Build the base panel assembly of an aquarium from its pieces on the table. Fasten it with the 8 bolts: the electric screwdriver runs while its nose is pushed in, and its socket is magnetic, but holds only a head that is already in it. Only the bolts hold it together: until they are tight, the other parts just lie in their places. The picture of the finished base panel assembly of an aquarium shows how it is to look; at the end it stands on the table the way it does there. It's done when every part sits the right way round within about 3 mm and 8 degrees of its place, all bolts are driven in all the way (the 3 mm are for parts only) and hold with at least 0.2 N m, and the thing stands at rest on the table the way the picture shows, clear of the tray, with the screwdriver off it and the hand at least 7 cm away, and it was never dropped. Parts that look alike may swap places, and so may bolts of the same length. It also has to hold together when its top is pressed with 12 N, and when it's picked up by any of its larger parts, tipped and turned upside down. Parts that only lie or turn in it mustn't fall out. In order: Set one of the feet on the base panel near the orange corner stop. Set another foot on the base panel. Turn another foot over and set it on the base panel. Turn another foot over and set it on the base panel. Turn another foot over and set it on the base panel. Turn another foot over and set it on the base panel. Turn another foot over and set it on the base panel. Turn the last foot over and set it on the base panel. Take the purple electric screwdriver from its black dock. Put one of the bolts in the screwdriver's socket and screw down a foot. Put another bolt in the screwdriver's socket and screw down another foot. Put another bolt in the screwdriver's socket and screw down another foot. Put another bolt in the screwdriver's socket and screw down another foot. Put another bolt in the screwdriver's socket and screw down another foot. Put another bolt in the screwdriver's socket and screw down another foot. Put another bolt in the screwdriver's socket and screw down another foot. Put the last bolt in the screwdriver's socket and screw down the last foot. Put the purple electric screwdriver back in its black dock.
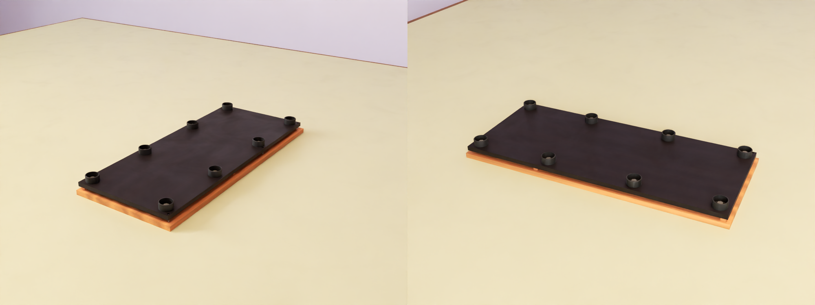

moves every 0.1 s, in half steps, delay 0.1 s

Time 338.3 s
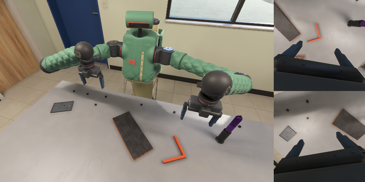C543 R437628400499600500596501471110e341627461 L566625336499600501596501471110e655623408

R498498504 L498496504
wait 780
R499496502
R499490502 L499490502
R499482502e503490495 L499480502e493488492
R498474504 L498472504e492476494
R500464504e502470496 L498462504e494466495
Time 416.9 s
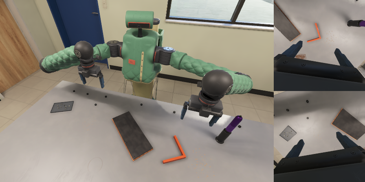C543 R437626400499600500596501471110e341626461 L567624335499600501596501471110e655623408

R498460504e502466496 L500458504e493466492
R499444502e502450496 L497444501e491452491
R498446504e502452496 L498444504e493448492
R498438504e503446495 L498438504e493442492
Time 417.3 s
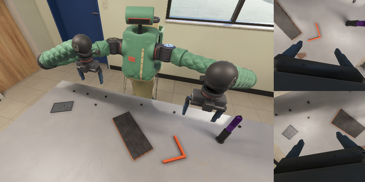C543 R437618400499600500596501471110e341617461 L567615335499600501596501471110e655614408

R498432504e503442495 L498432504e493438492
R501426503e503436493 L499426502e493432492
R499422502e503430495 L498422504e494428490
R498420504e501428494 L498418504e494424490
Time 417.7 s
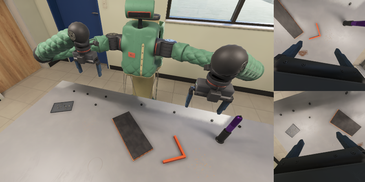C543 R437604400499600500596501471110e341603461 L567602335499600501596501471110e655600408

R498418504e501426494 L498414504e495422488
R498416504e500424491 L499414502e495420487
R498418504e501424489 L498416504e496422485
R498418504e499426488 L498418504e496422485
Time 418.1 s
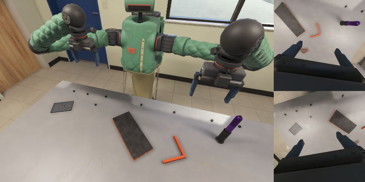C543 R437588400499600500596501471110e342587462 L567586335499600501596501471110e655584409

R499420502e497426488 L498418504e499422484
R498422504e496428485 L498422504e500424482
R498426504e494432484 L498424504e502428479
R498434504e493440483 L498432504e502434477
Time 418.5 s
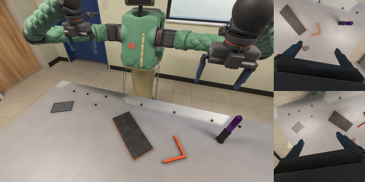C543 R437572400499600500596501471110e342571463 L567570335499600501596501471110e654568410

R498440504e494444481 L496440503e502440477
R498444504e492448480 L496442503e503444475
R498452504e492456480 L498450504e505452476
R498460504e492464480 L498460504e505460476
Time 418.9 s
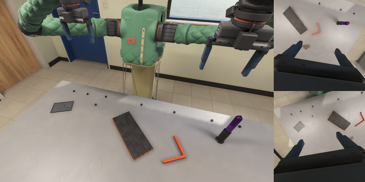C543 R437559400499600500596501471110e343559463 L566557335499600501596501471110e654556410

R498468504e492472480 L498466504e505468476
R498478504e494482481 L498476504e503478475
R498486504e494492481 L498484504e502486477
Re494500484 Le502494479
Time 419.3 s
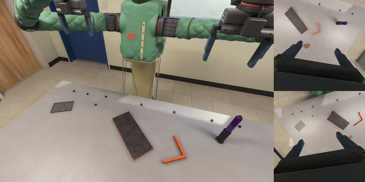C543 R437553400499600500596501471110e342552462 L567551336499600500596501471110e654550410

Le498500481
Re499504488 L498498504
Le496502485
Re503512488
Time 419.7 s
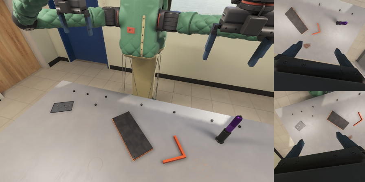C543 R437552400499600500596501471110e341551462 L566550335499600501596501471110e656548409

Le489508486
B499501500
B494507500
B486519500
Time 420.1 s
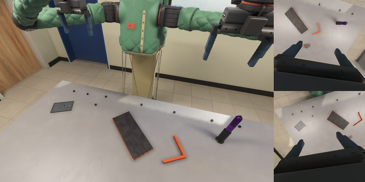C543 R437553400499600500596501471110e341551461 L567551336499600501596501471110e656548409

B477530500
B471539500
B466545500
B466545500
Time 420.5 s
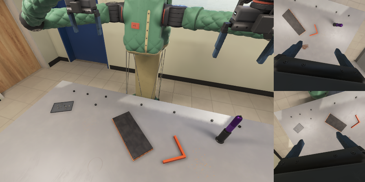C543 R449553405500600500596500471110e354551466 L579550341500600501596500471110e670549414

B469541500
B475533500
B483522500
B492510501
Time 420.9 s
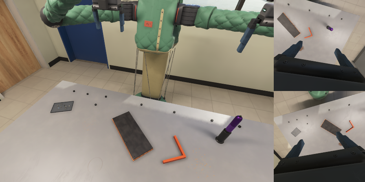C543 R471552413499600500596501471110e373552474 L601550348499600501596501471110e688548420

hold
hold
hold
hold
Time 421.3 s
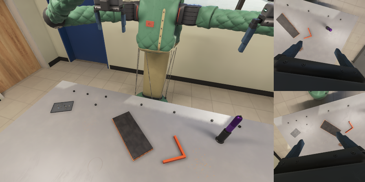C543 R471553413500600500596500471110e376552475 L601551348500600501596500471110e691548421

hold
hold
hold
hold
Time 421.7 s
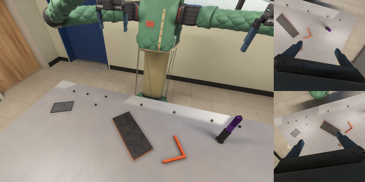C543 R474552414499600500596501471110e377551474 L603550349499600501596501471110e692548422

hold
R498498504
hold
hold
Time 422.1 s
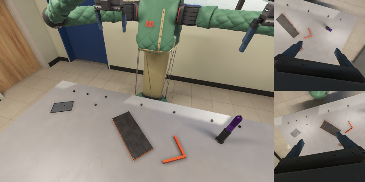C543 R472553413499600500596501471110e376551475 L602550349500600501596501471110e691548422

L499498502497502501500
L495498497495504502500
L493498492492506503500
L491498487488508503500
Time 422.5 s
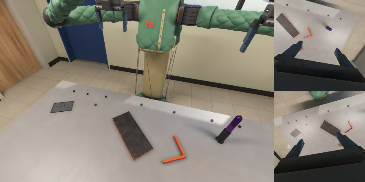C543 R473553414499600500596501471110e377551474 L602551348499600499595501470110e692549422

L491500482482510505500
L492500480479512506500
L492498476477516507500
L490496471473518505500
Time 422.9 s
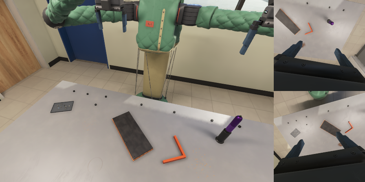C543 R472553414499600500596501471110e377551475 L601551344495599488593500463110e693550423

L487492467469520505500
L486488464463524502500e502520501
L486482460460528500500
L487474458456530499500
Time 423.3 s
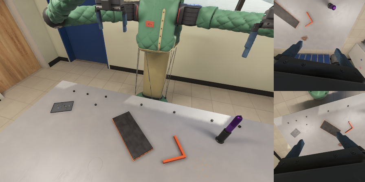C543 R472553414499600500596501471110e377552474 L599551337489594469587494450110e695552425

L487464458451532496500
L487460463446532492500e509524509
Re503502495 L486450464441534489500
L486442469438536485500e511526510
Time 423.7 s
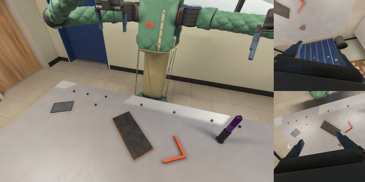C543 R472553414499600500596501471110e377552474 L596545328482580442573472438110e698555428

L487428472434536479500
L490432480433534474500
L490416484429532472500e513522515
Re503504493 L495418491428528469500
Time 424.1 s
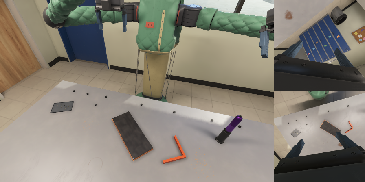C543 R472553414499600500596501471110e377552475 L594532321473551418551435443110e702558432

L502420496427524467500e517526519
Re503496495 L507418503427522467500
L512438508430518466500e517532524
Re503496495 L512438512431516464500
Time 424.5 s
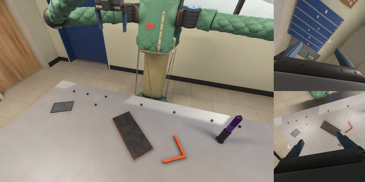C543 R472553414499600500596501471110e377553474 L594517319465513407524406477110e707561439

L514460518431514460500e516530526
L511462523434514457500
L507488530436514453500
L502496537440516451500
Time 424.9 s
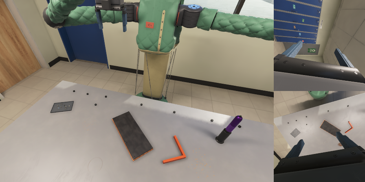C543 R472553414499600500596501471110e377552475 L597507322454481414496403523110e713564446

L496516545442518445500
L492532549446520442500
L488552552450520438500
L490570553454520435500
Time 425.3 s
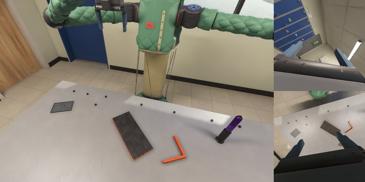C543 R473553414499600500596501471110e377552475 L597510330434469432469428562110e718565455

L493584555457522432500e514496527
L501600552462524432500
L510616547467524431500
L522624546471526428500
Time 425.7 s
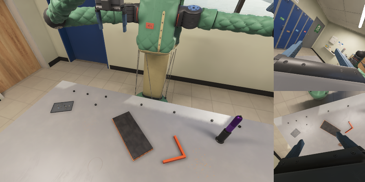C543 R472553414499600500596501471110e377553474 L596527341414487450456470584110e723563463

L534628545475526428500e509486522
L546628542480524430500
L559626540485524430500e507482517
L568626538489524430500
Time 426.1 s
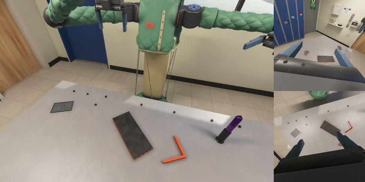C543 R473552413499600500596501471110e377552475 L603553349409524465466508594110e726560471

L580614537492522434500e504484511
L589608537496522436500
L595594533499520437500e503484508
Re508512488 L600586533503518439500
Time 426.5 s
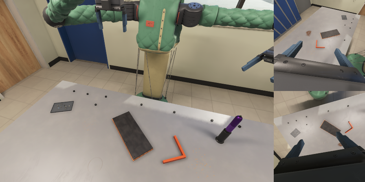C543 R472553414499600500596501471110e376551475 L619578357424561476490525596110e728556477

L600570533505516444500e501484503
L600562533507514448500
L594546530508512453500e498486499
Re507510490 L592538529508510455500
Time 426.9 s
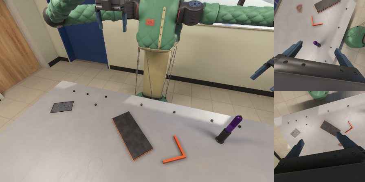C543 R472552414499600500596501471110e376551475 L641595363452587486512522597110e730552482

L585526526509510460500
L577522524509508464500e496492494
L569514522507506468500
L558508522507504472500
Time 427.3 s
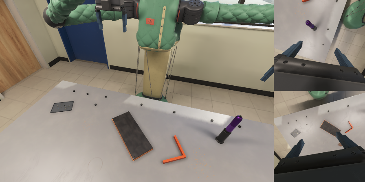C543 R472553414499600500596501471110e376552475 L659602368478597494524511596110e730548484

L549504519507504477500
L540500515506504483500
L530498512504502487500e494498490
L520498510503502490500
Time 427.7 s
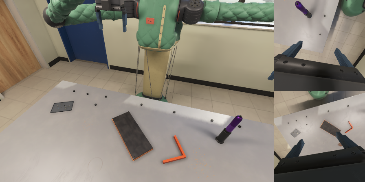C543 R472553414499600500596501471110e376551475 L670604372495600500528502596110e731547486

L512494508
L505488504500500496500
L498496504
hold
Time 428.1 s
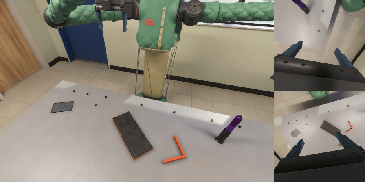C543 R473553413499600500596501471110e377552474 L673604373499600501529499596110e731545486

hold
hold
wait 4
R497504505500502500460e500494500 L498504504500500500460
R494518508500506500460e490484515 L498522504500500500460
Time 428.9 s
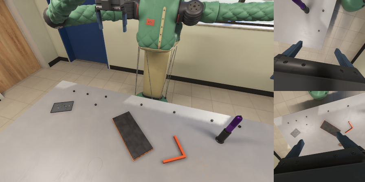C543 R472553414499600500596501471110e377552474 L673605372500600501529499596110e731545486

R488538512500514500460e478476532 L498546504500500500460e495516482
R481562517500522500460e470476543 L496568503500500500460
R477578520498526499466e466468552 L497582501500500500470e495510478
R473596523498530499500e469496550 L498600504
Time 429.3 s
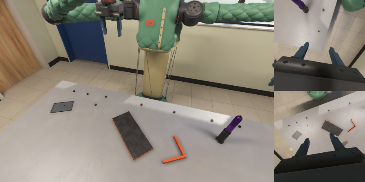C543 R471560415499600500593501462058e372547481 L673613372499600501529499596060e730545485

R474600521500534500500 L501606503
R477596520500534500500 L501602503
R476602522500534500500 L498608504
R476600522498534499500e482546533 L499604506
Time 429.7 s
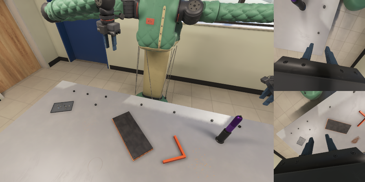C543 R466581419499600500582501443040e366550491 L673635373499600502529499596040e730549482

R477598524498534499500 L498600508
R478594523500534500500 L497600505
R476594522500534500500 L499602502
R472600520500534500500 L498606499
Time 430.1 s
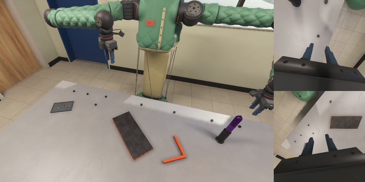C543 R461601423499600500565501424040e361559499 L673657373499600502529499596040e728556478

R472596520498532499500e490540531 L496594500
R473596523498534499500 L496580503e485542471
R474596525500534500500e494540530 L500560504
R474596525500534500500 L501538503
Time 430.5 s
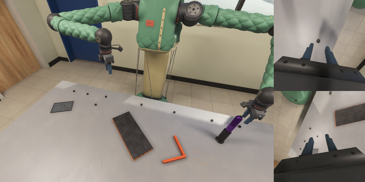C543 R456622427499600500546500411040e359568507 L672678373499600502529498596040e726564472

R476602526500532500500 L500526504
R476598522498534499500 L499510502
R474598521498534499500 L499504502
R476598522500534500500
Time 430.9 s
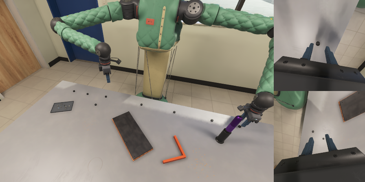C543 R451643431500600500523501403040e357577515 L673684373500600501528499596040e725566470

R478596523500534500500e500536518
R478598523500534500500
R474594521497534501500
R472592522497534501500
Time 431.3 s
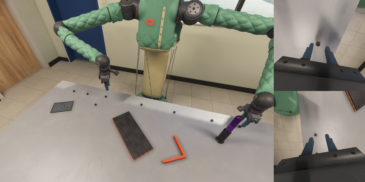C543 R446664435500600501498501400040e357584520 L673685373500600501529499596040e725567470

R471582524498530499500
R471562524500524500500 L499496502
R473540523500518500500
R481522515500510500500
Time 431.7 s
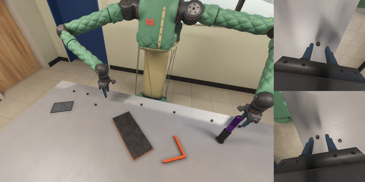C543 R441681440500600500477500403040e357590527 L673685373500600501529499596040e725567470

R488512512500506500500
R495504506
R496500505
hold
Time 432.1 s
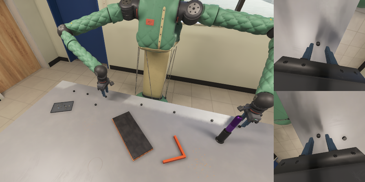C543 R438684442500600500472500404040e356591530 L673685373500600501529499596040e725567470

hold
hold
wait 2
R499498502500502500500
hold
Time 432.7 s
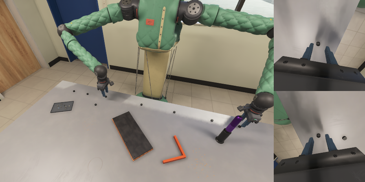C543 R438684442500600500472500404040e356591530 L673685373500600501529499596040e725567470

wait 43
L499500502
L500512500
L501524498
L502528496
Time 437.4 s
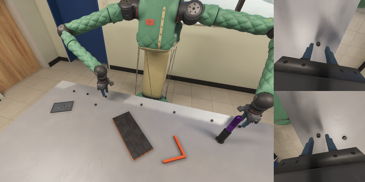C543 R438684442500600500471500404040e356591530 L673686373500600501529499596040e725568470

L502526496
L500518500
L499512502
L501506503
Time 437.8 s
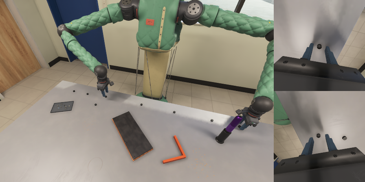C543 R438684442500600500471500404040e356591530 L673692372499600501529499596040e724571468

L498504504
hold
hold
L501496503500500500473
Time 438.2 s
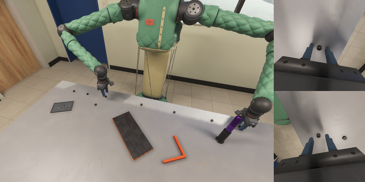C543 R438684442500600500471500404040e356591530 L673694372500600501529499596040e724572468

hold
hold
hold
L499496502
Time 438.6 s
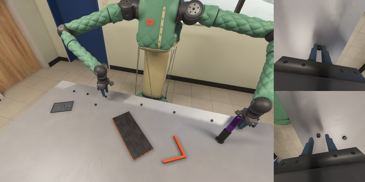C543 R438684442500600500471500404040e356591530 L673694372499600501529499596016e724572468

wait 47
L499492502
L499478502
L496458503
L486434506
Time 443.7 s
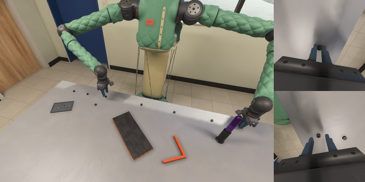C543 R438684442500600500471500404040e356591530 L673691372500600502529499596016e724571468

L469420514
L441434525
L414464536
R499500502 L398488540
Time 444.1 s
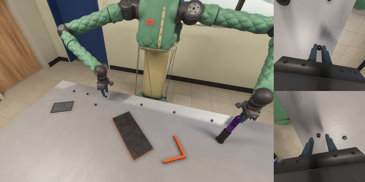C543 R438684442500600500471500404040e356591530 L665679375500600501529499596016e726566471

L398494540
L399498542
L403500544
L399500542
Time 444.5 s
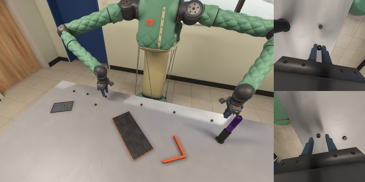C543 R438685442500600501471500404040e356591530 L645678383500600501529499596016e724570468

L398496537e475544461
Re504508497 L391496523
L393496506
L394500489
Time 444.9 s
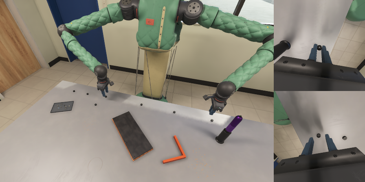C543 R438684442500600500471500404040e356591530 L623678389500600501529499596016e719578461

L400500473497500501500
L401498456
L401496447
L401492443
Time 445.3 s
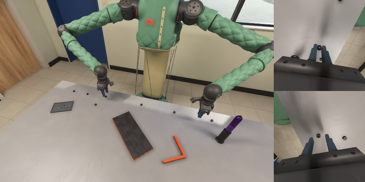C543 R438684442500600500471500404040e356592530 L603678382499600501529500596016e709592449

L402492446
L408492446
L410496447
L410500447
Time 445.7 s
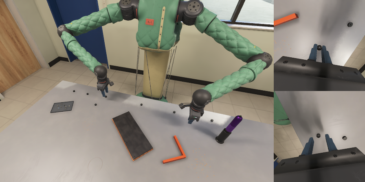C543 R438685442500600501471500404040e356592530 L583678370500600501529499596016e693604436

L406500446
L409498445
L407494444
L405496443
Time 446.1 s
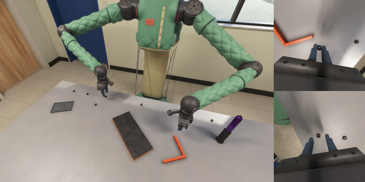C543 R437685442500600500471500404040e356592530 L564678358500600501529499596016e675612424

L407498444
L406498446
L408496446
L407500448
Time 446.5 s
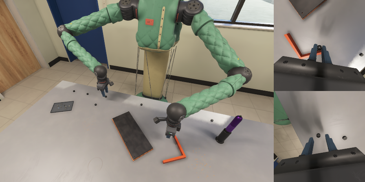C543 R437685442500600500471500404040e356592530 L544678347500600501529499596016e655616413

L411504450
L423512462
L440516473
L464518487
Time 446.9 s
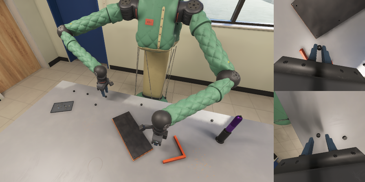C543 R437685442500600500471500404040e356592530 L527680337500600501529499596016e635617406

L480510495
L494506499
L495502502
hold
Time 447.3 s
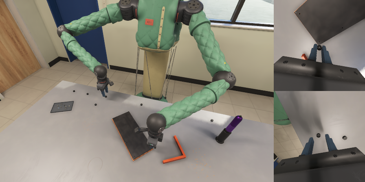C543 R437685442500600500471500404040e356592530 L523683336500600500529500596016e629618405

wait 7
L502498501
hold
hold
hold
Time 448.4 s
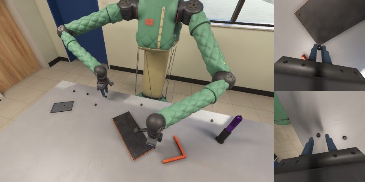C543 R437685442500600500471500404040e356592530 L522683336500600500529500596016e629618405

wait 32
L499506502
L497518501
L496524503
L497520501
L499516502
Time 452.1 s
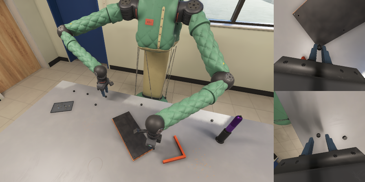C543 R437685442500600500471500404040e356592530 L521687336500600500529500596016e627619405

L499512502
L501506503
L501502503
L502500501
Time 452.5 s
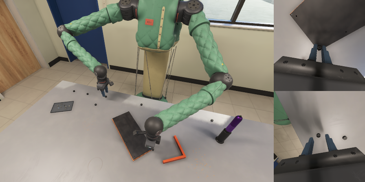C543 R437685442500600500471500404040e356592530 L521690336500600500529500596016e626621406

L502500501
hold
hold
hold
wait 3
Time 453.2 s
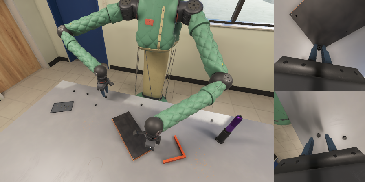C543 R437685442500600500471500404040e356592530 L521690336500600500529500596016e626621406

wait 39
L502500501500500500514
hold
hold
hold
hold
hold
hold
hold
L503492504
L504478502
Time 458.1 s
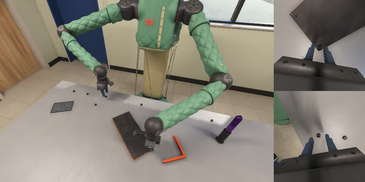C543 R437685442500600500471500404040e356592530 L521690336500600500529500596030e626621406

L509458504500500500510
L529442514
L553442524
L578462531
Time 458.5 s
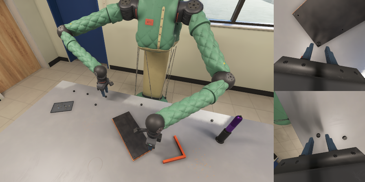C543 R437685442500600500471500404040e356592530 L523683337500600500529500596040e630618405

L594484539
L599500544
L599502544
L600502546
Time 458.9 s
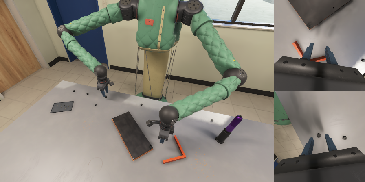C543 R437684442500600500471500404040e356592530 L540679344500600500529500596040e649616410

L597500547
L602498547
L599498544
L600500542
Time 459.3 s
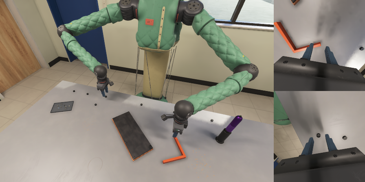C543 R437685442500600500471500404040e356592531 L560679354500600500529500596040e668612419

L598502541
L597502543
L598500545
L598496545
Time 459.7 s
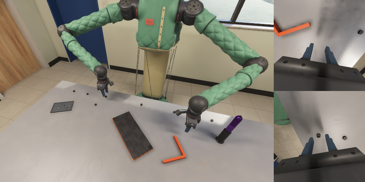C543 R438684442500600500471500404040e356592530 L580680362500600500529500596040e686606430

L599496544
L595496542
L597498543
L596498545
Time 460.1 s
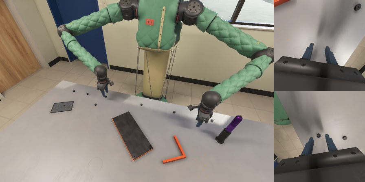C543 R438684442500600500471500404040e356592530 L600680371500600500529500596040e702597442

L595502546
L594504545
L586510542
L568516533
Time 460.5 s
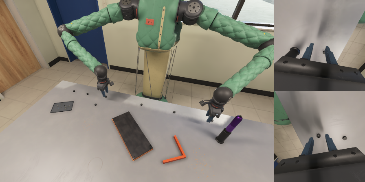C543 R438684442500600500471500404040e356592530 L620681380500600500529500596040e715585455

L549518524501500498500
L529514514
L516508508
L508502506
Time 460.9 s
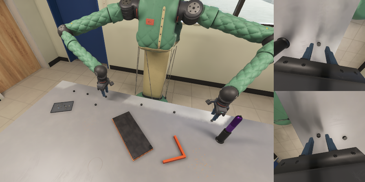C543 R438684442500600500471500404040e356592530 L632684385500600501529499596040e719579461

L505500504
hold
hold
hold
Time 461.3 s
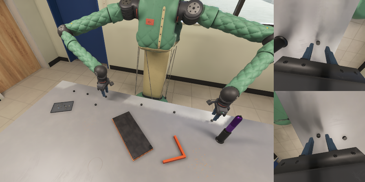C543 R438684442500600500471500404040e356592530 L633685386500600501529499596040e720579462

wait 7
R497504505
R494518508
R493530510
R493534510
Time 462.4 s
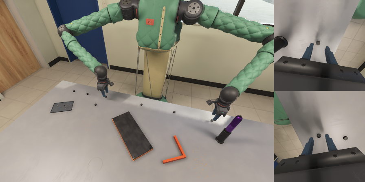C543 R437686442500600501471500404040e356592531 L633685386500600501529499596040e720579462

R497528507
R497520505
R500512504
R501508503
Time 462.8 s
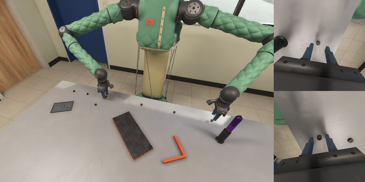C543 R436692444500600501471500404040e357595531 L633685386500600501529499596040e720579462

hold
hold
R499498502498500499473
hold
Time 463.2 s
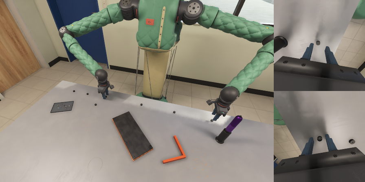C543 R437694444500600500471500404040e357595531 L633685386500600501529499596040e720579462

hold
hold
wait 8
R499496502
R499482502
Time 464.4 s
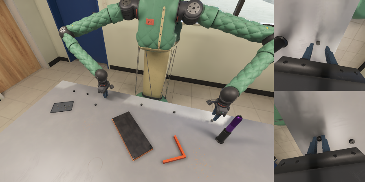C543 R437694444500600500471500404016e357595531 L633685386500600501529499596040e720579462

R500462500
R502436492
R507424481
R516438452
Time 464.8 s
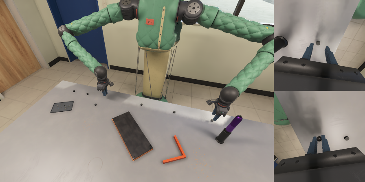C543 R437685442500600500471500404016e356593532 L633685386500600501529499596040e720579462

R530464425e521508417
R537484409
R540490404
R538492407 L499494502
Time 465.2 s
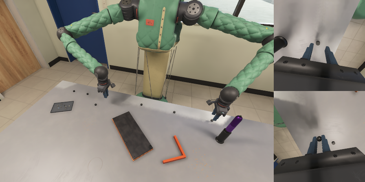C543 R443678427500600500471500404016e359593519 L633686385500600501529499596040e720580462

R539496410
R540496408
R540498408499498502500
R537502409
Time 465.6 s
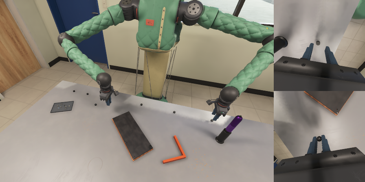C543 R452678407500600500471500404016e368597501 L633685386500600501529499596040e720579462

R538508412
R530514430e548512432
R523516449
R513514469
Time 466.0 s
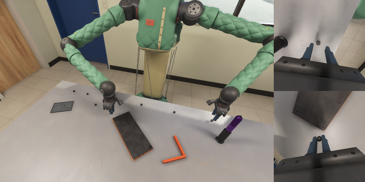C543 R459680390499600501472501404016e378600485 L633685385500600501529499596040e720579462

R508512484
R503506493
R502502496
R501500498
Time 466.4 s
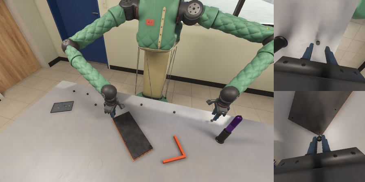C543 R461683387499600500472500404016e381601481 L633685386500600501529499596040e720579462

hold
R499498502
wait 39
R501504503
R504516502
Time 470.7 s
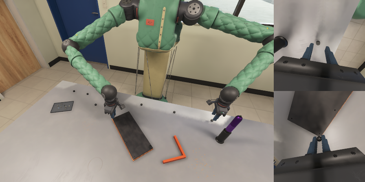C543 R461683386499600500472500404016e382602481 L633685386500600501529499596040e720579462

R504524500
R504524500
R503520499
R502514501
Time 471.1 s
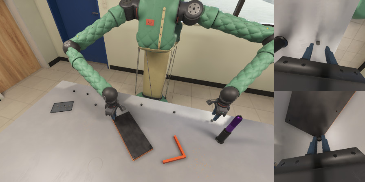C543 R462687386499600500472500404016e383604480 L633685386500600501529499596040e720579462

R499508502
R497504501
hold
hold
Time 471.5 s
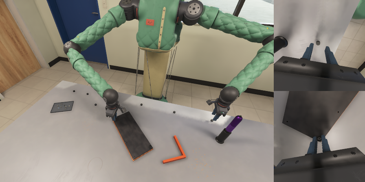C543 R462690386499600500472500404016e384605480 L633685386500600501529499596040e720579462

hold
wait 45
R498500504500500500514
hold
hold
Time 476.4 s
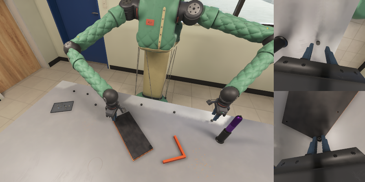C543 R462690385499600500472500404016e384605480 L633685386500600501529499596040e720579462

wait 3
R501498503
R501486503499500497500
R503468504498500495500
R508450502494500481500
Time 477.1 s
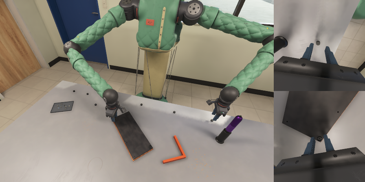C543 R462689386500600500472500404030e384605480 L633685386500600501529499596040e720579462

R519440502488500465500
R523440502485502453500
R526446502484500446500
R529454501483500443500
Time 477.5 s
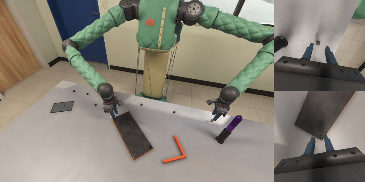C543 R466679386520598493471500404030e378604488 L633685386500600501529499596040e720579462

R530454499482500440500
R531452500481500439500
R529452501481502442500
R528454502481502442500
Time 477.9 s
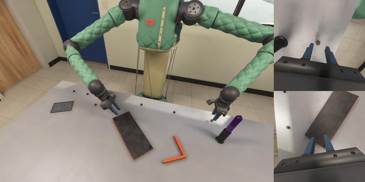C543 R472670385557581483472500404030e373611501 L633685386500600501529499596040e720579462

R525452503482500440500
R525452503482500440500
R528450502482500440500
R531452500482500440500
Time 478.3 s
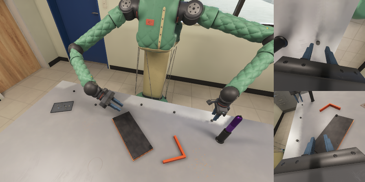C543 R477660386583550475472500404030e375623512 L633685386500600501529499596040e720579462

R532456498481500442500
R536466495483502452500
R532476493489502463500
R527486495493500477500
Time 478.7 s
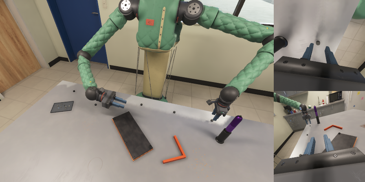C543 R484652385595513472471500404030e386641519 L633685386500600501529499596040e720579462

R519492498495500487500
R509494500497500492500
R505498503
hold
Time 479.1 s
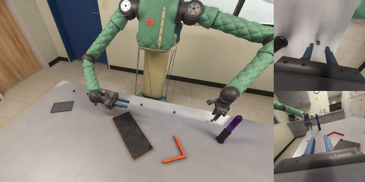C543 R488650384596501471471500404030e392648519 L633685386500600501529499596040e720579462

hold
R499496502
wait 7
L499500502
L498510499
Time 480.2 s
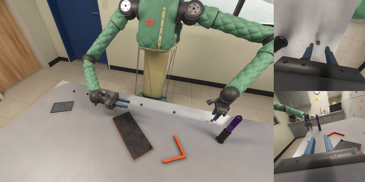C543 R489651384596500471471500404030e393648519 L633685386500600501529499596040e720579462

L497520496
L495526496
L495524497
L497516501
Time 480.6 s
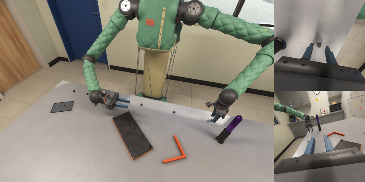C543 R489651384596500471471500404030e393648519 L632690385500600501529499596040e719582461

L499508502500500500500
L499504502
L499502502
hold
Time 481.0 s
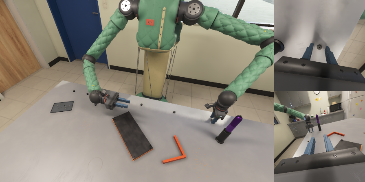C543 R489650384596500471471500404030e393648519 L632693384500600501529499596040e718583460

L499498502500500500473
hold
hold
hold
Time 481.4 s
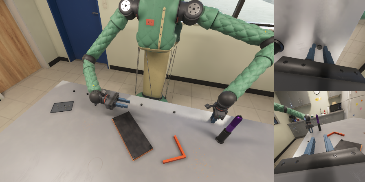C543 R489651384596500471471500404030e393648519 L632693384500600501529499596016e718584460

hold
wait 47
L499492502
L499476502
L495456502
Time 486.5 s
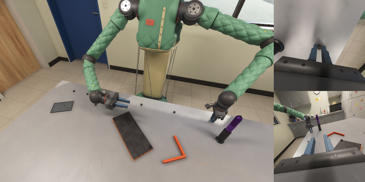C543 R489651384596500471471500404030e393648519 L632692384500600501529499596016e718584460

L486434502500500504500
L468424502504500511500
L434434503507500521500
L403458502508500529500
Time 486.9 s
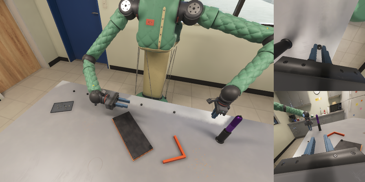C543 R489650384596500471471500404030e393648519 L628680384495600503529499596016e719579461

L385472499510500534500
L380476500512500535500e466542459
L385476499509500536500
L389474499509500536500
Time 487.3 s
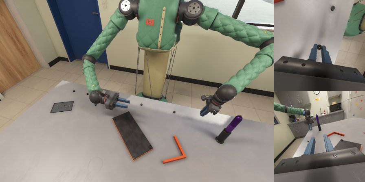C543 R489651384596500471471500404030e393648519 L605674384473596510529498596016e715585456

L386474502509500536500
L387472499510500534500
L385472498510500534500
L385472495509500536500
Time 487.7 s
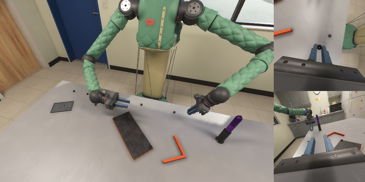C543 R489650384596500471471500404030e393648519 L582669383450585516529499596016e709593450

L386474496509498536500
L390476498509498536500
L389476499510500534500
L385474499511500537500e433570468
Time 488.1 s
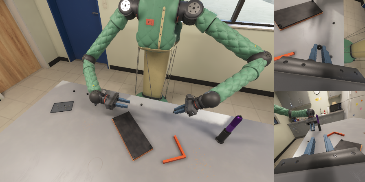C543 R489651384596500471471500404030e393648519 L559664382431569522529499596016e700605444

L387472499510500534500
L385472499509498536500
L386472500509498536500
L391470500510500534500
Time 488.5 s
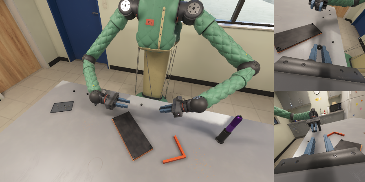C543 R489651384596500471471500404030e393648519 L535659381416548526529499596016e687619439

L392470499510500534500
L391468496509500536500
L393472501509498536500
L397474506510498534500
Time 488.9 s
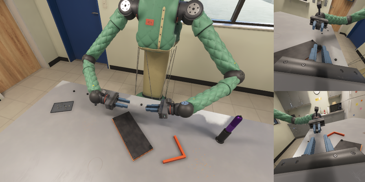C543 R489651384596500471471500404030e393648519 L513653380407524529530499595016e670635437

L420478508510498529500
L444484510508500524500
L466490510506500516500
L479494507502500510500
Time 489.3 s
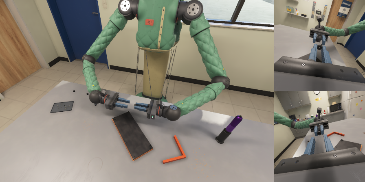C543 R488651384596500472472500404030e393648519 L497650381405503530530499596016e654649439

L489496504499498506500
L494496504
L498498504502500501500
hold
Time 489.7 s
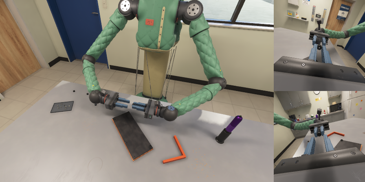C543 R488651384596500471471500404030e393648519 L495650382404500529529500596016e650653441

hold
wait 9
R512496499
R521496497
R527494495
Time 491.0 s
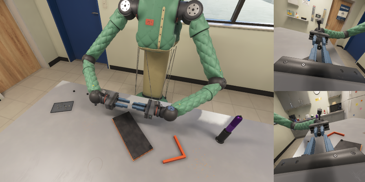C543 R489650384596500471471500404030e393648518 L495650382404500529529499596016e650653441

R525494494
R521494494
R514496498 L499496502
R507498499
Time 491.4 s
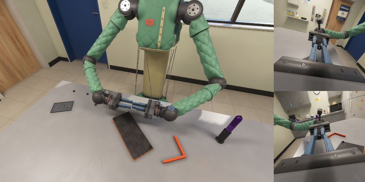C543 R494650382596500472472500404030e395649516 L495650382404500529529499596016e650653441

R504498500
R504496500
R504496502500500500483
hold
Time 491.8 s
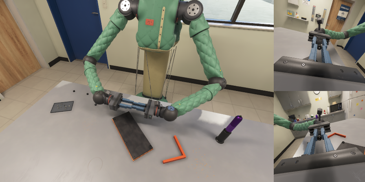C543 R495650382596500471471500404030e396649515 L495650382404500529529499596016e650653441

hold
hold
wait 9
L499498502499500502515
L499498502499500502514
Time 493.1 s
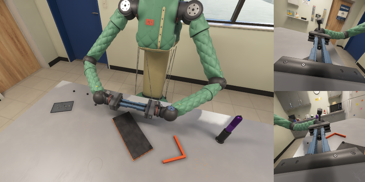C543 R495650382596500471471500404016e396649515 L495650382404500529529499596016e650653441

hold
L499496502
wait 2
L502496501
L516496499
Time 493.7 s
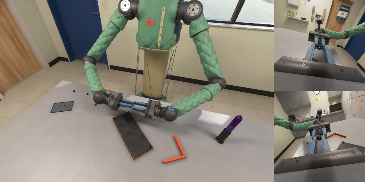C543 R495650382596500471471500404016e396649515 L495650382404499529529499596030e650653441

L536498495499500497510
L561510498496500485500
R497496501 L579520507492500471500e578438482
R486496506 L590532521485500457500
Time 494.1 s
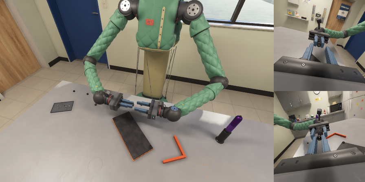C543 R495650382596500472472500404016e396649515 L501651381404503529529499596040e655650441

R471500510500500504500e484486501 L591542533483500447500
R459512507505500518500 L590548539481500442500
R454526498510500534500 L588548538482502440500
R462538491515500547500 L590546535482502440500
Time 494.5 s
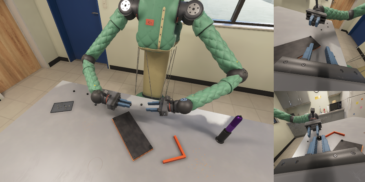C543 R490651383596505471471500404016e391646516 L520659387411538527528499596040e676630437

R475542483516500554500 L592544531481502439500
R484544479517500557500 L593542532481500439500
R484544479517500557500 L593540532482500440500
R481544480517500557500 L599540535483500438500
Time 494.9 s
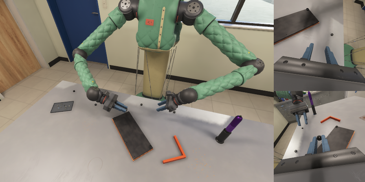C543 R485660379588540474471500404016e381628507 L538669393435574519529500596040e688612435

R479542479517500557500 L598540536482502440500
R479542479519500558500 L592540536484502441500
R478540481519500558500 L583540531484502446500
R480538481518500555500 L565532523488502456500
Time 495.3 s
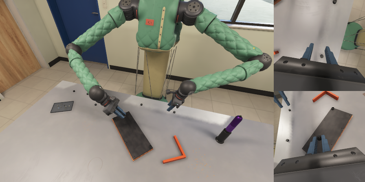C543 R480670374564574481471500404016e379612492 L559678400472595509529500596040e692605435

R479536479517500557500 L548524516490500466500
R477534478517500557500 L529514510493500477500
R478530481516498554500 L517510506496500485500
R480524486514498545500e555470424 L510504503
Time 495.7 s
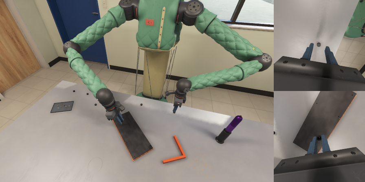C543 R476678369530595491471500404016e386602475 L569684403496600502529500596040e691605434

R485518490509500536500 L505500504500500496500
R491510496507500523500 L500498504
R494506499504500515500
R497502501503500508500
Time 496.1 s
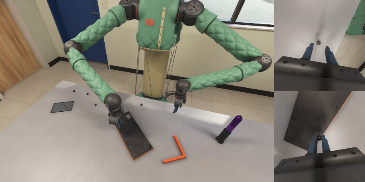C543 R473682366504600498471500404016e394597464 L571685403500600501529499596040e691605434

R496502503
hold
hold
R499498502500500500500
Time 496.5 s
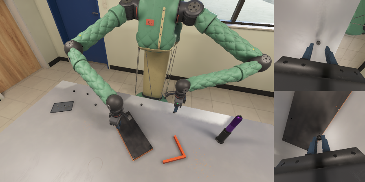C543 R472683366500600500471500404016e395597463 L571685403500600501529499596040e691605434

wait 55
R501502503
R504514502
R504522500
R504522500
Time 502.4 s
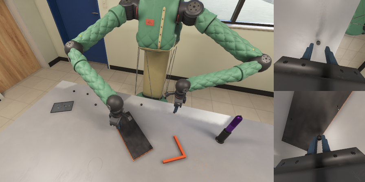C543 R472684366500600500471500404016e396597462 L571685403500600501529499596040e691605434

R502516501
R499508502
R498502504
hold
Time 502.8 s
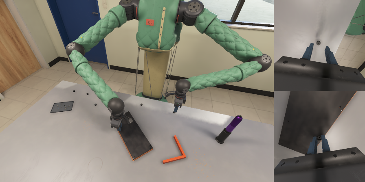C543 R473689366500600500471500404016e398599462 L571685403500600501529499596040e691605434

hold
hold
R499498502
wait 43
R499498502500500500514
hold
hold
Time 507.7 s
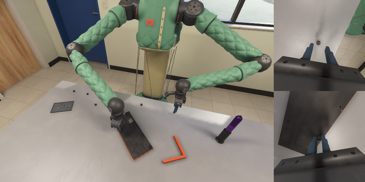C543 R473689366500600500471500404016e398600462 L571685403500600501529499596040e691605434

hold
hold
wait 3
R498490504
R498476504499500497500
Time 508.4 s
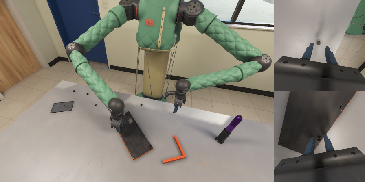C543 R473689366500600500471500404030e398600462 L571685403500600501529499596040e691605434

R501462507496500489500
R506450516493500474500
R508446524488500461500
R509446527484500450500
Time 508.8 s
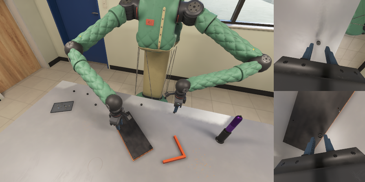C543 R474683367508600498471500404030e393598466 L571685403500600501529499596040e691605434

R515450529483500443500
R516454528483498443500
R516456528481498442500
R516456528482500440500
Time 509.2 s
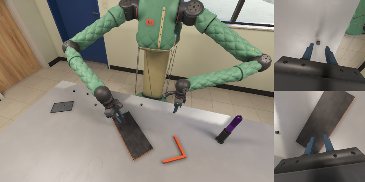C543 R477673372543589487472500404030e382604482 L571685404500600501529499596040e691605434

R514456531482500440500
R511454532482500440500
R511454532481500442500
R511452532481500442500
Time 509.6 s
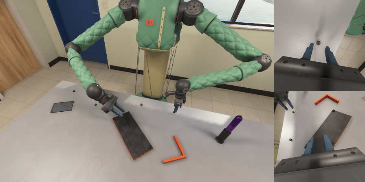C543 R479664378575563478472500404030e377615500 L571685403500600501529499596040e691605434

R510454529483500443500
R515456525483502443500
R523460518483502447500
R529470510486500455500
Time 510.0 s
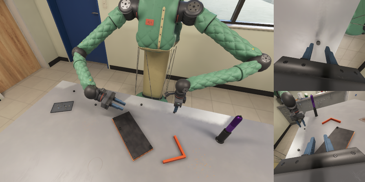C543 R482655384592527473472499404030e380631514 L571685404500600501529499596040e691605434

R527482500491500469500e551560500
R523492498495500482500
R516494499496500489500
R511496501
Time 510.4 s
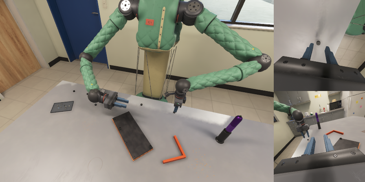C543 R487651384596503471471499404030e389644518 L571685403500600501529499596040e691605434

hold
R501496503
hold
R499498502
hold
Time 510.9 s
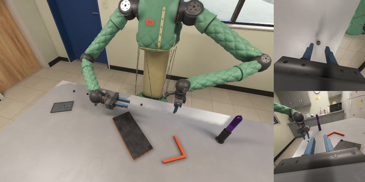C543 R489650384596501472472499404030e390645518 L571685403500600501529499596040e691605434

hold
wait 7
L498504499
L497516496
L495526496
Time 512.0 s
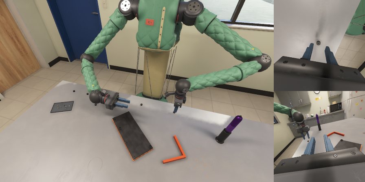C543 R489651384596501472472499404030e390645518 L571685403500600501529499596040e691605434

L496528498
L497524501
L498516504
L499508502
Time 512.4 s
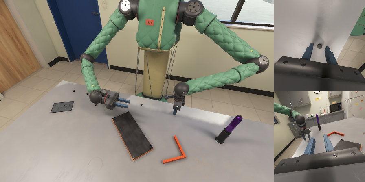C543 R489651384596501472472499404030e390645518 L570691402500600501529499596040e689608434

L500504500
hold
hold
L499496502500500500473
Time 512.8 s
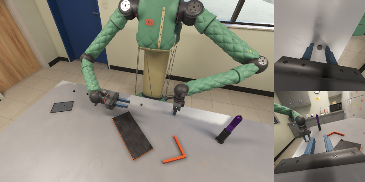C543 R489651384596501472472499404030e390645518 L570693402500600501529499596040e689609434

hold
hold
hold
hold
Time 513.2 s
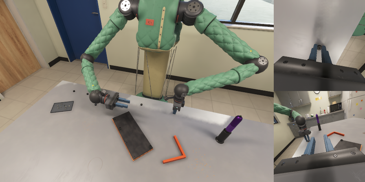C543 R489651384596501472472499404030e390645518 L570693402500600501529499596016e689609434

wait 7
L499494502
L499476502
L496456503499500502500
L485430499502500510500
L465420494506500519500e502476487
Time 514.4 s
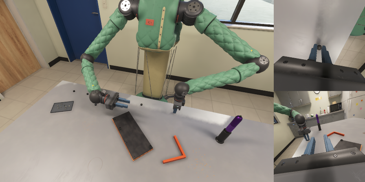C543 R489651384596501472472499404030e390645518 L570689402499600501529499596016e690607434

L435426484511500537500
L408444475515500552500
L394456471518500560500
L391458467519500562500
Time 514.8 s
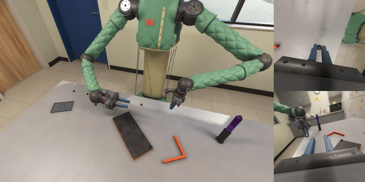C543 R489651384596501472472499404030e390645518 L558675399476597508529499596016e690604432

L391456467519500562500
L390454466518500564500
L391452469518498564500
L391452469518498564500
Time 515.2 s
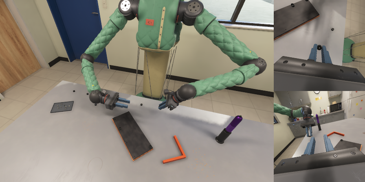C543 R489651384596501472472499404030e390645518 L536666392439576520530499595016e685612432

L395452469519498562500
L396450467519498562500
L399454469518498560500
L403460475517498557500
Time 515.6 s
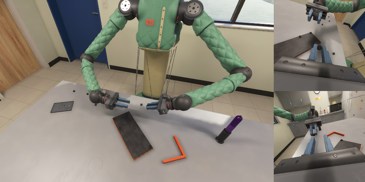C543 R489651384596501472472499404030e390645518 L515656385413540527529499596016e672629433

L421472488515498547500
L439484502509498536500
L463492508505500522500
L476494508503500512500
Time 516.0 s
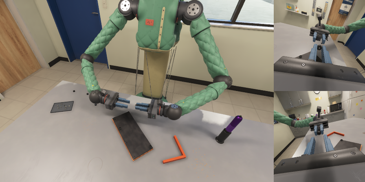C543 R488651384596501472472499404030e390645518 L499650381405507529529499596016e654648439

L488494505504500506500
L494498504
L496498503501500503500
hold
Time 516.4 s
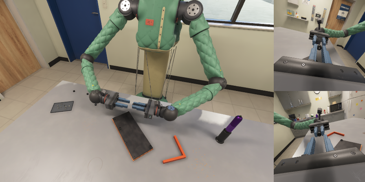C543 R488651384596501472472499404030e390645518 L495650382404500529529499596016e650652441

hold
hold
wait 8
R506496501
R520494496
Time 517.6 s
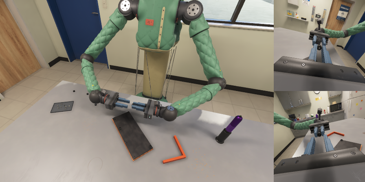C543 R488651384596501472472499404030e390645518 L495650382404499529529499596016e649653441

R528494493
R528494493
R521494494
R514496498
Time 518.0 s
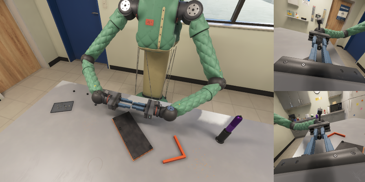C543 R493650382596500472472499404030e392646515 L495650382404499529529499596016e649653441

R509498500
hold
hold
R502496501500500500483
hold
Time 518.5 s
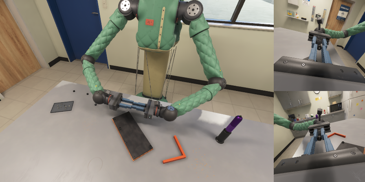C543 R495650382596501471471499404030e393646514 L495650382404499529529499596016e650653441

hold
R503498504
hold
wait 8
L499498502500500500515
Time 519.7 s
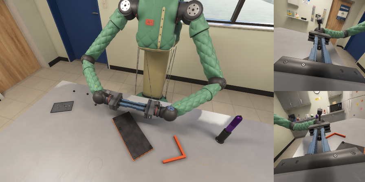C543 R495650382596500471471499404016e393646514 L495650382404499529529499596016e650653441

L499498502500500500514
hold
hold
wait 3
L509498500
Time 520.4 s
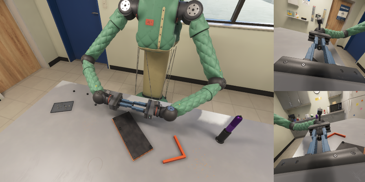C543 R495650382596500471471499404016e393647514 L495650382404499529529499596030e649653441

L527498495498500499500
L554502486496500494500
L578506476495500487500
R491498505 L596512471493500477500e570440480
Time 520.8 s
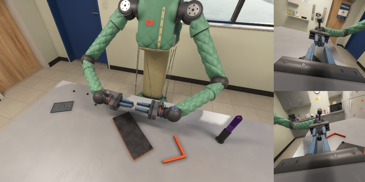C543 R495650382596500472472499404016e393647514 L502651380404503529529500596030e653651442

R474500507501500503500 L605518471490500466500
R463510516504500515500 L605520471488500461500
R464526523510500534500 L603522472488500461500
R476540526516500550500 L602522469486502460500
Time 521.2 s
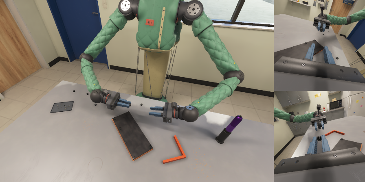C543 R490652384596508471471499404016e389644516 L523655374408526528529499596030e671636438

R486548524518500560500 L605522467487502458500
R496550522519498562500 L604520468489502459500
R498550521519498562500 L603520470488500461500
R498546523519500561500 L588514474488500465500
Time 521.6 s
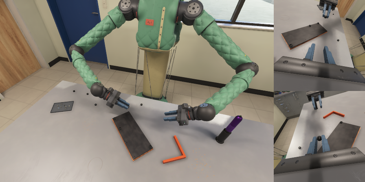C543 R487662388584548475472499404016e376623510 L544660367419554525529499596030e683620436

R497546525519500562500 L570510480492500471500
R494544526520500563500 L545506489494500479500
R492546525520500563500 L530504493495500487500
R493542523520500563500 L516500499
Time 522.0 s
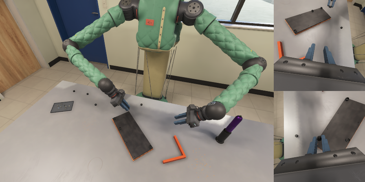C543 R487672393555582484472500404016e374608498 L557663363430568521529499596030e689611436

R493540523519500562500 L508498502500500496500
R494534522517500557500 L504496502499500497500
R494528522516500550500 L499496502
R496518518513500537500e541486438
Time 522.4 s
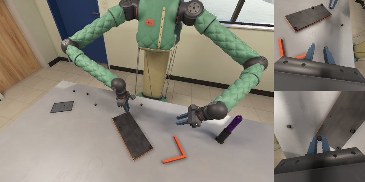C543 R485681397517598494471500404016e380601482 L560663362432570521529499596030e690610436

R497512514508500524500
R497504510505500513500
R498502508503498508500
hold
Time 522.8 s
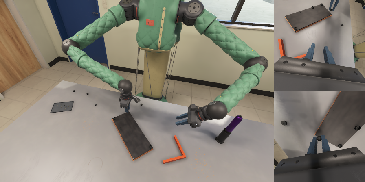C543 R484683399501600500471500404016e386598474 L559663362432570521529499596030e690610436

hold
R501498503
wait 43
R501504503
R504516500
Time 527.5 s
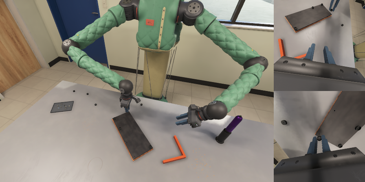C543 R484683399500600500472500404016e386598473 L559663362432570521529500596030e690610436

R504522500
R504522500
R502516501
R502508501
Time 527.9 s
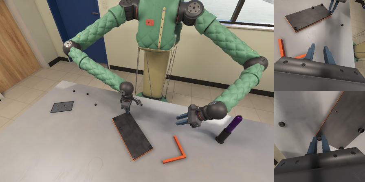C543 R485687398500600500472500404016e388601472 L559663362432570521529500596030e690610436

R499502502
hold
hold
hold
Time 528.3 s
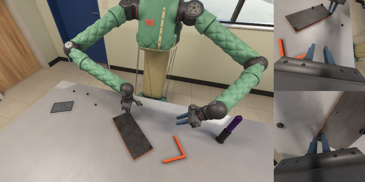C543 R486689398500600500472500404016e388601472 L559663362432570521529500596030e690610436

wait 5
R499498502500500500515
R499498502500500500514
hold
hold
L496498509499500497510
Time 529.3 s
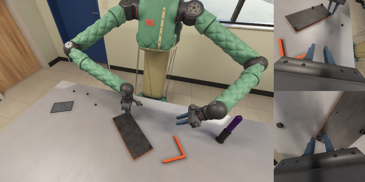C543 R486689398500600500472500404030e388601472 L559663362432570521529500596030e690610436

L486502520498500495500
R499488502 L471506537496500489500
R499474502499500497500 L456512554495500482500e477500478
R498458499495500487500 L445516567493500477500
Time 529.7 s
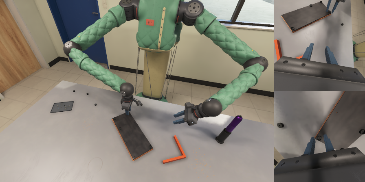C543 R486688398500600500472500404030e388601472 L556665367436574520529499596040e690610435

R496448494491502469500 L437518574493500474500
R495446487486502455500 L436520578491500473500
R496450485485500448500 L437522579491500473500
R499456484484500446500 L440522578491500473500
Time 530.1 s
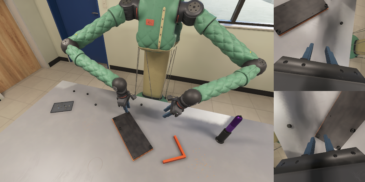C543 R485678396523597493471500404030e381600481 L543669382451586515529499596040e684610430

R497456483483500443500 L442520574493500472500
R495456482481500442500 L439518575493500472500
R493454483481500442500 L440518573491502473500
R493454483481500442500 L438518577491502473500
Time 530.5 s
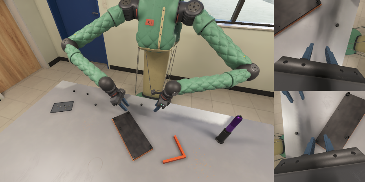C543 R485669393558580484472500404030e374605496 L531674397468594511529499596040e673615424

R494452484482502440500 L439518575492500471500
R494452484482502440500 L440518573493500472500
R493454483481502442500 L446522569493500474500
R497454483481500444500 L455524560493500477500
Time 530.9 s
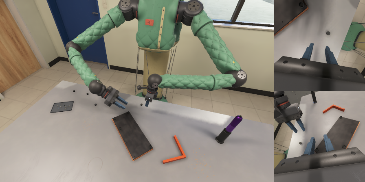C543 R483660389584548476472501404030e373616509 L519678412487599505529499596040e654622416

R505454485481500442500 L465524550494500481500
R516460486484500450500e562594515 L480520528496500489500
R525472485488502461500 L489514519499500493500
R528480489492502471500 L497508512500500496500
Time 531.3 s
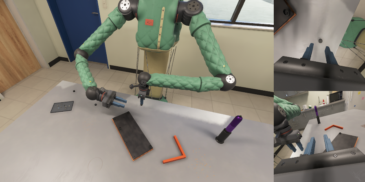C543 R484652386595512472472500404030e381634517 L512683420499600501529499596040e639627413

R523492493495500482500 L499504506499500497500
R517494497
R512496499498500495500 L499498502
R506496501
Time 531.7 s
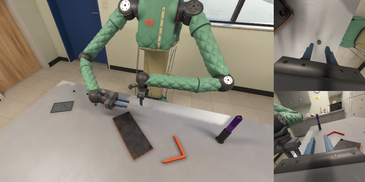C543 R488651384596501472472500404030e388643517 L511685421501600501529499596040e636628413

L501498503
hold
hold
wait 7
L502502501
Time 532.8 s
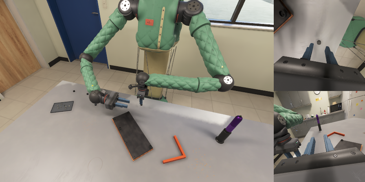C543 R488651384596500472472500404030e389644517 L511685421501600501529499596040e636628413

L498514499
L496524498
L498528499
L500526500
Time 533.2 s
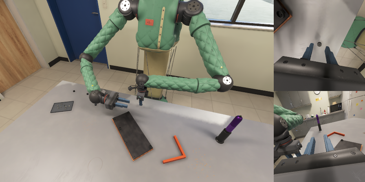C543 R488651384596500472472500404030e389644517 L510688421501600501529499596040e636629413

L501518503
L501512503
L502508501
L502504501
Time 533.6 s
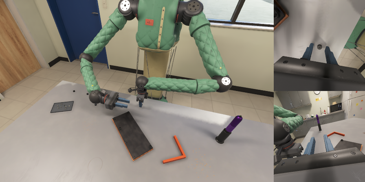C543 R488651384596500472472500404030e389644517 L510692421501600501529499596040e635631414

hold
L502498501500500500473
hold
hold
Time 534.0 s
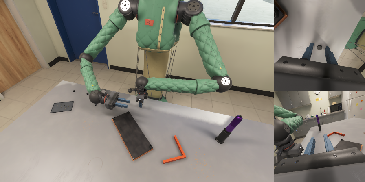C543 R488651384596500472472500404030e389644517 L510693421501600501529499596034e635631415

hold
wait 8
L504490502
L503474504
L500452500500500504500
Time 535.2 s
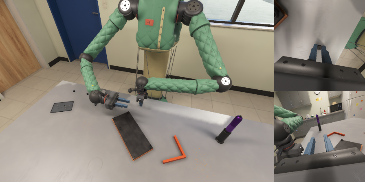C543 R488651384596500472472500404030e389644517 L510693421501600501529498596016e635631414

L495428491503500512500
L493418477507500526500
L491426458513500542500
L490442446517500553500
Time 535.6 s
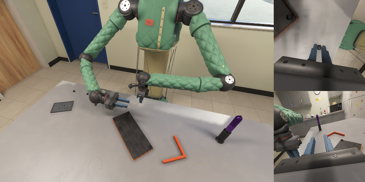C543 R488651384596500472472500404030e389644517 L509680419492600503529499596016e639627413

L489454441519500558500
L487460440518500560500
L487460440519500562500
L488458438519498562500
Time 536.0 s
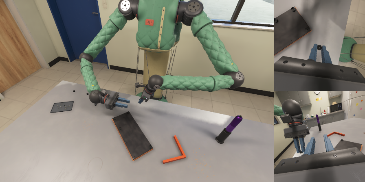C543 R488651384596500472472500404030e389644517 L506670407455588515530499595016e655627420

L488456438519498562500
L489456439518498560500
L489454439518500560500
L489454439519498562500
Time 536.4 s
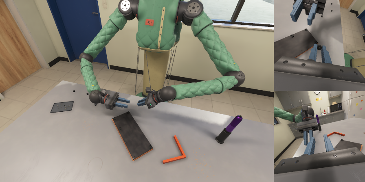C543 R488651384596500472472500404030e389644517 L504661395423559525530499595016e663632428

L485456444519498562500
L480462455517498557500
L472470475515498547500
L470480494510498534500
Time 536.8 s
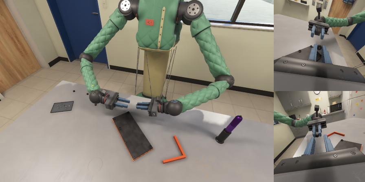C543 R488651384596500472472500404030e389644517 L501652383406519529530499596016e656647439

L474488503505500522500
L482494505503500512500
L491496505502500505500
L496498505501500503500
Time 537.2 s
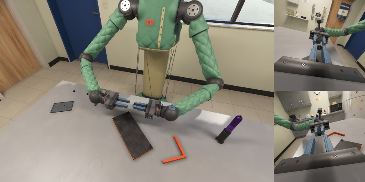C543 R488651384596500472472500404030e389644517 L496650382404501529529499596016e648656444

L499498502501500503500
hold
hold
hold
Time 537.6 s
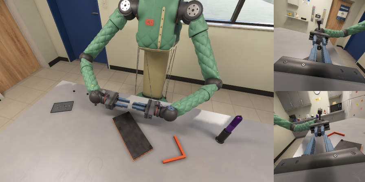C543 R488651384596500472472500404030e389644517 L495650382404499529529499596016e647657445

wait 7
R504496502
R512496499
R521496493
R525496490
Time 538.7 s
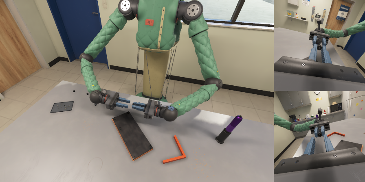C543 R490650384596500472472500404030e389644517 L495650382404499529529499596016e647657445

R524496492
R520496496
R516498499
R511498501
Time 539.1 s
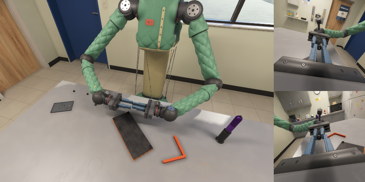C543 R494650382596500472472500404030e391645514 L495650382404499529529499596016e647657445

R506498501
hold
R504498502500500500483
hold
hold
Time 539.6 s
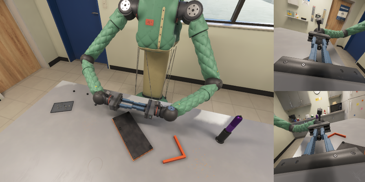C543 R495650382596500472472500404030e392645513 L495650382404499529529499596016e647657445

hold
hold
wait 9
L498496504500500500514
hold
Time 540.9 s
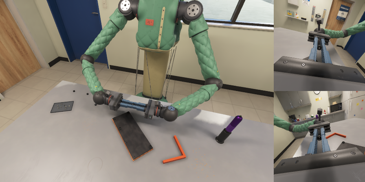C543 R495650382596500472472500404016e392645513 L495650382404499529529499596016e647657445

hold
hold
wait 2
L506498501
L522496495
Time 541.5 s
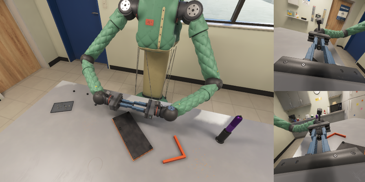C543 R495650382596500472472500404016e392645513 L495650382404499529529499596030e647657445

L548500488498500495500
L574504480495500487500
R491498505 L595512475493500479500
R474498507501500503500 L599518475491500469500
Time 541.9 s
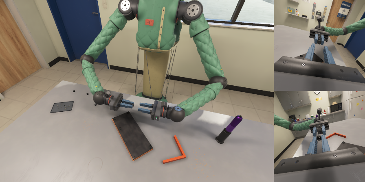C543 R495650382596500472472500404016e392645513 L506651379404506529529499596030e654654445

R467508508504500515500 L604522473488500461500
R474526507509500536500 L605522471487500458500
R488540503515500552500 L608522470487502458500
R502546496519500558500 L605522471487502458500
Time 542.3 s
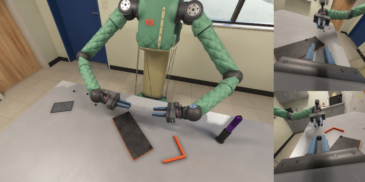C543 R490655383595517472472500404016e386638513 L528656373410533527529499596030e671638441

R510548494519500561500 L602522469486502460500
R512546495519500562500e482390404 L600520468488500461500
R511544496518500564500 L593514469489500463500
R511544496519500562500 L573510478492500471500
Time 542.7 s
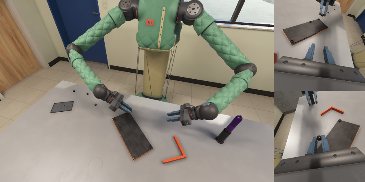C543 R492665381578558477472500404016e377616499 L549661366423559524529499596030e684623439

R510544498519500561500 L546506487494500481500
R511542496520500563500 L530504493495500487500
R508540497519500562500 L515500496497500492500
R506538496519498562500 L509498500498500495500
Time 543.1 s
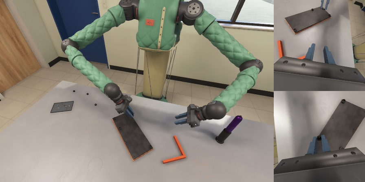C543 R494674380546588486471500404016e382600480 L558663363431569521529499596030e689616438

R505534498517500557500 L504498502
R507528499515500552500e580468408 L501496503
R504520500512500539500
R502510501507500526500
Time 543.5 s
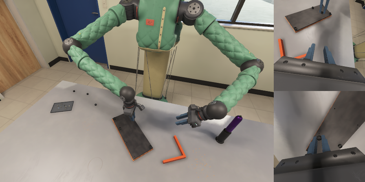C543 R495682379510599497471500404016e395592461 L559663363432570521529499596030e689615438

R500506504506500514500
R500500504503500508500
R501500503
hold
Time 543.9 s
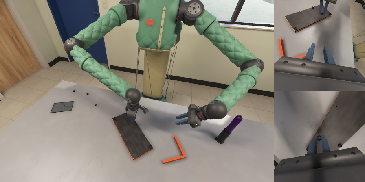C543 R495683379500600500471500404016e401590455 L559663363432570521529499596030e689615438

hold
hold
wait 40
R499498502
R501510503
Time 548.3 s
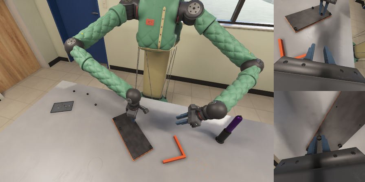C543 R496683379500600500471500404016e402590455 L559663363432570521529499596030e689615438

R501522503
R501526503
R501518503
R501510503
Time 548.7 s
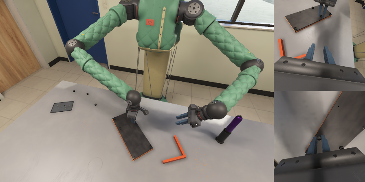C543 R496687379500600500471500404016e403592454 L559663363432570521529499596030e689615438

R499504502
R499500502
R498500504
hold
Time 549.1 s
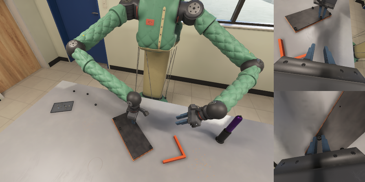C543 R496689379500600500471500404016e403593454 L559663363432570521529499596030e689615438

hold
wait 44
R499498502500500500514
hold
hold
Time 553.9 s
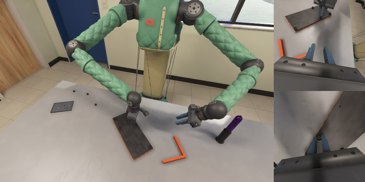C543 R496689379500600500471500404016e403593455 L559663363432570521529499596030e689615438

hold
L493494505501500503500
L480492508504500506500
R498490504 L460488514505500513500
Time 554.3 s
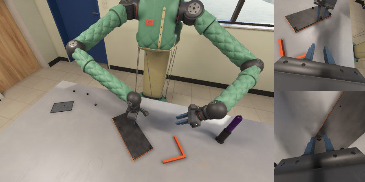C543 R496689379500600500471500404030e403593454 L559663363432570521529499596030e689615438

R496474503 L436482518507500523500
R487456509500500500510 L417478524507500530500
R464442523 L403476531509500536500
R438450541 L398474535512500539500
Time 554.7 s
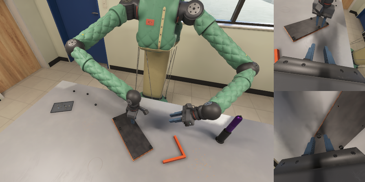C543 R495685379500600500471500404030e401591455 L547660366422558524529499596030e684622438

R416472553 L398472537512500539500
R406494561 L398472535512500539500
R406502561e438488563 L400474532512500539500
R407502559 L403478531512500539500
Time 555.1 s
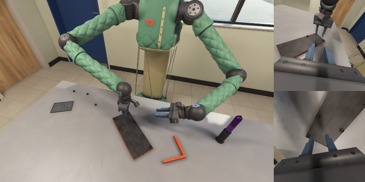C543 R480678388500600500471499404040e388586467 L527655372410533528530499596030e672636440

R406500561 L408480529511500537500
R406498561 L422482524508500529500
R406498561 L439484521506500521500
R404498560 L456490517505500513500
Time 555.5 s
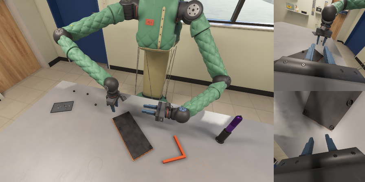C543 R460679401500600500471500404040e374582483 L508651378405507530530499595030e656651444

R403498562e453482579 L472494511502500510500
R407498559 L486494506
R409498558 L494496504
R409498558 L499498502
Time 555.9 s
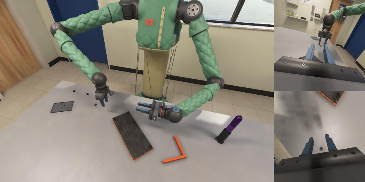C543 R440679413500600500471500404040e363579501 L501650380405500530530499595030e650656446

R405498558 L501498503
R407498559e473482578
R409496558
R409496560
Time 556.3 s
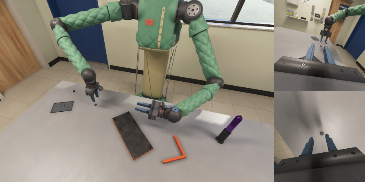C543 R421679424500600500471500404040e355575521 L500650380405500530530500595030e650656445

R411498559
R408500562
R408500562
R406500561e491482569
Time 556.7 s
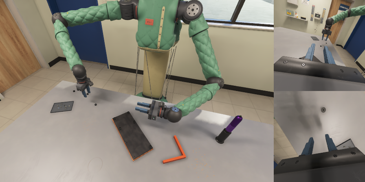C543 R402680437500600500471500404040e351571540 L500650380405500530530500595030e650656446

R407496559 Le493502492
R409496560
R409498565
R417508560 L504500502502500501500
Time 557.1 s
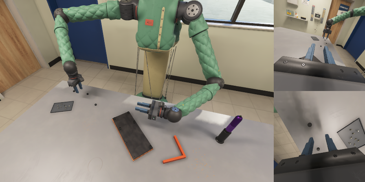C543 R382680449500600500471500404040e349567557 L500649380405500530530500595030e650656445

R433514545 L502498501
R450518534
R472514520
R485510513
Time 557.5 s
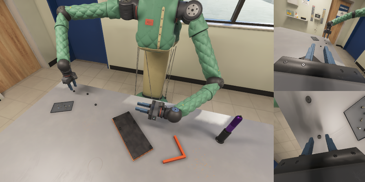C543 R367683459500600500471500404040e349566568 L500650380405500530530499595030e650656445

R492504507
R497500505
hold
hold
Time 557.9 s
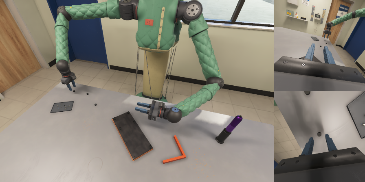C543 R364685460500600500471500404040e350566569 L500650380405500530530499595030e650656445

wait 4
R502496501
hold
hold
hold
R502506501
R503518499
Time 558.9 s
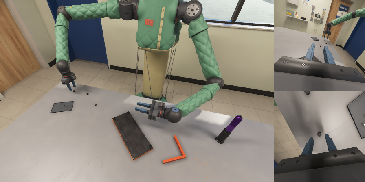C543 R364685460500600500471500404040e350566569 L500650380405500530530499595030e650656445

R503526499
R502524501
R501520503
R502514501
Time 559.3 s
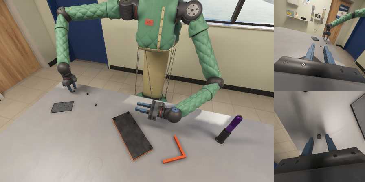C543 R364691460500600500471500404040e350567566 L500650380405500530530499595030e650656445

R503508499
R504502502
hold
R502498501
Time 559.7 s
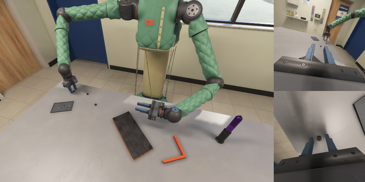C543 R364693460500600500471500404040e350568565 L500650380405500530530499595030e650656445

R502498501500498500473
hold
hold
hold
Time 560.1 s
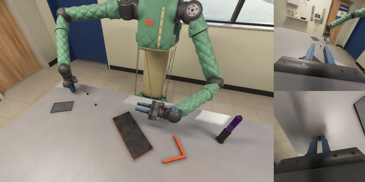C543 R364693460500600500472500404016e350568565 L500650380405500530530499595030e650656445

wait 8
R502494501
R502480501
R504462502
R512438497499500497500
R528418489499500493500
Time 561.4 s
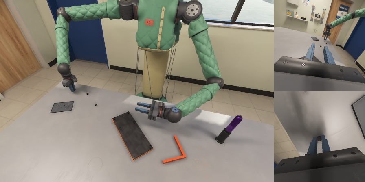C543 R364690460500600500472500404016e350567567 L500650380405500530530499595030e650656445

R552426470496500485500
R580446450493502477500e497496465
R595470442493500470500
R599478437489500468500
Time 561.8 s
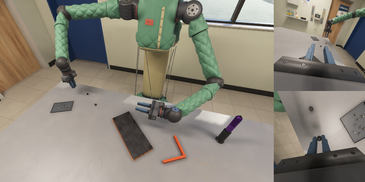C543 R374676455510600498472500404016e349565567 L501650380405500530530499595030e650656445

R602480441489500468500
R605478440489500468500
R603476439490500466500e501516438
R600478440490500466500
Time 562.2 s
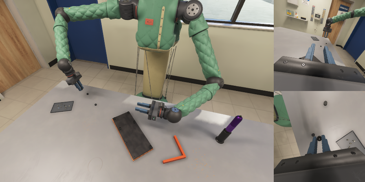C543 R394672442531595491472500404016e349567559 L500650380405500530530499595030e649656445

R600478440489502468500
R602480441489500468500
R600476440489500468500e508528433
R598476441491500469500
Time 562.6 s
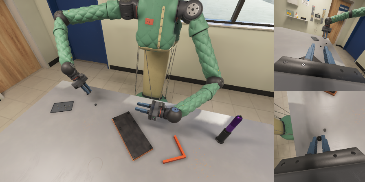C543 R415669429552584485472500404016e350571548 L500650380405500530530499595030e649656446

R599474437491502469500
R600478442489500468500
R600476440489500468500e519550434
R597476438489500468500
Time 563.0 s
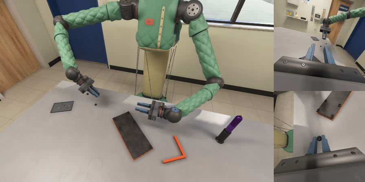C543 R435664416569569480472500404016e352578536 L500650380405500530530499595030e650656445

R599474439489502468500
R599474443489502468500e530564439
R600472444489500468500
R598472445491500469500
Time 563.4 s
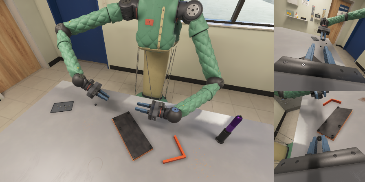C543 R455660404583550476472500404016e357589524 L500650380405500530530499595030e650656445

R600474446491500469500
R595476446491502469500e552586443
R595474446490502466500
R591474446490502466500
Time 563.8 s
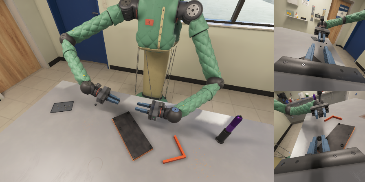C543 R475655392592529473472500404016e365604513 L500650380405500530530499595030e650656445

R577480460490500471500e562586459
R564486473490500475500
R540490486494502481500
R527492495497502488500
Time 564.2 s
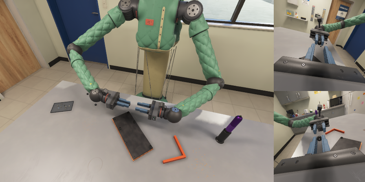C543 R491651383596507472472500404016e376620506 L500650380405500530530499595030e650656445

R514494498499500493500
R510496498
R504498500498500499500
hold
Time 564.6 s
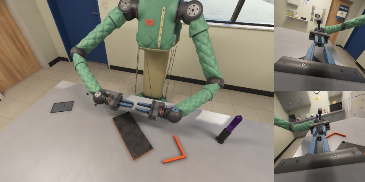C543 R495650382596501472472501404016e380626505 L501650380405500530530499595030e650656445

R501498503
hold
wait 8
L496498505
L485500508
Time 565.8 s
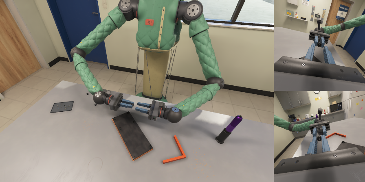C543 R495651382596500471471500404016e380626505 L501650380405500530530499595030e650656445

L477500511
L476500513
L482500509
L488498505
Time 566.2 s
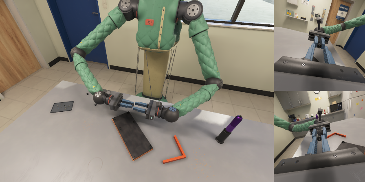C543 R495651382596500471471500404016e380626505 L497651382405500530530499595030e647657445

L495496502
hold
L499496502499500502483
hold
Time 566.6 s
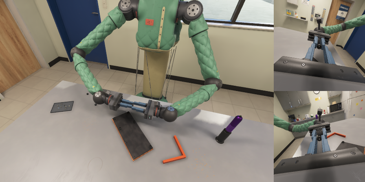C543 R495650382596500471471500404016e380626506 L495651382405500530530499595030e646657445

hold
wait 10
R504496502500500500515
R504498502500500500514
hold
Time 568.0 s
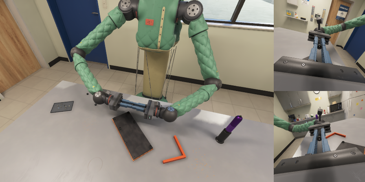C543 R495651382596500471471500404016e380626506 L495651382405499530530499595016e646658445

hold
L501498503500500500500
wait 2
R490494506
R472496513500500500510
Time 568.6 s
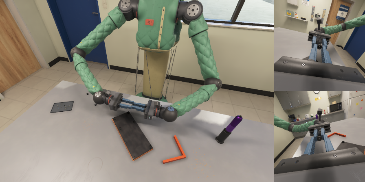C543 R495651382596500471471500404030e380626506 L495651382405499530530499595016e646658445

R447502527503500508500
R431510542506500516500e456452532 L502496501
R417516555507500528500 L515496496
R418524563509498536500 L529498492499500497500
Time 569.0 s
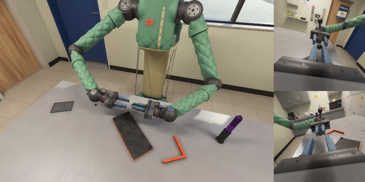C543 R485652387596506471471500404040e374620512 L495651382405499530530499595016e646658445

R417528566513498542500 L541510480494500484500
R419530565515500543500e450400529 L543526472489500468500
R418532563513500542500 L534536467485500453500
R418532563513500542500 L518540471483500447500
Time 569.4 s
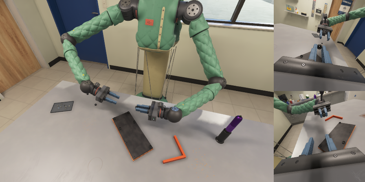C543 R468658400590534473471500404040e361601521 L501653378405511530530499595016e653652441

R416534568515498543500 L510540469483500443500
R414532567514498545500e476426526 L510542471483500443500
R415530565512498544500 L512540470481500442500
R414526567512498544500 L512540470481500444500
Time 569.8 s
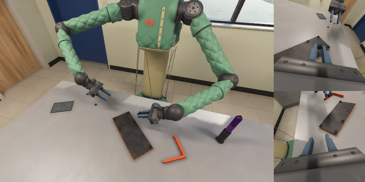C543 R450665413576561477471500404040e354584530 L504663372417549527530499595016e656635427

R415528570515500543500 L513540469481500444500
R417526566515500543500e490460524 L512538470483500443500
R414524567515500543500 L512538470481500442500
R414522567513498542500 L514538471482500445500
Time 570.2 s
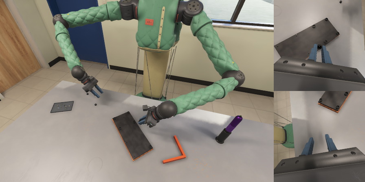C543 R432671426554582484471500404040e351573539 L506672366443580519530499596016e650622414

R410522570512498544500 L517538470482500445500
R416522568513498542500 L517530470482500445500
R418524564513500542500e497488514 L514522476485500453500
R424530561514500540500 L511516481487500463500
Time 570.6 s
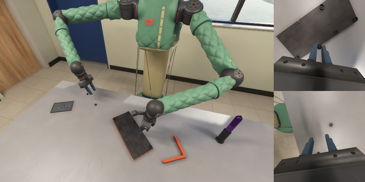C543 R413676440528595491471500404040e350569548 L509680359478597508529499596016e637613405

R439526548510500534500 L510512489492500476500
R457520534509500527500 L505504494494500484500
R474514521506500516500 L505504498498500490500
R488510512505500509500 L503502499
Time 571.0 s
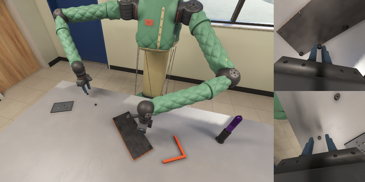C543 R400682450505600498471500404040e349567552 L511683356498600501529500596016e629610401

R494506508502500505500
R497502505 L502498501498500499500
R498500504501498503500
hold
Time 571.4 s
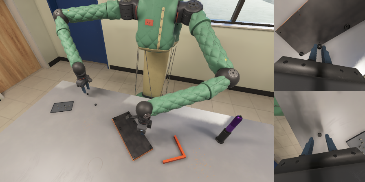C543 R397684451501600500471500404040e349568552 L511683356501600500529499596016e628610400

hold
hold
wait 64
L501500503
L498512504
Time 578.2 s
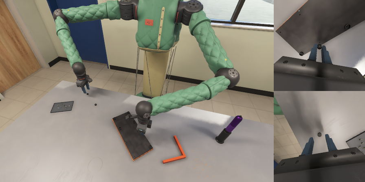C543 R397684451500600500472500404040e349568551 L511683356501600500529500596016e628610400

L497520505
L498520504
L499514502
L502510501
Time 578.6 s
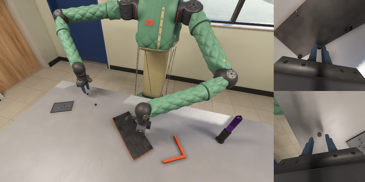C543 R397684451500600500472500404040e349568551 L510687356501600500529500596016e627612401

hold
L504500502
hold
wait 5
L502498501500500500515
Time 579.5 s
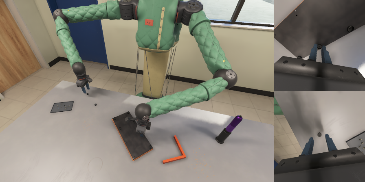C543 R397684451500600500472500404040e349568551 L510689356501600500529500596016e626613401

L502498501500500500514
hold
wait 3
L501494503
L503482504501500503500
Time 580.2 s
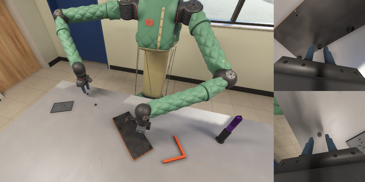C543 R397684451500600500472500404040e349568551 L510689356501600500529500596030e626613401

L502468505503500508500
L503454512507500521500
L500446522511500537500
L499446530514500549500
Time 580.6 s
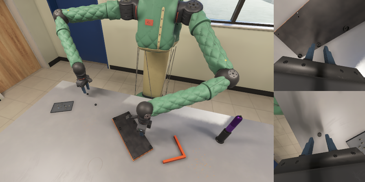C543 R397684451500600500472500404040e349568551 L509684357495600502529499596030e630612402

L497450534516500554500
L497456534518500555500
L495458533519500558500
L495456533519500561500
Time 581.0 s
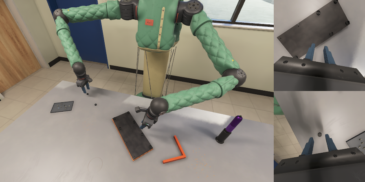C543 R397684451500600500472500404040e349568551 L509674363461591512529500596030e646616409

L498454532519500558500
L500452531519500558500
L500452531519500558500
L499452533518500560500
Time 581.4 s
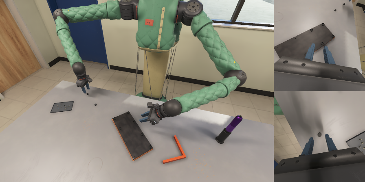C543 R397684451500600500472500404040e349568551 L508664370428566523529499596030e657626420

L499450533518500560500
L495452533518500560500
L488456530517500557500
L480466523515500547500
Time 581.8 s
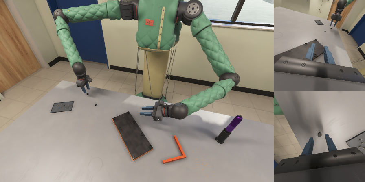C543 R397684451500600500472500404040e349568551 L507655376409529529530499595030e661640434

L475478519512500535500
L478488514507500523500
L485494508505500513500
L491494505503500508500
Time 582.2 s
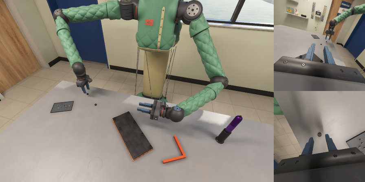C543 R397684451500600500472500404040e349568551 L503650380405503530530499595030e654653443

L496496503
hold
hold
L501498503
hold
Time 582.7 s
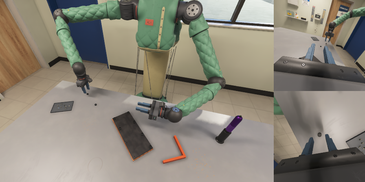C543 R397684451500600500472500404040e349568551 L501650380405499530530499595030e651655444

hold
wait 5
R502498501
R501510503
R498522504
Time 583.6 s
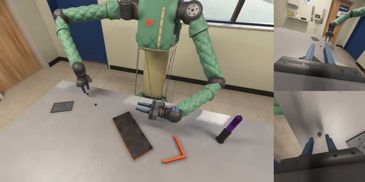C543 R397684451500600500472500404040e349568551 L501650380405499530530499595030e651655444

R498530504
R498528504
R500522504
R501512503
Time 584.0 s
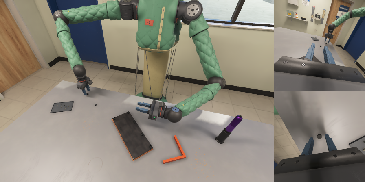C543 R396690452500600501472501404040e350570549 L501650380405499530530499595030e651655444

R502506501
R502502501
R502500501
hold
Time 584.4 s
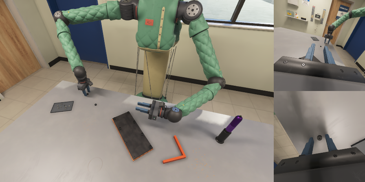C543 R396693452500600500472501404040e350571549 L501650380405499530530499595030e651655444

R502498501500500500473
Re501498485 L502496501
hold
hold
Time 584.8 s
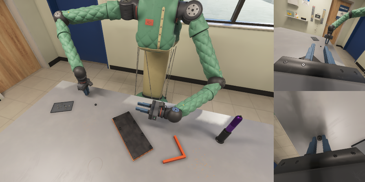C543 R396693452500600500472501404016e350571548 L501650380405499530530499595030e651655444

R504496502
hold
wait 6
R502488501
R502472501
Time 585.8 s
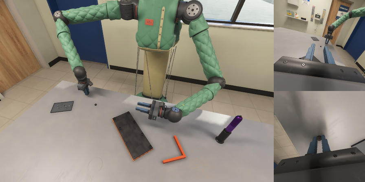C543 R396693452500600501472501404016e350570548 L501650380405499530530499595030e651655444

R505448498498502499500
R513428495498502495500
R534424481495500487500
R562440459493500474500
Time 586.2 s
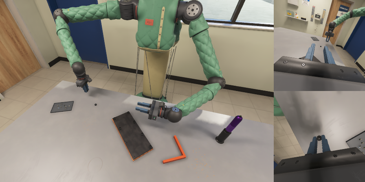C543 R398682451503600499471500404016e349568552 L501650380405499530530499595030e651655444

R585456439490500466500e502500454
R593470432489500463500
R594474430488500461500
R592474434488500461500
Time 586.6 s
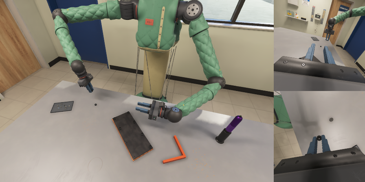C543 R415674438526596493471500404016e350567546 L501650380405499530530499595030e651655444

R591470435486500460500e508520446
R592468434486500460500
R590470435488500461500
R592472434488500461500
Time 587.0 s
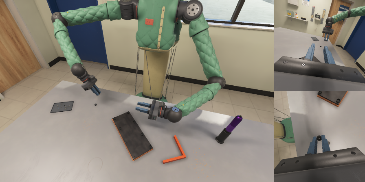C543 R433669425551585485472501404016e351571537 L501650380405499530530499595030e651654445

R593472432486502460500
R590474435486502460500e520554445
R589474436486502460500
R589470436486500460500
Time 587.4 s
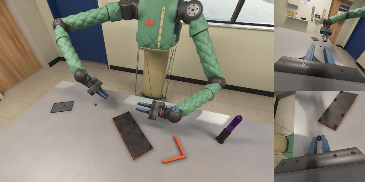C543 R451664411572566479471500404016e354579527 L501650380405499530530499595030e651655445

R590470439488500461500
R590468439487502463500
R591468437488502461500e548594448
R593468436486502460500
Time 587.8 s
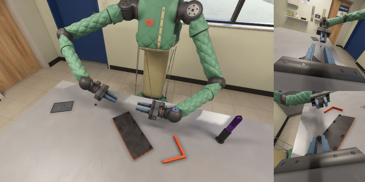C543 R469658398587542474472500404016e360594518 L501650380405499530530499595030e651655444

R590470439486502460500
R585472444487502463500
R572476457490500466500e566594461
R558482473492500471500
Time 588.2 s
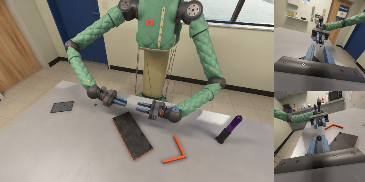C543 R487652386595515472471500404016e371614510 L501650380405499530530499595030e651655444

R540490486494502479500
R523494493495502488500
R514494498496500494500
R510496498498500495500
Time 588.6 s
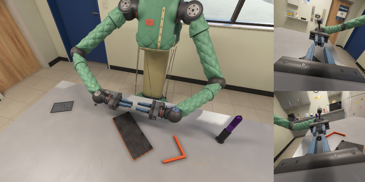C543 R494651383596502471471500404016e379626507 L501650380405499530530499595030e651655444

hold
R504498502
hold
hold
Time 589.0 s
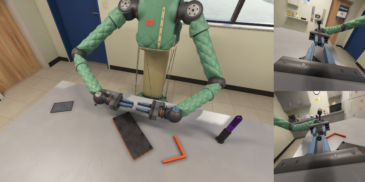C543 R495650382596500471471500404016e381628507 L501650380405499530530499595030e651655444

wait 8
L498498504
L488498507
L474498512
L472498511
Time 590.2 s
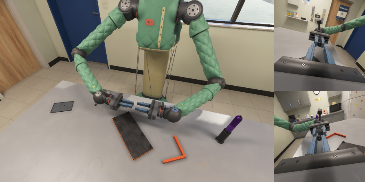C543 R495650382596500471471500404016e381628507 L499650381405499530530499595030e651655444

L480498510
L488498507
L493496505
hold
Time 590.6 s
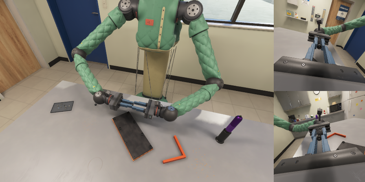C543 R495650382596500471471500404016e381628507 L495650382405499530530499595030e648656444

hold
L499496502499500502483
hold
hold
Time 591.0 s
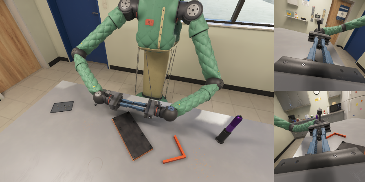C543 R495650382596500471471500404016e381628507 L495650382405499530530499595016e648656444

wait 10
R502496501500500500515
R502496501500500500514
hold
hold
R504498502
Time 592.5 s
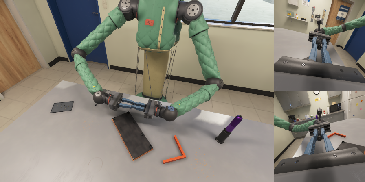C543 R495650382596500471471500404030e381628507 L495650382404499530530499596016e647656444

L501498503
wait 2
R494498504
R478498509
R456504517501500507510
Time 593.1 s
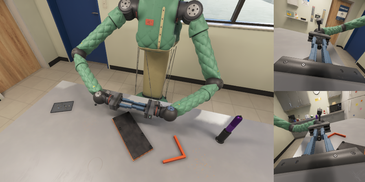C543 R494650382596500471471500404030e381628507 L495650383405499530530499595016e647656444

R435514528506500519500
R423524538510498534500e444416515 L509496500
R418536545515498547500 L523498493
R417544547517500557500 L535504479497500492500
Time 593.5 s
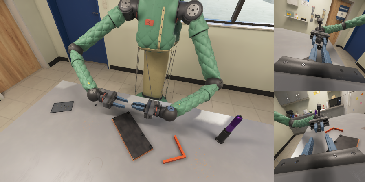C543 R482654387595512471471500404040e372618512 L495650382405499530530499595016e648656444

R414546549518500560500e448370497 L538516458493500477500
R413544551518498560500 L526526442488500461500
R407544555519498562500 L508536428484500450500
R408544557520498563500 L494542426483500443500
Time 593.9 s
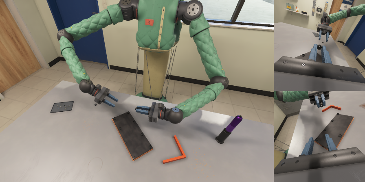C543 R465663397582551475471500404040e361592515 L501653375405513530530499595016e653648437

R408540556519500561500 L489542426482500440500
R407538555519500561500e494424481 L493542423481500439500
R408538556520498563500 L494540421480500441500
R413536551519498561500 L496538422480500441500
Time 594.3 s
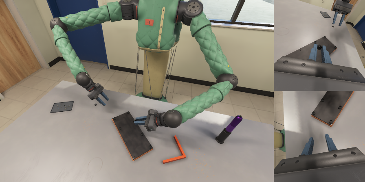C543 R445673408553583484471500404040e356573516 L499663359419553526530498595016e647630419

R418538549519498558500 L496536422480500441500
R425538544517500553500 L496536425481498439500
R441530534515500543500e513488460 L496534425481498439500
R460522523509498531500 L497534428481500442500
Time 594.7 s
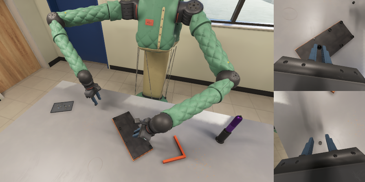C543 R427681418517598495471500404040e356566513 L498672343448583517530499596016e632615404

R480512513506498519500 L503534430482500445500
R491508509505500513500 L505530440482500449500
R497502505 L506522456486500460500
L505516471492500471500
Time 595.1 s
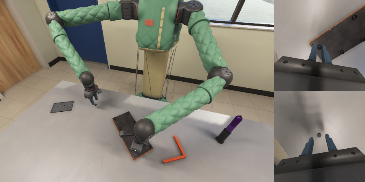C543 R421685421502600500471500404040e357564510 L498679328484599506529499596016e612604395

R503496504 L503512484494500481500
L502506492
L504506497498502495500
hold
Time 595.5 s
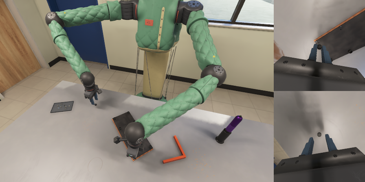C543 R421685421500600500471500404040e357564509 L498682323499600501528499596016e602601394

L502500501
R502498501 L502498501
hold
hold
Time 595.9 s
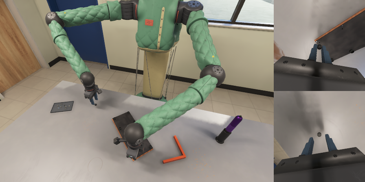C543 R421685421500600500471500404040e357564509 L499683323500600501529499596016e601601394

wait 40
L501504503
L498516504
L498524504
L499520502
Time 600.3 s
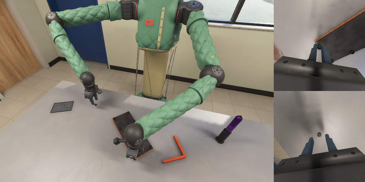C543 R421685421500600500471500404040e357565509 L498685323500600501529499596016e601602394

L501514503
L501508503
hold
L502498501
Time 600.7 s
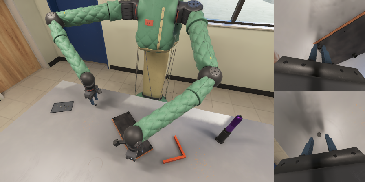C543 R421685421500600500471500404040e357565509 L498689323500600501529499596016e599604395

hold
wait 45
L502498501500500500515
L502498501500500500514
hold
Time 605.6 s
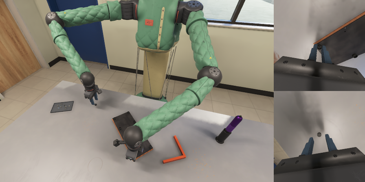C543 R421685421500600500471500404040e357565509 L497689323500600501529499596016e599604395

hold
hold
hold
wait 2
L504492502
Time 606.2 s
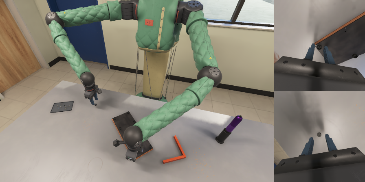C543 R421685421500600500471500404040e357564509 L497689323500600501529499596030e599604395

L503476504
L503458508500498504500
L503440526505498518500
L509434546509500531500
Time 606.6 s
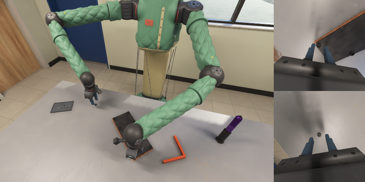C543 R421685421500600500471500404040e357564509 L498684324498600501528499596030e601602394

L513444564514500545500
L514454576518500555500
L514462585519500561500
R502498501502500501500 L512460586519500561500
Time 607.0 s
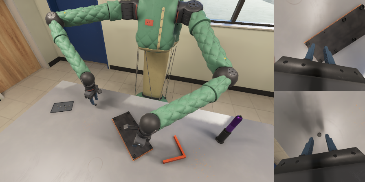C543 R421685421500600500471500404040e357564509 L499673337466593511529499596030e622606398

L510458585519500561500
L513456584521500561500
L514456585519500561500
L515456583519500562500
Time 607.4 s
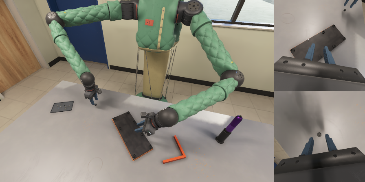C543 R421685421500600501471501404040e358565509 L501664354432570521529499596030e644619410

L521456586519500562500
L522456582519500561500
L516456577519500561500
L507462568519500558500
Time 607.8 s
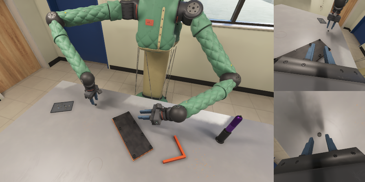C543 R421685421500600501471501404040e358565509 L505655371410534528529499596030e657634427

L492474549516500545500
L478482532510500534500
L476490517506500521500
L482494509503500512500
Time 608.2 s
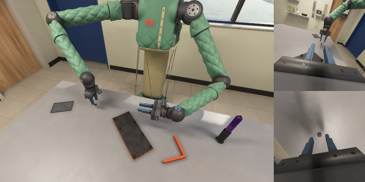C543 R421685421500600501471501404040e358565509 L503650379404504529529499596030e656650441

L491496505
L496498505502500505500
L501496503501500503500
hold
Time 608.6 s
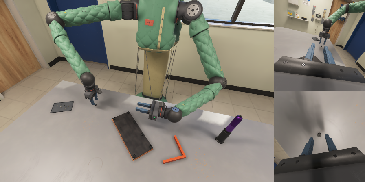C543 R421685421500600501471501404040e358565509 L501650380404499529529499596030e653653443

hold
hold
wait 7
R501506503
R501518503
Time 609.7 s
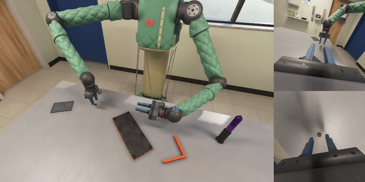C543 R421685421500600501471501404040e358565509 L501650380404499529529499596030e652654443

R501528503
R501528503
R499522502
R499514502
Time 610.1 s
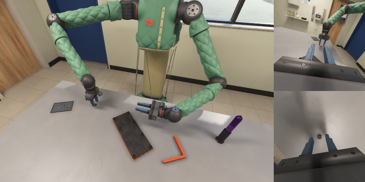C543 R421690421500600501471501404040e358567507 L501650380404499529529499596030e652654443

R501508503
hold
R502500501
R502498501499500502473
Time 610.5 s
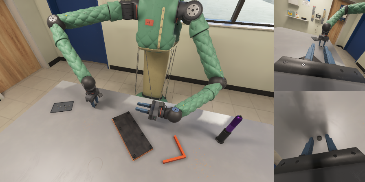C543 R420693421500600501471501404040e359569507 L501650380404499529529499596030e652654443

hold
hold
hold
hold
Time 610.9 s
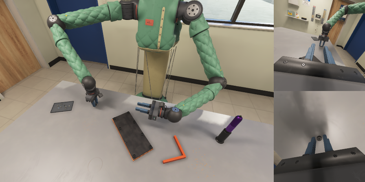C543 R420693421499600501471501404016e359569507 L501650380404499529529499596030e652654443

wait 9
R502488501
R501474503e501488494
R506452501499500497500
R516430499497500492500
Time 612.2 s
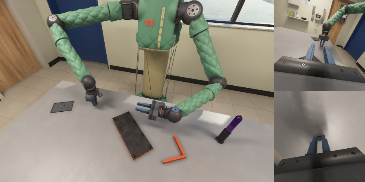C543 R420691421500600501471500404016e358567507 L501650380404499529529499596030e652654443

R533420487495500482500
R561432472490500466500e497496507
R584446454485500453500 Le489496495
R595456446482500445500e504530495
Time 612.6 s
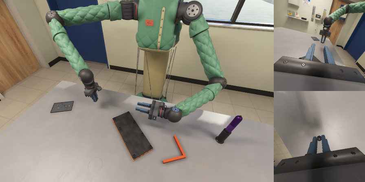C543 R427678419512599497471500404016e356563512 L501650380404499529529499596030e653654443

R597456443481500442500
R596466449481500442500
R600458446480500441500
R597458447481500442500
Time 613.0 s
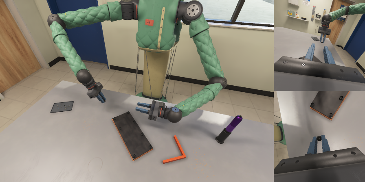C543 R446670407549586486472501404016e357570512 L501650380404499529529499596030e653653443

R600456446482500440500
R597454447481502442500e530604484
R598454450481502442500
R598454450480502441500
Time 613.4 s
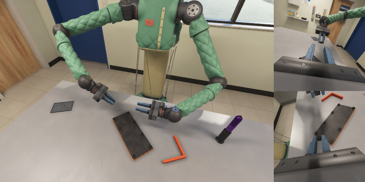C543 R465661397578558478472501404016e360587511 L501650380404499529529499596030e653653443

R592458452481502444500
R586462455483502447500e569634478
R574470463487502454500
R560480473490502466500
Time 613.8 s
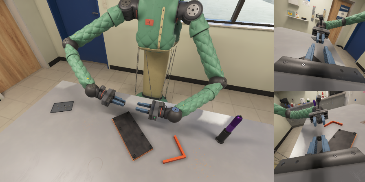C543 R484652386594521473472500404016e371611508 L501650380404499529529499596030e653653443

R545490486492502476500
R528494493494500486500
R516498499497500492500
R511496501498500495500
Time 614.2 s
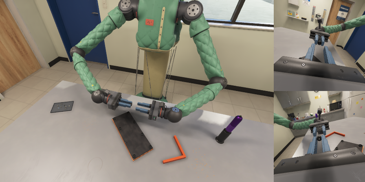C543 R493650382596502472472499404016e379626507 L501650380404499529529499596030e653653443

R506498501
hold
hold
hold
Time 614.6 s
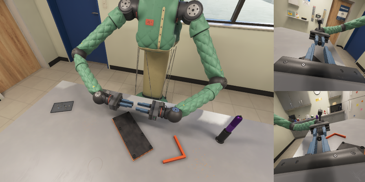C543 R495650382596499472472499404016e381628507 L501650380404499529529499596030e653653443

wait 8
L493496505
L480496510
L472496513
L474496512
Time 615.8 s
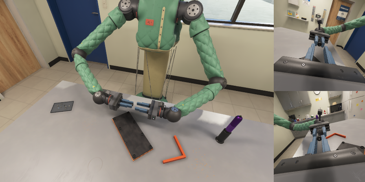C543 R495650382596500472472499404016e381628507 L499650381404499529529499596030e651653443

L480496508
L488496505
L494498504
L498498504
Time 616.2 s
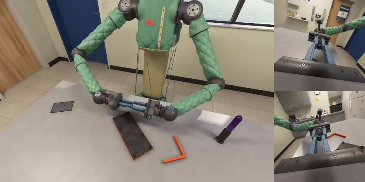C543 R494650382596499472472499404016e381628507 L495650382404499529529499596030e649654442

hold
L501498503500500500483
hold
hold
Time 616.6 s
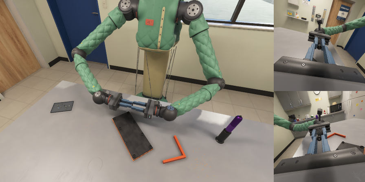C543 R494650382596500471471499404016e381628507 L494650382404499529529499596024e649654442

L499496502
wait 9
R504498502500500500515
R504498502500500500514
hold
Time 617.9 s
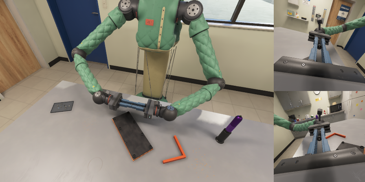C543 R494650382596500471471499404016e381628507 L494650382404500529529499596016e649654442

hold
hold
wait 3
R496496505
R480496510
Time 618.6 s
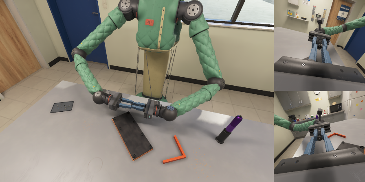C543 R494650382596499471471499404030e381628507 L494650382404500529529499596016e649654442

R455500516500500504480
R427506522503500512500e465460521
R407510526506500521500 L509496500
R395516529510500529500 L525496494
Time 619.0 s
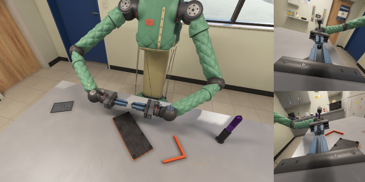C543 R483651385596505471471499404010e376624511 L494650382404499529529499596016e648654442

R395518529512500535500 L532504484497500492500
R394518526511498537500e453410515 L530518470492500476500
R394520526510498538500 L514532458488500461500
R389520526512500539500 L498542450485500448500
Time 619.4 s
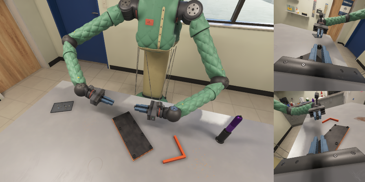C543 R461656391592530473472499404010e365607518 L499652378405511529529499596016e653650440

R390518529512500539500 L481544453483502443500
R392514530513500537500 L476542453481500442500
R395512529511500537500e481442511 L476542457481500442500
R389514531512500539500 L481540457481500442500
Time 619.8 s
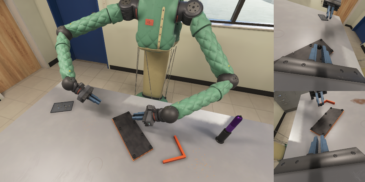C543 R438660396580555476471500404010e358591524 L495662368417549526529498596016e650633422

R389518533512498539500 L484538455481500442500
R391520532513498537500 L485538453481500442500
R389518533513500537500e491466505 L483536452481500442500
R390514533510500538500 L485536453481500442500
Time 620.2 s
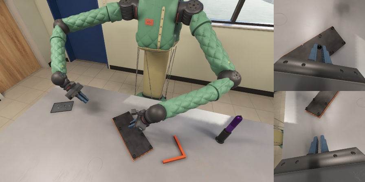C543 R415664402563576482472500404010e354581529 L491671358444580518529498596016e638618407

R387514536512500539500 L488538452481500442500
R389514533512500539500 L489534455481502444500
R388516530512500539500e500480491 L492530461484502450500
R388514528512500539500 L496522467488500461500
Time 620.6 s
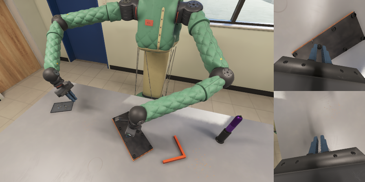C543 R391668409540591488471500404010e352574534 L488679348480598507529499596016e617607397

R386510529512500539500 L499516475492500471500
R391512532511498537500 L502512487494500481500
R401508530510498534500 L501502494496500489500
R418506522508500529500e503496479 L502500496498500495500
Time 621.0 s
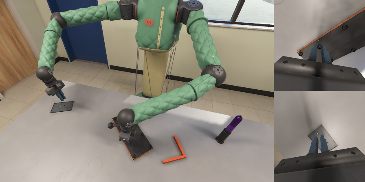C543 R367671415515599496472500404010e351570536 L488683343498600502529499596016e603602394

R441504516507500521500
R462502510504500515500
R479500507502500510500
R490498506502500505500
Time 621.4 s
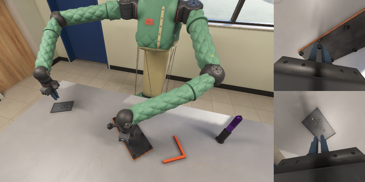C543 R355672418502600500471500404010e351568536 L488683343500600501529499596016e601601394

R496498503
hold
hold
hold
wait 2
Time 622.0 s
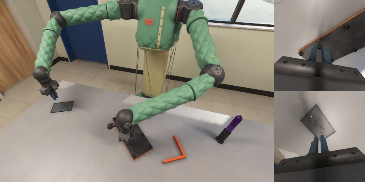C543 R354673418500600500471501404010e351569536 L487683343500600501529499596016e601601394

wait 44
L502498501
L499510502
L496520503
L496524503
L500518500
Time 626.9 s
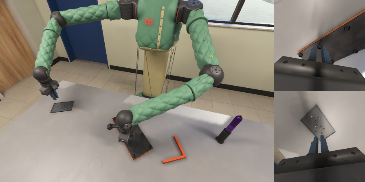C543 R354673418500600500471501404010e351569536 L487686343500600502529499596016e600602395

L502510501
L504504502
hold
hold
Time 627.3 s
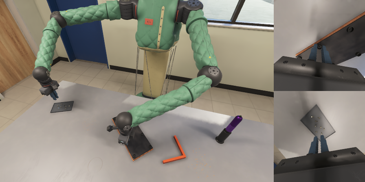C543 R354673418500600501471501404010e351569536 L486689343500600501529499596016e599604395

hold
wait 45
L502498501500500500514
hold
hold
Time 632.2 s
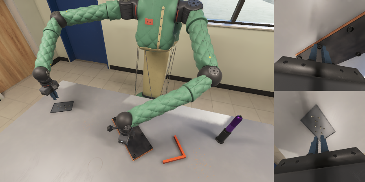C543 R354673418500600501471501404010e351569536 L487689343500600501529499596019e599604395

hold
hold
hold
L504490502
L504474502
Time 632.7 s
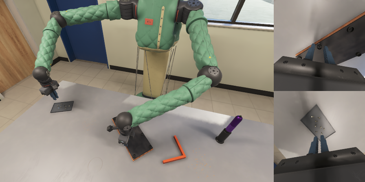C543 R354673418500600500471501404010e351569536 L487689343500600501529499596030e599604395

L511452501500502500526
L528430502500508500500
L552424503500512500500
L577428506500516500500
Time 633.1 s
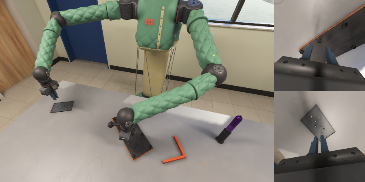C543 R353673418500600501471501404010e351569536 L490679343500600501532499595053e603600394

L590438506500520500500
L598442505500522500500
L592444503500522500500
L595444502501522498500
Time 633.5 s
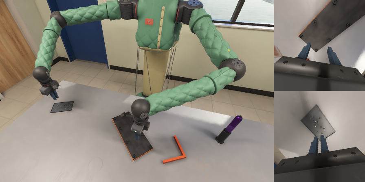C543 R354673418500600500471501404010e351569536 L508666344500600500545500589056e622592393

L596444504501522498500
L598446505502522501500
L597446507502522501500
L597446507500522500500
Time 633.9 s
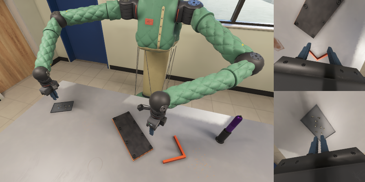C543 R354673418500600501471501404010e351569536 L527655344500600501559500581056e640585396

L594446508501522498500
L597446507501522498500
L595446506500522500500
L598446505500522500500
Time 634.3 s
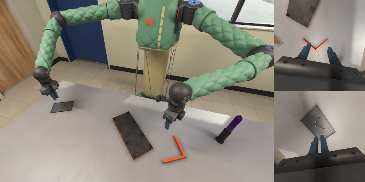C543 R354673418500600500471501404010e351569536 L547644346500600500571500571056e658579401

L596446504502522501500
L598444503501522498500
L597444503501522498500
L596446504500520500500
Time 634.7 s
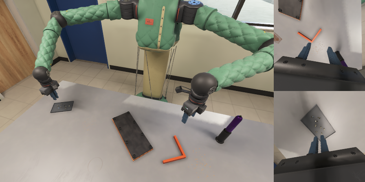C543 R354673418500600500471501404010e351569536 L566633346500600500581500558056e674572409

L598450505500522500500
L599454502500522500500
L602458501500522500500
L603468503500522500500
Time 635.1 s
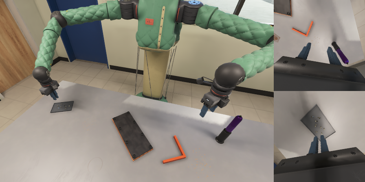C543 R354673418500600500471501404010e351569536 L586624347500600500589500545056e688567419

L604480506503522499500
L608492506501522498500
L609498504500522500500
L607502508500522500500
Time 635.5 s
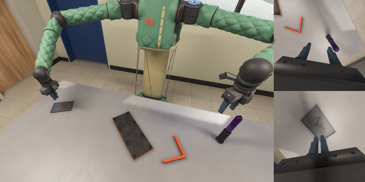C543 R354673418500600500471501404010e351569536 L607621347500600500595500530056e701564431

R501496503 L598502508500520500500
L579504507500516500500
L560504505500512500500
L536504504501508498500
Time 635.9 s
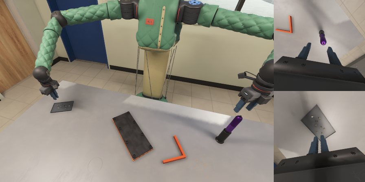C543 R354672418500600500471501404010e351569536 L626622349499600500599501517056e710563443

L519502502
L510500503500502500500
hold
L503496504
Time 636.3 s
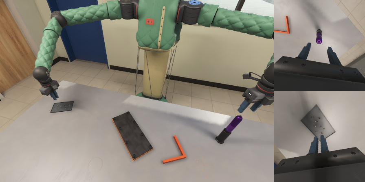C543 R354673418500600501471501404010e351569535 L630623349499600501599500514056e712562445

hold
hold
hold
hold
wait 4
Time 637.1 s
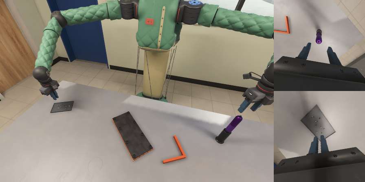C543 R354673418500600501471501404010e351569536 L630622349499600501599500514056e712562446

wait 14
L501500503
L500512500
L500530500
L498556499498500499500
L498576499e485516480
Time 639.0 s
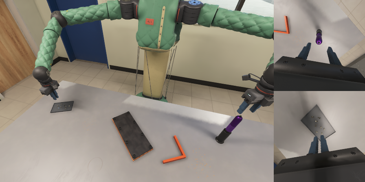C543 R354673418500600501471501404010e351569536 L630625348499600501599500514056e712563445

Re502504483 L498586499
L497584501
L499570502
L503556504
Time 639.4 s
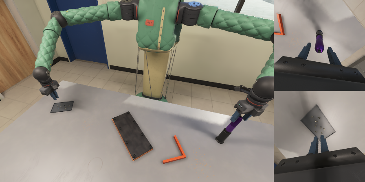C543 R354672418500600500471500404010e351569535 L629642348500600500599500514056e711566444

L503534504
L500520504
L499510502
L500504500
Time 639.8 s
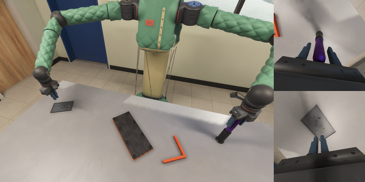C543 R354672418500600501471501404010e351569536 L629652348500600500599500514056e710569443

hold
L501498503
L501498503500500500460
L501498503500500500460
L499496502500500500460
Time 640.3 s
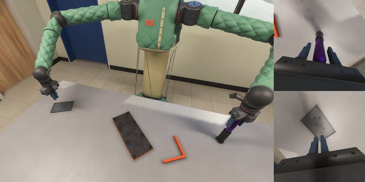C543 R354673418500600501471501404010e351569536 L629653348500600500599500514056e710569443

L499496502500500500460
L499496502500500500470
hold
hold
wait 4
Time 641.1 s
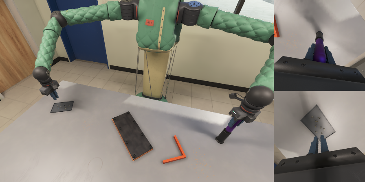C543 R354673418500600501471501404010e351569536 L629653348500600500599500514030e710569443

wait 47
R498504499499496502500 L502486501
R495516493499492502500 L502468501
R491532487500488500500 L502440501
R486546482500482500500 L499414502
R486550482500480500500 L499394502
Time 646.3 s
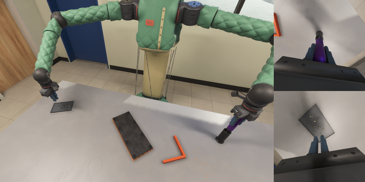C543 R353676416500600500476500403010e351570533 L629647348500600500599500514030e711568443

R487542485499484502500 L501386503e496474494
R491528491497490501500 L481400506
R494514495498492499500 L445426513
R496510498500496500500 L412458517500502500500
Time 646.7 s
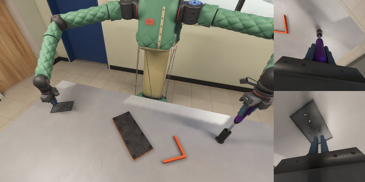C543 R350685413499600500487500401010e353573527 L628626348500600500599500514030e712562445

R497504496 L396472516500504500500
R500502500500498500500 L394488517502506501500e447508434
R501500503 L393498519500508500500
L394500517500510500500
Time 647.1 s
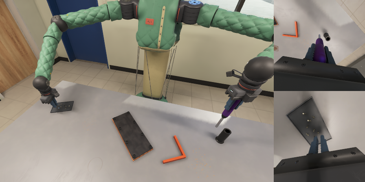C543 R350687412500600500489500401010e354574526 L609621351500600501599500512030e704563435

L396502518500510500500
L396506518500508500500
L392504516499508502500
L388502515499510502500e420512432
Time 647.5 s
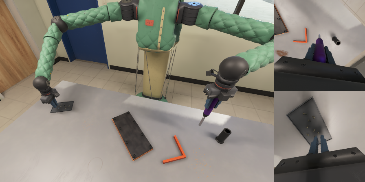C543 R350687412500600500490500401010e353575526 L587622354501600501600499505030e693566424

L395502515500510500500
L396502518500510500500
L393502519499508502500
L396504518499508502500
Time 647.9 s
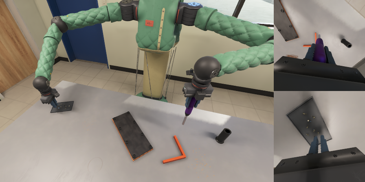C543 R349687412500600500490500401010e353575527 L564624357501600501600499498030e679568412

L399506520500508500500
L399508520500510500500
L396508518500510500500e402512455
L397506515499508502500
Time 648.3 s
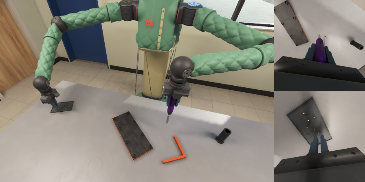C543 R349687412500600500490500401010e353575527 L542626361501600500600499492030e662571402

L395506515501508503500
L396508518500510500500
L396502518500510500500
L396502518499508502500
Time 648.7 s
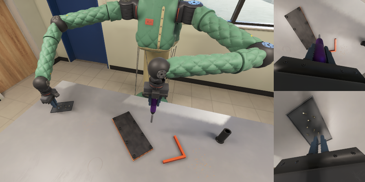C543 R349687412500600500490500401010e353574526 L520628364501600501599500486030e643573394

L398504517499508502500
L398506517499510502500
L398506517500510500500
L396504518500508500500
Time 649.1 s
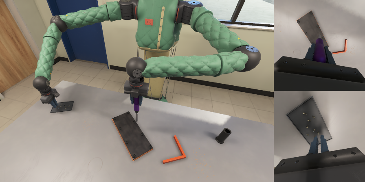C543 R349687412500600500490500401010e353574526 L498630367500600501598500480030e623575389

L394502517499508502500
L406500514499508502500
L423500512499508502500
L446496510
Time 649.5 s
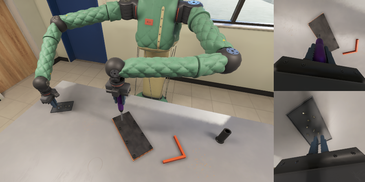C543 R349687412500600500490500401010e353574526 L476632370500600501596500474030e602576388

L467496508
L482494505500502500500
L490494502
L495494502
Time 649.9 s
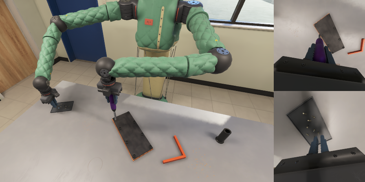C543 R350687412500600500490500401010e353574526 L468632371500600501596500471030e594576388

hold
hold
hold
hold
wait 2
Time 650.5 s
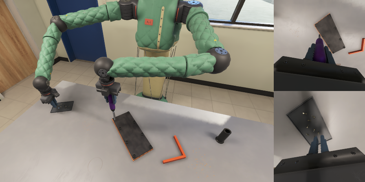C543 R349687412500600500490500401010e353574527 L467632371500600501596500471030e593576388

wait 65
R501502503
R501514503
R501522503
R502522501499498502500
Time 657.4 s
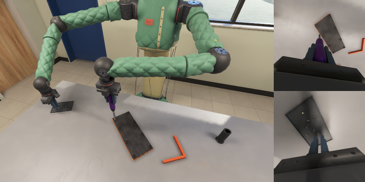C543 R349689412500600500490500401010e354574526 L467632371500600501596500471030e593576388

R502514501
R502506501
R501502503500500500500 L503494504
hold
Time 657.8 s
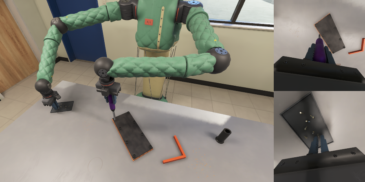C543 R349693412499600500490500400010e354576525 L467632371500600501596500471030e593576388

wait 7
R504498502
hold
hold
hold
hold
R504498502500500500497
hold
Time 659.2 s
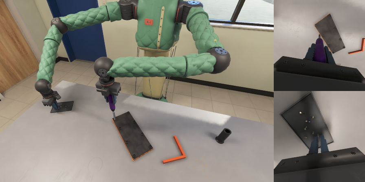C543 R349693412500600500490500400010e354576525 L467632371500600501596500471030e593576388

R502498501500500500497
R502498501500500500497
hold
hold
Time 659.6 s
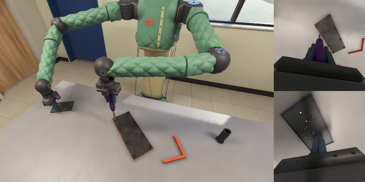C543 R349693412500600500490500400002e354576525 L467632371500600501596500471030e593576388

hold
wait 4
Re511568505
hold
hold
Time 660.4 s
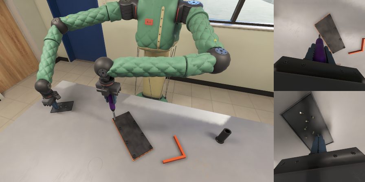C543 R349693412500600500491500400002e354579526 L467632371500600501596500471030e593576388

hold
hold
hold
hold
hold
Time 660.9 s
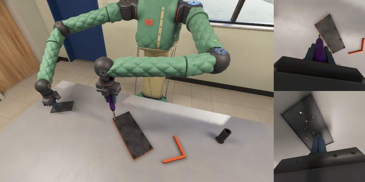C543 R349693412500600500490500400002e355583528 L467632371500600501596500471030e593576388

hold
hold
hold
hold
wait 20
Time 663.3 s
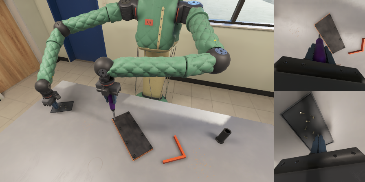C543 R349693412500600500490500400002e355583528 L467632371500600501596500471030e593576388

hold
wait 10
R502492501
R504474502
R510452498500500500500
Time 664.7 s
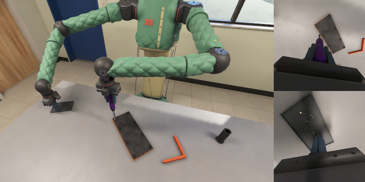C543 R349693412500600500490500400002e355583528 L467632371500600501596500471030e593576388

R524428492501498494500
R546424482502496487500
R575448470503496479500
R597480460504494473500
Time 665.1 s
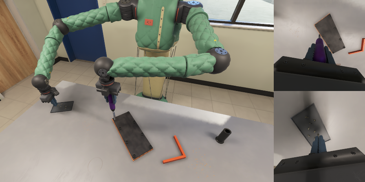C543 R354681410504600501492501400002e354580530 L467632371500600501596500471030e593576388

R609496455503494470500
R610498458501494470500e523530434
R610498460501494470500 Le484498501
R609496459501492471500
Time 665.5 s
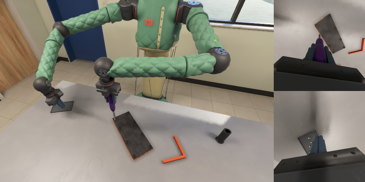C543 R374680402524597504496505400002e357583521 L467632371500600501596500471030e593576388

R609498459501492471500
R608498457500494469500
R609498455500494469500
R611498454500494469500
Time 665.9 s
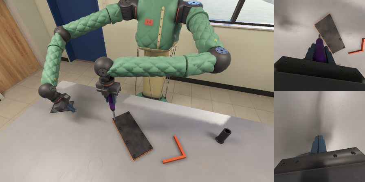C543 R396680393543590506503506400002e361589511 L467632371500600501596500471030e593575388

R611496454499494470500
R610496456499496470500
R610494456500496469500e552548430
R607494459500496469500
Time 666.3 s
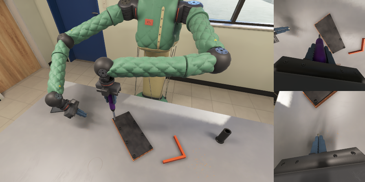C543 R419680383561579508508504400002e369598500 L467632371500600501596500471030e593575388

R607492459499496470500
R604496464499496470500
R600496473499496466500
R592498485500498462500
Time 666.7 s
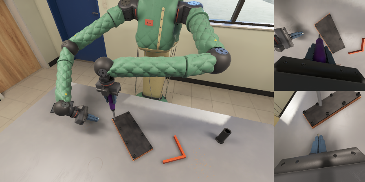C543 R440679375576564511512502401002e378607490 L467632371500600501596500471030e593575388

R585498495501500461500
R582496500502500459500
R571498505503500462500
R554498508504500469500
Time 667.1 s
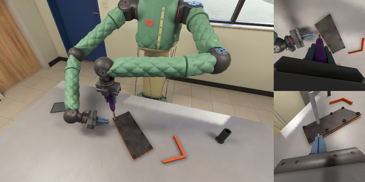C543 R458680372591540512513500401002e387619486 L467632371500600501596500471030e592575388

R537500507503500479500
R522498504502500487500
R513496504501500494500e522508482
R507496503
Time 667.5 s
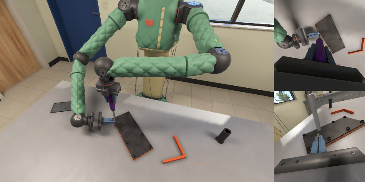C543 R466680373596524513514500401002e393627486 L467632371500600501596500471030e592575388

hold
R503498504500500500500
hold
hold
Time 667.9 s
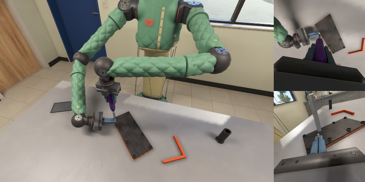C543 R467680374596523513513500401002e393627486 L467632371500600501596500471030e592575388

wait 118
L503496504
L503502508
L503506512
L503508512
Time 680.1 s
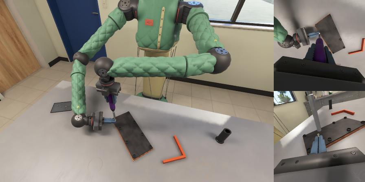C543 R467680374596523513513500401002e393627486 L467633372500600501596500471030e592576388

L503506508
L505504504
L504500502
hold
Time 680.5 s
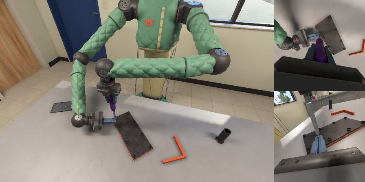C543 R467680374596523513513500401002e393627486 L467635373500600501596500471030e593577388

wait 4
L504496502
hold
hold
hold
L501496503
L501500503
L504502502498484499500
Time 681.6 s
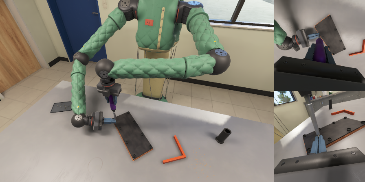C543 R467680374596523513513500401002e393627486 L467635373500600501596500471030e593577388

L506500501498452499500
L506498501500430500500
L505498503500420500500
L503498504500422500500
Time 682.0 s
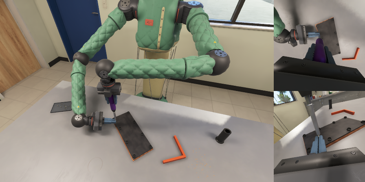C543 R467680374596523513513500401002e393627486 L467636373501600500600499499030e593578388

L502498505500422500500
L500496504499420502500
L501496503499420502500
L501498503500420500500
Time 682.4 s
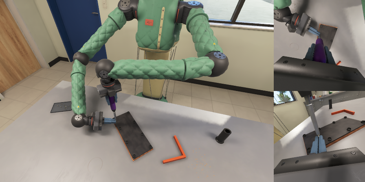C543 R467680374596523513513500401002e393627486 L467636374501600500585499553030e593581389

L502496501500420500500
L502494501500422500500
L502496501499466502500
L502496501499528502500
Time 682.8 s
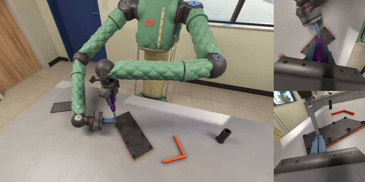C543 R467680374596523513513500401002e393627486 L467636373501600501543499590030e592584389

L503496499500568500500
L504498500500578500500
L504498500499580502500
L504498502499580502500
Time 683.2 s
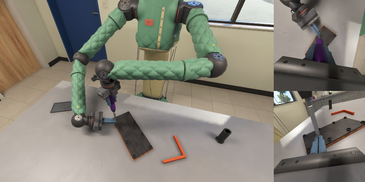C543 R467680374596523513513500401002e393627486 L467636373501600501570498571030e592582389

L504496502498580499500
L503498504498580499500
R502494501 L501496503500578500500
L502496501500580500500
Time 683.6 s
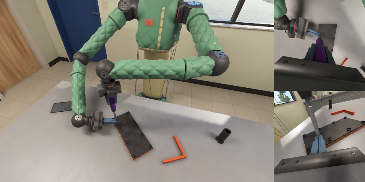C543 R467680374596523513513500401001e393627486 L467636373501600501598499522030e593579388

L502498501500576500500
L502498501500550500500
L502498501500522500500
hold
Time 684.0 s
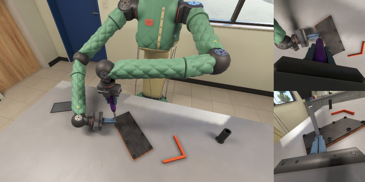C543 R467680374596523513513500401002e393627486 L467636373501600501596500472030e593577388

hold
Le489496499
hold
hold
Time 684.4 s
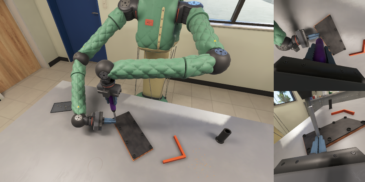C543 R467680374596523513513500401002e393627486 L467636373501600501596500471030e592576388

hold
hold
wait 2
R504496502501500498515
R504496502501500498512
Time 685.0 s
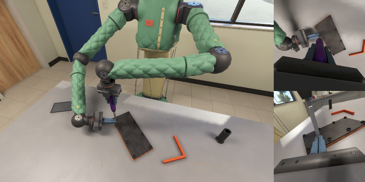C543 R467680374596523513513500401002e392627486 L467636373501600501596500471030e592575387

R501496503
hold
hold
R502506501497500505500
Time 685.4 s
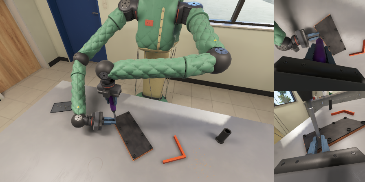C543 R467680374597522513513500401014e393627486 L467637373501600501596500471030e592575387

R502516501497500512500
R507520503497500525500
R513520504496500540500 L503494504
R516516503494500544500e492456476 L498494513
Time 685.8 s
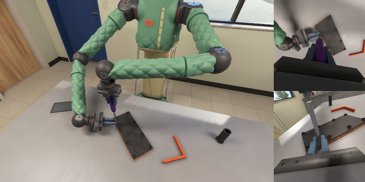C543 R467683374594531513513500401014e392626486 L467637373501600501596500471030e592575387

R516514503495500538500 L493494528
R510510503497500525500 L487502540499500502500
R506508501497500514500 L482512551
R504508500498500508500 L483522545
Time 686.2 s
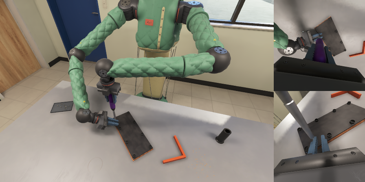C543 R470687374583554511513500401014e388618484 L465637377500600500596500471030e591575388

R504504500 L488528530
R504500500 L497526516
R504498502 L500518509
L502508505
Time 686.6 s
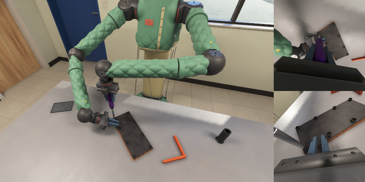C543 R470688374582557511513500401014e388617484 L462643384500600500596500471030e588579388

L502504505
hold
hold
hold
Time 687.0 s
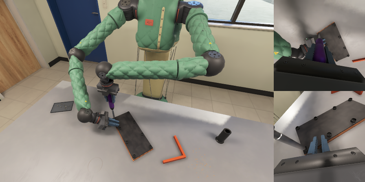C543 R470688374582557511513500401014e388617484 L462645385500600500596500471030e588580389

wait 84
L504496502
L505502503
L507508503
L505508503
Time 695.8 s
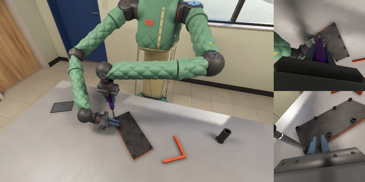C543 R470688374582557511513500401014e388617484 L462646385500600500596500471030e588580389

L504504502
hold
L502496501
hold
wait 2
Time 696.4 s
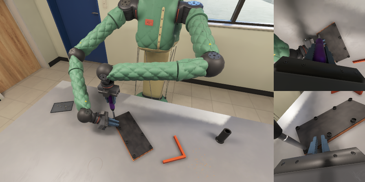C543 R470688374582557511513500401014e388617484 L463648385500600500596500471030e589581389

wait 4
L502498501
hold
L503500504
hold
L504498502
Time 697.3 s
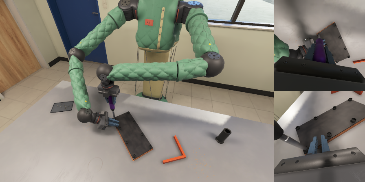C543 R470688374582557511513500401014e388617484 L463649385500600500596500471030e589581389

L504498502
L501498503
L499498502
hold
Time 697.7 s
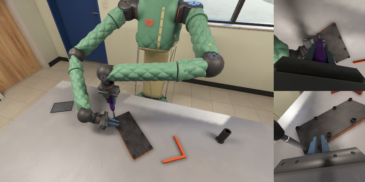C543 R470688374582557511513500401014e388617484 L462649385500600500596500471030e589582389

L503498499
L503498499
L504498500
hold
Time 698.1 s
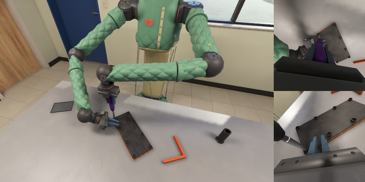C543 R470688374582557511513500401014e388617484 L462649385500600501596500471030e588582389

L505498503
L505498504
L502498505
L500498504
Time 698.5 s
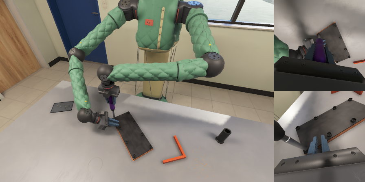C543 R470688374582557511513500401014e388617484 L463649385499600500596501471030e589582389

L499498502
L498496499
L501496498
L503498499
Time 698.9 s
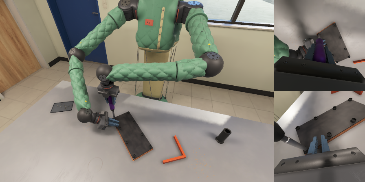C543 R470688374582557511513500401014e388617484 L462649385501600500596499471030e588582389

L504496500
L506496501
L505498503
L505498504
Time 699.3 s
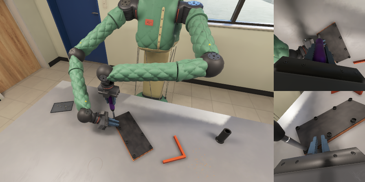C543 R470688374582557511513500401014e388617484 L462649385500600501596501471030e589582389

L502496505
L501498503
L502498501
L504496500
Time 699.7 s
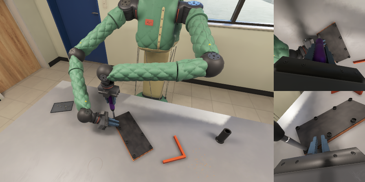C543 R470688374582557511513500401014e388617484 L462649385500600500596500471030e588582389

hold
L504498500
hold
hold
hold
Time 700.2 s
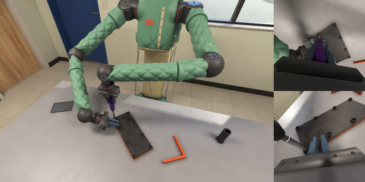C543 R470688374582557511513500401014e388617484 L463649385499600501596501471030e589582389

hold
Le487488498
hold
hold
hold
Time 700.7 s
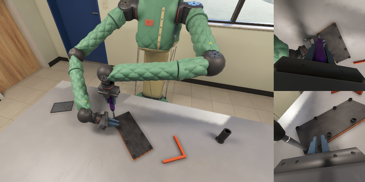C543 R470688374582557511514500401014e388618484 L463649385499600501596501471030e589580389

hold
L501500503
hold
L498498504
L498498504
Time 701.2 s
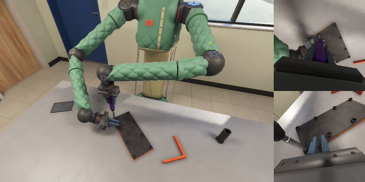C543 R470688374582557511514500401014e388618484 L462649385500600500596500471030e588579389

L498500504
hold
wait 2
L499498502
hold
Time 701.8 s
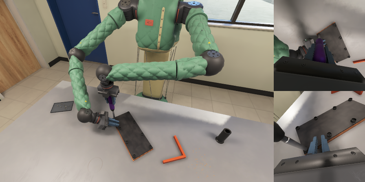C543 R470688374582557511514500401014e388618484 L462649385501600500596499471030e587579389

hold
hold
L501500503
L504504502
L506506501
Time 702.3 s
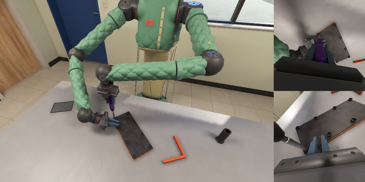C543 R470688374582557511513500401014e388618484 L462649385501600500596499471030e587579389

L506506501
L504506502
hold
hold
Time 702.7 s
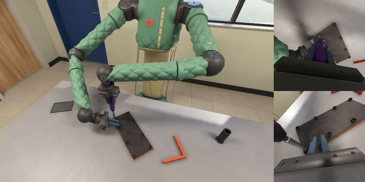C543 R470688374582557511513500401014e388618484 L462650385500600500596500471030e588580389

hold
hold
hold
hold
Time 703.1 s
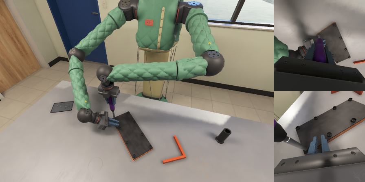C543 R470688374582557511513500401014e388618484 L462650385500600500596500471030e588580389

L504504502
L504506502
hold
hold
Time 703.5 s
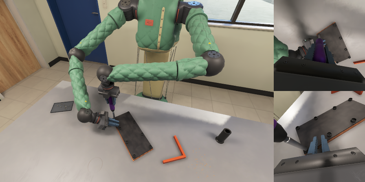C543 R470688374582557511513500401014e388618484 L462650385500600500596500471030e588580389

hold
hold
hold
hold
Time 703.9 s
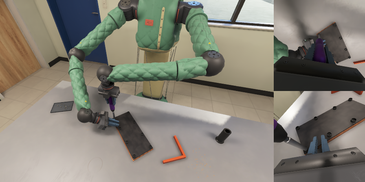C543 R470688374582557511513500401014e388618484 L462650385500600500596500471030e588580389

hold
L502506501
hold
hold
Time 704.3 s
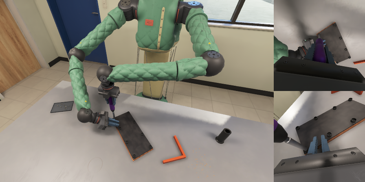C543 R470688374582557511513500401014e388618484 L462651385500600501596500471030e588580389

hold
hold
hold
hold
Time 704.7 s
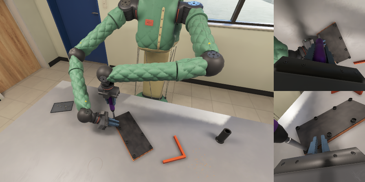C543 R470688374582557511513500401014e388618483 L462651385500600501596500471030e588580389

hold
hold
L504506502
hold
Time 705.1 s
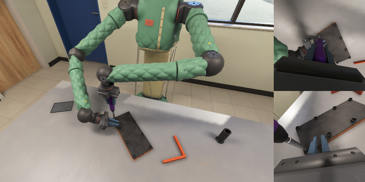C543 R470688374582557511513500401014e388618483 L462651385500600501596500471030e588580389

hold
hold
hold
hold
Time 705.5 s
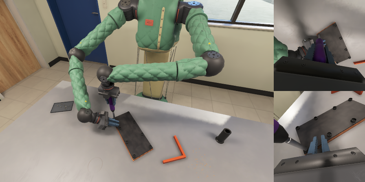C543 R470688374582557511513500401014e388618484 L462651385500600500596500471030e588580389

Le488498501
hold
hold
hold
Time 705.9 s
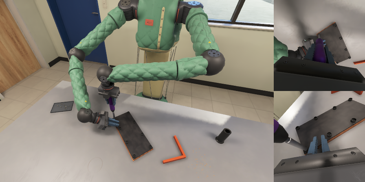C543 R470688374582557511513500401014e388618483 L462651385500600500596500471030e588579388

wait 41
L504494502
L503480504
L503458504
L501436503
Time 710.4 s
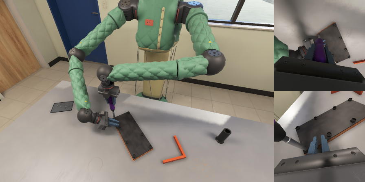C543 R470688374582557511513500401014e388618483 L462649385500600500596500471030e588578388

L502424501
L503434504
R499490502 L502446501
R494476499 L502466501501500498500
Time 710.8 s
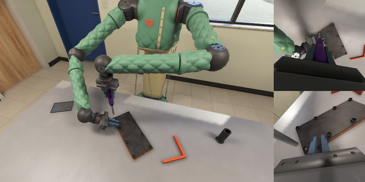C543 R470688374582557511514500401014e388617484 L462636385500600500596500471030e589572387

R471462495 L500478500
R442458492502502501500 L500484500
R415464496509508504500 L502488501
R406474506522516510500e479464501
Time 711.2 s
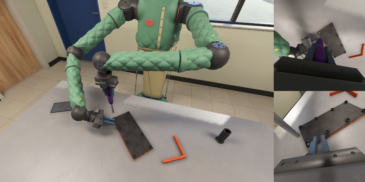C543 R462681373581557511512501401014e385614485 L462632385501600501596499471030e588569387

R410484516534526517496
R420488523541532520500
R435496528540536522500
R440500527540538522500
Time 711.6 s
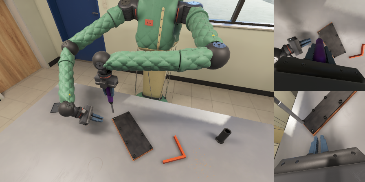C543 R443679376576564510492525404010e378605489 L462632385501600501596499471030e588569387

R442500527540540522500
R444502528540540522500
R442500527539542521500
R445502527539542521500
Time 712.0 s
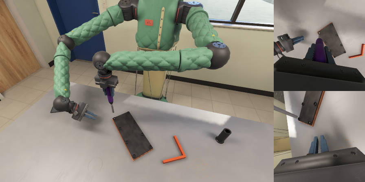C543 R431680381568572509460547421010e371598494 L462632385501600501596499471030e588569387

R444502528536544522500
R447502527536546522500e490470502
R442502527534546521500
R442502527532548520500
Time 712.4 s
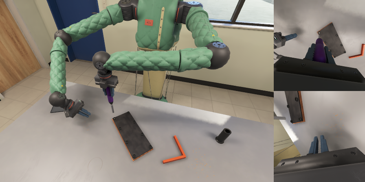C543 R419681387560580508432556453010e366590499 L462632385501600501596499471030e588569387

R439502528530548521500 L504496502
R441500529530550521500
R445498527528550520500
R447500527526550519500
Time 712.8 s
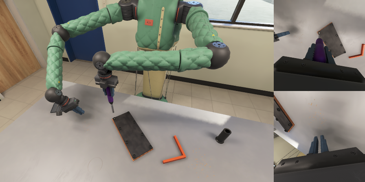C543 R406682393550586507414550492010e362584504 L462632385501600501596499471030e588569387

R445498527523550520500
R441498529523554520500e494478504
R441498529523554520500
R442496527522554519500
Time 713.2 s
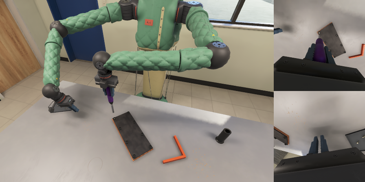C543 R395682398540592505413536533010e359578509 L462632385501600501596499471030e589569387

R444498528518554518500
R443500530517556519500
R443500530515556519500
R444498528513556520500
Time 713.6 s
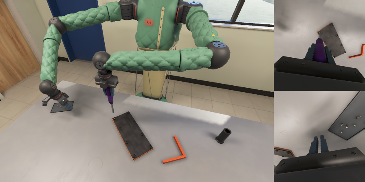C543 R383683403529596504429519568010e357573515 L462632385501600501596499471030e589569387

R441498529513556520500
R445498527511558519500
R441496525509560518500e499490502
R442498527507558517500
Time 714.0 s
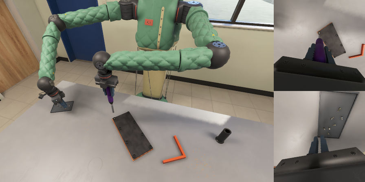C543 R370683409517598502461505592010e354570520 L462632385501600501596499471030e589569387

R442500527505558518500
R446506529505556518500
R450506525504552515500
R464508520501542512500
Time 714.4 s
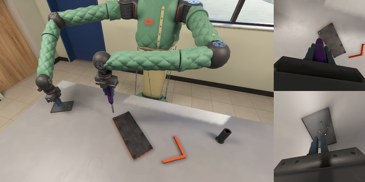C543 R358684414506600501501499600010e353568525 L462632385501600501596499471030e589569387

R473508514500532509500
R484504510499520506500
R493500505500510504500
R497498505501506503500
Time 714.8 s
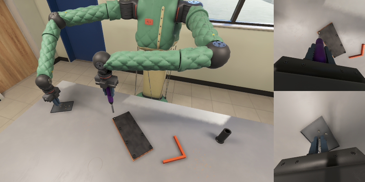C543 R353686416501600500521500598010e353568527 L462632385501600501596499471030e589569387

R501496503499504502500
R501496503
hold
hold
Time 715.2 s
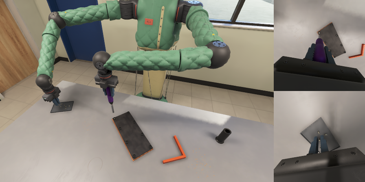C543 R352687416500600500524500597010e352568528 L462632385501600501596499471030e589569387

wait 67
R501508503
R501522503502498501500
R501528503e509516464
R504522502499498502500
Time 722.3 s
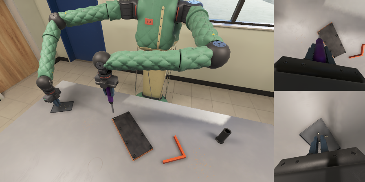C543 R352690417500600501523499597010e353569527 L462632385501600501596499471030e589569387

R502510501
R501502503
hold
hold
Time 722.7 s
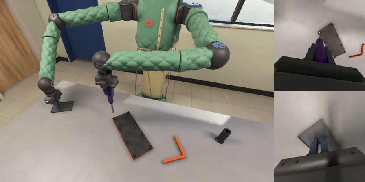C543 R352693416499600500522500597010e353569525 L462632385501600501596499471030e589570387

R502498501500500500497
hold
R502498501502500501497
R504498502502500501497
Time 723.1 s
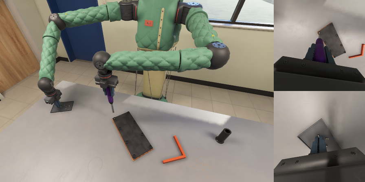C543 R352693416499600500522500597003e353570525 L462632385501600501596499471030e589570387

R504498502500500500500
hold
hold
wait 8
R501486503
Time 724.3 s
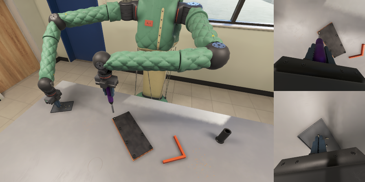C543 R352693416499600500522500597002e353570525 L462632385501600501596499471030e589570387

R501468503
R512442499499490497500
R529426496498478495500
R544434492494462490500
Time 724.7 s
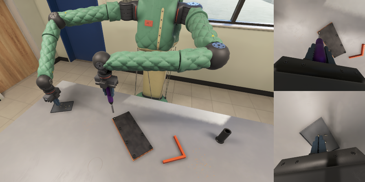C543 R353686416501600500518500598002e352568527 L462632385501600501596499471030e589570387

R561460489494450486500
R571484488491444482500
R573496487488442483500e506512474
R572500488486440484500
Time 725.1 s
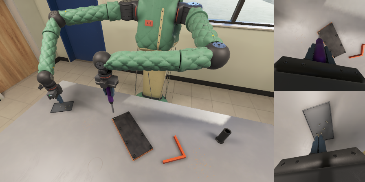C543 R365679414511599497483505598002e352566530 L462632385501600501596499471030e589570387

R572496488483440485500
R571496490482442487500
R574494489480442486500
R576496486477442487500
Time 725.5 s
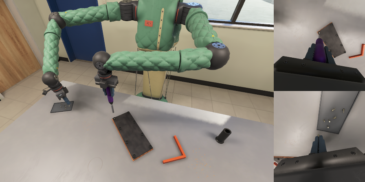C543 R379679411523597492446520582002e352568529 L462632385501600501596499471030e589570387

R574496485477444487500
R573496487475446488500
R573498487474446490500e509524473
R572500488472446489500
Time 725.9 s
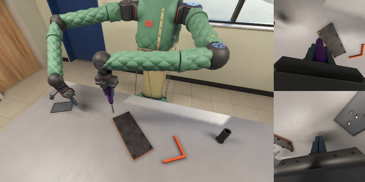C543 R394679409536593489421537549002e353572527 L462632385501600501596499471030e589570387

R573496487469446490500
R575496488467448491500
R575496488465448490500
R573496487464448491500
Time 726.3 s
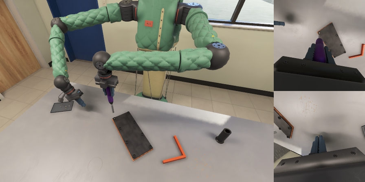C543 R409680406547587485413549508002e354577525 L462632385501600501596499471030e589570387

R572496488464450491500
R572496488461452492500e514536476
R571496488460454491500
R571494488457454492500 L513494506
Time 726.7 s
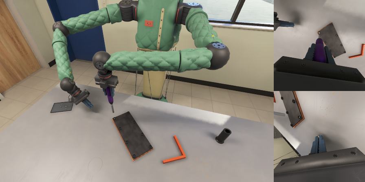C543 R423679403558579482421550464002e355583523 L462632385501600501596499471030e589570387

R571498490459456493500 L526496510
R571496490456456494500 L540496515
R572496488453458495500 L546496516
R571496486452460494500 L540496513
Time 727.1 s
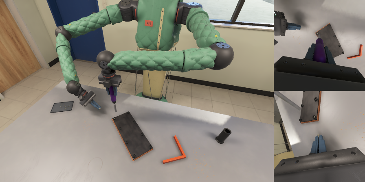C543 R437679400568571480441537428002e358591521 L467632387501600500596499471030e593570387

R574494485451462492500 L527494509
R577494484452466488500e530566479 L515494505
R579498483455474483500 L508496502
R585500481459482474500 L505496503
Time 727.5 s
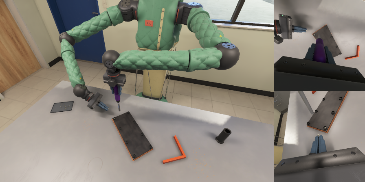C543 R452679397578558477464512408002e362601519 L472632388501600501596499471030e598570387

R586502479467488466500 L503496504499500502500
R574498480477496464500
R561498485484500468500
R540498491492500476500 L504496502
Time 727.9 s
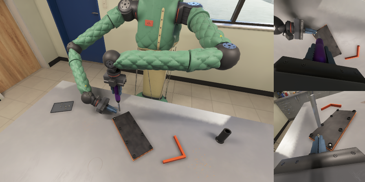C543 R468680392590533473471500404002e370620518 L472632388500600500596500471030e599570387

R527496495496500485500e528540487
R516494499497500492500
R509496500498500495500
hold
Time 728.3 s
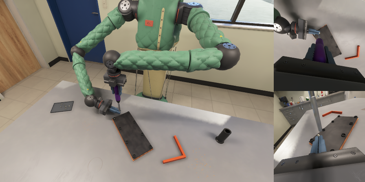C543 R473680391593523472472499404002e375628519 L472633388500600500596500471030e599570387

R504498502
hold
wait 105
L505500509
L506506516
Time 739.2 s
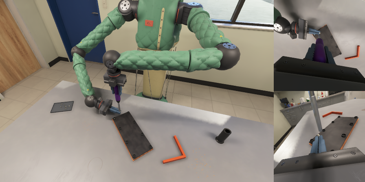C543 R473680391594522472472500404002e376629519 L472633388500600500596500471030e599570387

L506508516
L505506509
L505504504
L505502503
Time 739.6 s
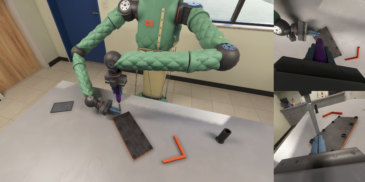C543 R473680391594522472472500404002e376629519 L473635391500600500596500471030e599571387

L504498502
hold
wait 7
L502498501
L502502501501496498500
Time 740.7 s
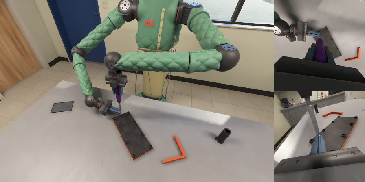C543 R473680391594522472472500404002e376629519 L473635391500600500596500471030e599572387

L502502501503472499500
L504500502500442500500
L505498503500424500500
L505496503500420500500
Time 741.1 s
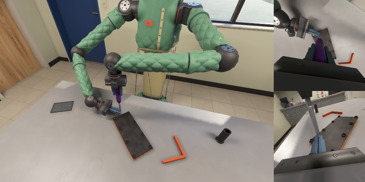C543 R473680391593523472472500404002e376629519 L473636391501600501600499498030e599573387

L504496502500420500500
L503498504500420500500
L503498504500420500500
L500496504500420500500
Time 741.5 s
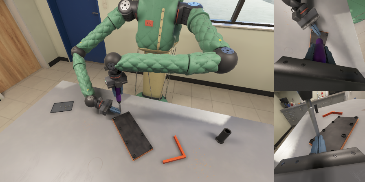C543 R473680391593522472472500404001e376629519 L473636391501600500585499552030e599575387

L501496503502422501500
L501496503502420501500
L502496501501434503500
L502498501499490502500
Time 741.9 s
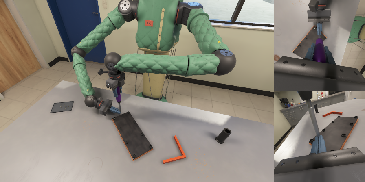C543 R473680391594522472472500404002e376629519 L473636391501600501545499589030e599578388

L503498499502546501500
L503498499500574500500
L504498502499580502500
L504496502499578502500
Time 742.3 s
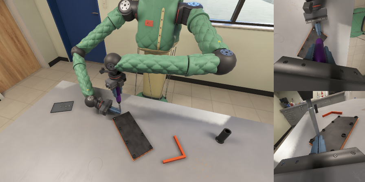C543 R473680391593522472471500404001e376629519 L473637391501600501570499572030e599577387

L504496502500578500500
L503498504500578500500
L503498504500580500500
L501496503500578500500
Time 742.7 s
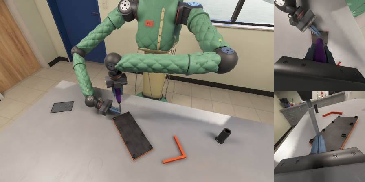C543 R473680391593522472472500404002e376629519 L473637391500600501597500523030e599575387

R502494501 L502496501500580500500
L502496501500568500500
L502498501500538500500
L502498501500512500500
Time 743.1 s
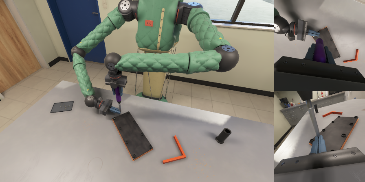C543 R473680391593522472472500404002e376629519 L473637391500600501596500473030e599573387

hold
L504498502500500500500
L503498504e490518502
hold
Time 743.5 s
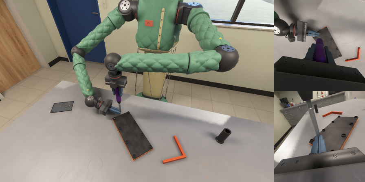C543 R473680391593522472472500404001e376629519 L473637390500600501596500471030e599573387

hold
hold
hold
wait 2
R502496501500500500514
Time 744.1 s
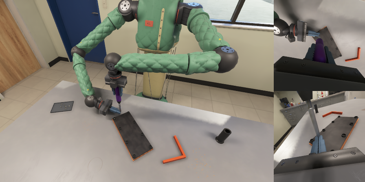C543 R473680391593522472472500404001e376629519 L473637391500600501596500471030e599574387

R502496501500500500513
hold
hold
R501502503501500503500 L502494501
R500514504503500508500
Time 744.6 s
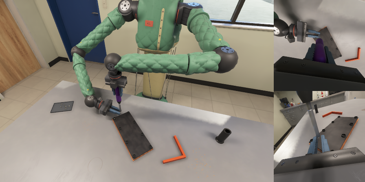C543 R473679391593522472472500404014e376629519 L473637391501600501596500471030e599574387

R503522504505500518500
R511524501508500533500
R515520496512500544500e483424434 L503494495
R515516496511500541500 L503494479
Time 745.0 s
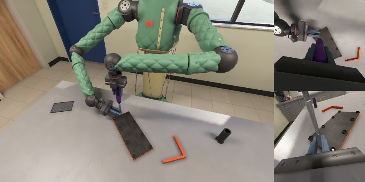C543 R474684391590534473472500404014e374625515 L473637391501600501596500471030e599574387

R510514498509500531500 L505494458
R506512501506500521500 L505496431
R502506501504500511500 L501496416
R502504501502500505500 L501504420
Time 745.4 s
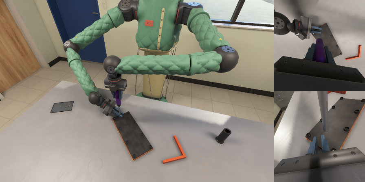C543 R476688391580555476471499404014e371612506 L473637382501600501596500471030e599574387

L501514434
L502526454
L502530472
L503524486
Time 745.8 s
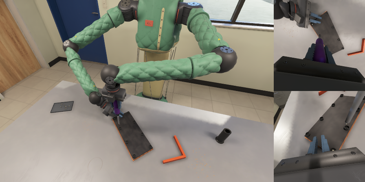C543 R476688390579557476471500404014e371611505 L473640368500600501596500471030e598575387

L504514491
L504506497
L503502499
hold
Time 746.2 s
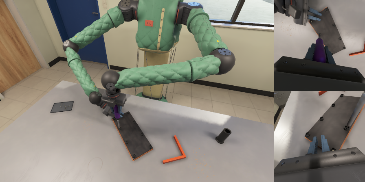C543 R476688390579557476471500404014e371611505 L473645365500600501596500471030e597577387

hold
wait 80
L504496502
L505502503
L508508502
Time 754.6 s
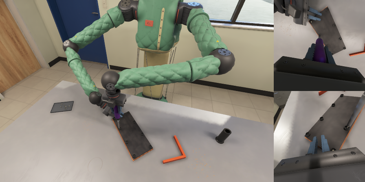C543 R476688390579557476471500404014e371611505 L473645365500600501596500471030e597577387

L506510501
L504504502
hold
hold
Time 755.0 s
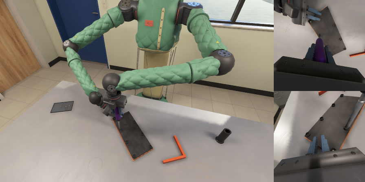C543 R476688390579557476471500404014e371611505 L474648365500600501596500471030e598578388

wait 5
L504496502
hold
L502498501
L502498501
L504500502
hold
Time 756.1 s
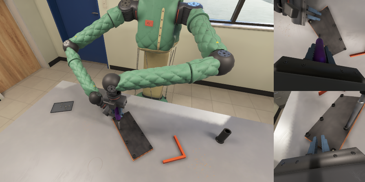C543 R476688390579557476471500404014e371611505 L474648365500600501596500471030e598578388

L503498504
L501498503
hold
L500500500
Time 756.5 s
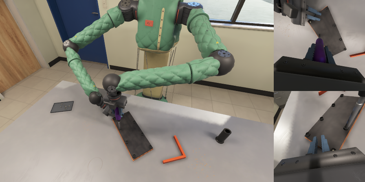C543 R476688390579557476471500404014e371611505 L474649365500600501596500471030e598579388

hold
L501498498
L503498499
L504498500
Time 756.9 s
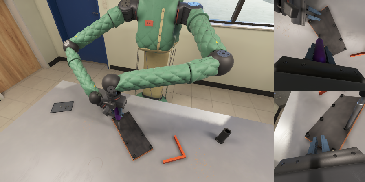C543 R476688391579557476471500404014e371611505 L473649365501600501596500471030e597579388

L506496501
L505496503
L505496504
L502498505
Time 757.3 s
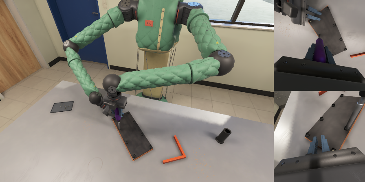C543 R476688390579557476471500404014e371611505 L474649365500600501596501471030e598579388

L498496504
hold
L500498500
L504498497
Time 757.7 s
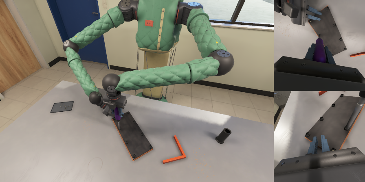C543 R476688390579557476471500404014e371611505 L473649365501600500596499471030e597579388

hold
L506496501
hold
L505498503
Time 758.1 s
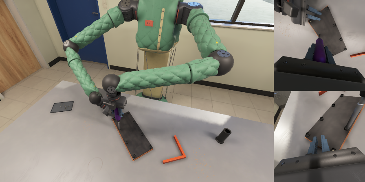C543 R476688390579557476471500404014e371611505 L474649365500600501596500471030e597579388

L503498504
hold
L501496503
L504498502
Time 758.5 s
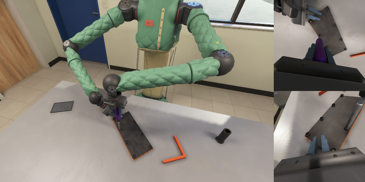C543 R476688390579557476471500404014e371611505 L474649365500600501596500471030e598579388

L504498500
hold
L504496500
hold
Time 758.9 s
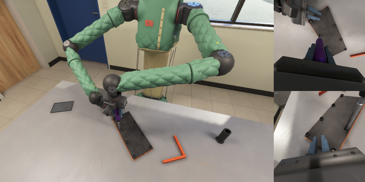C543 R476688390579557476471500404014e371611505 L474649365500600501596501471030e598579388

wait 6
L504498502
hold
L501500503
L499500502
L498500504
L498498504
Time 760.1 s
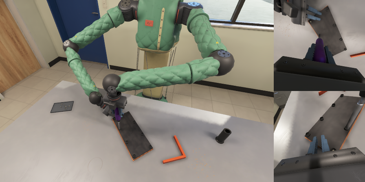C543 R476688391579557476471500404014e371611505 L474649365500600501596500471030e597579388

hold
hold
hold
hold
hold
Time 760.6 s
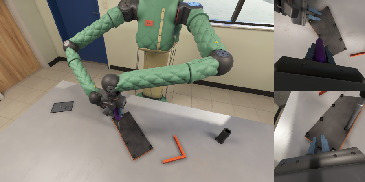C543 R476688390579557476471500404014e371611505 L473649365501600500596499471030e597579388

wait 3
L502502501
L504504500
L506506501
L506506501
L504506502
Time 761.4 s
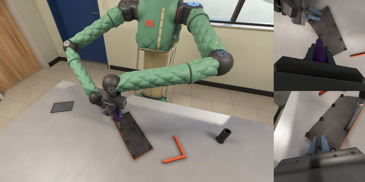C543 R476688391579557476471500404014e371611505 L473650365500600501596500471030e597579388

hold
hold
hold
L504504502
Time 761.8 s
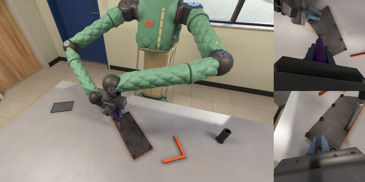C543 R476688391579557476471500404014e371611505 L473650365500600501596500471030e597579388

hold
hold
L504504502
hold
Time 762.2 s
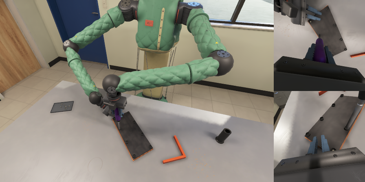C543 R476688390579557476471500404014e371611505 L473650365500600501596500471030e597579388

L504506502
hold
L504504502
hold
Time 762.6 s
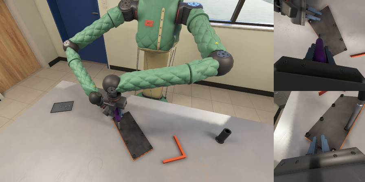C543 R476688390579557476471500404014e371611505 L473650365500600501596500471030e597579388

L502504501
hold
hold
L504506502
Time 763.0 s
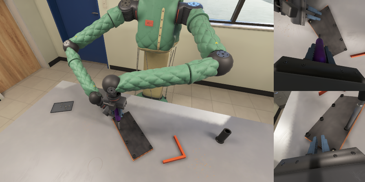C543 R476688390579557476471500404014e371611505 L473650365501600501596500471030e597579388

hold
L504504502
hold
L504504502
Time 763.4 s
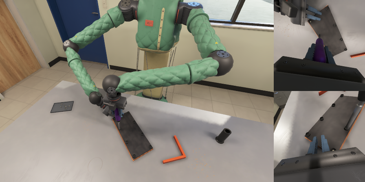C543 R476688390579557476471500404014e371611505 L473650365500600501596500471030e597579388

hold
L504506502
hold
hold
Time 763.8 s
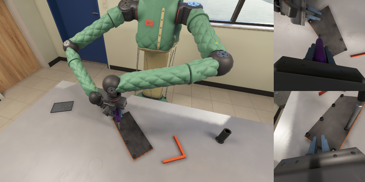C543 R476688390579557476471500404014e371611505 L473651365500600501596500471030e597580388

hold
hold
hold
hold
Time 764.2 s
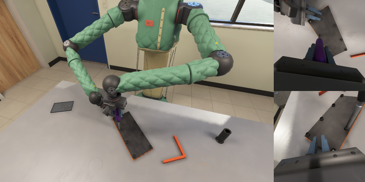C543 R476688390579557476471500404014e371611505 L473651365500600501596500472030e597580388

hold
L504504502500502500500
hold
hold
hold
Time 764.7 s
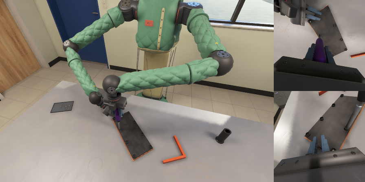C543 R476688390579557476471500404014e371611505 L473651365500600501596500471030e597580388

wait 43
L504496502
L504482502
L504460502
L502436501
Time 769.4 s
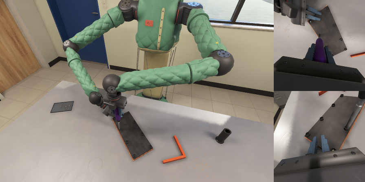C543 R476688390579557476471500404014e371611505 L474649365500600501596500471030e598579388

L501424503
L503432504
R500492504 L504446502
R494478504 L504464500
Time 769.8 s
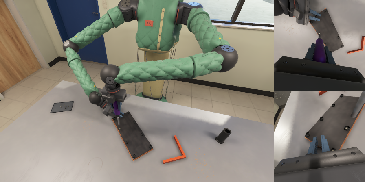C543 R476688391579557476471500404014e371611505 L474636365500600501596500471030e598573387

R476466508 L504478502
R447458518 L504484502
R421462526503500504495e473470538
R404472529505502507500 L501492503
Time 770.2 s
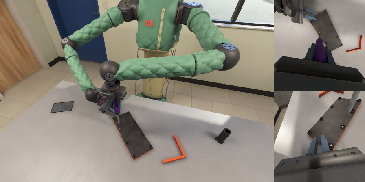C543 R468682393578558476471500404014e368607509 L474633365500600501596500471030e599570387

R398482526510504512500
R394496526516508517500
R396500523519510520500e480452513
R396506523519510525500
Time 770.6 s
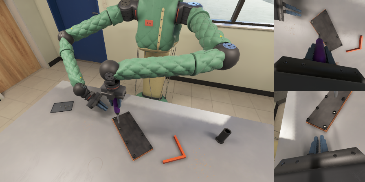C543 R446680398572566478467505406008e361598518 L474632365501600501596500471030e599570387

R391506523519512525500
R390506524521512526500
R385504526520514528500
R394504526518514527500e492468503
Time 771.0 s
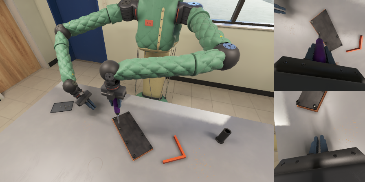C543 R423681403557580483458511410008e357588523 L474632365500600501596500471030e599570387

R390504524518514527500
R389500522516514528500
R388500524516514528500
R388500525516516528500
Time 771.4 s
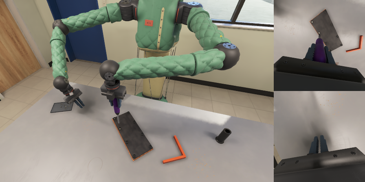C543 R400683407540591488446512417008e354581527 L474632365500600501596500471030e599570387

R388500524516516528500e499484493
R388500525515516529500
R392500525513516528500
R395504524511516528500
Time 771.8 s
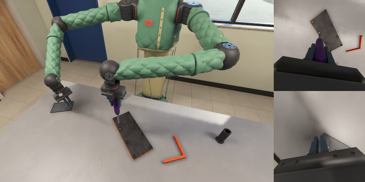C543 R376683412520598494435509425008e353576530 L474632365500600501596500471030e599570387

R403506522510516525500e502496481
R425508517507512521500
R447510512506508516500
R470508507504504511500
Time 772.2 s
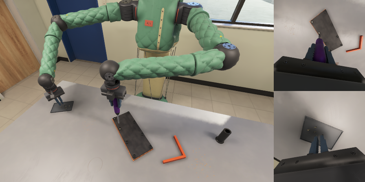C543 R358685416504600499427503432008e352574531 L474632365500600501596500471030e599570387

R484504506501504507500
R494500504
R498498504
hold
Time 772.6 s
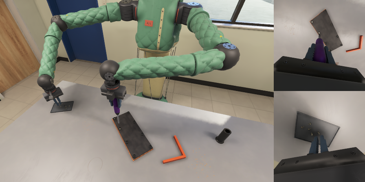C543 R354687417500600500425500434008e352574531 L474632365500600501596500471030e599570387

hold
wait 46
R502498501500498500500
R502506501499494502500
R502514501501490503500
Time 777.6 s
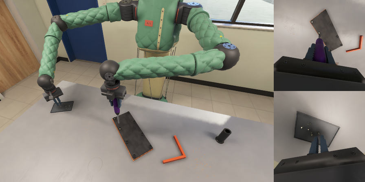C543 R354687417500600500426500433008e352574531 L474632365500600501596500471030e599570387

R502518501501490503500
R502516501500494500500
R502512501500496500500
R502508501
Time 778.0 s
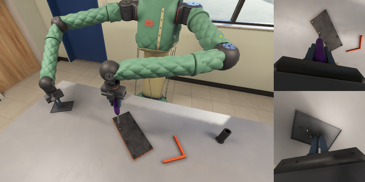C543 R354692417500600500430500429008e353576530 L474632365500600501596500471030e599570387

R502504501
hold
hold
R504496502500500500497
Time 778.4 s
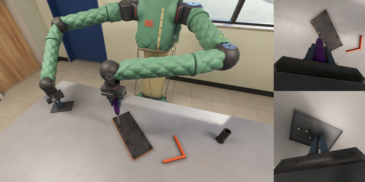C543 R354693417499600501430500428008e353577529 L474632365500600501596500471030e599570387

hold
R502496501500500500497
hold
hold
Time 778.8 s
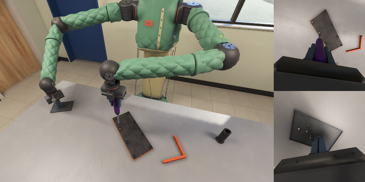C543 R354693417500600501430500428002e353577529 L474632365500600501596500471030e599570387

hold
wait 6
R503492504
R502478501
R505458498498500499500
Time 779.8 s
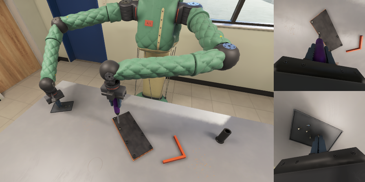C543 R354693417500600501430500428002e353577529 L474632365500600501596500471030e599570387

R521436494498498495500
R544428492498494490500
R576446486494490484500e503494486
R601472480492488476500
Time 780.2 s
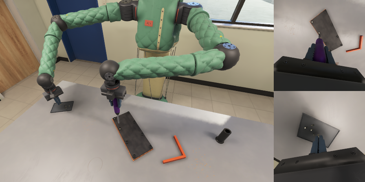C543 R358682415503600499431502427002e352573532 L474632365500600501596500471030e599570387

R613494477490486471500
R618500477488484470500
R616498476485486471500e510526471
R618498477485486471500
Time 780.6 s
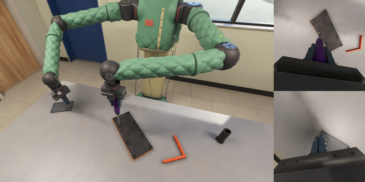C543 R379679411521598494440508421002e352575531 L474632365500600501596500471030e599570387

R616496476485486471500
R616496476484486472500 L505494504
R619496475484486472500e515538460 L502496519
R617498475483486472500 L500496536
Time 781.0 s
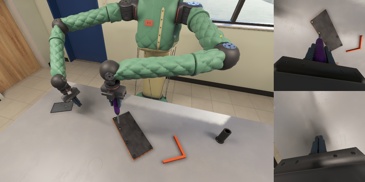C543 R402680406541590488450511414002e354580527 L474632365500600501596500471030e599570387

R614498475483488472500 L502496561
R611498478482488473500 L503494577
R612496479482488473500e525552463 L503496577
R614498480480490472500 L503494562
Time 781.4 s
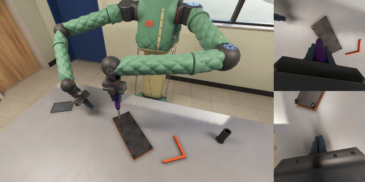C543 R426680401559579483461509409002e357587522 L474632376500600500596500471030e600571387

R615498478480490472500 L502496541
R610498480480492472500 L503500526
R598494481481494471500 L501498516
R591494482483496467500e536578480 L501496512
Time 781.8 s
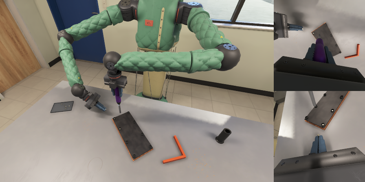C543 R448680396574563478469504405002e361599517 L474632385501600501596500471030e600571387

R582494482484498463500
R578496480485500462500 L503494504500498500500
R566500483486500464500
R551498487490500471500 L504496502500500500500
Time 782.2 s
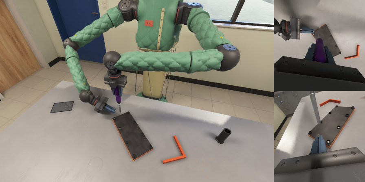C543 R466680392588540474471500404002e369615516 L474633386501600501596500471030e600572387

R536496491493502479500
R524496496495500487500
R514498498497500492500
R510496498
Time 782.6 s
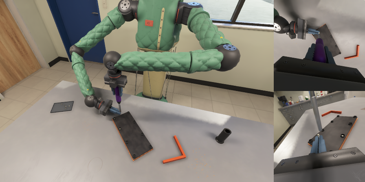C543 R474680390593524472471500404002e375626516 L474633386501600501596500471030e600572387

hold
hold
hold
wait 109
L504498506
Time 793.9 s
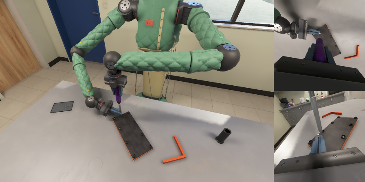C543 R475680389593522472471500404002e376628516 L474633386501600501596500471030e600572387

L506504514
L506506516
L505506512
L504504506
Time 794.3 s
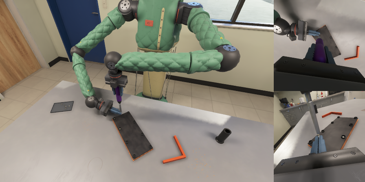C543 R475680389593522472471500404002e376628516 L474634388501600501596500471030e600572387

L505502503
L504498502
hold
hold
hold
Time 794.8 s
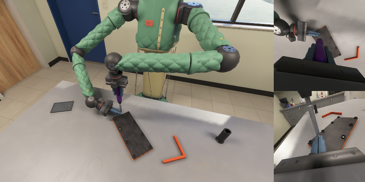C543 R475680389593522472471500404002e376628516 L474635389501600501596499471030e600573387

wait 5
L504498502
hold
L504498502500478500500
L504498500500446500500
L504498500500426500500
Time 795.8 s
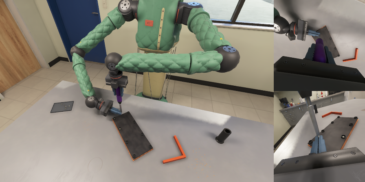C543 R475680389593522472471500404002e376628516 L474636389501600501598499481030e600573387

L505496503500420500500
L505496504500420500500
L503498504500420500500
L503498504500422500500
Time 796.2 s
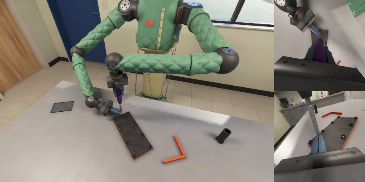C543 R475680389593522472471500404002e376628516 L475636389500600501593500537030e601576387

L500496504500422500500
L501496503500422500500
L502496501502420501500
L502498501502428501500
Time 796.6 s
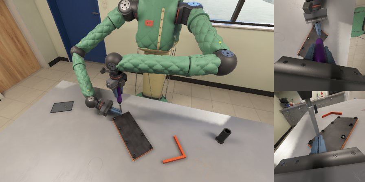C543 R475680389593522472471500404001e376628516 L475636389501600500559499581030e601578388

L502498501502478501500
L502498501500538500500
L503498499499570502500
L504498500499580502500
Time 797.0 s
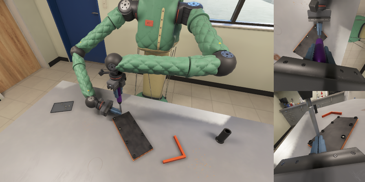C543 R475680389593522472471500404002e376628516 L475636389501600501556499583030e601579388

L504496502500580500500
L504496502500578500500
L503496504500580500500
L503498504500580500500
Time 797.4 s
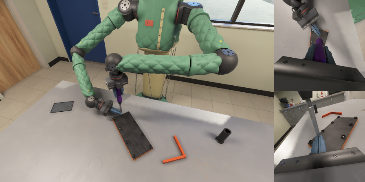C543 R475680389593522472471500404001e376628516 L475636389500600501592499539030e601577387

L501498503500578500500
L502496501500578500500
L502496501500574500500
L502496501500546500500
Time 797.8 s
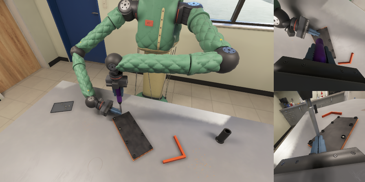C543 R475680389593522472471500404002e376628516 L475636389500600501599500484030e601575387

hold
hold
hold
Le492516503
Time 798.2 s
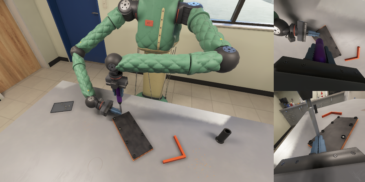C543 R475680389593522472471500404001e376628516 L474636389501600501596500471030e600574387

hold
hold
hold
hold
hold
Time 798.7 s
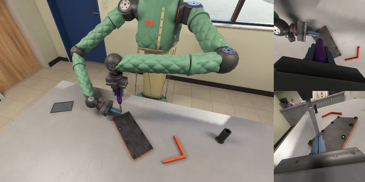C543 R475680389593522472471500404001e376627516 L474636389501600501596500471030e601575387

hold
R504498502500500500514
R504498502500500500513
hold
hold
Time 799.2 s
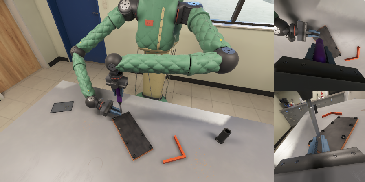C543 R475680389593522472471500404015e376628516 L474636389501600501596500471030e601575387

hold
R499506502502500505500
R499516502503500512500
R504520500507500526500
R516522499512500539500
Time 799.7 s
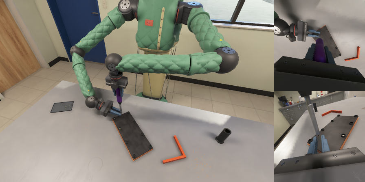C543 R474682389593526472471500404014e376626515 L474636389501600501596500471030e601575387

R516516494513500542500 L513494511
R512516497511498537500e491432431 L527494522
R507512499507498526500 L542500534
R504508500504500515500 L549506542
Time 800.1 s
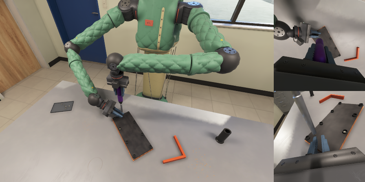C543 R477686389583551475471500404014e372612505 L477636390501600501596500471030e603575387

R504506502503500508500 L541520535
R502502501 L527534527
L514532513
L509520504
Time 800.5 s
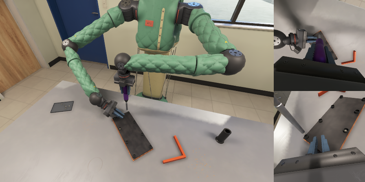C543 R477688388579557477472500404014e372608501 L484641397500600501596500471030e609579388

R502498501 L505510503
L505504503
hold
hold
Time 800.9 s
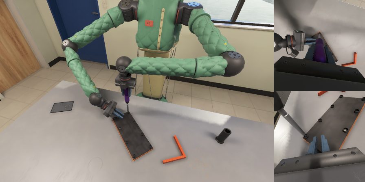C543 R477688388579557477472500404014e372608501 L485645398501600501596500471030e610580388

hold
hold
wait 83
L501502503
L501508503
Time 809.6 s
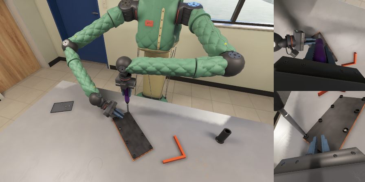C543 R477688388579557477472500404014e372608501 L485645398501600501596500471030e610580388

L503508504
L504504502
L504502502
L504502500
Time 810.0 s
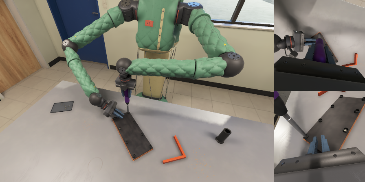C543 R477688388579557477472500404014e372608501 L485647398501600501596500471030e610582389

hold
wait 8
L502498501
hold
L503500504
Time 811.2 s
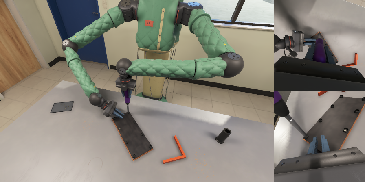C543 R477688388579557477472500404014e372608501 L485648398501600501596500471030e611582389

hold
L504498502
L502498501
L501498503
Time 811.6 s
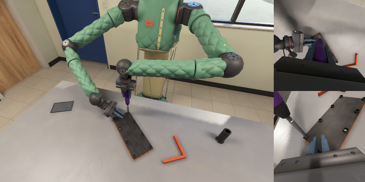C543 R477688388579557477472500404014e372608501 L485649398501600501596500471030e611582389

L499498502
L500498500
hold
L503498499
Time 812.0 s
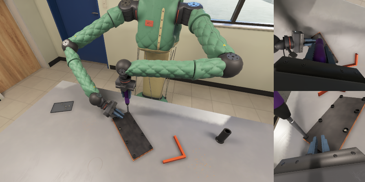C543 R477688388579557477472500404014e372608501 L485649398501600501596499471030e610583389

L504498500
L506498501
L505498504
hold
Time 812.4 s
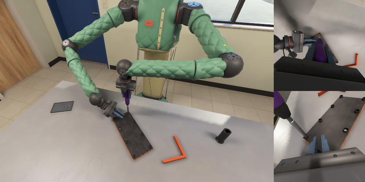C543 R477688388579557477472500404014e372608501 L485649398500600501596500471030e611583389

L502498505
L500498504
L499498502
L498498499
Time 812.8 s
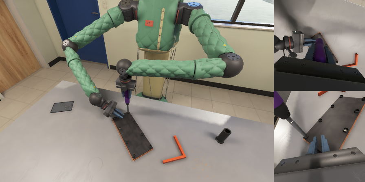C543 R477688388579557477472500404014e372608501 L485649398501600500596499471030e610583389

L501498498
L503496499
L504496500
L506496501
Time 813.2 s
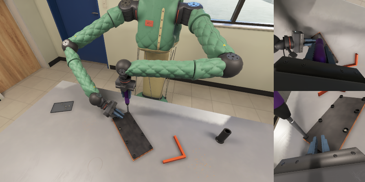C543 R477688388579557477472500404014e372608501 L485649398501600501596499471030e610583389

L505498503
L505498504
L502498505
L501498503
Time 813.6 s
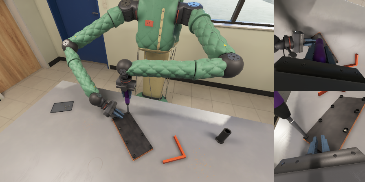C543 R477688388579557477472500404014e372608501 L486649398500600500596500471030e611583389

L502498501
L505496498
hold
R504498502 L504498500
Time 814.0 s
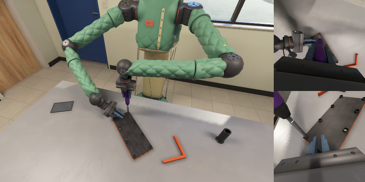C543 R477688388579557477472500404014e372608501 L486649398500600501596500471030e611583389

hold
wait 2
L504498502
Le494518504
hold
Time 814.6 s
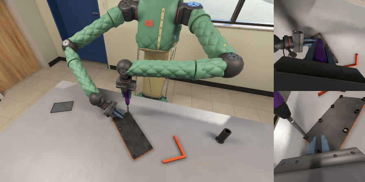C543 R477688388579557477472500404014e372608501 L486649398500600501596500471030e611583389

hold
hold
L502498501
L499500502
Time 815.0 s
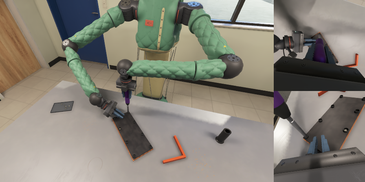C543 R477688388579557477472500404014e372608501 L486649398500600501596500471030e611585389

L498500504
L498498504
L498498504
hold
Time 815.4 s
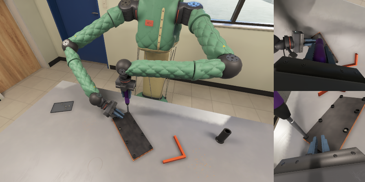C543 R477688388579557477472500404014e372608501 L485649398501600500596499471030e610584389

L499498502
hold
hold
hold
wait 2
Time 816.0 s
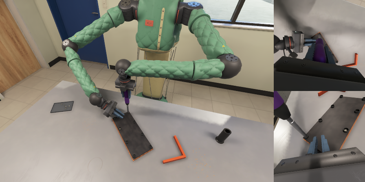C543 R477688388579557477472500404014e372608501 L485649398502600501596498471030e609584389

hold
L504502502
L506504501
L506506501
L504506502
L502506501
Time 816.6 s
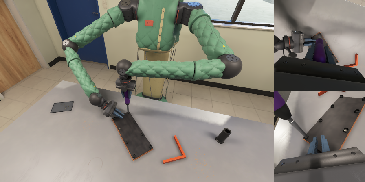C543 R477688388579557477472500404014e372608501 L485650398501600501596500471030e610585389

hold
hold
hold
L504504502
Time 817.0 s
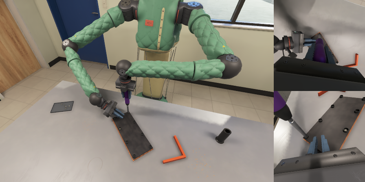C543 R477688388579557477472500404014e372608501 L485650398501600501596499471030e610585389

hold
hold
hold
hold
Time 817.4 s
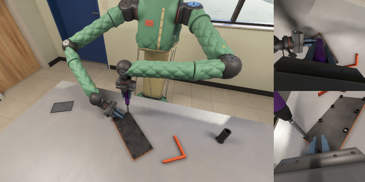C543 R477688388579557477472500404014e372608501 L485650398501600501596499471030e610585389

L502504501
hold
hold
L504504502
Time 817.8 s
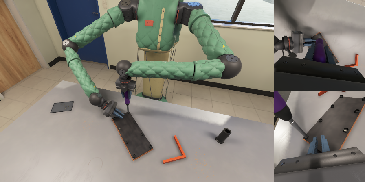C543 R477688388579557477472500404014e372608501 L485650398501600501596499471030e610585389

hold
hold
hold
L502504501
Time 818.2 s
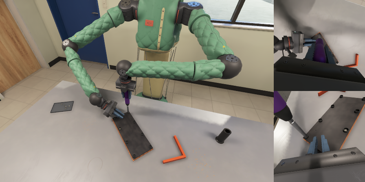C543 R477688388579557477472500404014e372608501 L485650398501600501596499471030e610585389

hold
hold
L504504502
hold
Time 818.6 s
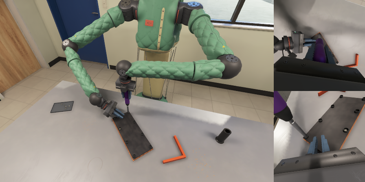C543 R477688388579557477472500404014e372608501 L485650398501600501596499471030e610585389

hold
hold
L502504501
hold
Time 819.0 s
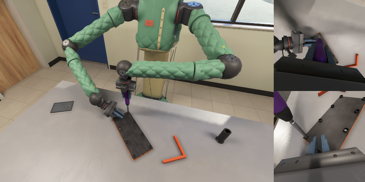C543 R477688388579557477472500404014e372608501 L485651398501600501596499471030e610585389

hold
L504504502
hold
hold
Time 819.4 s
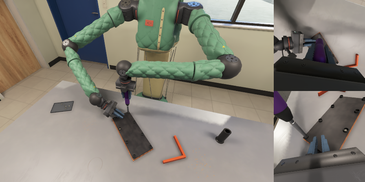C543 R477688388579557477472500404014e372608501 L485651398501600501596499472030e610585389

hold
hold
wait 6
L502494501
L504480502
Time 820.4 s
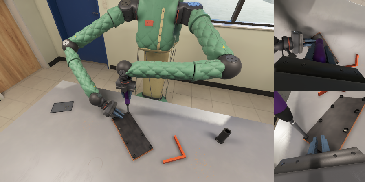C543 R477688388579557477472500404014e372608501 L485651398501600501596499471030e610585389

L504458502
L504434502
L502426501
L502438501
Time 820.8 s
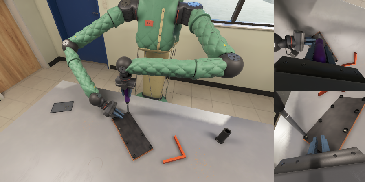C543 R477688388579557477472500404014e372608501 L485643398500600501596500471030e611582389

R498488504 L502452501
R493472505 L502466501
R472462513 L502478501
R440462522 L503484504
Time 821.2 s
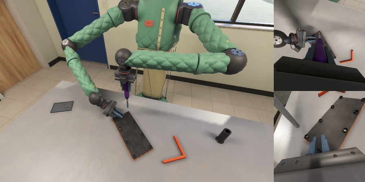C543 R476686389579557477472500404014e371607502 L485634398501600501596500471030e611577388

R413468529503502504500 L503490504
R404474529507504508500e471462537
R396484527513506515500
R393492524516508521500
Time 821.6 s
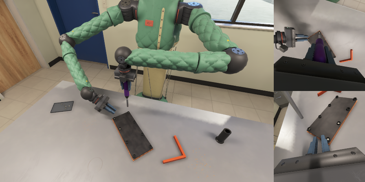C543 R460680394577560477470501405014e364600511 L485632398501600501596500471030e611576388

R393504524520510528500
R389506522522512528500
R389506522522512528500e488454501
R391506523521512530500
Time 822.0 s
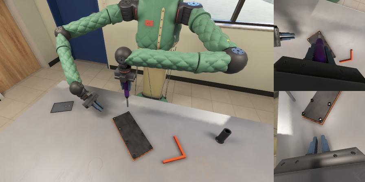C543 R438680398564574481463508408014e358588517 L485632398501600501596500471030e611576388

R388504524520514532500
R385506522518516531500
R385504522518516531500e495472496
R385502522518516531500
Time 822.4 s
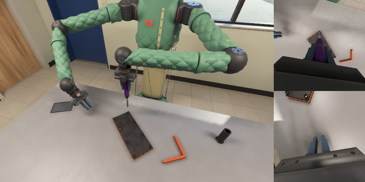C543 R414682403546588486451511413014e356580521 L485632398501600501596500471030e611576388

R388500524516516532500
R388500524516516532500
R391500523514516531500e503482486
R393502519514516531500 Le493512501
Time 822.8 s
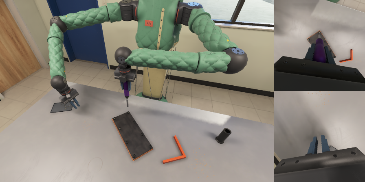C543 R390683407524597493439509421014e354574523 L485632398501600501596500471030e611576388

R408506515510514529500
R430512515508512524500e506502478
R453508510506508516500
R474508507504504511500
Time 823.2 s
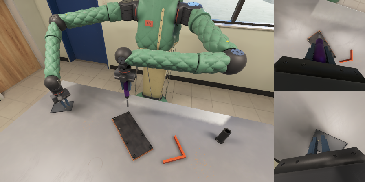C543 R371685410505600499430502428014e353571523 L485633398501600501596500471030e611577388

R488506505 L503496504
R494500504500502504500
hold
R501498503
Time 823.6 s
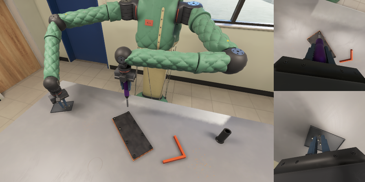C543 R367686411500600500429500430014e354570523 L485632398501600501596500471030e611577388

hold
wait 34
R502500501
R502512501
R503524504501502498500
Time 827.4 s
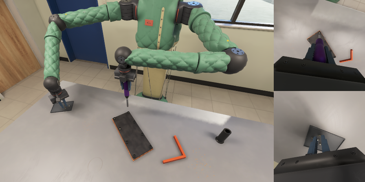C543 R366687411499600500428500430014e354571523 L485632398501600501596500471030e611577388

R505526504
R504518502
R504512502
R501504503
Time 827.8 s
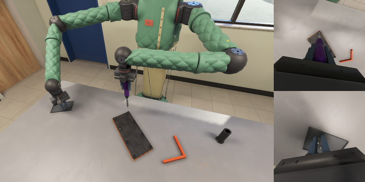C543 R367692411500600501428501431014e354573521 L485632398501600501596500471030e611577388

hold
hold
R501498503499500502494 L502496501
hold
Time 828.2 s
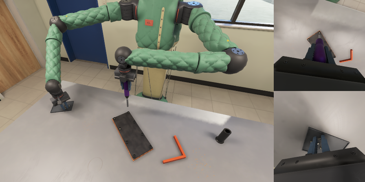C543 R367693411500600500428500431014e355574521 L485632398501600501596500471030e611577388

R502498501500500500500
R502498501500500500504
R502498501500500500506
hold
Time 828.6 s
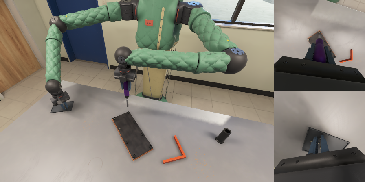C543 R367693411500600500428500431011e355574521 L485632398501600501596500471030e611577388

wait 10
R501496503
R497484501
R488476501
R470478501
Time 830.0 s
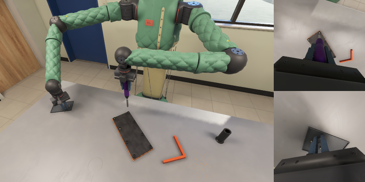C543 R366692412500600500428500431011e354573522 L485632398501600501596500471030e611577388

R459490502
R463500502
R479506503
R492508503
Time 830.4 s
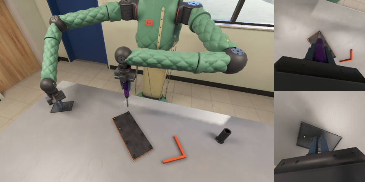C543 R359691411501600500428501431011e354573523 L485632398501600501596500471030e611577388

R499508502
R502504501e508506475
R502500501
hold
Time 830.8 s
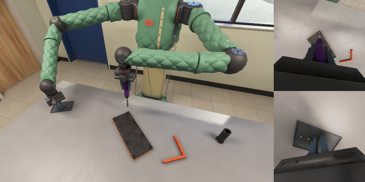C543 R358693412500600500428501431011e354573522 L485632398501600501596500471030e611577388

hold
hold
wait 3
R503496504500500500514
R503496504500500500504
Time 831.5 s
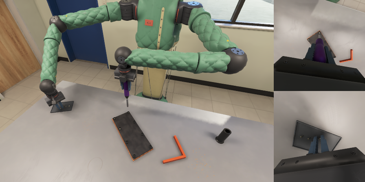C543 R358693411500600500428500431011e354573522 L485632398501600501596500471030e611577388

hold
R502490501499506502492
R502482501499514502495
R504480502500528500500
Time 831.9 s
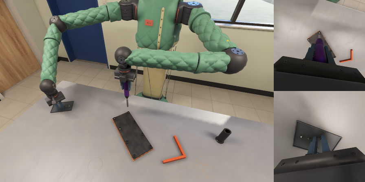C543 R358693412500600500427500432015e354573522 L485632398501600501596500471030e611577388

R505486504500546500500
R506490505500556500500
R505492504500560500500
R505494503500560500500
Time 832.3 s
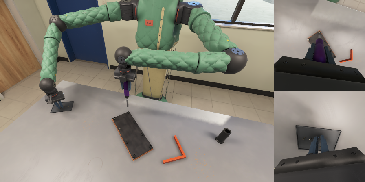C543 R358690412500600500410500456010e354572523 L485632398501600501596500471030e611577388

R505496504502562501500e506506478
R505496504502560501500
R505494503500560500500
R505496504500560500500
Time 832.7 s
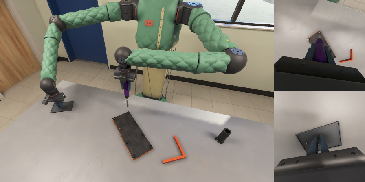C543 R359690412500600500400500497010e354572523 L485632398501600501596500471030e611577388

R505496504500560500500
R505496504500562500500e504506482
R505496503499562502500
R505496503499554502500
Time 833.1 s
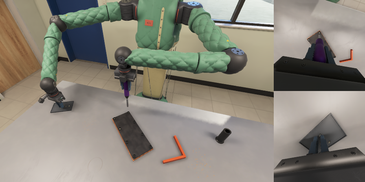C543 R359690413500600500408500540010e354572524 L485632398501600501596500471030e611577388

R505494503500546500500
R505496504500534500500
R504496502500522500500
R504496502500512500500
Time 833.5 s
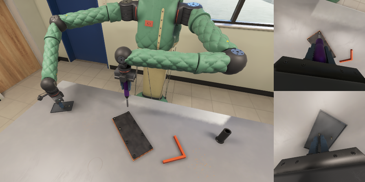C543 R360690413500600500427500568010e353573525 L485632398501600501596500471030e611577388

R504496502500506500500
R504496502500504500500
hold
hold
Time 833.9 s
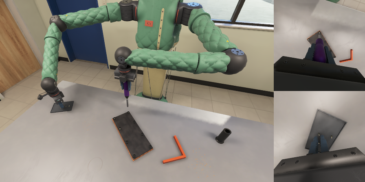C543 R360690413500600500431500573010e353573525 L485632398501600501596500471030e611577388

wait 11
R501502503
R500508504
R501510503
R501506503
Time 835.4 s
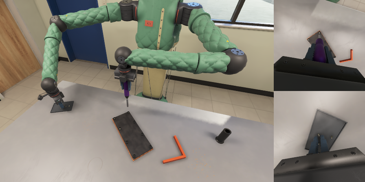C543 R360691414500600500431500573010e353573524 L485632398501600501596500471030e611577388

R501502503
R501500503
hold
R502498501499500502496
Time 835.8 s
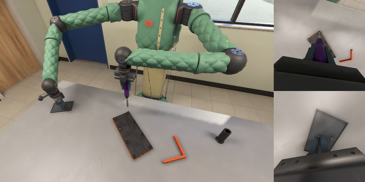C543 R360693414500600500431500573010e354574524 L485632398501600501596500471030e611577388

hold
hold
hold
R501498503500500500497
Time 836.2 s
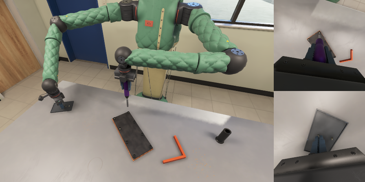C543 R360693414499600500431500573003e354574524 L485632398501600501596500471030e611577388

hold
hold
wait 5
R504492502
R503478504
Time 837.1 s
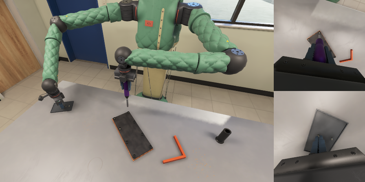C543 R360693414500600500431500573002e354574524 L485632398501600501596500471030e611577388

R506458501500498500500e501488489
R520436496499490497500
R542428487497480492500
R569448478494464484500
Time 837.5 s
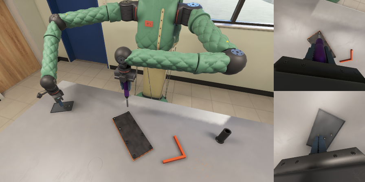C543 R362684413501600499428501569002e353571526 L485632398501600501596500471030e611577388

R586476470490452480500
R595494469486446478500
R596498467484446479500e512520461
R597496469481448480500
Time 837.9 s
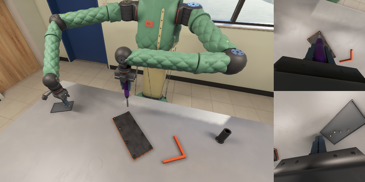C543 R379680407516599495410517541002e353571525 L485632398501600501596500471030e611577388

R599492470479448479500
R599494470478450481500
R600496468476450481500
R602496469471450482500
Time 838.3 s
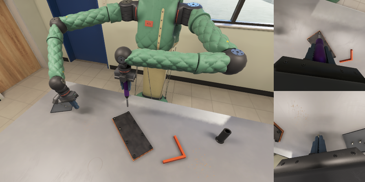C543 R399680400533594490406533502002e355575520 L485632398501600501596500471030e611577388

R598498472470452483500e518538462 L502496496
R603498470468452484500 L501496485
R599494470468454484500 L501496467
R600496473464452483500 L498494444499500502500
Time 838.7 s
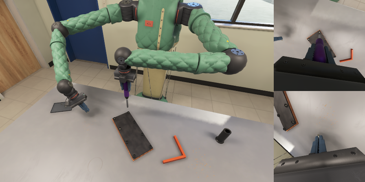C543 R419680394548587485416540463002e357581515 L485632396501600501596500471030e611577388

R594494470463456484500 L496494425
R594496470460458485500e529554463 L494494417
R597496469458458486500 L495494420
R597496469455460487500 L498494435
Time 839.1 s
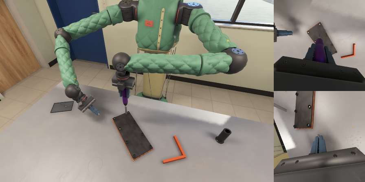C543 R439680388562576481438534429002e362591510 L484632380500600501596500471030e611576388

R596498471455462487500 L500494453
R594494470456468485500 L500494473
R588492470460474483500 L499494484500502500500
R585494472464480478500 L502496492
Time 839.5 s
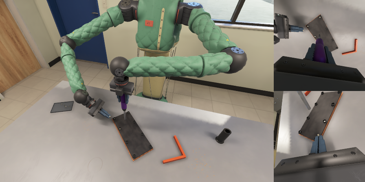C543 R458679381575562477461513409002e368603505 L483632371500600501596500471030e609575387

R581498475470486474500 L502496496
R579502479475494468500e561596485
R572500480480498464500
R559500484484500468500
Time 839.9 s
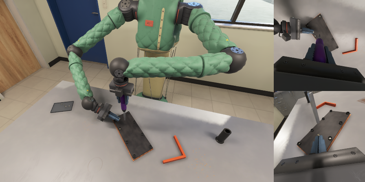C543 R474680376587541474471501404002e377620503 L483632370500600501595500470030e608575387

R547500490491500473500
R532496493495500482500
R521496497496500489500
R512494497498500495500
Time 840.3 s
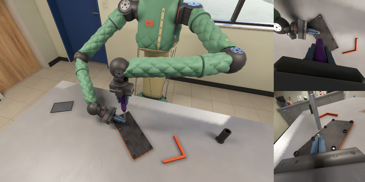C543 R483680373593524472471500404002e386634503 L483632370500600501595500470030e608575387

R507498499499500497500
hold
hold
hold
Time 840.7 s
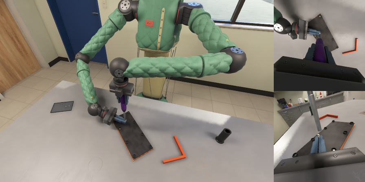C543 R484680373593522472471500404002e388636503 L483632370500600501595500470030e608575387

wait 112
L504496502
L505504507
L507510512
R504496502 L507510512
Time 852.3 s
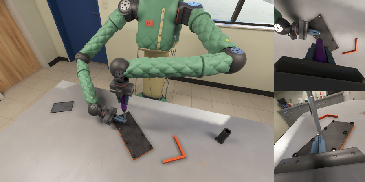C543 R484680373593522472471500404002e388636503 L483633371500600501595500470030e609575387

L505506509
L503504504
R501496503
hold
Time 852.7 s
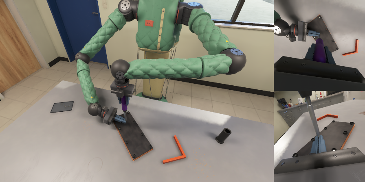C543 R484680373593522472471500404002e388636503 L484636372500600501595500470030e609577388

L503496504
hold
hold
hold
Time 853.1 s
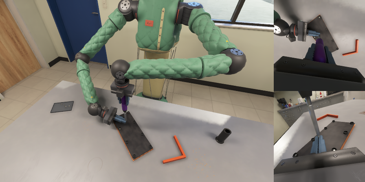C543 R484680373593522472471500404002e388636503 L484636372500600501595500470030e609577388

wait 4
L502498501
L502498501498496499500
L502498501498472499500
L504498502500444500500
L504496502500426500500
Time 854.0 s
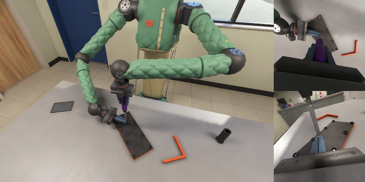C543 R484680373593523472471500404002e388635503 L483636372501600500597500478030e609577388

L505496503500422500500
L505498504500422500500
L503498504500420500500
L501496503500420500500
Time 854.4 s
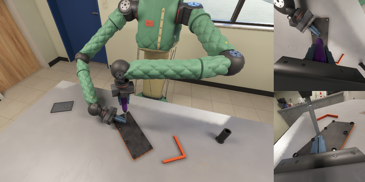C543 R484680373593523472471500404002e387635503 L484636372501600501595499531030e609579388

L501496503500420500500
L501498503499420502500
L501496503499420502500
L502496501500432500500
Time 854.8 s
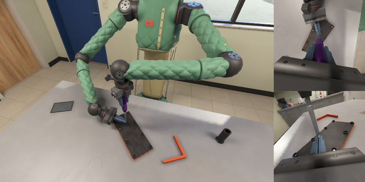C543 R484680373593523472471500404002e388635503 L484636372501600501563499578030e609582388

L500496500500484500500
L503498499499542502500
L503498499499574502500
L504498500499580502500
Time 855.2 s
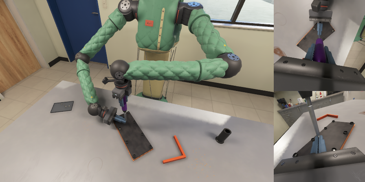C543 R483680373593522472471500404002e388636503 L483636372501600501551498586030e608582389

L504496502497582501500
L504496502497578501500
L504496502498578499500
L502496501498580499500
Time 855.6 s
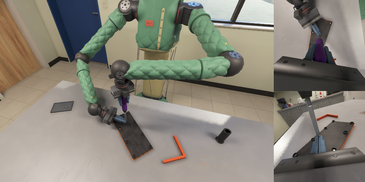C543 R484680373593522472471500404002e388636503 L484636372500600501590499545030e609580388

R502496501 L502498501500578500500
L502498501500578500500
L502496501500570500500
L502494501500542500500
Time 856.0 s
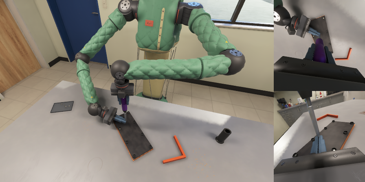C543 R484680373593522472471500404002e388636503 L484636372501600501599500490030e609577388

L501494503499514502500
hold
hold
L502494501
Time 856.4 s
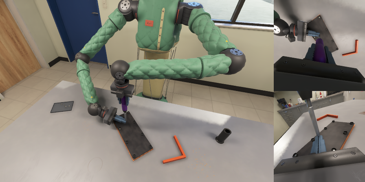C543 R484680373593522472471500404001e388636503 L483636372501600501596500471030e609577388

hold
hold
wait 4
R504498502500500500514
R504498502500500500513
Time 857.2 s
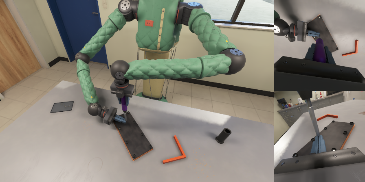C543 R484680373593522472471500404001e388636503 L483636372501600501596500471030e609577388

hold
hold
hold
R501506503502500505500
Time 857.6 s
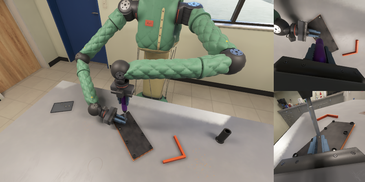C543 R484680373593522472471500404014e388636503 L483636372500600501596500471030e609577388

R499516502503500512500
R504522500507500528500
R512522497511500541500 L504494502
R515518496513500542500 L517494506
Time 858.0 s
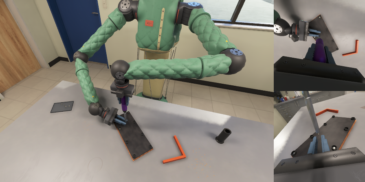C543 R484684373590535473471500404014e386632501 L483636372500600501596500471030e609577388

R512516499511500537500e494430435 L533494514
R508512502507498526500 L549500522
R504506500504498515500 L558506528
R504506502503500508500 L553522524
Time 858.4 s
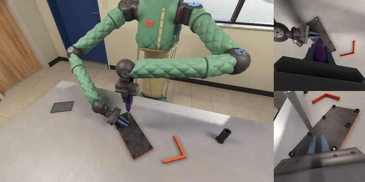C543 R486688372580556476472500404014e382617491 L490637375500600500596500471030e615577388

R502502501 L534532517
L518532509
L509524504
R504500502 L505512503
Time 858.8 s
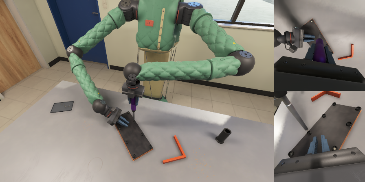C543 R486688372578557476471500404014e382616489 L496643378500600501596500471030e622580390

R504500502 L505504504
hold
L502496501
L502496501
hold
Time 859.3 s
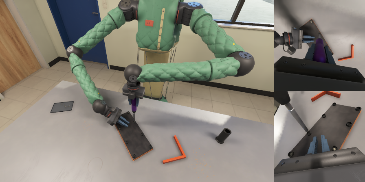C543 R486688372578557476471500404014e382616489 L497645378500600501596500471030e622581390

hold
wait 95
L502500501
L501506503
L501508503
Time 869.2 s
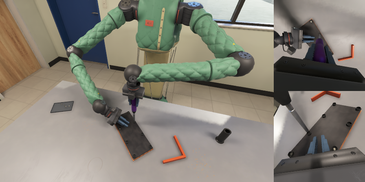C543 R486688372578557476471500404014e382616489 L497645378500600501596500471030e622581390

L501506503
L502504501
hold
L504498502
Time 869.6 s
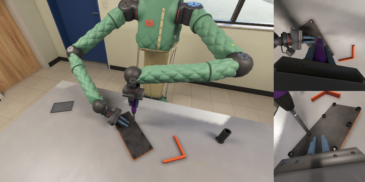C543 R486688372578557476471500404014e382616489 L496648378500600501596500471030e622582390

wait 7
L502496501
L502498501
hold
L501498503
L503498504
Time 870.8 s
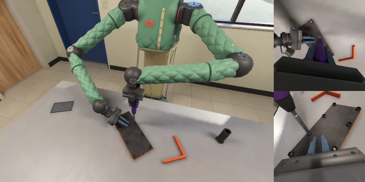C543 R486688372578557476471500404014e382616489 L497648378500600501596500471030e622583390

L503500504
hold
L501498503
L500498500
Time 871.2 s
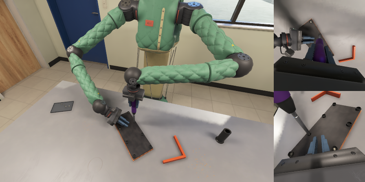C543 R486688372578557476471500404014e382616489 L497649378500600501596500471030e622583390

hold
L503500499
L503498499
L505498498
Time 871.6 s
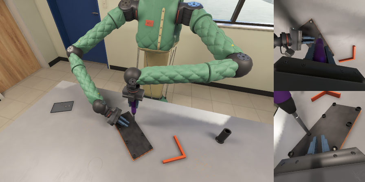C543 R486688372578557476471500404014e382616489 L496649378500600501596500471030e622583390

L506498501
hold
L504498506
L502498505
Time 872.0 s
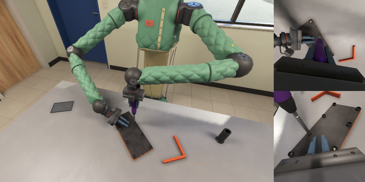C543 R486688372578557476471500404014e382616489 L497649378500600501596501471030e622583390

hold
L499496502
L498496499
hold
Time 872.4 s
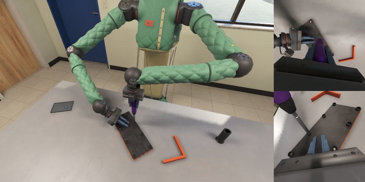C543 R486688372578557476471500404014e382616489 L497649378500600500596500471030e622583390

L503498499
L504498500
L506498501
L505498503
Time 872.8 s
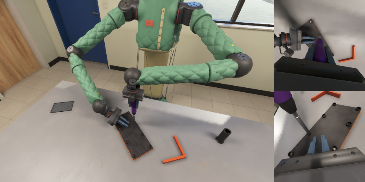C543 R486688372578557476471500404014e382616489 L497649378500600501596500471030e622583390

L503498504
hold
L501496503
L502498501
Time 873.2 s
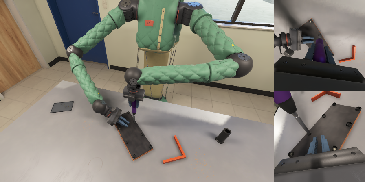C543 R486688372578557476471500404014e382616489 L497649378500600500596500471030e622583390

L504498500
hold
hold
hold
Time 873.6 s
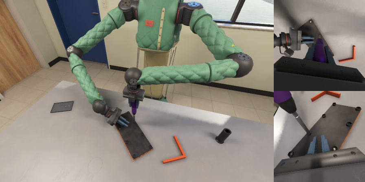C543 R486688372578557476471500404014e382616489 L497649378499600501596501471030e623583390

hold
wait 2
Le489522504
hold
hold
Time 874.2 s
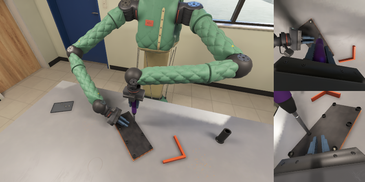C543 R486688372578557476471500404014e383616489 L497649378500600501596501471030e623585391

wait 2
L501498503
L499498502
L498500504
L498500504
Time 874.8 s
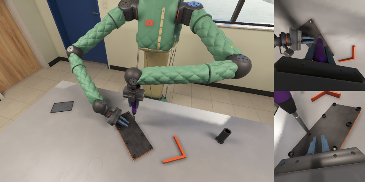C543 R486688372578557476471500404014e383616489 L497649378500600501596500471030e622585391

L498498504
hold
hold
hold
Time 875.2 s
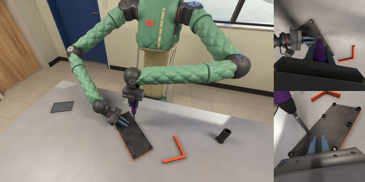C543 R486688372578557476471500404014e383616489 L496649378501600500596499471030e621585391

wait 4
L502502501
L504504500
L504506500
L504506502
L504506502
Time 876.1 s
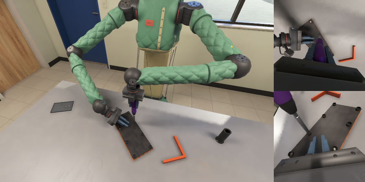C543 R486688372578557476471500404014e383616489 L497649378500600501596500471030e622586391

L504506502500500500500
L502504501
L502504501
hold
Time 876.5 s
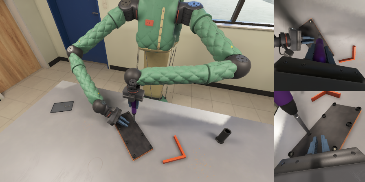C543 R486688372578557476471500404014e383616489 L497650378500600501596500471030e622586391

hold
L504504502
L504506502
hold
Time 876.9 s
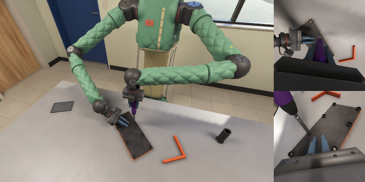C543 R486688372578557476471500404014e383616489 L497650378500600501596500471030e622586391

L504504502
hold
hold
L504506502
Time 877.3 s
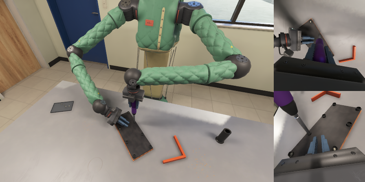C543 R486688372578557476471500404014e383616489 L497650378500600501596500471030e622586391

hold
hold
hold
hold
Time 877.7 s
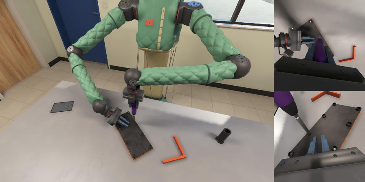C543 R486688372578557476471500404014e383616489 L497650378500600501596500471030e622586391

hold
hold
hold
L502506501
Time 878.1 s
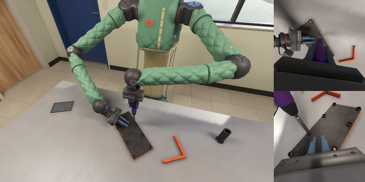C543 R486688372578557476471500404014e383616489 L497650378500600501596500471030e622586391

hold
L504504502
L504504502
hold
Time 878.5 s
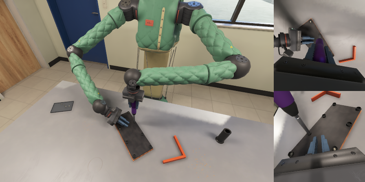C543 R486688372578557476471500404014e383616489 L497651378500600501596500471030e622586391

hold
hold
hold
hold
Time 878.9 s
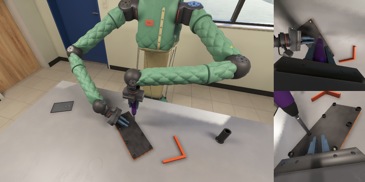C543 R486688372578557476471500404014e383616489 L497651378500600501596500471030e622586391

hold
hold
Le493518501
hold
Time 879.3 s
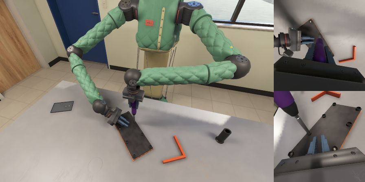C543 R486688372578557476471500404014e383616489 L497651378500600501596500471030e622586391

hold
hold
hold
L504504502
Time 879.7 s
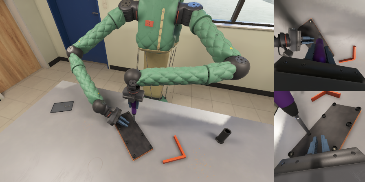C543 R486688372578557476471500404014e382616489 L497651378500600501596500471030e622588391

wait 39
L502492501
L502474501
L502452501
L504430502
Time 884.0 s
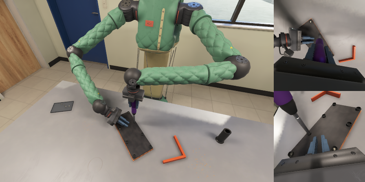C543 R486688372578557476471500404014e382616489 L497649378501600501596500471030e622587391

L503426504
L505436504
R498488504 L504454502
R490474506 L503468499
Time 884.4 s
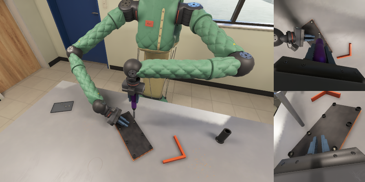C543 R486688372578557476471500404014e382616489 L497637378500600501596500471030e622581390

R465462512 L503480499
R436462522e473478529 L502486501
R414466530497496505500
R408472533492492512495
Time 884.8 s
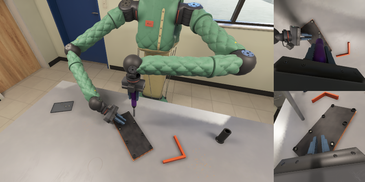C543 R479683374578558476471500404014e377612494 L497632378500600501596500471030e622579389

R404484533489486519500
R398494535485480526500
R398500537482476531505
R398504540483474534500e475464524
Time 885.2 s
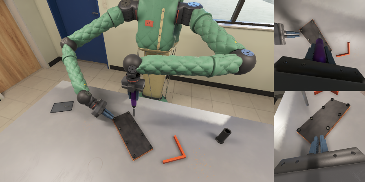C543 R459679381573565478481489403008e369604503 L497632378500600501596500471030e623578390

R401502539483472534500
R400500536483470534500
R402502537486470533500
R402506537489470532500e487472514
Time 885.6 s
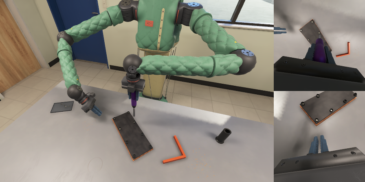C543 R437680388559578482504475403009e362596512 L497632378500600501596500471030e623579389

R398506537491468533500
R398502535491466533500
R398502537493466532500
R398500537493464532500
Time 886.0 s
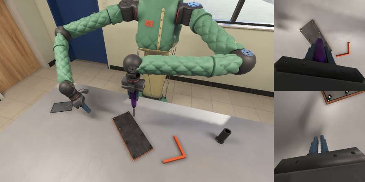C543 R416682395544589487532471410009e358589518 L497632378500600501596500471030e623579390

R395502538496464531500
R396504536497464530500e495482506
R394504535499464530500
R396502536499462529500
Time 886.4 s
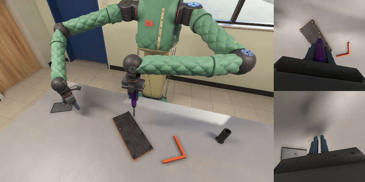C543 R394683403527596492559478422009e355585524 L497632378500600501596500471030e623579390

R400504540502462528500
R406502537503466526500
R424504528505472522500
R446508520503478517500
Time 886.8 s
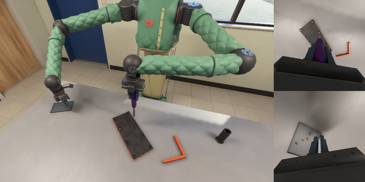C543 R373684410509600498580491441009e354581529 L497632378500600501596500471030e623578390

R466510515503486512500
R480506510501492507500
R491502505500496504500e504502478
R496500505501498503500
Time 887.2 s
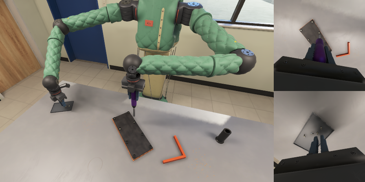C543 R364686413501600500587500450009e353581530 L497632378500600501596500471030e623578390

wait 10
R502496501
hold
hold
hold
hold
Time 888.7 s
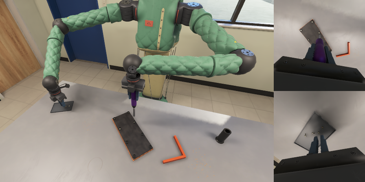C543 R364687413500600500587501451009e353580529 L497632378500600501596500471030e623579390

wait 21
R502496501500498500500
R504504502500496500500
R504514500500492500500
R504518502500492500500
R502518501500494500500
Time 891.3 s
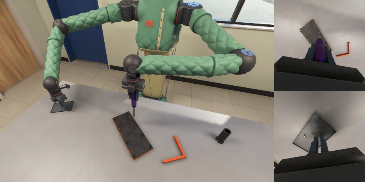C543 R364689413500600501589500455009e354580529 L497632378500600501596500471030e623579390

R502514501
R504510500
R504504502
R504502502
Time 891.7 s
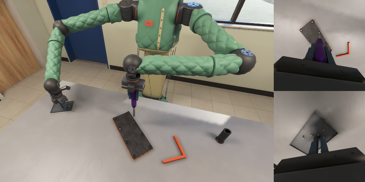C543 R364693413500600501590500456009e354582528 L497632378500600501596500471030e623579390

hold
hold
R502498501499500502497
hold
R502498501500500500497
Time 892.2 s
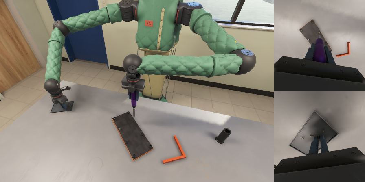C543 R364693413500600500590501456009e354582528 L497632378500600501596500471030e623579390

R501498503500500500497
R501498503500500500497
hold
hold
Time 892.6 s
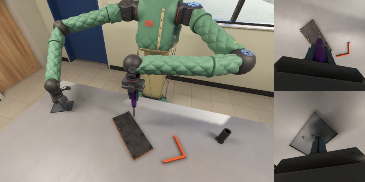C543 R364693413500600500590500456002e354582528 L497632378500600501596500471030e623579390

hold
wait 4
R502490501
R502472501
R510448498499502497500
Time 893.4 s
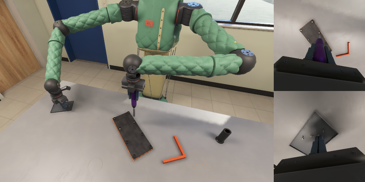C543 R364693413500600500590500456002e354582528 L497632378500600501596500471030e623579390

R528426493499510493500
R556430485497520488500
R586458470497532479500
R607486463496540471500e513520460
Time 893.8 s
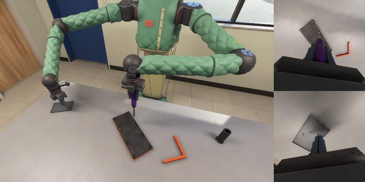C543 R369681411504600499586496450002e353579530 L497632378500600501596500471030e623579390

R614498462497542470500
R616498463500544469500
R616498463502544468500
R613498464503542466500
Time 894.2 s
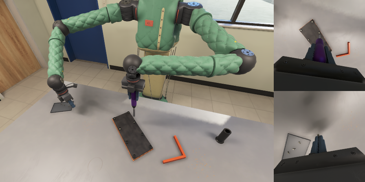C543 R391680403523597494566480427002e355582525 L497633378500600501596500471030e623578390

R613496464505540467500e520534454
R611498463508538466500 L496496498
R615496460510538465500 L486496491
R610498460512538466500 L474496481
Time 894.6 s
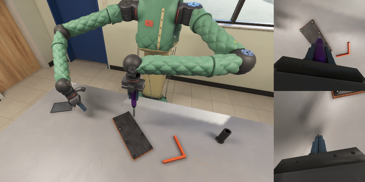C543 R414680395543590488536471411002e358588518 L496632378500600501596500471030e622579389

R612498461513538464500e531544450 L460496472500502500500
R612496461516536463500 L455496469
R609496464516534463500 L461496474
R611496463518532462500 L471496482
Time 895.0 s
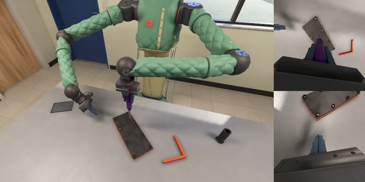C543 R437680387560578483504476403002e363596510 L489633372501600501596500471030e614578388

R610496462518530462500 L483494489
R604494464516524463500e545558453 L491494496
R597494469512518461500 L497494496
R588494474506512461500 L499494497
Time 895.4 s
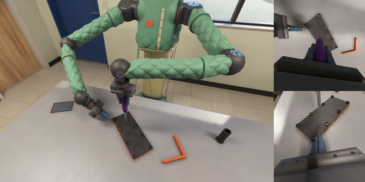C543 R459680379575562478479491403002e370606502 L484633369501600501596500470030e609578388

R582498478498508459500
R577500479493504459500
R566500483492502463500
R551498487490500471500
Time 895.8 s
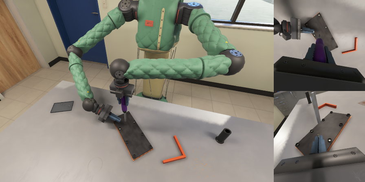C543 R476680374588539475472500404002e379622500 L484633369501600501596500471030e609578388

R535496492492500480500
R520496496496502489500
R512496499498502495500
R506498501 L501496503
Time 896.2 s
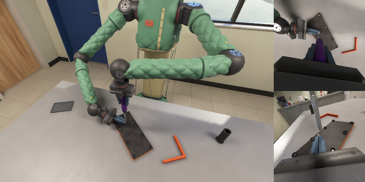C543 R484680372593524473472500404002e387633501 L484633369501600501596500470030e609578388

hold
hold
hold
hold
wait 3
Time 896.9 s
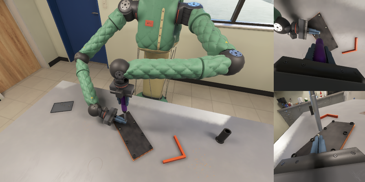C543 R484680372593523472472500404002e387634501 L483633369501600501596500471030e608578388

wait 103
L505500509
L506506516
L506508516
L504508511
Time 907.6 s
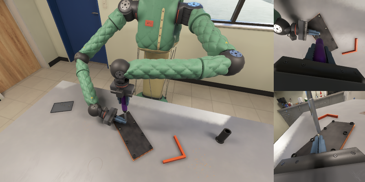C543 R484680372593523472472500404002e387634501 L484634370501600501596500470030e609579388

R502496501 L504504506
L503502504
L504498502
hold
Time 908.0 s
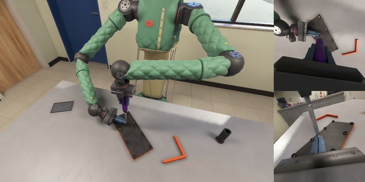C543 R484680372593523472472500404002e387634501 L484636371501600501596500471030e609580388

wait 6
L502496501
L502498501
L504500502500492500500
L504498502500464500500
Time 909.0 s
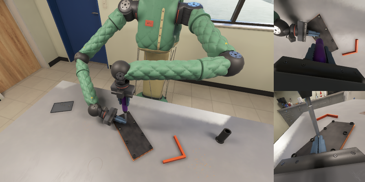C543 R484680372593523472472500404002e387634501 L484636371501600501596500471030e609580388

L504498502499436502500
L504496502500424500500
L505496503500420500500
L505496504500422500500
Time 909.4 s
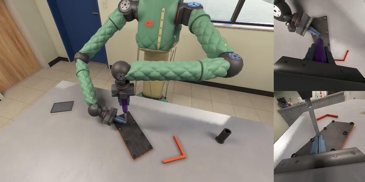C543 R484680372593523472472500404001e387634501 L484636371500600501599500514030e610582389

L503498504500420500500
L501498503500422500500
L501500503500420500500
L501498503500420500500
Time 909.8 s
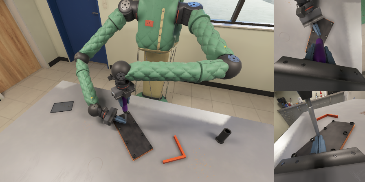C543 R484680372593523472472500404002e387634501 L484637372500600500576499565030e609585389

L502496501500420500500
L502496501500444500500
L502498501500502500500
L503498499500554500500
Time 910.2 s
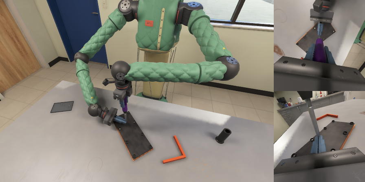C543 R484680372593523472472500404002e387634501 L484637371501600501540499592030e609587390

L504498500499576502500
L504496500499580502500
L504496502500580500500
L504496502500578500500
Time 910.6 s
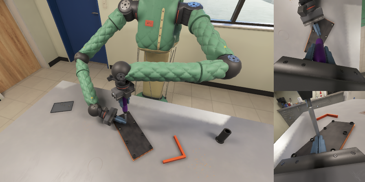C543 R484680372593523472471500404002e387634501 L484637371500600501581499559030e610585389

L503498504500580500500
L503496504500582500500
L501496503500580500500
L501496503500580500500
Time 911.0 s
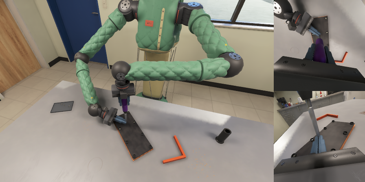C543 R484680372593523472472500404001e387634501 L484637371500600501600500506030e610582388

L502496501500562500500
L502496501500534500500
hold
hold
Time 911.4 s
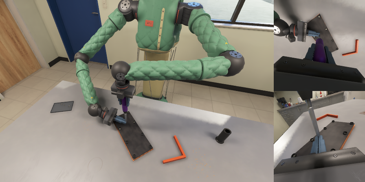C543 R484680372593523472472500404001e387634501 L484637371500600501596500471030e609580388

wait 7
R504496502500500500514
R504496502500500500513
hold
hold
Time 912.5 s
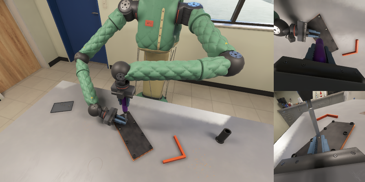C543 R484680372593523472472500404015e387634501 L484637371500600501596500471030e609580388

R501498503
R501504503500500504500
R499514502502500510500
R504520500507498523500e496464462
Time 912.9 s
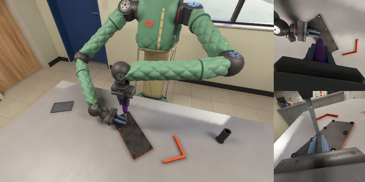C543 R484681372593524472472499404014e387634501 L484637371500600501596500471030e609580388

R512522497511498537500
R516514494511500541500 L504496491
R514514498511500537500 L507496472
R509510500509500527500 L507494444
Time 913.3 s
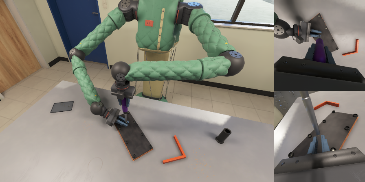C543 R486686371585547475472499404014e384622493 L484637370500600501596500471030e609580388

R506508501506500516500 L509494418
R504506502502500510500 L509498409
R504504502 L507502417
R504500502 L506512434
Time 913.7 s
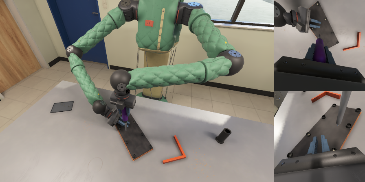C543 R487688371579557477472500404014e383614487 L485638353500600501596500471030e608578388

L507526450
L507530468
L505522480
L503512490
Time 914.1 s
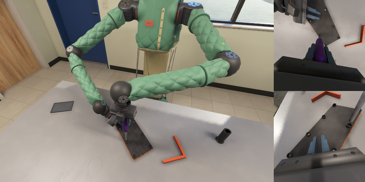C543 R487688371579557477472500404014e383614487 L486643343500600501596500471030e605580388

L502504496
L500500500
hold
hold
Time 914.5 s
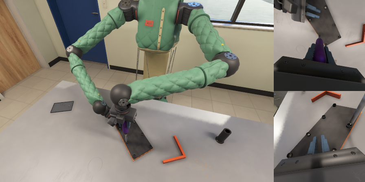C543 R487688371579557477472500404014e383614487 L486645342500600501596500471030e605581388

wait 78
L504498502
L505502503
L505506503
L505506503
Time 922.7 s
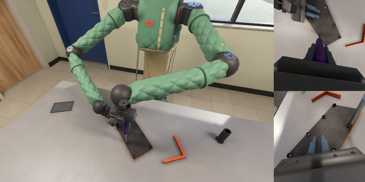C543 R487688371579557477472500404014e383614487 L486646342500600501596500471030e605581388

L505504503
L504502502
hold
hold
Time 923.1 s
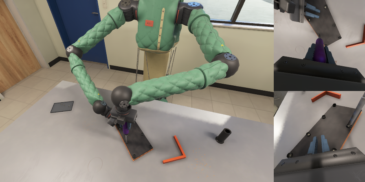C543 R487688371579557477472500404014e383614487 L486648342500600501596500471030e605582388

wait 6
L503496504
hold
L501498503
L502498501
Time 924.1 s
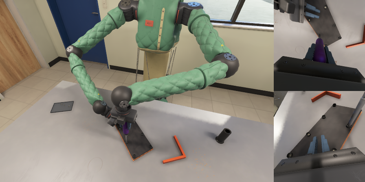C543 R487688371579557477472500404014e383614487 L486648343500600501596500471030e605582388

L504500502
hold
L503498504
hold
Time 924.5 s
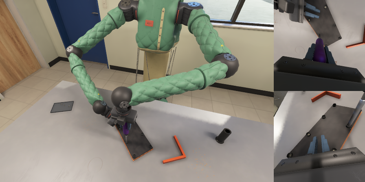C543 R487688371579557477472500404014e383614487 L486649343500600501596500471030e605583388

L501498503
L499498502
L500500500
L501498498
L504498497
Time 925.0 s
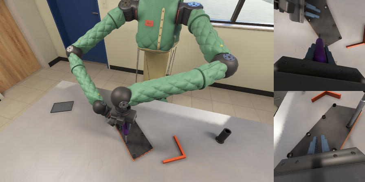C543 R487688371579557477472500404014e383614487 L486649343500600501596500471030e604583388

L504498500
L505496503
L505498504
L504498506
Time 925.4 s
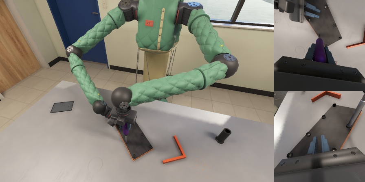C543 R487688371579557477472500404014e383614487 L486649342500600501596500471030e605583389

L502498505
L500496504
L500496500
L498498499
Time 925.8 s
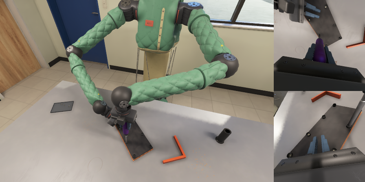C543 R487688371579557477472500404014e383614487 L486649343500600500596500471030e605583388

L501498498
L503496499
L506496501
hold
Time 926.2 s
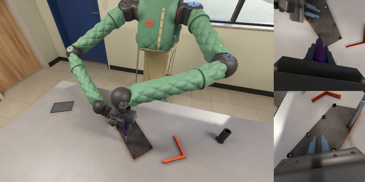C543 R487688371579557477472500404014e383614487 L486649342500600501596500471030e604583388

L505498504
hold
L502498505
L501496503
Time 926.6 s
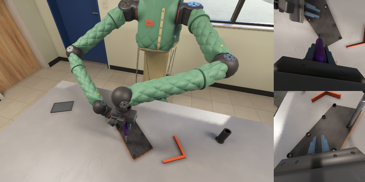C543 R487688371579557477472500404014e383614487 L486649343500600500596500471030e605583389

L504496500
hold
L506498501
hold
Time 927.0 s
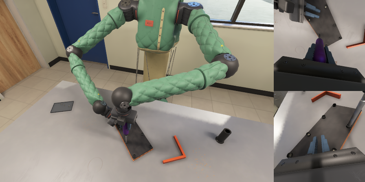C543 R487688371579557477472500404014e383614487 L486649342500600501596501471030e605583389

hold
hold
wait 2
Le479490497
Re511504487
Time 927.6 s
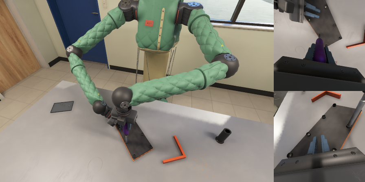C543 R487688371579557477472500404014e383614487 L487649342499600501596501471030e605583389

hold
L502498501
L502500501
L501500503
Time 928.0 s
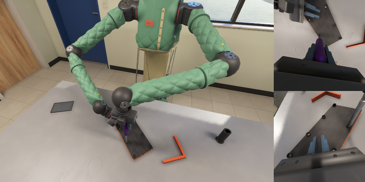C543 R487688371579557477472500404014e383613487 L486649342500600501596501471030e605581388

L499498502
L498498504
L498498504
L498498504
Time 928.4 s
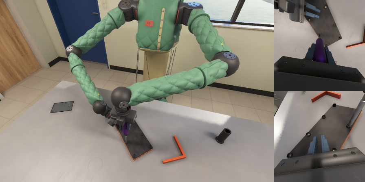C543 R487688371579557477472500404014e383613487 L486649343501600501596500471030e604581388

hold
hold
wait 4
L501500503
L504502502
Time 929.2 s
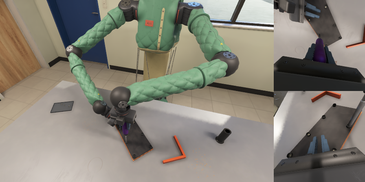C543 R487688371579557477472500404014e383614487 L486649343501600500596499471030e604580388

L506506501
L506506501
L504506502
hold
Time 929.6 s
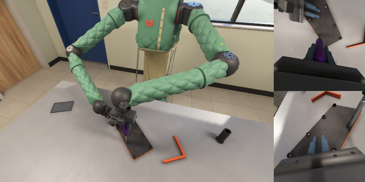C543 R487688371579557477472500404014e383614487 L486650343500600501596500471030e604581388

hold
L504504502
R502498501
hold
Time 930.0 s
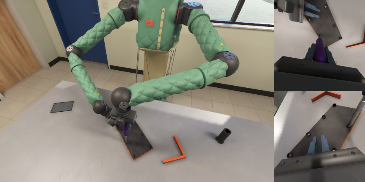C543 R487688371579557477472500404014e383614486 L486650343500600501596500471030e604581388

L504504502
hold
hold
L504506502
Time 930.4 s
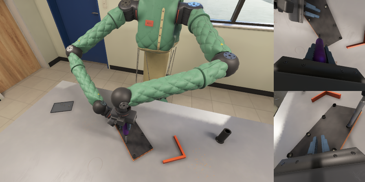C543 R487688371579557477472500404014e383614486 L486650343500600501596500471030e604581388

hold
L504504502
hold
hold
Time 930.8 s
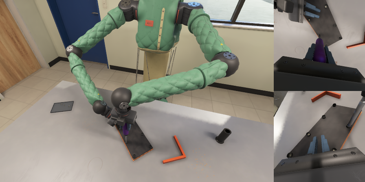C543 R487688371579557477472500404014e383614486 L486650343500600501596500471030e604581388

hold
L504504502
hold
hold
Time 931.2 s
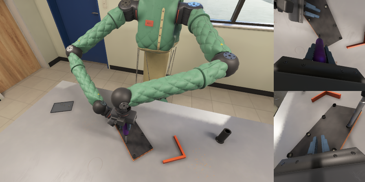C543 R487688371579557477472500404014e383614486 L486650343500600501596500471030e604581388

L504504502
hold
hold
L504504502
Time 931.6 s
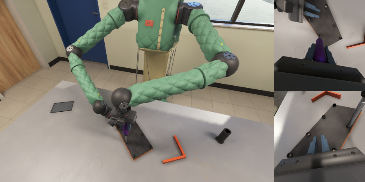C543 R487688371579557477472500404014e383614486 L486650343500600501596500471030e604581388

hold
hold
L504504502
hold
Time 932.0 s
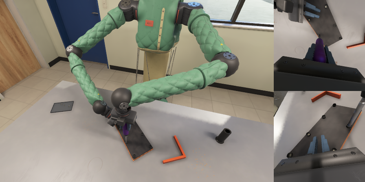C543 R487688371579557477472500404014e383614486 L486651343500600501596500471030e604581388

hold
L504504502
hold
hold
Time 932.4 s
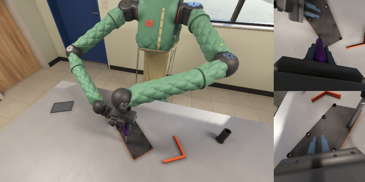C543 R487688371579557477472500404014e383614486 L486651343500600501596500472030e604581388

hold
hold
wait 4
L504498502e484502501
L504484502
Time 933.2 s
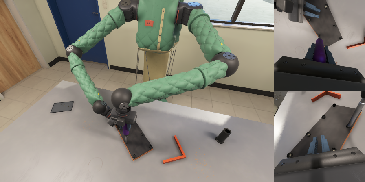C543 R487688371579557477472500404014e383614486 L486651343500600501596500471030e604581388

L504466502
L504444502
L504426502
L505430504
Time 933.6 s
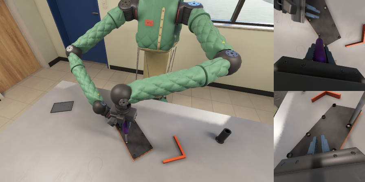C543 R487688371579557477472500404014e383613487 L486643342500600501596500471030e605578388

R501494503 L504442502
R496480503 L502460501
R481464506 L502474501
R450456516 L504482502
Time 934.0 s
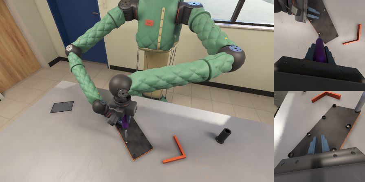C543 R486686371579557477472500404014e382612487 L486634343500600501596500471030e606573387

R422460527498498504495 L503486504
R402468532493494510500
R400480536489488517500 L501494503
R395492538485482526500
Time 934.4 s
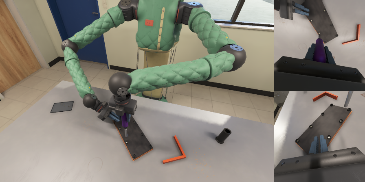C543 R470679376577560477475495403008e374607495 L486632343500600501596500471030e606572387

R397500539482476531500e470462525
R396504541483472536500
R395504542483470536500
R395502542484470537500
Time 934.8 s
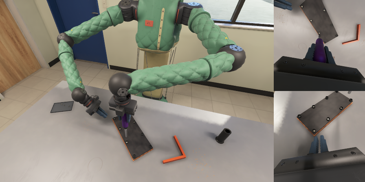C543 R448680384566573481494480402008e366598504 L487632343500600501596500471030e606572387

R390504544484468537500
R396502545487466536500e483470521
R395504547489464537500
R393506546490462535500
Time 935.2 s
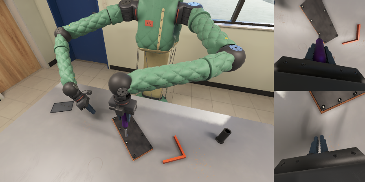C543 R425681393549586486523471407008e360590513 L486632343500600501596500471030e606572387

R391508545492462534500
R392508543494462535500e491478514
R393504541497462534500
R398500540498462532500
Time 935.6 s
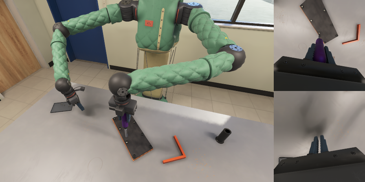C543 R402683401530595491553475419008e356584521 L486632343500600501596500471030e606572387

R397500543500460531500
R399500542502460532500
R407502541504464529500e496486503
R427506531503470521500
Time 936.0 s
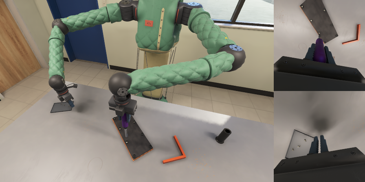C543 R381684410511599497577490438008e354579527 L486632343500600501596500471030e606572387

R447508521503478517500
R466508515504486511500
R482506509501492507500
R491502505500496504500
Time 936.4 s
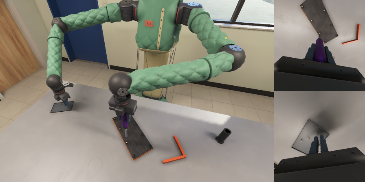C543 R370686414501600500586499449008e353577529 L486632343500600501596500471030e606572387

R497500505
hold
hold
hold
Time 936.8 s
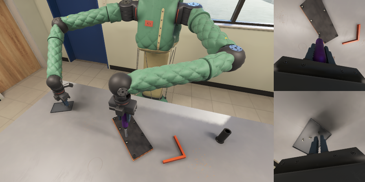C543 R369687414500600500587500450008e353577530 L486632343500600501596500471030e606572387

hold
R502496501
hold
R502496501
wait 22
R502498501
R502506501500504500500
R502516501502508501500
R503520504502508501500
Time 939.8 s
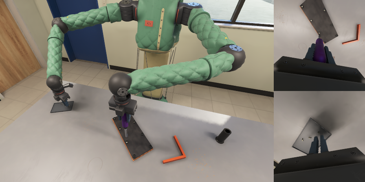C543 R369687414500600500586500449008e353578529 L486632343500600501596500471030e606572387

R503518504
R501512503
R500508500500502500500
R502504501
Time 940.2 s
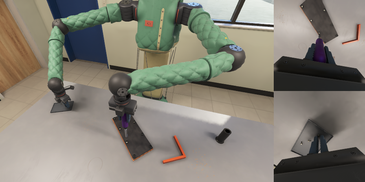C543 R369692414500600501584501446008e354580528 L486632343500600501596500471030e606572387

R502500501
R504498502
R502498501499500502497
hold
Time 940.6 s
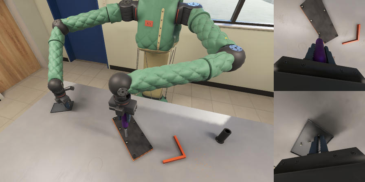C543 R369693414500600501584501446008e354580527 L486632343500600501596500471030e606572387

hold
R503496504500500500497
hold
hold
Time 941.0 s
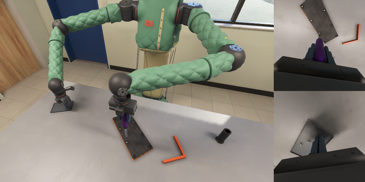C543 R369693414499600501584501445002e354580527 L486632343500600501596500471030e606572387

R502496501
hold
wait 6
R502492501
R502478501
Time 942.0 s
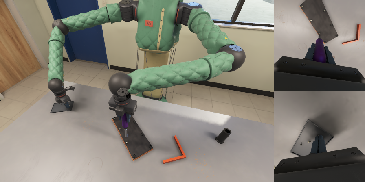C543 R369693414499600501584501445002e354580527 L486632343500600501596500471030e606572387

R505458498498500499500
R520434492498506495500
R538428481498514490500
R566446465497522483500e509498462
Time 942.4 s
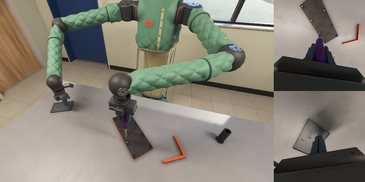C543 R371684413502600500582498443002e353578529 L486632343500600501596500471030e606572387

R587476453497528479500
R601494447496532476500
R603502448497534474500
R602498450497534474500
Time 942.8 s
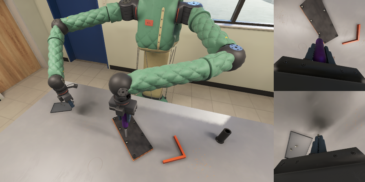C543 R389680403516599496568486428002e355579523 L486633343500600501596500471030e606572387

R604496451500532473500e523532440
R601496451502532474500
R601496447502532472500
R602496450503532470500
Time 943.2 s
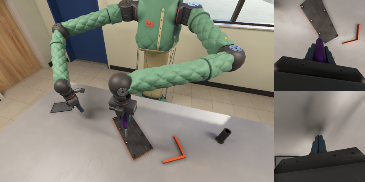C543 R409680393532594491546476414002e358584515 L486632343500600501596500471030e606573387

R601496451505530471500e533538441
R601496451507530472500
R599494448507528472500
R602498445508528470500
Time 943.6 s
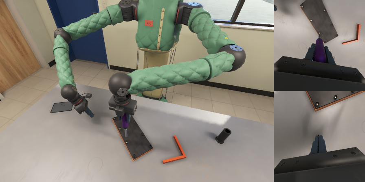C543 R430680382548587486521473406002e363590505 L486632343500600501596500471030e606572387

R604496446510528469500e547548436 L506494505
R601492447512528470500 L516494512
R601492449512526470500 L529494518
R601492451512524470500 L535494524
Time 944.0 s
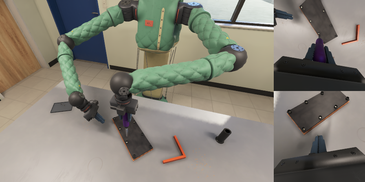C543 R451680371563576482497480402002e370597495 L488632344500600501596500471030e608572387

R601492451513524469500e556552445 L535494524
R597494452513522469500 L527496518
R590494453511518468500 L517496511
R583498462506512465500 L510496507
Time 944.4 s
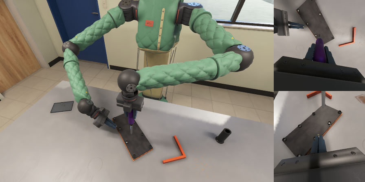C543 R470679361575563478478492403002e379606486 L494632348500600501596500471030e614572388

R579500470500510464500 L505496507
R578502476494506462500
R571498477492502463500
R562498481492502465500
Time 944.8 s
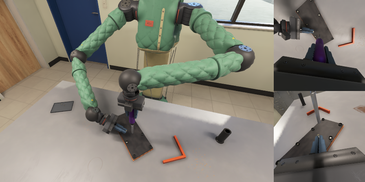C543 R487680354587542474472499404002e390621482 L495633348500600501596500471030e616572388

R546496487491502473500
R530498493494500481500
R520498496496500489500
R510496498498500495500
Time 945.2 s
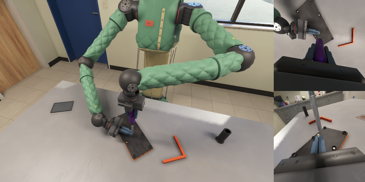C543 R495680351593525472472499404002e401635483 L495633348500600501596500471030e616572388

R506498501499500497500
hold
hold
R501496503
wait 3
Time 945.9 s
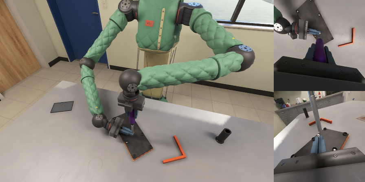C543 R496680351593523472472500404002e403636483 L495633348500600501596500471030e616572388

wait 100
L503496504
L505502509
L507508512
L505508512
L505504509
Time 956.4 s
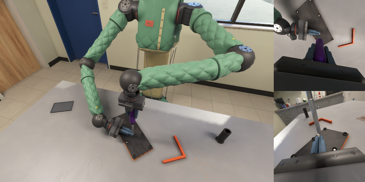C543 R496680351593523472472500404002e403636483 L496634350500600501596500471030e617573388

L502502505
L503500504
L502498501
hold
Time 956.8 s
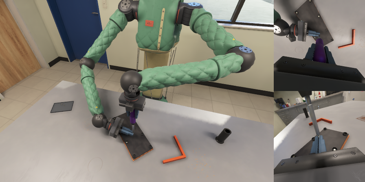C543 R496680351593523472472500404002e403636483 L496635350500600501596500471030e617574388

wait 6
L501496503
L501498503
L501500503500488500500
L503500504500458500500
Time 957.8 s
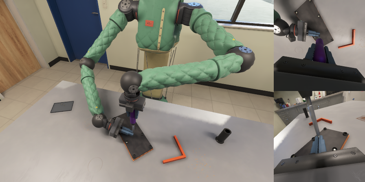C543 R496680351593523472472500404002e403636483 L496636350500600501596500472030e617574388

R502494501 L504498502500432500500
L503496504500422500500
L503498504500420500500
L502498505500422500500
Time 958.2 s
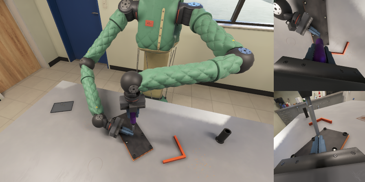C543 R496680351593523472472499404002e403636483 L496636350500600501598499517030e617575388

L500498504500420500500
L500496504500420500500
L499494502502420501500
L499494502502422501500
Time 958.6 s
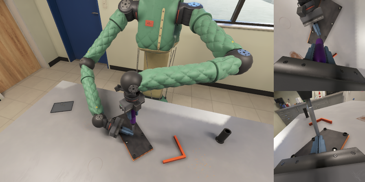C543 R496680351593523472472499404002e403636483 L496636351500600500573500568030e617577389

L499496502502420501500
hold
L502498501499514502500
L502498501499562502500
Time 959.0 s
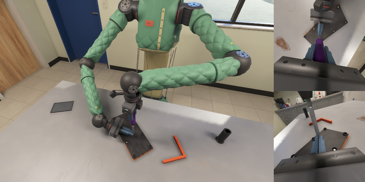C543 R496680351593523472472500404002e403636483 L496636351501600501540499592030e617579389

L502498501500578500500
L502498501500578500500
L504498502500582500500
L503498504499580502500
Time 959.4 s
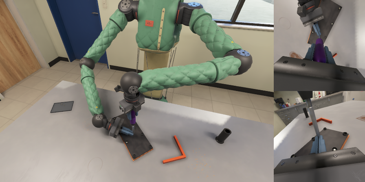C543 R496680351593523472471500404002e403636483 L496637350500600501582499557030e617578389

L503496504500580500500
L501496503500580500500
L499496502500578500500
L499498502500578500500
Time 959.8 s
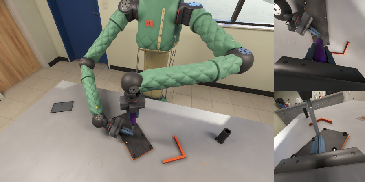C543 R496680351593523472472500404001e403636483 L496637350500600501600500504030e617576388

L501496503500558500500
L501496503500526500500
L501496503500506500500
hold
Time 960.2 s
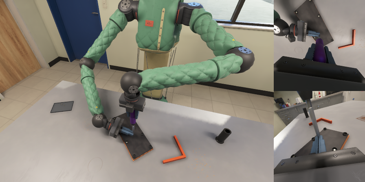C543 R496680351593523472472500404001e403636483 L496637350500600501596500471030e617575388

hold
hold
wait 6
R501498503498500499514
R501498503498500499513
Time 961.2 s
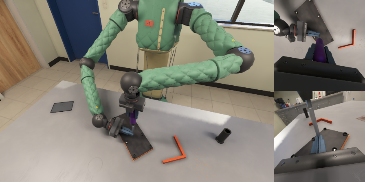C543 R496680351593523472472500404001e403636483 L496637350500600501596500471030e617575388

hold
hold
R500500500501500503500
R499510502503500508500e506486478
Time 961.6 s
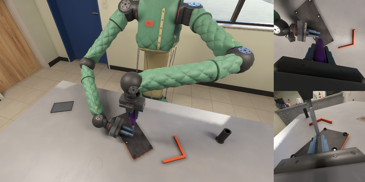C543 R496680351593522472472499404014e403637483 L496637350500600501596500471030e617575388

R502520501506500521500
R508524502512500535500
R513520500513500542500 L503496495
R512516499512500539500 L504496478
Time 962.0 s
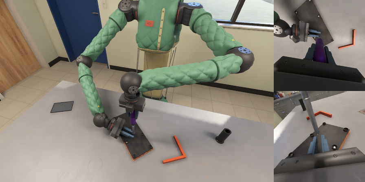C543 R497685351588539474472500404014e400630479 L496637350500600501596500471030e617575388

R508514502508500529500 L508494453
R506508501505500518500 L506492423
R502506501504500511500 L506496410
R502504501 L504502413
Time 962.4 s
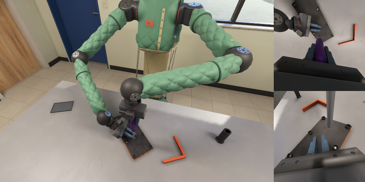C543 R498688351580556476471499404014e398618471 L497637338500600501596500471030e615574388

L505514429
R503500504 L502526450
L502530468
L502524481
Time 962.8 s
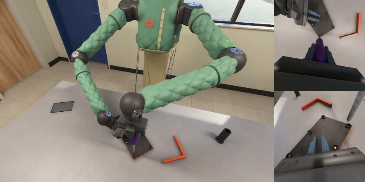C543 R498688350579557476472500404014e398616470 L497641325500600501596500471030e608575387

L503514490
L502506496
L501500498
hold
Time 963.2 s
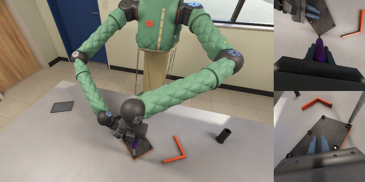C543 R498688350579557476472500404014e398617470 L498645322500600501596500471030e607577388

hold
hold
hold
hold
L501496503
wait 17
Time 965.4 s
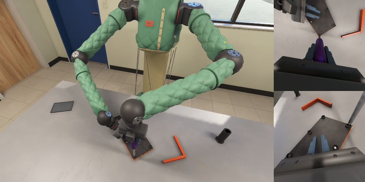C543 R498688350579557476472500404014e398617470 L497645322500600501596500471030e606577388

hold
hold
hold
hold
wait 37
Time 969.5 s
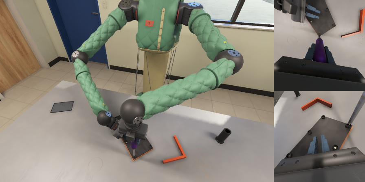C543 R498688350579557476472500404014e398617470 L497645322500600501596500471030e606577388

hold
hold
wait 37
L501500503
L500508504
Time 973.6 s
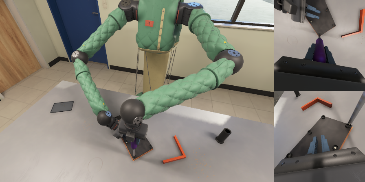C543 R498688350579557476472500404014e398617470 L497645322500600501596500471030e606577388

L502510505
L501506503
hold
hold
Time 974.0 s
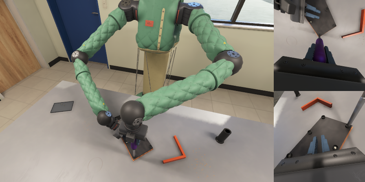C543 R498688350579557476472500404014e398617470 L497648322500600501596500471030e606579388

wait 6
L504496502
L504498502
hold
L501498503
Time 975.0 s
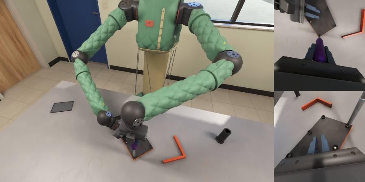C543 R498688350579557476472500404014e398617470 L498648322500600501596500471030e606579388

L501498503
L503498504
L503498504
L500498504
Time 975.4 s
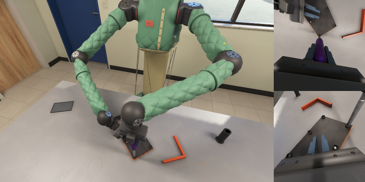C543 R498688350579557476472500404014e398617470 L498649323500600501596500471030e606579388

L498498504
L497498501
L501498498
hold
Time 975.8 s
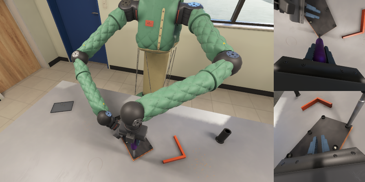C543 R498688350579557476472500404014e398617470 L497649323500600501596500471030e606579388

L504498500
L504498500
L505498503
hold
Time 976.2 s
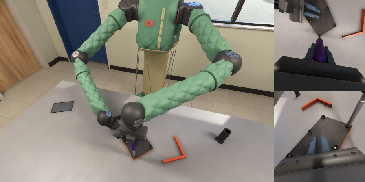C543 R498688350579557476472500404014e398617470 L498649322500600501596501471030e606579388

L502496505
L499496506
L498496504
L497498501
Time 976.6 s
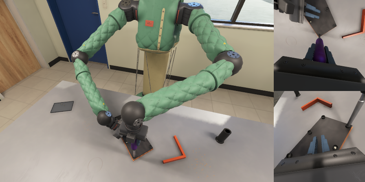C543 R498688350579557476472500404014e398617470 L498649323500600500596500471030e607579388

L498496499
L501496498
L504498500
hold
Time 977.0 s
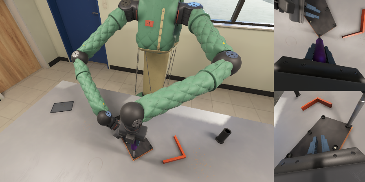C543 R498688350579557476472500404014e398617470 L497649322500600502596500471030e605579388

L505496503
L503496504
hold
L500498504
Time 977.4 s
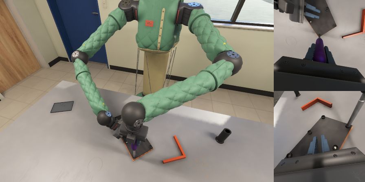C543 R498688350579557476472500404014e398617470 L498649322500600501596501471030e607579388

hold
L504496502
L504496500
hold
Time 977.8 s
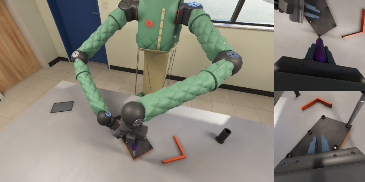C543 R498688350579557476472500404014e398617470 L498649322499600501596501471030e607579388

hold
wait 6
L502498501
hold
L501500503
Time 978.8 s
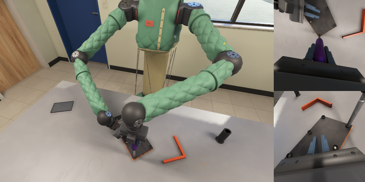C543 R498688350579557476472500404014e398617470 L498649322499600501596501471030e607579388

L498500504
hold
L496498503
hold
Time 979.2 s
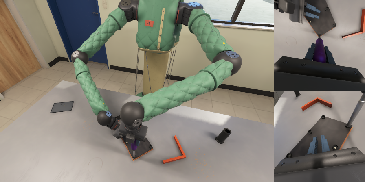C543 R498688350579557476472500404014e398617470 L497649322500600501596500471030e606579388

L498498504
hold
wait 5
L501500503
L502504501
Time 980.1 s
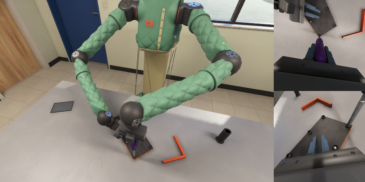C543 R498688350579557476472500404014e398617470 L497649322501600501596499471030e605579388

L504506502
L504506502
L504506502
hold
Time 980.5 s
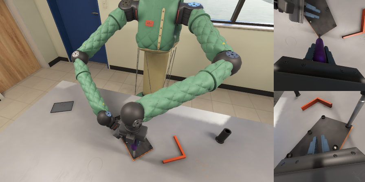C543 R498688350579557476471500404014e398617470 L497650322500600501596500471030e606580388

hold
hold
hold
L501506503
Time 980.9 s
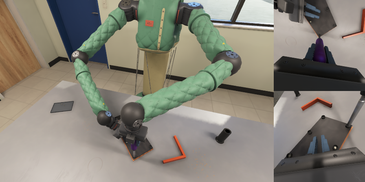C543 R498688350579557476472500404014e398617470 L497650322500600501596500471030e606580388

hold
hold
hold
hold
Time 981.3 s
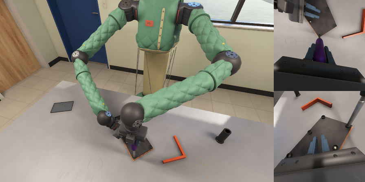C543 R498688350579557476472500404014e398617470 L497650322500600501596500471030e605580388

hold
hold
hold
L503506504
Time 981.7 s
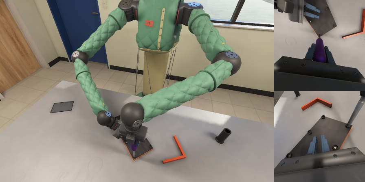C543 R498688350579557476472500404014e398617470 L497650322500600501596500471030e605580388

hold
hold
hold
hold
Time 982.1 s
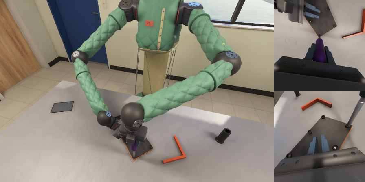C543 R498688350579557476472500404014e398617470 L497650322500600501596500471030e606580388

hold
hold
L502506501
hold
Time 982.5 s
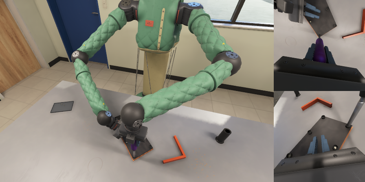C543 R498688350579557476472500404014e398617470 L497650322500600501596500471030e606580388

hold
hold
hold
hold
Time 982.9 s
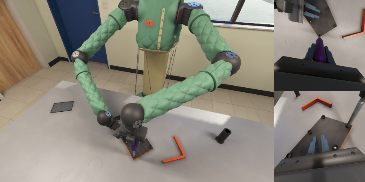C543 R498688350579557476472500404014e398617470 L497651322500600501596500471030e605580388

hold
hold
hold
hold
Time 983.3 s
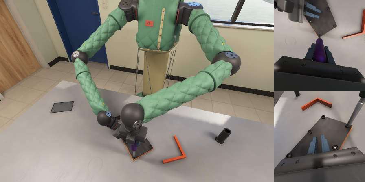C543 R498688350579557476472500404014e398617470 L497651322500600501596500472030e605580388

hold
Le479504501
hold
hold
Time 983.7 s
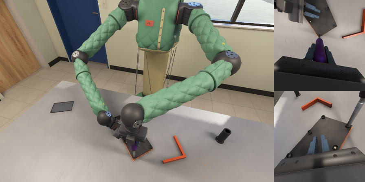C543 R498688350579557476472500404014e398617470 L497651322500600501596500471030e605580388

hold
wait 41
L503500504
L503484504
L503464504
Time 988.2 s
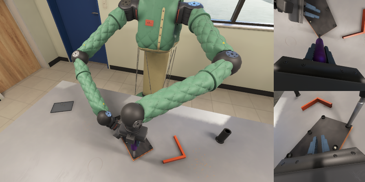C543 R498688350579557476472500404014e399616470 L497650322500600501596500471030e606579388

L503442504
L503424504
L502428505
R501494503 L500446504
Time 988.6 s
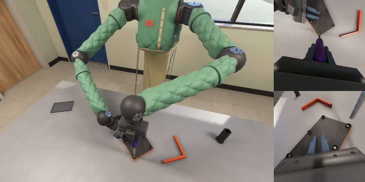C543 R498688350579556476472500404014e398616470 L498639323500600501596500471030e607574387

R496480505 L499462502
R482466509 L500476500
R451460518 L502484501
R424464528504504500500 L501488503
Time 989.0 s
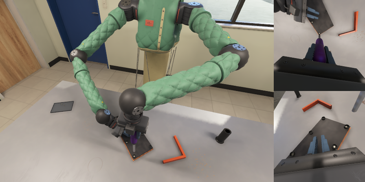C543 R496684351579557476471500404014e396614471 L498633322500600501596500471030e608571387

R407470535517512502500
R407478539530520501495
R413486538540528500500
R426496537547534500500e468454511
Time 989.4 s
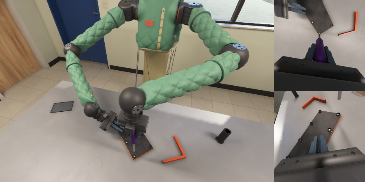C543 R477679358576561477461513409008e385607480 L497632323500600501596500471030e608570387

R432498536548536501500
R433500537547538503500
R438504536545540504500
R438504536545542504500
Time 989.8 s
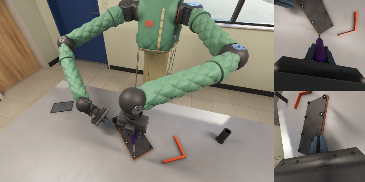C543 R462680366570569479439540431008e376596484 L497633322500600501596500471030e608571387

R435502537545542504500
R437500538543542503500e488458503
R438500536540544504500
R439502535540544504500
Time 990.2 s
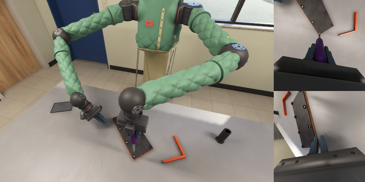C543 R449681373562576481423555469008e370585489 L497632323500600501596500471030e608571387

R439502535538544505500 L504496502
R436500536538548505500
R436498536537548507500
R436498536535548506500
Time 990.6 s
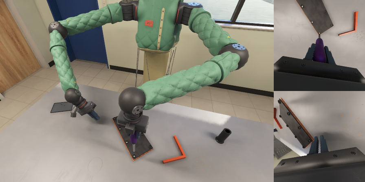C543 R435681380553583483418555511008e366575493 L497633323500600501596500471030e608571387

R438500536534550508500e497466496
R435502537534552508500
R439498535532552507500
R436498536530552508500
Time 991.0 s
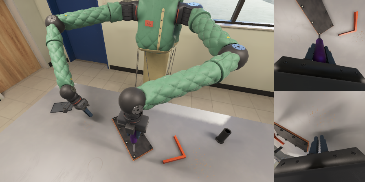C543 R422682387544589487427544552008e363566496 L497633323500600501596500471030e608571387

R435498537529552510500
R432500538527554509500e497490507
R432500538527556509500e494500513
R433500537524554510500e493514519 Le476506499
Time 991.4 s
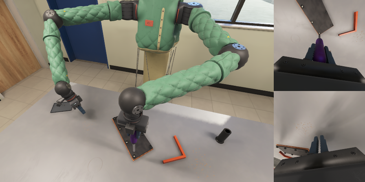C543 R408682394535593489451527583008e361560501 L497632323500600501596500471030e608570387

R434500535522554510500e493516519
R434496535520556510500e495508515 Le476500499
R435500537519558511500e494516517
R436500536519558511500
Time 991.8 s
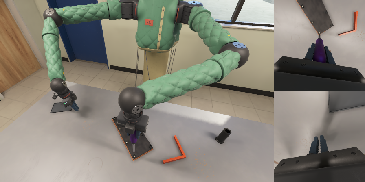C543 R394683401524597492487511598008e357559509 L497633323500600501596500471030e608569387

R437492534516558512500e497506512
R439498535516558512500e496516513 Le476512499
R437498534514558513500
R436502536512558512500
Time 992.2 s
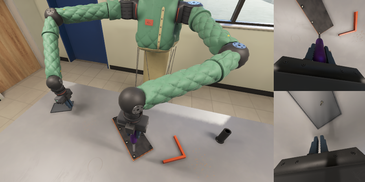C543 R380684408514599496528500596008e355560516 L497633323500600501596500471030e608569387

R440496533509556513500
R445506535509552513500e499514506
R455508529505544512500e500526504
R467508522505534509500
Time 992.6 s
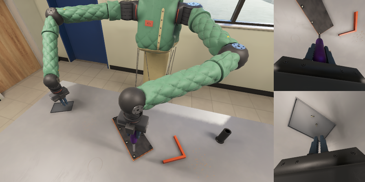C543 R368685414504600499562499578008e353560522 L497633323500600501596500471030e608570387

R480506515502522505500
R491504509501512503500
R497500505501506503500
R499498502
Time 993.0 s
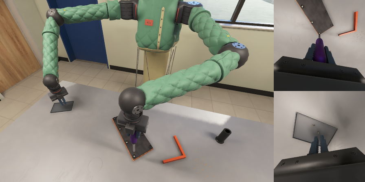C543 R363687417501600500573500568008e353562524 L497633323500600501596500471030e608570387

hold
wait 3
R503496504500502500500
hold
hold
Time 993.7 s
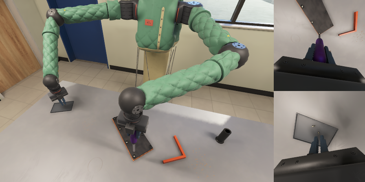C543 R363687417500600500574500568008e353562524 L497633323500600501596500471030e608570387

hold
hold
R502496501
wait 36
R502500501499502502500
R500510500499508502500
R501518498500512500500
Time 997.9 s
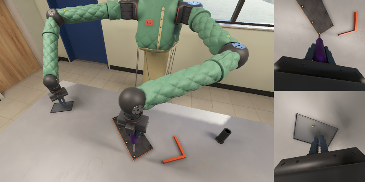C543 R363687417499600500575500567008e353562524 L497633323500600501596500471030e608570387

R500520500500512500500
R502516501499508502500
R501512503
R504506502
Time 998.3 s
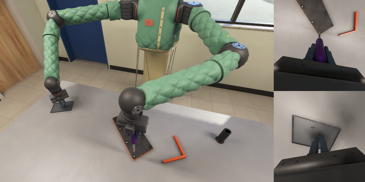C543 R363692416499600500579501561008e353564522 L497633323500600501596500471030e608570387

R504502502
hold
R502498501500500500497
hold
hold
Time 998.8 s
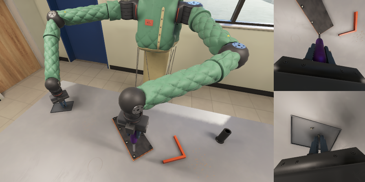C543 R363693416499600500579501561009e354565522 L497632323500600501596500471030e608570387

R503498504500500500497
hold
hold
hold
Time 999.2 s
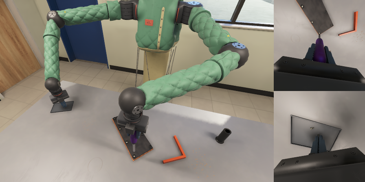C543 R363693416499600500579501561002e354565522 L497633323500600501596500471030e608570387

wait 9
R501486503
R499468502
R511442496501492498500
R525424490498478495500
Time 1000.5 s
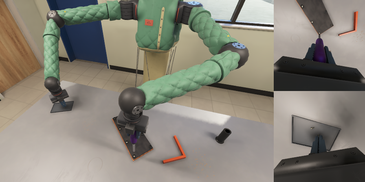C543 R363691416499600500579501561002e353564523 L497633323500600501596500471030e608570387

R545436482495462491500e504486482
R559462475495448488500
R569484472493442488500
R573498473490440488500
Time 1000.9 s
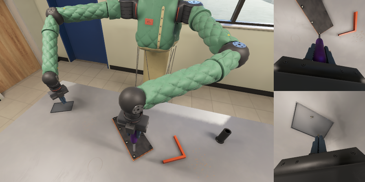C543 R370679413505600498562498578002e353560524 L498632323500600501596500471030e608569387

R573498473488440488500
R575498474486440487500
R573496473484442488500e514520458
R571498472483440489500
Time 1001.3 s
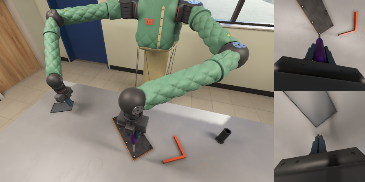C543 R385679407515599495524501597002e354563520 L497633322500600501596500471030e608569387

R567496472482442491500
R569496473480442490500
R567496477478442490500
R565494476477442489500
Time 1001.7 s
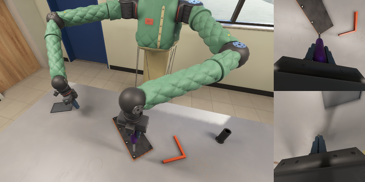C543 R399680401525596492482513598002e356566515 L498633323500600501596500471030e608569387

R565498476476444490500
R566498474475444492500e517530460
R569500473472444493500
R567496472470444492500
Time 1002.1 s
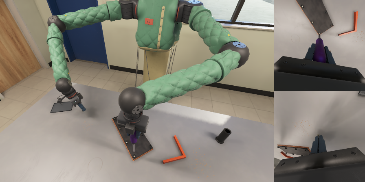C543 R412680396536593489447530579002e358571511 L497632323500600501596500471030e608569387

R569496473470446494500
R567498472468446493500
R567498472468448493500
R567498472465450494500
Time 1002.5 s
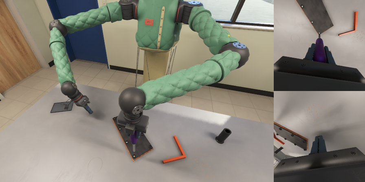C543 R425680390546588486424547545002e360577506 L498633323500600501596500471030e608569387

R569496472464450496500
R568496471462450495500e526544461
R569496472462450495500 L504494515
R569494473460452496500 L504496533
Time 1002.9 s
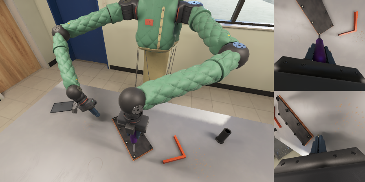C543 R439680384555582483417556503002e364584501 L497632323500600501596500471030e608569387

R569492473460454496500 L505494558
R569496473457454497500 L508498584
R569498473457456497500 L508498602
R567498472456458499500 L507496605500500500500
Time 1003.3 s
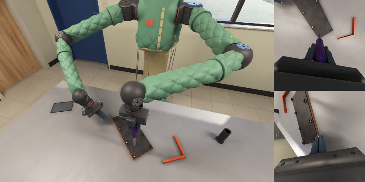C543 R453680378564575481426553459002e368593497 L498633333500600500596500471030e614570387

R568496471454458498500 L505496596
R569494473453460497500 L505498576
R570496474453462497500 L505498554
R570498474451462496500e550562471 L503496535
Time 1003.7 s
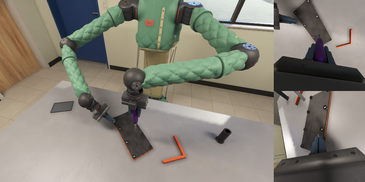C543 R466680372571567478444535425002e374604493 L499633352500600500596500471030e621571388

R574496471453468491500 L504494520
R578496471454474484500 L503494512
R582500473462482477500
R581498475468490469500
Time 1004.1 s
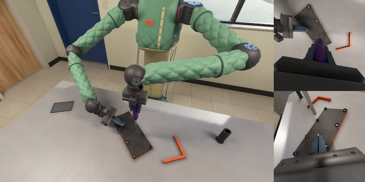C543 R481680366581554476466509406002e383617490 L499633357500600500596500471030e622571389

R572498480479496465500
R559500484484500468500
R543496490490500475500
R527496495494500484500
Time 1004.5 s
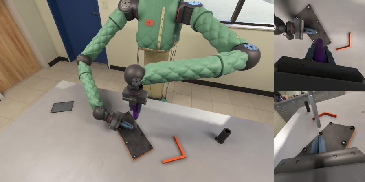C543 R496680361591531473472500404002e397635490 L499633357500600501596500471030e622571389

R514494498497502492500
R509494500500502496500
R504496500499500497500
hold
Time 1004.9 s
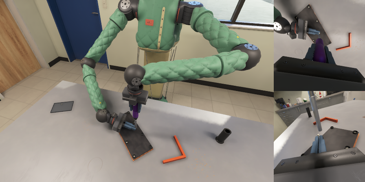C543 R500680360593522472471500404002e401641491 L499633357500600501596500471030e622571389

hold
hold
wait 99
L502498505
L504502511
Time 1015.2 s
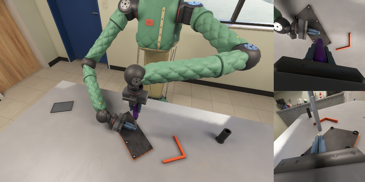C543 R500680360594522472471500404002e402641491 L499633357500600501596500471030e622571389

L504506515
L505506512
R501496503 L503504508
L501502503
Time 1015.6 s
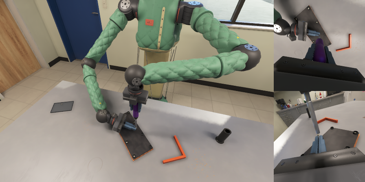C543 R500680360594522472471500404002e402641491 L500635359500600500596500471030e623572389

hold
L501498503
hold
hold
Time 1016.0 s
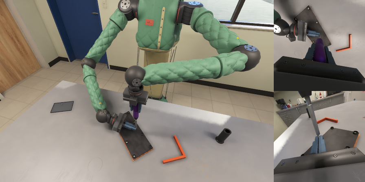C543 R500680360594522472471500404002e402641491 L500636359500600501596500471030e623573389

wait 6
L501498503
L502500501500494500500
L502500501500466500500
L502498501500438500500
L502498501500424500500
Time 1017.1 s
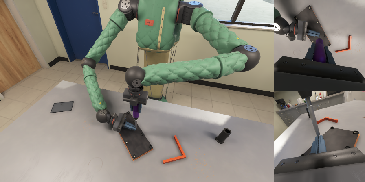C543 R500680360594522472471500404002e402641491 L500636359500600501598500480030e623573389

R501494503500500500500 L504496502500422500500
L503496504500420500500
L502496505498420499500
L500498504498422499500
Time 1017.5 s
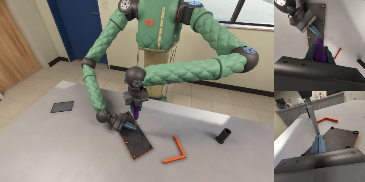C543 R500680360593522472471500404002e402641491 L500636359500600501594499535030e623576389

L498496504500422500500
L499496502500420500500
L499496502500418500500
L502496501499442502500
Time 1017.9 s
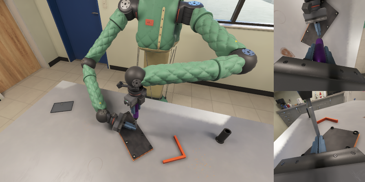C543 R500680360594522472472500404001e402641491 L500636360501600501561499580030e622578390

L502498501499504502500
R502496501 L503498499500554500500
L503498499500578500500
L502496501500580500500
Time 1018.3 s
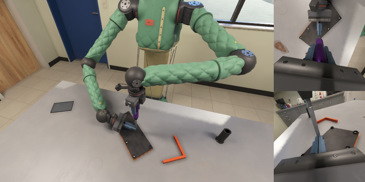C543 R500680360593522472471500404002e402641491 L500637360501600501555499583030e622578390

L502498501499580502500
L501498503500580500500
L501498503500580500500
L500496504498578499500
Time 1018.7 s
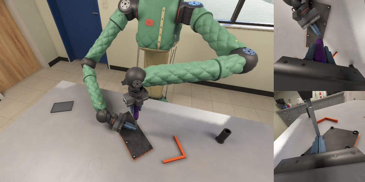C543 R500680360593522472471500404001e402641491 L500637359500600501592499540030e623576389

L501496503500580500500
L501496503500580500500
L499498502500564500500
L499498502500532500500
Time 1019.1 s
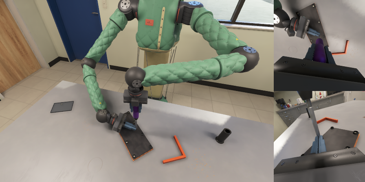C543 R500680360593522472471500404002e402641491 L500637359500600501599500485030e623574389

hold
hold
hold
Le490522502
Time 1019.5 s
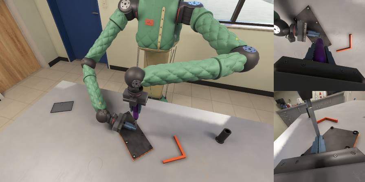C543 R500680360593522472471500404001e402641491 L500637359501600501596500471030e622574389

hold
hold
hold
L501496503
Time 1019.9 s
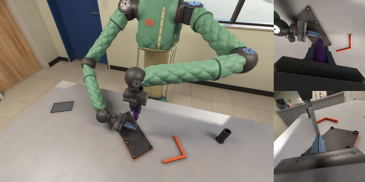C543 R500680360594522472471500404001e402641491 L500637359501600501596500471030e622576389

hold
hold
R501498503500500500514
R501498503500500500513
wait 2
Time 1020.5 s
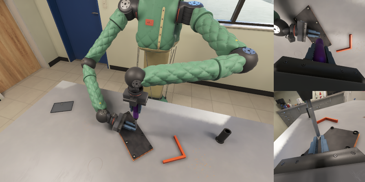C543 R500680360594522472471500404015e402641491 L500637359500600501596500471030e622576389

R501500503501500503500
R499510502503500508500
R499520502505500518500
R506524501510500534500
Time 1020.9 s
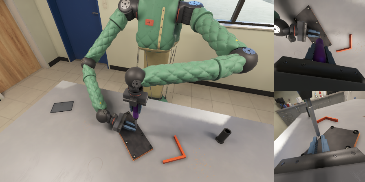C543 R500681360593524472472500404014e401640490 L500637359500600501596500471030e622576389

R512518499512500544500 L507496499
R514514498511500541500e487418431 L519496494
R509514500509500531500 L532500489
R504510500506500521500 L543508485
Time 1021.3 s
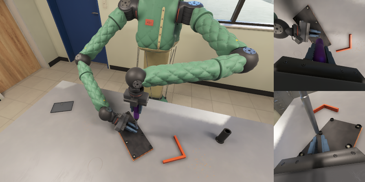C543 R501686360584549475471500404014e396626481 L501637359501600501596500471030e624576390

R502506501503498512500 L540516486
R501504503 L529526490
R501502503 L512526497
L504520500
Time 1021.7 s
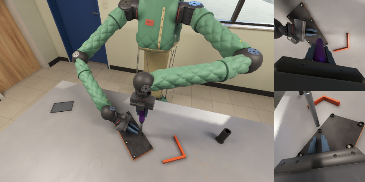C543 R502688359579557477472500404014e396620477 L508641356500600501596500471030e630577391

L502508501
L502504501
L502500501
L501498503
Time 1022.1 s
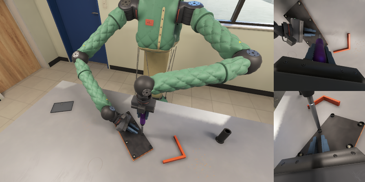C543 R502688359579557477472500404014e396620477 L509645355500600501596500471030e630579391

hold
hold
hold
hold
hold
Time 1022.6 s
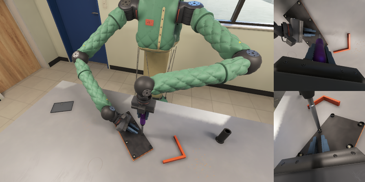C543 R502688359579557477472500404014e396620477 L509645355500600501596500471030e630579391

hold
hold
hold
hold
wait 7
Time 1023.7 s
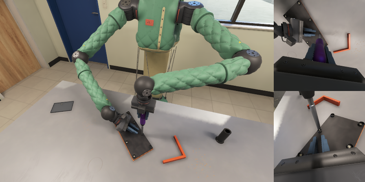C543 R502688359579557477472500404014e396620477 L509645355500600501596500471030e630579391

hold
hold
hold
hold
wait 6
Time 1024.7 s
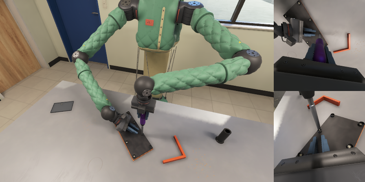C543 R502688359579557477472500404014e396620477 L509645355500600501596500471030e630579391

hold
hold
hold
hold
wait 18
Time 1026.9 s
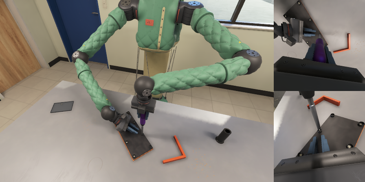C543 R502688359579557477472500404014e396620477 L509645355500600501596500471030e630579391

hold
hold
hold
hold
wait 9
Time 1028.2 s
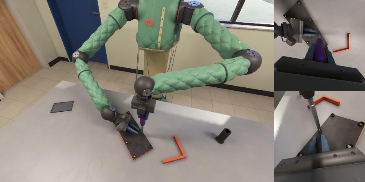C543 R502688359579557477472500404014e396620477 L509645355500600501596500471030e630579391

hold
hold
hold
hold
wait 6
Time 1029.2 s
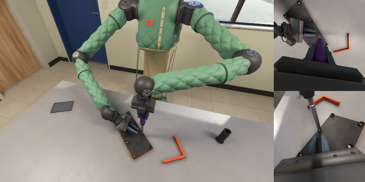C543 R502688359579557477472500404014e396620477 L509645355500600501596500471030e630579391

hold
hold
hold
hold
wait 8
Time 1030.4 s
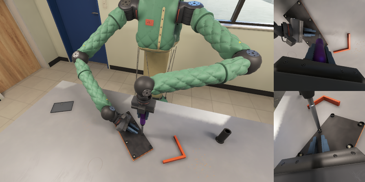C543 R502688359579557477472500404014e396620477 L509645355500600501596500471030e630579391

hold
hold
hold
hold
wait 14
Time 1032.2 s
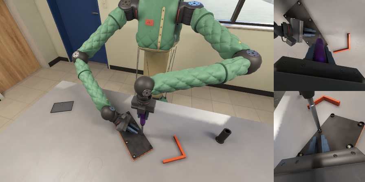C543 R502688359579557477472500404014e396620477 L509645355500600501596500471030e630579391

hold
L501500503
L503508504
L503512504
L502506501
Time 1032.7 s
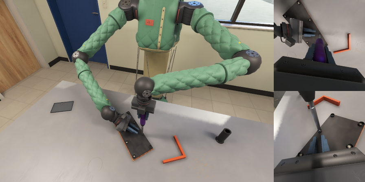C543 R502688359579557477472500404014e396620477 L509647355500600501596500471030e630580392

L502500501
L501498503
hold
hold
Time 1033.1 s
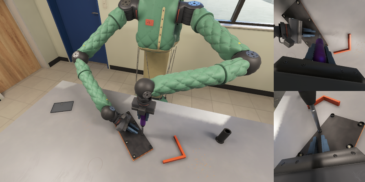C543 R502688359579557477472500404014e396620477 L509648355500600501596500471030e630581392

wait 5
L499496502
L499498502
hold
L501498503
L501498503
L501500503
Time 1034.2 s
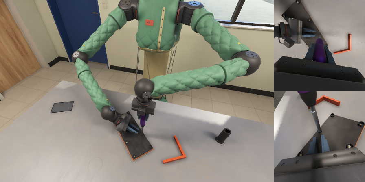C543 R502688359579557477472500404014e396620477 L509648355500600501596500471030e630581392

hold
L499498502
L497498501
hold
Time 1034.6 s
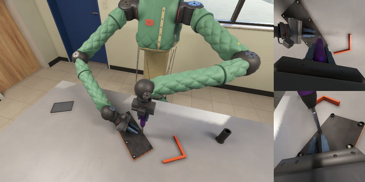C543 R502688359579557477472500404014e396620477 L509649355500600501596500471030e630581392

L500498500499500502500
L502498501
L504498502
hold
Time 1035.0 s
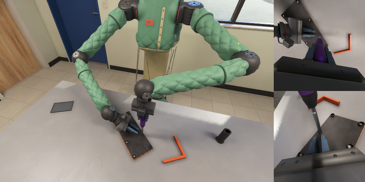C543 R502688360579557477472500404014e396620477 L509649355500600501596500471030e630581392

L503498504
L500498504
L497498505
L496496503
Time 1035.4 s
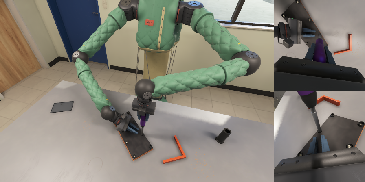C543 R502688359579557477472500404014e396620477 L509649355500600501596500471030e631581392

L497496501
L498496499
L501498498
hold
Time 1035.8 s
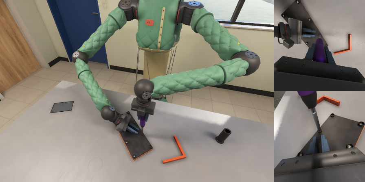C543 R502688359579557477472500404014e396620477 L509649355501600501596500471030e630581392

L504496502
L503496504
L503498504
L500498504
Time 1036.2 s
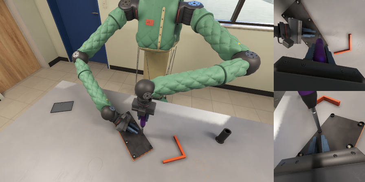C543 R502688359579557477472500404014e396620477 L510649355500600501596501471030e630581392

L498496504
L499498502
L503498499
hold
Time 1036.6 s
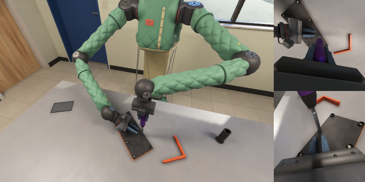C543 R502688359579557477472500404014e396620477 L509649355500600501596500471030e630581392

hold
hold
L502496501
hold
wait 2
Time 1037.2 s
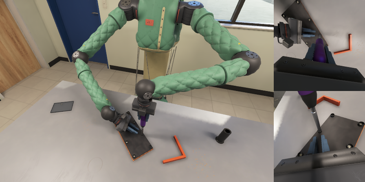C543 R502688359579557477472500404014e396620477 L510649355499600501596501471030e631582392

Le486526502
hold
L501498503
L499498502
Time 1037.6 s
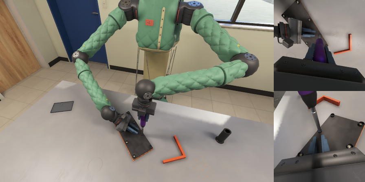C543 R502688359579557477472500404014e396620477 L510649355499600501596501471030e631584392

hold
L496500503
L496500503
L496500505
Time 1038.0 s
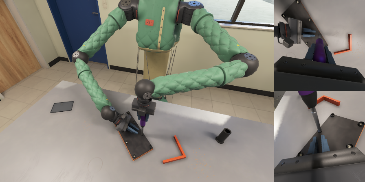C543 R502688360579557477472500404014e396620477 L509649355500600501596500471030e630584392

L496498505
hold
hold
hold
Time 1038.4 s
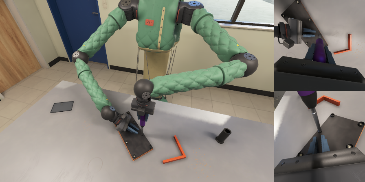C543 R502688359579557477472500404014e396620477 L509649355501600501596499471030e629584392

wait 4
L499500502
L502504501
L504506502
L502506501
L502506501
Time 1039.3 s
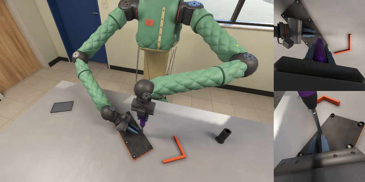C543 R502688360579557477472500404014e396620477 L509649355500600501596500471030e630584392

hold
hold
hold
hold
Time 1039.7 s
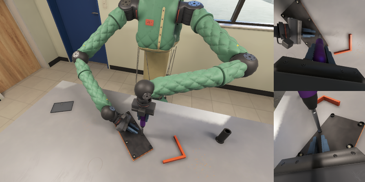C543 R502688360579557477472500404014e396620477 L509650355500600501596500471030e630584392

L501504503
hold
hold
hold
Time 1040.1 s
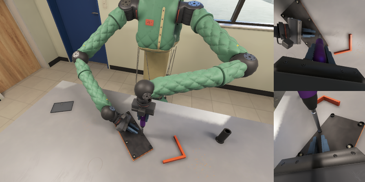C543 R502688360579557477472500404014e396620477 L509650355500600501596500471030e630584392

L499506502
hold
L501504503
hold
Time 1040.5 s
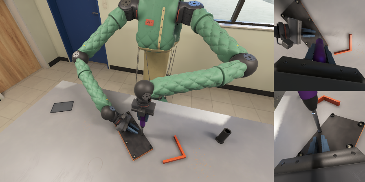C543 R502688360579557477472500404014e396620477 L509650355501600501596500471030e630585392

hold
hold
hold
L500504500
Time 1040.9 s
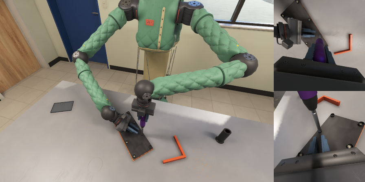C543 R502688359579557477472500404014e396620477 L509650355500600501596500471030e630585392

hold
L501504503
L501504503
hold
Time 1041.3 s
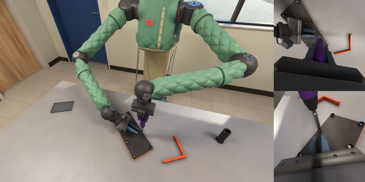C543 R502688359579557477472500404014e396620477 L509650355500600501596500471030e630585392

hold
L501506503
hold
L501504503
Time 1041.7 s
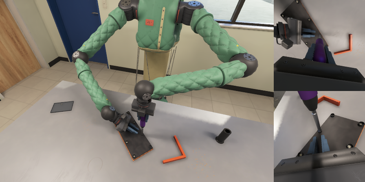C543 R502688360579557477472500404014e396620477 L509651355500600501596500471030e630585392

hold
hold
hold
hold
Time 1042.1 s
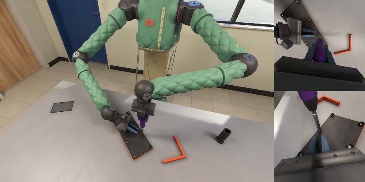C543 R502688360579557477472500404014e396620477 L509651355500600501596500471030e630585392

hold
hold
hold
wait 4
L500494500
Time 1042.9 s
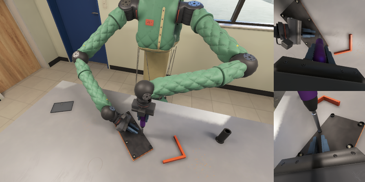C543 R502688359579557477472500404014e396620477 L509651355500600501596500471030e630585392

L500478500
L501458503
R501500503 L501434503
L504424502
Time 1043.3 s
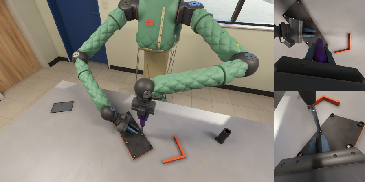C543 R502688359579557477472500404014e396620477 L509646355500600501596500471030e630583392

L502432501
R498490504 L502450501
R491476505 L499466502
R470462512 L500478500
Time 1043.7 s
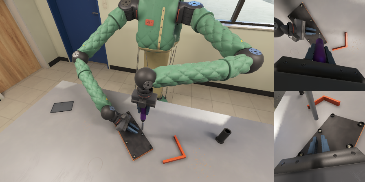C543 R501687360579557477472500404014e395620477 L510634355500600501596500471030e631578391

R439458524500502500500 L499484502
R413464533506504501497 L500490504
R399472538514510503507e450466538
R397482539524516505500
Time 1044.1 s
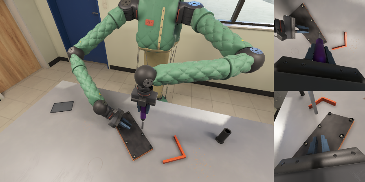C543 R488680364578559477470502405014e387615483 L509632355500600501596500471030e631576391

R398490540534522508500
R397498543539528510500 L502496501
R397500548541532511500
R394502549541536511500e463446526
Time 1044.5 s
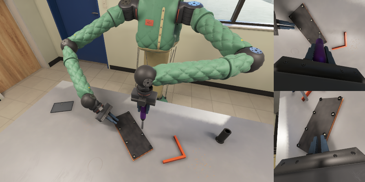C543 R466679373570568479453522415011e375604492 L509632355500600501596500471030e631576391

R396502549539536510500
R392504548539538512500
R394504549536538513500
R397502548536538513500e479458525
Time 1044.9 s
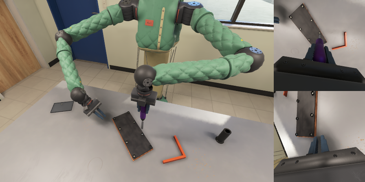C543 R444680382559579482430538439011e366592501 L509632355500600501596500471030e631577391

R397502548533540514500 Le487512500
R398500546531540515500
R395502547531542515500
R395502547531544515500
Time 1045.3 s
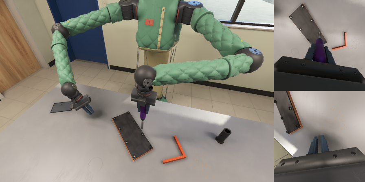C543 R422681392546587486413541471011e360582509 L509632355500600501596500471030e631577391

R396502545528544516500
R396502545525546517500e489476519
R398500546523546518500
R395500547523548518500
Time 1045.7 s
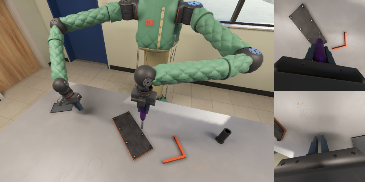C543 R400682401532594490406533509011e356576517 L509632355500600501596500471030e631578391

R397498548520548519500
R395498547517548519500e495484515
R395500547515548519500
R398504546515548519500
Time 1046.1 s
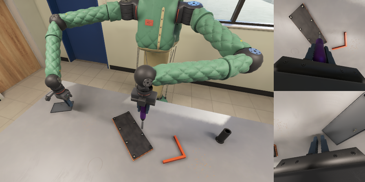C543 R378683410518598494412518544011e353571525 L509632355500600501596500471030e631578391

R398506546513546520500
R414504540509540518500e499496502
R436506531506532514500
R456508523505524512500
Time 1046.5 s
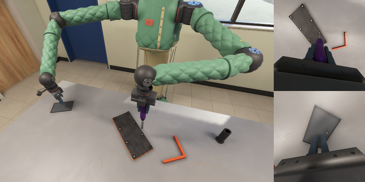C543 R358685419505600499429504570011e352569531 L509632355500600501596500471030e631578391

R474510516503516508500
R486506511
R493500505501504503500
R496498503
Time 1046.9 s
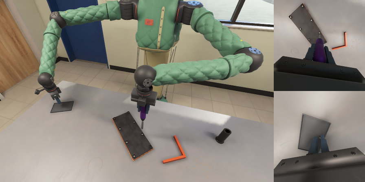C543 R353687421500600500436500577011e351569533 L509632355500600501596500471030e631578391

hold
hold
hold
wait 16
R502506501
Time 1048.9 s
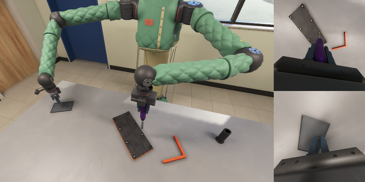C543 R352687421500600501437499577011e352569532 L509632355500600501596500471030e631577391

R502520501497502501500
R503524499
R503520499
R503512499
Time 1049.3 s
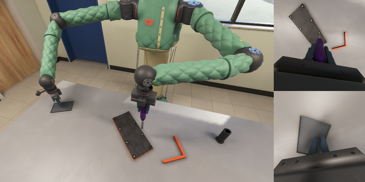C543 R352691421499600499437500578011e352570531 L509632355500600501596500471030e631578391

R502506501
hold
hold
R504498502500500500495
hold
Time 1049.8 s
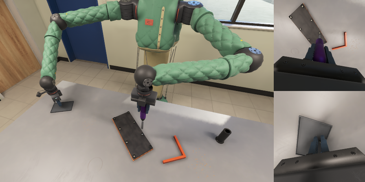C543 R352693421499600500437500578011e352571530 L509632355500600501596500471030e631577391

hold
hold
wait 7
R502492501
R501480498
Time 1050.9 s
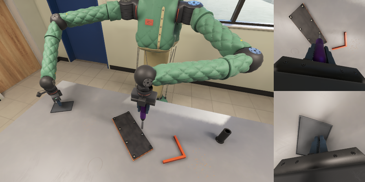C543 R352693421500600500437500578007e352571530 L509632355500600501596500471030e631578391

R502476492
R504488487
R507502486
R506508492
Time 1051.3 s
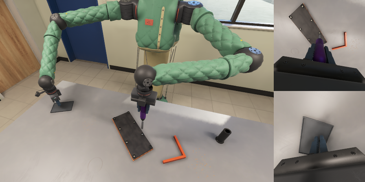C543 R353691419500600500437500578007e352571530 L509632355500600501596500471030e631577391

R503506499
R501504503
hold
hold
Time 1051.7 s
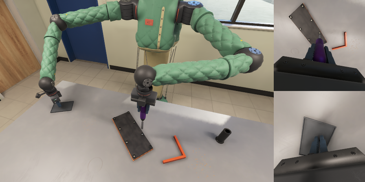C543 R353693418500600500437500578007e353572528 L509632355500600501596500471030e631577391

hold
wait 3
R502496501500500500505
hold
hold
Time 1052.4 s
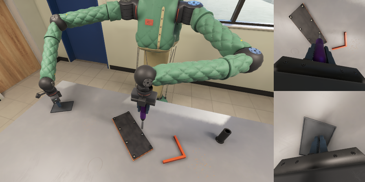C543 R353693418500600500437500578010e353572528 L509632355500600501596500471030e631577391

R503496504
R503494504
R505484504
R508476506
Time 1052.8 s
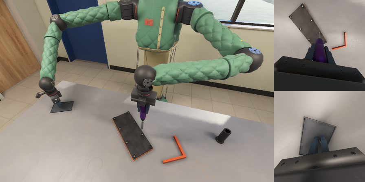C543 R353693418500600500437500578012e353572528 L509632355500600501596500471030e631577391

R514480511500502500503e501494489
R520488514
R520494514502500501495
R514496511
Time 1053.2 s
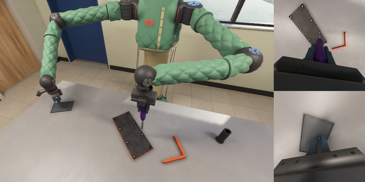C543 R355690420500600499438500579015e352570530 L509632355500600501596500471030e631578391

R510498507500500500500
R506498505
hold
hold
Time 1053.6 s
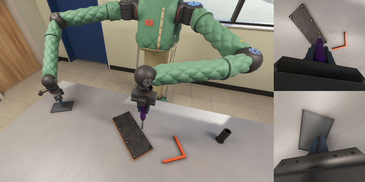C543 R357690421499600500438500578009e352569531 L509632355500600501596500471030e631578391

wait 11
R501500503500498500500
R501506503500494500500
R503508504500494500500
R504508502
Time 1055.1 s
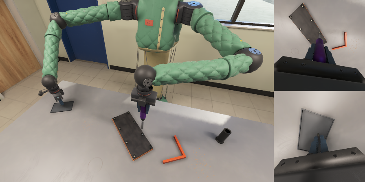C543 R357691421500600500437500577009e352570531 L509632355500600501596500471030e631578391

R504504502499498502500
R504502502
hold
hold
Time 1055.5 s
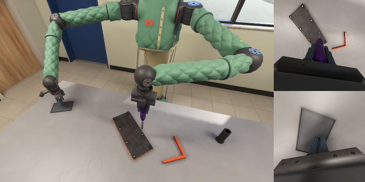C543 R357693421499600500435500576009e352571530 L509632355500600501596500471030e631578391

R502498501500500500497
hold
R502498501500500500497
hold
R504498502500500500497
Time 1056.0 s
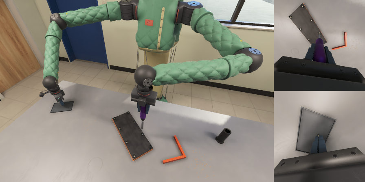C543 R357693421499600500435500576003e352571530 L509632355500600501596500471030e631578391

hold
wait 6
R502496501
R502484501
R502464501
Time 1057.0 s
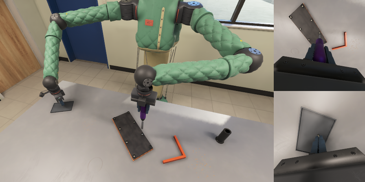C543 R357693421500600500435500576002e352571530 L509632355500600501596500471030e631578391

R514440494498494499500
R529428485498488495500
R557440470496476489500
R581464453494466486500e511502450
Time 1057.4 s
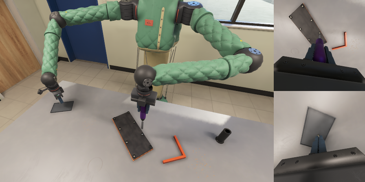C543 R360684420501600499432501573002e351568533 L509632355500600501596500471030e631578391

R596490444493458483500
R597498443491458482500
R599500443488456483500
R597496443486456484500e521524434
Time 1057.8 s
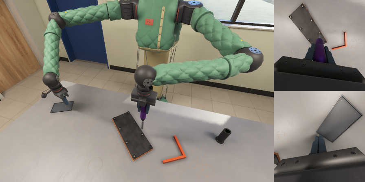C543 R377680409513599496416513552002e353569524 L509632355500600501596500471030e631577391

R595494442484458483500
R593496441484460483500
R593498441481460484500
R596496440480458486500e530536430
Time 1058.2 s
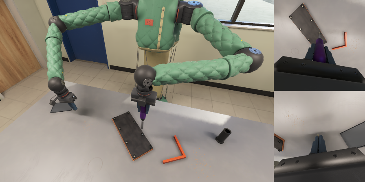C543 R396680397526596492407527523002e357573514 L509632355500600501596500471030e631577391

R595494442478460485500
R595494442478460485500
R592494444477462487500
R595494442475462488500e540542435
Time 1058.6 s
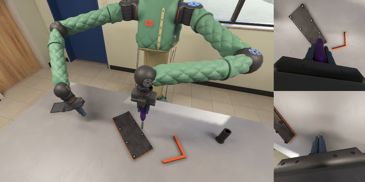C543 R416680384539591488408538490002e362579504 L509632355500600501596500471030e631578391

R600494442473462487500
R596492440472464489500
R598496441470464488500 L501496489
R598498441470464488500 L499494475
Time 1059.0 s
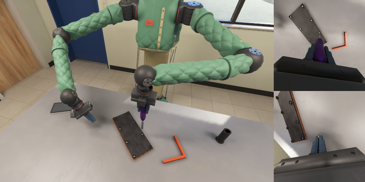C543 R435679372551585485419541459002e368587493 L509632355500600501596500471030e631578391

R594500444469466490500 L499494453
R593498441468468489500e563556439 L498496435
R591498442465468490500 L497498423
R594498444465468490500 L497496423
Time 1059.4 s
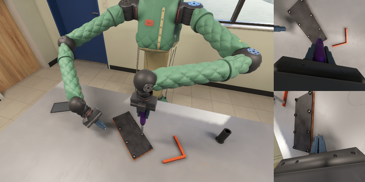C543 R454680359562576482436535432002e378597483 L508632346500600501596500471030e628577390

R597496443464470491500 L498496435
R594494444464472491500 L496494454
R592496447465474490500 L497494470
R591496451464476487500 L498494481
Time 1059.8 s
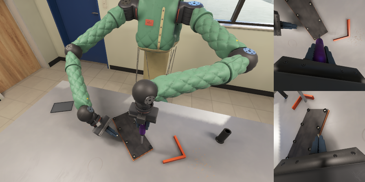C543 R473680347571567479456520413002e390607474 L507633332500600501596500471030e622576389

R584496456468484484500 L500494491
R581496462473488478500 L500494496
R578494467476494471500
R573496473481498466500
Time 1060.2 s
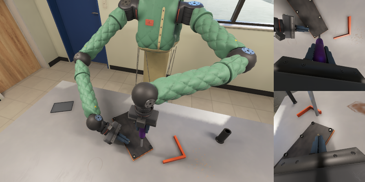C543 R491680337582553476470504405002e405620467 L507632329500600501596500471030e620575389

R567498481485500466500
R554496486489500468500
R536496491492500476500
R522498495495500487500
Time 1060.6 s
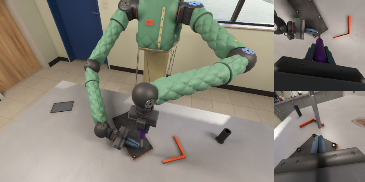C543 R504680332591530473472500404002e419634467 L507632329500600501596501471030e620575389

R512496499497500492500
R508496502
hold
hold
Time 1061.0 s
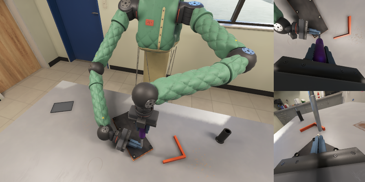C543 R508680332594522473472500404002e424638467 L507632329500600501596501471030e620575389

hold
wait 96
L502498505
L504504511
L506508514
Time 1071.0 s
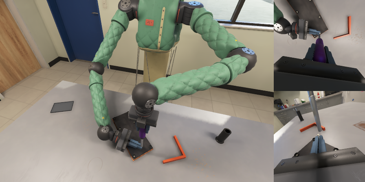C543 R508680331594522473472500404002e424638467 L508633329500600501596501471030e620576389

L505508512
L505506509501500498500
R499494502 L502502505
L498500504
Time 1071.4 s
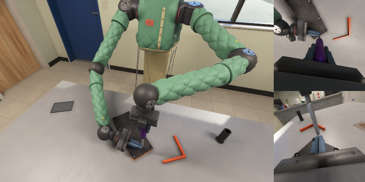C543 R508680331594522473472500404002e424638467 L509635331500600501596500471030e622577389

hold
hold
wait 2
L501496503
hold
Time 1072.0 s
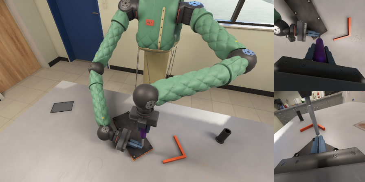C543 R508680331593523473472500404002e424638467 L509636331500600501596500471030e621577389

hold
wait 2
L498498504
L498498504499488502500
L498498504499458502500
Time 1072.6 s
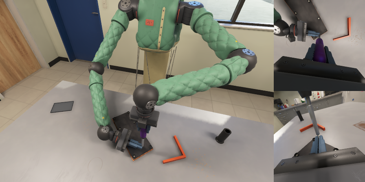C543 R508680331593523473472500404002e424638467 L509636331500600501596500471030e621577389

L501496503500432500500
L501496503500424500500
L501496503500420500500
L500496504498420499500
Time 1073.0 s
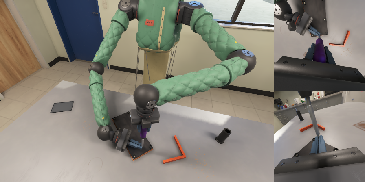C543 R508680331593523473472500404002e424638467 L509636331500600501598500517030e622578390

L497496505498420499500
L497496505500420500500
L498496504500420500500
L498496504500422500500
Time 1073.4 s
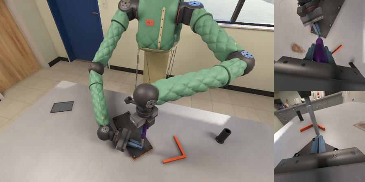C543 R508680331593523473472500404002e424638467 L509636331500600501573500568030e622580390

L496496503500422500500
L497496501
L500496500500514500500
L500496500500562500500
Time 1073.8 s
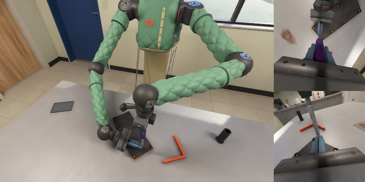C543 R508680331593523473472500404002e424638467 L508636331500600501540499592030e621582390

L501496503498580499500
L501496503498580499500
L501496503498580499500
L501496503500580500500
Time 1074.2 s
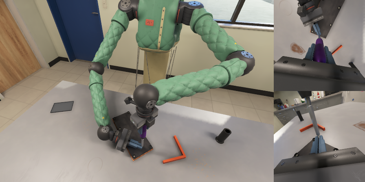C543 R508680331593523473472500404002e424638467 L509636331500600501582500557030e622580390

L499496502498578499500
L498496504498580499500
L498494504498580499500
L498494504500580500500
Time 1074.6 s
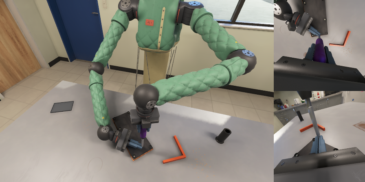C543 R508680331594522473472500404001e424638467 L509636331500600500600500503030e622578390

L499494502500554500500
L499496502500526500500
hold
hold
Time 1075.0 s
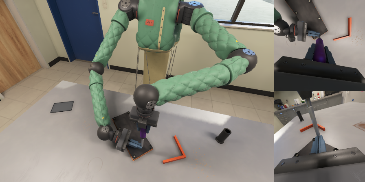C543 R508680331594522473472500404001e424638467 L508636331499600501596501471030e622577389

hold
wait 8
L499496502499500497500
L499496502499492497500
L501498503499464497500
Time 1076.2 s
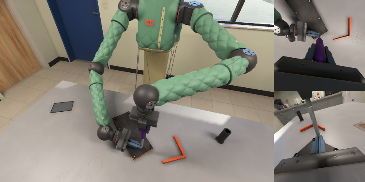C543 R508680331594522473472500404001e424638467 L508636331500600501596501471030e622577389

L501498503498436499500
L503498504498424499500
L503498504500422500500
L503496504501422498500
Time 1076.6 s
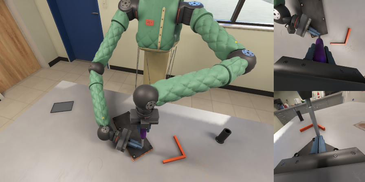C543 R508680331594523473472500404001e424638467 L509636331500600501600500509030e622578390

L500496504501420498500
L497496505501422498500
L497498505501422498500
L497498505501424498500
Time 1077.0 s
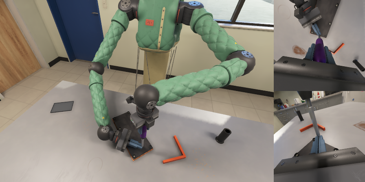C543 R508680331594523473472500404001e424638467 L509636331500600501580500560030e622580390

L498498504501422498500
L496496503500440500500
L499496502500494500500
L500496500500548500500
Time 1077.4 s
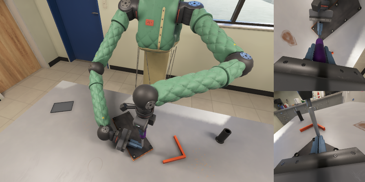C543 R508680331593523473472500404002e424638467 L508637331501600501540499592030e621582390

L502496501502574501500
L502496501500580500500
L501498503500580500500
L500496504498578499500
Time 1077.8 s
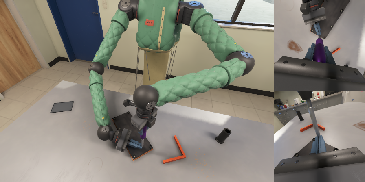C543 R508680331593523473472500404002e424638467 L509636331500600501575499566030e621580390

L500498504498576499500
L500496504501576498500
L498496504501576498500
L496496503499578497500
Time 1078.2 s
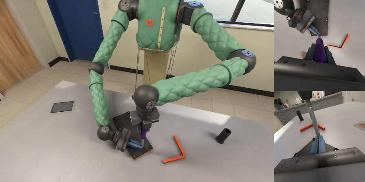C543 R508680331593523473472500404002e424638467 L509637331500600501599500517030e622578390

L499496502501570498500
L499496502500542500500
hold
hold
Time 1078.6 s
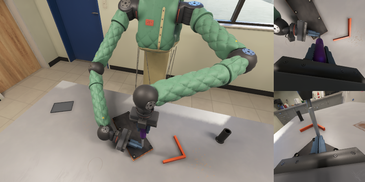C543 R508680331593523473472500404001e424638467 L508637331500600501596500472030e622577389

hold
hold
hold
hold
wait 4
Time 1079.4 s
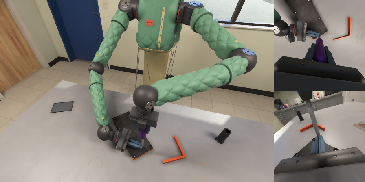C543 R508680331594522473472500404001e424638467 L508637331500600501596500471030e621577389

hold
R499498502500500500514
R499498502500500500513
hold
hold
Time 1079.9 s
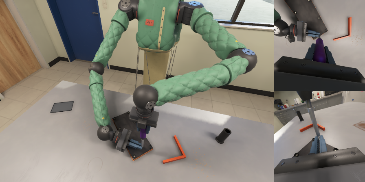C543 R508680331594522473472500404015e425638467 L508637331500600501596500471030e622577389

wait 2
R498500504501500503500
R496510503503500508500
R499518502504500520500e505472471
R506522501509500536500
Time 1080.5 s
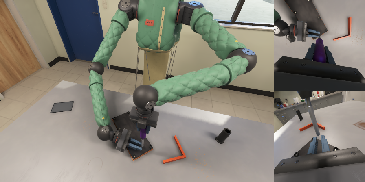C543 R508681331593525473472500404014e424637466 L508637331500600501596500471030e621577389

R510518498513500542500 L506494505
R510514498512500539500 L522494510
R506514501508500529500 L538498514
R504510502505500518500 L549504519
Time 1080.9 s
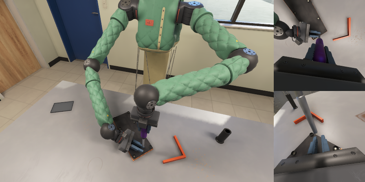C543 R510686331584549475472500404014e420625459 L510637331500600500596500471030e624577390

R504508502502500510500 L548516521
R499504502 L537528516
R499500502 L520530510
L508522506501500498500
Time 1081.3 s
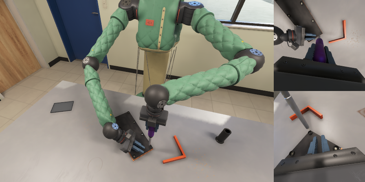C543 R510688330579557476471500404014e420622457 L519641335500600500596500471030e633579392

L502514505
L500506504
R500500504 L500500504
hold
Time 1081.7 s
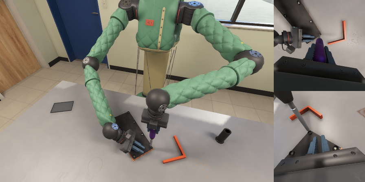C543 R510688330579556476471500404014e420622457 L521645335501600501596500471030e634580392

hold
L499496502
hold
hold
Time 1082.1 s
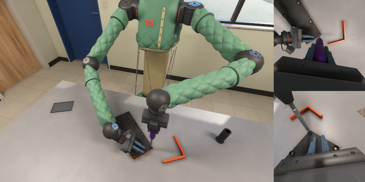C543 R510688330579556476471500404014e420622457 L521645335501600501596500471030e634580392

hold
hold
hold
hold
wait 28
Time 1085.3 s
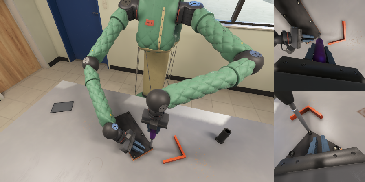C543 R510688330579556476471500404014e420622457 L521645335501600501596500471030e634580392

hold
hold
hold
hold
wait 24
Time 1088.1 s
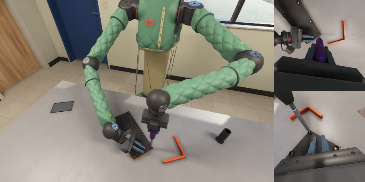C543 R510688330579556476471500404014e420622457 L521645335501600501596500471030e634580392

hold
hold
hold
hold
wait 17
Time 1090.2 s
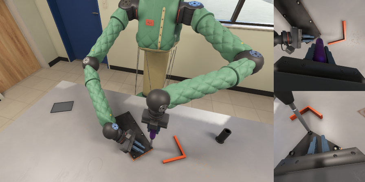C543 R510688330579556476471500404014e420622457 L521645335501600501596500471030e634580392

hold
hold
hold
hold
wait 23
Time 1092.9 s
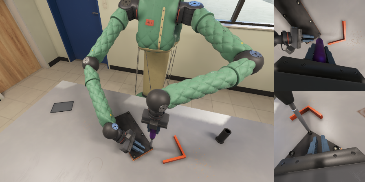C543 R510688330579556476471500404014e420622457 L521645335501600501596500471030e634580392

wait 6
L496500503
L494506504
L496508505
L496504503
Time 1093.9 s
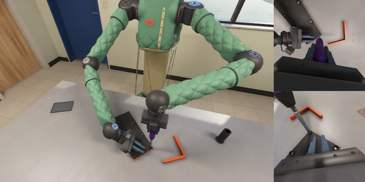C543 R510688330579556476471500404014e420622457 L520647335501600501596500471030e633581392

L499500502
hold
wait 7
L498496504
L498498504
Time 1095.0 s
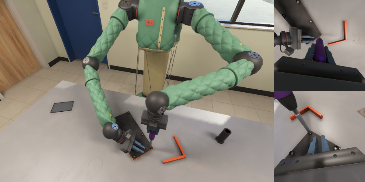C543 R510688330579556476471500404014e420622457 L520648335501600501596500471030e633582393

hold
L499498502
L500498504
L500500504
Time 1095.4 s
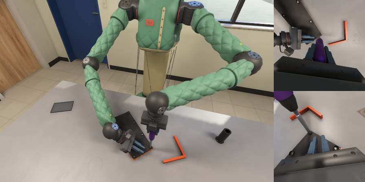C543 R510688330579556476471500404014e420622457 L520649335501600501596500471030e633582393

L498498504
L496498503
L495498502
L497498501
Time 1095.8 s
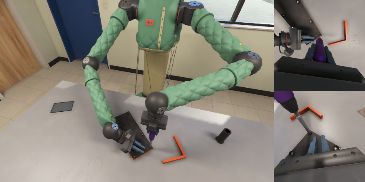C543 R510688330579556476471500404014e420622457 L520649335501600501596499471030e633582393

L500498500
L502498501
hold
L502498505
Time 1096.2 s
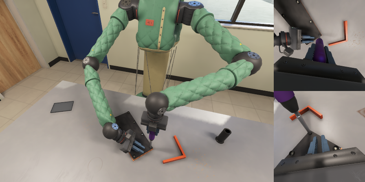C543 R510688330579556476471500404014e420622457 L520649335501600501596500471030e633582393

hold
L499496506
L496496505
hold
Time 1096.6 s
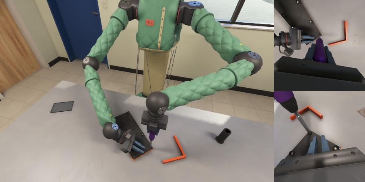C543 R510688330579556476471500404014e420622457 L520649336500600500596500471030e633582393

L495498502
L497498501
L498496499
L503496499
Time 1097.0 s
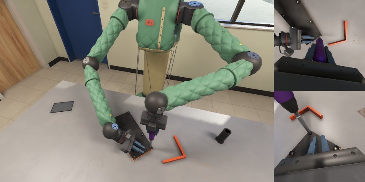C543 R510688330579556476471500404014e420622457 L520649335501600501596499471030e632582392

L504496502
L502496505
hold
L497498505
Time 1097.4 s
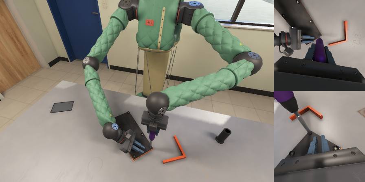C543 R510688330579556476471500404014e420622457 L521649335500600501596500471030e633582393

hold
L498496504
L502496501
L502498501
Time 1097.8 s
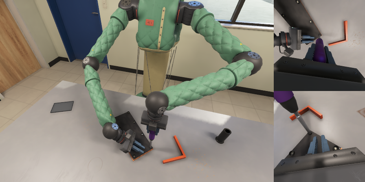C543 R510688330579556476471500404014e420622457 L520649335501600500596500471030e633582393

hold
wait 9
L498498504
L496498503
L494500504
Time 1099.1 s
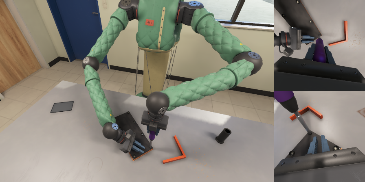C543 R510688330579556476471500404014e420622457 L521649335500600501596500471030e633582393

L494498504
L494498504
hold
hold
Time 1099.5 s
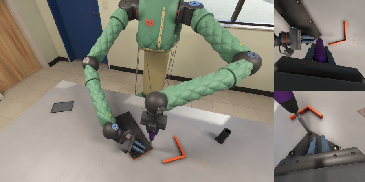C543 R510688330579556476471500404014e420622457 L520649335502600501596499471030e632582392

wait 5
L498500504
L501502503
L502506501
L501506503
hold
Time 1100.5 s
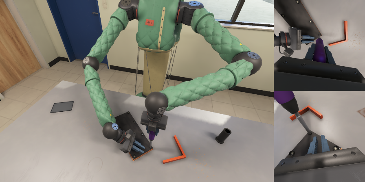C543 R510688330579556476471500404014e420622457 L520649335501600501596499471030e633582393

hold
L499504502
hold
hold
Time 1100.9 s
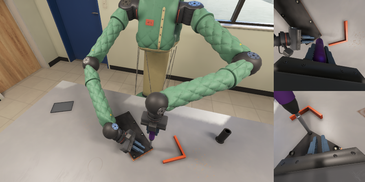C543 R510688330579557476471500404014e420622457 L520650335501600501596499471030e633583393

hold
hold
L498504504
hold
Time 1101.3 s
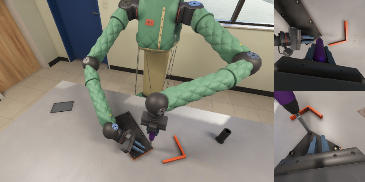C543 R510688330579556476471500404014e420622457 L520650335501600501596500471030e633583393

hold
hold
hold
L499504502
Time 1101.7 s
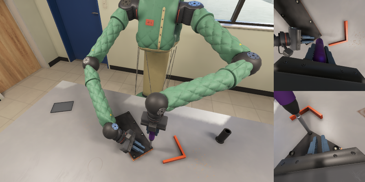C543 R510688330579556476471500404014e420622457 L520650335501600501596499471030e633583393

hold
hold
L498504504
hold
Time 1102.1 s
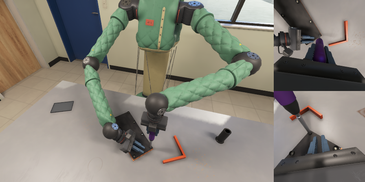C543 R510688330579556476471500404014e420622457 L520650335501600501596500471030e632583393

hold
hold
L500504504
hold
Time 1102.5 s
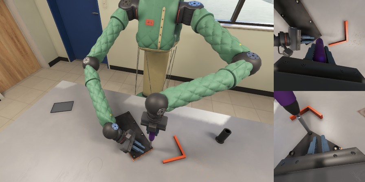C543 R510688330579556476471500404014e420622457 L520650335501600501596499471030e632583393

hold
L499504502
hold
hold
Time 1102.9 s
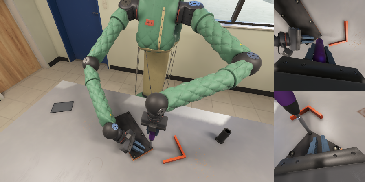C543 R510688330579557476471500404014e420622457 L520650335501600501596500471030e633583393

L498504504
hold
hold
hold
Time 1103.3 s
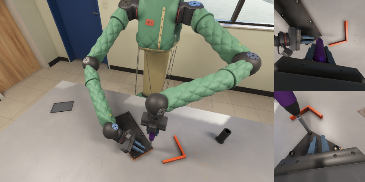C543 R510688330579556476471500404014e420622457 L520651335501600501596499471030e632583393

hold
hold
Le484520501
hold
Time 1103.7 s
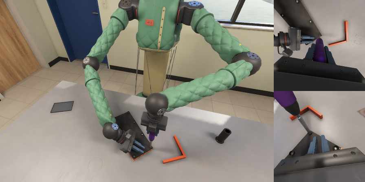C543 R510688330579557476471500404014e420622457 L520651335501600501596499471030e633583393

hold
hold
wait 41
L499492502
L499474502
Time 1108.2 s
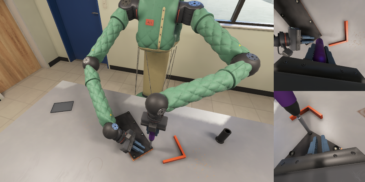C543 R510688330579556476472500404014e420622457 L520651335501600501596499471030e633584393

L504446502
L507414503499500502500
L526402506499498502500
L552412512500494500500
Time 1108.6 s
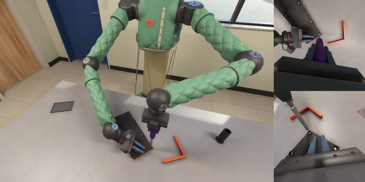C543 R510688330579556476472500404014e420621457 L521642335500600501596500471030e635580393

R497490505 L581434513500492500500
R493476505 L599458512500490500500
R471464510 L607478512502488501500
R439462519 L610484511502488501500
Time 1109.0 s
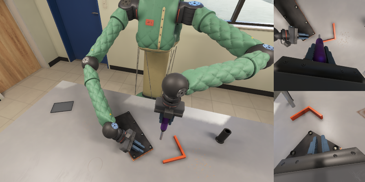C543 R509686331579557476472500404014e419621457 L536628337500600500597500476030e649574396

R412460530 L611484514501490498500
R408460538501500498540 L607480519501490498500
R409458545499500497540 L607482519500488500500
R415458547498500495540 L608484517500488500500
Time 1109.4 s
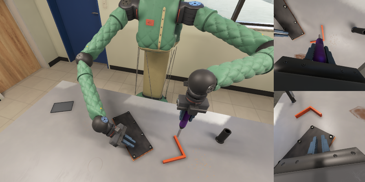C543 R494679336579557476471500404014e406617465 L559626340500600501599500484030e668572405

R419460552499500493540e449496546 L608486515500488500500
R417460555497500492523 L609486513501488498500e565486545
R418460558497498492500 L609486513501488498500
R418464558497498492500 L607484514500490500500
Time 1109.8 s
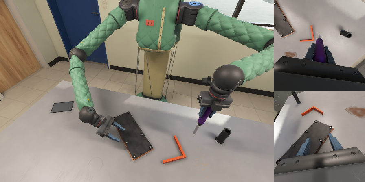C543 R477671346581553475471499404060e391614477 L582624342499600501600501493030e685570417

R421462557499498493500e463492553 L607484514500490500500
R421462557499500493500 L607488514500488500500
R421460557498500490500 L609490513500486500500
R422466555498500490500 L607496512500486500500
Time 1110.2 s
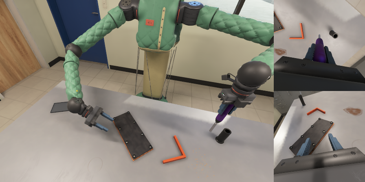C543 R461663357583549475471499404060e379612491 L604621345499600501600501501030e700566430

R420462555497498492500 L598496508501486498500
R419460556499498493500e467484550 L581496504501486498500
R419460556497500492500 L555496500500490500500
R417462555497500492500 L535496501498494499500
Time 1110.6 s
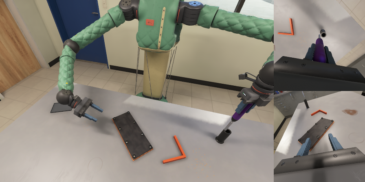C543 R445656368586544474471500404060e371610505 L624622346499600501599501511030e709565441

R428474552499500493500 L519496502498496499500
R441486543498498495500 L507498503
R462498528498498495500 L504498502
R475504519
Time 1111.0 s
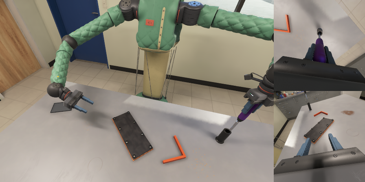C543 R430651378588540473471500404060e365607517 L629622346499600500599501514030e711564444

R488506512
R492502507
hold
hold
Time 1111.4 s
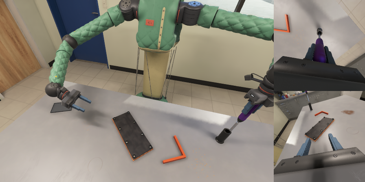C543 R427652381589538474472500404060e364607520 L630622346499600501599501514030e711564444

hold
hold
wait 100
L497500505
L497512512
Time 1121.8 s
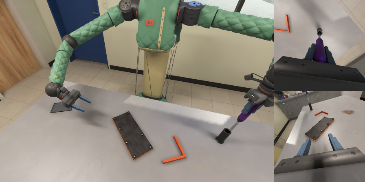C543 R427652381589538474472500404060e364607520 L630622346499600500599501514030e711564444

L498532517
L502554514
L500568509
L498576504e485518481
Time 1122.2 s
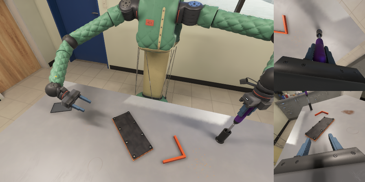C543 R427652381589538474472500404060e364607520 L630631348499600500599501514030e712566445

L495572502
L496560500
L496544503
L498530504
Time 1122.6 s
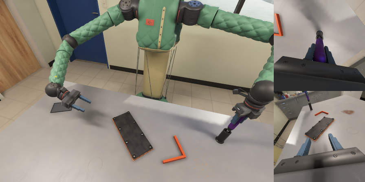C543 R427652381589538474472500404060e364607520 L629646348499600501599501514030e711569444

L498520504
L498514504
L501510503
L499506502
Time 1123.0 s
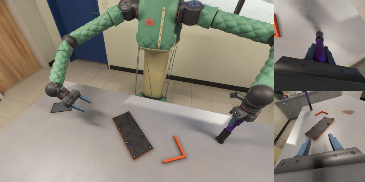C543 R427652381589538474472500404060e364607520 L629652348499600500599501514030e710571444

hold
hold
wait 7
L499500502500500500526
hold
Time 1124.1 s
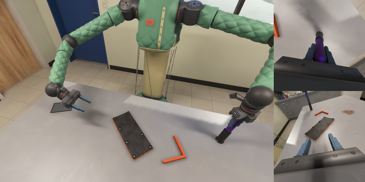C543 R427652381589538474472500404060e364607520 L629653348500600501599500514030e710571443

hold
hold
L498488504
L498474504
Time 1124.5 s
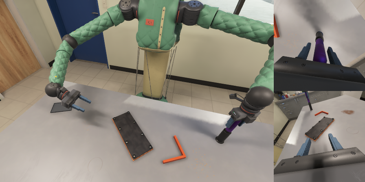C543 R427652381589538474472500404060e364607520 L629653348500600501599500514056e710571443

L499454502
L499430502
L499412502
L498402504
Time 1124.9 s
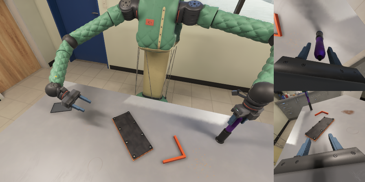C543 R427652381589538474472500404060e364607520 L629645348500600501599500514056e711569444

L500406504
L501422503e495482488
Re504504487 L501444503
L499462502
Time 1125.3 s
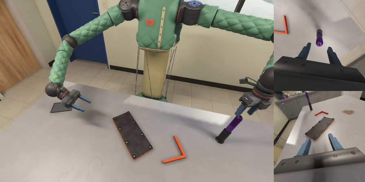C543 R427652381589538474472500404060e364607520 L629628348500600501599500514056e712565445

L498476504
L498488504
L498490504
hold
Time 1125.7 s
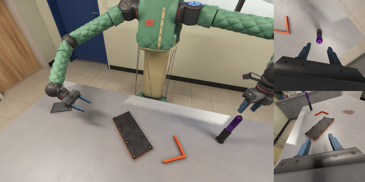C543 R427652381589538474472500404060e364607519 L629622348500600501599500514056e712563445

hold
hold
hold
hold
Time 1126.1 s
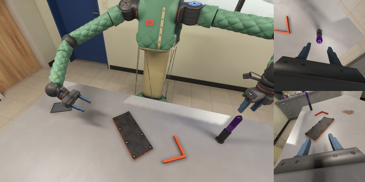C543 R427652381589538474472500404060e364607519 L629622348500600501599500514056e712563445

hold
hold
hold
hold
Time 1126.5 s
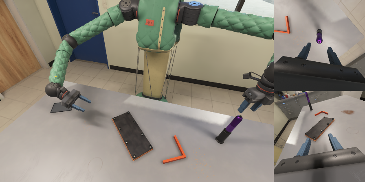C543 R427652381589538474472500404060e364607519 L629622348500600501599500514056e712563445

done
